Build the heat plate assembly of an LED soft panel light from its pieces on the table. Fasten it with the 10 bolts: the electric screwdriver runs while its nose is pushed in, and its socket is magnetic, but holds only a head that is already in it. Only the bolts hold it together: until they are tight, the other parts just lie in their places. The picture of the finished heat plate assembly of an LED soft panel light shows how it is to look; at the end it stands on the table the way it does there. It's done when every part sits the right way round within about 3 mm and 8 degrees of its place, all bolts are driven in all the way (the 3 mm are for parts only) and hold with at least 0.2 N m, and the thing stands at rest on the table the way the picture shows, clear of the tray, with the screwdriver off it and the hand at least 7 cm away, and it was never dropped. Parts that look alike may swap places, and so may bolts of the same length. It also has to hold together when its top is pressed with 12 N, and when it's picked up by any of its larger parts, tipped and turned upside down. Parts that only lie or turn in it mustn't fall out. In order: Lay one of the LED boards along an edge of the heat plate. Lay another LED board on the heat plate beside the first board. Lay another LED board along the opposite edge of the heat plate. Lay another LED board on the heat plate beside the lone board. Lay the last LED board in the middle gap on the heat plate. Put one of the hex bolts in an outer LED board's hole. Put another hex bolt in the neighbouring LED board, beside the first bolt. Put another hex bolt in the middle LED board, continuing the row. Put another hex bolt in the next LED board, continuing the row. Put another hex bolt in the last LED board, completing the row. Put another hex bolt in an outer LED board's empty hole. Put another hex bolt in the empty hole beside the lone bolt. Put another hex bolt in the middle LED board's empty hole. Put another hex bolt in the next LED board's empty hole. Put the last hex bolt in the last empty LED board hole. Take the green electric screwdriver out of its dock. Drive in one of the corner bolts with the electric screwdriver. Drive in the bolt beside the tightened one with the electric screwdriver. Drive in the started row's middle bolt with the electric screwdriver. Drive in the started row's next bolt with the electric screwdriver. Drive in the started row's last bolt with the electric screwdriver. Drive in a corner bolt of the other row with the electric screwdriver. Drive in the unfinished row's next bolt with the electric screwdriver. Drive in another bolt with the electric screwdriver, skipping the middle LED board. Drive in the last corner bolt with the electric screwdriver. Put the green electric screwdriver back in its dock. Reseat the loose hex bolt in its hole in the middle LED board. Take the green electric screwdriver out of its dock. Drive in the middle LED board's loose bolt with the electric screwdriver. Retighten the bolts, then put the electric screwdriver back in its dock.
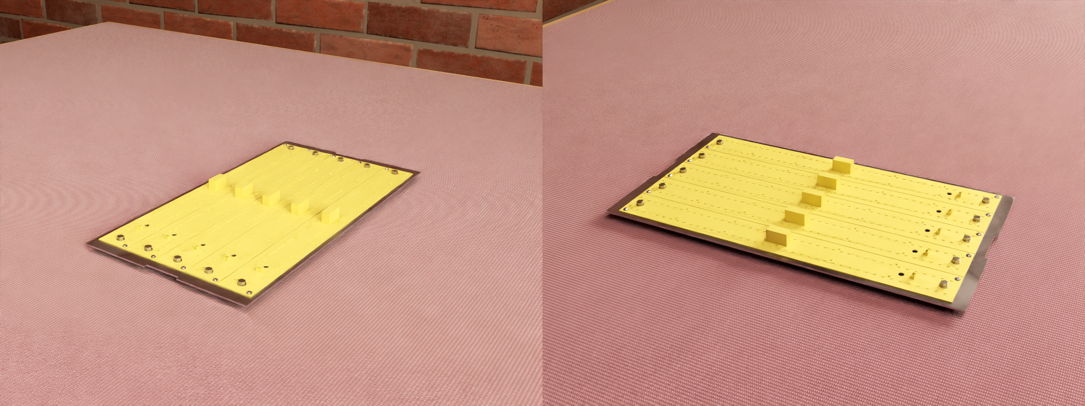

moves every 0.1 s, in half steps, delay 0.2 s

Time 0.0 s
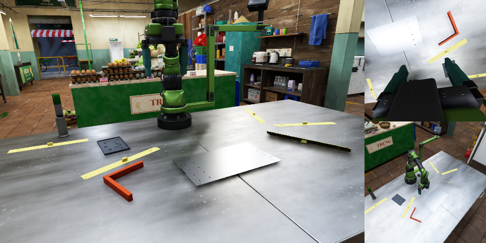C518 R490518417500600500407500463094e490463495

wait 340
R500492500
R500480500500500500460
R488482504500510500460
R470494509500524500460
R456526513500536500460
R448564515500542500460
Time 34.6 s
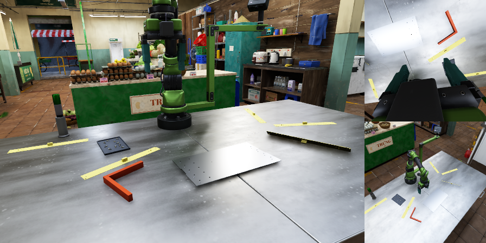C518 R487515418500600500404500471074e490463496

R444584515500546500462
R444588513500546500500
R444588511500544500500
R446588513500544500500
R448588515500546500500
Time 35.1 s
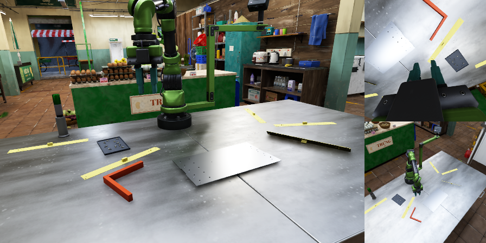C518 R473536422500600500401500512022e487463496

R448590517500546500500
R448590515500544500500
R446590513500544500500
R448588511500542502500
R452584511500540502500
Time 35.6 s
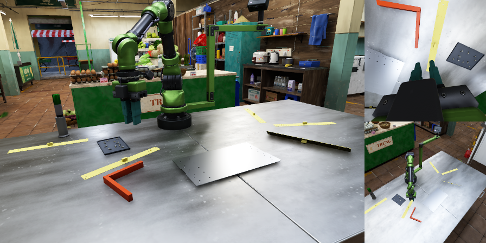C518 R457563426500600500417500555022e484466489

R464574509498530500500
R476562507498518500500
R488544504500508500500
R496526502
R498512500
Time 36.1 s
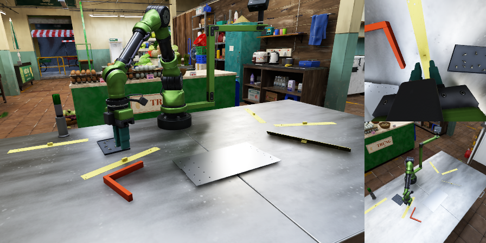C518 R450579428500600500429500571022e480472480

hold
hold
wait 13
R500502500
R502506500
R504516500
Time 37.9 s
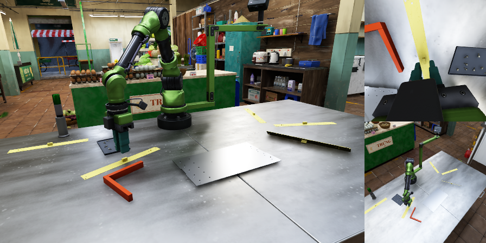C518 R449580428500600500429500571022e480473479

R506526500
R504530500
R502528500
R500520500
R500514500
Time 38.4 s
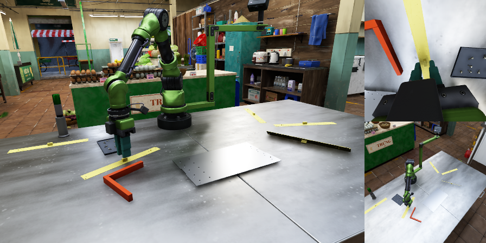C518 R450586428500600500429500570022e479475476

R500508498
R500506498
hold
hold
R500500500500500500478
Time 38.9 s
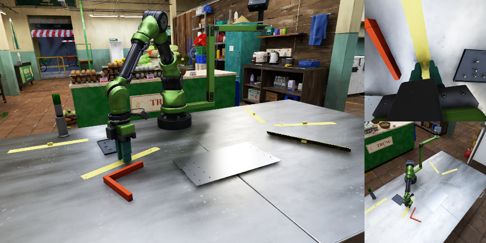C518 R450589427500600500429500571022e478476474

hold
hold
hold
hold
hold
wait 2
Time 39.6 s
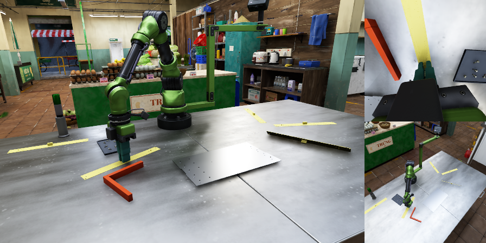C518 R450589427500600500429500571007e478476474

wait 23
R500492500
R498480500
R502460498500496500500
R510438496500490500500
R528434493500474500500
R552446489500454500500
R568464486500440500500
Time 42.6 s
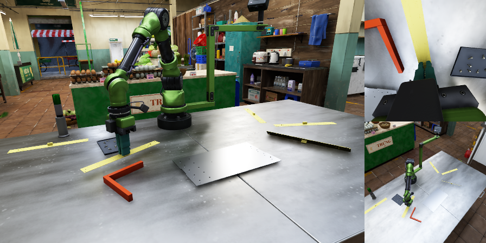C518 R452579427500600499425500566007e481471481

R574478484500436500500
R574486484500436500500
R572486482500436500500
R575488480500436500500
R574490482500436500500
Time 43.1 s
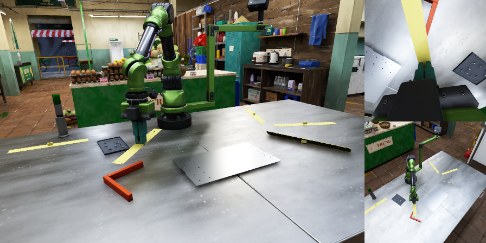C518 R472570422500600499401500510007e486468485

R576490484500434500500
R574490484502434498500
R574490482500436500500
R574490482500436500500
R576488482500436500500
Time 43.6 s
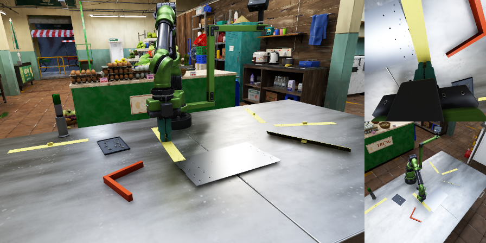C518 R491568418500600500410500456007e490469483

R574490484500436500500
R572490484500436498500
R572488482500436498500
R572488484500436500500
R574490484498434500500
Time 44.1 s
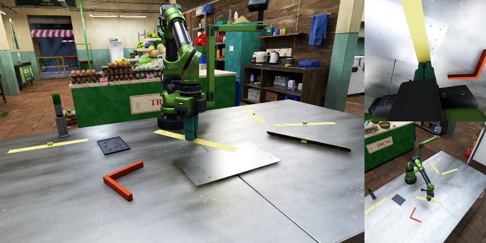C518 R511565413500600500451500413007e494472479

R572490484500434500500
R572488486500436500500
R572494486500436500500
R572504484500436500500
R558520485500448500500
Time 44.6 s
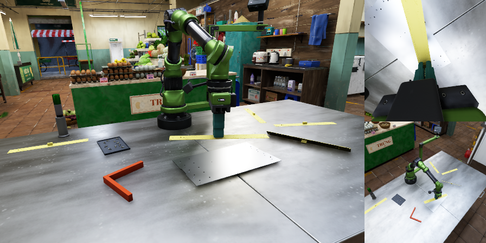C518 R531562409500600500510500401007e499477473

R536536491498468498500
R516540496498486498500
R504530498
R502516498
R500506500500500500500
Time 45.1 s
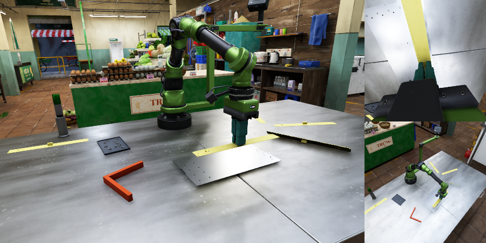C518 R541569406500600500542500409007e503483467

hold
hold
hold
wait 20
R500506500
R500518498
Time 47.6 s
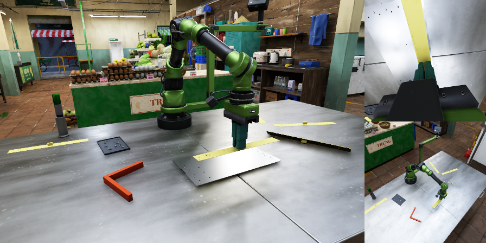C518 R542570406500600500542500409007e503483467

R500536498
R500554500
R500556500
R500542500
R500528500
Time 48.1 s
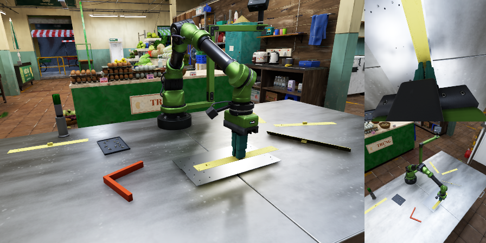C518 R542581406500600500542500409007e504487464

R500520498
R500514498
R500508498
R500506500
R500506500
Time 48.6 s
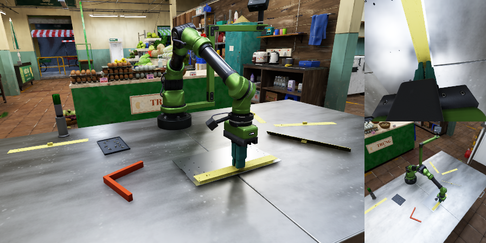C518 R542586406500600500542500409007e504490462

R500504500
R500504500
R500504500
R500506500
hold
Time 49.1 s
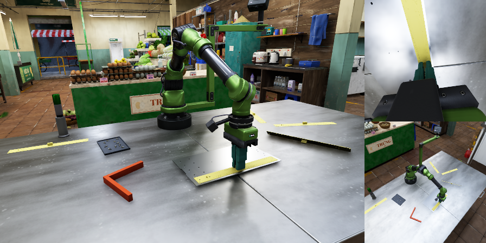C518 R542587406500600500542500409007e504490462

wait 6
R500502500500500500514
R500502500500500500511
hold
R500500498
hold
hold
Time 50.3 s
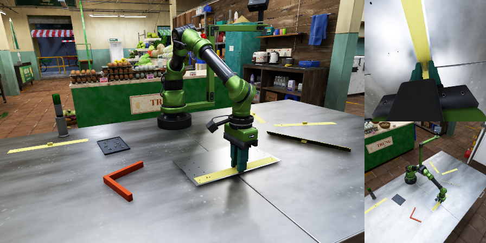C518 R542587406500600500542500409019e505491461

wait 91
R500498500
R500488500
R502472502500500500496
R508448504500504500500
R522432511500510500500
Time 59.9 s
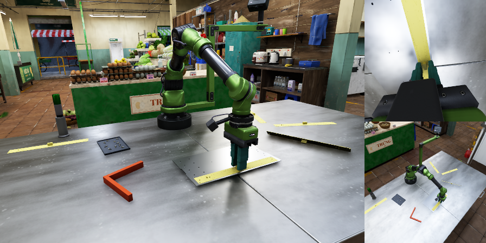C518 R542584406500600500542500409018e504489462

R547440523500522500506
R569458536500534500500
R585476544502540500500
R595488546502542500500
R597494548502544500500
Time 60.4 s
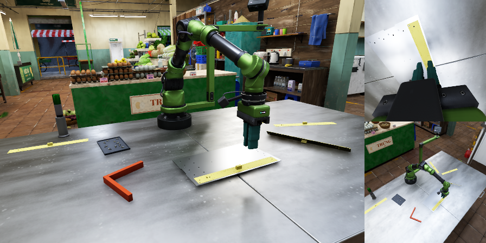C518 R556571413500600500520500402014e511484469

R595496546504544500500
R595496548506544500500
R597494548508544498500
R599492548512544496500
R599490548516544494500
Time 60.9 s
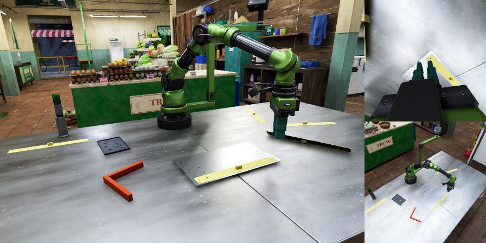C518 R585569427502600506475506403014e527489473

R597490550522542491500
R597492552524542487500
R591502550524540485500
R579514542520534484500
R551530527514522488500
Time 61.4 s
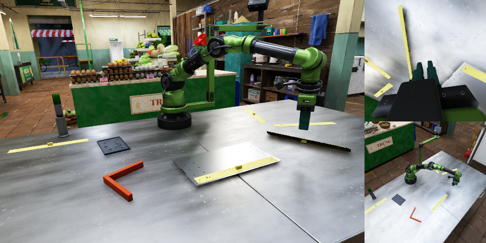C518 R608568439515597521445526421014e538501473

R524538513506512494500
R506534504502504496500
R500522500
R498510498
hold
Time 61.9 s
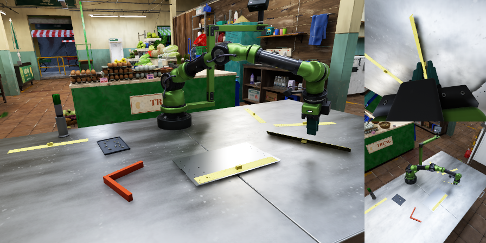C518 R615576443523594526438535429014e540505472

R500500500
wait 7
R502502502502500498500
R504508504508500494500
R508518508516500486500
R512530514527500477500
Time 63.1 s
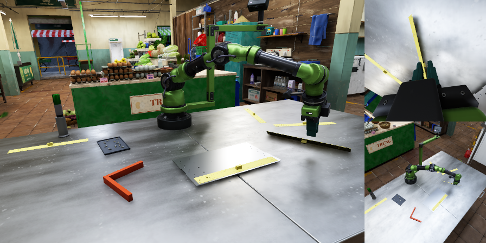C518 R616577444525593528439537430014e540506471

R514534514533500471500
R514530514527502477500
R512522512516502484500
R508516512508500492500
R506512508
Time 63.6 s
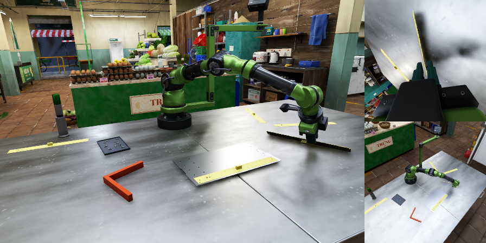C518 R619584447542578547449563442014e535515464

R504506506
R502504504500500500486
hold
hold
hold
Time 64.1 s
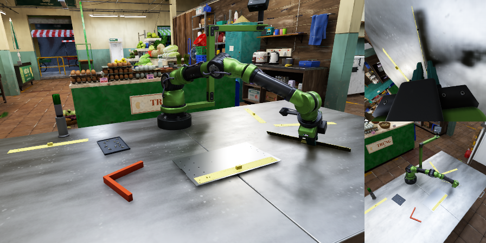C518 R620586449543576548450565443014e536516463

hold
hold
hold
hold
hold
hold
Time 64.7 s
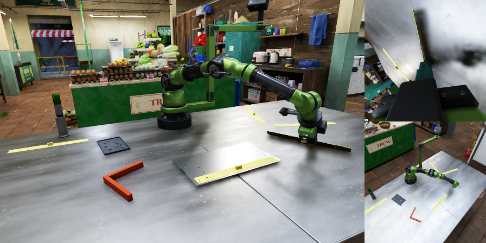C518 R620586449543576548450565443000e535516463

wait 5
R500500498
R500490498
R500474500496498504500
R500456504488494510500
R500450506478490517500
R500468510465484527500
R500494514457478533500
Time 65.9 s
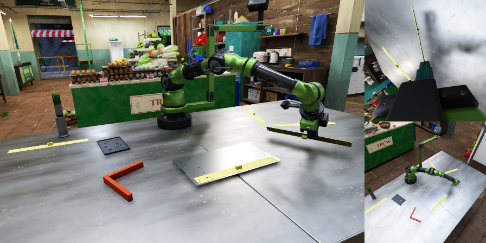C518 R620578449536583543448556435000e538510467

R500506514451478533500
R500508510449478531500
R502506510449476529500
R504502510447476527500
R504500508445478525500
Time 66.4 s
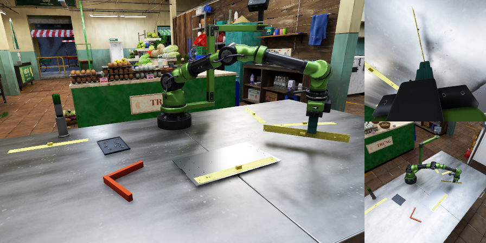C518 R620578452503600505455506411000e550506484

R506500506445478523500
R506498508446478519500e522490567
R506496510444478517500
R506496510442478515500e516494564
R508500510446478513500e513502552
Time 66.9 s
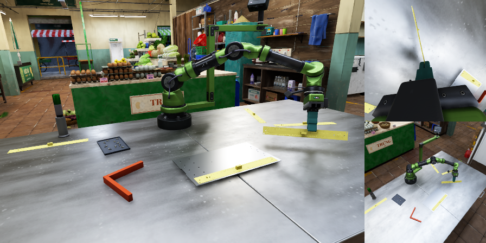C518 R621578455488585449479448417000e557503503

R508514508456482509500e513514536
R506528506466486505500
R504532504480492502500e512522508
R502526502
R498520498
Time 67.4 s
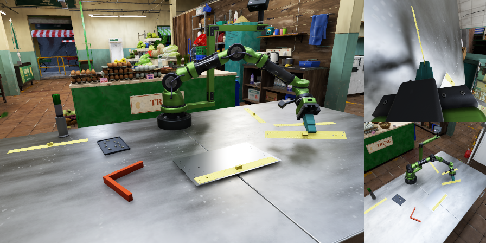C518 R623582457492565424493424436000e561507512

R500516498e502510488
R500512498
R500506500
hold
R500500500500500500500
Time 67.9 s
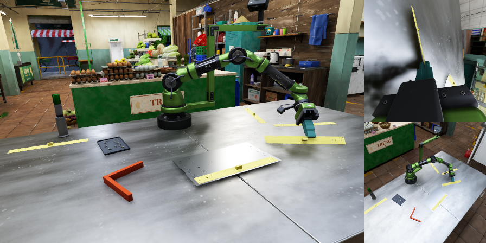C518 R623586456492564424492424436000e561509510

hold
hold
hold
R500500500500500500514
R500500500500500500508
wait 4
Re498502492
R500500502
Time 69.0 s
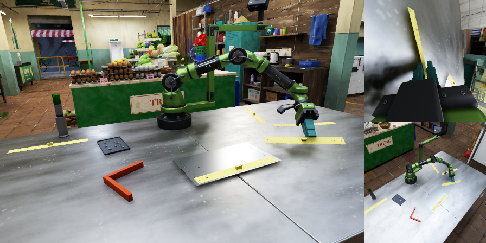C518 R623586456492564424493423436007e562509510

R500502506
R502500512e500502496
R502500512
R502498512
R502498516e500500498
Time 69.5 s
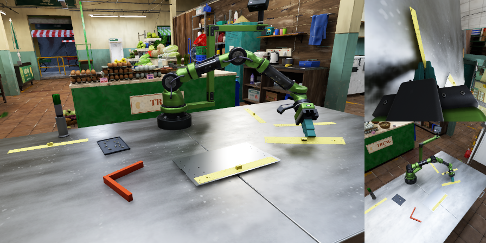C518 R623586458492564424493423436007e561509509

R502494516
R502492514
Re500500496
hold
hold
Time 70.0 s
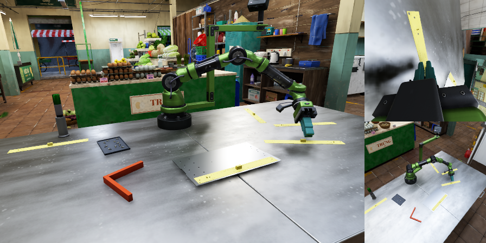C518 R624585462492564424493423436007e561509509

hold
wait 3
R500494500
R500484500504500500500
R496480496516500498515
R490486490534500497500
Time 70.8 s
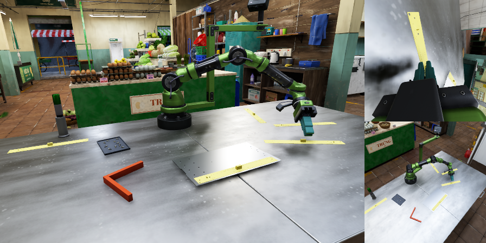C518 R624583462492565425493424435007e561508508

R484490488550500495500
R482492490558500493500
R482492490560500493500
R482494490560500493500
R482494490558500493500
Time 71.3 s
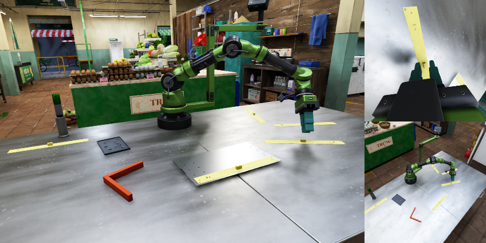C518 R620580459495591460490460409022e551499492

R484496492550500493500
R488500494538500495500
R492508496522500499500
R496510498510500500500
hold
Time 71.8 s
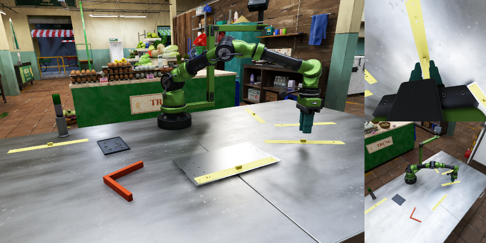C518 R616580457500600499489499401022e544502478

hold
hold
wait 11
R500506500
R500512502
R500522502
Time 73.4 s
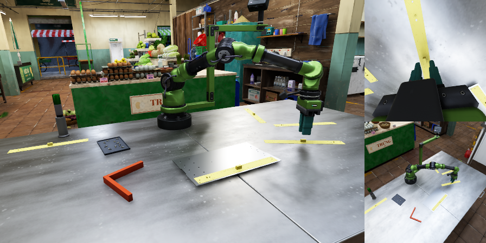C518 R616581457500600500489500401022e544503478

R500528500
R500528500
R498522500
R498516500
R500510498
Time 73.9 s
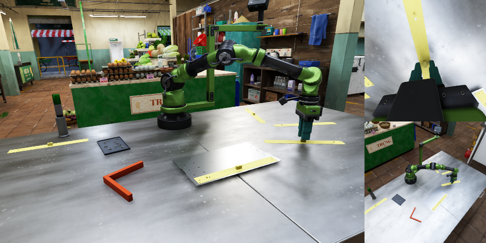C518 R616587457500600500489500401022e545506477

R502506500
hold
R500502502
R500500500500502500478
R500500500
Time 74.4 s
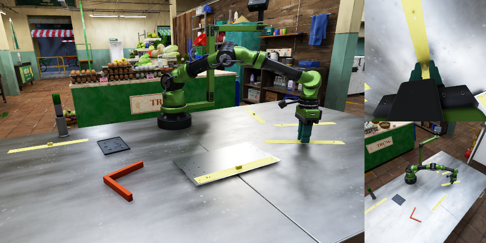C518 R616589457500600500489500401022e545507477

hold
hold
hold
hold
hold
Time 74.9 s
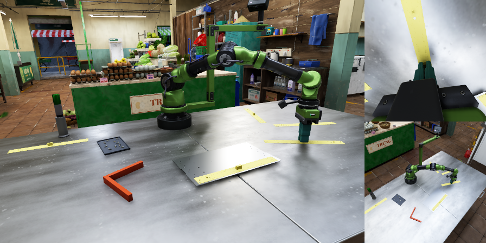C518 R616589457500600500488500401007e545507477

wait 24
R500498500
R500488500
R500474498
R494452496500506500500
R484432492500516500500e476464497
R464436479500534500500
R445452467502554500500
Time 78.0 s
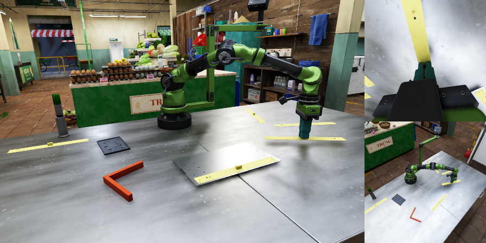C518 R615581457500600500485500401007e542501477

R433472460502564500500
R431484460500566500500
R431490462500566502500
R431488462500566502500
R431486462500566500500
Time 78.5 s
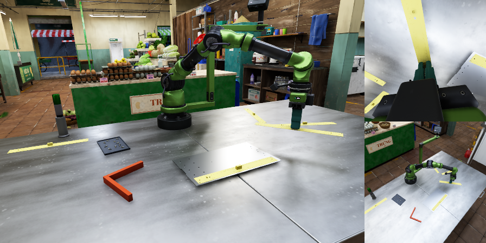C518 R597571447500600500433500426007e529489475

R431486460500566500500
R431486460500566500500
R431488460500564502500
R431488460500564502500
R433486460500566500500
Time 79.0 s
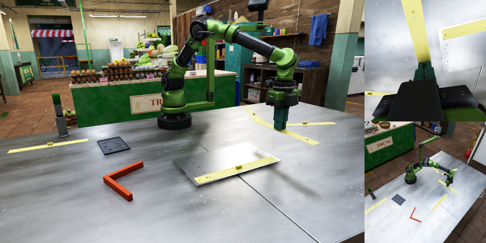C518 R579568436500600500402500479007e518481476

R431486460500566500500e464484501
R431488462500566500500
R431488462500566500500
R431486462500564500500
R433486462500564500500
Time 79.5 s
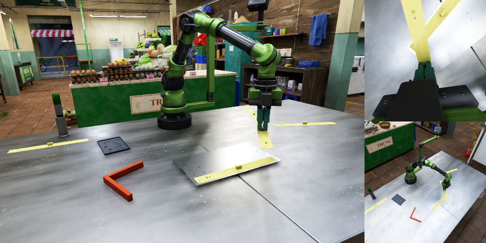C518 R562565427500600500406500534007e510476477

R431488460500566502500
R433496460500566502500
R437506460500562500500
R455526473500544500500
R474542485500524500500
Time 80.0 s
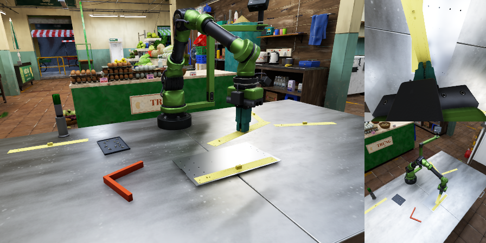C518 R543562416500600500443500582007e505475477

R490538494500510500500
R498524498
R500510500
hold
hold
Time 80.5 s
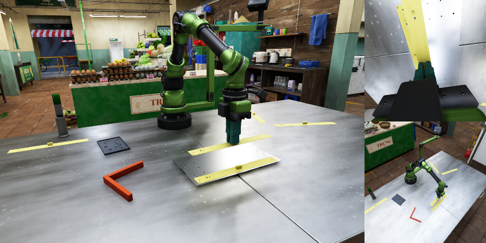C518 R538570413500600500458500591007e505478474

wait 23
R500504500
R500514500
R500530502
R500550502
R500556500
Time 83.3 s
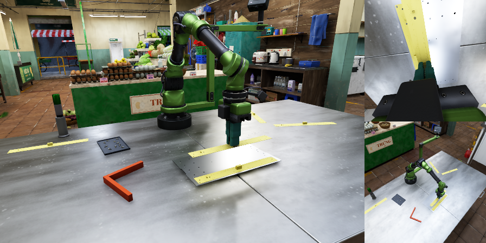C518 R538573413500600500458500591007e506479473

R500546498
R500532500
R500522500
R500514500
R500508500
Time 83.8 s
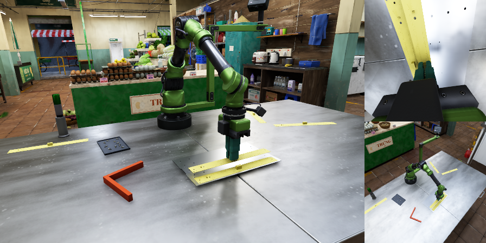C518 R538584413500600500458500591007e507483469

R500506502
R500506502
R500506500
R500506500
R500504500
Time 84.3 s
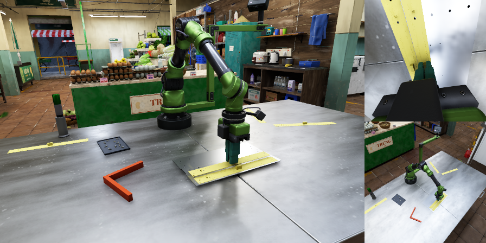C518 R538586413500600500458500591007e508483468

R500506500
hold
hold
hold
hold
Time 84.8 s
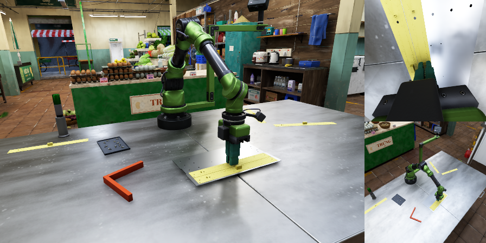C518 R539587413500600500458500591007e508484468

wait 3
R500504500502500500515
R500502500502500500511
hold
R500500500
hold
hold
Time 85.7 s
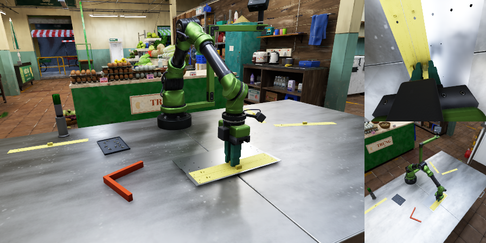C518 R538587413500600501458499591018e508484468

hold
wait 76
R500494500
R502482500
R504460504498498500504e490480516
R508436514
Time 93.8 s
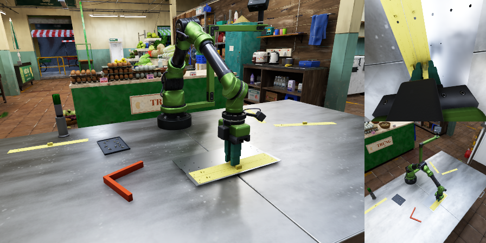C518 R539585413500600501458499591018e508483468

R515434536500492500500
R528450565502484500500
R536472587502480500500
R542490595500478500500
R540500599500476500500
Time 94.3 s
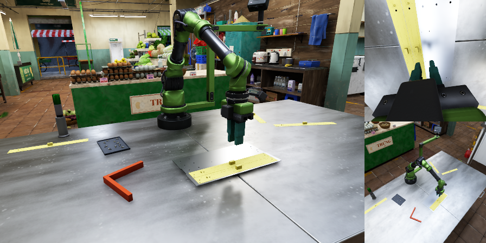C518 R544572426500600500448500586022e506473480

R538500599500476500500
R538498597502476500500
R538496597502476500500
R540498599500476500500
R542500599500478500500
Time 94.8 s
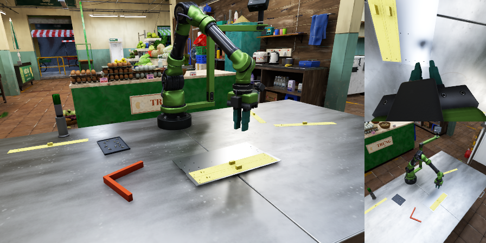C518 R555571452500600500431500572022e507467492

R542500599500478500500
R542500601502476500500
R542500601502476500500
R544498599500476500500
R546498599500476500500
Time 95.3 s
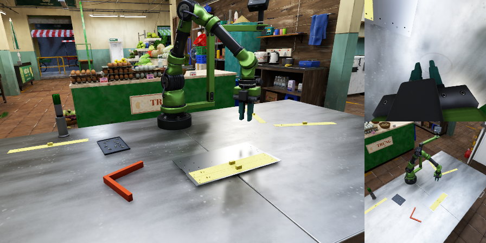C518 R566571480500600500417500555022e510464501

R544500601502476500500e522504511
R542500601502478500500
R538498599500478500500
R538498601500476498500
R540500601500476498500
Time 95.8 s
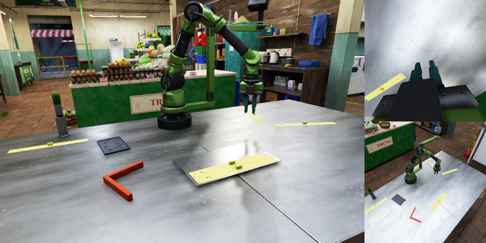C518 R578571507500600500407500536022e517465506

R540500601500476500500
R540496601500476500500
R542496599502476500500
R544496597502476500500
R540504593500478500500
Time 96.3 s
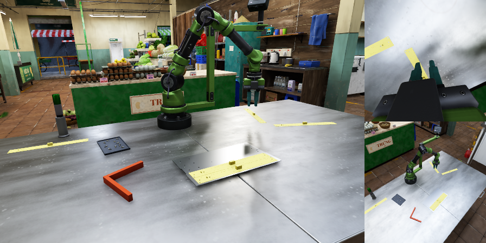C518 R589570534500600500401500514022e528469511

R536516589500480498500e556538517
R528530571500484498500e556544501
R517542542502490500500e546542493
R508542518
R504528504
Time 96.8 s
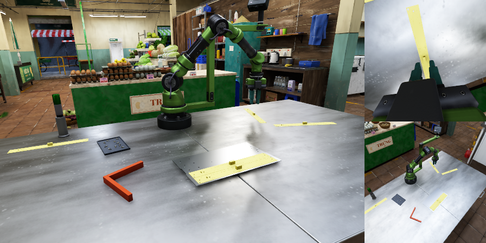C518 R597576554500600500400500497022e543480515

R500514500500500498500e506508494
R500506500
hold
hold
hold
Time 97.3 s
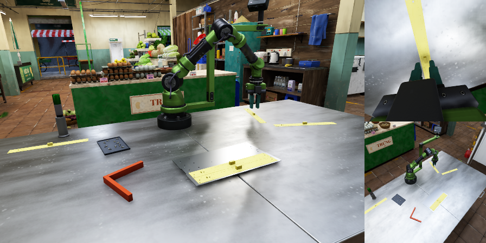C518 R597580555500600500400500497022e545482514

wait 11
R500504500
R500510500
R498518500
R498528500
R498532500e516520492
R498526498
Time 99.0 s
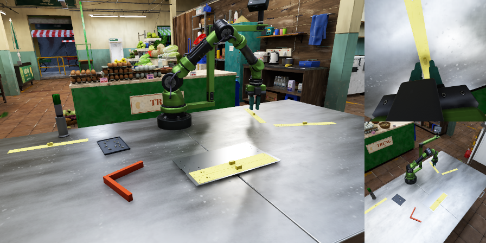C518 R597585555500600500400500497022e546484514

R500518498e512516490
R502514500
R502510500
hold
R500502502
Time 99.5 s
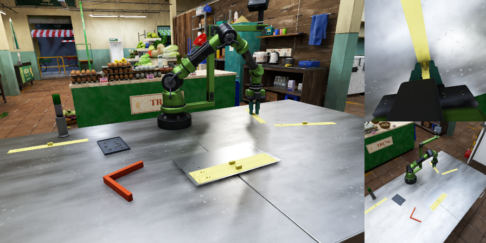C518 R597589555500600500400500497022e549487512

R500502502500500500478
hold
hold
hold
hold
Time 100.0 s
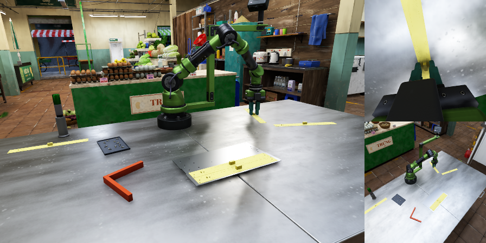C518 R597589555500600500400500497014e549487512

hold
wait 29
R500492500
R500478500
R498458494500498500500
R494436486500494500500
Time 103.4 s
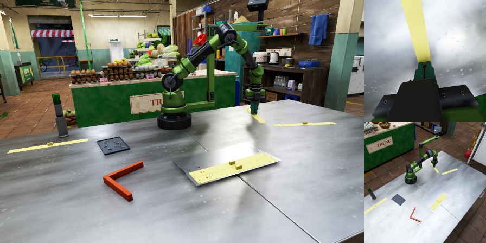C518 R597587555500600500400500497007e548486512

R489434462500484500500
R484446432500474502500
R478466409500468502500
R474482399500464500500e449478445
R473490395498462500500
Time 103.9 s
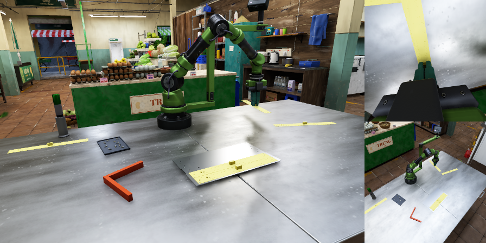C518 R594573541500600501402500479007e537477505

R471490395498462502500
R466490397500460502500
R464488399500458500500
R462490401500458500500e443490463
R456492399500458500500
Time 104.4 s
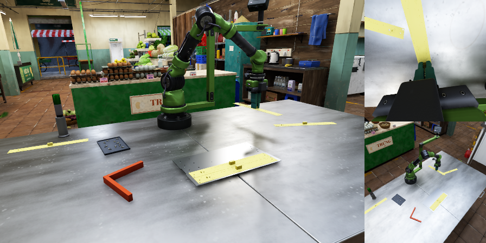C518 R585570513501600500416501445007e522472492

R450490401500456502500
R446486407498456502500
R444486409498454500500e436492480
R444488411500454500500
R442490409500454502500
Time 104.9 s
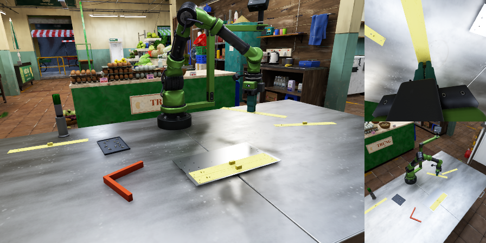C518 R570567485501600500448501414007e505469485

R440490409500454502500
R438490412500452500500
R436490416500452500500e442508485
R432490418498452500500
R430490420498454502500
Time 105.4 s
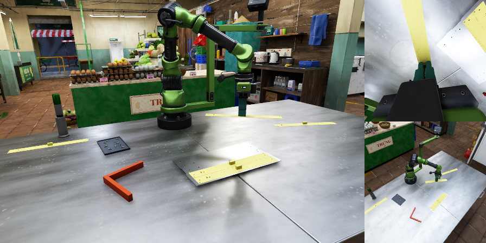C518 R555564464500600501485501401007e489470481

R428490420500454502500
R428490422500454502500
R430498426500456500500e450520485
R432508432500458500500
R447522449500468500500
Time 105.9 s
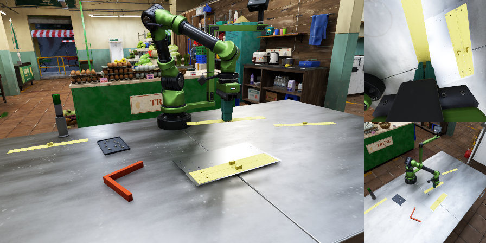C518 R536562443500600501527501404007e474474479

R471538471498482502500
R488538488498492502500
R498528496
R500514500
R500506500
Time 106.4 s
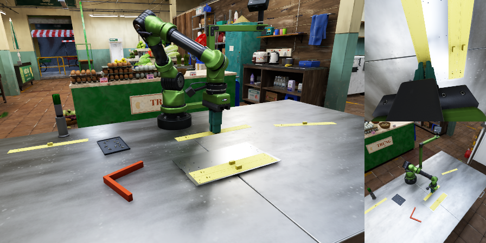C518 R528570435499600500542500409007e470478474

hold
hold
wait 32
R500510502
R500524502
R502544502
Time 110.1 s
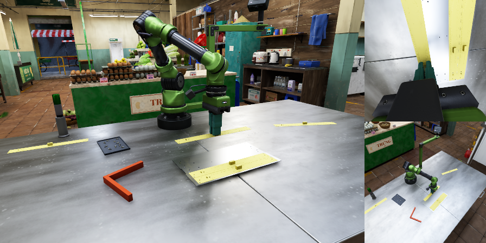C518 R528571435499600500542500409007e471479474

R502558502e501528470
R500552500
R500538500
R500524500
R500516500
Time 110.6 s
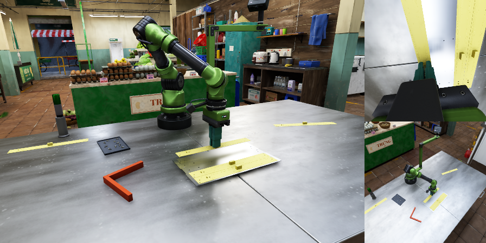C518 R528583435499600500542500409007e471484467

R500512500
R500508502
R500506500
R500504500
R500504498
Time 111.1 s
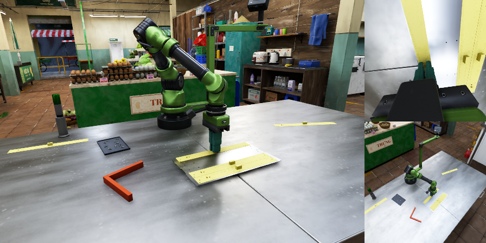C518 R528587435499600500542500409007e472486466

R500506498
R500506498
R500504500
R500504500
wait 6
R500504500500502500514
R500502500500502500511
R500502498500500500500
hold
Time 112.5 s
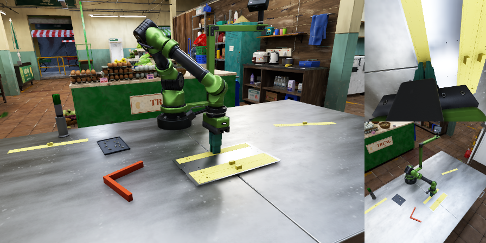C518 R528587435499600500542500409007e472486466

R500500500
hold
hold
hold
hold
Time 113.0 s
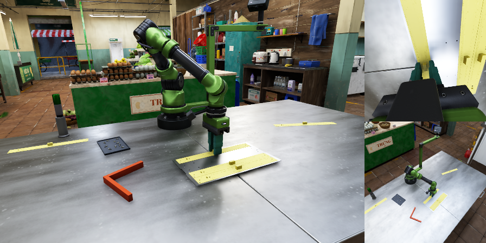C518 R528588435499600500542500409018e472486465

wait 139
R500494500
R498482500500500500504
R492460500500504500500
R484436502500510500500
R464436501500524498500e469466547
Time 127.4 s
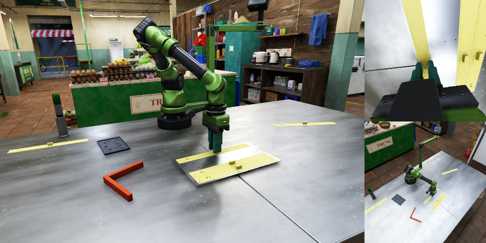C518 R527583435499600500541500409018e471484468

R436452498502542496500e469462559
R412474498502556496500e484452570
R404488500502562496500e504450572
R402496502500564496500e514456566
R400498502500564496500e525462559
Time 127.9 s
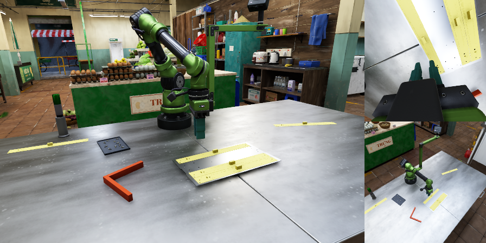C518 R509572435503600501502500400022e466472485

R402498504500562496500
R406496506498562498500
R406498508498564498500e527480533
R406498508498564498500e527486523
R404496508498562498500e518490514
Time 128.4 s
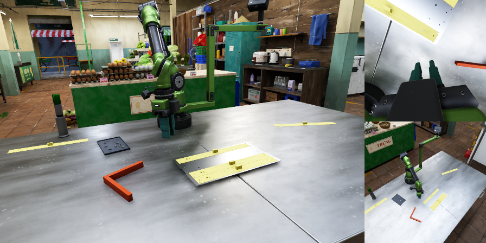C518 R483572436506600497445500416022e473464497

R402496508496562498500e510494508
R398498508496564498500e506498502
R394498507496564498500e500502494
R392500509496562500500e496506488
R392500511498560500500e492508482
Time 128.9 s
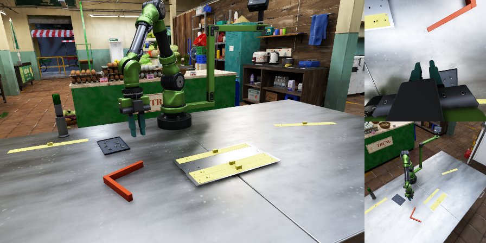C518 R456571438505599490408501462022e475463499

R394500513498560500500
R396498515496558502500e482510484
R395498519496556502500
R395496521496554502500
R395498525496554502500e479516477
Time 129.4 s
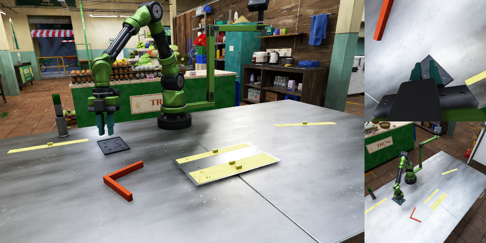C518 R427570442498599486401500516022e471466495

R397498530496552502500
R399498536498548502500e479522469
R399498540498548504500
R403500538498546504500e473528467
R401502542498546502500e469534465
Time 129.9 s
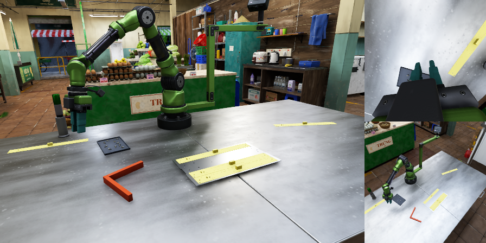C518 R400570451490598486420500560022e464471488

R405502542498544502500e467540463
R405500546498544504500e465544463
R409506542498542504500e463554459
R417516538500538504500e459560461
R439530527500528502500e465558467
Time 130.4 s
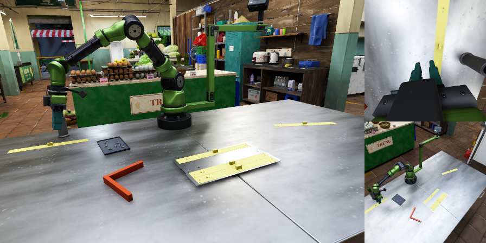C518 R374570462483598490451500587022e454483478

R466542515500516502500
R486540506500506502500e486530484
R496528502
R498514502
hold
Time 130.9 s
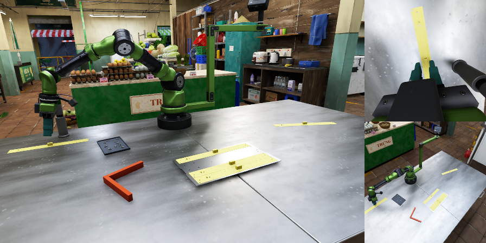C518 R365579466480598493464500593022e448494472

hold
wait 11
R500504500
R500508498
R498516498e496514492
R496526500500502500500
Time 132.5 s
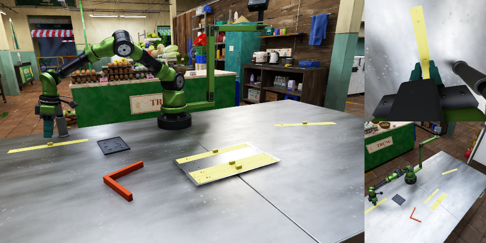C518 R365580467480598493464500593022e448494472

R496532500e492526486
R496528502e494526486
R500520500
R502514500
R500508500
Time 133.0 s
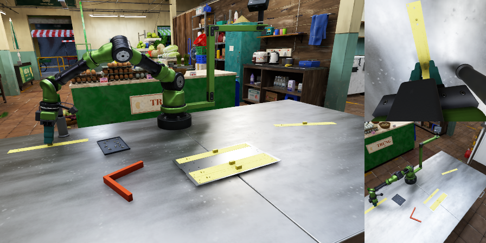C518 R364587467480598493465500594022e446500469

R500504500
R500502500
hold
hold
R500500500500500500478
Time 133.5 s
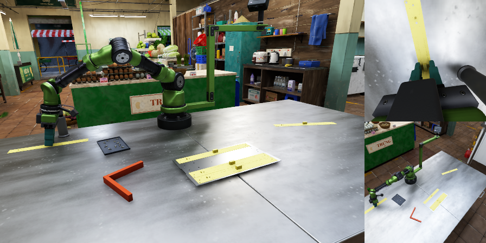C518 R364589467480598493465500594022e446500469

hold
hold
hold
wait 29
R500496500
R500484498
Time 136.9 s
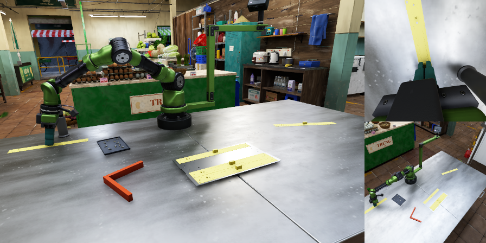C518 R364589467480598493465500594007e446500469

R502466498
R510444496
R528436495e538462501
R558444487500500498500
R582462482500498498500
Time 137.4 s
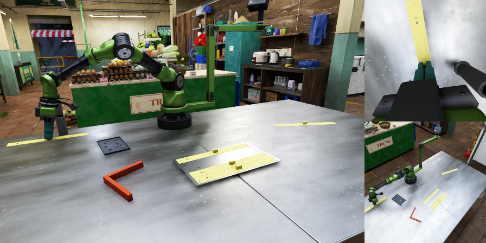C518 R367578466480598493465500594007e451494470

R597478478
R601488474
R603492476e588466500
R605494479500498500500
R605494479
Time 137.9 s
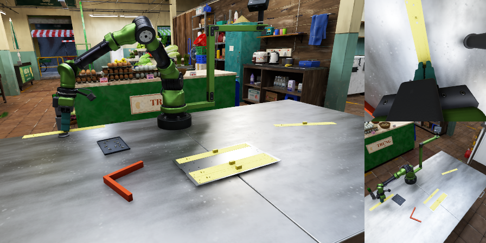C518 R392571460480598492464500593007e473482469

R603492476
R603494476e586482518
R605496479502498498500
R605496477
R605492475
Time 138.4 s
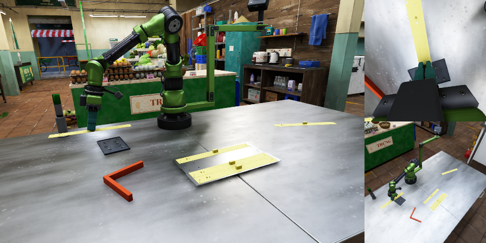C518 R420570454480598492462500593007e496475475

R603488474
R603488474500498500500e583504536
R603490474
R603490472
R605490475
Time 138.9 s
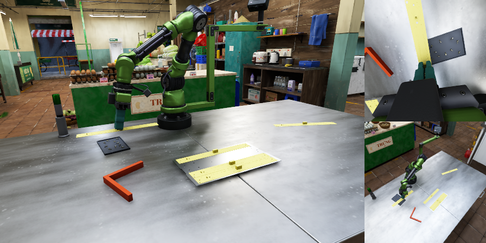C518 R448567447480598492461500592007e519475485

R605488477500498498500
R601490478
R601492478
R603492478e557530539
R605492479500498500500
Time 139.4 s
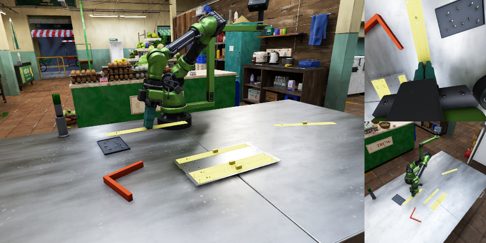C518 R478564440481598492461500592007e537479497

R603490476
R603490474
R603492472502498498500
R603494472
R603492476
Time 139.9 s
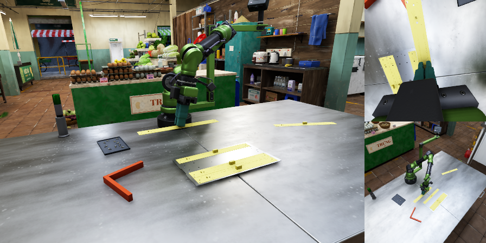C518 R503561434481598492459500591007e548487506

R601496478
R595506480500498500500e524534505
R576520484
R546536489
R520540494
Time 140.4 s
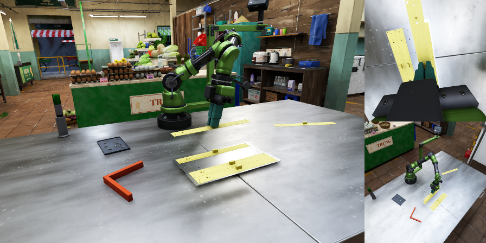C518 R529562428480598492459499591007e554495508

R506530498
R500516500
hold
R498502500
hold
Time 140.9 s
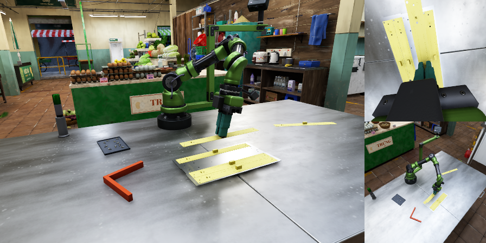C518 R531569427481598492459499591007e556499507

hold
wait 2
Re480468498
Re460440493
Re452434491
Re450442487
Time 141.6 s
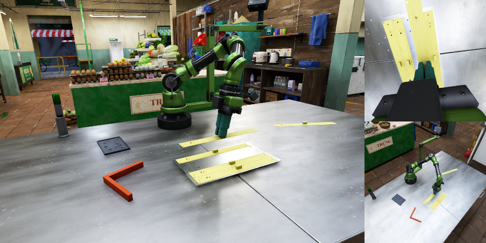C518 R531569427481598492458499591007e552493506

Re448448485
Re448452483
Re448458483
Re450464481
Re450468481
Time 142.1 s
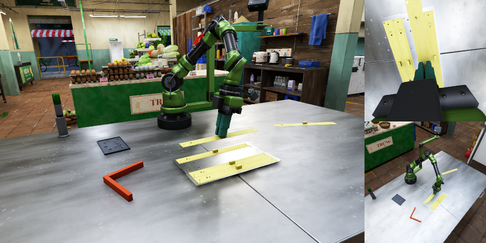C518 R531569427481598492458500591007e538479502

Re451474479
Re453478479
Re454480481
Re466486485
hold
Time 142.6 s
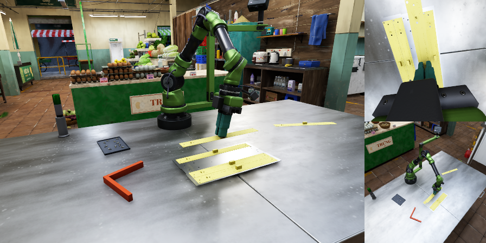C518 R531569427481598492459500591007e525472496

hold
hold
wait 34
R500510500
R498524500
R498544500498498500500
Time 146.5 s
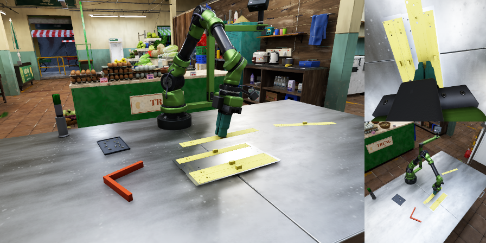C518 R531570427481598492458500591007e524472495

R500558500
R500554502
R498542502
R500526500
R500518500
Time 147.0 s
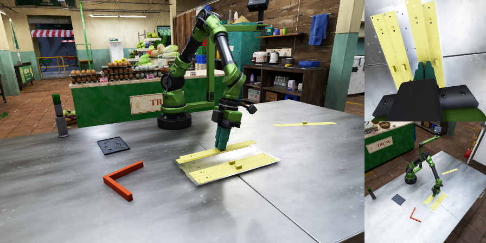C518 R531582428481598491458500591007e528476491

R500510500
R500508500
R500506498
R500506498
R500506500
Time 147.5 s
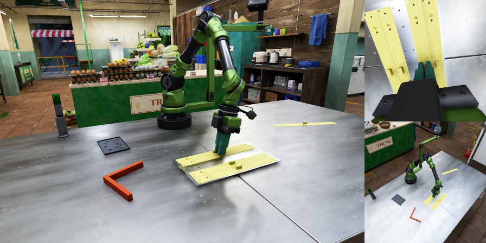C518 R531586427481598491458500591007e529478489

hold
R500504500
R500506500
hold
hold
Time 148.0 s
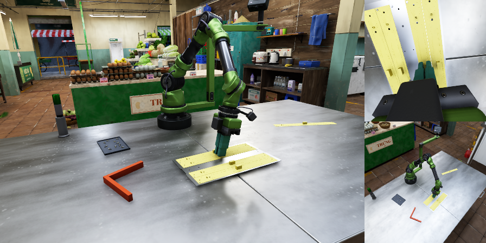C518 R531587427481598491458500591007e530478489

hold
hold
hold
hold
hold
R500504500500500500515
R500502500500500500511
hold
hold
hold
R500500500
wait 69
R500496500
R500484500
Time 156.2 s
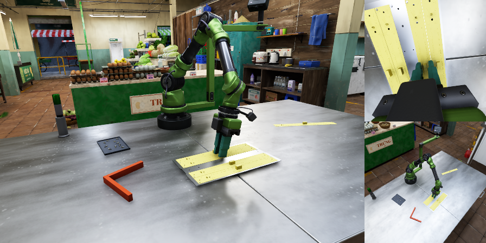C518 R531587427481598491458500591018e530478489

R502468502500498500504
R510446508500492500500
R524438519500482500500
R547448533500466500500
R569466548500452500500
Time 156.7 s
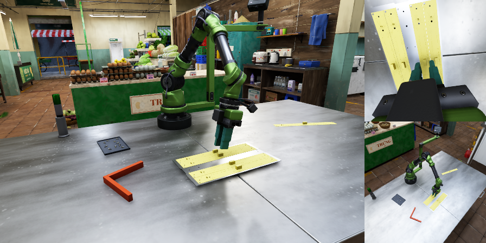C518 R534576429482598489452501588022e526473495

R581484556500444500500
R585496560500440500500
R587498562500440500500
R586496564502440500500
R587498562502440500500
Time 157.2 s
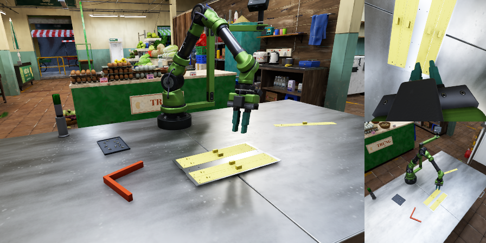C518 R555572444490598482415501552022e524469505

R587500560500440500500
R589500560500440500500
R591500562500440500500
R590498564500440500500
R590496564500440500500
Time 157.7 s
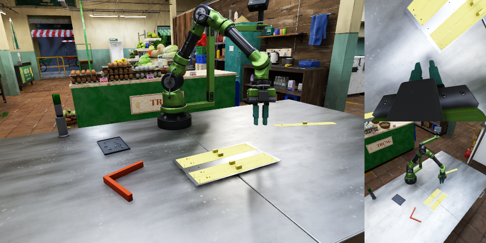C518 R579571461500598479400500498022e527469509

R588498564502440498500
R586500564502440498500
R586500564500440500500
R586498564500440500500
R586498564500440498500
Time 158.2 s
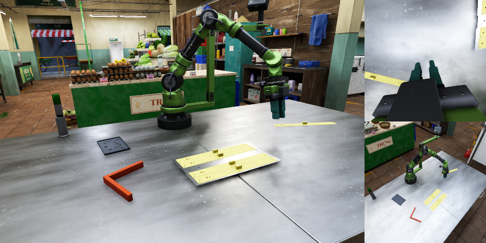C518 R603571478511598483417500445022e534473510

R587500562500440498500
R589498562500438500500
R586498564500438500500
R584498564500440498500
R583502562502442498500
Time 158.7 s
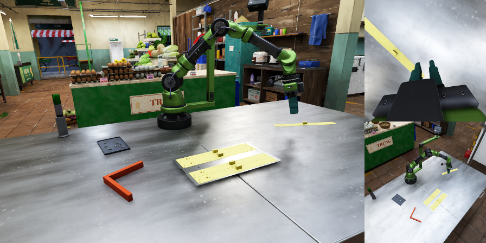C518 R626570496519598492460500408022e545483509

R579514558502446500500
R563528546500456500500
R537538527500474498500e530550495
R516538512500488498500
R504530502
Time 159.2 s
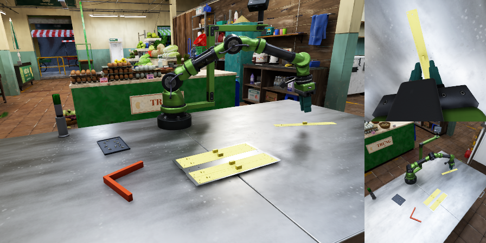C518 R644575509520598501502500400022e557499509

R500518502
hold
R500502500
hold
hold
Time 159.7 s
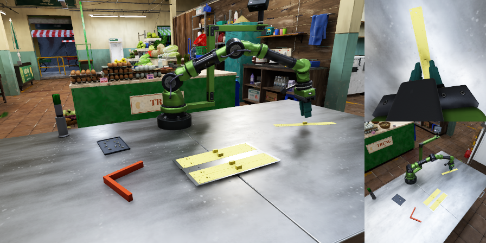C518 R644580509521598501503500400022e558501509

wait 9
R500502500
R500506500
R500512498
R500522498
R502530498
R502530500
R500522502
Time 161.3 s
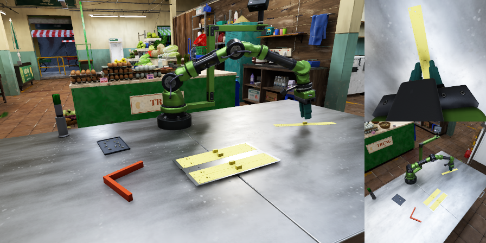C518 R644583509521598501503500400022e559504508

R500514502
R500510500
R502506500
R500504500
hold
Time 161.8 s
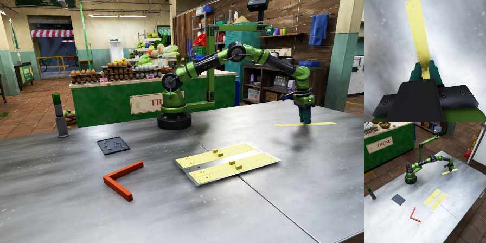C518 R645588509521598501503500400022e560505508

hold
hold
R502500500500500500478
hold
hold
hold
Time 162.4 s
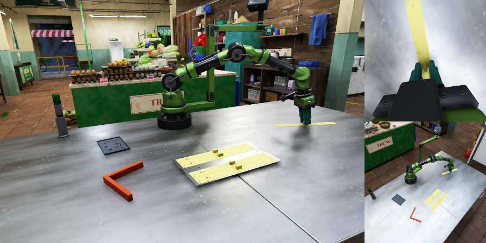C518 R645588509521598501503500400022e560506508

hold
hold
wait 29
R498492500
R498480500
R496458498
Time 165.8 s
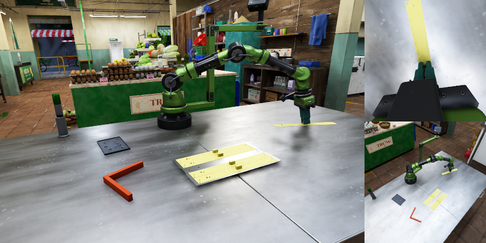C518 R645588509521598501503500400007e560505508

R488436492500498500500
R467434475500496500500
R443448455500494500500
R427466442500492500500
R420480436500492502500
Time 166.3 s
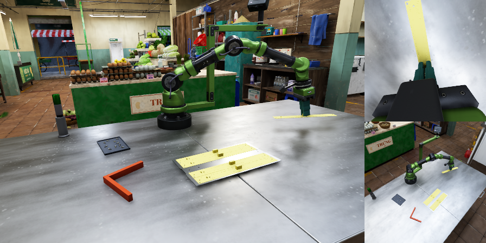C518 R638574504521598501506500400007e552493505

R418488434500492502500
R418490432500492502500
R418490432500490502500
R418488434500490500500
R416486434500492500500
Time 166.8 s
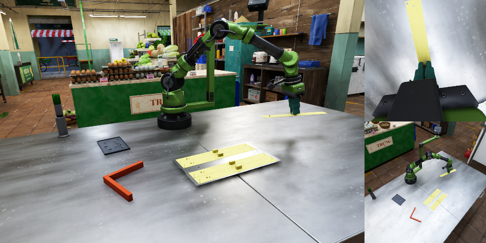C518 R618570488521598503513500401007e535479496

R416488434500492502500
R418490432500492502500
R420490430500492502500
R420490432500490500500
R418490432500490500500
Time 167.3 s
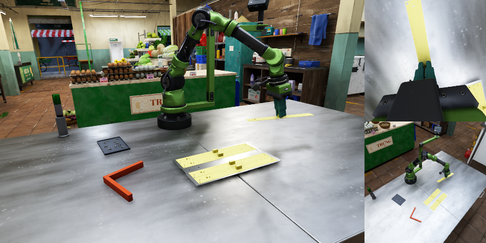C518 R595567470521598504521500402007e519472490

R418490430500492500500
R420490430500492502500
R420488430500492502500
R418488430500492500500
R416488430500490500500
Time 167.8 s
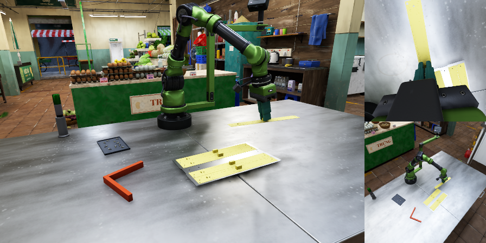C518 R573564451520598506529500404007e506469487

R416488432500490502500
R416488432500492502500
R418488432500492500500
R422496436500492500500
R425508440500492500500
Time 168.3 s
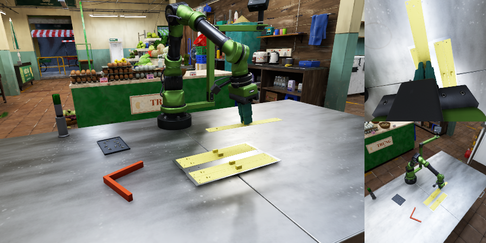C518 R550561433519598508537500407007e496470483

R443524455500494500500
R469540475
R488540492
R496528498
R500514498
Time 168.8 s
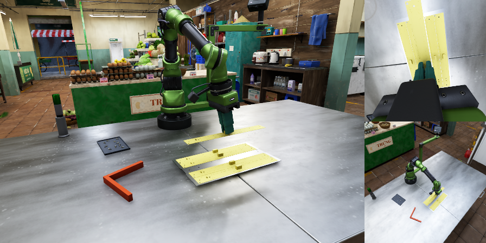C518 R536567421519598509542500409007e492474476

R502504500500498500500
hold
R500500500
hold
hold
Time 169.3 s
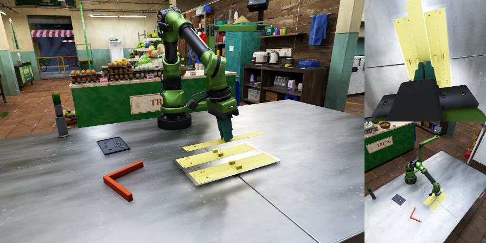C518 R535569421519598509542500409007e492475475

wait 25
R500510500
R502522500
R504542502
R504556502
R502554502
R500542498
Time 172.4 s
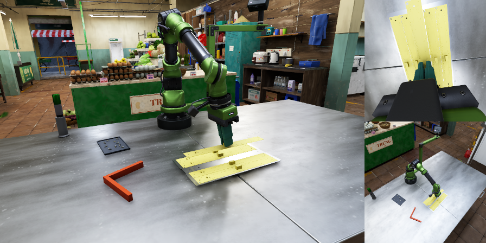C518 R536578421519598509542501409007e492478471

R500528498
R500518500
R500510500
R500506498
R500506498
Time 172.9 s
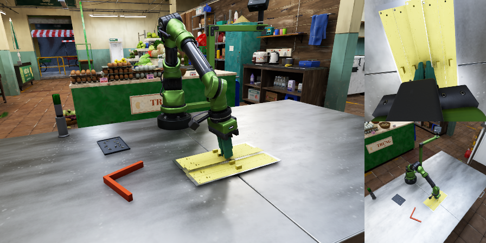C518 R536585421519598509542500409007e493481468

R500506500
R500504500
R500504500
R500504500
R500506500
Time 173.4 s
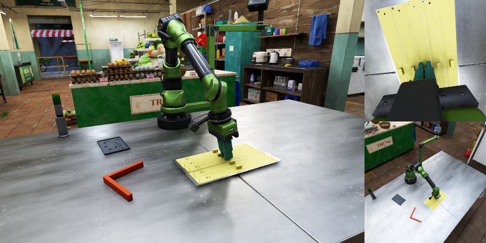C518 R536586421519598509542500409007e493482467

R500504500
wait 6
R500502500500500500514
R500502500500500500511
R500500500
hold
hold
hold
hold
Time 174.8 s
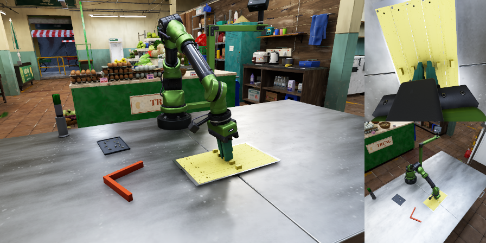C518 R536587421519598509542500409018e493482467

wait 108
R500492500
R500480502500500500493
R488462502500506500500
R470446501500514502500
R444452503500528504500
R414474504500542504500
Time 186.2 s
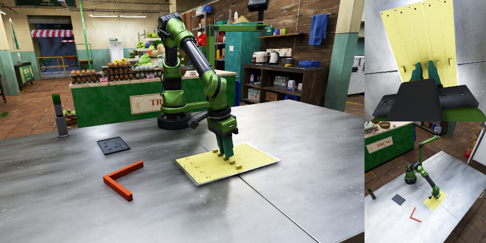C518 R534581421519598508539500408011e491477472

R398492508500550504500
R394498509500554504500
R396498515500554504500
R395498519500554506500
R395498521500556506500
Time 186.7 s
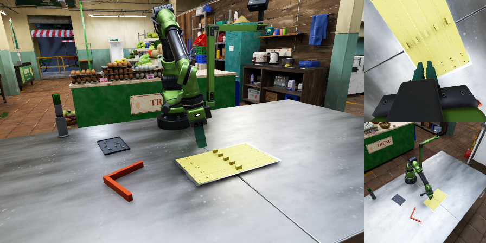C518 R510575423518598500498500400011e484469483

R395498525502558506500
R397498532504558506500
R399496536504560506500
R401498540504562504500
R401500544504562504500
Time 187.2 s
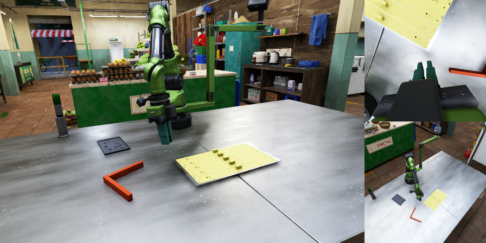C518 R482575430511599494447500415011e481465492

R403502550504562504500
R407500556506564504500
R411498558506564504500
R417498560506564504500
R421498560506564502500
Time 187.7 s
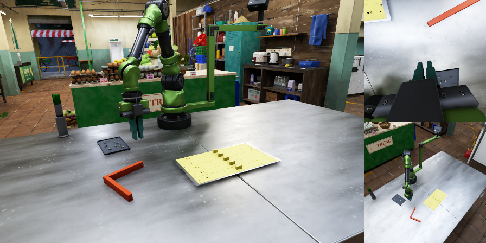C518 R456574444503600493408500460011e478463498

R422500562506564500500
R426508562506562500500
R430518562508558500500
R447530549506544500500
R471542525502526500500
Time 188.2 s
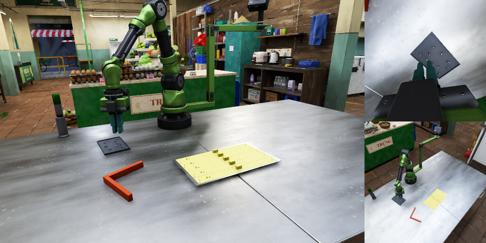C518 R435575460500600498402500518011e474463499

R488540510502512500500
R496526504
R498512502
R500504500
hold
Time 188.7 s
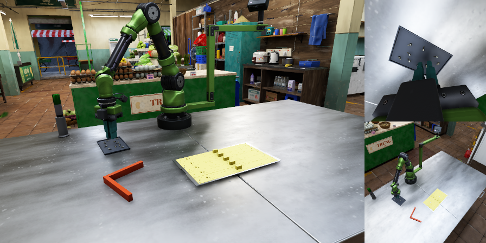C518 R429584466500600500406500535011e469466494

hold
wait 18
R500504500
R500510500
R502516500
R502518502
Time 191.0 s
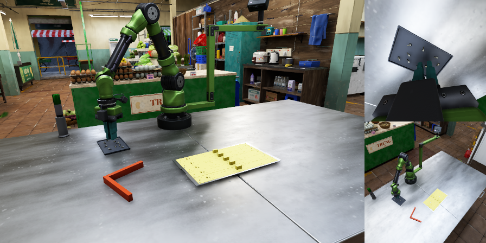C518 R429585466500600500406500535011e469467494

R502514500
R500510500
R500508500
hold
R498502500
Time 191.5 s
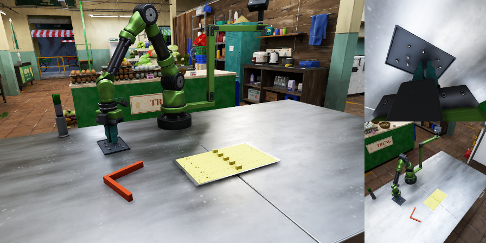C518 R429588466500600500406500535011e467468492

R498502500500500500489
hold
hold
hold
hold
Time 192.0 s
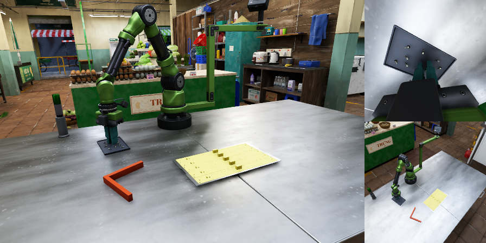C518 R429589466500600500406500535011e467469491

hold
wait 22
R500496500
R500486500
R502470498
R510448492500502500500
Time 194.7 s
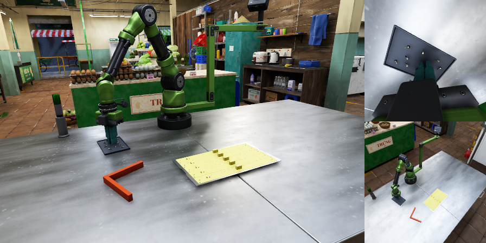C518 R429588466500600500406500535006e467468492

R520434482500508500500
R543442463500518500500
R565462444500526500500
R580480432500530500500
R584492428500532500500
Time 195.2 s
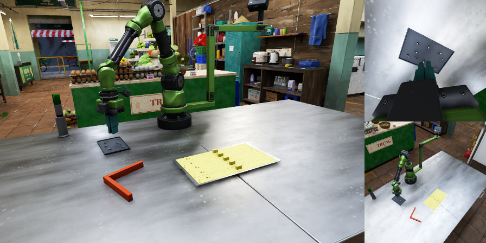C518 R436575460500600500410500544006e477463499

R584498426498532500500
R582500426496530500500
R580496424492528506500
R576496424488528512500
R574496422482526518500
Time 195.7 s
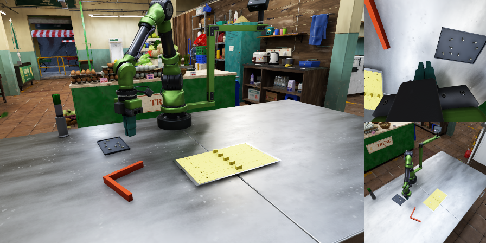C518 R460572438497600498428500569006e486464493

R572498420477524523500
R572498420477522529500
R572496420475522531500
R572494424475522535500e609538475
R572492428475520537500
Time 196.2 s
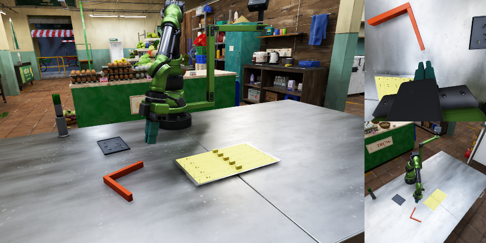C518 R480572417472594482445499583006e503468487

R576490430475518541500
R578490434477518543500
R580490436479518543500
R575496440481516542500
R557514455485510532500
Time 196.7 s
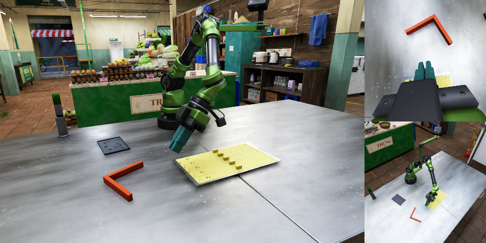C518 R498569400439575473459499591006e534489480

R537528473489506522500
R516528486
R506520494
hold
hold
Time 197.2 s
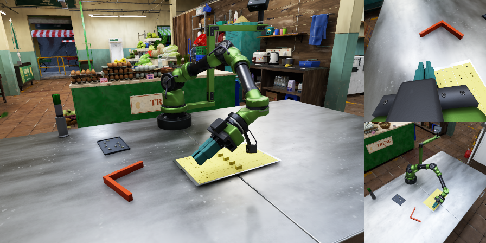C518 R509574391423557472466500594006e544506476

hold
hold
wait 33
R500506500
R498514498
R498526498
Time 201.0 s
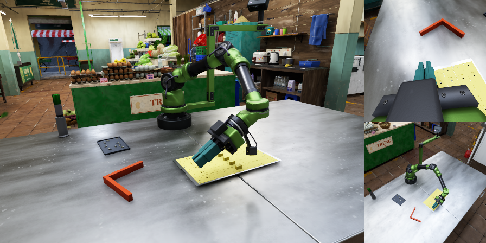C518 R509575391423557472466500594006e544507476

R500536498
R502532498
R502524500
R502514502
R502508502
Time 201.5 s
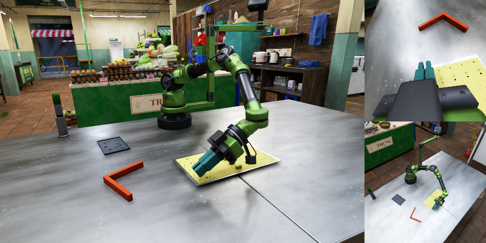C518 R509582390423557472466500594006e545511474

R502504500
R500504500
R498504500
R498502498
R498500498
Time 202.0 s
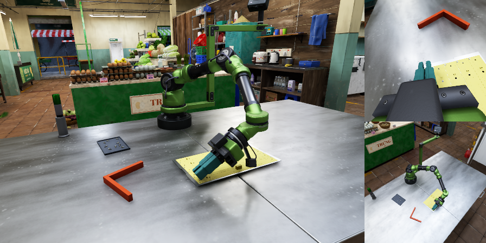C518 R509584391423557472466500594006e545512474

R498500498
hold
R498502498
R498502500
hold
hold
R500504500
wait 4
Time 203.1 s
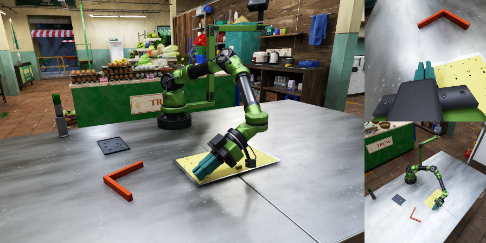C518 R509584390423557472466500594006e545512473

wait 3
R500502500
R498498500
hold
hold
R502502500
hold
hold
R500504500500500500500
R498504500
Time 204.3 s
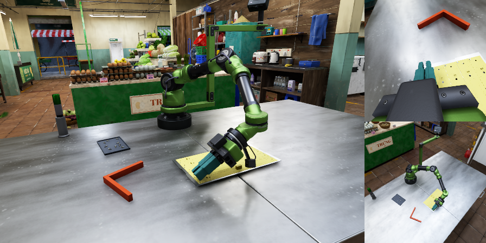C518 R509584390423557472466500594006e545512474

hold
hold
R500506500
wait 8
R502504500
R502500500
R504498502
R504498502
R502500500
R502502500
R500502500
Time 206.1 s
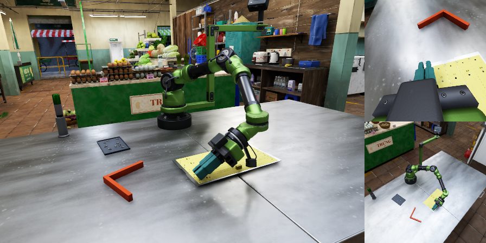C518 R510584391423557472466500594006e545512474

R498502500
hold
R496502500
hold
R498502498
hold
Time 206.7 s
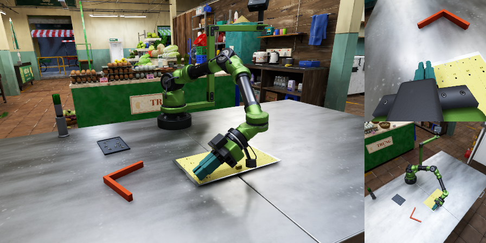C518 R509584391423557472466500594006e545512474

R502500500
hold
R504502502
hold
hold
hold
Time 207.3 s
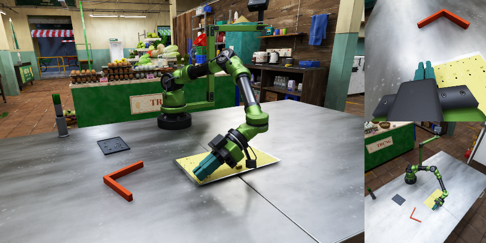C518 R509584391423557472466500594006e545513474

hold
hold
hold
hold
R500500500500500500514
R500500500500500500505
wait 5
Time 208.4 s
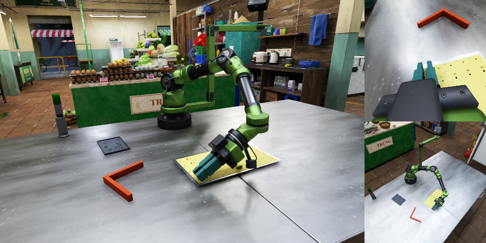C518 R509584391423557472466500594011e545513474

hold
hold
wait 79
R502496500
R504486502
R502472506500504498500
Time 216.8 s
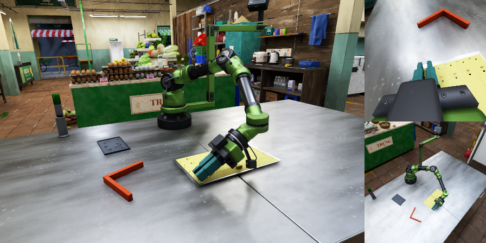C518 R510584391423557472466500594011e545513474

R492454520502516494500
R479444534504528490500
R459462549502544486500
R441486561502556480500
R432500562501562478500
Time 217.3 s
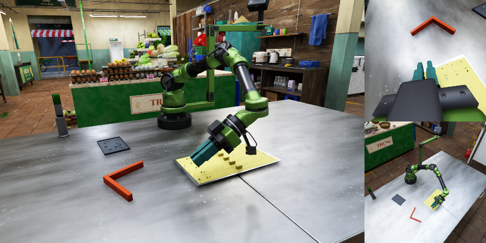C518 R505574398423563488486501599011e542504474

R432504562499562478500
R434506562497562478500
R435504560492562480500
R437502558490562482500
R439502559488562482500
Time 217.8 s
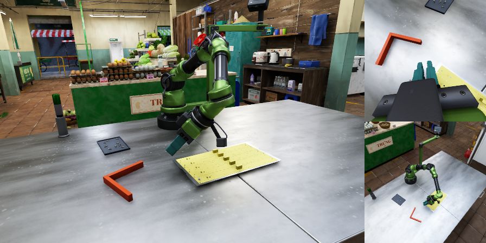C518 R487575415443578526542501591011e530496469

R439502557486562482500
R439500555484560484500
R437498550482560488500
R433498550482562490500
R433500550480562490500
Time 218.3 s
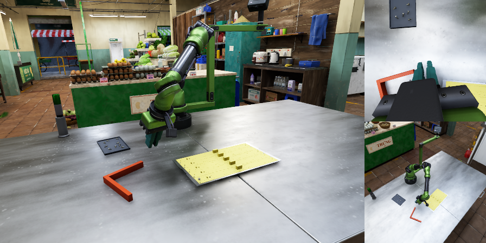C518 R470575430475589538585501553011e516487468

R435502550480560494500
R435500550478560497500
R433498550478560499500
R431496548478560501500
R429496548478560503500
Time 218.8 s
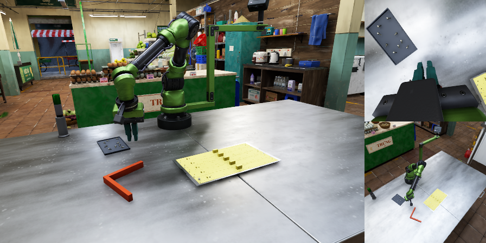C518 R452575443500597526600500498011e504480471

R427498546480562506500
R429502542480562508500
R429510540482558510500
R435518538484552512500
R457534527490536510500
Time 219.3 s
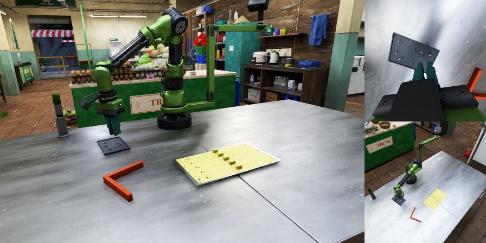C518 R433575456504600505583499444011e494477472

R480544514496518506500
R494536506
R500520500
R502508498
hold
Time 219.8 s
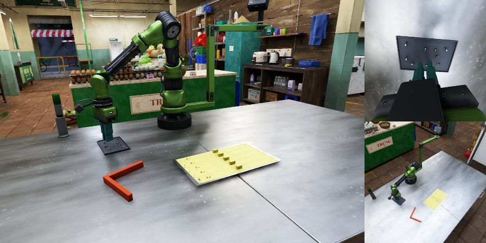C518 R427584460500600500571500430011e490481468

R502500500500500500500
R500500500
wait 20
R500502500500498500500
R500510500500494500500
R500516500500492500500
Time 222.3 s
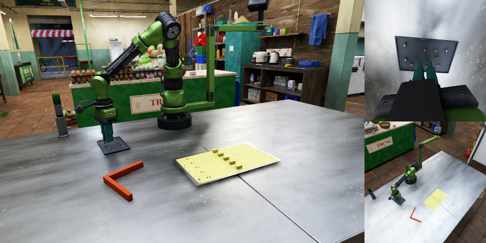C518 R427584460500600500572500430011e490481468

R500518500500494500500
R500516500
R500512500
R500508500
R500506502
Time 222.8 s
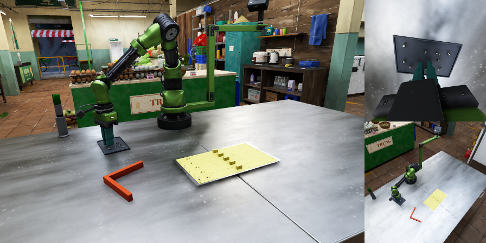C518 R427588459500600500575500434011e488483466

hold
R500502500
R500500500500500500489
R500500500
hold
hold
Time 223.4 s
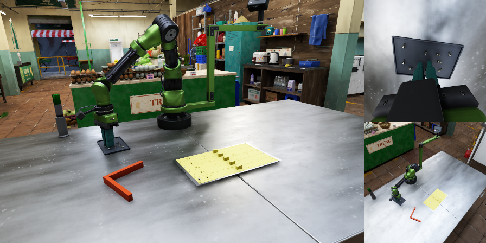C518 R427589460500600500575500434011e488483466

hold
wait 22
R500490500
R502476500500498500500
R508454494502494498500
R516436488504488496500
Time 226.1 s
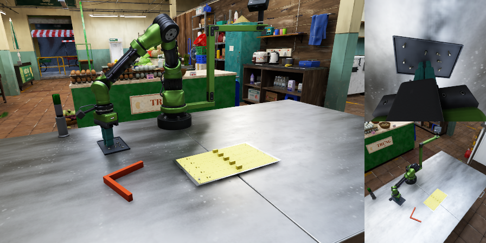C518 R427587460500600500575500434006e489482467

R537440475510474492500
R561454463516456490500
R573474456520446488500
R575490454522444489500
R573496454524444493500
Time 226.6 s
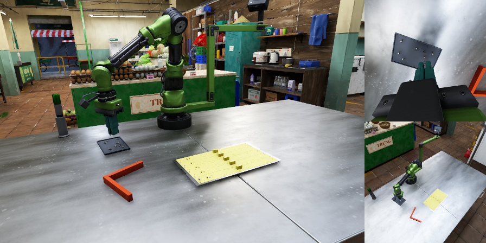C518 R439573452505599511591500459006e498477473

R571498452524442495500
R567498452524442499500
R565498454524444501500
R565496454524444503500
R565496454524444505500
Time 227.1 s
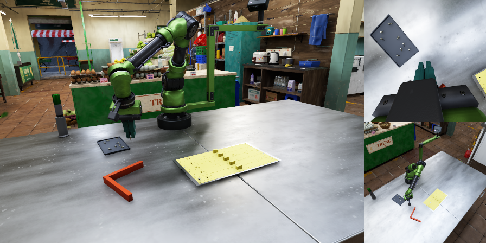C518 R458572439495594535599501512006e507482470

R567498450524442509500
R567498448522442511500
R567496446520444512500
R565494446518444514500
R565496446518442518500
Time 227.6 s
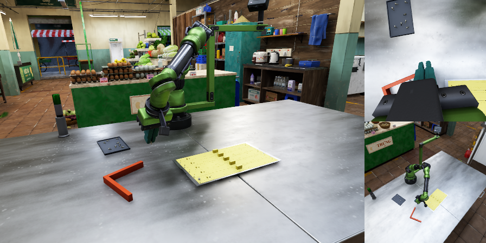C518 R476571425466583544579500562006e520491467

R563496444516442520500
R563494440512444520500
R566492438510444520500
R567492440507442522500
R565496442505444524500
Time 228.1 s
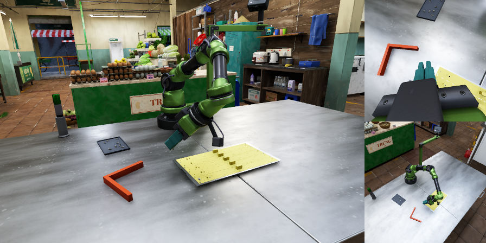C518 R494570409432568526536500593006e533503467

R551510455504456520500
R533526471502472512500
R514528484500486504500
R504520492
R500510498
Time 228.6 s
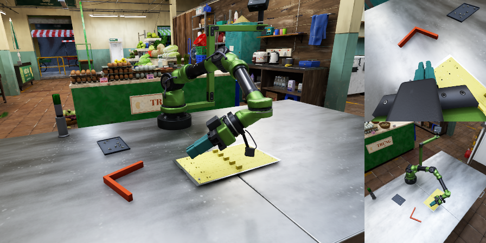C518 R505573399418557502502500600006e541512469

hold
hold
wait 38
R500502500
R500508500
R500518500
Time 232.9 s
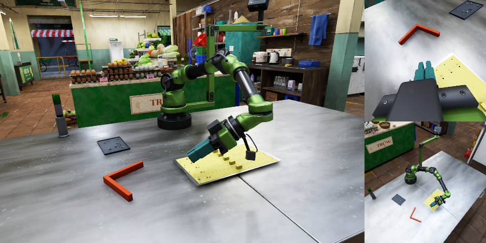C518 R505574399418557502502500600006e541512469

R500530500
R502538500
R502532500
R502522500
R502512498
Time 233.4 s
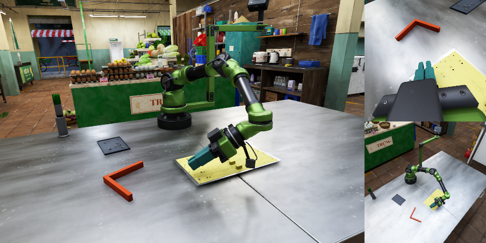C518 R506582399418557502502500600006e541517468

R500506500
R500504500
hold
R500502502
R496502502
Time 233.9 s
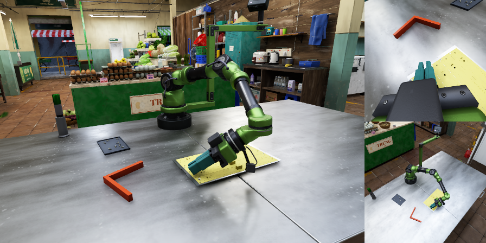C518 R506584399418557502502500600006e541518467

hold
R498500500
R498502500
hold
R500502500
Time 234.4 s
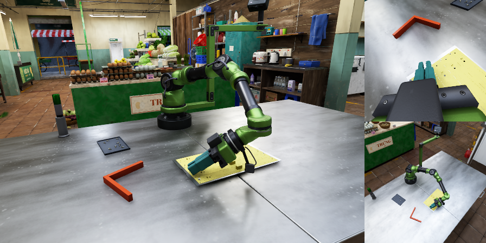C518 R505584399418557502502500600006e541518467

R500502500
R502502500
hold
hold
hold
hold
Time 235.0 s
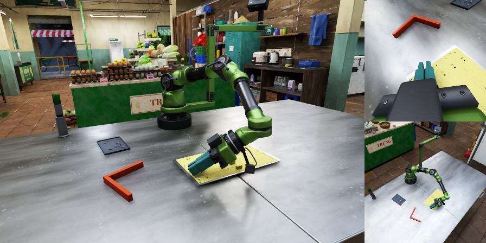C518 R506584399418557502502500600006e541518467

hold
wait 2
R500500500500500500514
R500500500500500500505
hold
hold
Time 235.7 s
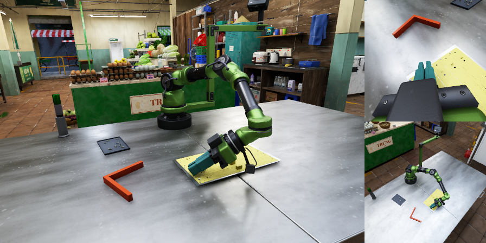C518 R506584399418557502502500600006e541518467

hold
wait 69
R502498500
R504486500
R502470502
R492450514500502494500
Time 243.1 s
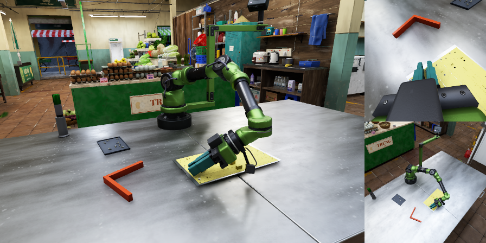C518 R506584399418557502502500600011e541518467

R473442527498502486500
R443460543498504480500
R421484552499506476500
R413498556497506474500e445408525
R413502558497506472500
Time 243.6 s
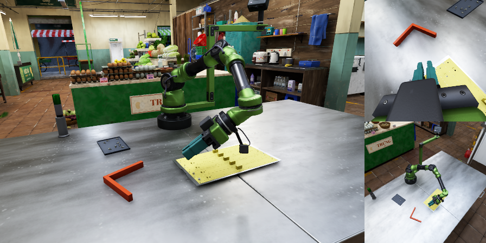C518 R497573406425566503504501600011e536497474

R411504560497506472500
R410504562497506474500
R413502560495506474500
R413500558495506472500
R413498558495508472500
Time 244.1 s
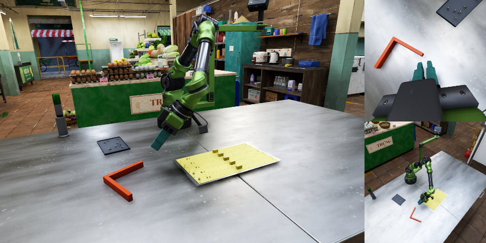C518 R471574423446584503510503599011e518477481

R415498556495508474500
R415500554495506474500
R415500554495506474500
R413500554493506474500
R415502554493506474500
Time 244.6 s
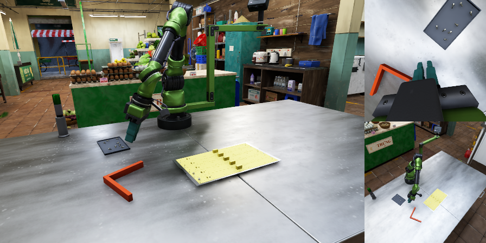C518 R448574439470595501518505598011e496467487

R419510552493506476500
R431522544494506480500
R455538531496504488500
R478544515498502494500
R492536506
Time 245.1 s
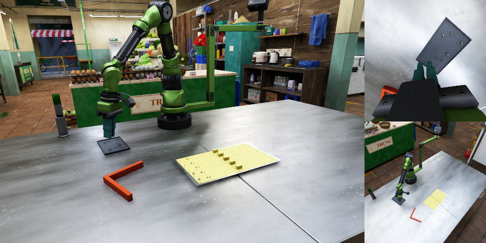C518 R429577450488599496524507597011e478467488

R496520500
R500508500
hold
R500500500
hold
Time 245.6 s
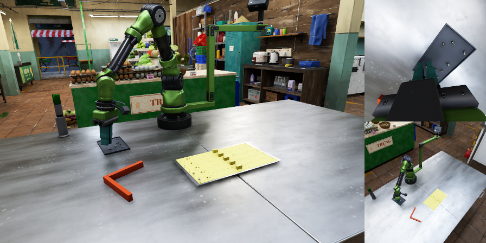C518 R428584451489599495524507597011e476469485

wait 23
R500502500500498500500
R500508500500496500500
R500514500500496500500
R500516498
R500516498500498500500
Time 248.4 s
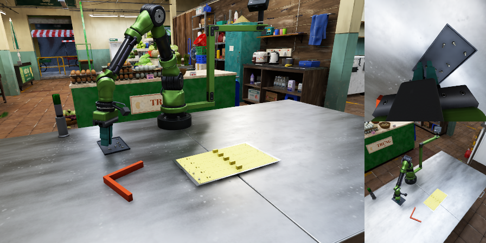C518 R428585451490599495523507597011e475470485

R500510500
R500506502
R500506500
hold
R500502500
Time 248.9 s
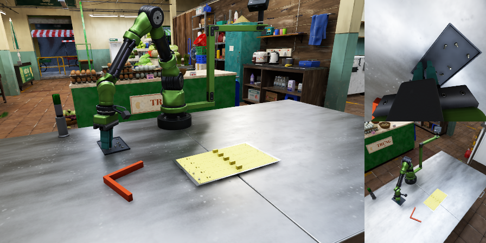C518 R428588451490599495522507597011e474471483

R500500500500500500489
hold
hold
hold
hold
hold
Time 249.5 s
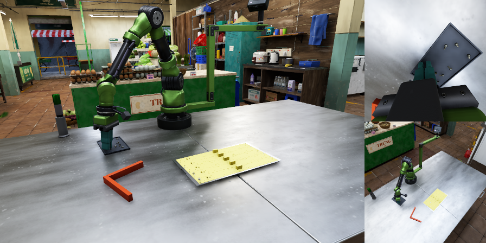C518 R428588451490599495522507597006e474471483

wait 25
R498492500
R498480500
R506460498500500502500
R514440494500500504500
R532438483504500510500
R553452469508500518500
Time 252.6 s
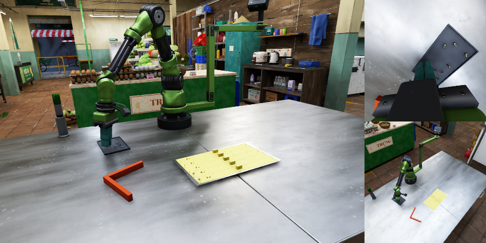C518 R428582451489599495522507597006e478467488

R571470460509500524500
R579484452507500528500
R581492448507500528500
R581494448509502528500
R583494450509502528500
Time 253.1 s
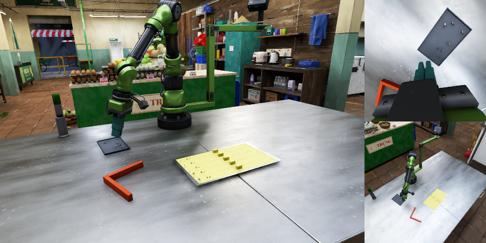C518 R445572441469595501520506598006e497467488

R583494452507500528500
R583494454507500528500
R583496454507502528500e573548474
R583496450509502528500
R583496448509500528500
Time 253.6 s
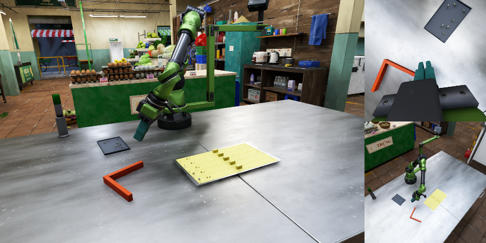C518 R467570428445583509520503598006e519477481

R585496450507500528500
R585494452507502528500
R585494452507502528500
R583498452507500528500
R567510462505500522500
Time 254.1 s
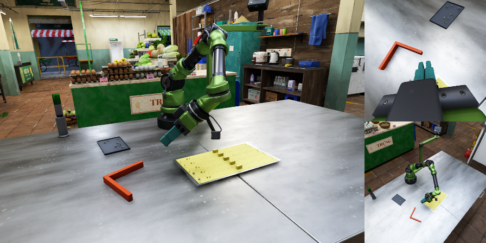C518 R490569414425565516521501598006e536498473

R543526475504502514500
R518528486502502508500
R504522496
R498512500
hold
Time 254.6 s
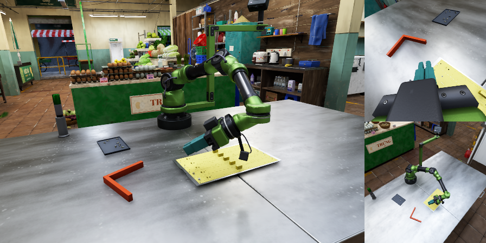C518 R503573407416551519522500598006e540515467

hold
hold
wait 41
R500506500
R500512500
R500524498
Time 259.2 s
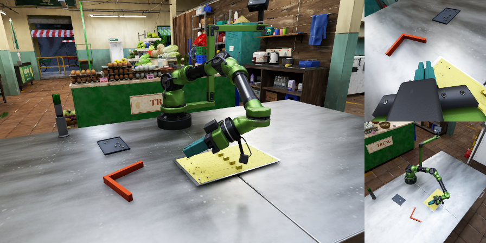C518 R503574407416552518522500598006e540515467

R500536498
R500536498
R502526498
R502516498
R502510498
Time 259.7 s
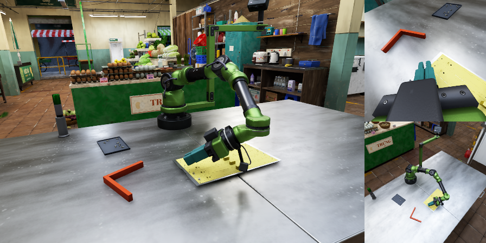C518 R503582407416552519522500598006e540520466

R500506500
R500504500
R498502500
hold
R496502502
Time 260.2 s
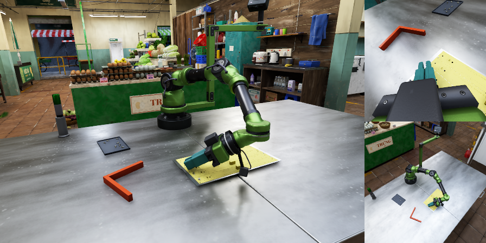C518 R503584406417552518522500598006e540521465

hold
R498500500
R496502500
R498502500
hold
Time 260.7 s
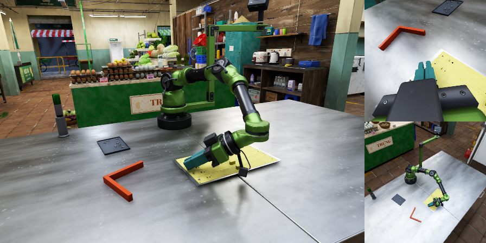C518 R502584407417552518522500598006e540521465

R500504500
R500504498
hold
hold
hold
hold
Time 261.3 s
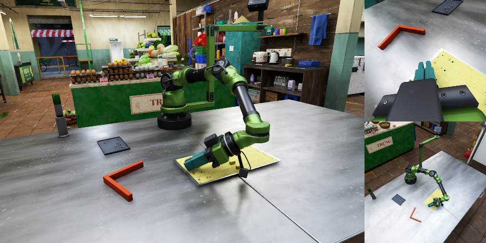C518 R503584406417552519522500598006e540521465

hold
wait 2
R498500500500498500515
R498500500500498500505
R498500498500500500500
hold
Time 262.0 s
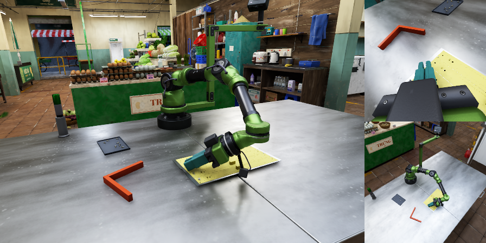C518 R503584406417552518521500598006e540521465

R500500500
hold
hold
hold
hold
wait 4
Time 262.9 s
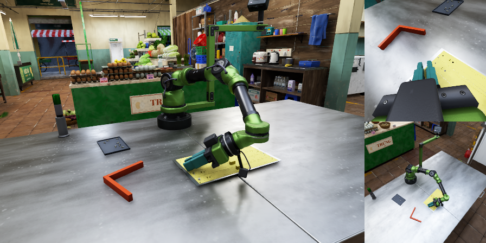C518 R502584406417552518521500598011e540521465

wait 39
R504490498
R506478498
R502458502498496490500
R496446510497490476500
R482460518495482462500
R465488525493476450500
R457502531495472442500
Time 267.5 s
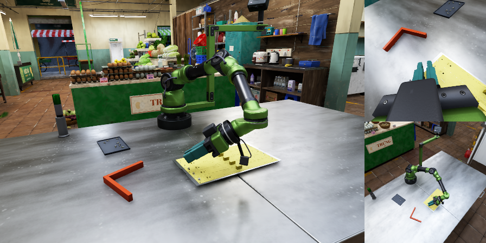C518 R502575407423562513516500599011e538503471

R453506535499472440500
R449504539501470442500
R445502545505466446500
R435500550507462452500
R425498554509458458500
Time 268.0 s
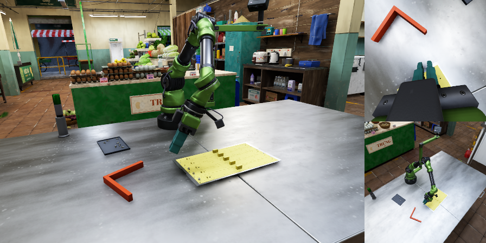C518 R490576417464593496489500599011e512474482

R419496558509456468500
R415496560507456478500
R412496562504456488500
R412496562502454492500
R412494562498454496500
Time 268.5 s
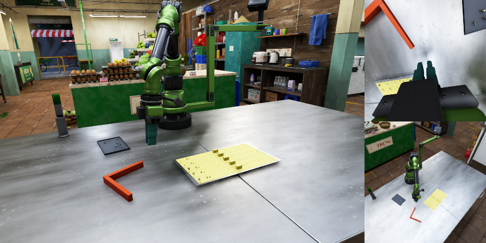C518 R469575432495600495452502588011e489465491

R413494560496456500500
R417504554494458500500
R425516546494460500500
R447530533496472502500
R472542517496486502500
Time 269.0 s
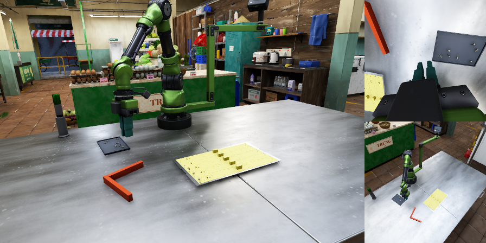C518 R446575448501600490422506562011e478463498

R490538508498494500500
R498524504
R500512500
hold
hold
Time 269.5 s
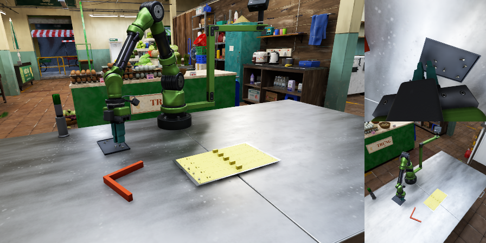C518 R440583452501599488415507553011e473466494

R500500500
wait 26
R500502500
R500508500500498500500
R500516500500496500500
R502518500500496500500
R502516498
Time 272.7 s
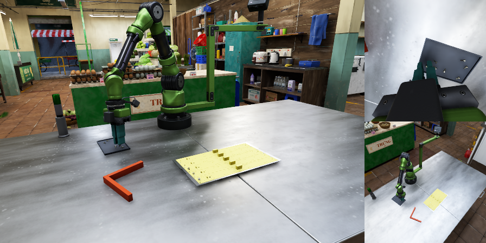C518 R440584451501599488415507552011e472466492

R500512498
R498508500
R498506500
R500506500
hold
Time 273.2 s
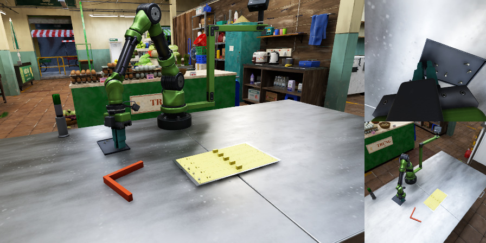C518 R440588451502599489414507551011e471468490

hold
R500500500500498500489
hold
hold
hold
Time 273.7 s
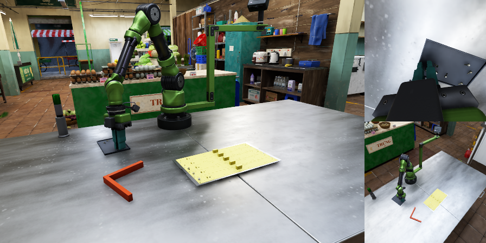C518 R440589451502599489414507550011e470468490

hold
hold
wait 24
R500490500
R500474498
R508452494502506500500
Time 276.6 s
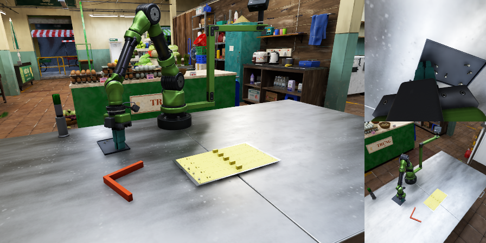C518 R440588451502599489414507550006e471468491

R518434488504512500500
R543440473506526500500
R569458458508540500500
R585478450508548502500
R589490448506552502500
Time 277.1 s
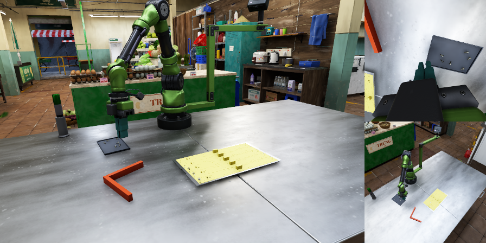C518 R449574446500600492425505566006e481463496

R591496446502554504500
R589498444498554510500
R585498444494554520500
R579494446489554530500
R573494450489550540500
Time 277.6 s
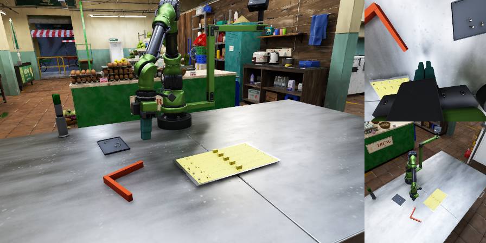C518 R473572431488599496464500593006e494465491

R565494454491544548500
R555494459495538554500
R549492465497534558500e605574459
R545490471501530560500
R545490475505530558500
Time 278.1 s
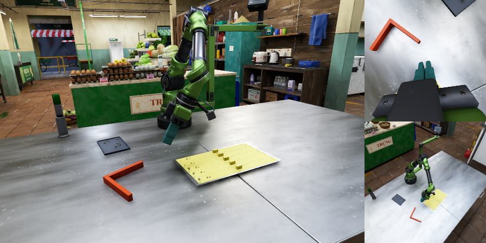C518 R490570419445583502503499600006e521478481

R538504481507526548500
R528524487507518536500
R514530492506510520500
R506524498
R500512500
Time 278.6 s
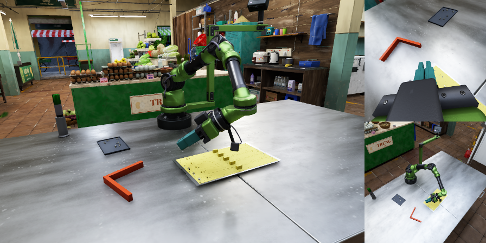C518 R499573414419555520523500597006e538504471

hold
R500502500
hold
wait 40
R500504500
R500510500
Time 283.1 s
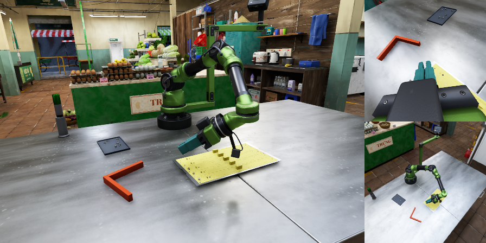C518 R499575414419555520523500597006e538505470

R500520500
R500532500
R500534500
R500528500
R502518498
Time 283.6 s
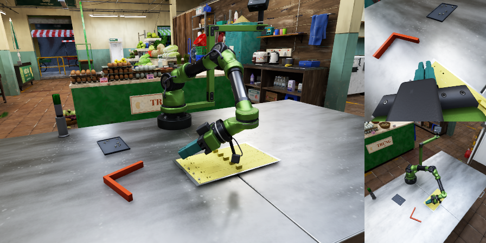C518 R499581414419555520523500597006e538508469

R502510498
R500506500
R500504500
R500504500
hold
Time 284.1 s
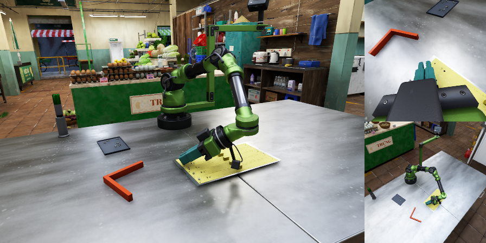C518 R499584414419555520523500597006e539510468

R498500500
R496500502
hold
R498500500
R500502500
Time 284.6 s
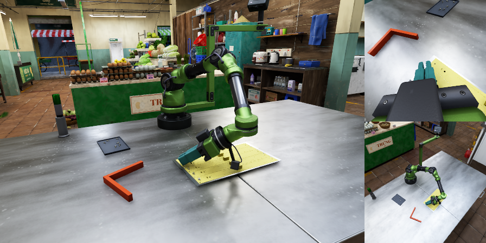C518 R499584414419556519523500597006e539510468

hold
R502502498
R502502498
hold
hold
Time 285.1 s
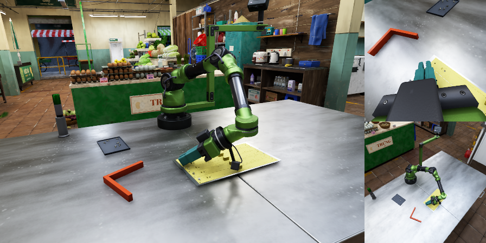C518 R499584414419555520524500597006e539511468

hold
hold
hold
hold
hold
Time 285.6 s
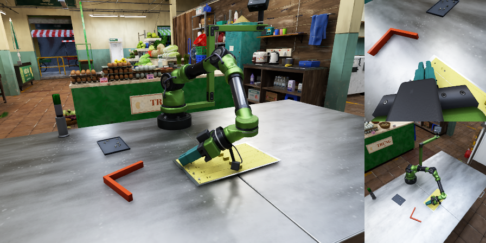C518 R499584414419555520523500597006e539511468

R500502500498500500514
R500502500498500500505
R500502500500500500500
hold
R500500500
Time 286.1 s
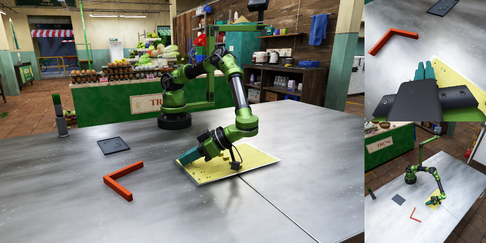C518 R499584414419555519523500597012e539511468

hold
hold
hold
hold
hold
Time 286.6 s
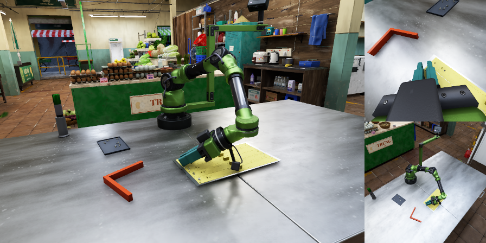C518 R499584414419555519523500597011e539511468

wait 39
R502494498
R504482498
R500466504500506498500
R490446514498520494500
R469446525496536490500
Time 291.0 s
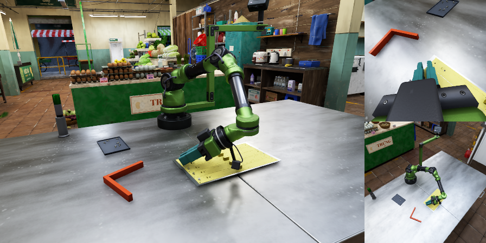C518 R499582414419555520524500597011e538509469

R447470535492552484500
R431492542490560482500
R427500544488562484500
R431502546486562486500
R435502548484564486500
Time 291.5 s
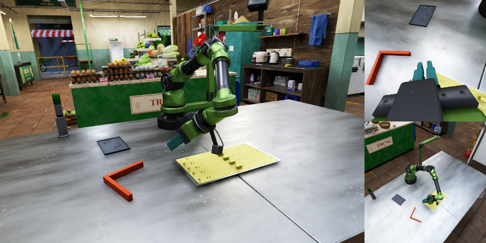C518 R487573422441567546561500579011e526499465

R439500549482564488500
R441500547480562490500
R441500547480562494500
R445500545480562496500
R449502541478562497500
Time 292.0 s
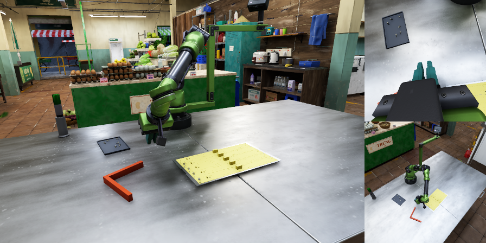C518 R470574435481580557595500531011e511490464

R451502539478562499500
R453500541480560502500
R453498541480560506500
R453500543480562508500
R453500547482562510500
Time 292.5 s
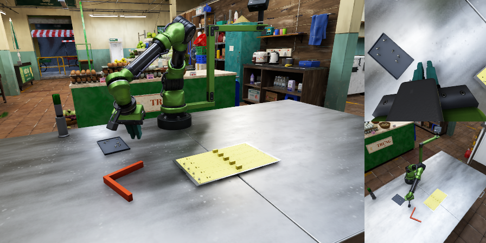C518 R456574447512590541596500474011e501483467

R455500547484562512500e479476522
R457498545484562514500
R457500545486562516500
R457510545488560518500
R463524539492552516500
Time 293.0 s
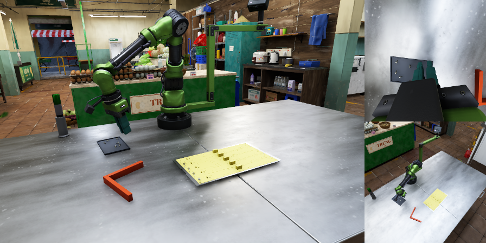C518 R444574459519597515565499424011e496477472

R475536525496532510500
R488540512498514506500
R496532504
R500518500
hold
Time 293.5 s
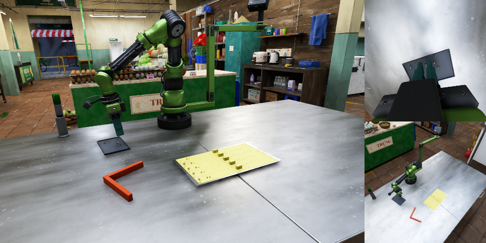C518 R437582466512599504537500407011e494481468

R500502500
hold
hold
R500500500500502500500
hold
hold
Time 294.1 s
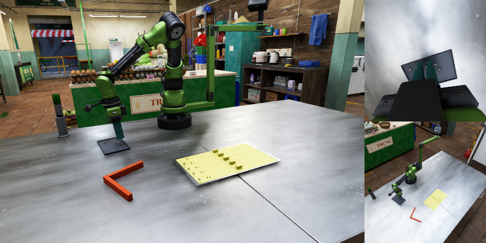C518 R437583466512599504537500407011e494481468

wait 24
R500504500500496500500
R500510500500488500500
R500516500500486500500
R500518500500488500500
R500516502500492500500
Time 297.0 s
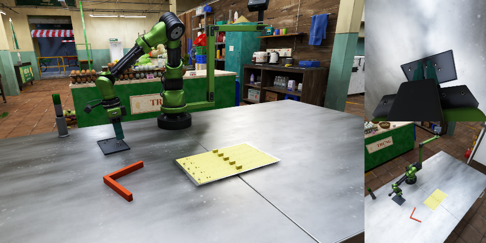C518 R437585466512599505542500409011e493482467

R500512502
R500506500
R500504500
hold
R500502500
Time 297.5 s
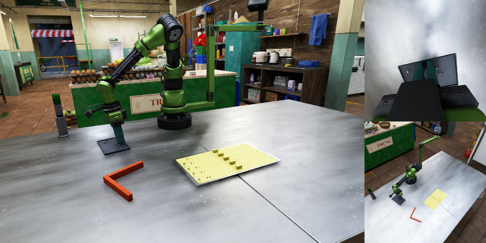C518 R437588466512599505546500411011e492483466

R500500500500500500489
R500500500
hold
hold
hold
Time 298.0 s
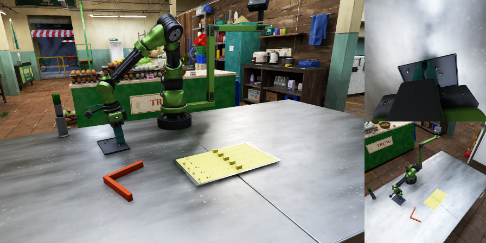C518 R437588467512599506546500411006e492483466

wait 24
R500492500
R502482500
R504460496502496498500
R508438488502490496500
R519436472506476490500
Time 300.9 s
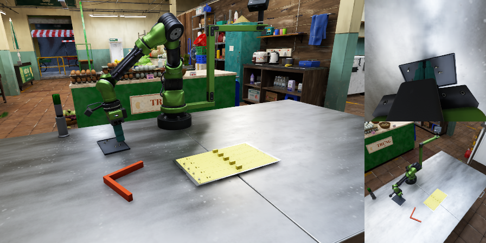C518 R438582466512599506548500412006e493481468

R535452457512458484500
R545472447516446480500
R549486445518442480500
R553494449520442482500
R555498451522442485500
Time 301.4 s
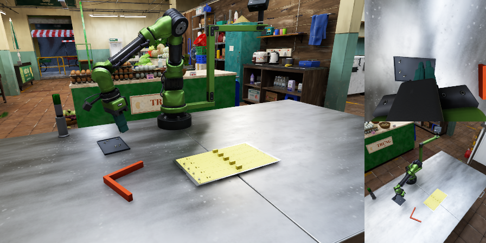C518 R447573455519595524577500436006e497479470

R557496451524442487500
R559494451526444491500
R561494451526444495500
R563496452526442497500
R565496456526442499500
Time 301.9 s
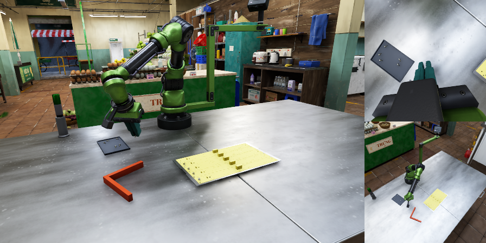C518 R462571442507584553599501485006e502487464

R567496458526442501500
R571494460526442505500
R575492462526442509500
R577492464524444511500
R577492464524444513500
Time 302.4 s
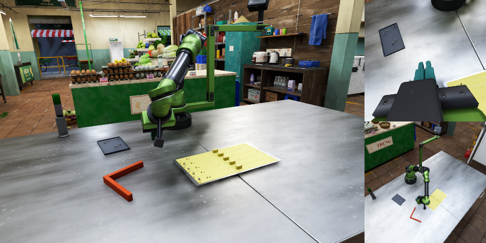C518 R481569430471568567592500539006e515497460

R565504470520452512500
R545522477512466510500
R522530489506482506500
R508524494
R502514498
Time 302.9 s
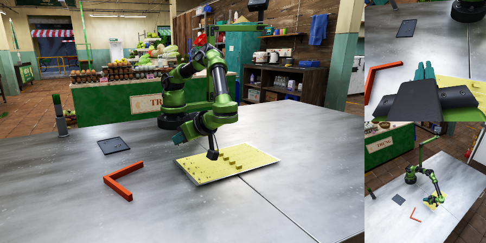C518 R496572423441555560571500570006e527509460

hold
hold
R500500500500500500500
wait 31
R498504500
R498510500
R498522500
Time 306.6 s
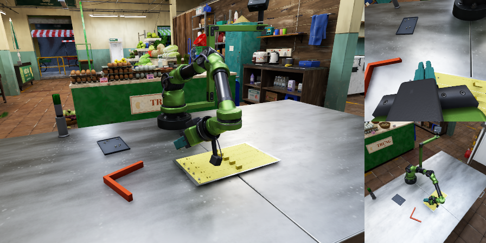C518 R496574423441555559571500570006e527511459

R500534500
R500538500
R500528498
R500518498
R502510500
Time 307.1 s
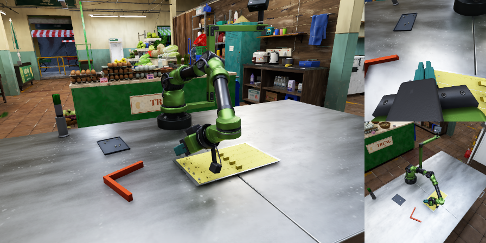C518 R496581423441554560571500570006e527515457

R502506500
R502504500
R500504500
R498502502
R498502502
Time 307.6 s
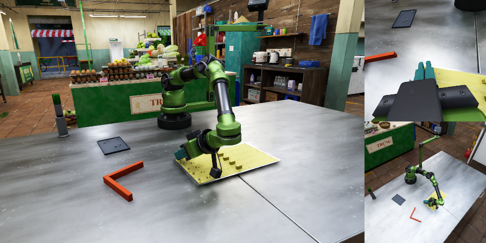C518 R496584422441555559571500570006e527517457

R498502502
hold
R498502502
hold
R498504502
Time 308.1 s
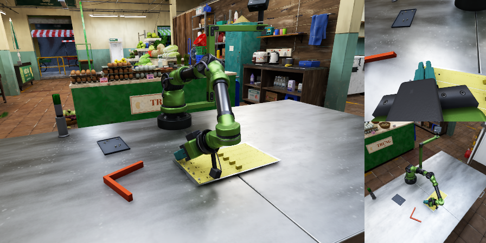C518 R496584423441555559571500571006e527516457

R500504500
hold
hold
hold
hold
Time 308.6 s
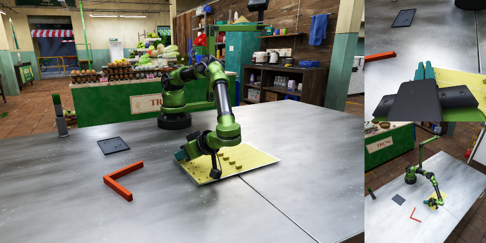C518 R496584423441555559571500570006e527517457

hold
hold
hold
hold
R500502500500500500514
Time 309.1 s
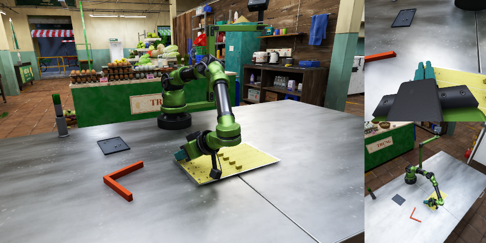C518 R496584423441555559571500570006e527517457

R500502500500500500505
hold
hold
R500498500
hold
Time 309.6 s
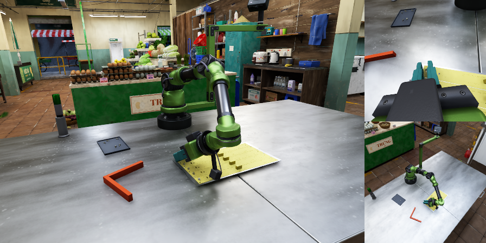C518 R496585423441555559571500570011e527517457

hold
R500500500
hold
hold
hold
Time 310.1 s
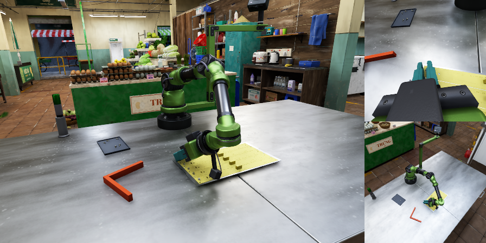C518 R496585423441555559571500570011e527517457

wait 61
R502492498
R502480498
R496460498498502498500
R484442500494504494500
R456450511486510488500
R427476528480514482500
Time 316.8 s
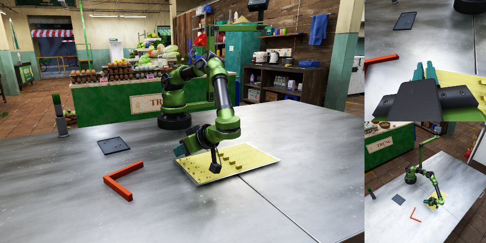C518 R495576422443557559572500569011e526511459

R415494540476516479500
R417502544474516479500e445414531
R419504546472518479500
R421504546472518481500
R421502548470518481500
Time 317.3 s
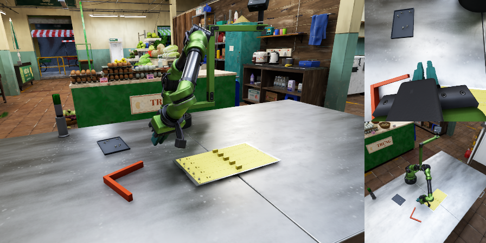C518 R474574433464578551581500558011e513488466

R423502552468518481500
R425500554466518483500
R427500556466518483500
R429498560464518483500
R432498562464520485500
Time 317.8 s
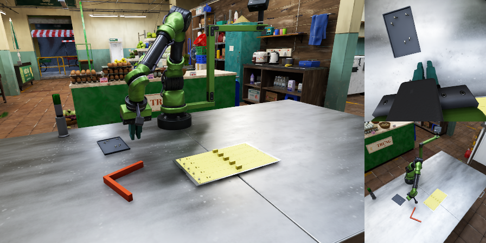C518 R453575447486595529590500543011e497472479

R439508559466520487500
R445522553468516489500
R461532537478512493500
R482540520490506498500
R494536506496502500500
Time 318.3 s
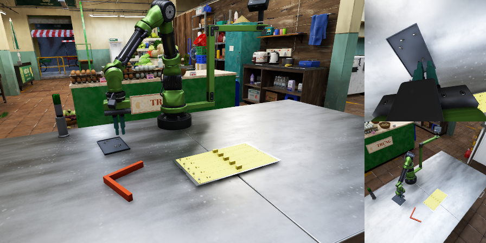C518 R438579461499600501596500527011e483465491

R498522500
R500510500
hold
hold
R500500500
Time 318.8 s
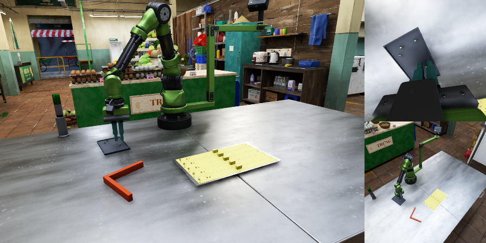C518 R437584462499600500596501527011e481467488

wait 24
R500504500500502500500
R500512500500506500500
R500518498500508500500
R500518498500506500500
R500514498
R500510500
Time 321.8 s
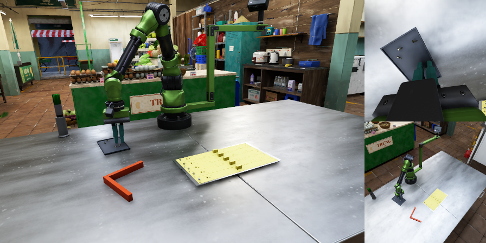C518 R437587462499600500597501522011e480469485

R498506500
R500504500
hold
hold
R500500500500500500489
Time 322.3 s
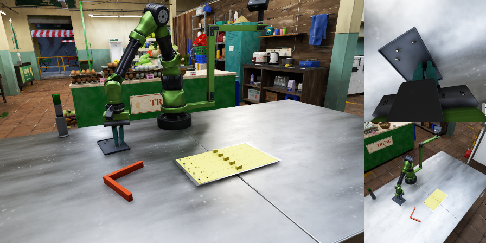C518 R437589462499600500598501522011e479469484

hold
hold
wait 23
R500498500
R500486500
R504468498
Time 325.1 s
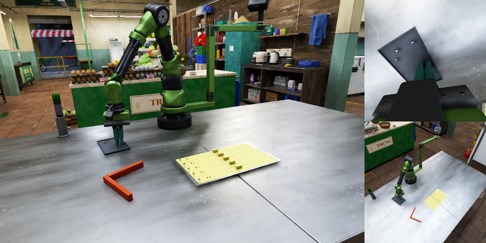C518 R437588462499600500598501522006e479469484

R510446494504494500500
R524434487508484502500
R549444469514468504500
R569464456520456506500
R583482452524450511500
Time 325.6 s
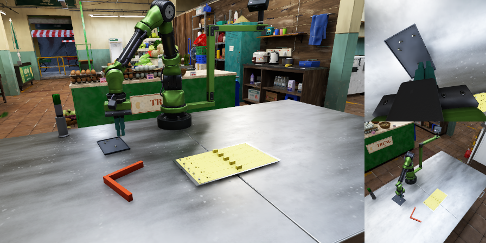C518 R443576458497600505594501534006e487464492

R587494450524446515500
R589498448520446516500
R589498448518448516500
R591498448516448516500
R593498450514450518500e552520485
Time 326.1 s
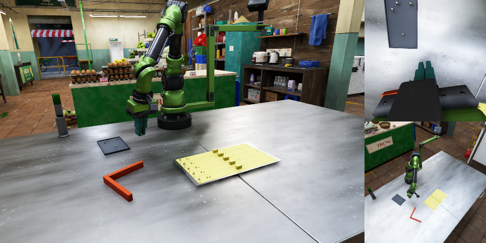C518 R466573445478596519567501575006e501467488

R593500454512452520500
R593500456510452520500
R593498460508454518500
R593496462506456518500
R595494462504458520500
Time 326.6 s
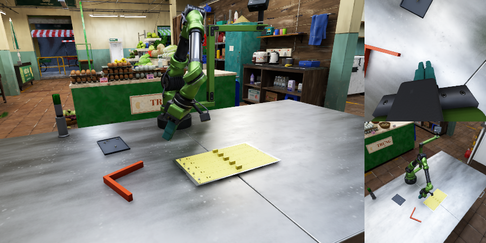C518 R491572432453587513527500596006e516473485

R599494464502460520500
R601496470500462518500
R603496474498462518500
R605496479498462518500
R605494481498462516500
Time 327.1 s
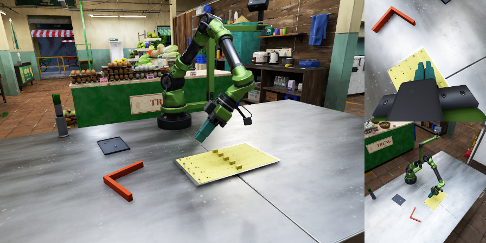C518 R518571423436577493489500599006e532482487

R606492485496464516500
R608492489494466516500
R606492491494468514500
R606492493494468512500
R608496497492468512500
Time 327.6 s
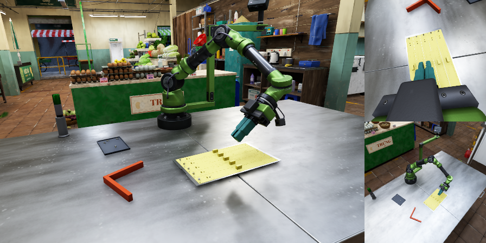C518 R547569419432566468458500591006e546492492

R600504498492470512500
R572520496494476510500
R542530495496486506500
R518526496498494502500
R506518498
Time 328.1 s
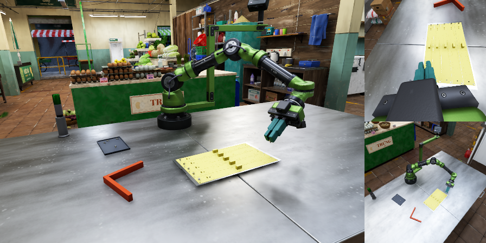C518 R569572419436557449438500579006e556505496

hold
hold
hold
hold
hold
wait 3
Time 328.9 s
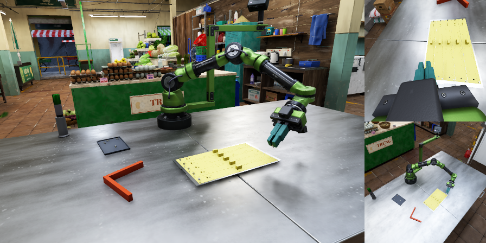C518 R570574418436557449437500578006e556507496

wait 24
R500502500
R500508500
R500516500
R498530502
R498542504
R500538502
R500524502
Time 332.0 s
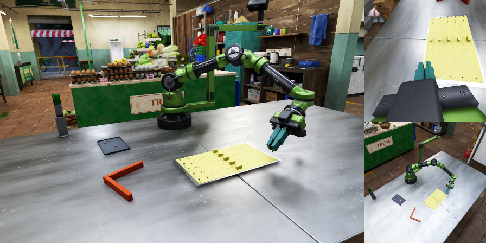C518 R570580419436557449438500578006e557510495

R500514500
R502508500
R500504498
hold
hold
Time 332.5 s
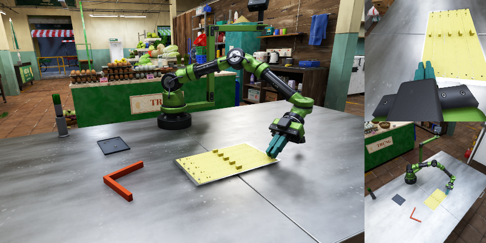C518 R570584419436557449437500578006e558512494

R498502500
R498502498
hold
R496502498
hold
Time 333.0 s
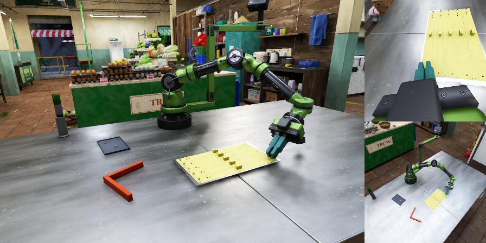C518 R570584419436557449437500578006e558512494

R498504498
hold
R500502500
R500502500
hold
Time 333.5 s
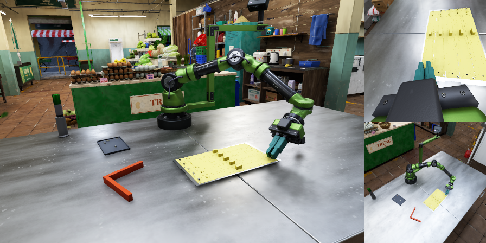C518 R570585419436557449437500578006e558512494

hold
hold
hold
hold
hold
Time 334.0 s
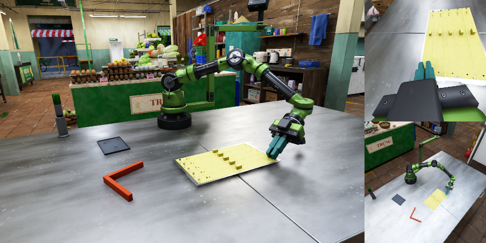C518 R570585419436557449437500578006e558513494

R498500500500500500515
R498500500500500500505
hold
hold
hold
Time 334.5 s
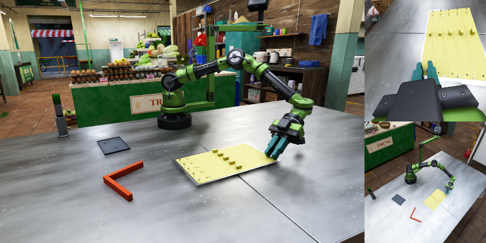C518 R570585419436557449437500578012e558512494

hold
hold
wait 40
R500498500
R502488502
R502474504
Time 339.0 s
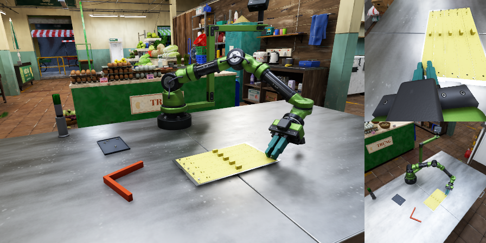C518 R570585419436557449437500578011e558512494

R488454508502506498500
R466442511504514494500e474442497
R432458508506524490500
R404484506508530488500
R390498503508534488500
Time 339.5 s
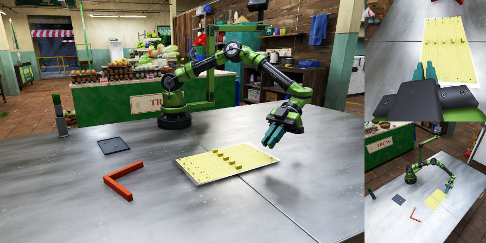C518 R562574420434561456445501584011e553501494

R388498505506536486500
R390498507506536484500
R392500509506536484500
R392504513504536484500
R391504519502538484500
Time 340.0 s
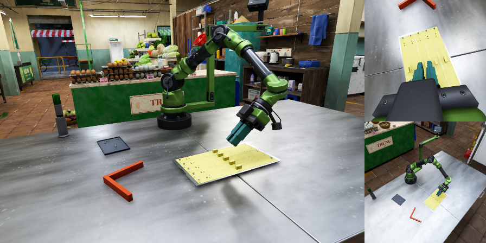C518 R530574422434573485478500598011e540488488

R393504523502540482500
R397504524500540482500
R401502528498540482500
R403500530498542482500
R403500534496544480500
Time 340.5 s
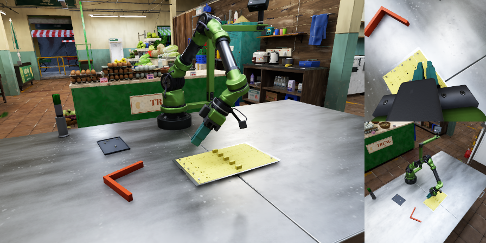C518 R502575429446584508515501599011e525478484

R401500538494546480500
R403498540492548480500
R403496538490548480500
R405496538488550480500
R407498538484552482500
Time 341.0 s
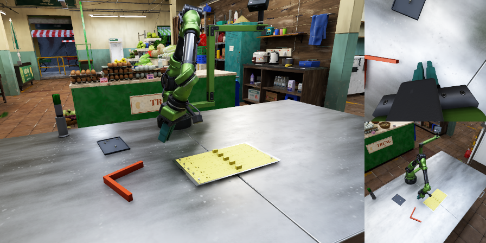C518 R478575438467592520552500585011e508471485

R407498542482552484500
R407500546482552486500
R405500548480554486500
R405502546478554487500
R411508542478550491500
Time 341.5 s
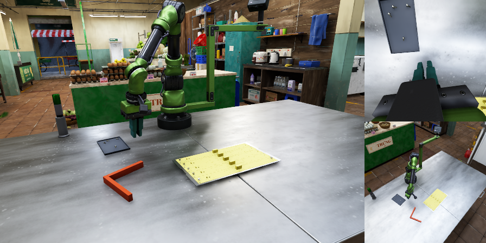C518 R450574451494599512589500545011e492466489

R421518536480546494500
R445532525486532498500
R470542513494516500500
R488536506
R496524502
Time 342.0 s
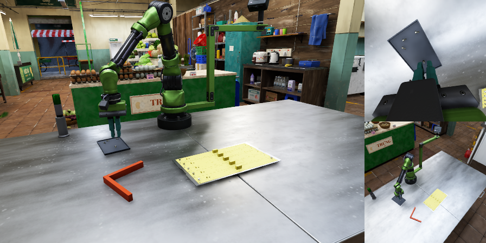C518 R435581458500600500599500517011e481468487

hold
hold
R500500500
hold
hold
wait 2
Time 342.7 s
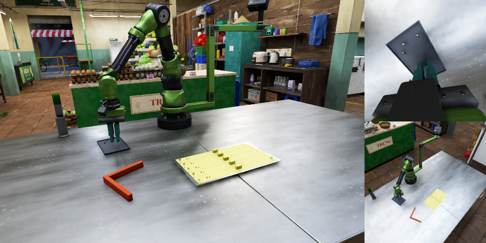C518 R434584459500600500599500517011e480469484

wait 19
R500502500
R500508500498496500500
R500516500498492500500
R500518500500494500500
R500516498500496500500
R500512498
R500508500
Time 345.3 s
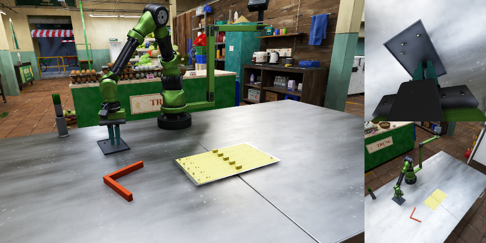C518 R434587458500600500598500521011e478470483

R500506500
R500504500
R500502500
R500502500
R500502500500500500489
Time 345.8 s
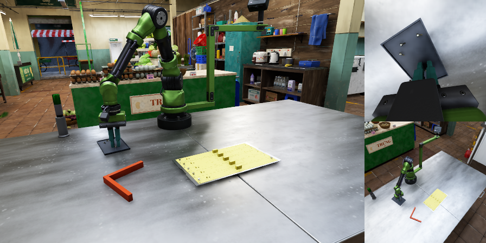C518 R434589458500600499598501522011e477471482

R500500500
hold
hold
hold
hold
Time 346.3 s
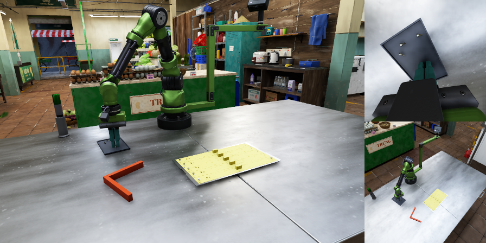C518 R434589458500600499598501522006e477471482

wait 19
R500496500
R498484500
R502466500502498500500
R510444496504494500500
R526436487508486502500e531474543
R553446473514472504500
R573464464520460506500
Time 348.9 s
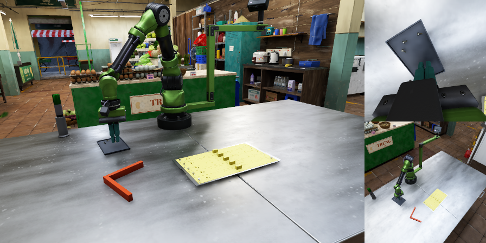C518 R436580458499600501597500525006e483466488

R585484458522456509500
R587496454522454513500
R589498454520452514500
R591496456518454514500
R593496458518454514500
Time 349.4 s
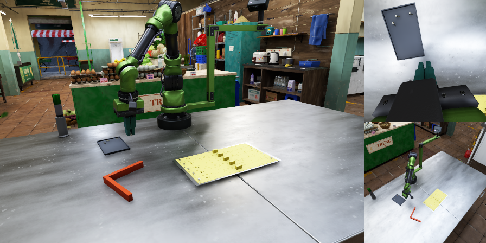C518 R456573447487598517580501559006e496467488

R593496460516454516500
R595498462514456518500
R595500466512458520500
R595498470510458520500
R597496470508458518500
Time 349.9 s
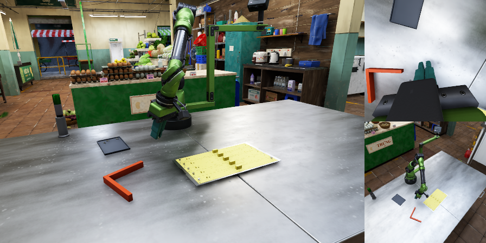C518 R482572436463591521549500587006e511472484

R599496472506460518500
R599496474504462518500
R599496474502462520500
R601496478502462520500
R602494484502464518500
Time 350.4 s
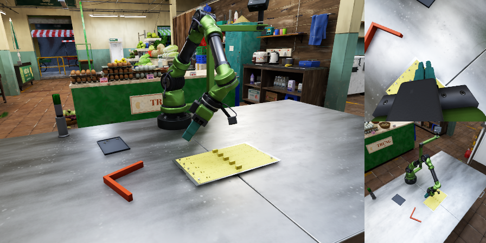C518 R508571428442581507513500599006e528480485

R602494488500466516500
R602496494498466516500
R602496498496466518500
R602496500496468516500
R604496501496468516500
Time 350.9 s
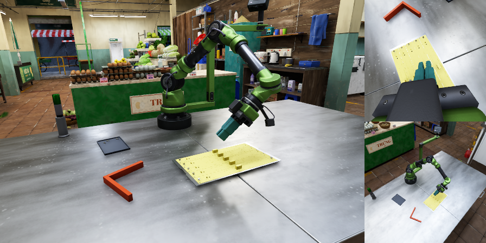C518 R536570425430570485480500598006e543490490

R604496501494468516500
R594504502494472514500
R566520502496480508500
R538530501498488504500
R516526500498494502500
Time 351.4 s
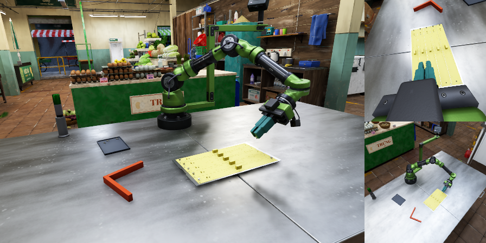C518 R563570426428558462454500589006e555503496

R504516500
R500508500
hold
hold
hold
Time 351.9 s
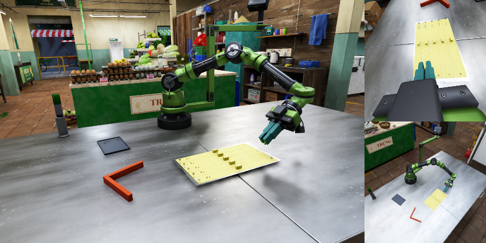C518 R566575426429557459450500587006e556506496

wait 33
R500502500
R500510500
R502520500
R502532498
R502536498
R502530500
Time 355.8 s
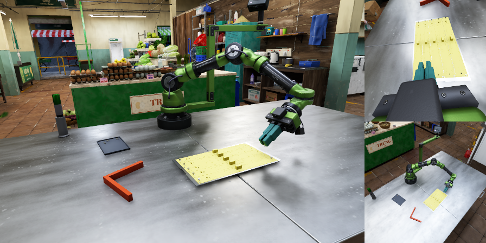C518 R566579426429557459450500587006e557509495

R502520502
R502510500
R500506500
R500504500
hold
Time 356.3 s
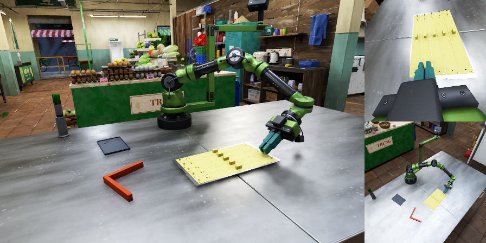C518 R567583426429557459450500587006e558512494

R500500500
R498500500
hold
R498502498
R498502498
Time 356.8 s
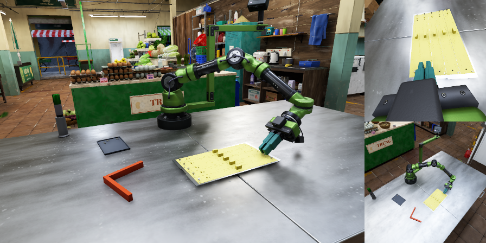C518 R566584426429557459450500587006e558512494

hold
R500504500
hold
hold
hold
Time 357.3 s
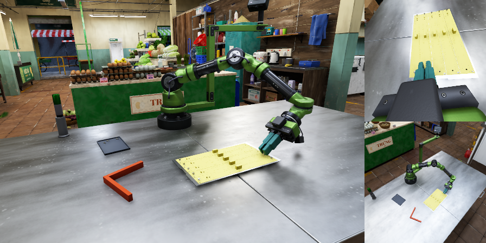C518 R566584426428557459451500587006e558512494

hold
hold
hold
hold
hold
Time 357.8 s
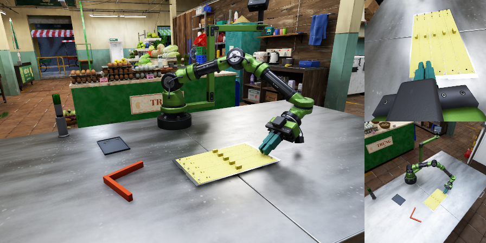C518 R566584426428557459450500587006e558512494

hold
hold
R500502500
R500498500
R500498502
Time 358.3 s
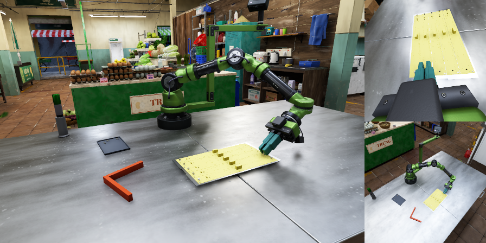C518 R566584426428557459450500587006e558512494

R502500502
R502502502
R500502502
R498502500
hold
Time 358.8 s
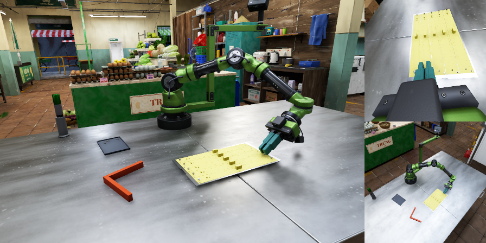C518 R566584426429557459450500587006e558512495

R498500498
R498502498
hold
R500502500
hold
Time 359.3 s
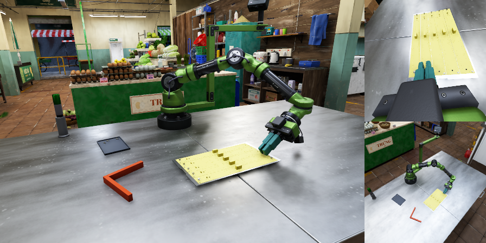C518 R566584426429557459450500587006e558512494

hold
hold
hold
hold
hold
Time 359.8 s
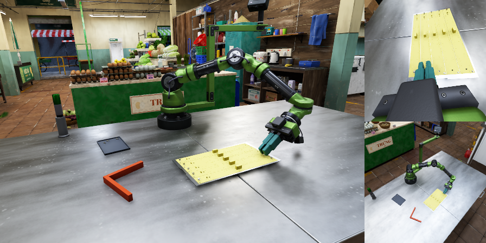C518 R566584426429557459450500587006e558512494

hold
R500500500500500500515
R500500500500500500505
hold
hold
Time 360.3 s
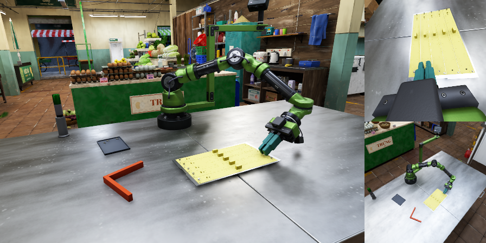C518 R566584426429557459450500587006e558512494

hold
hold
hold
hold
hold
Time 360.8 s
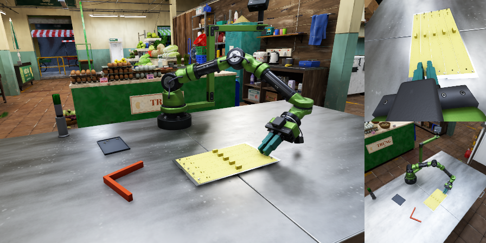C518 R566584426429557459450500587011e558512494

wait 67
R500498500
R502486502
R500472504
R486452504502500496500
R464442499504502494500e468428501
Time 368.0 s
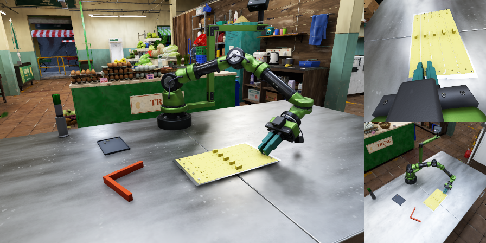C518 R566582426429557459450500587011e557510495

R430460492506502490500
R404486490506502488500
R394498489506504488500
R394500489508504488500
R394502489508502486500
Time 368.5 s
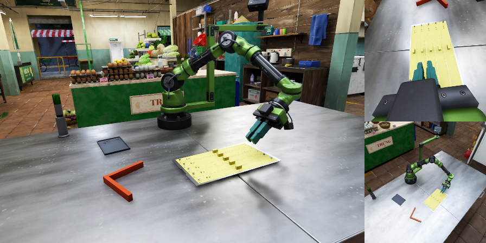C518 R550573425433564463451500587011e545490494

R394504493506502486500
R392504497506502486500
R392500501508502486500
R394498507508504484500
R394498515508504484500
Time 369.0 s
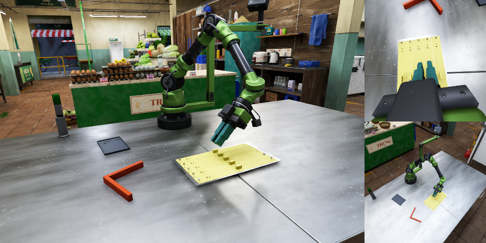C518 R518574423442576469453500588011e529476492

R393500521508502484500
R393500523508502484500
R397500530508504484500
R399500538508504484500
R399500542508502484500
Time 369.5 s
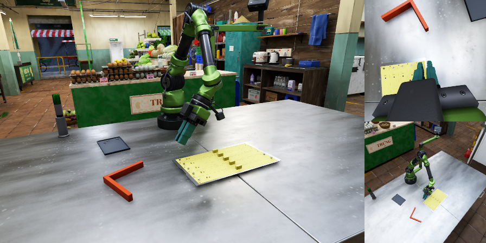C518 R492574428453585476455501589011e510467494

R401498544508502482500
R405498550510504482500
R409496554510504482500
R411498558508504482500
R412500562508502480500
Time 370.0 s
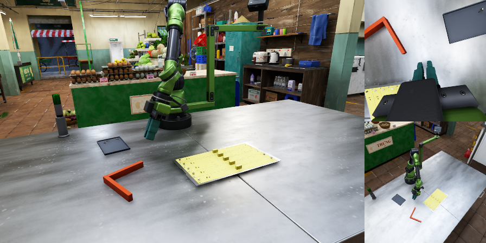C518 R465574440467593484458500591011e493462500

R414502566510502480500
R416500570510502480500
R422500574510502480500
R430502576510502480500
R436512576508502480500
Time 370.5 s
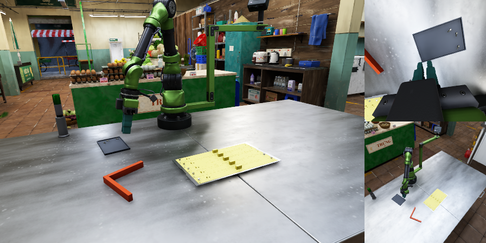C518 R442574458485599493461501592011e483461505

R442522571508502482500
R461538547506502490500
R479546524502500496500
R492538508
R498522502
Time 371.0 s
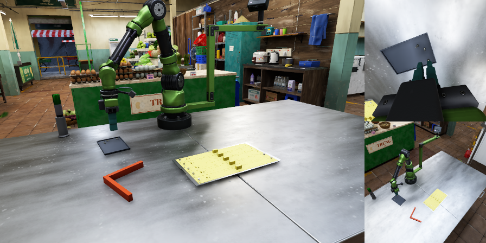C518 R428580475499600499464500593011e473464498

R500510500502500500500
hold
hold
hold
hold
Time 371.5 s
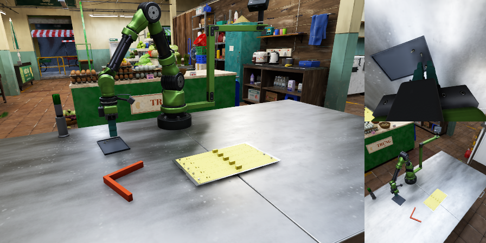C518 R427584475500600500463500593011e471465496

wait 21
R500500500500502500500
R500502500500510504500
R500506500502518508500
R500510502506532512500
R500514504508540514500
R500512504506528510500
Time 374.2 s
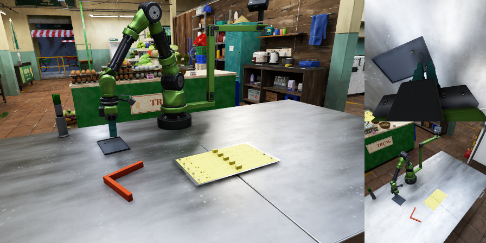C518 R427585475495600502477496597011e473466494

R502510502
R502508500
R500506500
R500504500
R500502500500500500489
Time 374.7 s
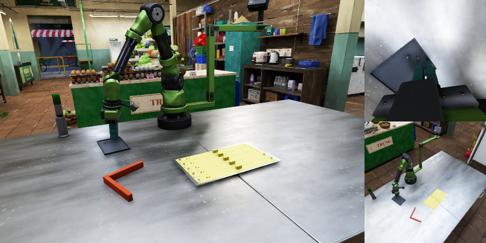C518 R428588476491599506489493599011e474467490

R500502500
hold
hold
hold
hold
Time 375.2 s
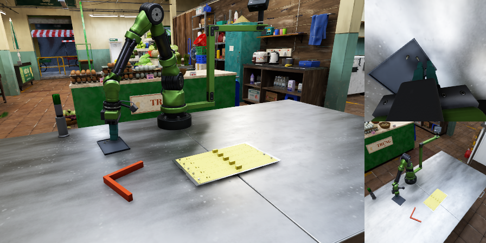C518 R427588476491599506489493599006e474467490

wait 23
R500498500
R500488500
R500474500500500502500
R506450492
R516434480498498504500
R535442459498496512500
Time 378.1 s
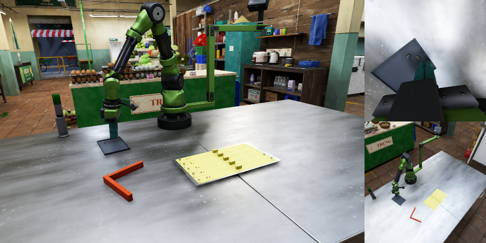C518 R428584476490599506489493599006e477465494

R554462437498496516500
R564480426498496520500
R568490424496494520500
R572496426494494520500
R574496426494494520500
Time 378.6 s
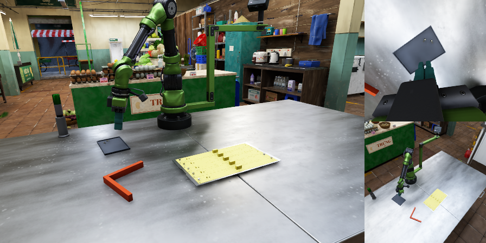C518 R440573461477597503486494599006e489461501

R578496430494494520500e542508483
R582496436494494520500
R587496442494494518500
R591496446494494518500
R595496454494496518500
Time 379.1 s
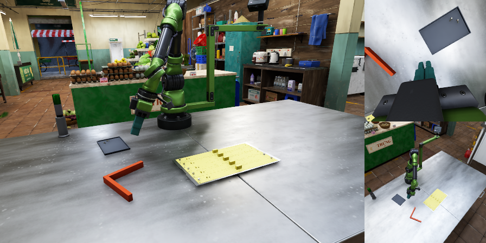C518 R461572442459591496481496598006e502464496

R599496460494496518500
R599498466494494518500
R599498470496494518500
R599498474496494516500
R601500478494494516500
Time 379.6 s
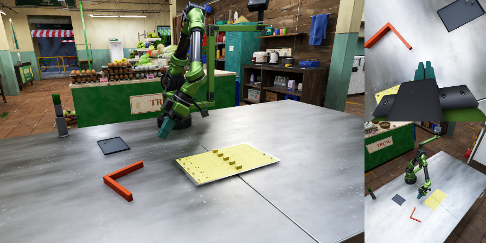C518 R490571430443581488477498597006e520471494

R600498484494494516500
R602496490494494516500
R602494496494494516500
R604494503496494516500
R604494507496496514500
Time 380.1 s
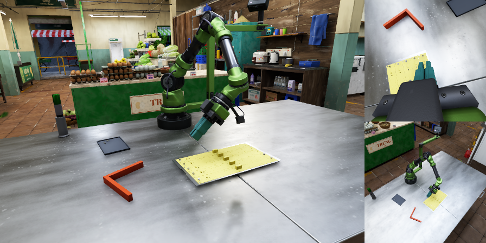C518 R515570427433572481472499596006e537480495

R604496511494496514500
R602496514494494514500
R602498516496494514500
R602498520496494514500
R599500522494496514500
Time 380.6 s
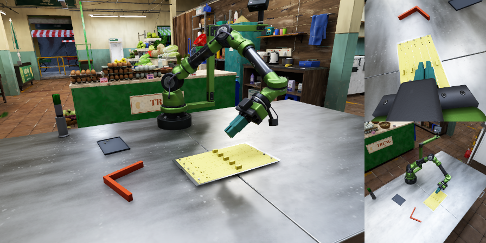C518 R543568429425561475468500595006e551494499

R576516518496496510500
R546530509498498506500
R522530503
R506522500
hold
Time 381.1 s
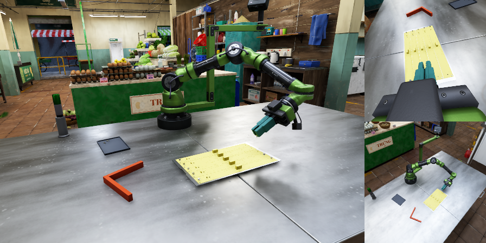C518 R563572434420553470465500594006e559509500

hold
R500500500
hold
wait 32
R500506500
R500514500
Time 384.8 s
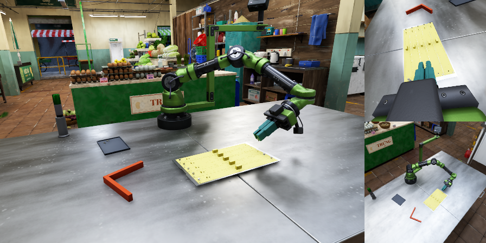C518 R563574434421553470465500594006e559510500

R500526500
R500536500
R500536500
R500526502
R500516500
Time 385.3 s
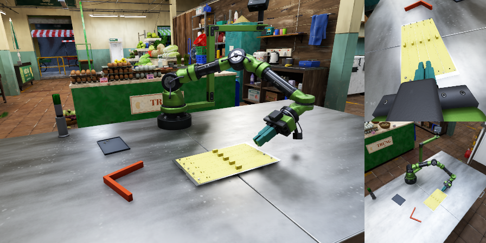C518 R563581434421553470465500594006e560514499

R500510500
R502506498
hold
hold
R498502500
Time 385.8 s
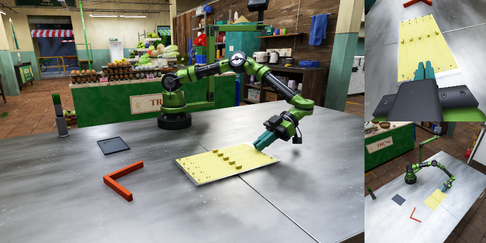C518 R563584434421553470465500594006e561516499

R496502500
R496502498
hold
R498502498
hold
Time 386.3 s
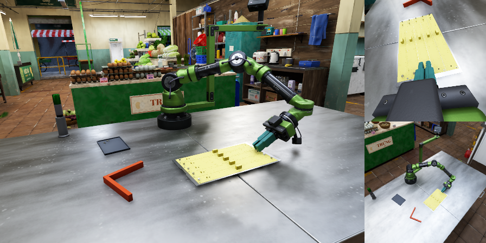C518 R563584433421553470465500594006e561516499

hold
R500502500
R500504500
hold
hold
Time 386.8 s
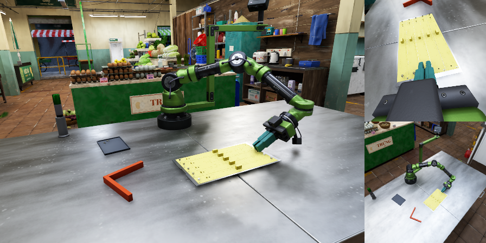C518 R563584434421553470465500594006e561516499

hold
hold
hold
hold
hold
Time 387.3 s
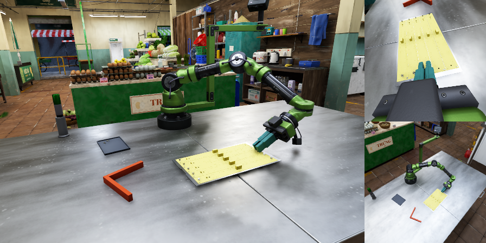C518 R563585434421553470465500594006e561516499

R500500500500500500515
R500500500500500500505
hold
hold
hold
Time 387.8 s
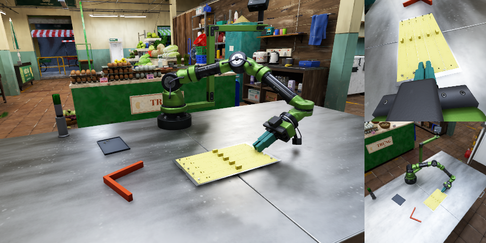C518 R563585434421553470465500594011e561516499

R500500500
hold
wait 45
R500498500
R504488500
R502472502
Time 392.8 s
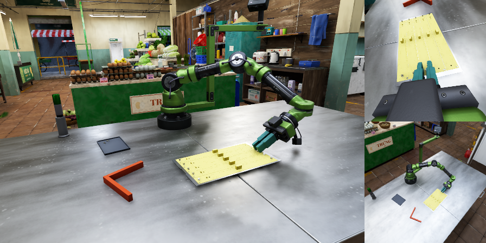C518 R563585434421553470465500594011e561516499

R490450500500502498500
R470442497502506494500
R438460490502508490500
R410484484502510488500e458426485
R398498482504512486500
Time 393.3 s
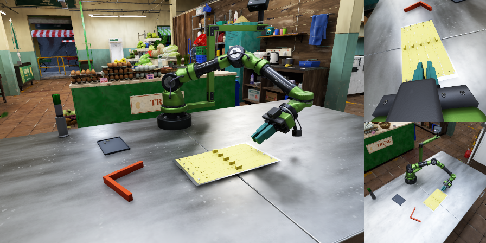C518 R559574433422556473467500594011e557504500

R398502484504512486500
R398502488502514486500
R398502490502514486500
R398502494502512486500
R398502498502512484500
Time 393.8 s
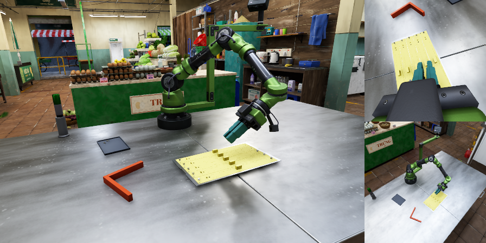C518 R532574429427566483478501598011e544488494

R400502502502514484500
R400502506500514484500
R402500510500514484500
R402498516500514484500
R399498520500514482500
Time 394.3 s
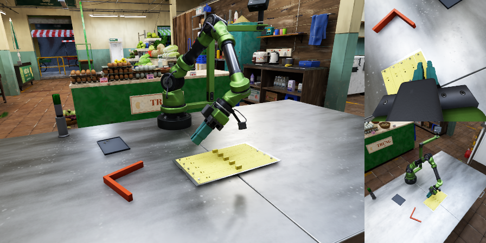C518 R504575429436577492491502600011e530478491

R399500522498514482500
R401498522498516482500
R401498524498516484500
R401498528496516482500
R403498534496516482500
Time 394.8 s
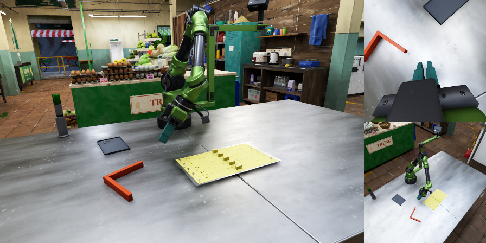C518 R477574435449586500505503600011e513470490

R405498536496516482500
R407500540496516482500
R409500546494516482500
R413500550494516484500
R417500550494516484500
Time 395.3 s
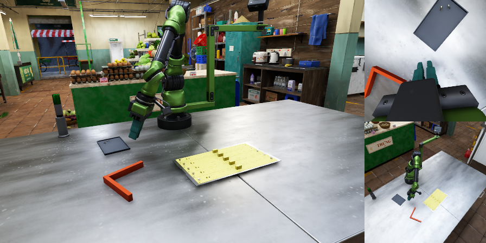C518 R451574445465594503521505598011e496465492

R421500552492516482500
R421498556492516482500
R423500556492516484500
R427510554492514486500
R439524545494512488500
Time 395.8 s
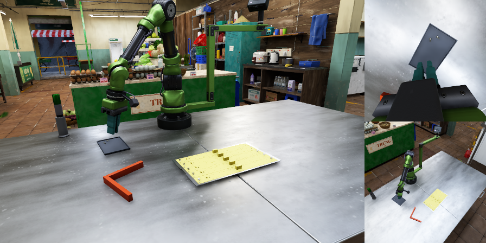C518 R429574459482598500536506593011e481464495

R461536527496508494500
R482540512498504498500
R494532506
R498518502
R500508500
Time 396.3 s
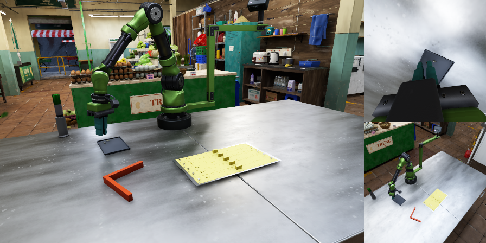C518 R418582467489599497544507589011e471468490

hold
hold
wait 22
R500502500
R500508500500506500500
R500516500500510500500
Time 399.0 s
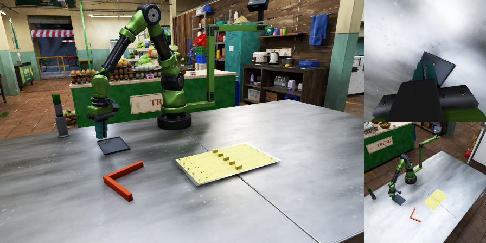C518 R418584467489599497544507590011e471468490

R500518500500510500500
R500516500500506500500
R500512500
R502508502
R502506502
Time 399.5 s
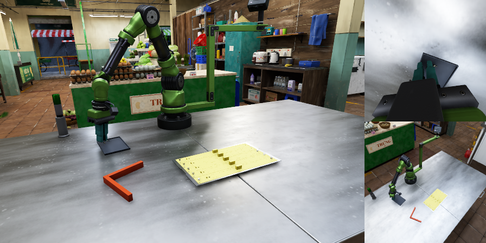C518 R417587467489599498550507587011e469470487

hold
hold
R498500500500500500489
hold
R500500500
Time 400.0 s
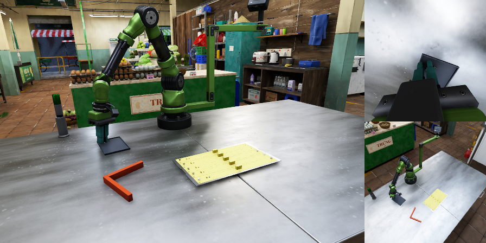C518 R417588468489599498550507587011e469470487

hold
hold
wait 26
R500490500
R502474500
R508452496
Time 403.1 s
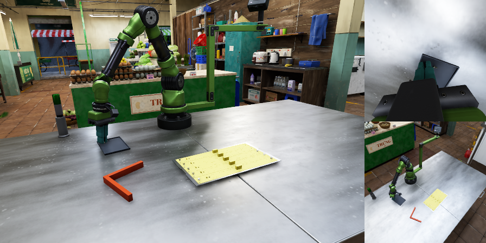C518 R418588468489599498550507587006e469470487

R516434488502498504500
R537440471506492508500
R559460453510488512500
R573480442512486516500
R580492436510486518500
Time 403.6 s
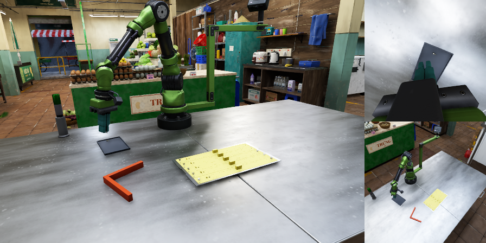C518 R425574462483599501545507589006e482464494

R586496436510486518500e552504489
R589496440510484518500
R591498446508484518500
R591500452508486518500
R595500456508486518500
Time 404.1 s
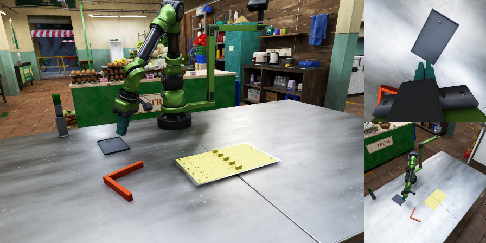C518 R451572444464593506529505596006e497465491

R599498460506486518500
R601496464506486518500
R601496470506486518500
R599494476506486518500
R599492480504486518500
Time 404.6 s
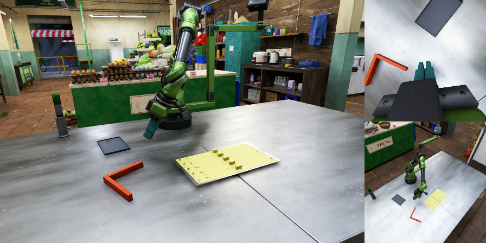C518 R475572435449586506517503599006e515471489

R598492486504486518500
R600494490504486518500
R602496494502486518500
R604498499502486518500
R604500505502486518500
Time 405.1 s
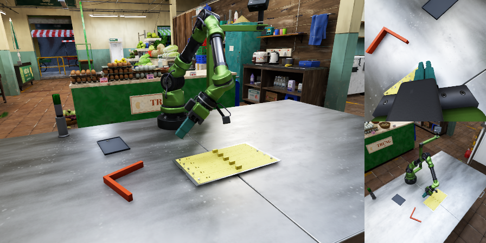C518 R503570431434575500503502600006e531478491

R604500511502488518500
R602496514500488518500
R600494516500488518500
R600494520500488516500
R599496522500488516500
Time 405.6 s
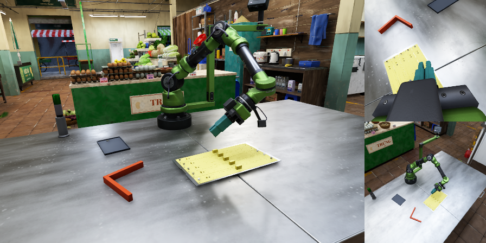C518 R531569434423563492491501600006e546489496

R601496524500488516500
R599498522498488516500
R578514518498492512500
R550530513500494508500
R524530507
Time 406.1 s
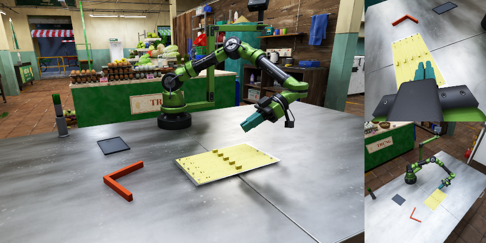C518 R556569440416552483481500598006e557505501

R508520502
R500510498
R500504498
hold
hold
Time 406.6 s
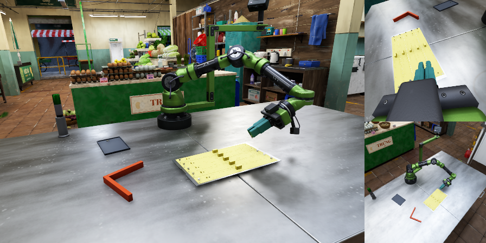C518 R560574441415550482479500598006e559510501

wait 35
R500506500
R500512502
R498524502
R498536500
R500536500
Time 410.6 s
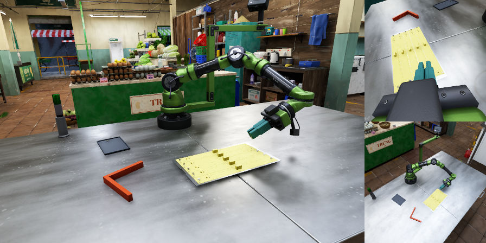C518 R559577441415550482479500598006e560511500

R502528502
R502518500
R502510500
R502504500
R500502500
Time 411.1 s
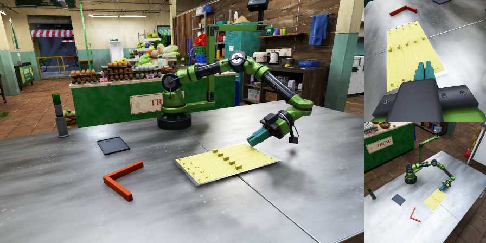C518 R560583441415550482479500598006e561515499

R500502500
R498502500
R498502500
R496502500
hold
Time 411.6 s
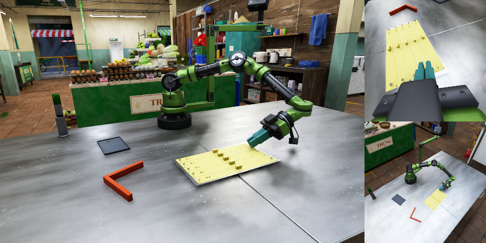C518 R560584441416550482479500598006e561515499

hold
hold
R500502500
hold
R502502500
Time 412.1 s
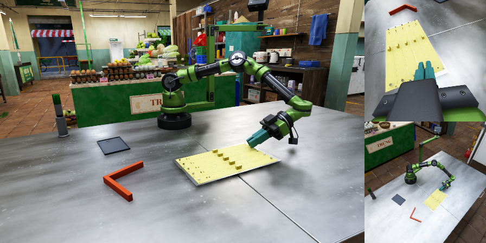C518 R559584441416551482479500598006e561515499

hold
hold
hold
hold
hold
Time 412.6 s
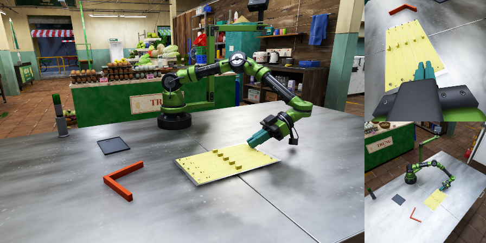C518 R560584441415550482479500598006e561516499

hold
hold
R500500500500500500514
R500500500500500502505
hold
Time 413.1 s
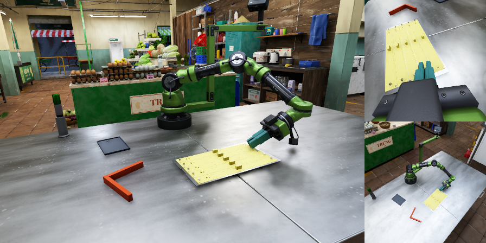C518 R560584441415550482479500598006e561516499

hold
hold
hold
hold
hold
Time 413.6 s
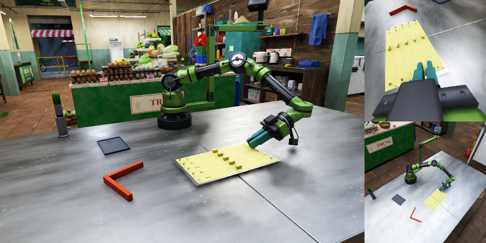C518 R560584441415550482479500598011e561516499

hold
hold
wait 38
R502492500
R504480500
R496460498500500496500
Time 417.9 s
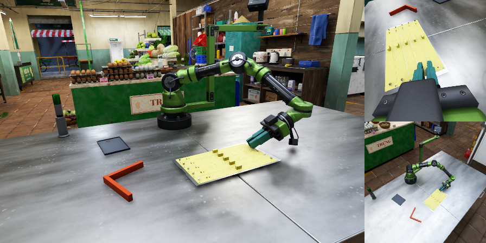C518 R560583441415550482479500598011e561516499

R480442494500498492500
R452450485502498490500
R423476474504496486500
R403496468504496484500e448420485
R397502467504496482500
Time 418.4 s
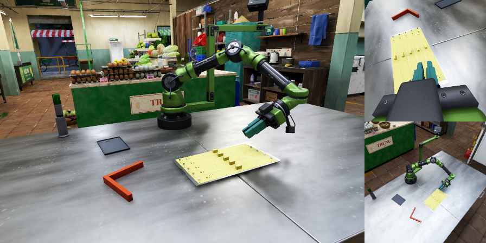C518 R550573438420556481477500597011e555500501

R397502471504496482500
R395502477504496482500
R394502483504494482500
R394502487504494482500
R394502489504494482500
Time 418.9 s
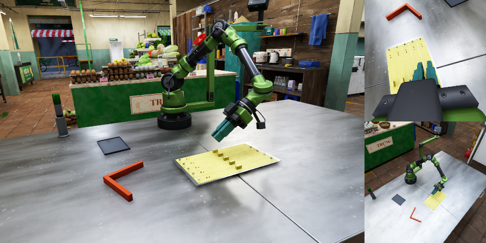C518 R521574431431570481473500596011e539482496

R392502491506494482500
R392502497506496480500
R396502507506496480500
R396500515506494480500
R397500522506494480500
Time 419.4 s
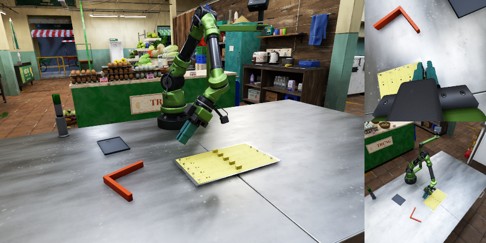C518 R493575430446582482469500595011e521471494

R399500526506494480500
R399502530506494482500
R399502534508494480500
R399498540508494480500
R401498546508494480500
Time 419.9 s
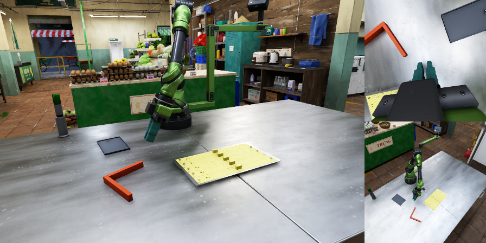C518 R462575439465593486463500593011e500464496

R407500550508494480500
R411500556510494480500
R412498562510494480500
R416498568510494480500
R418500572510494480500
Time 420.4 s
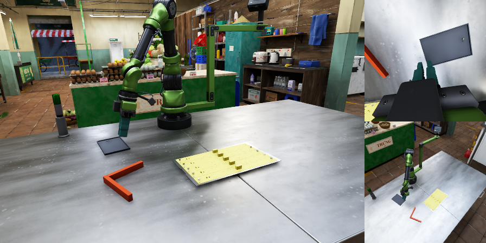C518 R440574452482598491459500591011e483462499

R422506570510494482500
R428514566508494482500
R445526551506494486500
R467540527504496492500e465524465
R486540510
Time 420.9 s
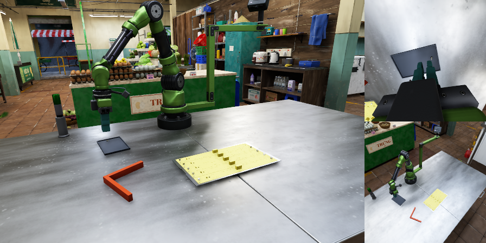C518 R421577469499600498455501589011e470465497

R496528504
R500514502
hold
hold
hold
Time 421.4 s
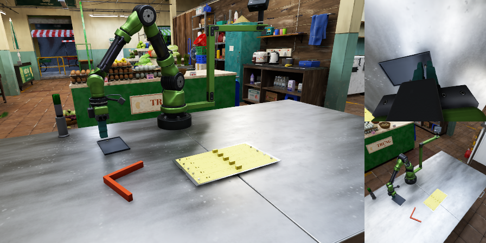C518 R419584471500600499454501589011e466468492

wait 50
R500502498
R500508498502498500500
R500514496
R502518496500498500500
R500518498
R500514500500498500500
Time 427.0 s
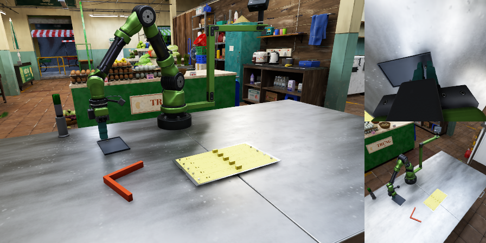C518 R419586470500600500453500588011e465470490

R500508500
R500506500
hold
hold
R500500500500500500489
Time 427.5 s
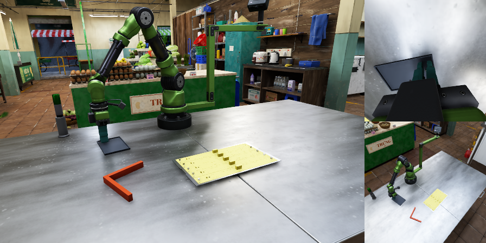C518 R419589470500600500452500588011e464471489

hold
hold
hold
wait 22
R500490502
R502476502
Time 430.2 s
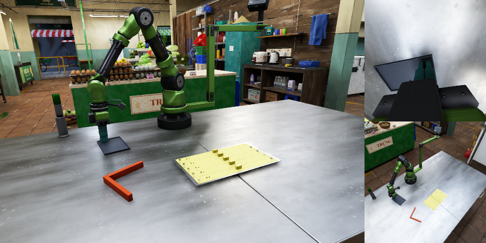C518 R419589470500600500452500588006e464471489

R508454496498500502500
R516434486498498504500
R535440467496496508500
R553458445494494512500
R568476434492492514500
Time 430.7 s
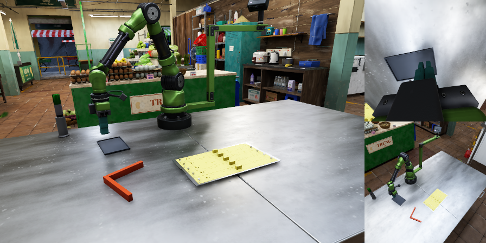C518 R423576467496600498451500587006e473465496

R574490430490492516500
R580496430488492516500
R584498432488490516500
R587498440490490516500
R589498446488492516500
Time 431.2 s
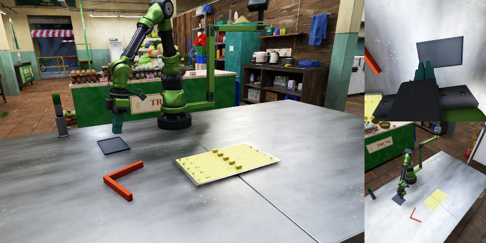C518 R443573448482598488444500583006e485462500

R593498454488492516500
R597496458488492516500
R601498466488492514500
R603500472486492514500
R603496476486492514500e564508508
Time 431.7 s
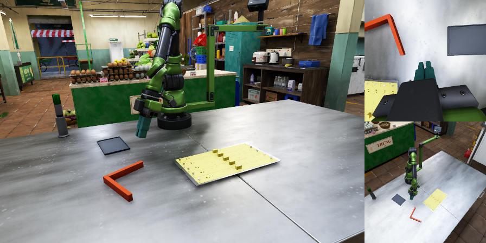C518 R469572436470592476437500578006e497462501

R603492478488492514500
R604492483488492514500
R604494489488492514500
R604496495486492514500
R604498499486492512500
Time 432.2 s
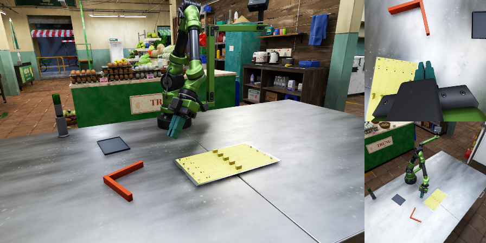C518 R497571431460584462431500573006e514465504

R602498506488492512500
R602496512488492514500e544518517
R602494520486490514500e530514509
R599494528486490512500e524514503
R597494534486492510500e526516501
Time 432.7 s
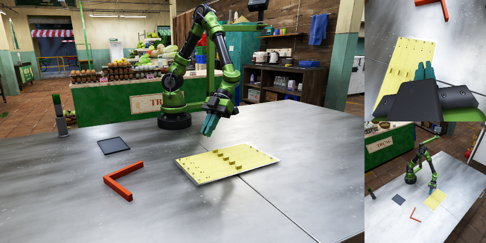C518 R527569434453571447425500566006e528470508

R597496538488492510500e530520499
R597496540488492512500e536524501
R591498538488492512500e540530497
R571514530490494508500e538532491
R546532519494496504500
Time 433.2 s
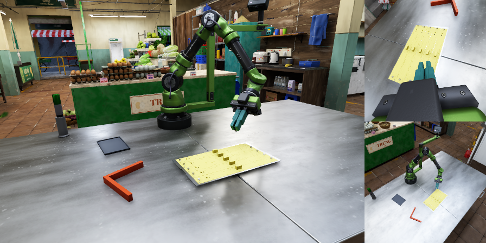C518 R551568444451560437421500561006e536475509

R522532509496498502500
R506520504
R500510500
hold
hold
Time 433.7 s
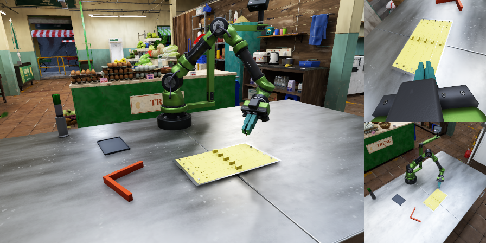C518 R557574446451557434420500560006e542481508

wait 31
R500502500
R500508502
R498516502
R498530504
R500538504
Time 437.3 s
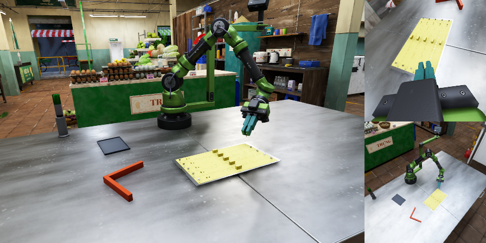C518 R557576446451557434420500560006e543482507

R500530502
R500520502
R500512502
R500506502
R502504502
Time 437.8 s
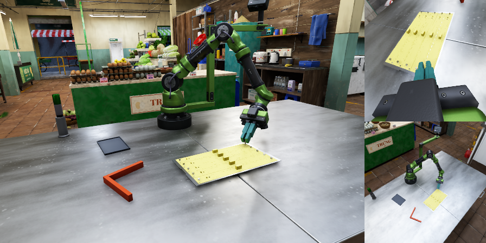C518 R557583447451557434420500560006e547486506

hold
R500502498
R498502498
R496502498
R498502498
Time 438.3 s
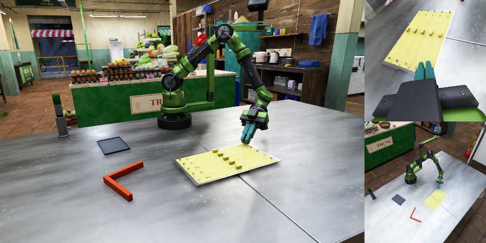C518 R557584447451557434420500560006e547486506

R498502498
hold
R498502500
hold
R500502500
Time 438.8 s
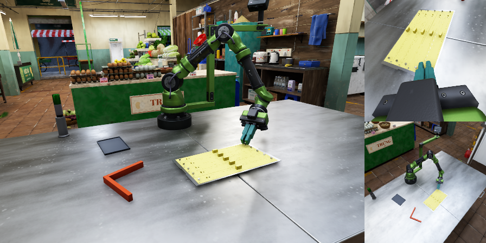C518 R557584447451557434420500560006e547486506

R500502502
hold
hold
hold
hold
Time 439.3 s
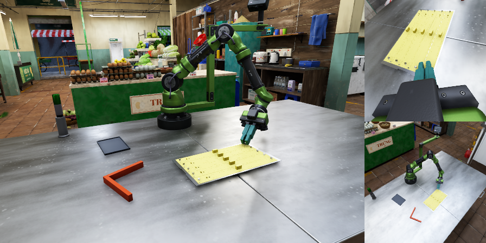C518 R557584447451557434420501560006e547487506

hold
hold
hold
R500500500500500500514
R500500500500500500505
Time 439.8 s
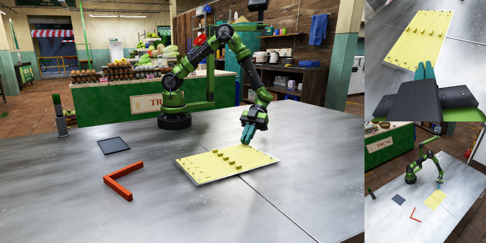C518 R557584447451557434420500560006e547487506

hold
hold
hold
hold
hold
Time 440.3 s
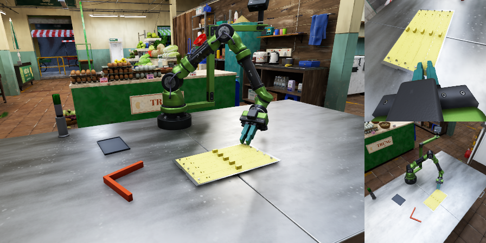C518 R557584447451557434420500560011e547487506

hold
hold
hold
hold
hold
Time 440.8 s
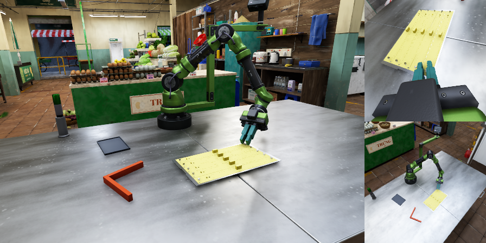C518 R557584447451557434420500560011e547487506

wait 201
R500492502
R502478504500500500537
R496456504502502500500
R486436502502506500500
R458438491502512498500
R427454478504518496500
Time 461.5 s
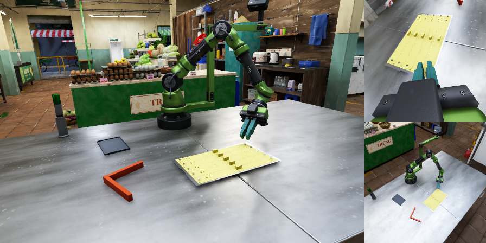C518 R555574448449558436422500562028e542481508

R407468470506524496500
R403476468506524494500
R401478468504524494500
R401478470504524494500
R401478474504524494500
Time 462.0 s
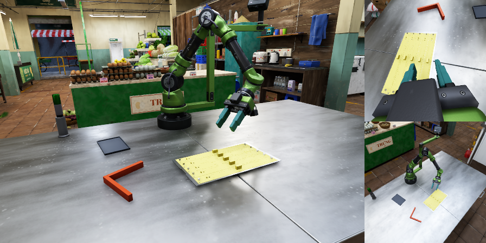C518 R532566441441563449435501576048e528471504

R401480478506526494500
R398482484506526494500
R396480487504526494500
R396480491502524494500
R398480496502524492500
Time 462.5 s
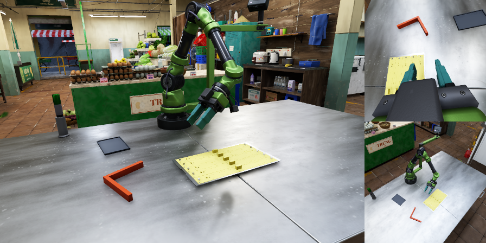C518 R504561435435569467454500589048e515466502

R398480500502526492500
R398478502502526492500
R398478506502526492500
R398478510502526494500
R396480511502524494500
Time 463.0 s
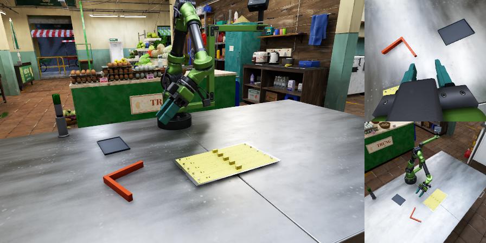C518 R476555435435574484477501597048e503462503

R396482513502524492500
R396482517500524492500
R397480522500524494500
R401478526500524494500
R403478530500524492500
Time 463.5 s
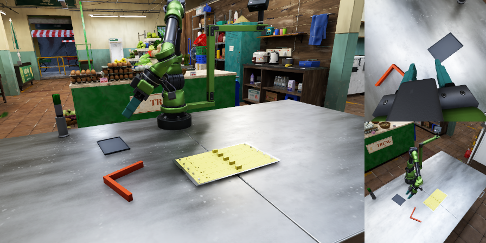C518 R448550440439579500500500600048e496461503

R403482536498524492500
R403486540498522494500
R405486544498522494500
R405484548498522494500
R407482552498522494500
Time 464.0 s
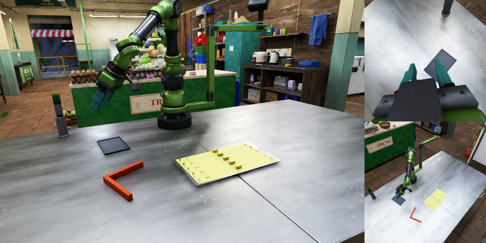C518 R422546450446583512521500598048e490461501

R411480556498522494500
R417480558498520494500
R420480562498520494500
R422480564498520494500
R424482566496520496500
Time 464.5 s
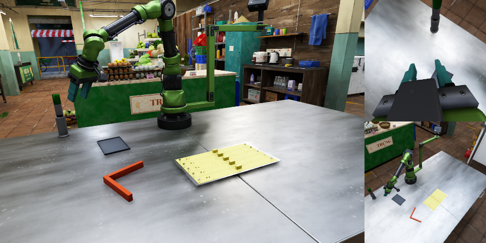C518 R398540465455587520540500591048e483463497

R422484568496520496500
R420484568498518496500
R422486566498518496500
R424488564496520496500
R437502554496516496500
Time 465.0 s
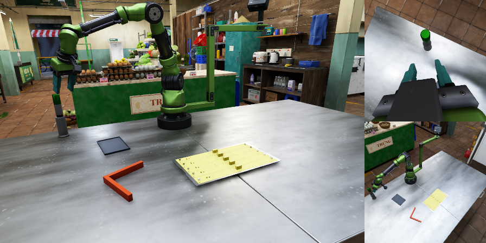C518 R377536483463589525556500583048e471467492

R455518541498510498500
R473524523e476518485
R488518510
R496510502
hold
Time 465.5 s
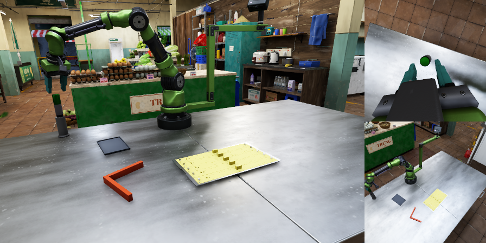C518 R366539493467591527563500578048e461472489

hold
hold
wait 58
R498506502
R496512504e496508490
R492526508
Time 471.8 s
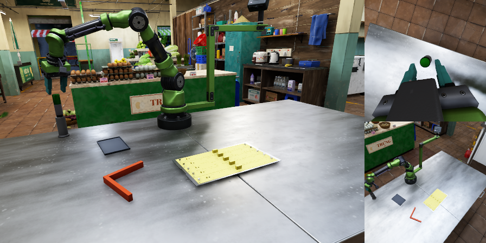C518 R366540493467591527563500578048e461472488

R488536510e486516484
R488536510
R490528508
R492520508e490512488
R494514504
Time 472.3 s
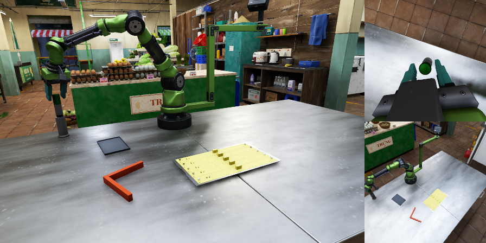C518 R363549496467591527563500578048e457476485

R498508502
R498506502
hold
hold
R500500500500500500460
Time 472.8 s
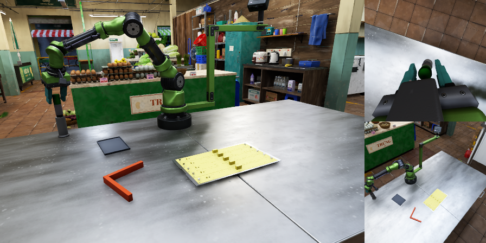C518 R362550496467591527563500578048e456477484

R500500500500500500460
R500500500500500500460
hold
R500498500500500500460
hold
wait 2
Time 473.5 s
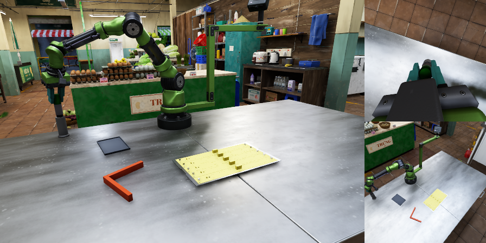C518 R362550496467591526563500578029e456477484

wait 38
R502494500
R502482500
R502458500
R500434500
R500420498
R498414500
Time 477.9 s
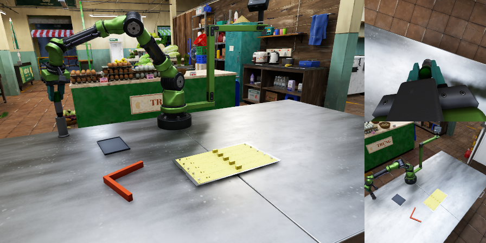C518 R363544496467591527563500578029e458475485

R498412500e502496506
R504416498500498500500e504498498
R524430483496492496500
R549450471492484490500
R573480458490476486500
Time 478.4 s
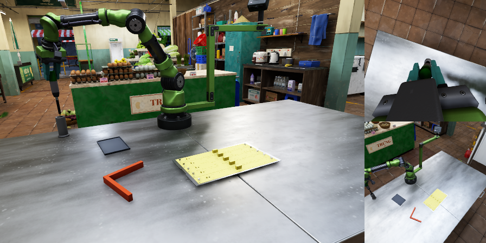C518 R364522496467591526562500578029e461473488

R589504448490470484500
R597516446490468480500
R597518448490468480500
R597520448492468480500
R597520446494466482500
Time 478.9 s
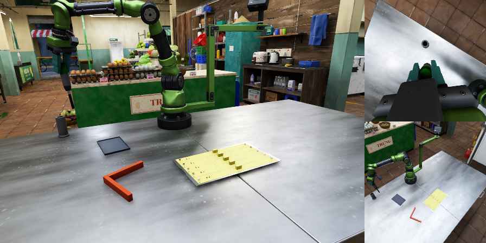C518 R385520483476597511541500591029e475464498

R599518448496468484500
R597518448498468486500
R595516448498468488500
R595516448498468492500
R595516450500468494500
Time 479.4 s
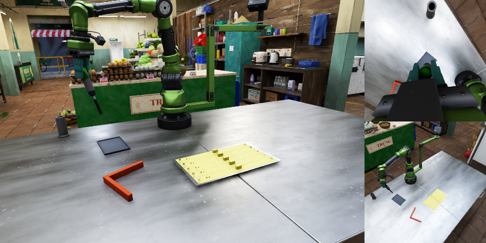C518 R411525469488599501511500599029e483459511

R593514450500468496500
R591516450500468498500
R589516448500468500500
R589514448498468504500
R589512448498468506500
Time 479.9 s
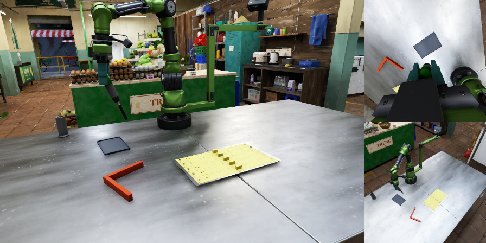C518 R436529456491600499481500598029e485458519

R589512448496468508500
R591514446496468508500
R593512446494468512500
R591512446492468514500
R589512446488468514500
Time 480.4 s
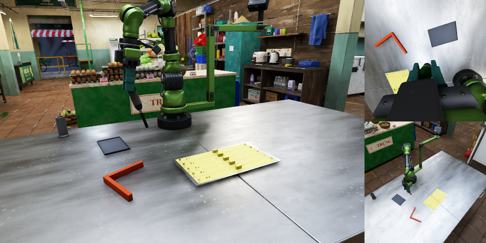C518 R463533440484598491450500587029e487458519

R589512444488468514500
R589512446486468516500
R585514450486470516500
R571524458488474512500
R553530467490480508500
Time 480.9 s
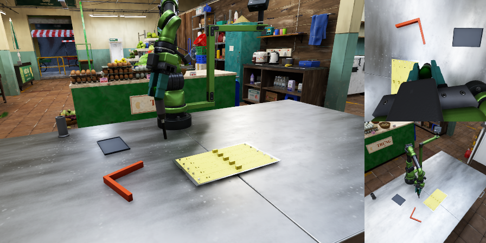C518 R485537426475594475429500570029e492459513

R528532483494488504500
R510528492
R500520498
R498512502
R498504502
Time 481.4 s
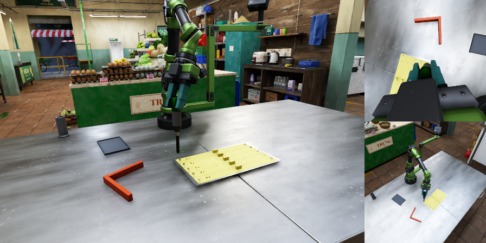C518 R495545420474591466421500561029e495460509

hold
hold
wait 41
R502502496
R506506492
R506508492
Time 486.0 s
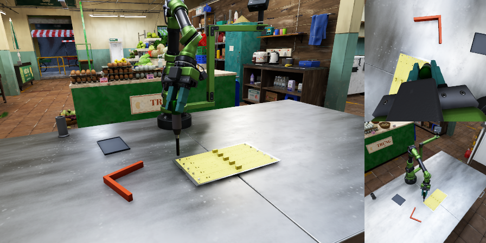C518 R494546420474591466421500561029e495460508

R506510494
R502508496
R500506498
R500504500
R500504504498500500500
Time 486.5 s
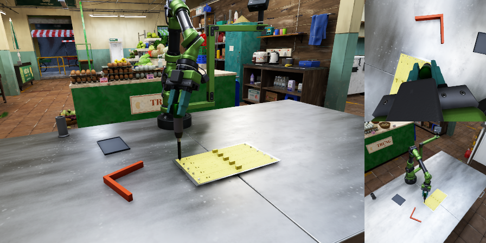C518 R495548419474591466421500561029e497460506

R498502514490500498500
R495502524482500498500
R497504528478500497500
R499506530478500499500
R489506522484500490500
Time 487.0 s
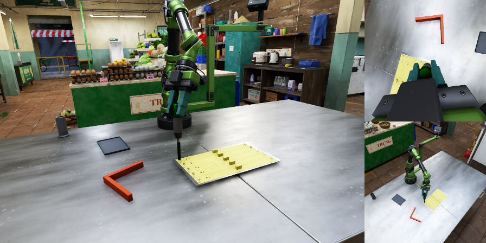C518 R495549422475587458421507561029e493459513

R474506509494500480500
R472504487508500482500
R483502472520498490500
R503498470520498502500
R521496478514500516500
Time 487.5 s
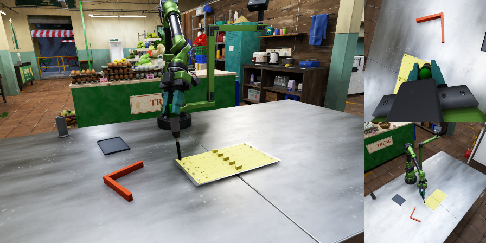C518 R491549424486588454422519560029e491459515

R530496483509500522500
R526500483510500518500
R516500488506500510500
hold
hold
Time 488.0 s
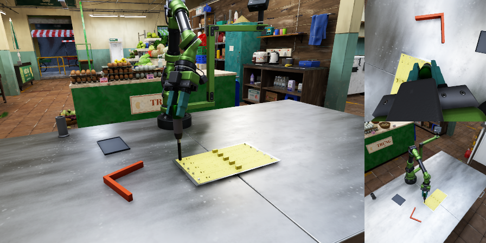C518 R496549419474590466421500561029e498461505

hold
hold
hold
R500504498
R500508500
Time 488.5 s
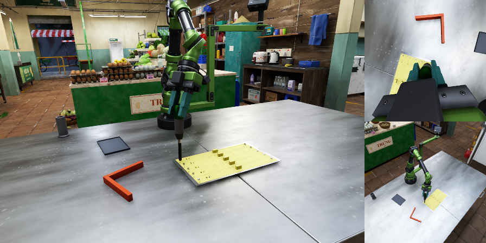C518 R496549418474590466421500561029e498461505

R500510500
R500512500
hold
R500510500
hold
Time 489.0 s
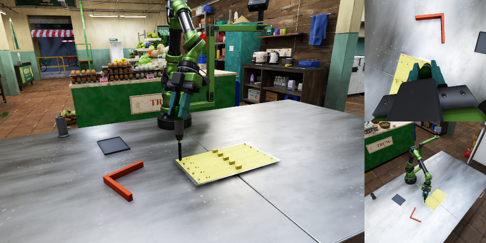C518 R496550419474590466421500561029e498461505

hold
hold
R500510500
hold
hold
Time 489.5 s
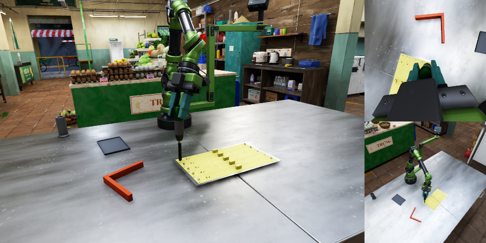C518 R496550419474590466421500561029e498461505

hold
hold
R500510500
hold
hold
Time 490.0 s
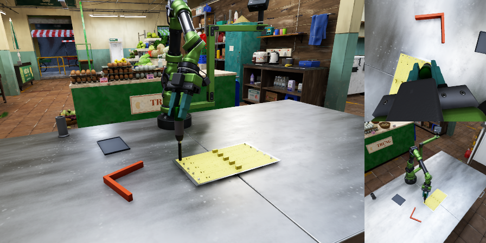C518 R496550419474590466421500561029e498461505

hold
R500510498
hold
R500510500
hold
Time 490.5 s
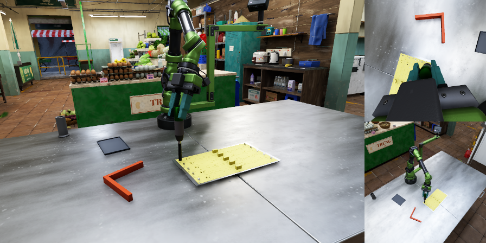C518 R496550418474590466421500561029e498461505

hold
hold
hold
hold
R498510500
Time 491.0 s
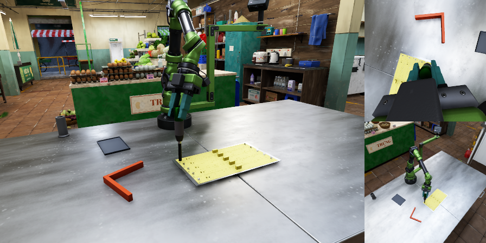C518 R496550419474590466421500561029e498461505

hold
R500510500
hold
hold
hold
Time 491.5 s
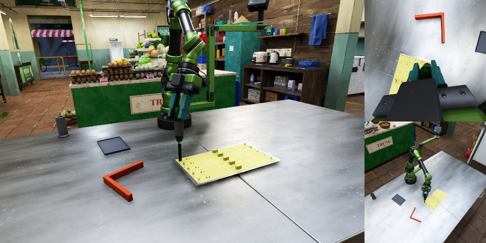C518 R496551419474590466421500561029e498461505

hold
hold
hold
hold
hold
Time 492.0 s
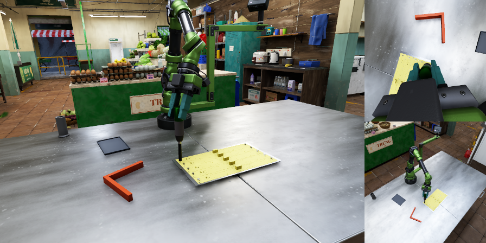C518 R496551419474590466421500561029e498461505

hold
hold
hold
hold
hold
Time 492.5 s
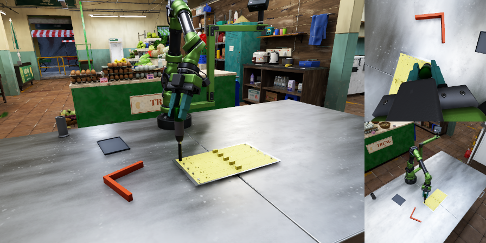C518 R496551419474590466421500561029e498461505

hold
hold
hold
hold
hold
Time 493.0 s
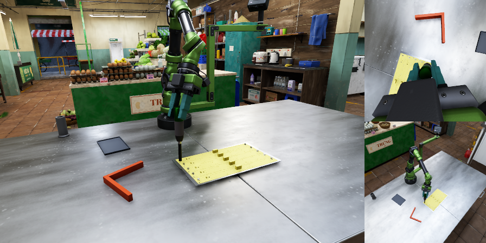C518 R496551419474590466421500561029e498461505

hold
hold
hold
hold
hold
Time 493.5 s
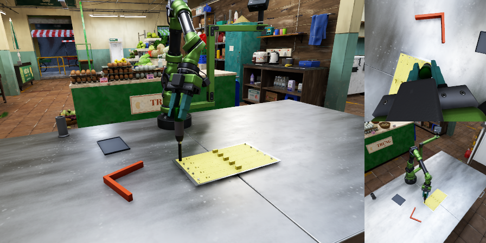C518 R496551419474590466421500561029e498461505

hold
hold
hold
hold
hold
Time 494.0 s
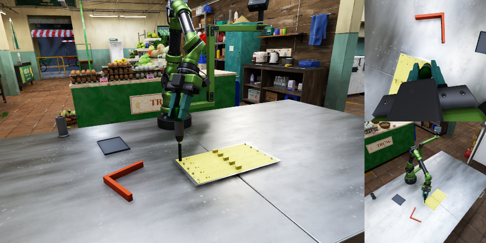C518 R496551419474590466421500561029e498461505

hold
hold
hold
hold
hold
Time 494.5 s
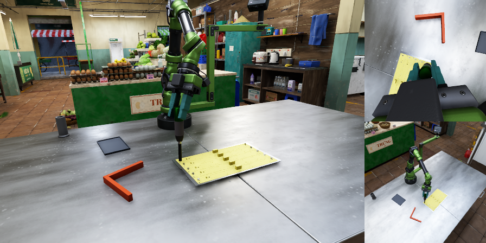C518 R496551419474590466421500561029e498461505

hold
hold
hold
hold
hold
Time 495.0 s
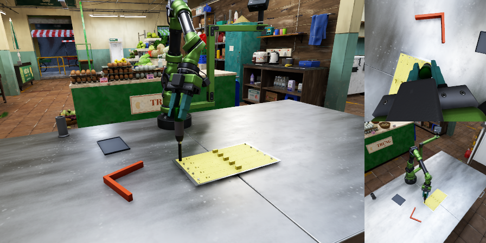C518 R496551419474590466421500561029e498461505

R502504500498500502500
R506498502498500504500
R518498508494500514500
R534502517487500526500
R543506521485500532500
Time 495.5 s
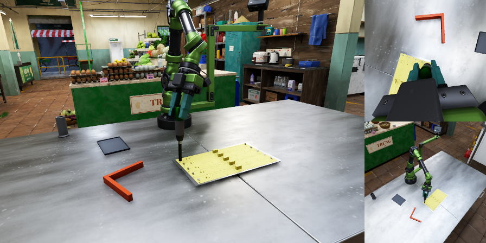C518 R497550419471589465421498561029e499461505

R545508521485500532500
R543510521485500532500
R540512519487500528500
R528510515492500518500
R514506508496500508500
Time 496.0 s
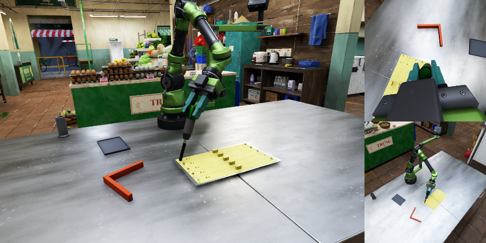C518 R509551424446570453424483563029e511463504

R506498504
R504492502
R494480492506500490500
R480472480512498480500
R469474471517498470500
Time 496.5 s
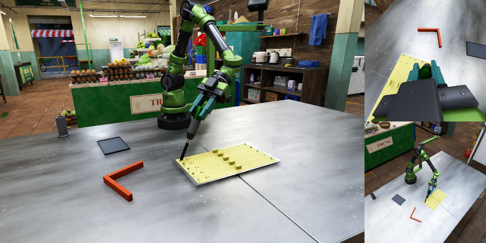C518 R511551426443566452425481563029e511463505

R463482469519500464500
R463490471517500464500
R469496477511500470500
R476496483507500478500
R484496490504502486500
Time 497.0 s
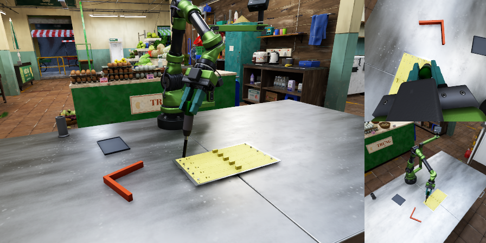C518 R503546418466586463421494561029e500461505

hold
R498498498500500498500
hold
hold
hold
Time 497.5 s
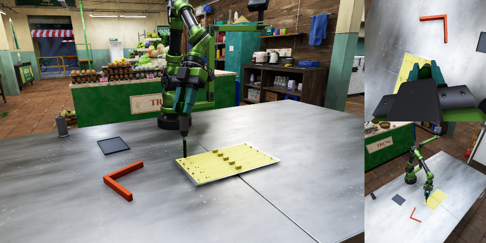C518 R500546416474590465421500561029e499461505

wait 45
R500500498
R498502494
R496502488
R494504482
R492506480
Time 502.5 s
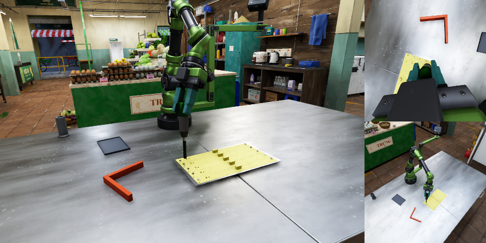C518 R499546415474590465421500561029e500461504

R494508484
R498508490
R500506496
R500502500
R500502500
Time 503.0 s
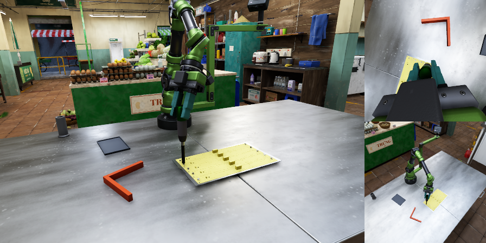C518 R498548411474590465421500561029e501462500

R498504502500500498500
R488506510494500492500
R482506520486500486500
R477506525482502486500
R479508524484502488500
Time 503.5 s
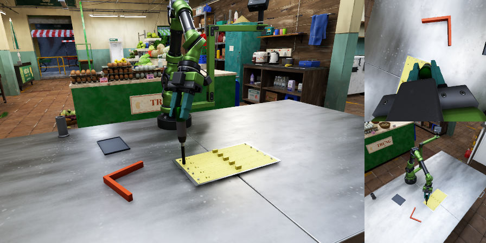C518 R496549413480590460421509561029e498461504

R476508505498500486500
R476506485512498486500
R491504472522498497500
R509502472522498509500
R522500489512500518500
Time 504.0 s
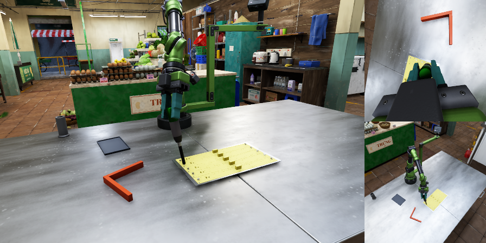C518 R492550413491592462423518561029e495461504

R530500503499500524500
R532498505495498524500
R526498503498500520500
R514502500
hold
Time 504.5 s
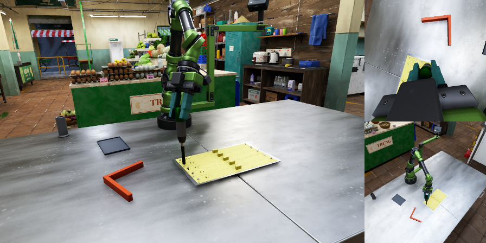C518 R499549412474590464421502561029e501462501

hold
hold
hold
R502504500
R502508502
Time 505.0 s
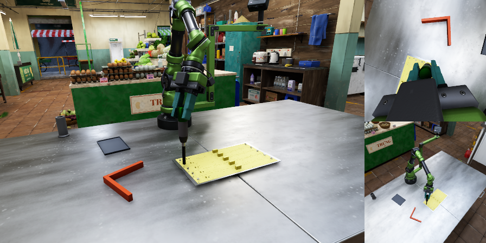C518 R499549412473590464421501561029e502462501

R502512502
R500514502502500500500
R500512500
hold
R500510500
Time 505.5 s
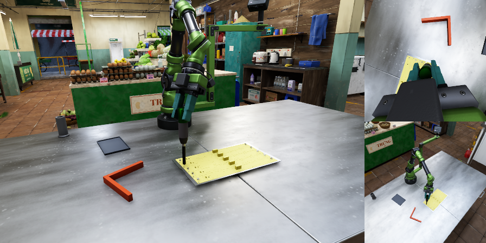C518 R499550412473589464421501561029e502463500

hold
hold
hold
hold
hold
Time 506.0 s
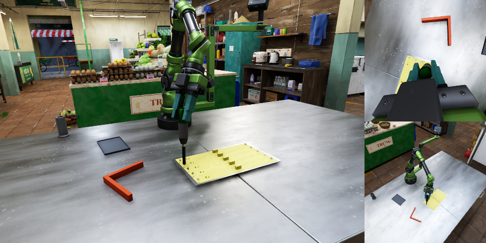C518 R499550412473590465421500561029e502463500

R500510500
hold
hold
hold
hold
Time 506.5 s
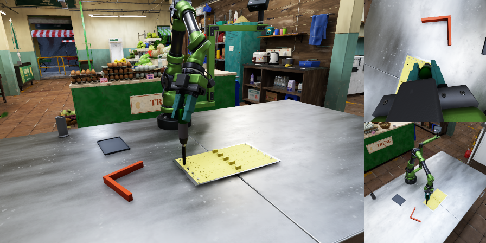C518 R499550412473590465421500561029e502463500

hold
hold
R502510502
hold
hold
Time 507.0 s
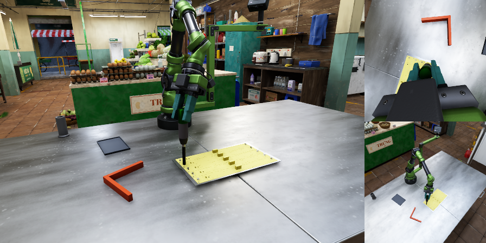C518 R499550412473590465421500561029e502463500

R500510500
hold
hold
R502510502
hold
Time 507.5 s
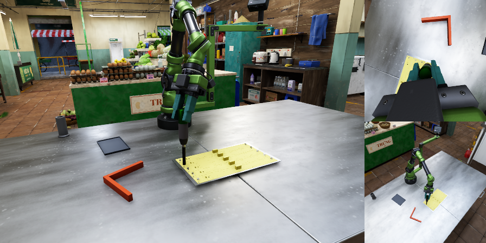C518 R499550412473590465421500561029e502463500

hold
R500510502
hold
hold
R500510500
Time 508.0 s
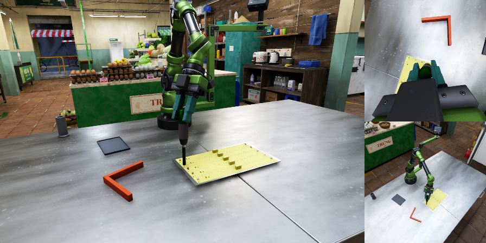C518 R499550412473589465421500561029e502463500

hold
hold
hold
hold
hold
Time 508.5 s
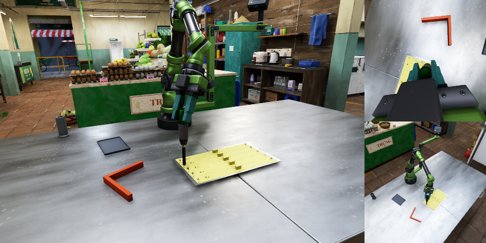C518 R499551412473590465421500561029e502463500

hold
hold
hold
hold
hold
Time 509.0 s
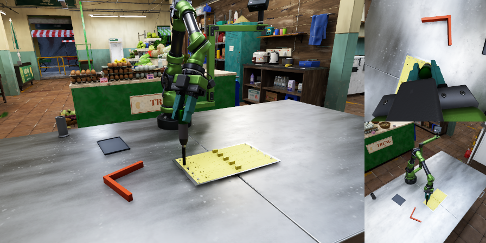C518 R499551412473590465421500561029e502463500

hold
hold
hold
hold
hold
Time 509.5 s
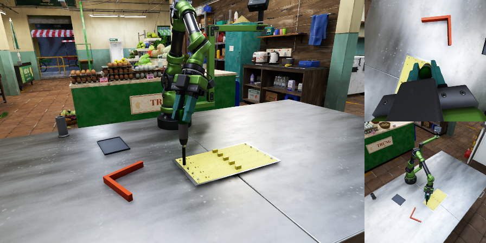C518 R499551412473590465421500561029e502463499

hold
hold
R504506502500500502500
R506496504498500504500
R518496510494500512500
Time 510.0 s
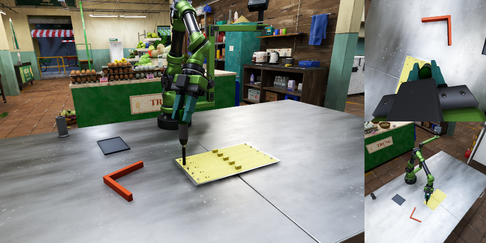C518 R500550412472589465421500561029e503463500

R534500517489500524500
R545504521487500532500
R547506521485500534500
R545510521487500532500
R542510519487500528500
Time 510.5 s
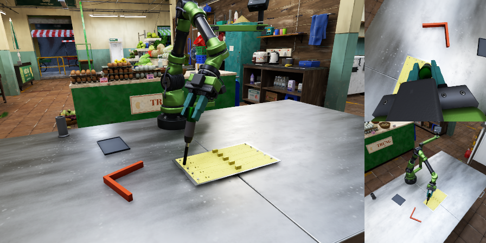C518 R508550416453576455422488562029e511464502

R530508515492500520500
R516502506498500508500
R506496502500500502500
R504492502
R496482496504500492500
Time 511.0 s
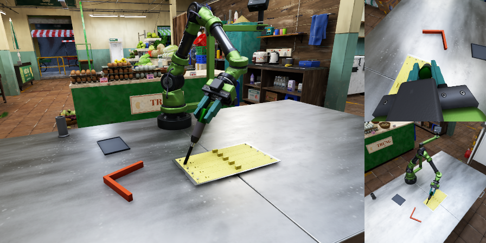C518 R515551419441564451425480563029e519467502

R484474484512498480500
R473474475517498470500
R469482473519500464500
R469490473517500464500
R471496477511500468500
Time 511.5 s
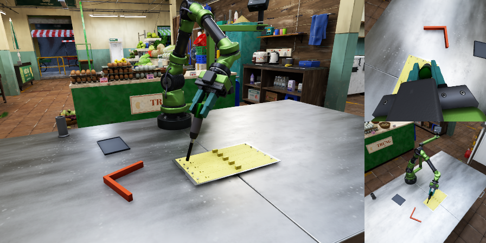C518 R510547415456580459421489561029e509464502

R478498483507502476500
R486498490504502486500
R492498494502500494500
R496498498500500498500
hold
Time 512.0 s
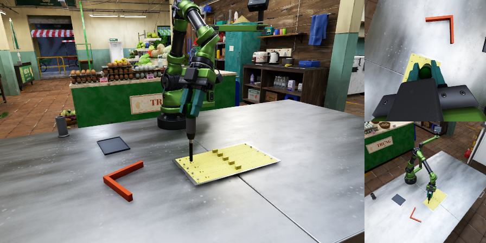C518 R505546411473590465421500561029e504463500

hold
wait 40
R500500496
R496502490
R492502482
R489502476
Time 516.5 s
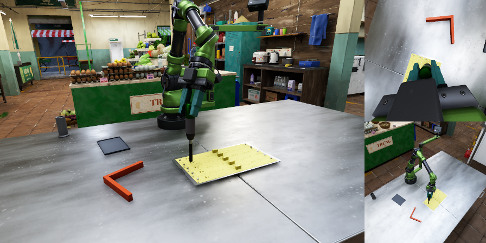C518 R504546410473589465421500561029e504463499

R489504476
R492508482
R496508490
R498506498
R498504500
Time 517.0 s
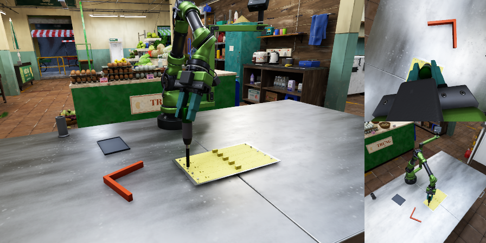C518 R502548404473589465421500561029e505465495

R498504500
R492506504498500496500
R482506512492500488500
R476506517488500482500
R477508521486500484500
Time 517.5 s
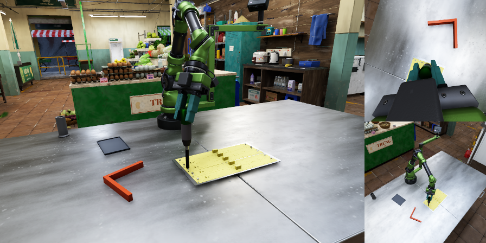C518 R500549405477590462421506561029e503464497

R478508513492500484500
R474510495506500482500
R484508480518500488500
R503504472524498501500
R519502478518498514500
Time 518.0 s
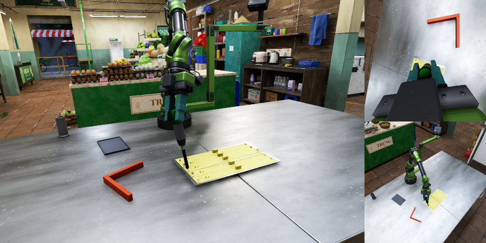C518 R494549406491592461423518561029e497463498

R528498495504498520500
R530498507493500522500
R530500509493500522500
R524502507496500516500
hold
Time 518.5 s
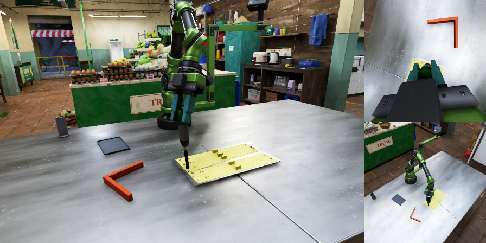C518 R501549404475591465421502561029e504465494

hold
R502504500
hold
hold
hold
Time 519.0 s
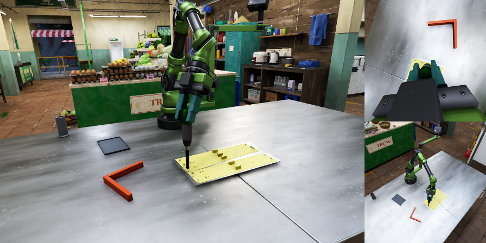C518 R502549404472589464421500561029e506465495

hold
hold
hold
hold
hold
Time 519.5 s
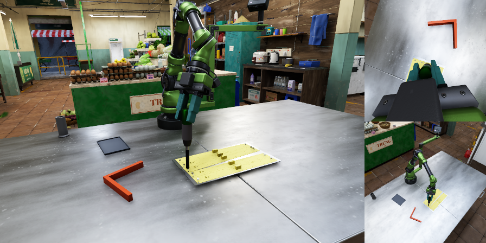C518 R502549404472589464421500561029e506465495

hold
hold
hold
hold
hold
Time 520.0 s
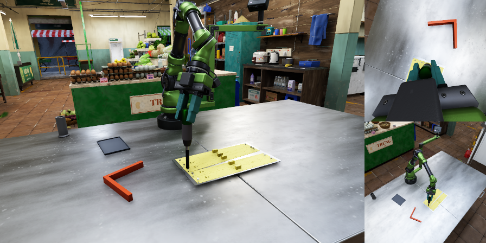C518 R502549404472589464421500561029e506465495

hold
hold
hold
hold
hold
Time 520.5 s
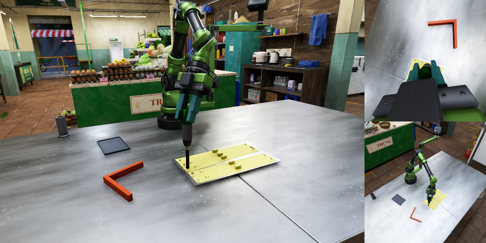C518 R502549404472589464421500561029e506465495

hold
hold
hold
hold
hold
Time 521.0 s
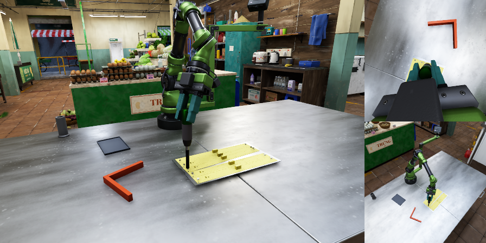C518 R502549404472589464421500561029e506465495

hold
hold
hold
hold
hold
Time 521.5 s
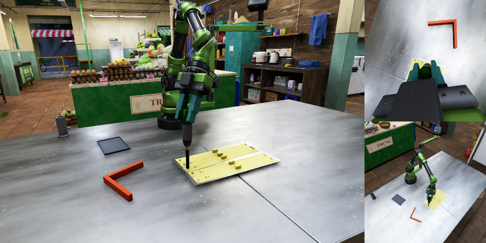C518 R502549404472589464421500561029e506465495

hold
hold
hold
hold
R502502502
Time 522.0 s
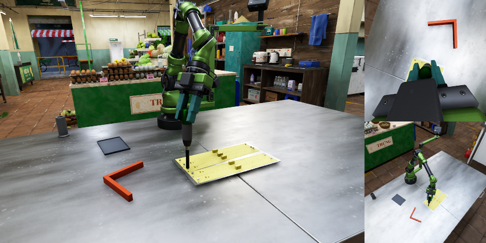C518 R502549404472589464421500561029e506465495

R502500502
R502494502
R500486504
R504486512
R505490522
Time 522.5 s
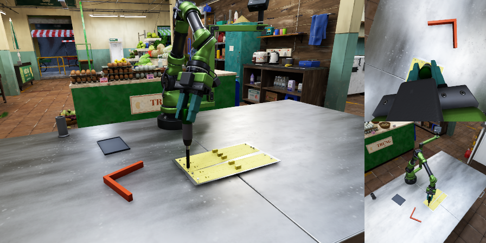C518 R502547405473590464421500561029e505465496

R507494524
R505494522
R504496516
R502498510
hold
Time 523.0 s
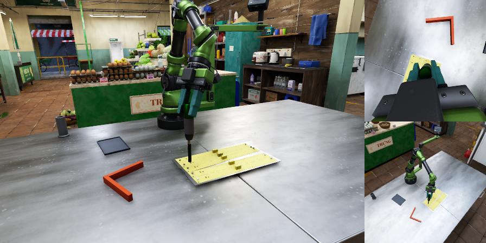C518 R504546410473589464421500561029e503463500

hold
hold
hold
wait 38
R500500496
R498500490
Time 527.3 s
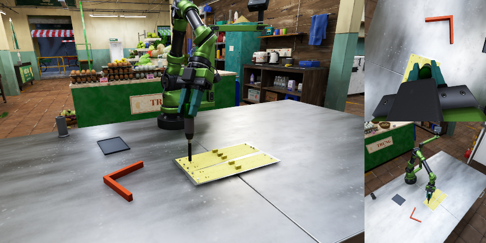C518 R504546411473590465421500561029e503463500

R494502482
R491504476
R491504476
R494506484
R496506492
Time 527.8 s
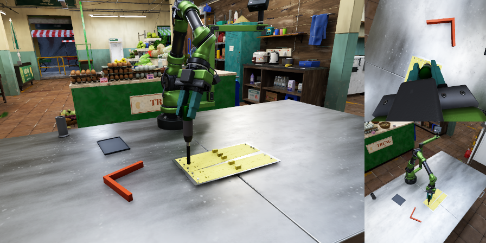C518 R502547406473590465421500561029e505464496

R498506498
R500506500
hold
R498502506496500498500
R492504518488500494500
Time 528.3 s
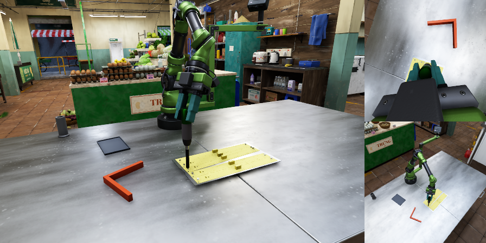C518 R502548405473590464421500561029e505465495

R489504526480500492500
R489504530478500493500
R487506522486500490500
R478506507496500480500
R474502489510500480500
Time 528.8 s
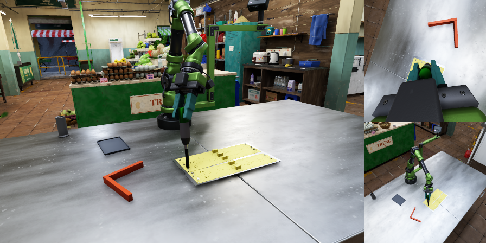C518 R499549411480585451421516559029e500461505

R487500474522498491500
R505498472522498503500
R522498483512498514500
R532496491505500522500
R532498493503500522500
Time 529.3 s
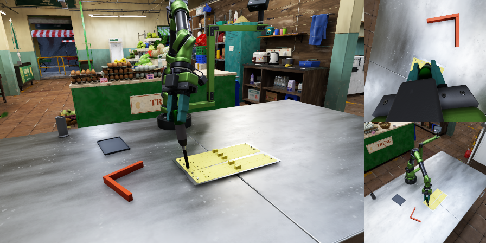C518 R498549406483591462421511561029e501463497

R524498493504500514500
hold
hold
R502500500
hold
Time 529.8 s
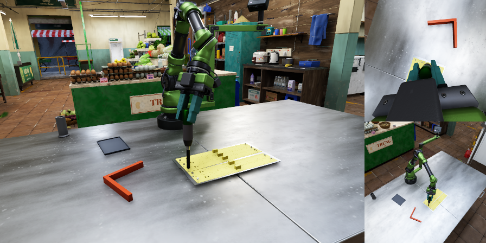C518 R503549405472590465421499561029e506465494

hold
R502502500
R500506500
R500510502
R500514502
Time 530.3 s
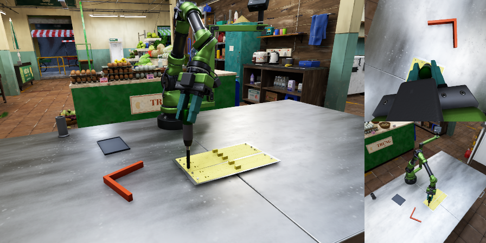C518 R503549405472590465421500561029e506465494

hold
R500512500
hold
hold
hold
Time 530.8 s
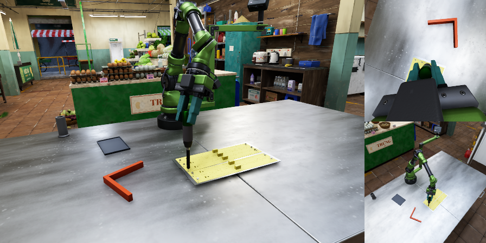C518 R502550405473589465421500561029e506466494

hold
hold
R500510502
hold
hold
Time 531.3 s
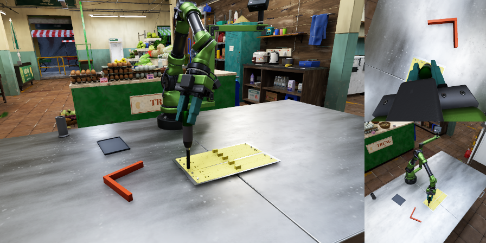C518 R502550405473589465421500561029e506465494

R500510500
hold
hold
R500510502
hold
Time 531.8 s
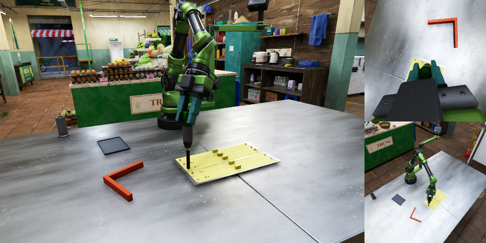C518 R502550405473589465421500561029e506466494

hold
R500512500
hold
hold
hold
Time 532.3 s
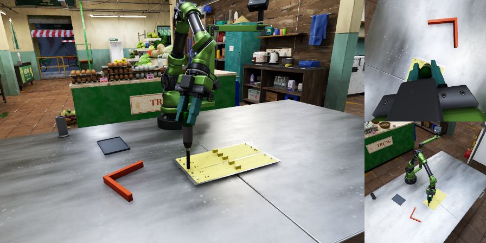C518 R502550405473590465421500561029e506466494

hold
hold
hold
hold
hold
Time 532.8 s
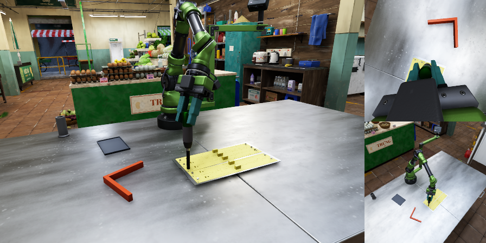C518 R502550405473589465421500561029e506466494

hold
hold
hold
R500510502
hold
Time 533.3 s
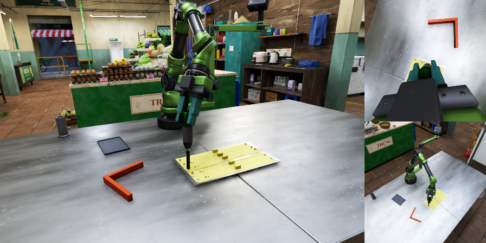C518 R502550405473589464420500560029e506466494

hold
hold
hold
hold
hold
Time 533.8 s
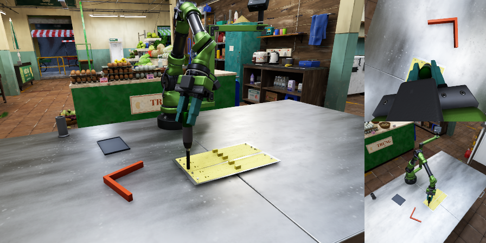C518 R502550405473589464421500561029e506466494

hold
hold
hold
hold
hold
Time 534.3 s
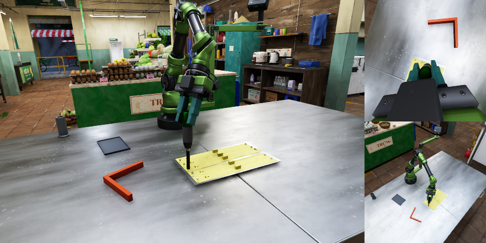C518 R502550405473589464421500561029e506466494

hold
hold
hold
hold
hold
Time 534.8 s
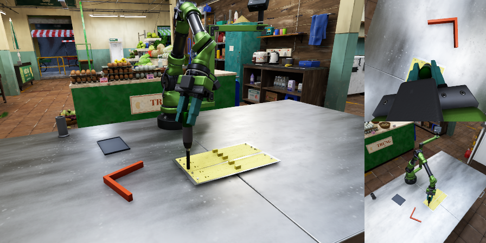C518 R502550405473589464421500561029e506466494

hold
hold
hold
hold
hold
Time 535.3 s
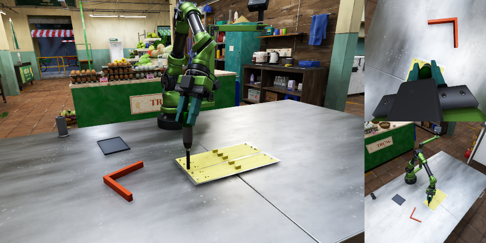C518 R502550405473589464421500561029e506466494

hold
hold
hold
hold
hold
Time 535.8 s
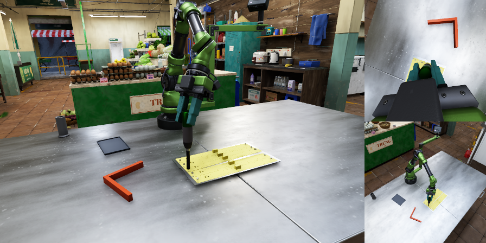C518 R502550405473589464421500561029e506466494

hold
hold
hold
hold
hold
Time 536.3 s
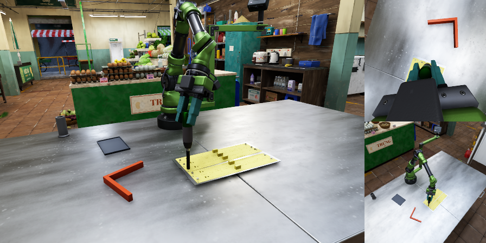C518 R502550405473589464421500561029e506466494

hold
hold
hold
hold
hold
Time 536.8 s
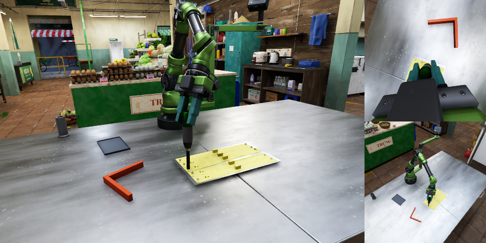C518 R502550405473589464421500561029e506466494

hold
hold
hold
hold
hold
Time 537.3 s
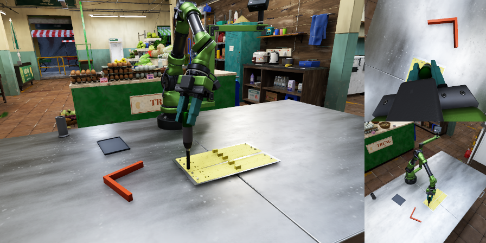C518 R502550405473589464421500561029e506466494

hold
hold
hold
hold
hold
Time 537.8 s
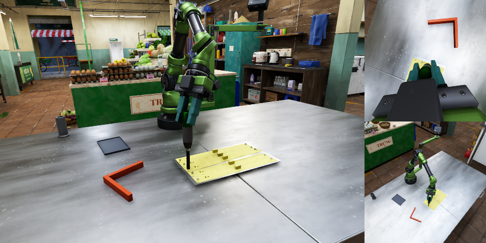C518 R502550405473589464421500561029e506466494

hold
hold
hold
hold
hold
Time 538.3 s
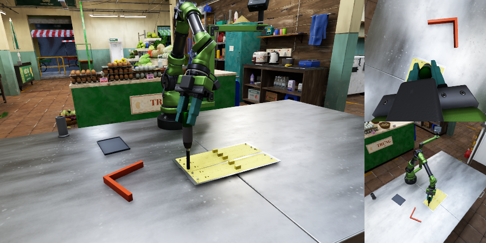C518 R502550405473589464421500561029e506466494

hold
hold
hold
hold
hold
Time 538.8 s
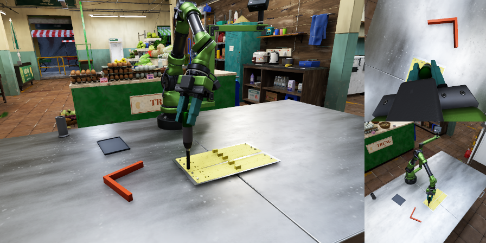C518 R502550405473589464421500561029e506466494

hold
hold
hold
hold
hold
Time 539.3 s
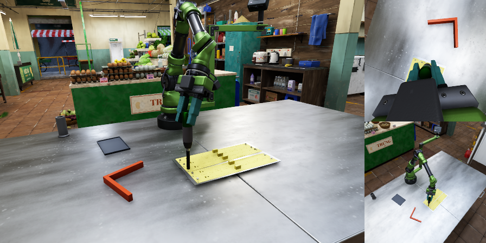C518 R502550405473589464421500561029e506466494

hold
hold
hold
hold
hold
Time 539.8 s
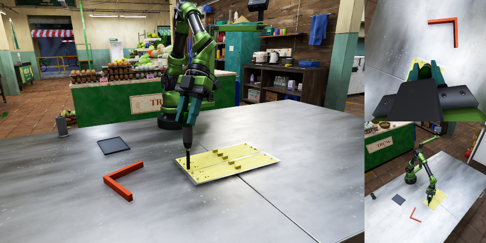C518 R502550405473589464421500561029e506466494

hold
hold
hold
hold
hold
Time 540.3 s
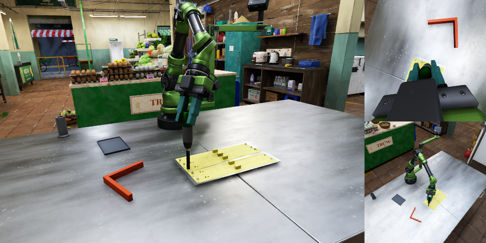C518 R502550405473589464421500561029e506466494

hold
hold
hold
hold
hold
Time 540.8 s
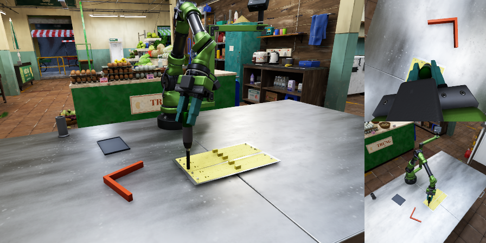C518 R502550405473589464421500561029e506466494

hold
hold
hold
hold
hold
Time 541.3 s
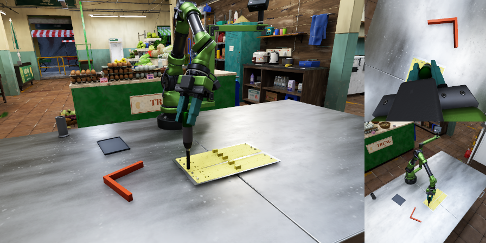C518 R502550405473589464421500561029e506466494

hold
hold
hold
hold
hold
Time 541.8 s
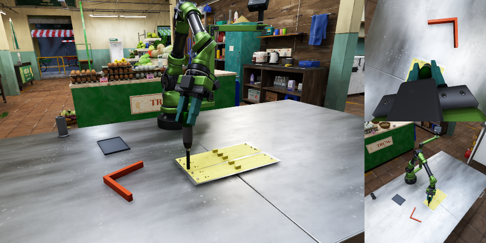C518 R502550405473589464421500561029e506466494

hold
hold
hold
hold
hold
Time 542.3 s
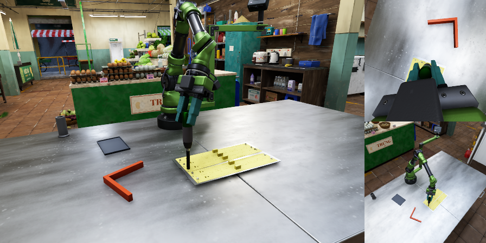C518 R502550405473589464421500561029e506466494

hold
hold
hold
hold
hold
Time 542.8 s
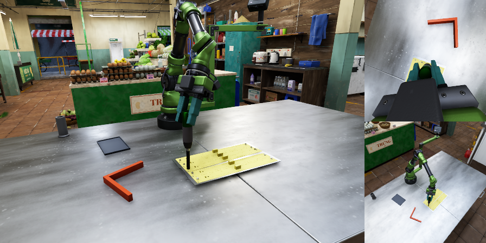C518 R502550405473589464421500561029e506466494

hold
hold
hold
hold
hold
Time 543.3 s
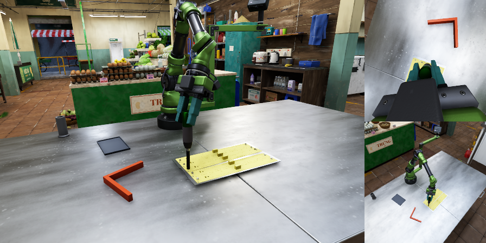C518 R502550405473589464421500561029e506466494

hold
hold
hold
hold
hold
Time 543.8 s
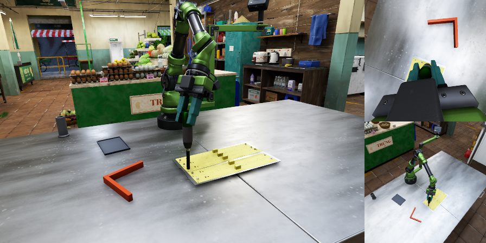C518 R502550405473589464421500561029e506466494

hold
hold
hold
hold
hold
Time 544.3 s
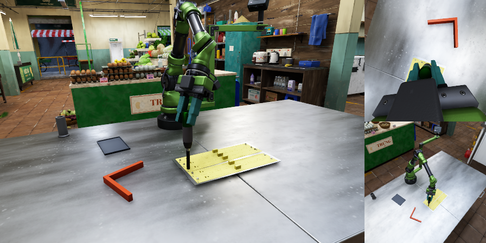C518 R502550405473589464421500561029e506466494

hold
hold
hold
hold
hold
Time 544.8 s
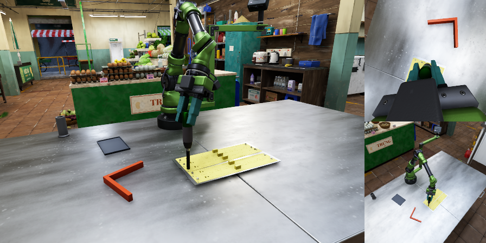C518 R502550405473589464421500561029e506466494

hold
hold
hold
hold
hold
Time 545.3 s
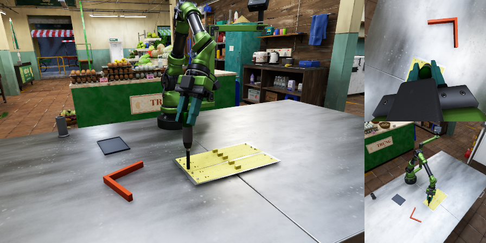C518 R502550405473589464421500561029e506466494

hold
hold
hold
hold
hold
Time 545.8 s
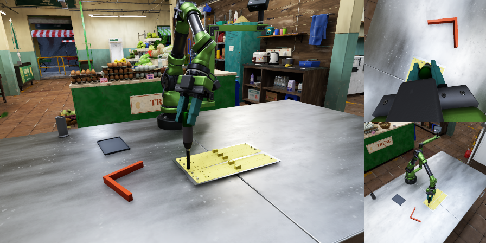C518 R502550405473589464421500561029e506466494

hold
hold
hold
hold
hold
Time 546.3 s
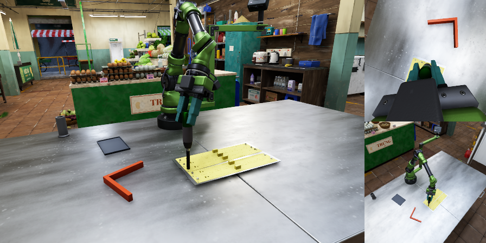C518 R502550405473589464421500561029e506466494

hold
hold
hold
hold
hold
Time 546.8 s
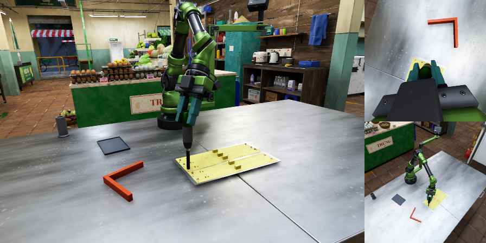C518 R502550405473589464421500561029e506466494

hold
hold
hold
hold
hold
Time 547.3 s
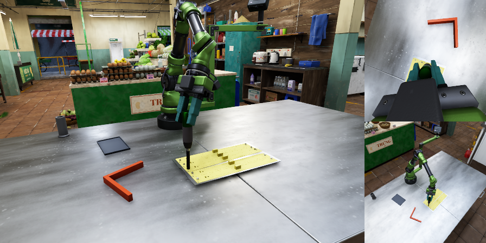C518 R502550405473589464421500561029e506466494

hold
hold
hold
hold
hold
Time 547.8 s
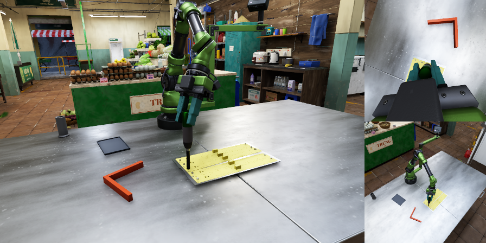C518 R502550405473589464421500561029e506466494

hold
hold
hold
hold
hold
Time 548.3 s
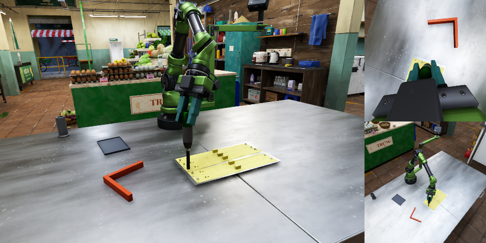C518 R502550405473589464421500561029e506466494

hold
hold
hold
hold
hold
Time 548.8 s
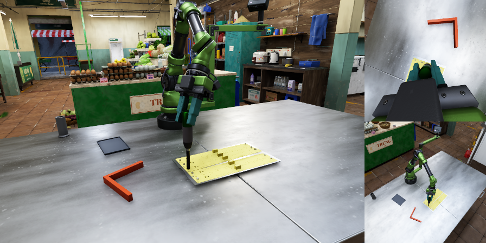C518 R502550405473589464421500561029e506466494

hold
hold
hold
hold
hold
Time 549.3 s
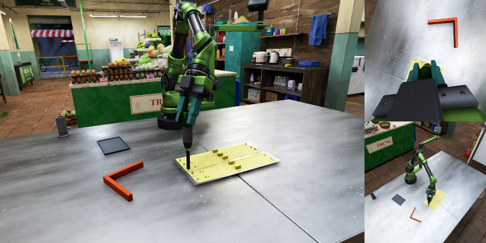C518 R502550405473589464421500561029e506466494

hold
R502508500500500500500
R504500502498500502500
R512494506496500510500
R528498513492500520500
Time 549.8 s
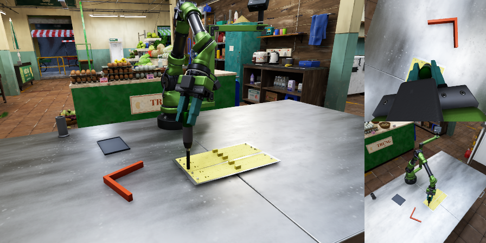C518 R503550405472589464421499561029e507466495

R540504517487500530500
R543508521485500534500
R541510521485500532500
R538512519487500530500e564524512
R532512515489500524500
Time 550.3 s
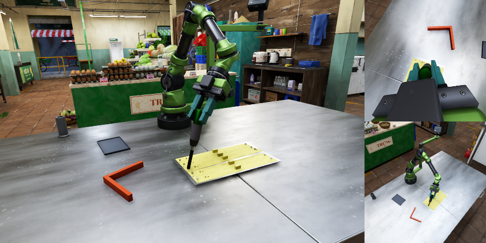C518 R513550409450573454423486562029e519468498

R518508510494500514500
R506500504
R502492502
R498484496504500496500
R488476486508500486500
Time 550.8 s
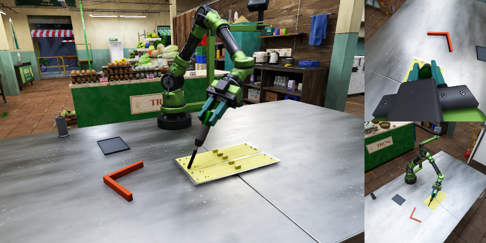C518 R518551412442564451425480563029e526471500

R477474477515500474500
R469480473519498464500
R467488473517500462500
R471494477513500466500
R478498483509500474500
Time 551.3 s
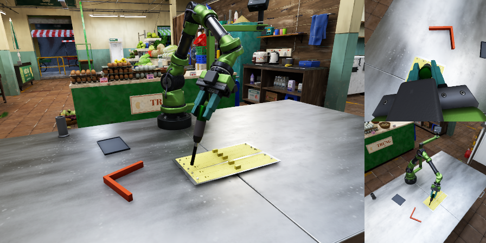C518 R511546406460583460421491561029e514467497

R486498490504502482500
R492498494502502490500
R496498498
hold
hold
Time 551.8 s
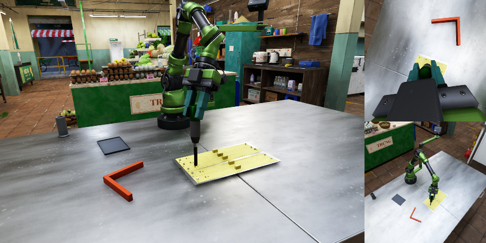C518 R508546404473590465421500561029e509466495

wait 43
R496498494
R494500486
R491502478
R487504474
R488506480
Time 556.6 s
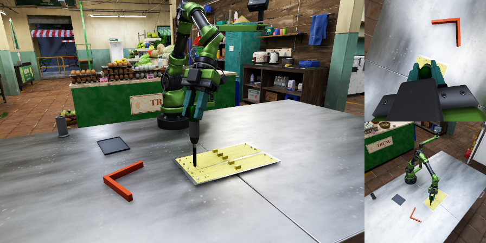C518 R507546402473590465421500561029e509467492

R492508486
R498508494
R500504498
R500504502
R498504502500500498500
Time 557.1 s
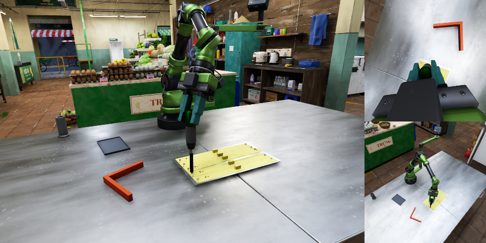C518 R505548397473589465421500561029e510469489

R488506508496500492500
R478506513490500486500
R474508519486500482500
R476508519488500484500
R476508503500500484500
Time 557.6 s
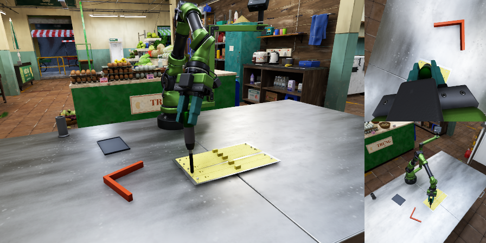C518 R502549399480589460421510560029e504465494

R478508483514500486500
R493506472520498496500
R511504472522498509500
R526500487510500518500
R532500505495500522500
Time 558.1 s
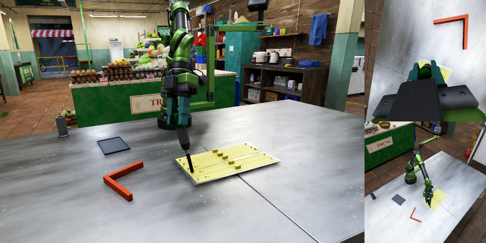C518 R498549397490594466422514561029e502468487

R532500511489500522500
R528500509492500520500
R518502502
hold
R502502500
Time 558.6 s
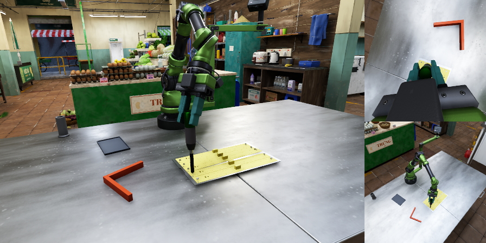C518 R505549398472589464421500561029e510469490

R502504500498500500500
R502504500
hold
hold
hold
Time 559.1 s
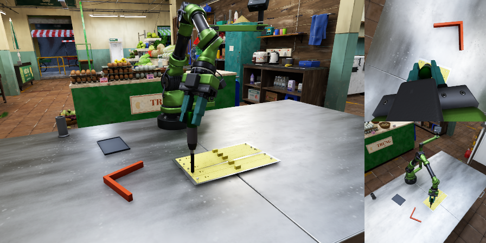C518 R505548398472589464421500561029e510469490

hold
hold
hold
hold
hold
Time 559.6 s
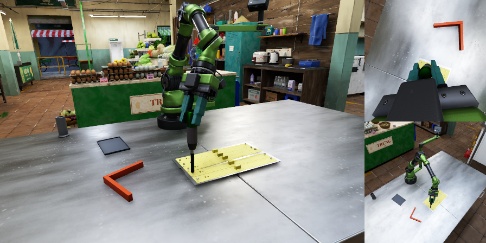C518 R505548398472589464421500561029e510469490

hold
hold
hold
hold
hold
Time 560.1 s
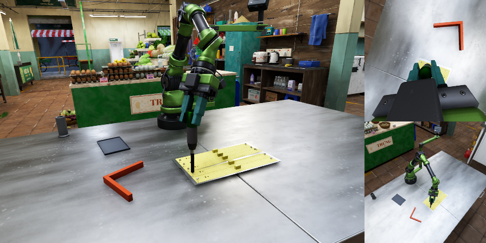C518 R505548398472589464421500561029e510469490

hold
hold
hold
hold
hold
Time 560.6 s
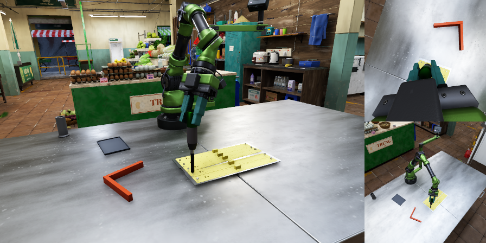C518 R505548398472589464421500561029e510469490

hold
hold
hold
hold
hold
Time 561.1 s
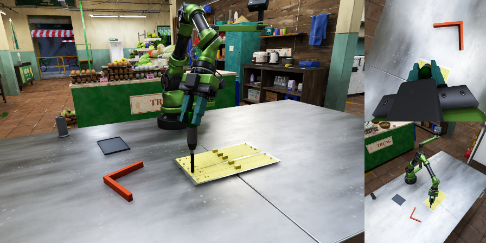C518 R505548398472589464421500561029e510469490

hold
hold
hold
hold
hold
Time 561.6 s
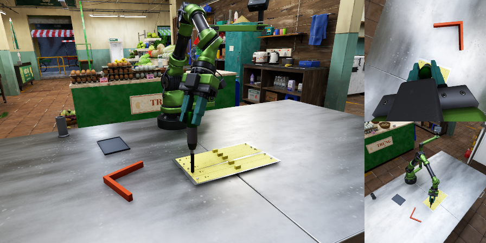C518 R505548398472589464421500561029e510469490

hold
hold
hold
hold
hold
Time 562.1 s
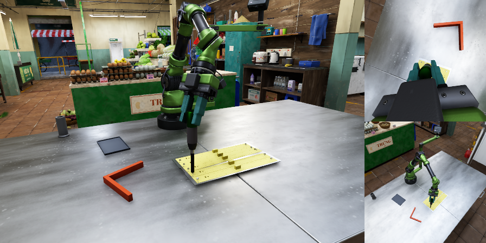C518 R505548398472589464421500561029e510469490

hold
hold
hold
hold
hold
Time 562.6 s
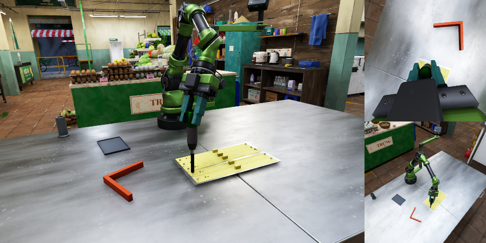C518 R505548398472589464421500561029e510469490

R500506500
R500510502
R500514502
R500514502
R500514500
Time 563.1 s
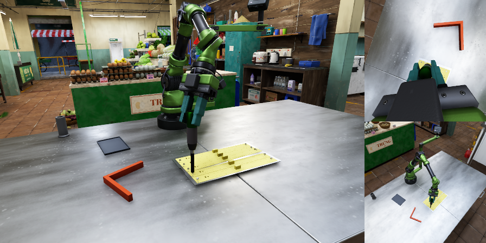C518 R505549398472589464421500561029e510469490

hold
hold
R500514502
hold
hold
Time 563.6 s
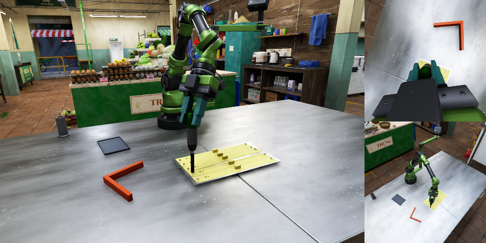C518 R505549398472589464421500561029e510469490

hold
hold
R500516500
hold
hold
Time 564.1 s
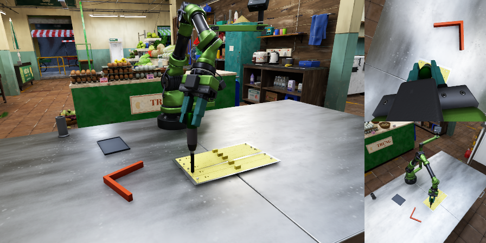C518 R505549398472589464421500561029e510469490

hold
hold
hold
hold
hold
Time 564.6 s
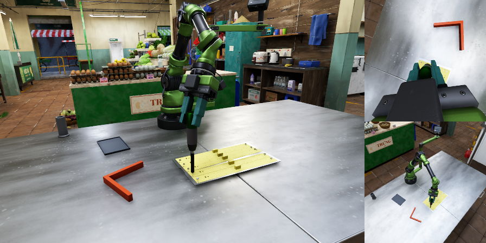C518 R505549398472589464421500561029e510469490

hold
R500518500
hold
hold
hold
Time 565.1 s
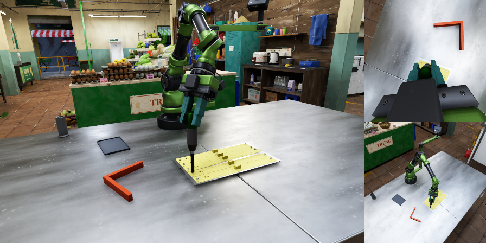C518 R505549398472589464421500561029e510469490

hold
hold
R500520500
hold
hold
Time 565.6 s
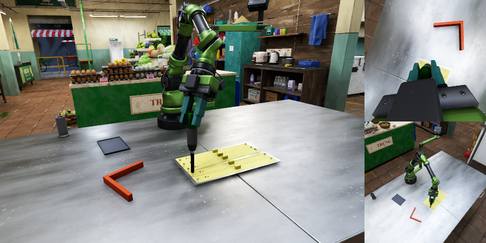C518 R505549398472589464421500561029e510469490

hold
hold
hold
hold
hold
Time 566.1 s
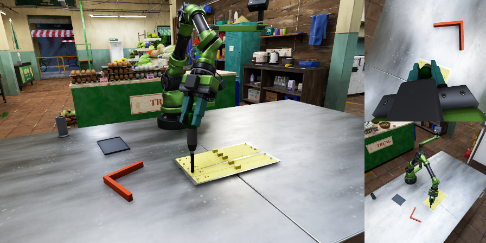C518 R505549398472589464421500561029e510469489

hold
hold
hold
hold
hold
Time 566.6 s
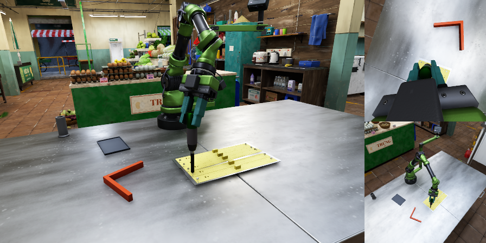C518 R505549398472589464421500561029e510469489

hold
hold
hold
hold
hold
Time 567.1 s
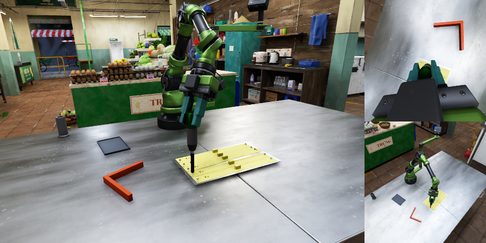C518 R505549398472589464421500561029e510469489

hold
hold
hold
hold
hold
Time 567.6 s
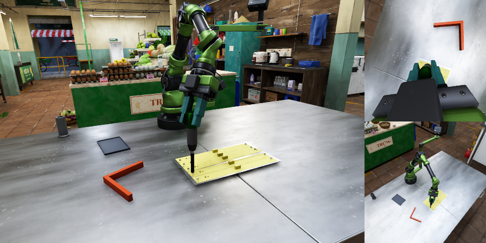C518 R505549398472589464421500561029e510469489

hold
R500518502
R500514502
R500506500
R500498500
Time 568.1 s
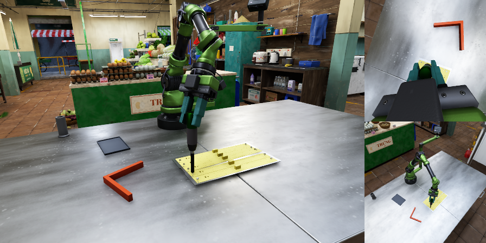C518 R505549398472589464421500561029e510469490

R498490500
R498488502
R494486506
R492486508
R494490508
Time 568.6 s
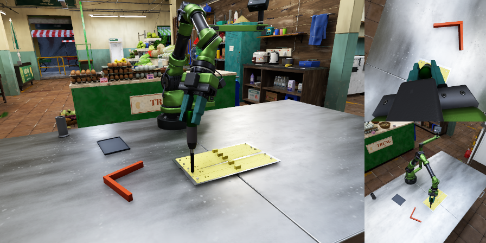C518 R505547398472589464421500561029e509468491

R496494506
hold
hold
hold
hold
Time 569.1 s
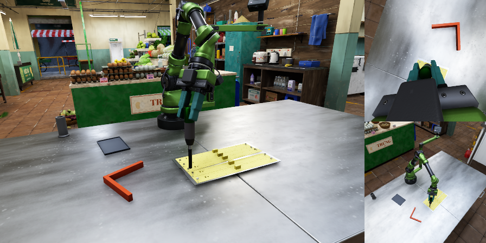C518 R504546400472589464421500561029e508467492

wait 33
R502500498
R506502494
R506508494
R504510494
R504510496
R504506498
R502506500
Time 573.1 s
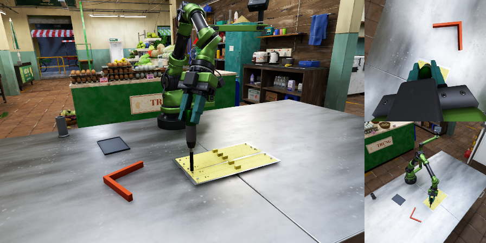C518 R505548398472589464421500561029e510468491

R500504500
R498504508496500500500
R498504520486500500500
R499504528478500501500
R503506532478500503500
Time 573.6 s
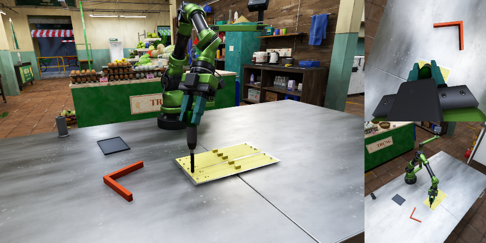C518 R505548400473587459421504561029e509466494

R495506526482500498500
R482508518488500484500
R472506499503500478500
R474504479516498482500
R493502472520498494500
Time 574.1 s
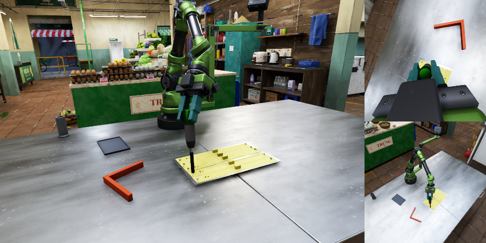C518 R501549404482584449422519560029e504463501

R515500476518500510500
R526500481516500518500
R526502481514500518500
R518504486510500512500
hold
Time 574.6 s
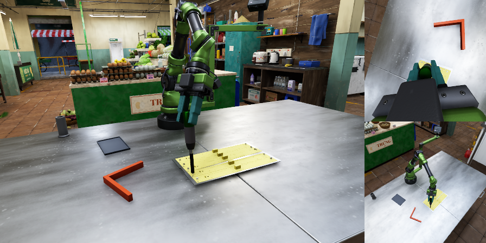C518 R505549399474589462421503561029e509468491

hold
hold
hold
hold
hold
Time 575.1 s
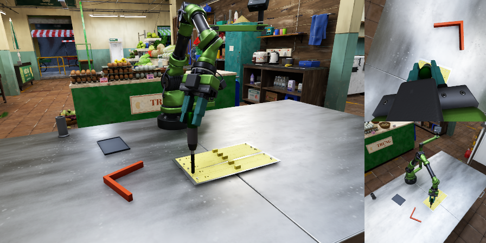C518 R506549398472589464421500561029e510469490

hold
hold
hold
hold
hold
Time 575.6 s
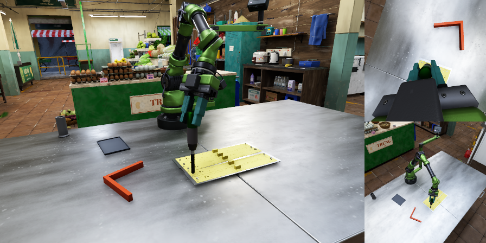C518 R506549398472589464421500561029e510469490

hold
hold
hold
hold
hold
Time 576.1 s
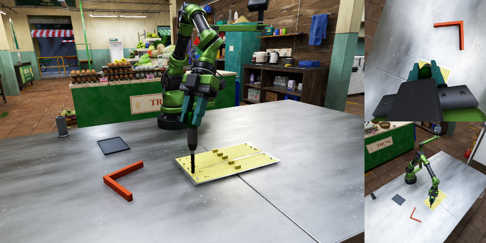C518 R506549398472589464421500561029e510469490

hold
hold
hold
hold
hold
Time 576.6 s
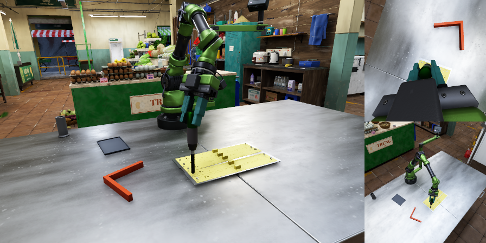C518 R506549398472589464421500561029e510469490

hold
hold
hold
hold
hold
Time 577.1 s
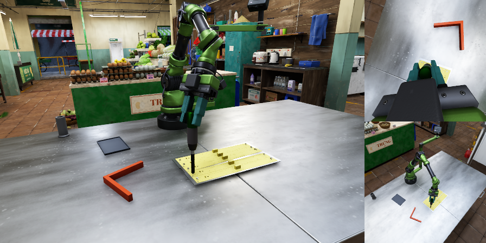C518 R506549398472589464421500561029e510469490

hold
hold
hold
hold
hold
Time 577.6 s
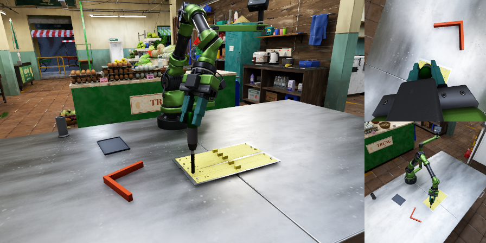C518 R506549398472589464421500561029e510469490

hold
hold
hold
hold
hold
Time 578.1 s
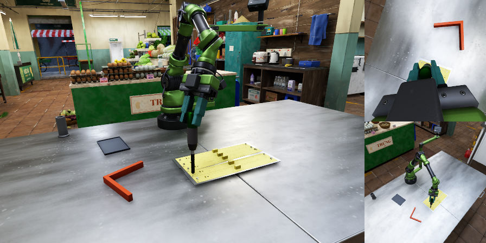C518 R506549398472589464421500561029e510469490

hold
R500506500
R500510500
R502512500
R502512500
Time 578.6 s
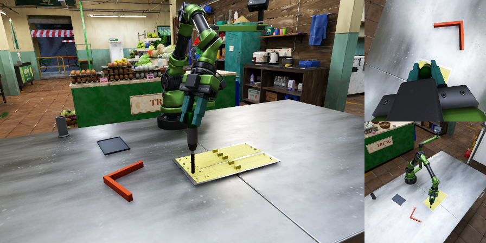C518 R506549398472589464421500561029e510469490

R502512502
hold
hold
R500512500
hold
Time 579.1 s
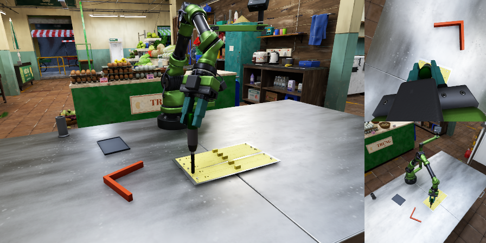C518 R506550398472589463421500561029e511469490

hold
R500512502
hold
hold
hold
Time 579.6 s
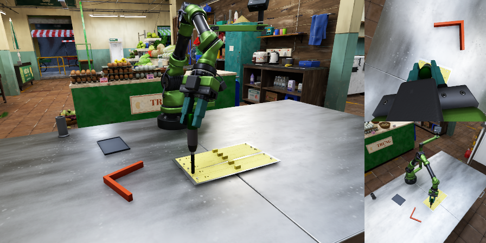C518 R506550398472589463421500561029e510469490

hold
hold
hold
hold
hold
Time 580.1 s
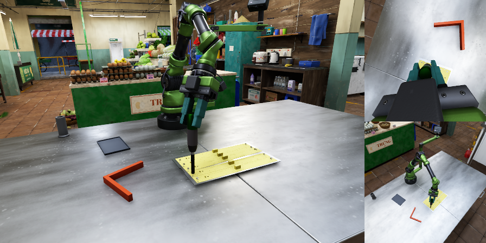C518 R506550398472589463421500561029e511469490

R500512500
hold
hold
hold
hold
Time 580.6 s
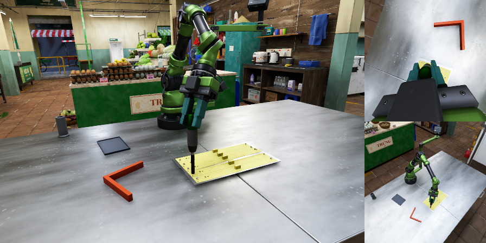C518 R506550398472589464421500561029e511469489

hold
hold
R500512502
hold
hold
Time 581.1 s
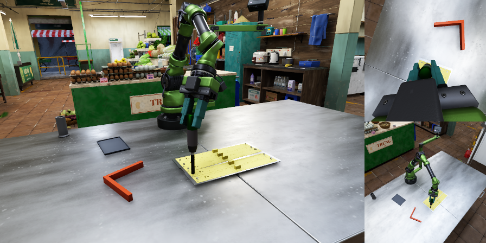C518 R506550398472589464421500561029e511469489

hold
hold
hold
R500512502
hold
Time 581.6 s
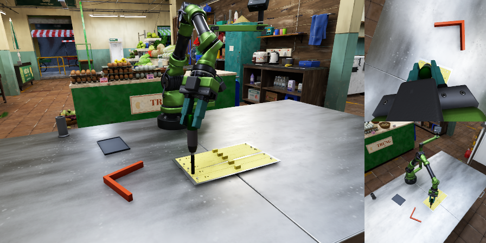C518 R506550398472589463421500561029e510469489

hold
hold
hold
hold
hold
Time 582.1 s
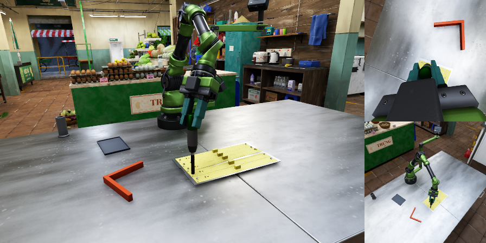C518 R506550398472589463421500561029e511469489

hold
hold
hold
hold
hold
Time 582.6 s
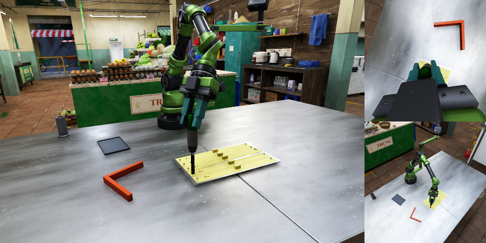C518 R506550398472589463421500561029e511469489

hold
hold
hold
hold
hold
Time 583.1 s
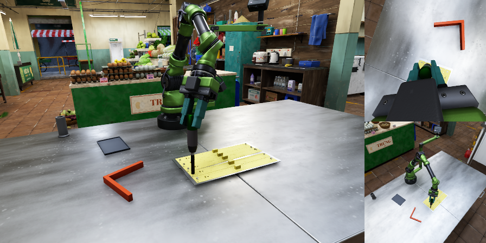C518 R506550398472589463421500561029e511469489

hold
hold
hold
hold
hold
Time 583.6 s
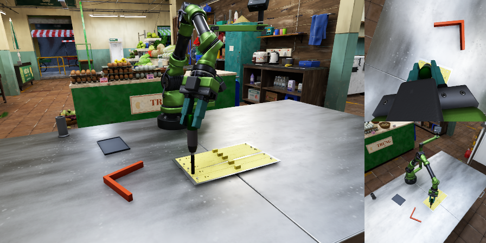C518 R506550398472589463421500561029e511469489

hold
hold
hold
hold
hold
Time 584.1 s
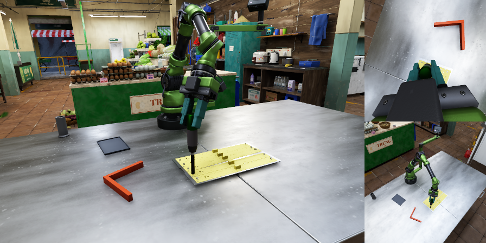C518 R506550398472589463421500561029e511469489

hold
hold
hold
hold
hold
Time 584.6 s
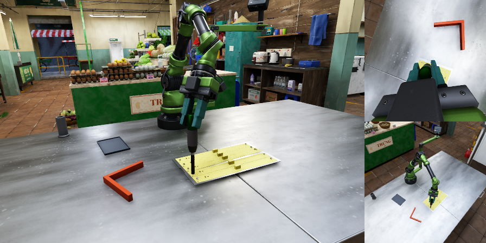C518 R506550398472589463421500561029e511469489

hold
hold
hold
hold
hold
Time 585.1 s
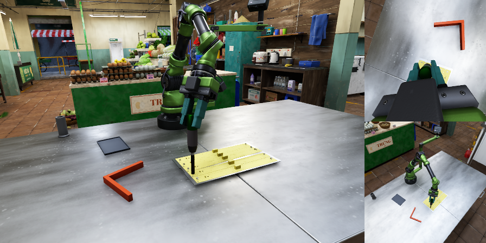C518 R506550398472589463421500561029e511469489

hold
hold
hold
hold
hold
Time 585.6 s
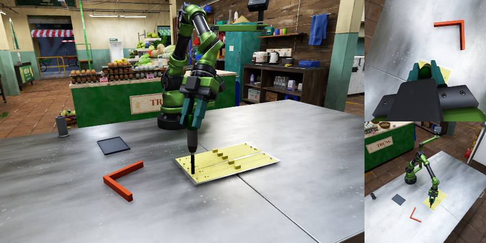C518 R506550398472589463421500561029e511469489

hold
hold
R496506500502500496500
R490500498504500492500
R478500491508500482500
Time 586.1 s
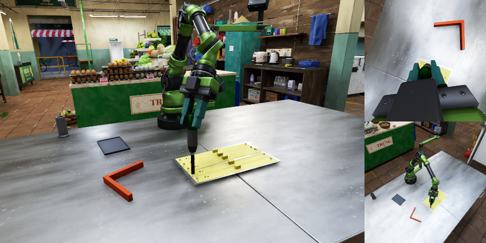C518 R505550398473589464421501561029e510469489

R464506485513500472500
R458512481515500466500
R458514481517500466500
R460518481515500468500
R464518483513500472500
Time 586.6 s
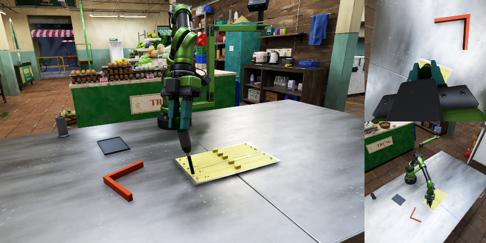C518 R496551394496597474422513562029e499471482

R478512489508500482500
R490504496502500492500
R496496498
R498488498
R512474498496500512500
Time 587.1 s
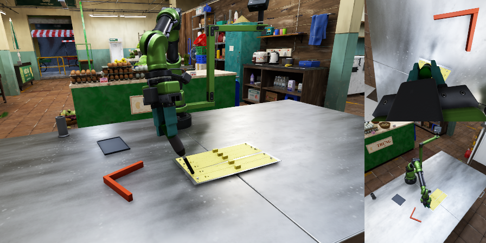C518 R491554391511598481425521563029e493474476

R532466501489500524500
R550468503485500534500
R556476503483500540500
R552484503485500536500
R542490503487500528500
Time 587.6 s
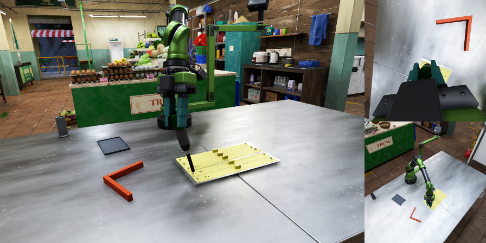C518 R501547392485594470421507561029e503471483

R528496503490500520500
R520498502494500512500
hold
hold
R500498500
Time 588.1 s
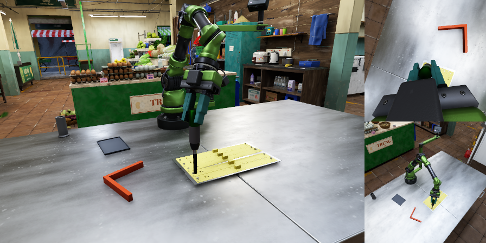C518 R507546392473589464421500561029e511471486

hold
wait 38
R502502494
R504504490
R506508490
R504510492498500502500
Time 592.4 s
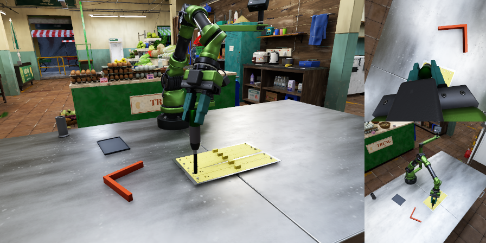C518 R507546391473589464421500561029e511472485

R502508496
R500504500500500500500
R500506502
R498508500502500498500
R490508496506500490500
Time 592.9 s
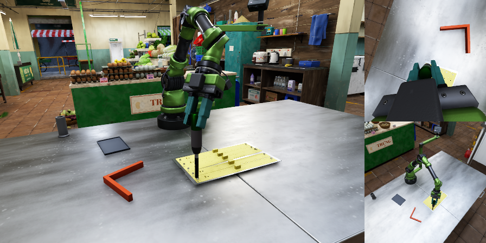C518 R508548390472589463421500561029e512472484

R478510489510500482500
R470512489509500478500
R472512489510500482500
R486510480516500492500
R503510474522498505500
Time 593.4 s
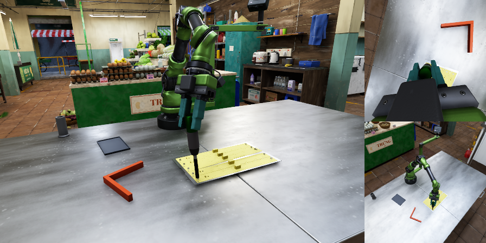C518 R503549388485594469421507561029e505473479

R520506482516498516500
R530502499503498524500
R524500517490500520500
R511500528480500510500
R505502534480500504500
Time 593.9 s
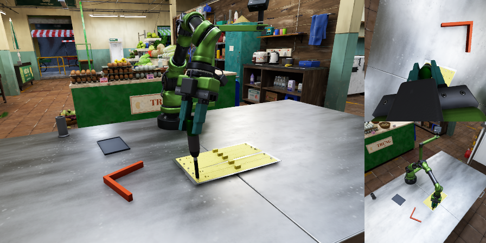C518 R507549384476595478421494561029e511479474

R507504530484500504500
R506506518492500502500
hold
hold
hold
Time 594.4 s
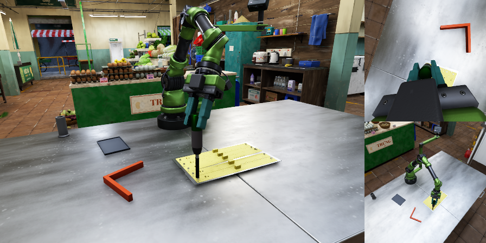C518 R508548390473589463421501561029e512472484

hold
R500506502
R500502500
R498498498
hold
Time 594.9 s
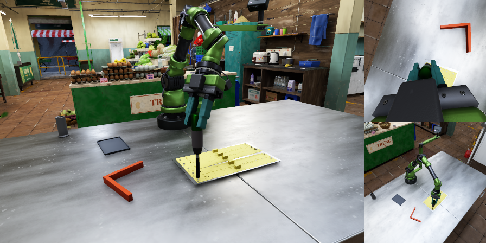C518 R508548390473589464421501561029e512472484

R498502498500500502500
R500504498
R500506498
R494508488508500496500
R487510478516500490500
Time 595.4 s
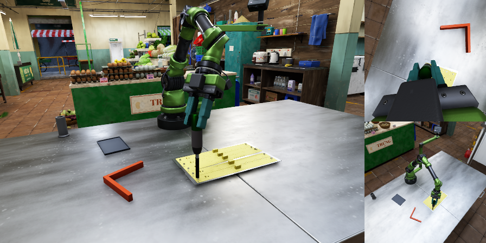C518 R508548390473589464421500561029e512473483

R481510476518500486500
R483510478516500486500
R497510476516500498500
R513508478516498512500
R526504495505498522500
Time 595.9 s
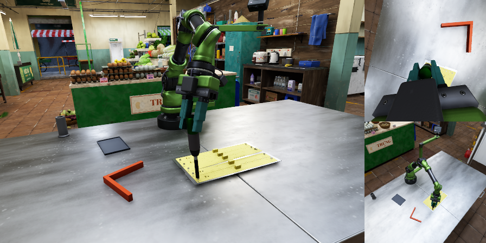C518 R505549385481596478421499561029e508480472

R528500513491498524500
R515498524484498514500
R497498530480500500500
R489500532480500494500
R493504530484500494500
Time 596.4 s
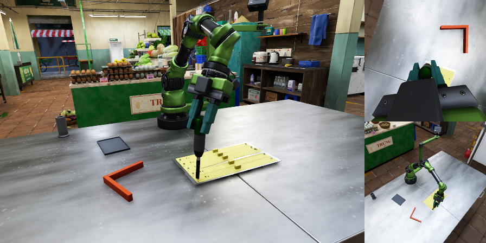C518 R510549386469591473421491560029e514478477

R498506520492500496500
hold
hold
hold
hold
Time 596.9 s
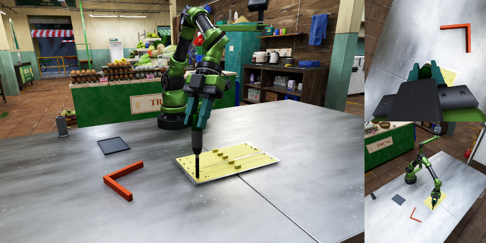C518 R509548390473589463421501561029e512472484

hold
hold
hold
hold
hold
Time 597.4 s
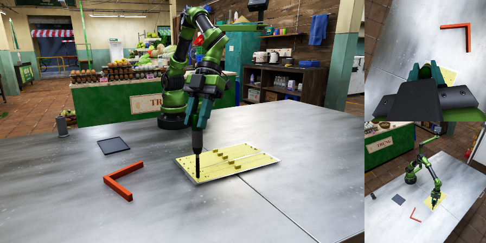C518 R509548390473589464421501561029e512472484

hold
hold
hold
hold
hold
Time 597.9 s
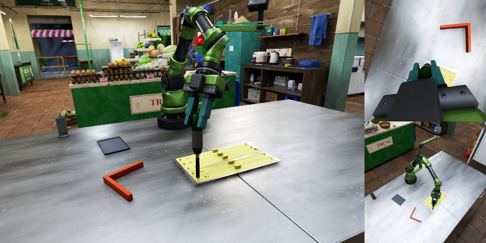C518 R509548390473589464421501561029e512472484

hold
R500502500
R500498502
R500492502
R502488506
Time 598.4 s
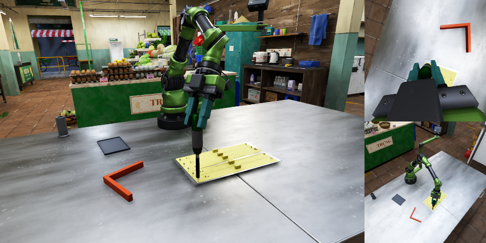C518 R509548390473589464421501561029e512472484

R506486514
R507490524
R507494524
R508496520
R506498514
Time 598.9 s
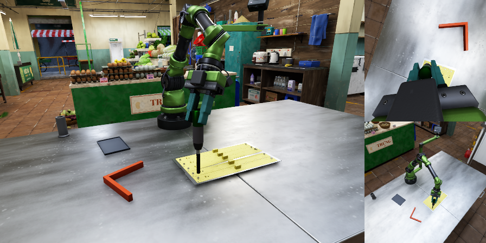C518 R510546394473589464421500561029e512470488

R502496510
hold
hold
hold
hold
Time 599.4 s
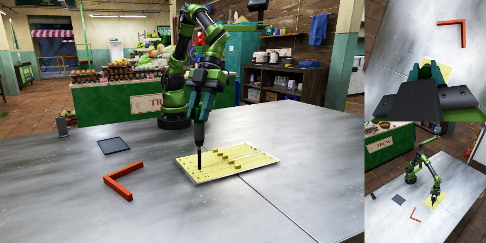C518 R510546397473589464421500561029e511469490

hold
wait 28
R500500492
R498502484
R497502478
R495502472
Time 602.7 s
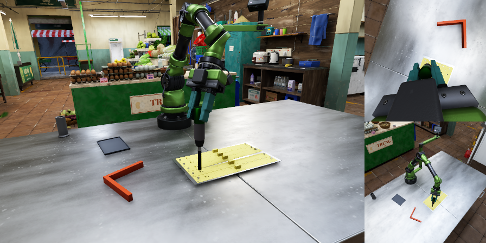C518 R510546396473589465421500561029e512470488

R495506476
R496508484
R498508492
R500506498
R500504502
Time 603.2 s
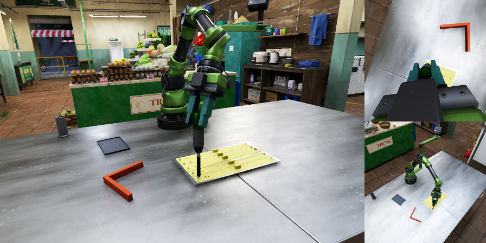C518 R509548390473589464421500561029e513473484

R502504502498500502500
R512502504496500508500
R524502507496500516500
R526504497504500520500
R524506487510502518500
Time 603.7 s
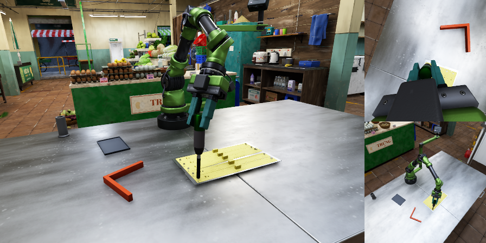C518 R512549391466586462421496561029e516473485

R520506502498502514500
R513504524480498510500
R489502530476496491500
R463502521483498472500
R452504501499500464500
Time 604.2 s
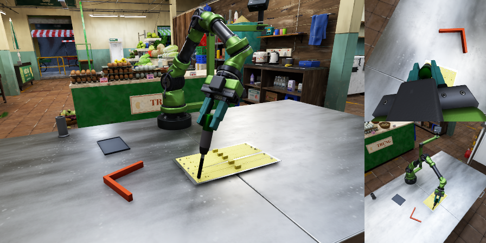C518 R515549394459580456421493561029e521473489

R459504479515500468500
R477504463526500483500
R499504462528498499500
R510504486510498506500
R512502512492500508500
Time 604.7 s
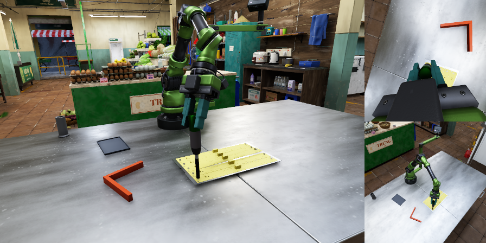C518 R507549389476592468421501561029e511474481

R508500516490500506500
hold
hold
hold
R500502500500500500500
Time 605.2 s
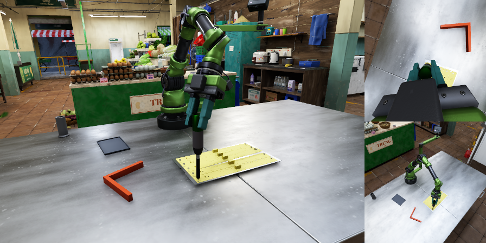C518 R509549390473589464421500561029e512473484

hold
hold
hold
hold
hold
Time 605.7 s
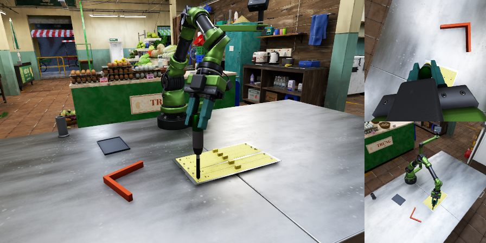C518 R509549390473589464421500561029e512473484

hold
hold
hold
hold
hold
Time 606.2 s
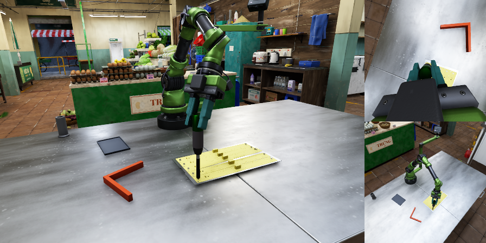C518 R509549390473589464421500561029e512473484

hold
hold
hold
hold
hold
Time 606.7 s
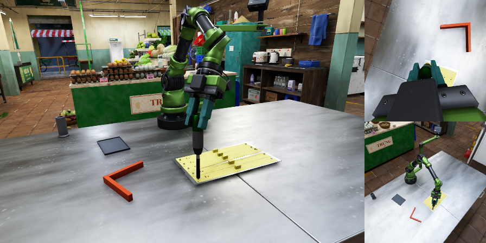C518 R509549390473589464421500561029e512473484

hold
hold
hold
hold
hold
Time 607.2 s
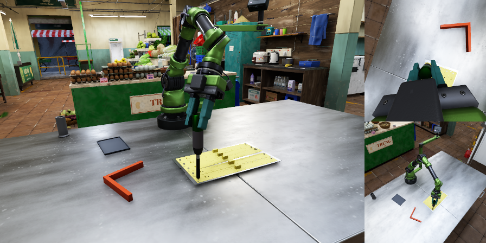C518 R509549390473589464421500561029e512473484

hold
hold
hold
hold
hold
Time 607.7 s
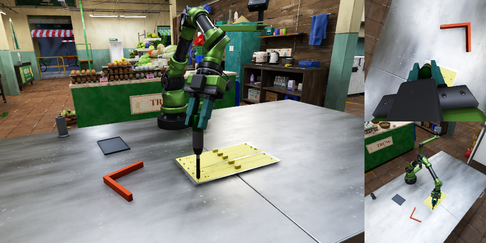C518 R509549390473589464421500561029e512473484

hold
hold
hold
hold
hold
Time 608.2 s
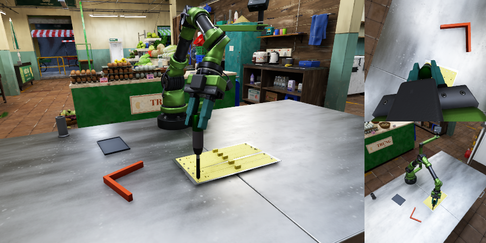C518 R509549390473589464421500561029e512473484

hold
hold
R500506500
R500510500
R500514500
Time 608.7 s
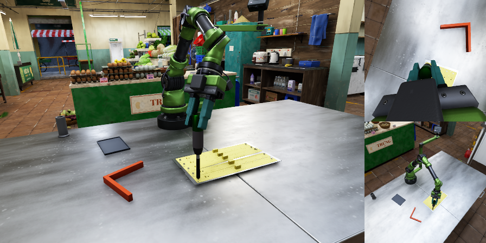C518 R509549390473589464421500561029e513473484

R500514500
R500512500
R500512500
hold
hold
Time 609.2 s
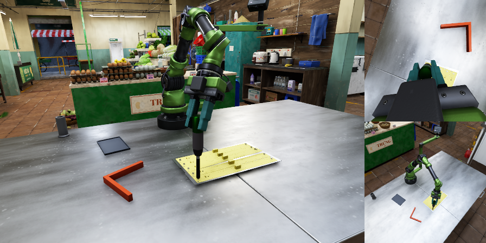C518 R509550390473589464421500561029e513473483

hold
hold
hold
hold
hold
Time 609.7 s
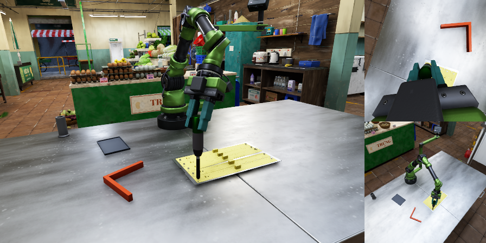C518 R509550390473589464421500561029e513473483

hold
hold
R500510500
hold
R500512500
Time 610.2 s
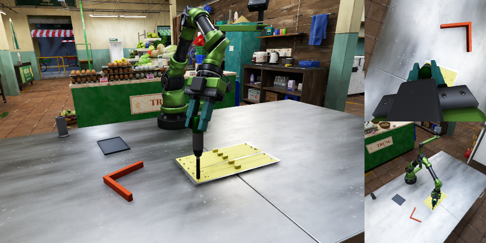C518 R509550390473589464421500561029e513473483

hold
hold
hold
hold
hold
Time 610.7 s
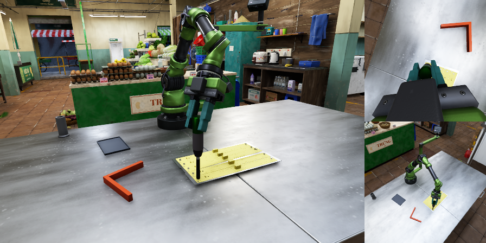C518 R509550390473589464421500561029e513473483

hold
R500510502
hold
hold
R500512500
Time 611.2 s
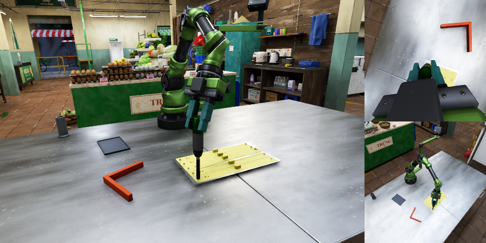C518 R509550390473589464421500561029e513473483

hold
hold
hold
hold
hold
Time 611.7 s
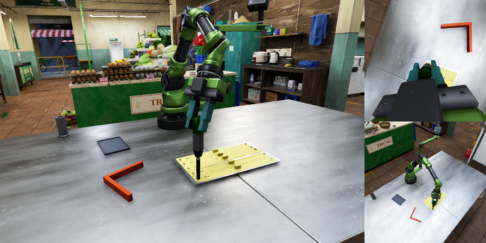C518 R509550390473589464420500560029e513473483

hold
hold
hold
hold
hold
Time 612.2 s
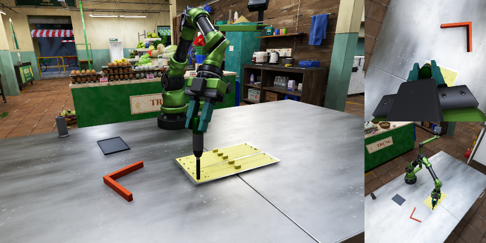C518 R509550390473589464421500561029e513473483

hold
hold
hold
hold
hold
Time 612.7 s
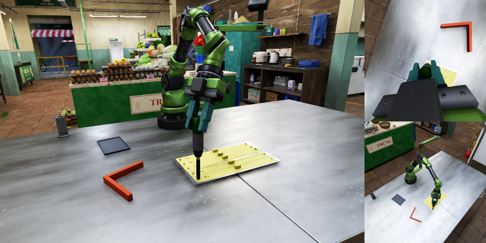C518 R509550390473589464421500561029e513473483

hold
hold
hold
hold
hold
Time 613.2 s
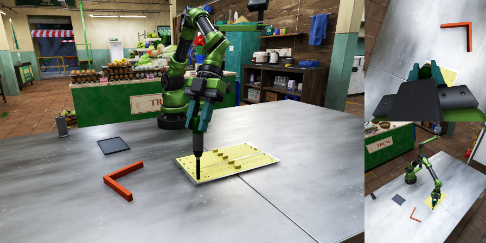C518 R509550390473589464421500561029e513473483

hold
hold
hold
hold
hold
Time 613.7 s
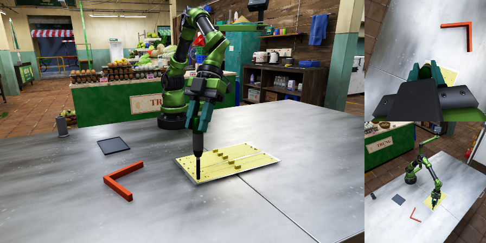C518 R509550390473589464421500561029e513473483

hold
hold
hold
hold
hold
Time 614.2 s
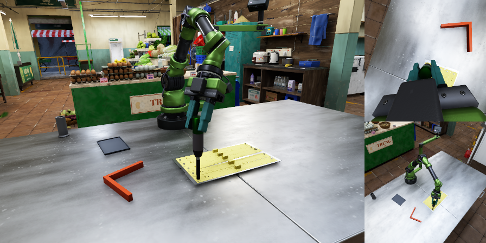C518 R509550390473589464421500561029e513473483

hold
hold
hold
hold
hold
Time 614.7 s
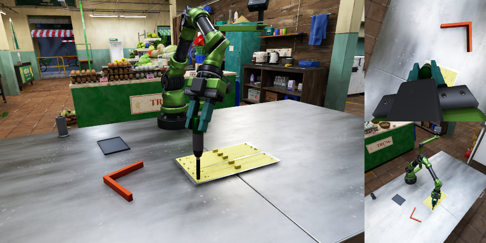C518 R509550390473589464421500561029e513473483

hold
hold
hold
hold
hold
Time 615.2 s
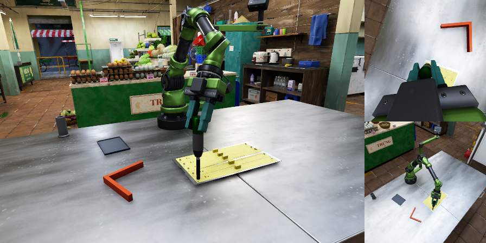C518 R509550390473589464421500561029e513473483

hold
hold
hold
hold
hold
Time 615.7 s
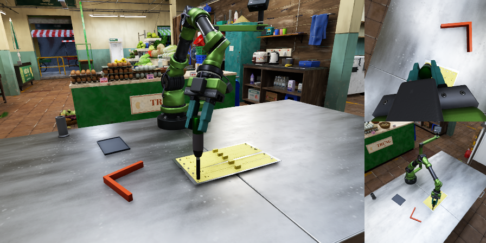C518 R509550390473589464421500561029e513473483

hold
hold
R500508502
R504502502498500502500
R512496504496500508500
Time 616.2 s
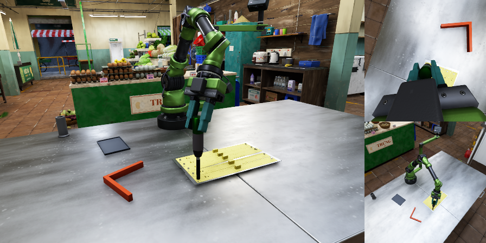C518 R509550390473589464421500561029e513473483

R526496511492502520500
R538502517487502528500
R546504519485500532500
R546508519485500532500
R542510519485500532500
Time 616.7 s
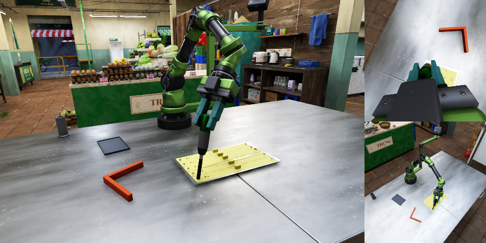C518 R517550394455578457422489562029e524475488

R534510515487498526500
R520504508494498514500
R510500504498500506500
R506492502
R510484506500498500500
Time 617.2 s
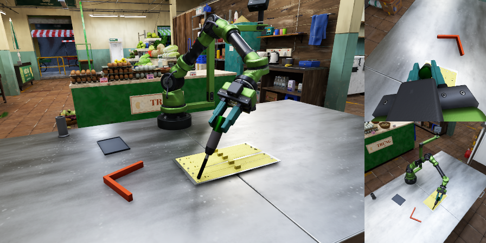C518 R524552397441564450425480563029e535481492

R528470519504490494500
R549460535508480488500
R573462550512472484500
R589472556514466480500
R597482558517462478500
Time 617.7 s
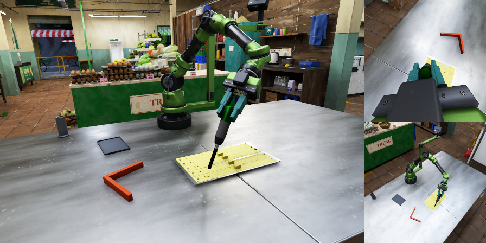C518 R537543406456572447414483548029e529473499

R601490556519462478500
R601504552520464480500
R593512542518468480500
R573516532514474484500
R553516521510482488500
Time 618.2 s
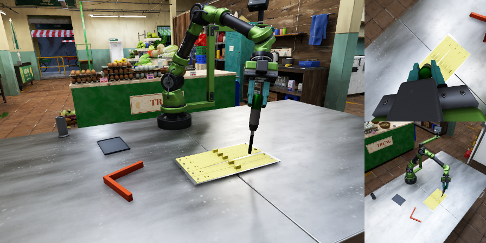C518 R561543418486586450402495518029e522468503

R534512513508488492500
R520506506
R508502502502498498500
hold
hold
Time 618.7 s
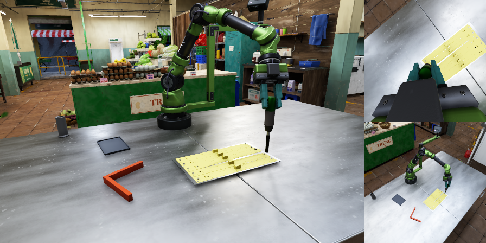C518 R569546422497589455400500508029e522469502

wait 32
R502500496
R504500490
R504502482
R507504476
R507506478
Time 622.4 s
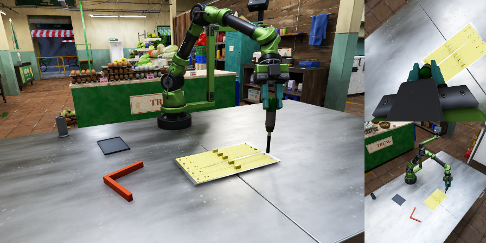C518 R570546420497589455400501508029e523469501

R504506486
R502506492
R500504496
R500504500
R500506500
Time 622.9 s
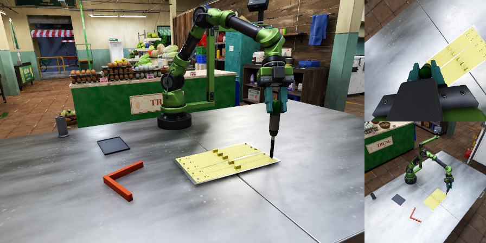C518 R571548416497589455400500508029e525472498

R492504496502500496500
R480506490506500488500
R472506487508500482500
R470506489506500480500
R480508486510500486500
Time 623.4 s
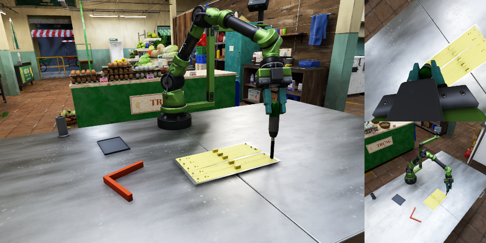C518 R568549414505591459401509508029e521470496

R495508474518498498500
R513506474518498510500
R526504487509498522500
R526500505493498522500
R513498522482500514500
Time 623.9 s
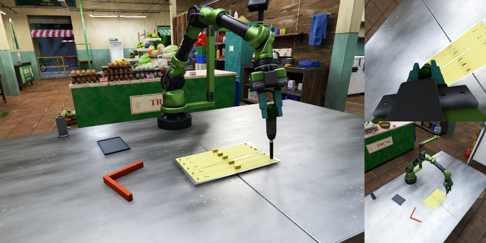C518 R567550410507595471401510509029e523475488

R505496530476500507500
R505498528478500505500
R504500520484500506500
hold
hold
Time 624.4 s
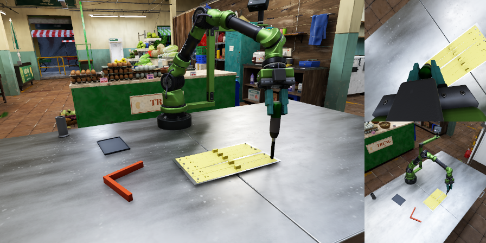C518 R571549416497589455400501507029e526472498

hold
hold
R498504500
R498506500
R498510500
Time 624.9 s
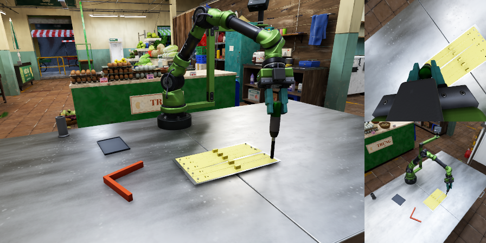C518 R571549416497589455400501507029e526472498

R498514500
R498514500
R498514498
R498512500
R498512500
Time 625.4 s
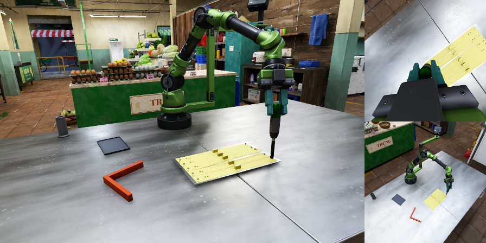C518 R572550416497589455400500507029e526472498

hold
hold
hold
R500512500
hold
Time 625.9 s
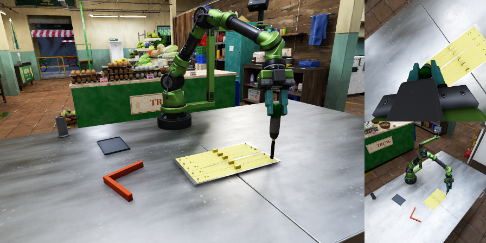C518 R572550416497589455400500507029e526472498

hold
hold
hold
R498512500
hold
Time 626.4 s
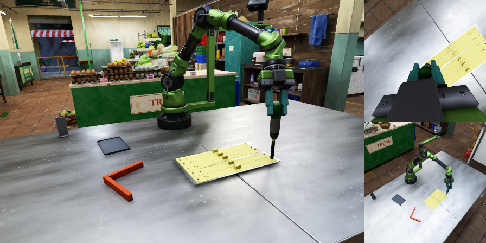C518 R572550416497589455400500507029e526472498

hold
hold
hold
R498512500
hold
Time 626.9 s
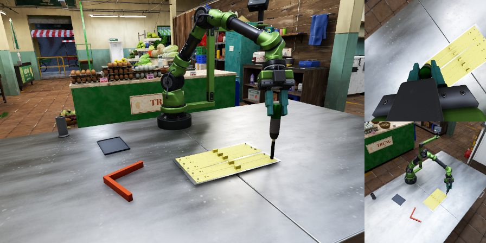C518 R572550416497589455400500507029e526472498

hold
hold
hold
hold
hold
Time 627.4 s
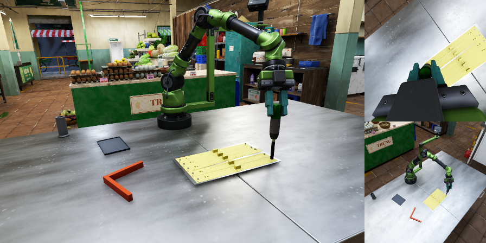C518 R572550416497589455400500507029e526472498

hold
hold
hold
hold
hold
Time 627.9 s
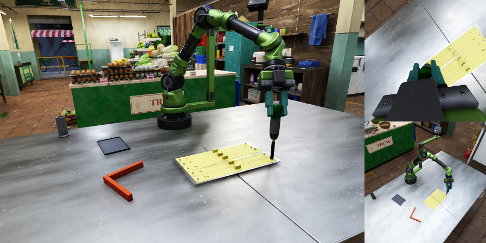C518 R572550416497589455400500507029e526472498

hold
hold
hold
hold
hold
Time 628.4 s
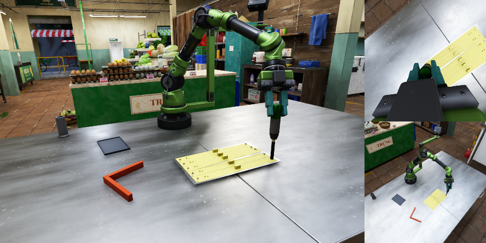C518 R572550416497589455400500507029e526472498

hold
hold
hold
hold
hold
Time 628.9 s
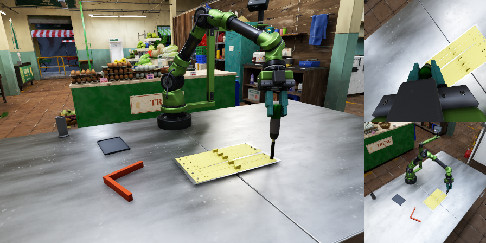C518 R572550416497589455400500507029e526472498

hold
hold
hold
hold
hold
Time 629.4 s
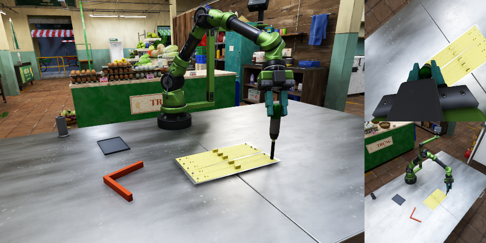C518 R572550416497589455400500507029e526472498

hold
hold
R500502504496500502500
R502496510492500502500
R507496524482500508500
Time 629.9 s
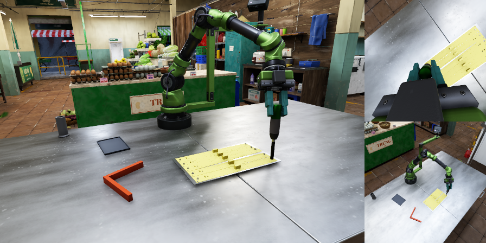C518 R572550416497589455400500507029e526472498

R513500540472502511500
R515504546466502513500
R515508546468500515500e523504545
R515512544470500515500e521508529
R513512538474500511500
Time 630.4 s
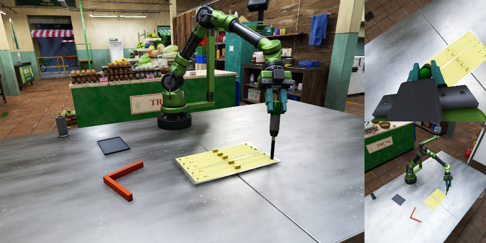C518 R575550425489575435401493509029e531471511

R507508524486500508500e514508510
R504502510
R500496506502502500500e492496490
R498490506504502500500
R488478498514500496500e464480479
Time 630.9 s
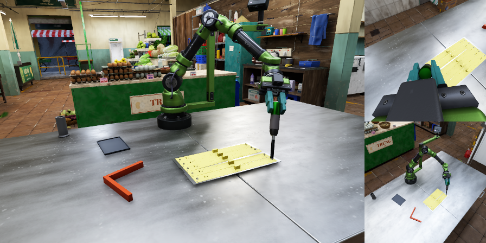C518 R577551432485562423401488510029e534473514

R476470491526498493500
R466474485534500489500
R464484485538500485500
R466492487534500485500
R472496491528500487500
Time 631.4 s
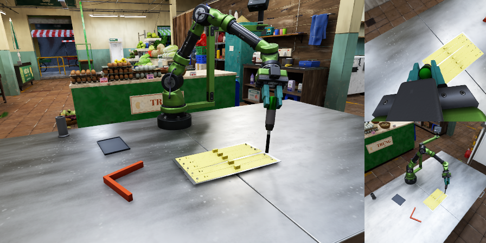C518 R572546430489578438401492508029e521467507

R480498494518500490500
R488498496510500494500
hold
hold
hold
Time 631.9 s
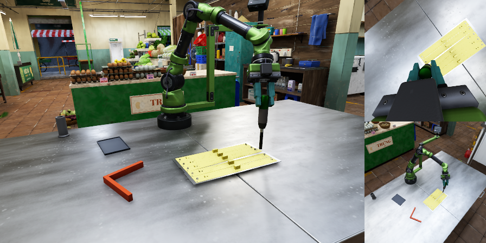C518 R566546429497589454400500507029e516465504

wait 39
R500500498
R504502492
R506504484
R509504478
R508506482
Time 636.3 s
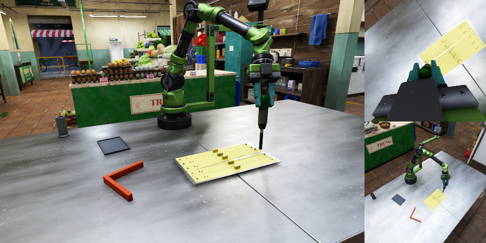C518 R567546427497589454400500507029e517466503

R506508488
R504508494
R502504498
R500502500
R500504500
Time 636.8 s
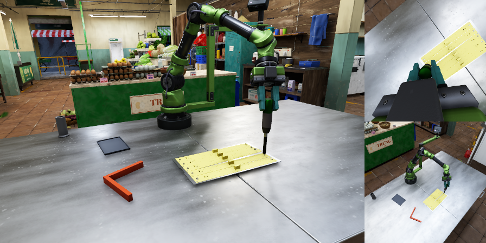C518 R568548424497589454400500507029e519467501

R496506508494500498500
R490506518486500494500
R483506526480500490500
R479506528480502488500
R491508528482502498500
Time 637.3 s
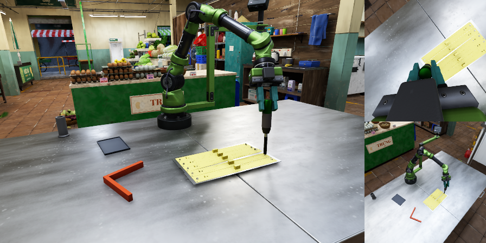C518 R567548426500585448400505507029e516465506

R515506528482502510500
R526504513494502520500
R530502491507502522500
R517502478518500512500
R497502474522500499500
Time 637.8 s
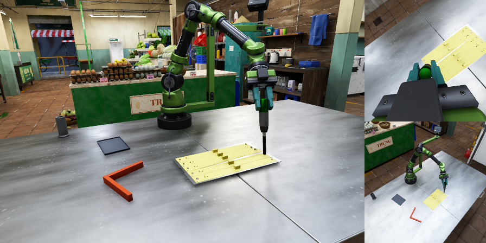C518 R569549431495578437400500508029e521466509

R487502472522500491500
R489502472520500492500
R494502482514500494500
R496502492
hold
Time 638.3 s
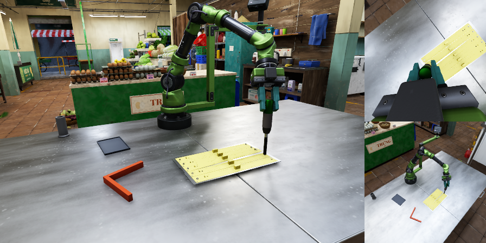C518 R568549424496588453400500508029e520468501

hold
hold
hold
hold
hold
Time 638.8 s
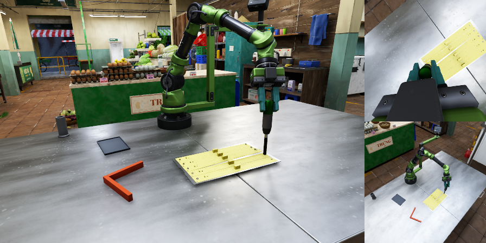C518 R568549424497589454400501508029e520468501

hold
hold
hold
hold
hold
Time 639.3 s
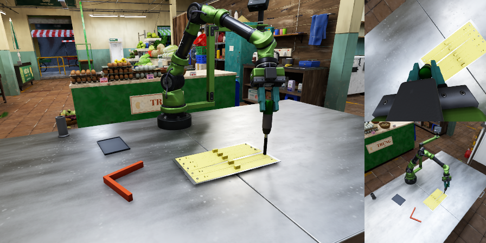C518 R568549424497589454400501508029e520468501

hold
hold
hold
R500502500
R502508502
R502512502
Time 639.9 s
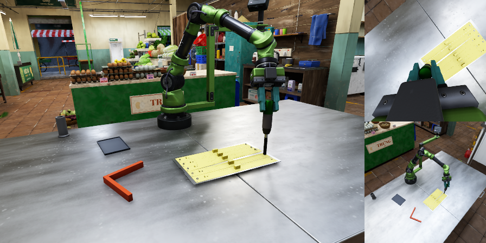C518 R568549424497589454400501508029e520468501

R500514502500500500500
R500514502
hold
hold
R500512500
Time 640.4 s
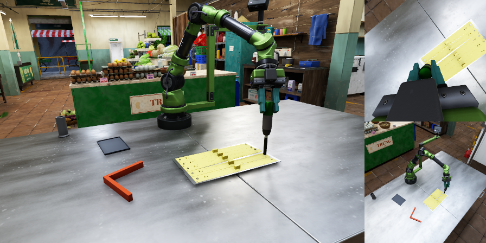C518 R568550424497588453400500508029e520468501

hold
hold
hold
hold
hold
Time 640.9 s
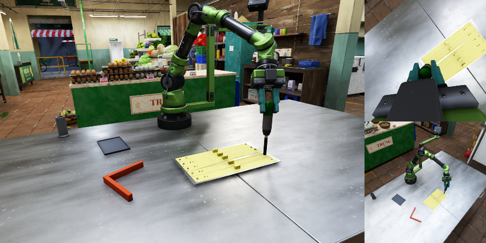C518 R568550424496588453400500508029e520468501

R498512500
hold
hold
R500512502
hold
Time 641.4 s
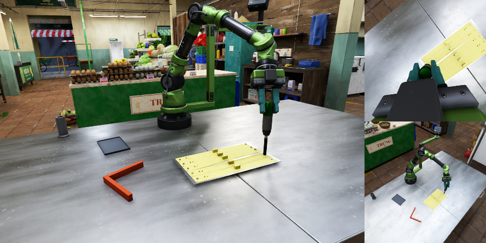C518 R568550424497588453400500508029e520468501

hold
hold
R500512500
hold
hold
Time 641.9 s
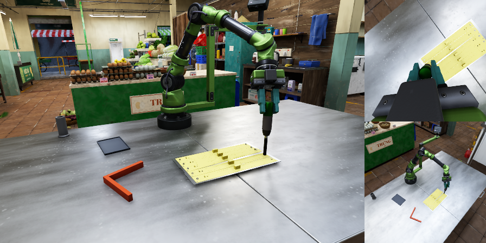C518 R568550424496588453400500508029e520468501

hold
hold
hold
hold
hold
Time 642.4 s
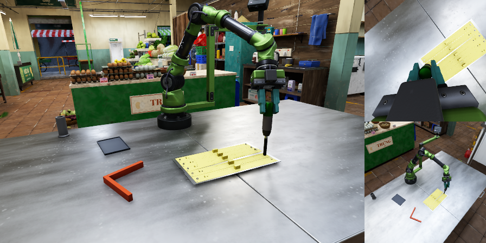C518 R568550424496588453400500508029e520468501

hold
hold
R500512500
hold
hold
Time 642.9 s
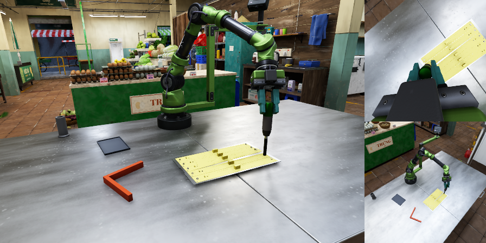C518 R568550424496588453400500507029e520468501

hold
hold
hold
hold
hold
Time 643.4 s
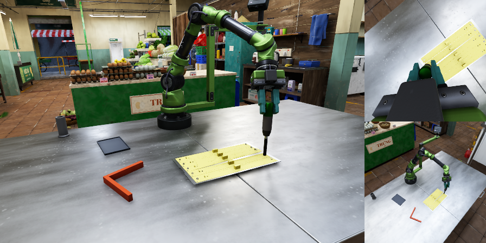C518 R568550424496588454400500508029e520468501

hold
hold
hold
hold
hold
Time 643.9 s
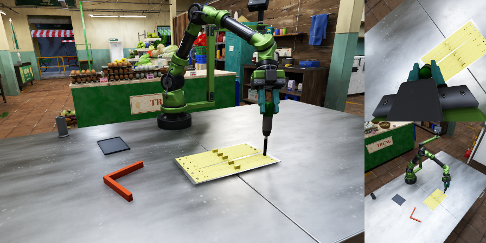C518 R568550424496588454400500508029e520468501

hold
hold
hold
hold
hold
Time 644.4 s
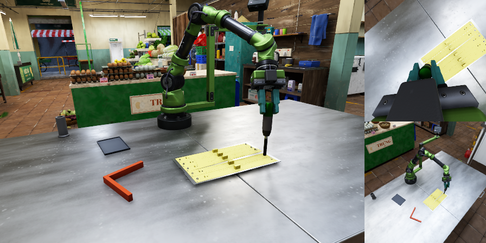C518 R568550424496588454400500508029e520468501

hold
hold
hold
hold
hold
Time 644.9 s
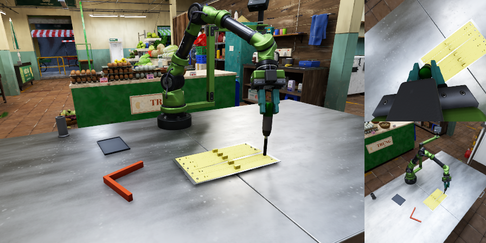C518 R568550424496588454400500508029e520468501

hold
hold
hold
hold
hold
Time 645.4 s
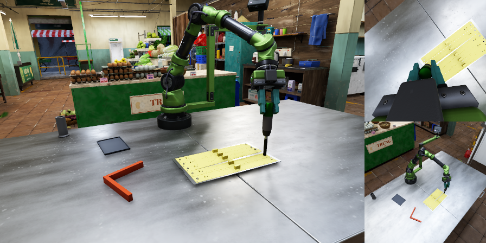C518 R568550424496588454400500508029e520468501

hold
hold
hold
hold
hold
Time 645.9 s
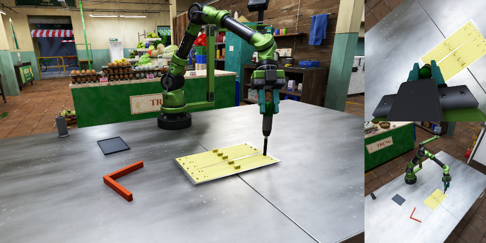C518 R568550424496588454400500508029e520468501

hold
hold
hold
hold
hold
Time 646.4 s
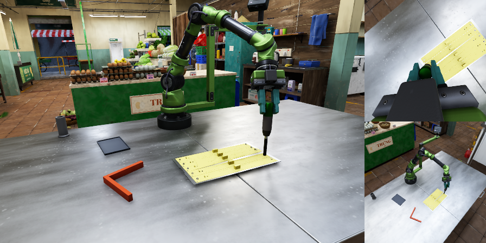C518 R568550424496588454400500508029e520468501

hold
hold
hold
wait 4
R500508502500500500500
R502500506498500500500
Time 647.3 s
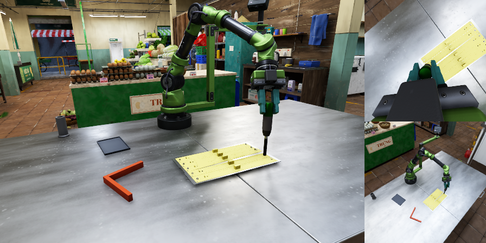C518 R568550424496588454400500508029e520468501

R504496514492500502500
R509498530480500508500
R515500544470500513500
R517506546468500515500
R517508544470500513500e527508531
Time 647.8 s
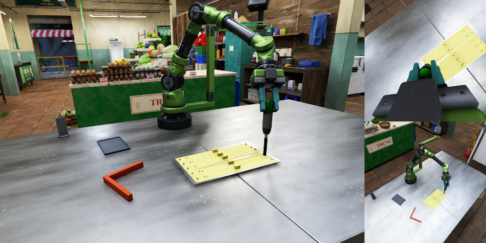C518 R570549430492580440400495508029e522467508

R515512542472502513500
R515510536478500511500e526512513
R509506522488500506500
R504500510e500500492
R502494504500500500500
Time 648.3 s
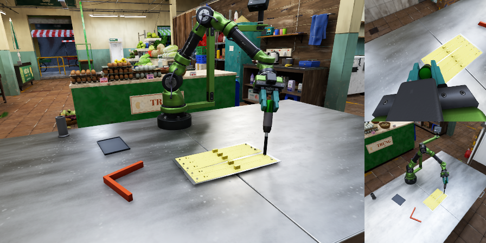C518 R574551439484561422401487510029e529470514

R498482506504500498500e478490489
R484460508514500496500
R470448511526498493500
R456460513536498489500
R450480515540500485500
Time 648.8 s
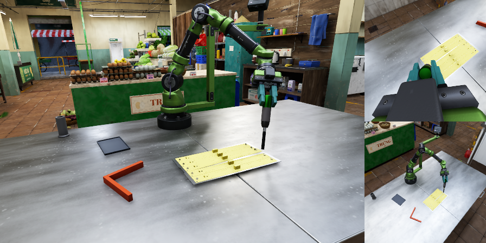C518 R571545441486569429401489509029e519465512

R452502515536502485500
R462516513528502487500
R476516507516502490500
R486510504508500496500
R494504502504500498500
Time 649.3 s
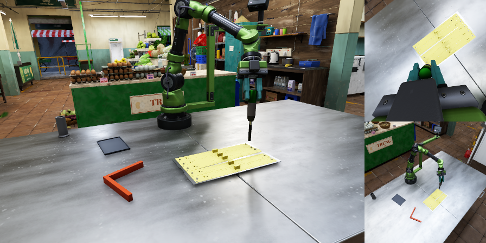C518 R560545445496588453400500508029e506461513

hold
R500500500
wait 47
R500498498
R502502492
R504504484
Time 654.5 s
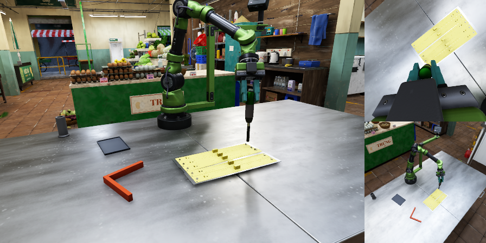C518 R560546445497589454400501508029e505460513

R505504476
R505506474
R506508480
R504508488
R502506494
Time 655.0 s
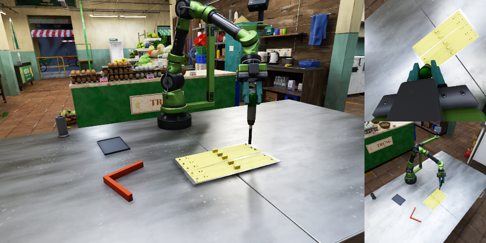C518 R561547440497589454400501508029e509462510

R500504498
R498504500
R496504502498500498500
R486504506494500492500
R476504509490500484500
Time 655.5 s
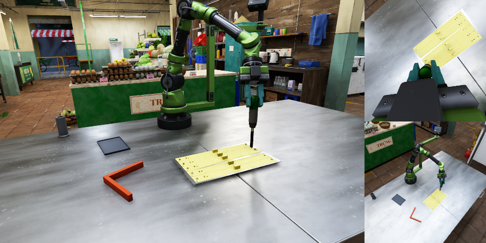C518 R561548439498589454400501508029e509462509

R468506511492500480500
R472506513492502484500
R485506524484502494500
R505504530480502506500
R524500519486502518500
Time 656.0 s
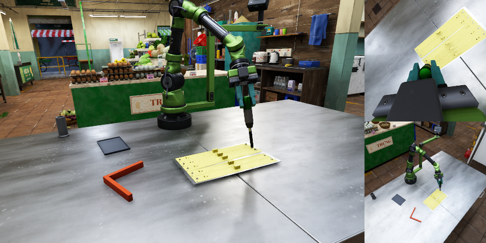C518 R555549442511584446402517507029e499459516

R530498501495502524500
R520500480510502518500
R511502468520500510500
R509502466520500506500
R509504472516498506500
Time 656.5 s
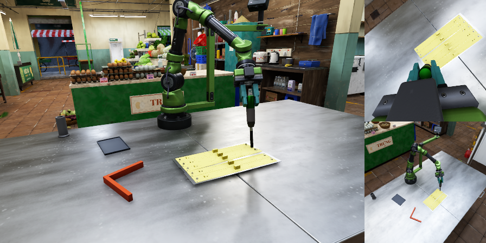C518 R561549443499583445400504508029e507461512

hold
hold
R500502496498500500500
hold
hold
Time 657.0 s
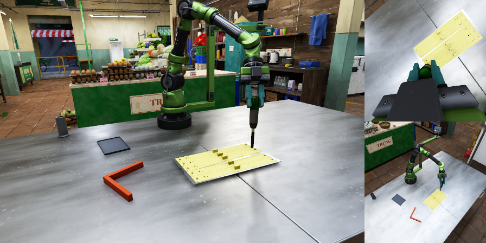C518 R562549438497589454400500507029e510462509

hold
hold
hold
hold
hold
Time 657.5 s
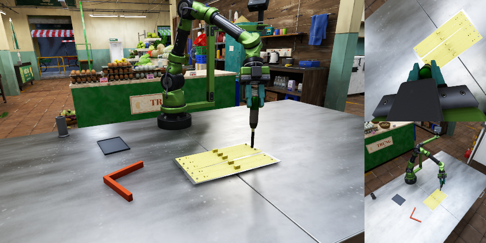C518 R562549438497589454400500507029e510462508

hold
hold
hold
hold
hold
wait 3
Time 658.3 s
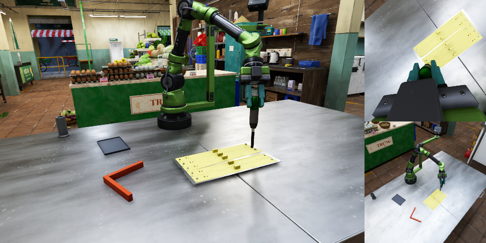C518 R562549438497589454400500507029e510462508

hold
hold
hold
hold
hold
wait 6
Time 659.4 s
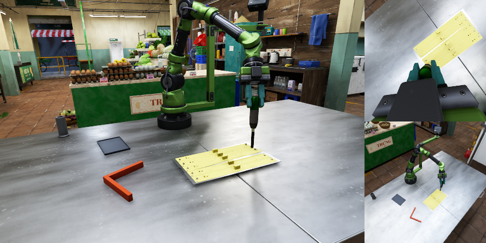C518 R562549438497589454400500507029e510462508

hold
R500500498
R500498498
R500494498
R498486498
R494484502
R488486504
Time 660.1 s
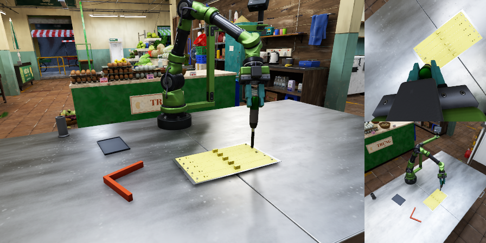C518 R562548438497588454400501507029e509462509

R488492506
R492494504
R496498504
hold
hold
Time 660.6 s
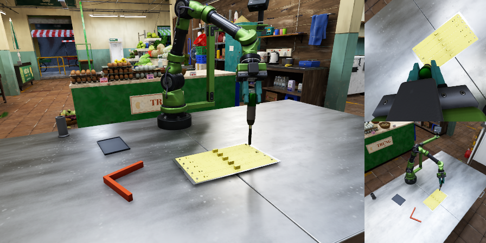C518 R559546439497588453400501507029e507461511

R500498500
hold
hold
hold
hold
hold
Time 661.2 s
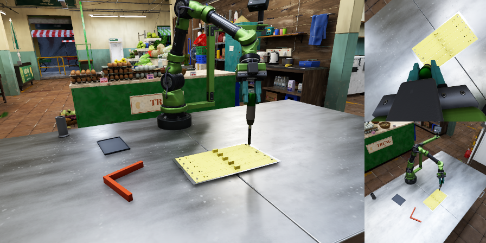C518 R559546439497588453400501507029e507461511

hold
hold
hold
hold
hold
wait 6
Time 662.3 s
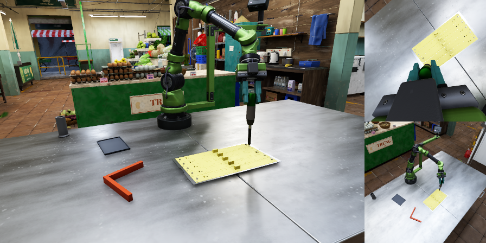C518 R559546439497588453400501507029e507461511

hold
hold
hold
hold
hold
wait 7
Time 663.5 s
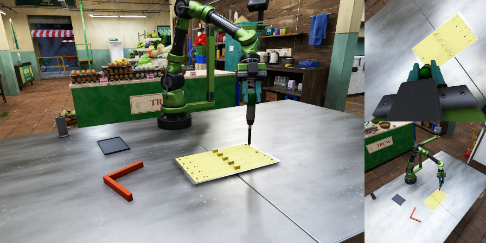C518 R559546439497588453400501507029e507461511

hold
hold
hold
hold
hold
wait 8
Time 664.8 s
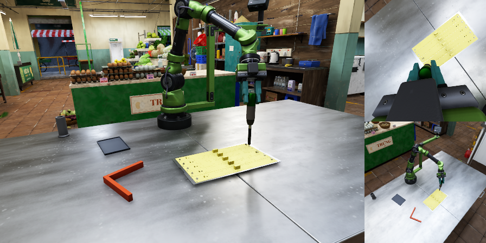C518 R559546439497588453400501507029e507461511

hold
hold
hold
hold
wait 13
R502500500
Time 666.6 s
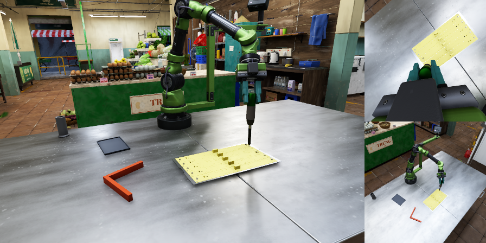C518 R559546439497588453400501507029e507461511

R506502498
R510502498
R512504498
R512504498
R508504498
hold
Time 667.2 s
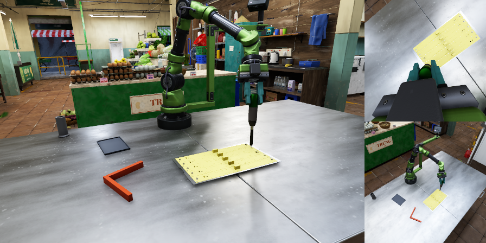C518 R562547439497588453400500507029e509462509

R500502500
R500504500
hold
R500502500
hold
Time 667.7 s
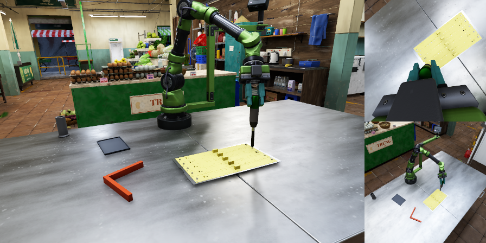C518 R562548439497588453400500507029e510462509

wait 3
R500498500
hold
R500500500
R500502500
hold
R500502498
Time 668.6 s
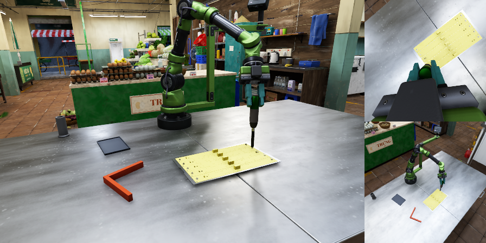C518 R562548438497588453400501507029e510462509

hold
hold
R500500500
hold
hold
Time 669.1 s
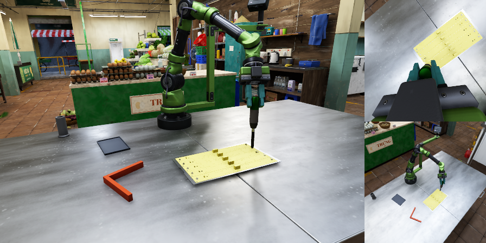C518 R562549438497588453400500507029e510462509

R500502500
R500506500
R500510500
R500514500
R500514500
hold
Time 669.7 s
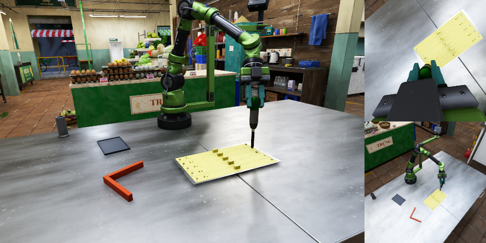C518 R562549438497588453400500507029e510462508

hold
hold
hold
R500510500
hold
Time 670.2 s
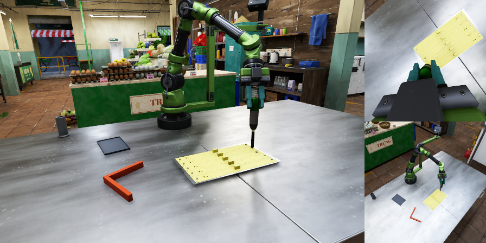C518 R562550438497588453400500507029e510462508

hold
R500510500
hold
hold
R498510500
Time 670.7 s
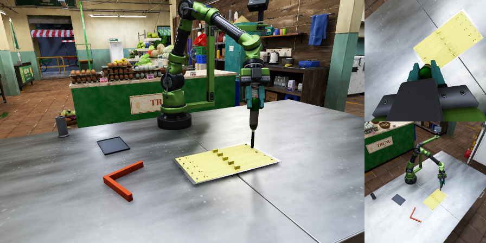C518 R562550438497588453400500507029e511462508

hold
hold
R500510500
hold
hold
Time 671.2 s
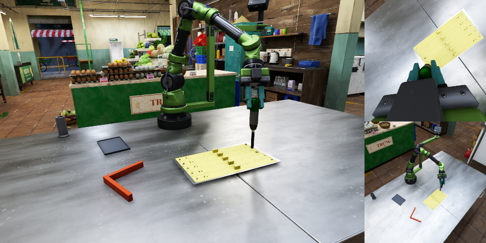C518 R562550438497588453400500507029e510462508

hold
hold
hold
R498510500
hold
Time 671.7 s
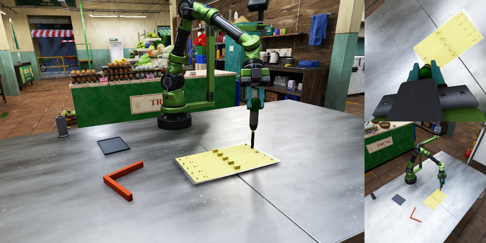C518 R562550438497588453400500507029e511462508

hold
hold
R500510500
hold
hold
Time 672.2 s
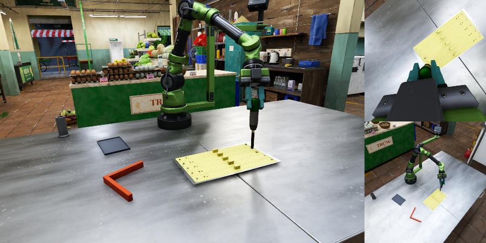C518 R562550438497588453400500507029e511462508

R498510502500504500500
hold
hold
hold
hold
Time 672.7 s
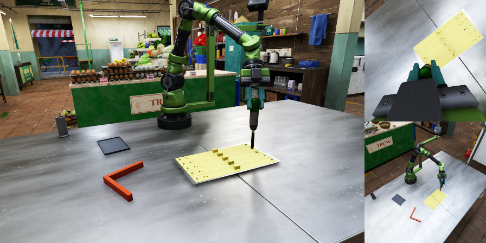C518 R562550439496588453400500508029e511463508

hold
hold
hold
hold
hold
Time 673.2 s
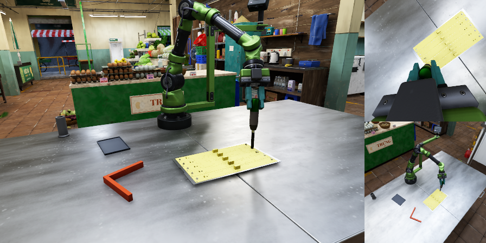C518 R562550439496588453400500508029e511463508

hold
hold
hold
hold
hold
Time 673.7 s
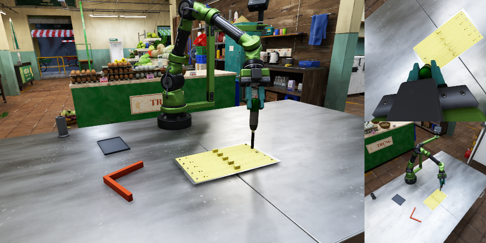C518 R562550439496588453400500508029e511463508

hold
R500504504498500500500
R502496508494500502500
R508496520486500508500
R513502534474500511500
R517506544468500513500
R519508546468500515500
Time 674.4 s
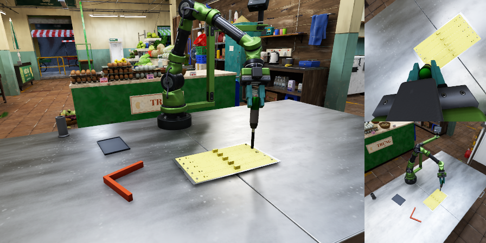C518 R564549443492581443400496508029e512462511

R517510544470500513500
R515512538472500511500e538514505
R509508526482500508500
R504504512494502504500
R502496504
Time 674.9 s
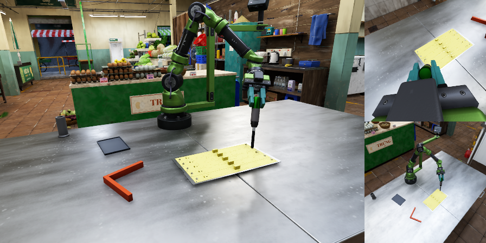C518 R568551453484560422401487510029e521465515

R500490504502500500500
R492480500512500496500
R480472498524498493500
R470474495534498489500
R464484495540500487500
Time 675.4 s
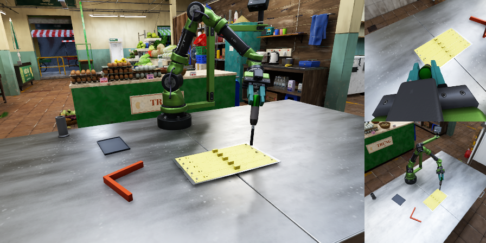C518 R566548454486568428401489509029e515463515

R464492493536502485500
R470494493528502487500
R478498495520500490500
R486500498512500492500
R492500500
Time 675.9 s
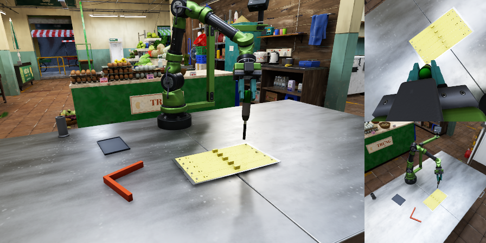C518 R558546452495587452400499507029e502459516

R496498500502502500500
R500498500
R500498500500500500500
hold
hold
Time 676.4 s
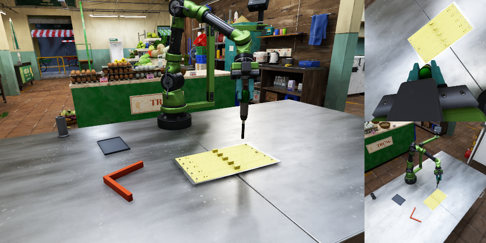C518 R557546452496589454400500508029e501459516

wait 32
R500500496
R502502488
R502504480
R505506472
R505506472
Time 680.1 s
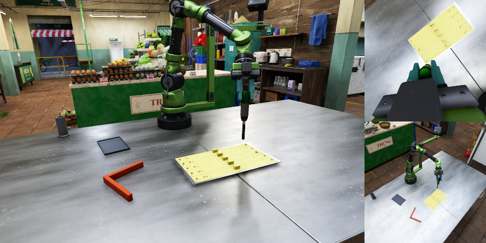C518 R557546450496589454400500508029e502460515

R504508480
R502508490
hold
R500504500
R500504502
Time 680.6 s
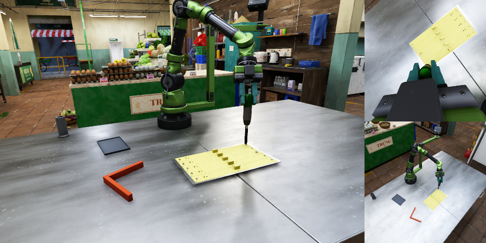C518 R558548445497589454400500508029e505460513

R492504504498500496500
R482506510494500486500
R474506511492500480500
R470508511492500480500
R478506517488502486500
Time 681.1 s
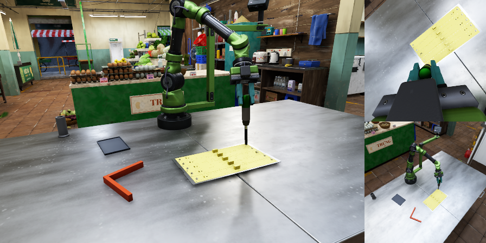C518 R555549447505586450401510507029e499459516

R491506528482502498500
R511504528482502512500
R528502517491502522500
R528500497505502522500
R516502480518500514500
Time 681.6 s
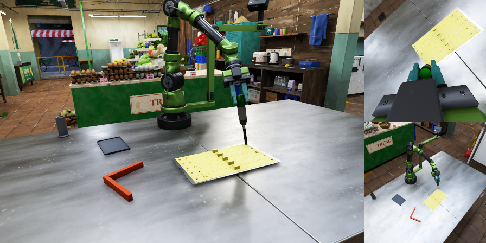C518 R555549452504579439401510507029e497459518

R511502470522500507500
R511502470522500507500
R509502478516500504500
hold
R502502500500498500500
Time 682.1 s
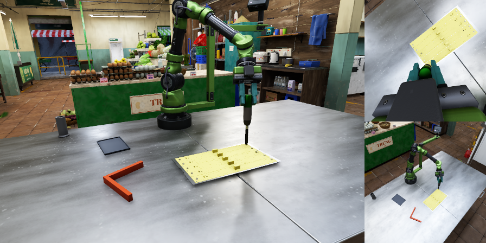C518 R559549445496588453400500508029e505460512

hold
R500502500500500500500
hold
hold
hold
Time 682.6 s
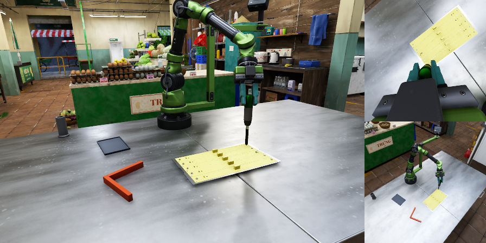C518 R559549445496588453400500507029e505461512

hold
hold
hold
hold
hold
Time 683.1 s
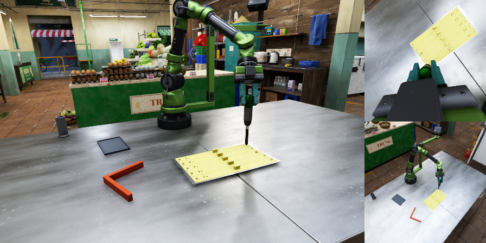C518 R559549445497588453400500507029e505461512

hold
hold
hold
hold
hold
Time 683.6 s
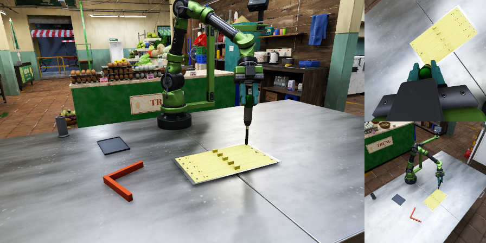C518 R559549445497588453400500507029e505461512

hold
hold
hold
hold
hold
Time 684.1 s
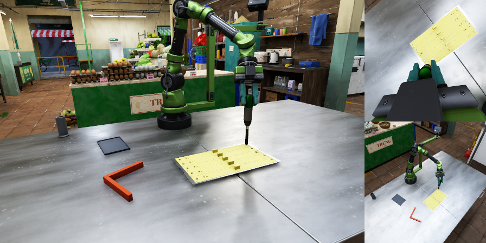C518 R559549445497588453400500507029e505461512

hold
hold
R500506502
R500510502
R500514502
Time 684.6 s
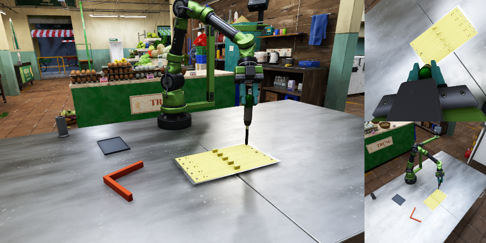C518 R559549446497588453400500508029e505461512

R498514502
hold
hold
R500512500
hold
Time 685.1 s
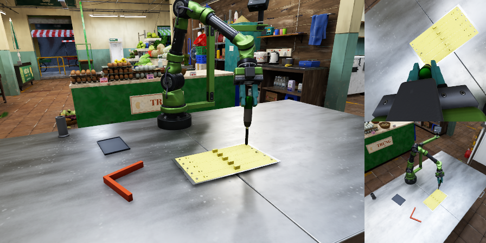C518 R559550446497588453400500507029e505461512

hold
hold
hold
hold
R498512500
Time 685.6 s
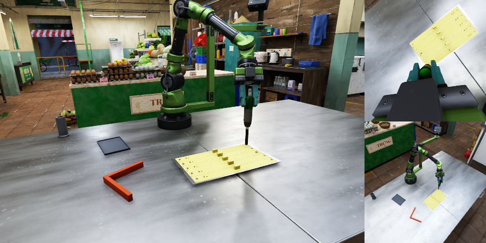C518 R559550446496588453400500507029e506461512

hold
R498512502
hold
hold
R498512500
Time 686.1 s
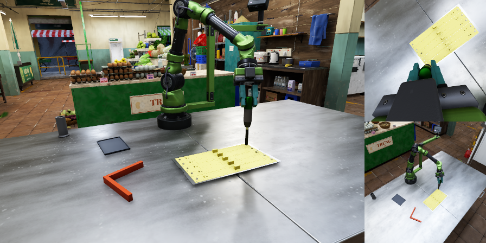C518 R559550446497588453400500507029e506461512

hold
R498512500
hold
hold
hold
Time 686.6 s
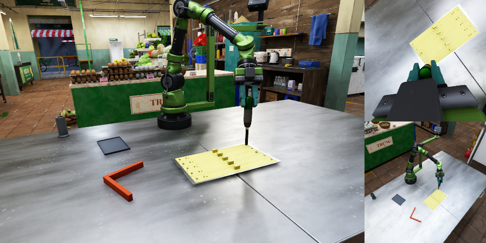C518 R559550446497588453400500507029e506461512

hold
hold
hold
hold
R500512502
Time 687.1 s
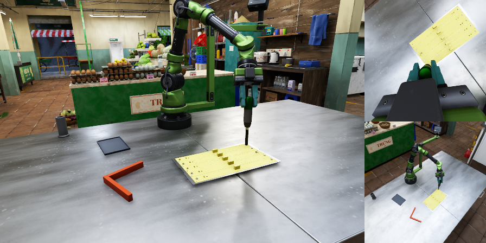C518 R559550446497588453400500507029e506461512

hold
hold
hold
hold
hold
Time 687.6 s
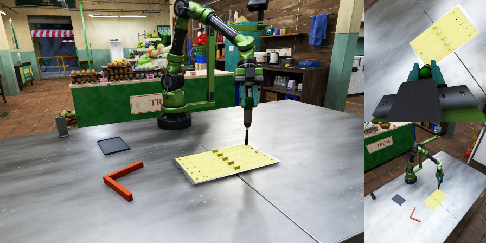C518 R559550446497588453400500506029e506461512

hold
hold
hold
hold
hold
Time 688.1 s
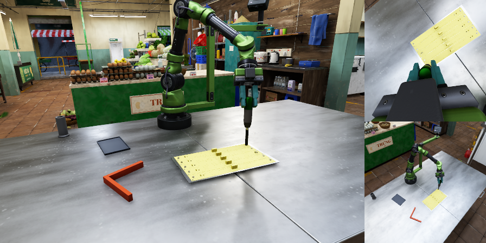C518 R559550446497588453400500507029e506461512

hold
hold
hold
hold
hold
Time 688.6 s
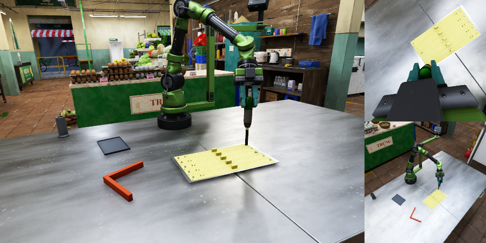C518 R559550446497588453400500507029e506461512

hold
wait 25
R498506498504500498500
R496500492506500498500
R492500480516502494500
R487506464528502489500
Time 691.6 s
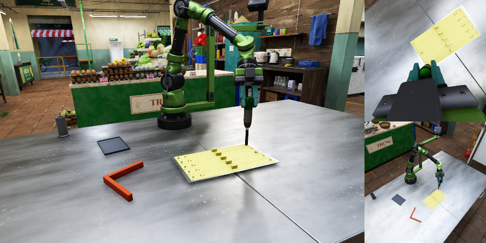C518 R559550445497589454400501507029e506461511

R483512456534500487500
R483514456534500485500
R481518460530500487500
R483520464526500487500
R489514474518500492500
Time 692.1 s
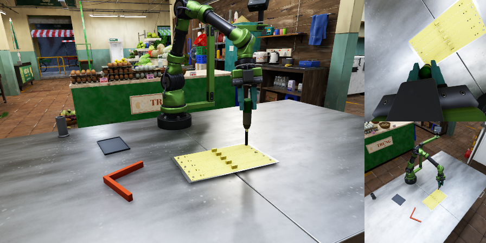C518 R555552435507598480401509509029e507463500

R494508486508500496500
R498498494
R498492496
R498480496
R498470498
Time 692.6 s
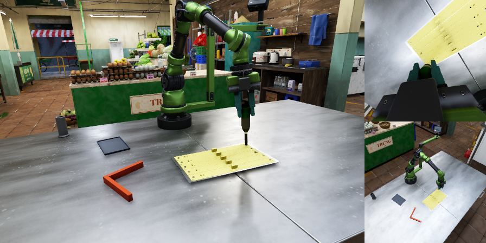C518 R552554430513599492401514511029e507465495

R494450500500502500500
R486432502
R462428499502506502500
R434438496504512504500
R410458496504516504500
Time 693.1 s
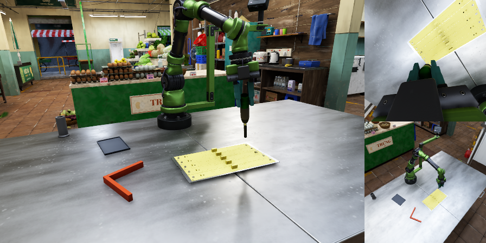C518 R550541430512599492402513512029e504463500

R396476495504518504500
R392486497504520504500
R390490495504520504500
R390492499504520504500
R390494503504520504500
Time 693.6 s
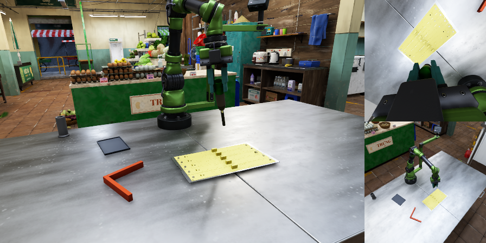C518 R524533429507600493404509528029e496460506

R390492507504520504500
R388488511504520504500
R390488515504520502500
R392490517504522502500
R391490519504522504500
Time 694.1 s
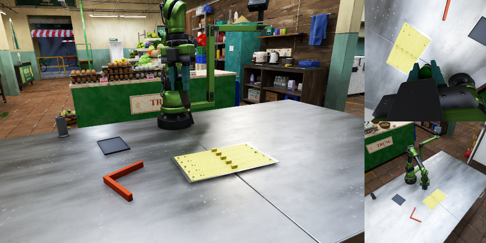C518 R494531431503600495411505545029e491459511

R391488521504522504500
R391488523502522502500
R393488525500520504500
R393488531498520504500
R393488533498522506500
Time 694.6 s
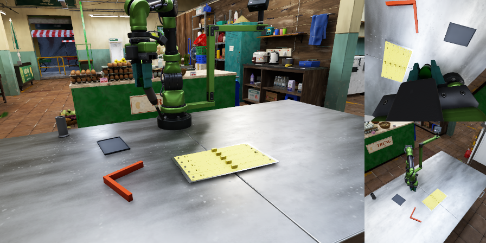C518 R464528437500600498422502562029e488459512

R395488533496522506500
R399486534496520508500
R397488538494520510500
R395490539494520510500
R395490543492520510500
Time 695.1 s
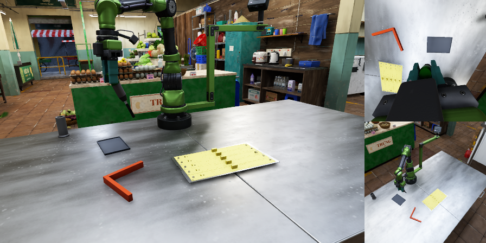C518 R436525446494600495435500576029e485459512

R397490547492520512500
R401490550494518514500
R405490554494518514500
R407490558494518514500
R406490562494518514500
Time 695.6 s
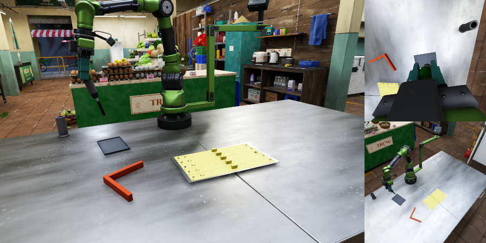C518 R408523459482598490450500587029e481460510

R408490566494516514500
R412490568494516514500
R414488570494516516500
R414488570496516516500
R414490568496516516500e467514473
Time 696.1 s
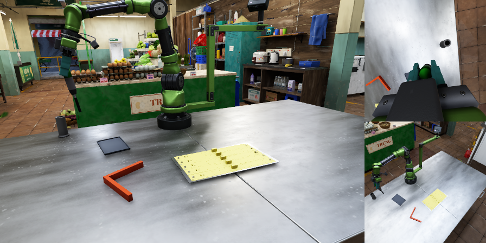C518 R381520479466593488466500594029e475461507

R418494566496516516500e465518461
R441508551498512512500
R465522531500508508500e481512478
R484526512
R494518504
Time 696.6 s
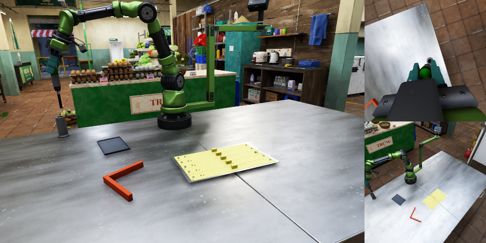C518 R364520493455588490477500597029e467465500

R500508502
hold
hold
hold
hold
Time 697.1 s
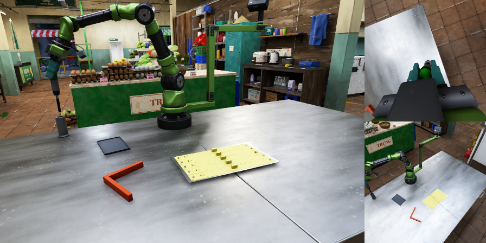C518 R363524494454588490478499598029e467466499

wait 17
R500500500
R498506498
R498514498e494506488
R498526498500500498500
R496536498e488512482
R496552500500500498500
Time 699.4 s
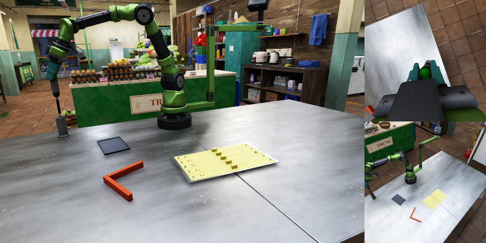C518 R362527494454588490478500598029e466467497

R500564500e486514480
R500564500e487516474
R500558500
R500544500
R500532500e490512486
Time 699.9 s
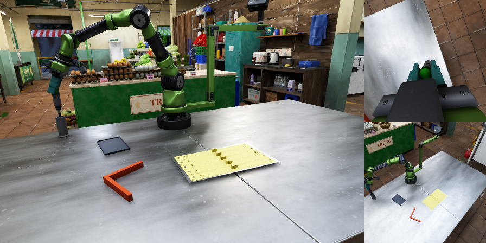C518 R362543493455589490478500598029e462470491

R500522502
R502516500e496508486
R500510500
R500508498
R500506500
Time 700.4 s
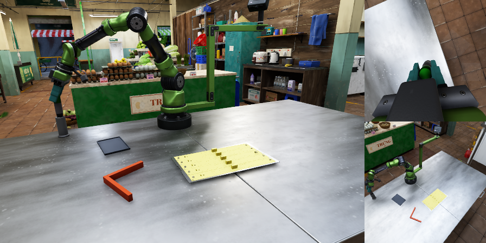C518 R362549493455589490478500598029e460473488

R500504500
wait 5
R500500500500500500519
R500502500
hold
hold
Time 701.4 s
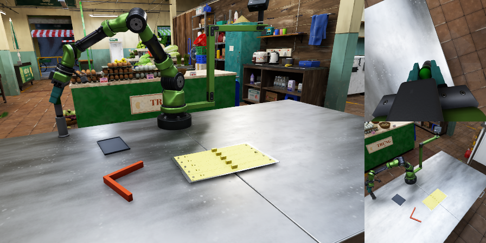C518 R362550493455589490478500598029e460473488

hold
hold
hold
R504490500
R512476502
R518456504
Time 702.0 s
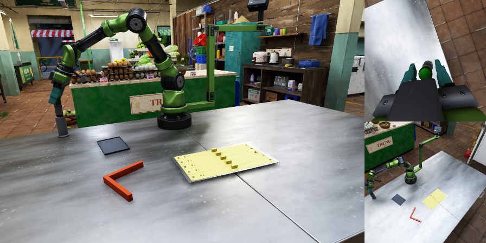C518 R362550494455589490478500598048e460473488

R522438507
R520430504
R512430502
R506442502
R502460502
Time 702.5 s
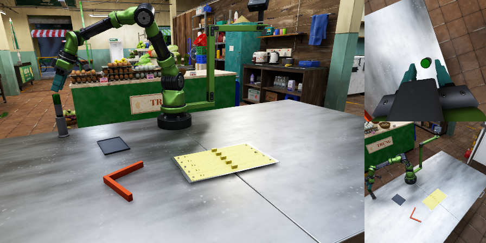C518 R367534495455589490478500598048e468467493

R500478500
hold
R498498500
hold
hold
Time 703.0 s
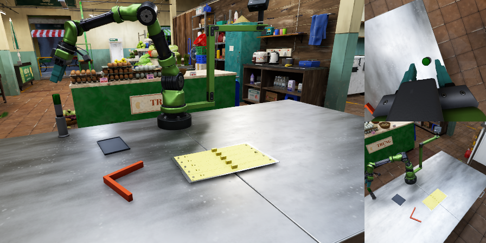C518 R367528495455589490478500598048e469467494

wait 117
R500494500
R500482500
R510466492500500498463
R526452481
R545462463500500498500e544488503
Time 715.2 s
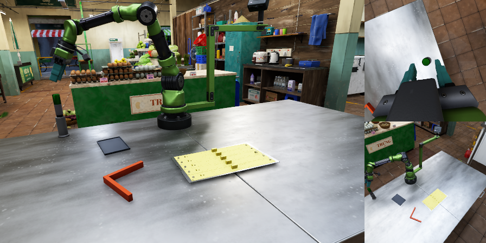C518 R368524494455589490478500598048e470466495

R565494446502500496500
R580518434502500492500
R582524432502500492500
R582524432500500494500
R582524432500500494500e556504485
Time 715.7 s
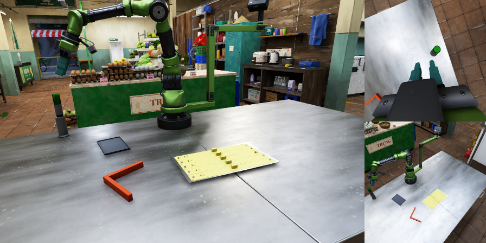C518 R383522482459591491478500598011e485463496

R582526434502500492500
R582526436502500492500
R586526438502500492500
R589526440500500492500
R591528444500500492500
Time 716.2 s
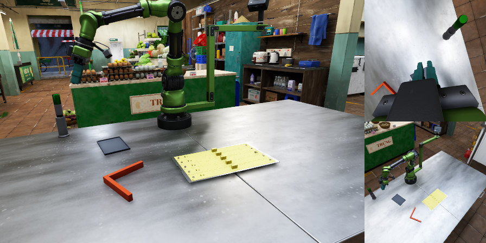C518 R405529464464593492478500598011e500466491

R593528446502500492500
R595530448502500492500
R595532452502498492500
R595530456502498492500
R597530460500500492500e556526501
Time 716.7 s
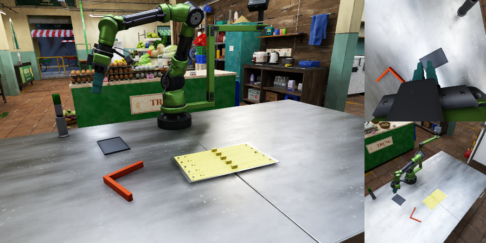C518 R430537449470595494478500598011e516471489

R599530464500500492500
R599530466502500492500
R599530468502500492500
R599530468502500492500
R601532470502500492500
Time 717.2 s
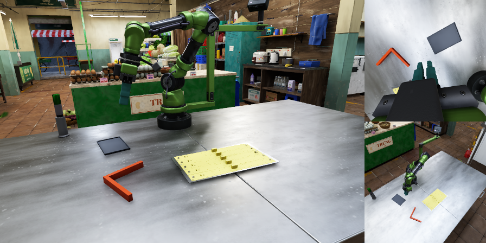C518 R456545439476597495478500598011e530478491

R601534472500500492500
R603534476500500492500
R603530478502500492500
R604528483502500492500e536528515
R606530487502500490500
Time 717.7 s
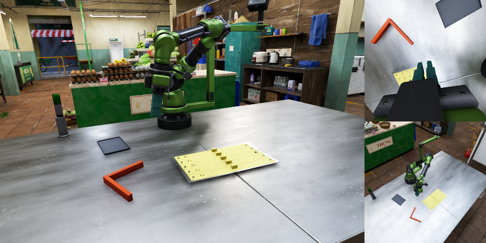C518 R484553432483598496478500598011e541485495

R606530491500500492500
R606526493500500492500
R606526495502500492500e530528521
R604526499502500492500
R606526503500498492500
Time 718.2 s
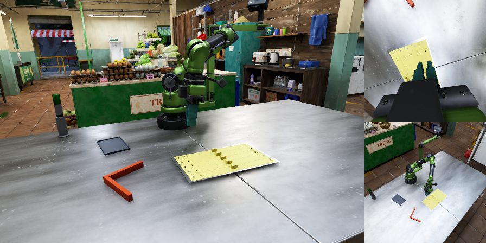C518 R513561428490599498478500598011e550492500

R606524507500500492500
R606524507502500494500e526532521
R608524505502500494500
R602530504500500492500
R590540504500500494500
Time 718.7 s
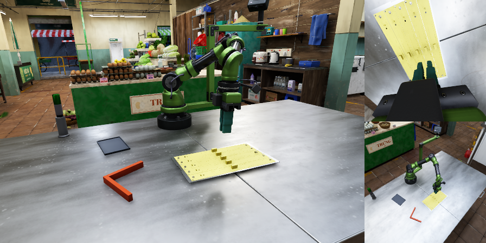C518 R541568429496600499478500598011e557500506

R568548506500500496500
R540550505500500496500
R516542502e512530500
R502528502
R498516502
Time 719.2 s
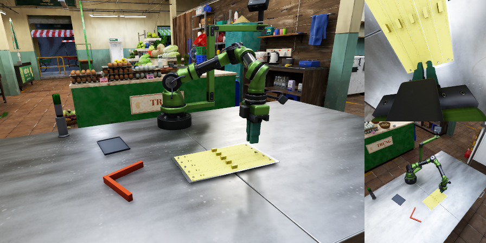C518 R560579430500600500478500598011e561509507

hold
hold
hold
hold
hold
hold
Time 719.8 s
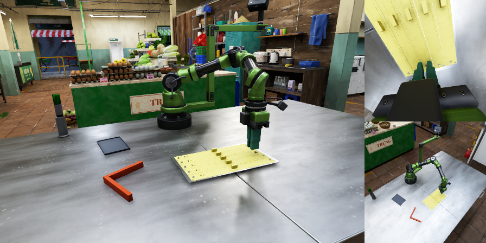C518 R560582431500600500478500598011e561510507

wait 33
R502504500500498500500
R502512500500496500500
R500516502
R498516502500498500500
R500516502e496494496
R500512500
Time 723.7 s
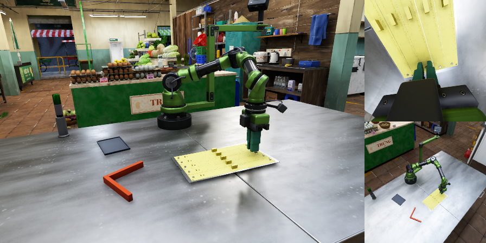C518 R560585431500600500476500597011e562512507

R500506500e494488494
R500506500
Re494490496
hold
R502500500
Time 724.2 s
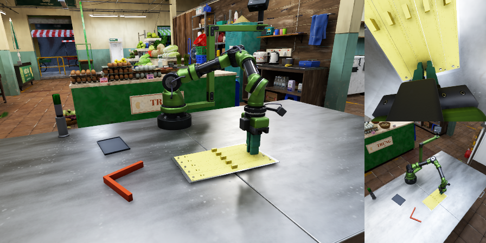C518 R560587431500600500476500597011e561509506

hold
R500500500500498500489
hold
hold
hold
hold
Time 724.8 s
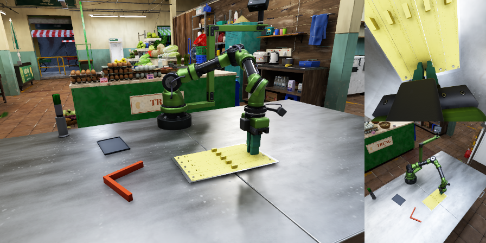C518 R560587431500600500475500597011e560508506

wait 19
R500498500
R502488500500500502500
R502476500498498508500e494480506
R502470502493488524500e494474516
R502470504487480542500e495478524
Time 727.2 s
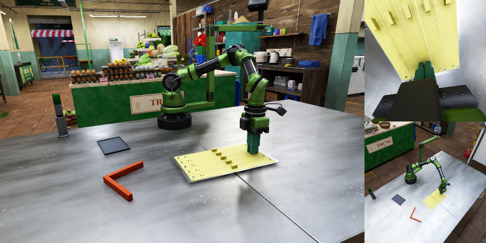C518 R560586431499600499475500597006e560507506

R502470506483476552500e491470524
R502468504479474553500e484460516
R504466500475474551500e482462510
R506466498473474551500e486474508
R506466498471472549500e492484506
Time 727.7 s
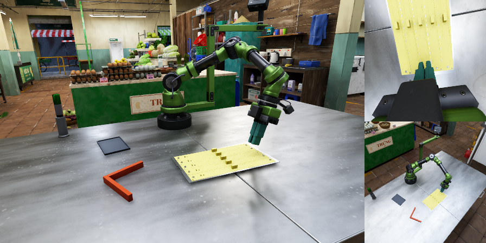C518 R561577432458588478454500589006e556498511

R508470498469474547500e498494508
R508490496473478537500e506508504
R506510496479484526500e512520502
R500518498488492514500
R498516500e504508492
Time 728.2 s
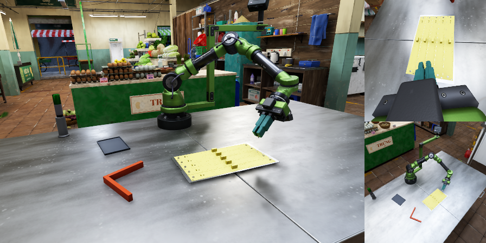C518 R563572432439561450437500578006e557498513

R498508498
hold
hold
hold
hold
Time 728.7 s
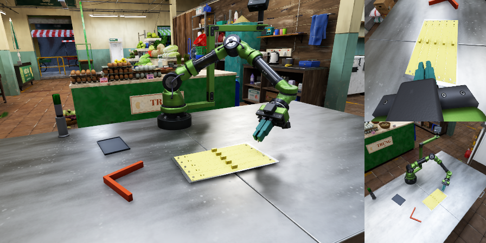C518 R563574431437557447436501576006e557499512

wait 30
R500502500
R500510502
R500520502e500504486
R498532502e501508478
R498536500e501510476
R500530502
R500520502e500506486
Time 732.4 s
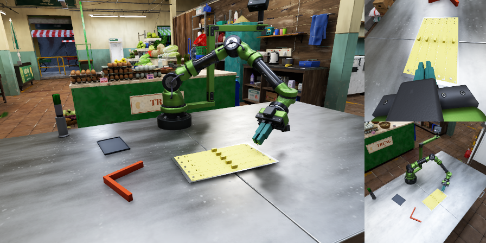C518 R562580432437557447436500577006e557501508

R500512502
R500506500e496500488
hold
R500502500e496498488
R500502498
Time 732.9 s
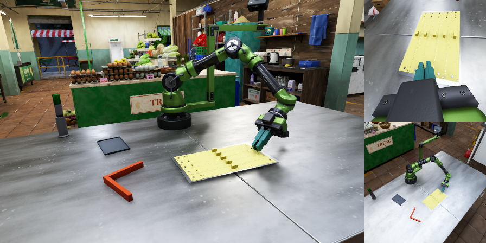C518 R563584432437557447436501576006e557501505

Re494496486
R498500498
R498500498
R498502500
hold
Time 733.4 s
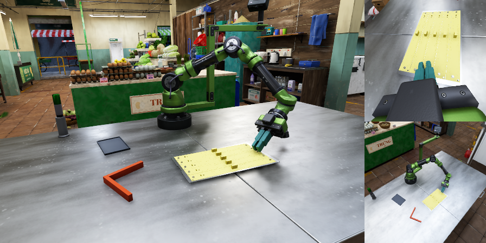C518 R562584432437557447436501576006e556500503

R498502500
R500504500
hold
R502502500
hold
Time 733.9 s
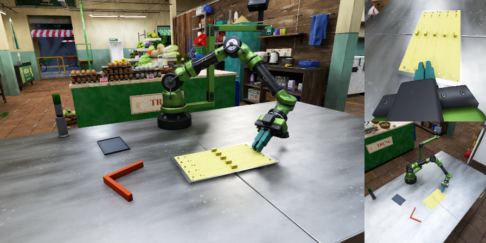C518 R562585432437557447436501576006e556501503

hold
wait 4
R500500502500500500514
R500500502500500500505
R500500500
hold
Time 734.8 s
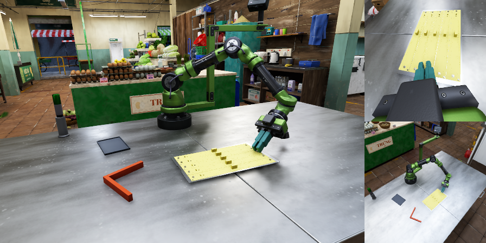C518 R563585432437557447436501577007e556501503

hold
hold
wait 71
R500498500
R502488502
R502474504500500500537
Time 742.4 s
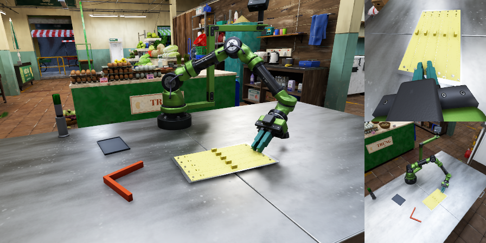C518 R563585432437557447436501576011e556501503

R494452506502502500500e480466504
R478434505502504500500
R446440497502510498500
R416458490502514496500
R398476486504516494500
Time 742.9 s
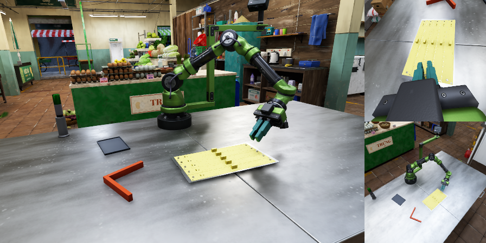C518 R557572433436558450438500579022e550491504

R394484485504516494500
R396484487504514494500
R398480490504516494500
R396478491504516494500
R392478493504516494500
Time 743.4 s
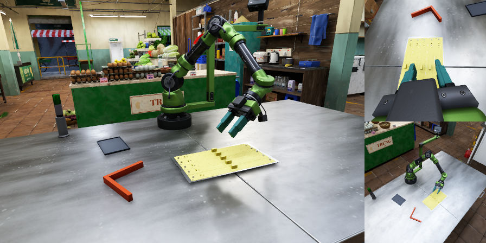C518 R527566429433564463451500587048e537478501

R392478495504516494500
R394478499502518494500
R396480503502518494500
R396482507502516492500
R394482513502518492500
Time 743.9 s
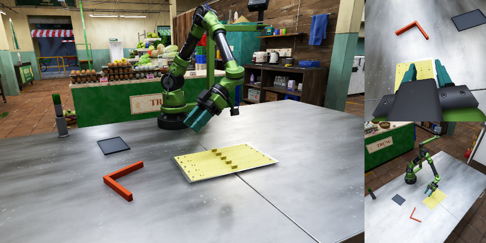C518 R498560429432569475465500594048e523470499

R393480519502518492500
R395478521502518492500
R395478523502518492500
R397480526502518494500
R397478528502518494500
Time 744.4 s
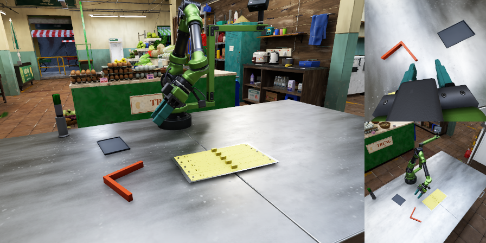C518 R472555434435575486480501598048e508463502

R397476530502518492500
R399478534500518492500
R403480536500518492500
R405482536500518492500
R405482536500518494500
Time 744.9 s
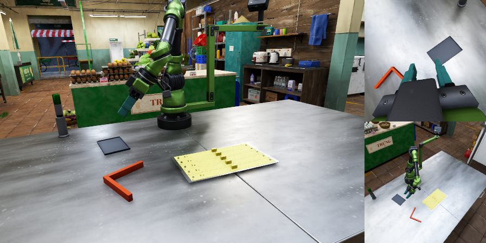C518 R444550442439580498497500600048e496460506

R403482540500516494500
R403482542500516492500
R407482546498516492500
R411480550498516494500
R411480554500516494500
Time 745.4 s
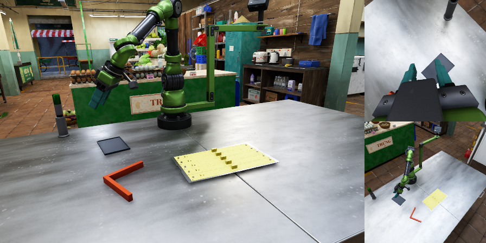C518 R419545454446584507512500599048e491460505

R415480558500516494500
R418480562498516494500
R418480564498516494500
R416482566498514494500
R418484570498514494500
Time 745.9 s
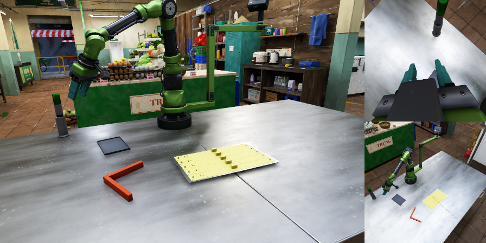C518 R396539470453587513527500596048e484462500

R420484572498514494500
R422482570498514496500
R424482566498514496500
R437500552498510496500
R453520537498506498500
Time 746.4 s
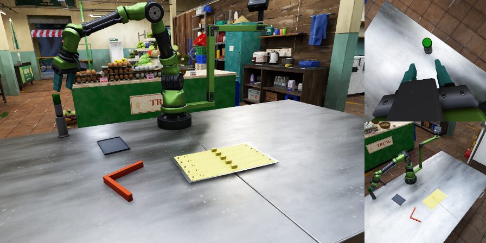C518 R372535490461590517541500591048e471466494

R472526519
R486520506
hold
R500502500
hold
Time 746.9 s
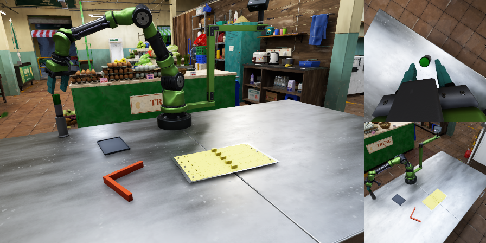C518 R367540494461591518542500591048e464469492

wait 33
R498504500
R494512502
R488524504
R484538504e481520478
R484540506
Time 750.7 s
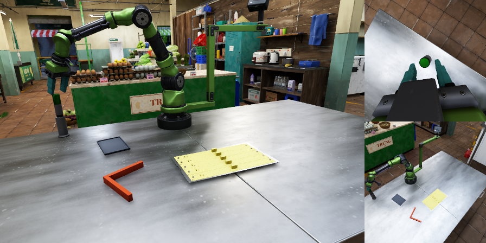C518 R366542494461591518542500591048e463470491

R486530506e482518480
R490520506500502500500
R494514502
R496510502e496508490
hold
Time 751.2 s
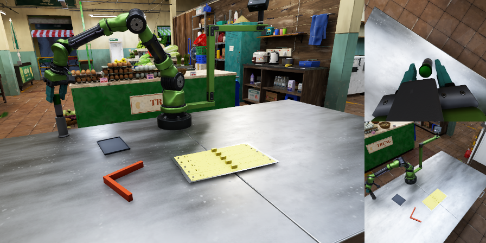C518 R362549495462591518543500590048e459474487

R500502500
R500500500500500500460
R500500500500500500460
R500500500500500500460
hold
R500500500500500500467
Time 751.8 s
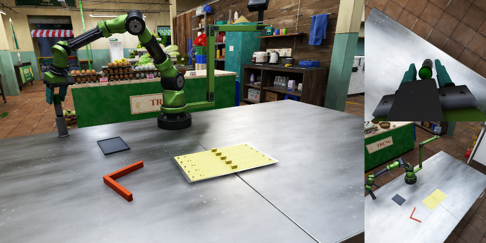C518 R362550495462591518543500590040e458475485

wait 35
R500498500
R500492500
R500472500
R498446500
R498426500
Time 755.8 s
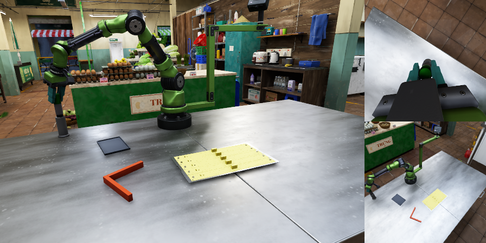C518 R362548495462591518543500590029e459475486

R498416500
R498412500
R498410500
R512420486500496498500
R535436467498490496500
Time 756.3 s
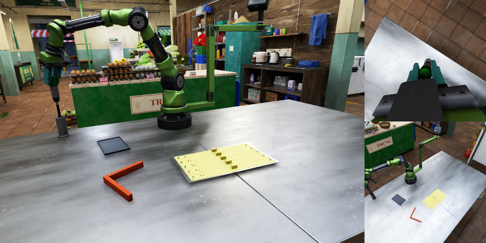C518 R362526495462591518543500590029e461471490

R559462447496484492500
R576488434496478488500
R582506426496476486500
R584510426496476486500
R586510428496476486500
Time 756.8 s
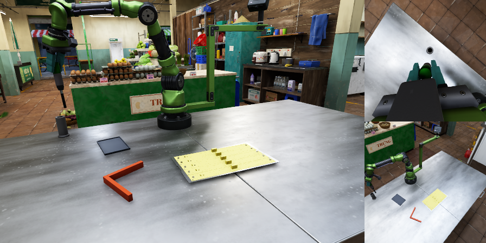C518 R378518481467594510528500596029e472466495

R588510428496476486500
R592510432498476486500
R594514438498476488500
R595514440498474488500
R595512442500474486500
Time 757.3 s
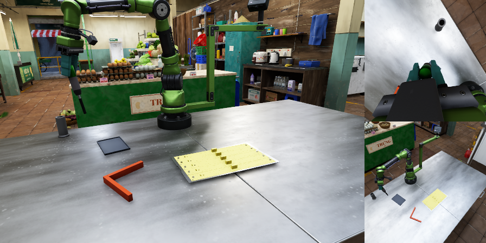C518 R402521463477597501506500600029e481461502

R597510446500474486500
R599510448500472488500
R599510452502472488500
R603510459502472488500
R603508462502470490500
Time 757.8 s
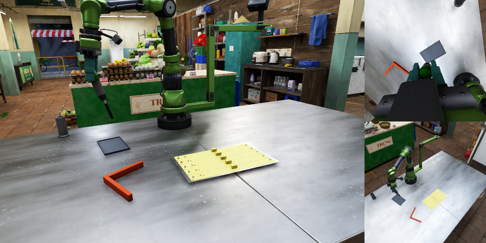C518 R428524448488599498480500598029e486460508

R603508466502470492500
R603510470502470492500
R605510473502470494500
R607510473502470498500
R607510475500470500500
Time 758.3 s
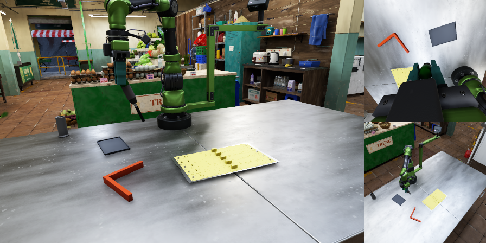C518 R459527438496600498451500587029e488459511

R605512477498468502500
R605512477496468504500
R605510479494470506500
R606512485492470506500
R606512489492468506500
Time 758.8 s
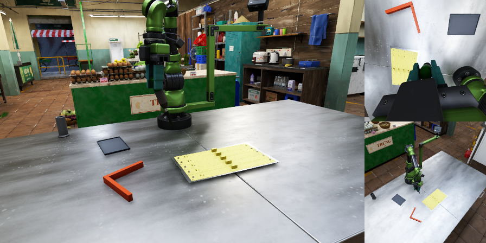C518 R485530432493600494430500572029e491459512

R606510493492468506500
R606508497490470506500
R608508501488472506500
R610510503488472506500
R608510505488470506500
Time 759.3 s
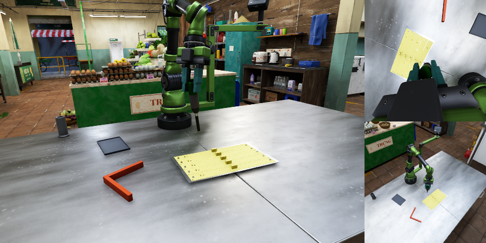C518 R514534431490598482413500549029e495459512

R606508507488472506500
R606508511486472504500
R606506513486472504500
R604506513486472502500
R596512510486476502500
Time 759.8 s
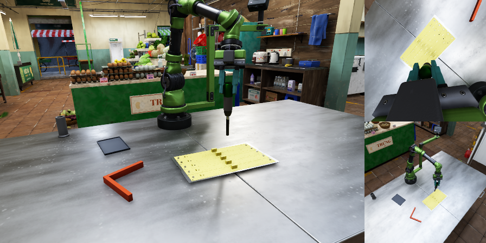C518 R543536433492594467403500524029e501460510

R584524512488478502500
R560530509492484500500
R528532505496492500500
R508526500
R500518500
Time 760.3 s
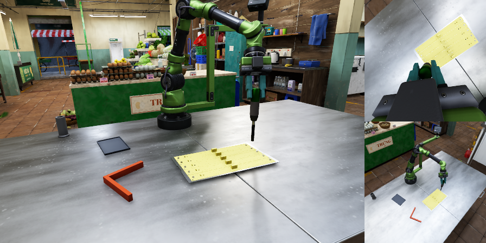C518 R562543435497591458400500508029e509462507

R498508500
R498502500
hold
hold
hold
hold
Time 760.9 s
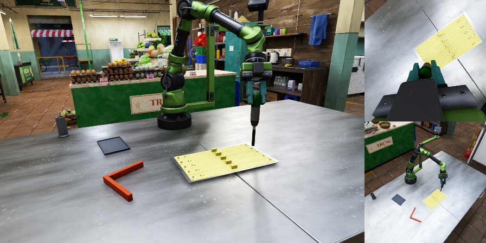C518 R562545435497591458400500508029e510463506

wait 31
R502500496
R504502492
R508504484
R511506478
R508508480
R504510488
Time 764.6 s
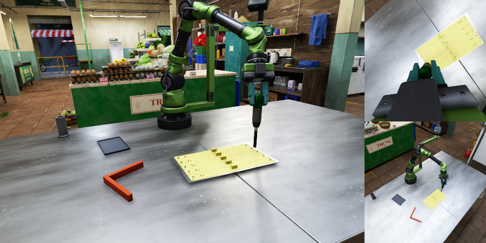C518 R563546432497591458400500508029e512464504

R502508494
R500506498
hold
R500502502
R492504496502500494500
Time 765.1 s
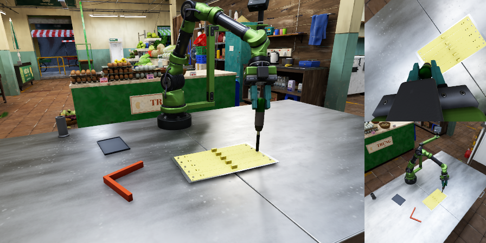C518 R564548430497591458400500508029e514465502

R480504488506500484500
R472506487509500478500
R470508491507500478500
R482508486512500488500
R499506474518500498500
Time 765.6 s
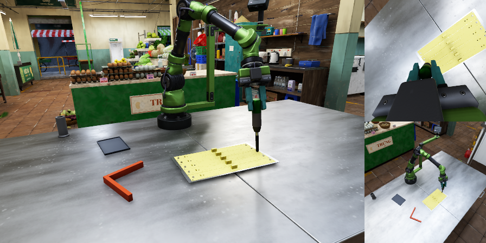C518 R559549428510593464401513508029e507463503

R515504476516498512500
R530502489507498522500
R528498509494498520500
R515498524482500512500
R507498530478500503500
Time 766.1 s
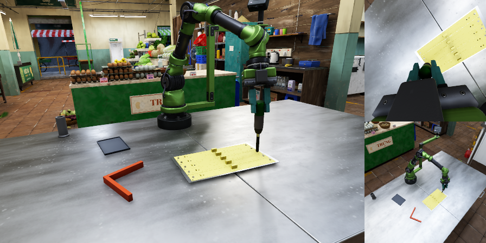C518 R563550425500596472400502508029e514467496

R507500528478500503500
R508502520486500502500
R504504508494500500500
R502504502
hold
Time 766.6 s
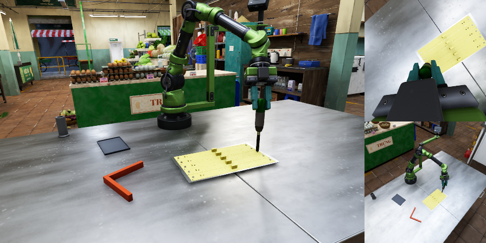C518 R564549431496591458400500508029e514465503

hold
hold
R502506500
R500510500
R500514500
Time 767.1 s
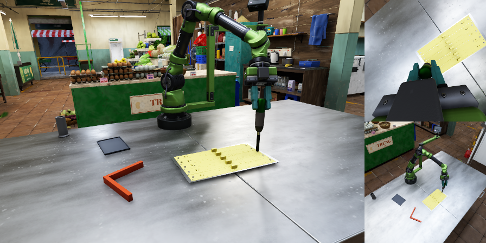C518 R564549431496591458400500508029e514465503

R500514500
R500512500
R498512502
hold
R500512500
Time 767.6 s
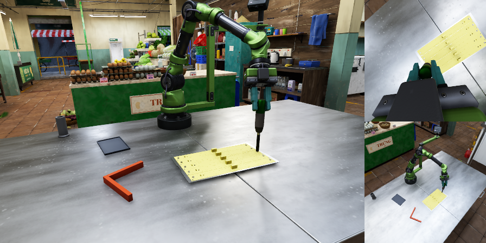C518 R564550431497591458400500507029e514465503

R500512500
hold
R500512502
hold
hold
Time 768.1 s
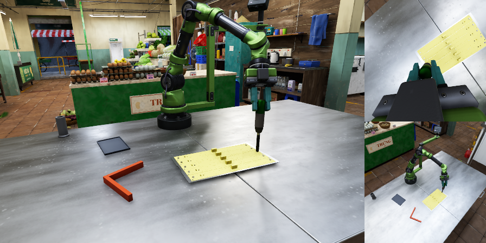C518 R564550431497591458400500507029e514465503

R500512500
hold
hold
hold
hold
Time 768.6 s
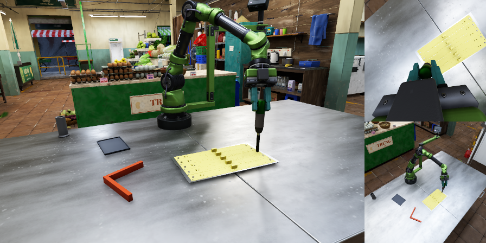C518 R564550431497591458400500507029e514465503

hold
hold
hold
hold
hold
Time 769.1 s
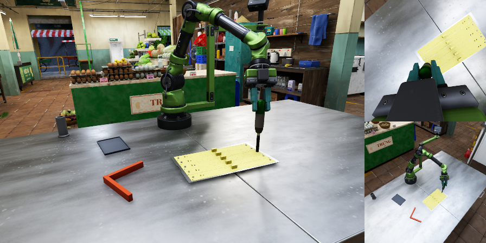C518 R564550431497591458400500507029e514465502

R500512502
hold
hold
hold
R500510500
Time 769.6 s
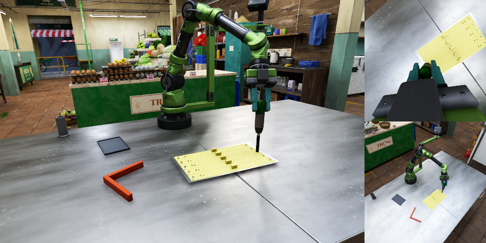C518 R564550431497590458400500508029e514465503

hold
R500510500
hold
R500512500
hold
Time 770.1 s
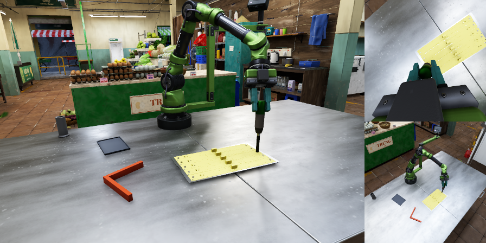C518 R564550431497591458400500506029e514465502

hold
hold
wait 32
R496504500500500496500
R490498498502500492500
R476500491506500482500
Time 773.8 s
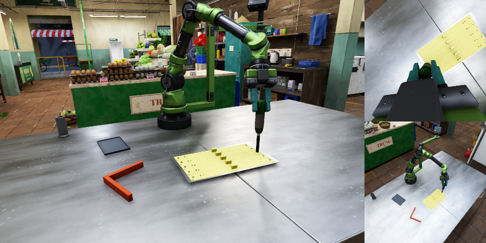C518 R564550431497591458400500507029e514465503

R460504487511500470500
R454508485513502466500
R454512487513502466500
R458516487513500468500
R462516487511500472500
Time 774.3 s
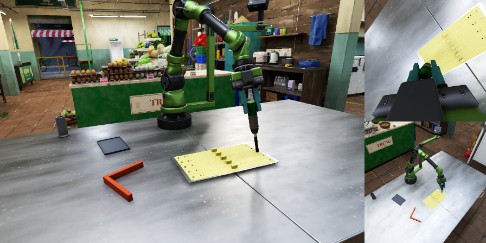C518 R555551427521592466404526509029e503462503

R474510491508502482500
R488504496
R494496498500500500500
R492488496
R474468487498508506500
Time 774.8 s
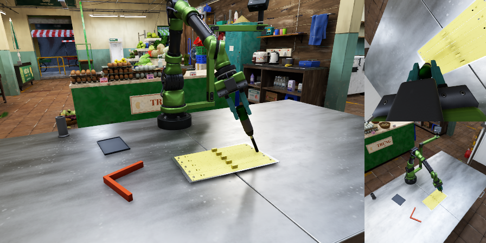C518 R549553425535589471409539511029e498462501

R453452475498518514500
R429454462496526520500
R413464452495534526500
R405476446495538528500
R405488442497538530500
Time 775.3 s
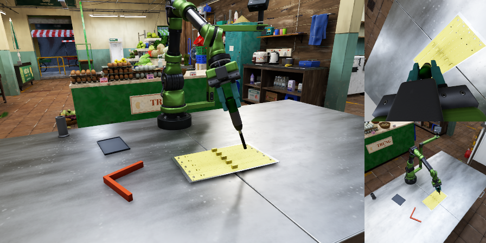C518 R534544418515592464407526527029e498461504

R411500442499536528500
R419508444499534526500
R435512454500528520500
R455514467500520514500
R470512479500514510500
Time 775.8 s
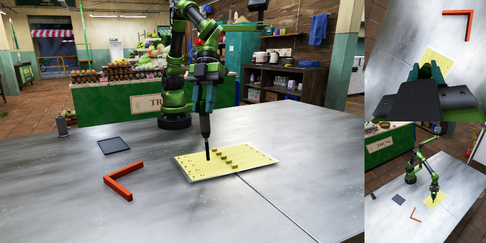C518 R512544403481591464417504555029e503465494

R482508488500508506500
R492502494
hold
R500500500
hold
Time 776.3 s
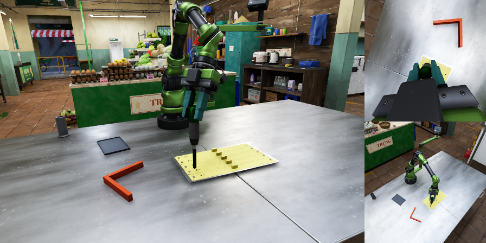C518 R507546400474590466421501561029e505467490

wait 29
R500498498
R500500492
R498502484
R497504476
R495506472
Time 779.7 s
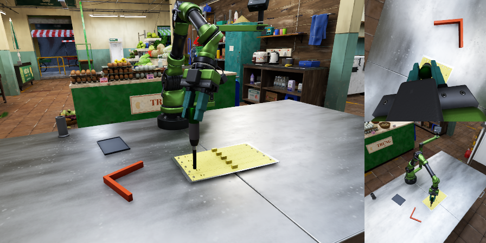C518 R507546398474590466421500561029e505468489

R497504478500500500500
R496502486
R498502492
R500504496
R502506500
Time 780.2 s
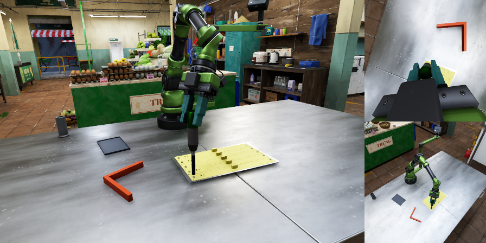C518 R506548393474591466421500561029e506470484

R500506502
R500504502
R500504502
R500504500
hold
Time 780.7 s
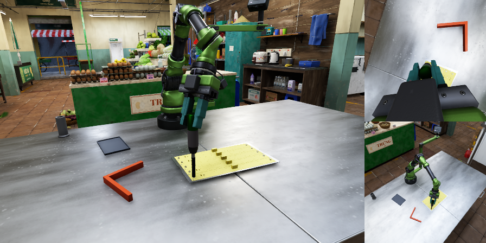C518 R506549393475590466421501561029e506470484

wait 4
R500508500
R500510500
R500512500
R500514502
R500514502
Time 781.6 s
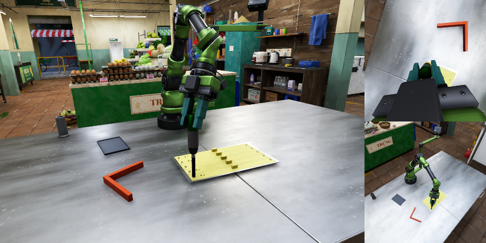C518 R506550393474591466421500561029e506471484

R498514500
R498512500
R498512502
hold
hold
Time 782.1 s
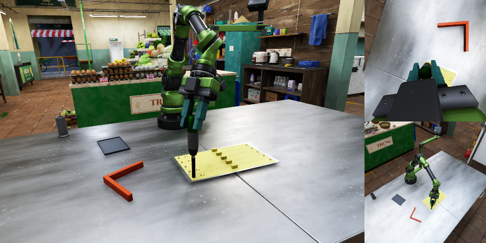C518 R506550393475590466421501561029e506471484

hold
R500512500
hold
hold
hold
hold
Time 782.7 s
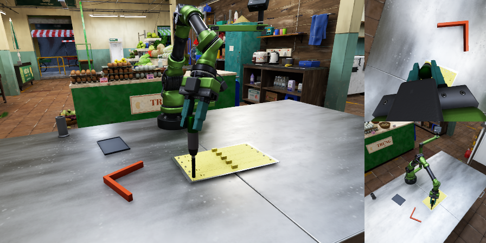C518 R506550393474590466421500561029e506471484

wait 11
R500510502
R504504502500500502500
R512496504498500508500
R526498511494500518500
R540502515489500528500
R546506517487502534500
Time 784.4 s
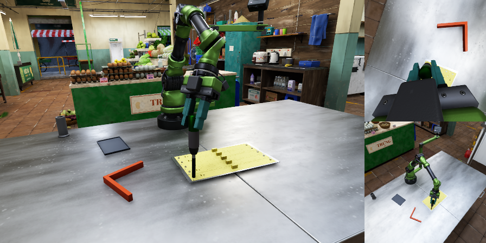C518 R508549394470589465421497561029e509471485

R546510517487500534500
R542514515489500532500
R536514513491500528500
R522510509494500516500
R510504504498500506500
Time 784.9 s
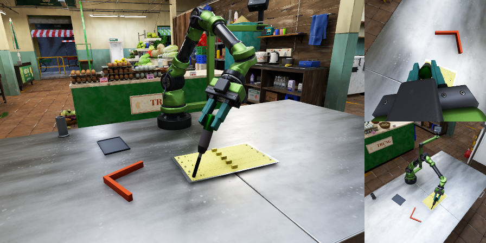C518 R520551398444570456425480562029e526477488

R504496502
R500488502502500498500
R482476510506500486500
R464470517513498474500
R449476527517498466500
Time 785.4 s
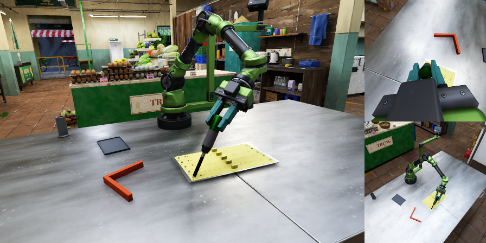C518 R521550399442568455425478562029e525475489

R443484531515500462500
R449492527513502464500
R460496519509502470500
R474498513504502480500
R482498508502502488500
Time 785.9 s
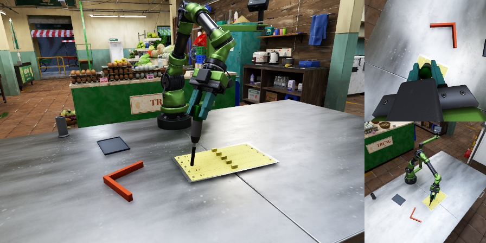C518 R508546406467588465421495561029e506465496

R492498504
hold
hold
hold
hold
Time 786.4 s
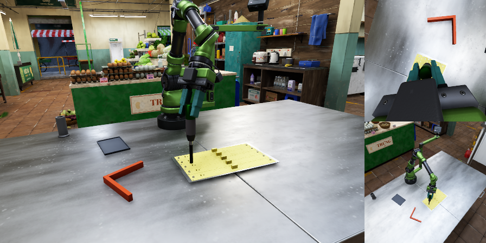C518 R505546407474590466421500561029e503464497

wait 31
R500500498
R498500490
R494502482
R493504476
R493506474
R495504478
R498502486
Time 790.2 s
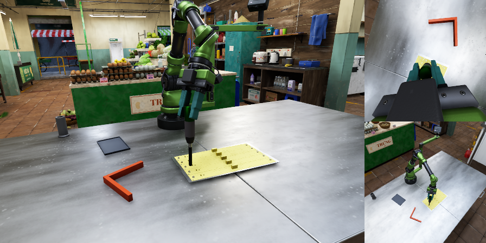C518 R504547403474590466421500561029e504466493

R498504494
R498506500
R498506502
R500506500
R500506500
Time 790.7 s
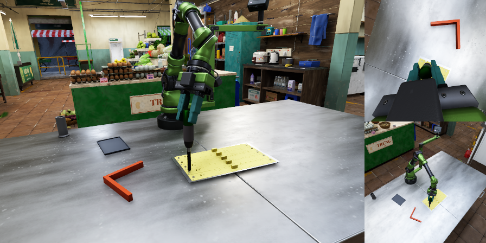C518 R503548401474590466421500561029e505467491

R500506500
hold
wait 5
R500508500
R500512500
R500514500
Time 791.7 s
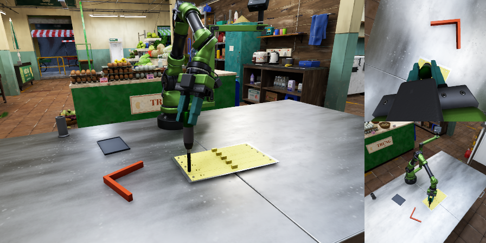C518 R503549401474590466421500561029e505467490

R500514500
R498514500
R498512500
R498512502
hold
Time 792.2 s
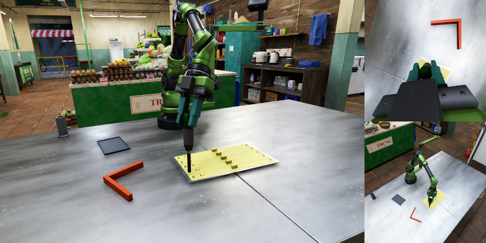C518 R503550401474591466420500561029e505467490

hold
hold
R500512500
hold
hold
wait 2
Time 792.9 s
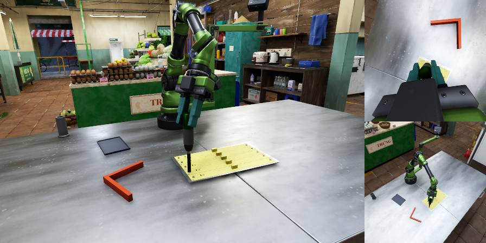C518 R503550401474590466421500561029e505467490

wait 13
R502508502
R504500502498500504500
R516496506496500512500
R532498513491500524500
R544504517487500534500
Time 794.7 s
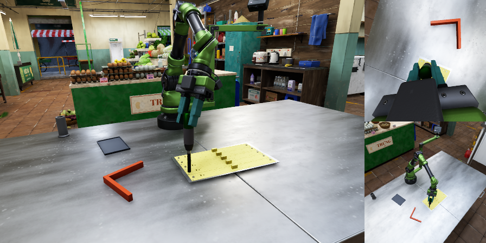C518 R504550401472590465421499561029e507467491

R546506517487500536500
R544508515489500534500
R542512515489500530500
R532510513491500524500
R518506508496500512500
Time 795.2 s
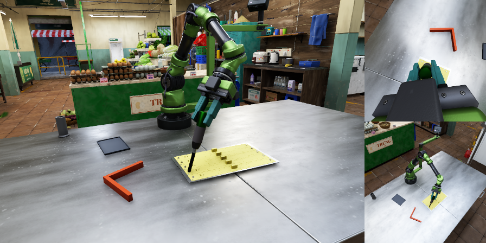C518 R516551405445570456425480563029e522472493

R506498504
R504490502500500500500
R494482502504500494500
R476474499510498482500
R456474499515498470500
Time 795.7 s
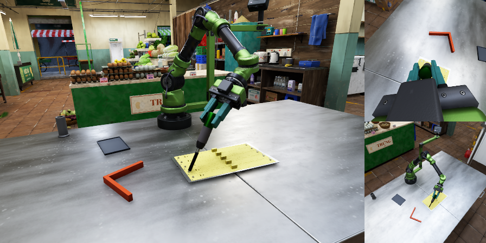C518 R519551407441567454426477563029e524472494

R446482501515500462500
R448490501513500462500
R454494503511500466500
R466496501507502476500
R478498499504502484500
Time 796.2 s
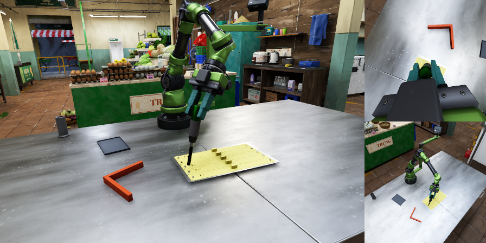C518 R507546407465586463421493560029e506465496

R490498500
R496498500500500498500
hold
hold
hold
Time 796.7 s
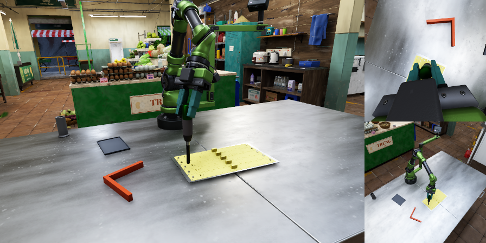C518 R503546407474590466421500561029e504464497

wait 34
R494502504
R488504506
R488506506
R490506506
R494506504
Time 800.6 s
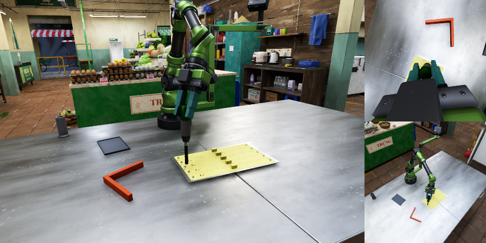C518 R501547408474590466421500561029e503464497

R498506502
R502508502
R502506500
R500506500
R500506500
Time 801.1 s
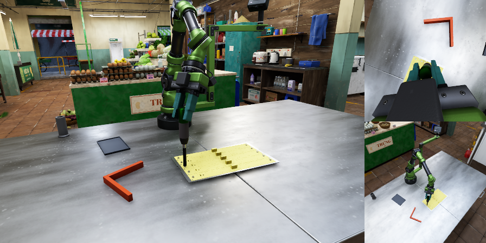C518 R500549408474590466421500561029e503464497

hold
hold
R500502500
hold
hold
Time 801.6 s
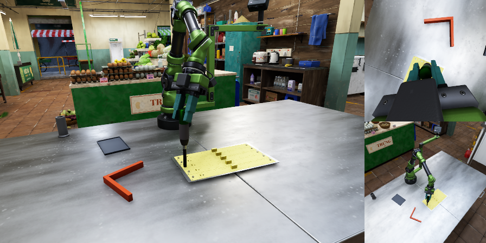C518 R500549408474590466421500561029e503464497

hold
hold
hold
hold
R500504500
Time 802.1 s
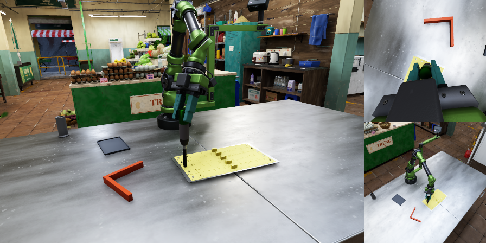C518 R500549408474590466421500561029e503464497

R500508500
R500510500
R500512500
R500512500
R500512502
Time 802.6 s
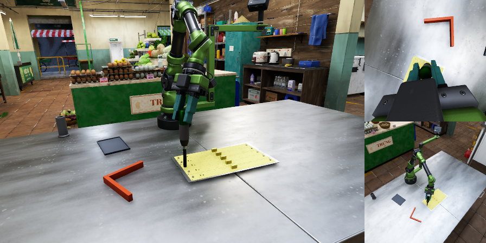C518 R500550408474590466421500561029e503464496

hold
R500512500500502498500
hold
hold
hold
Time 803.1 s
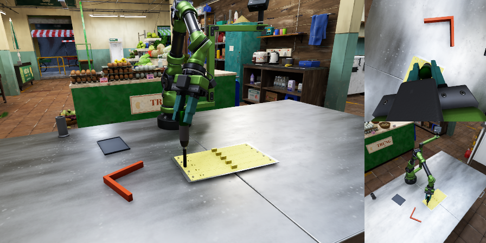C518 R500550408474590466421500561029e503464496

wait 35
R502510500
R506502502498500502500
R514496506496500508500
R528496513494500518500
R540500517489500528500
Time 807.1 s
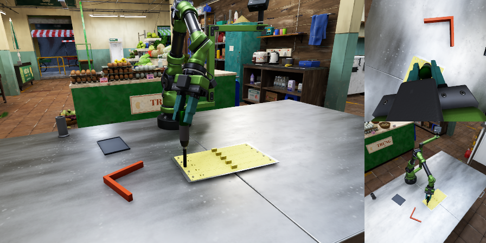C518 R501550408472590466421498561029e504464497

R548504519487500534500
R550508517489500534500
R544510515491500530500
R536512513491500524500
R524508509494500514500
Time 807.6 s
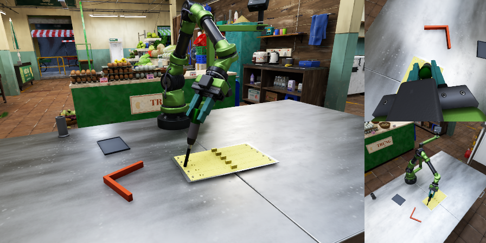C518 R512550413447573457424482562029e518468498

R512502502498500504500
R504494500
R500488502502498496500
R480476508506498486500
R458470515513498474500
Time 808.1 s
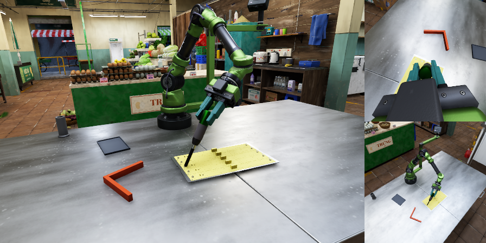C518 R516551414441567454426477563029e521469499

R441476523515500464500
R437486526515500460500
R443494523511502464500
R456498515509502474500
R472498509504502484500
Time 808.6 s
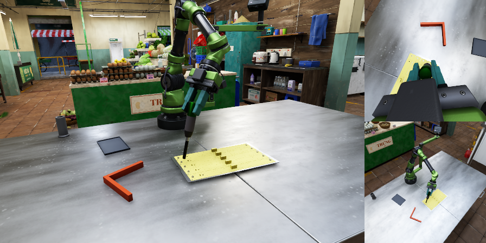C518 R503546419464585462421493560029e501461507

R486498506502500490500
hold
R498498500500500498500
hold
hold
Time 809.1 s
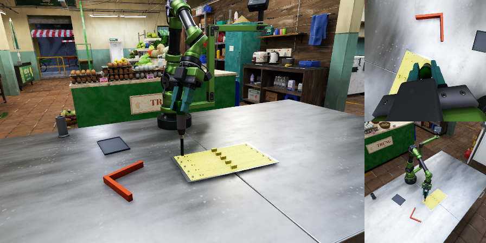C518 R498546421474590466421500561029e497460509

hold
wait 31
R498500496
R498502490
R496504484
R494506480
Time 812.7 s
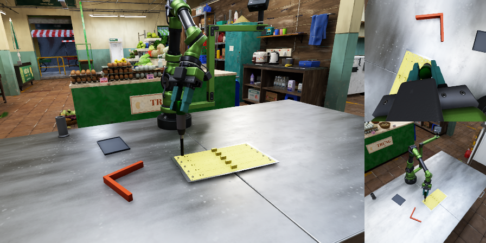C518 R498546420474590465421500561029e498460508

R496506482
R498502488
R500502496
R500504500
R500506500
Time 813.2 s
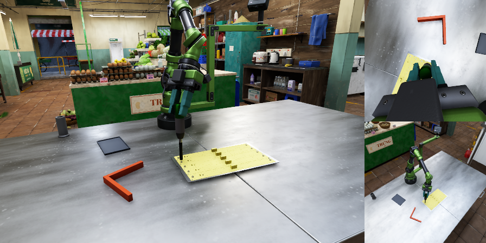C518 R497548416474590465421500561029e500461505

R500506500
R500506500
R502506498
hold
hold
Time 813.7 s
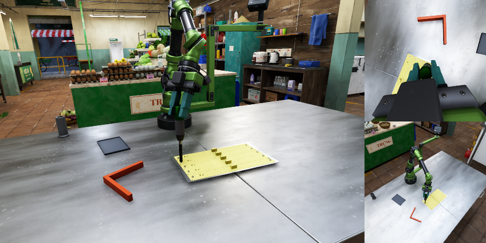C518 R497549416474590465421500561029e500461504

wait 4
R500506500
R500510500
R500512500
R500512500
R500512500
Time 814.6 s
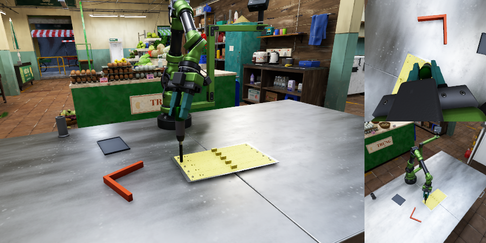C518 R497550416474590466421500561029e501461503

R500512500
hold
R500510502
hold
hold
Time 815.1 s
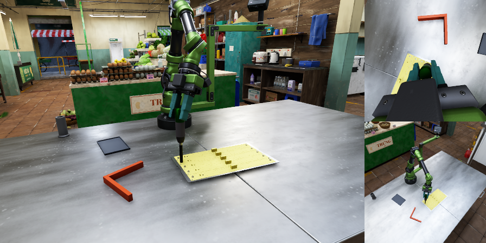C518 R497550416474590466420500561029e501462503

hold
R498510502
hold
hold
hold
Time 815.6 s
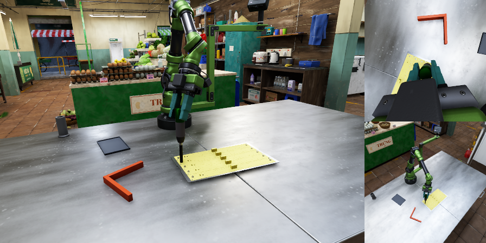C518 R497550416474590465421500561029e501461503

hold
hold
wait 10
R500510500
R498508500
R494500500502500496500
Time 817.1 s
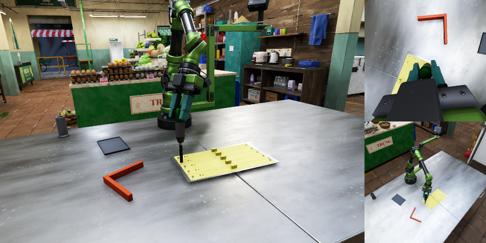C518 R497550416474590465421500561029e501461503

R486496498504502488500
R470502493509502478500
R458508489513500468500
R454510487515500466500
R456512485513500468500
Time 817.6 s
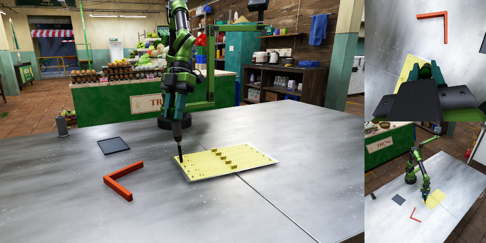C518 R491550414489595471422510561029e497462501

R458514485513500470500
R466514487509500474500
R478508491504500486500
R490500496500500496500
R496492498
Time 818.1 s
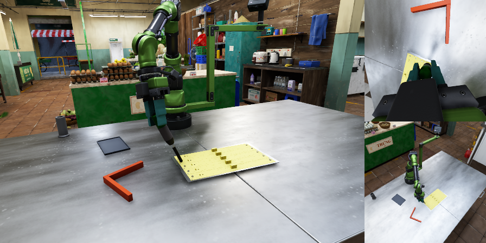C518 R482554411514597481426523563029e491465491

R502482506498500506500
R516470520494500518500
R527468537491500530500
R539474551489500538500
R541482551487500538500
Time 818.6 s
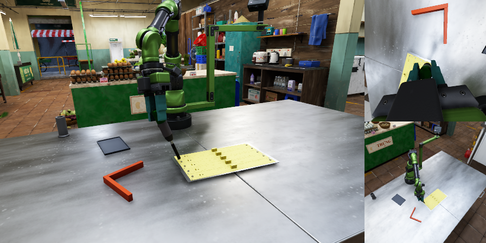C518 R484549415501597476423516562029e494462499

R535490543487500534500
R525494533489500526500
R515496522492500516500
R510496512496502508500
hold
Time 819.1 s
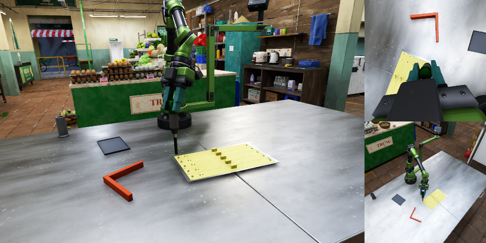C518 R493546426474590465421501561029e493459513

hold
hold
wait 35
R502502498
R506506496
R508508494
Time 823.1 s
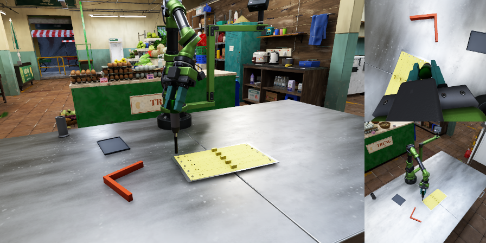C518 R493546426474590466421500561029e493459513

R508506494
R504504496
R502504498
R500506500
R498506502
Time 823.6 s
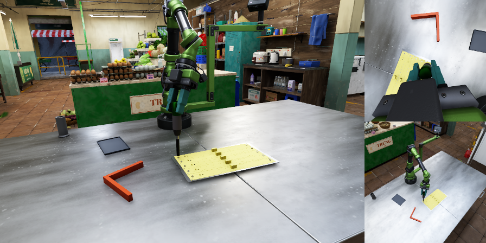C518 R494548425474590466421500561029e495459511

R498506502
R498506500
hold
R500506500
hold
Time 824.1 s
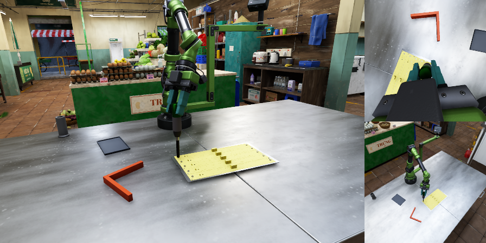C518 R494549425474590466421500561029e495459511

hold
hold
hold
R500506500
R500510500
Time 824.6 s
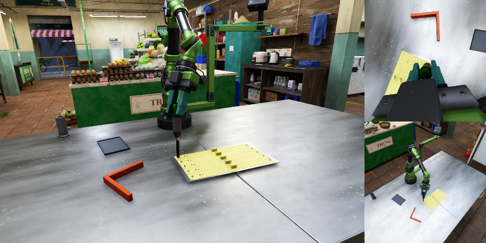C518 R494549425474590466421500561029e495459511

R500512500
R498512502
R498512502
R498510500
R498510500
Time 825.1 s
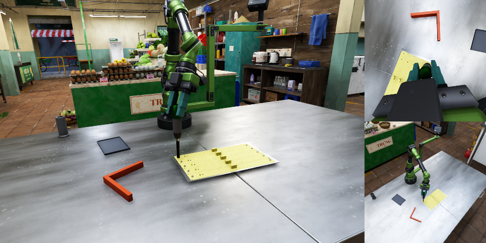C518 R495550424474590465420500560029e495459510

R498510502
hold
hold
hold
hold
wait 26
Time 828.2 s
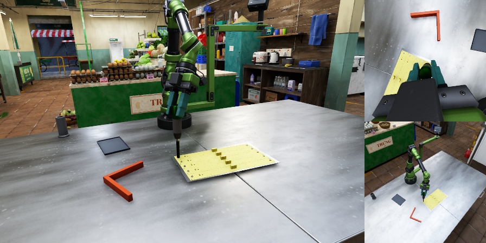C518 R494550424474590465421500561029e495459510

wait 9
R496502500500500498500
R490496498502500494500
R474500491508500482500
R458508487513502470500
R452512485513502466500
R454514485511500468500
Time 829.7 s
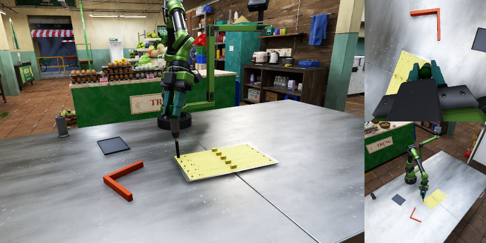C518 R489550423487595470421508561029e494460508

R456516485511500470500
R462516487511502472500
R474510491504500484500
R488502496500500494500
R494494498500500500500
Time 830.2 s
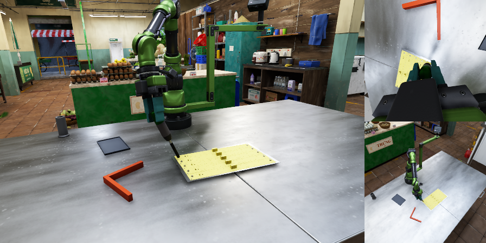C518 R479554419513597480426523563029e491462498

R498488498
R500480498
R498470500
R492450504500502500500
R486432510
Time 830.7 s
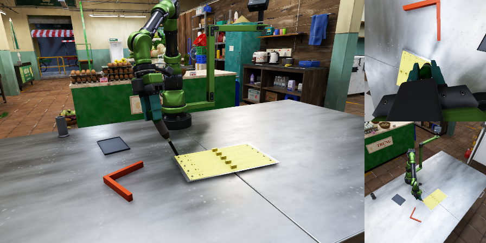C518 R478550419513597480426523563029e491462499

R467428521498506502500
R445436533498508506500
R427456544498512508500
R415474552498514508500
R411484556500514508500
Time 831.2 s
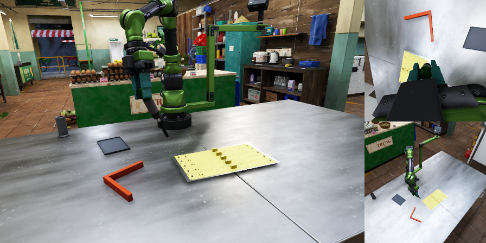C518 R467534426508597477429521567029e488459510

R413484556500514510500
R413486558500516510500
R409486558500516510500
R407486558500514510500
R409486558500514510500
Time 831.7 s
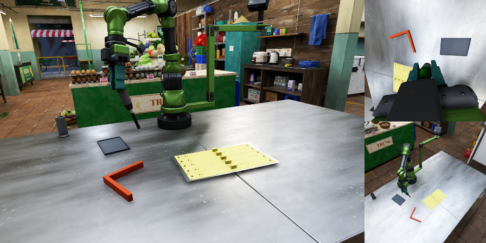C518 R441529443495597476438516577029e486458520

R409486558500516510500
R411484558500516510500
R411484556500516510500
R409486556500516510500
R411486556500516510500
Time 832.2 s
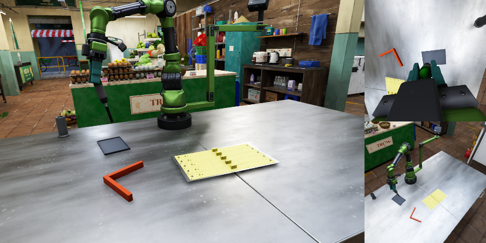C518 R418526457484596477448511584029e485458522

R413484556502516510500
R413484558502516510500
R413486560502514510500
R411488560502514510500
R409488558502516510500
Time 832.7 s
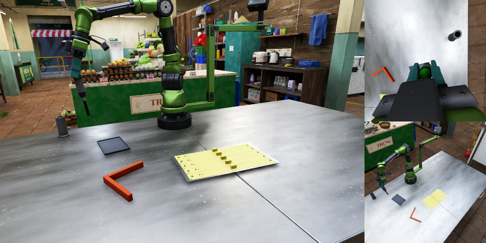C518 R394522473473594481459506591029e481459514

R407486558502518512500
R407484560502516512500
R409488558502516510500e443526451
R417496552502514508500e441534445
R443512535502510506500e459530455
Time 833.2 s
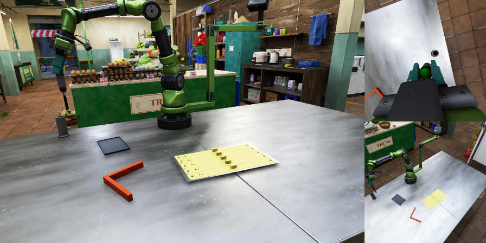C518 R367519491461591488474502597029e469464501

R472526517502506504500e481520470
R492524506
R500514500e500506486
R502506500
hold
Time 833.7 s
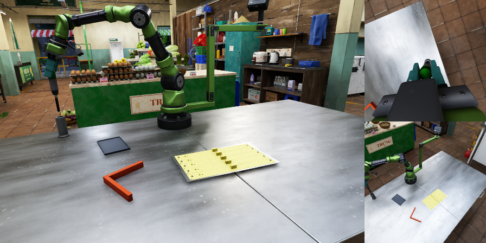C518 R361524494458590491478500598029e463469493

hold
hold
hold
hold
hold
hold
R500498500
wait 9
R500504500
R502510498
R504524498
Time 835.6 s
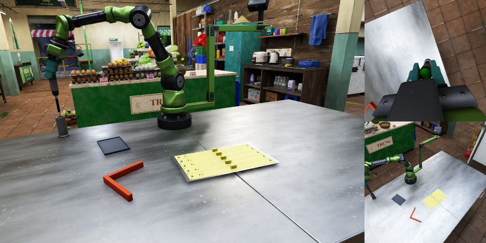C518 R362524494458590491478500598029e463469493

R504536498
R502552498
R500564498
R500566500
R500560498
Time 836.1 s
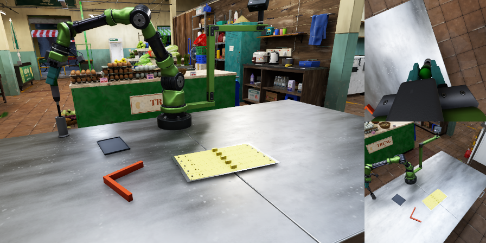C518 R362536494458590491478500598029e462470491

R500546498
R500534502
R502522502
R502516502
R500510500e498506490
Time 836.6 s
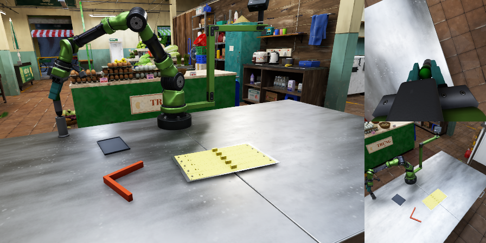C518 R362548494458590491478500598029e459472489

R500508500
R502506500e498508486
R502504500
hold
R502502500
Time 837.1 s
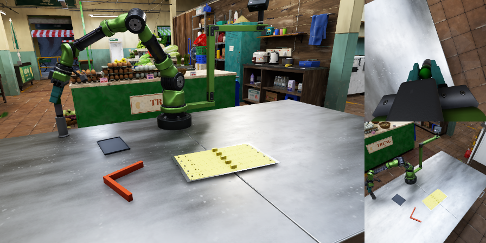C518 R362550494458590491478500598029e459474487

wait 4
R502504500500500498519
hold
hold
hold
R500502500
hold
hold
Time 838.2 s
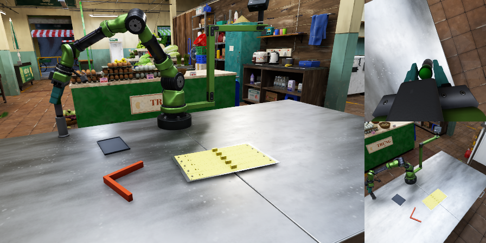C518 R362551494458590491478500598048e459474487

R506488502
R514472502
R520452502
R522436505
R516428504e530482513
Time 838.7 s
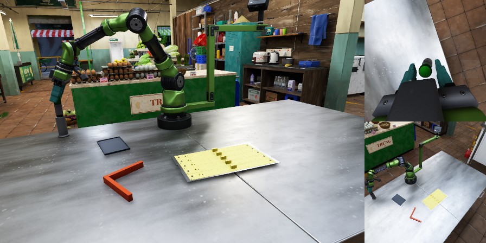C518 R364547494458590491478500598048e463471489

R506428502
R500444502
R500464502
R500484502
R500494500
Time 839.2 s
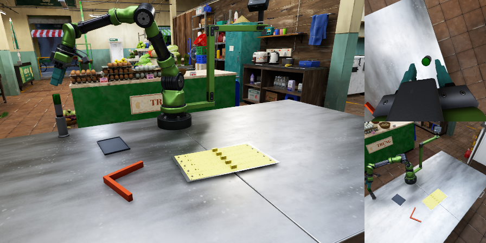C518 R367529495458590491478500598048e467468492

R500500500
hold
hold
hold
hold
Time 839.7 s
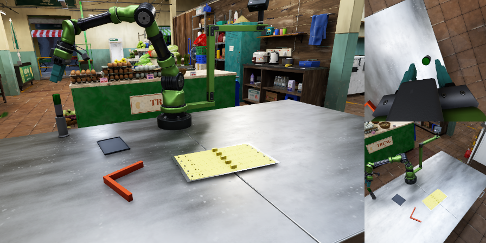C518 R367528495458590491478500598048e468468492

hold
hold
hold
hold
hold
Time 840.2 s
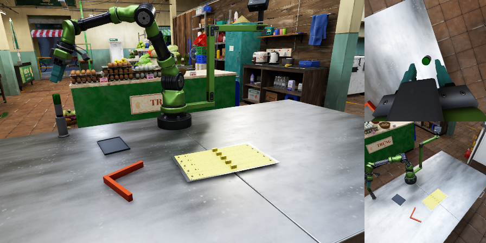C518 R367528495458590491478500598048e468468492

done
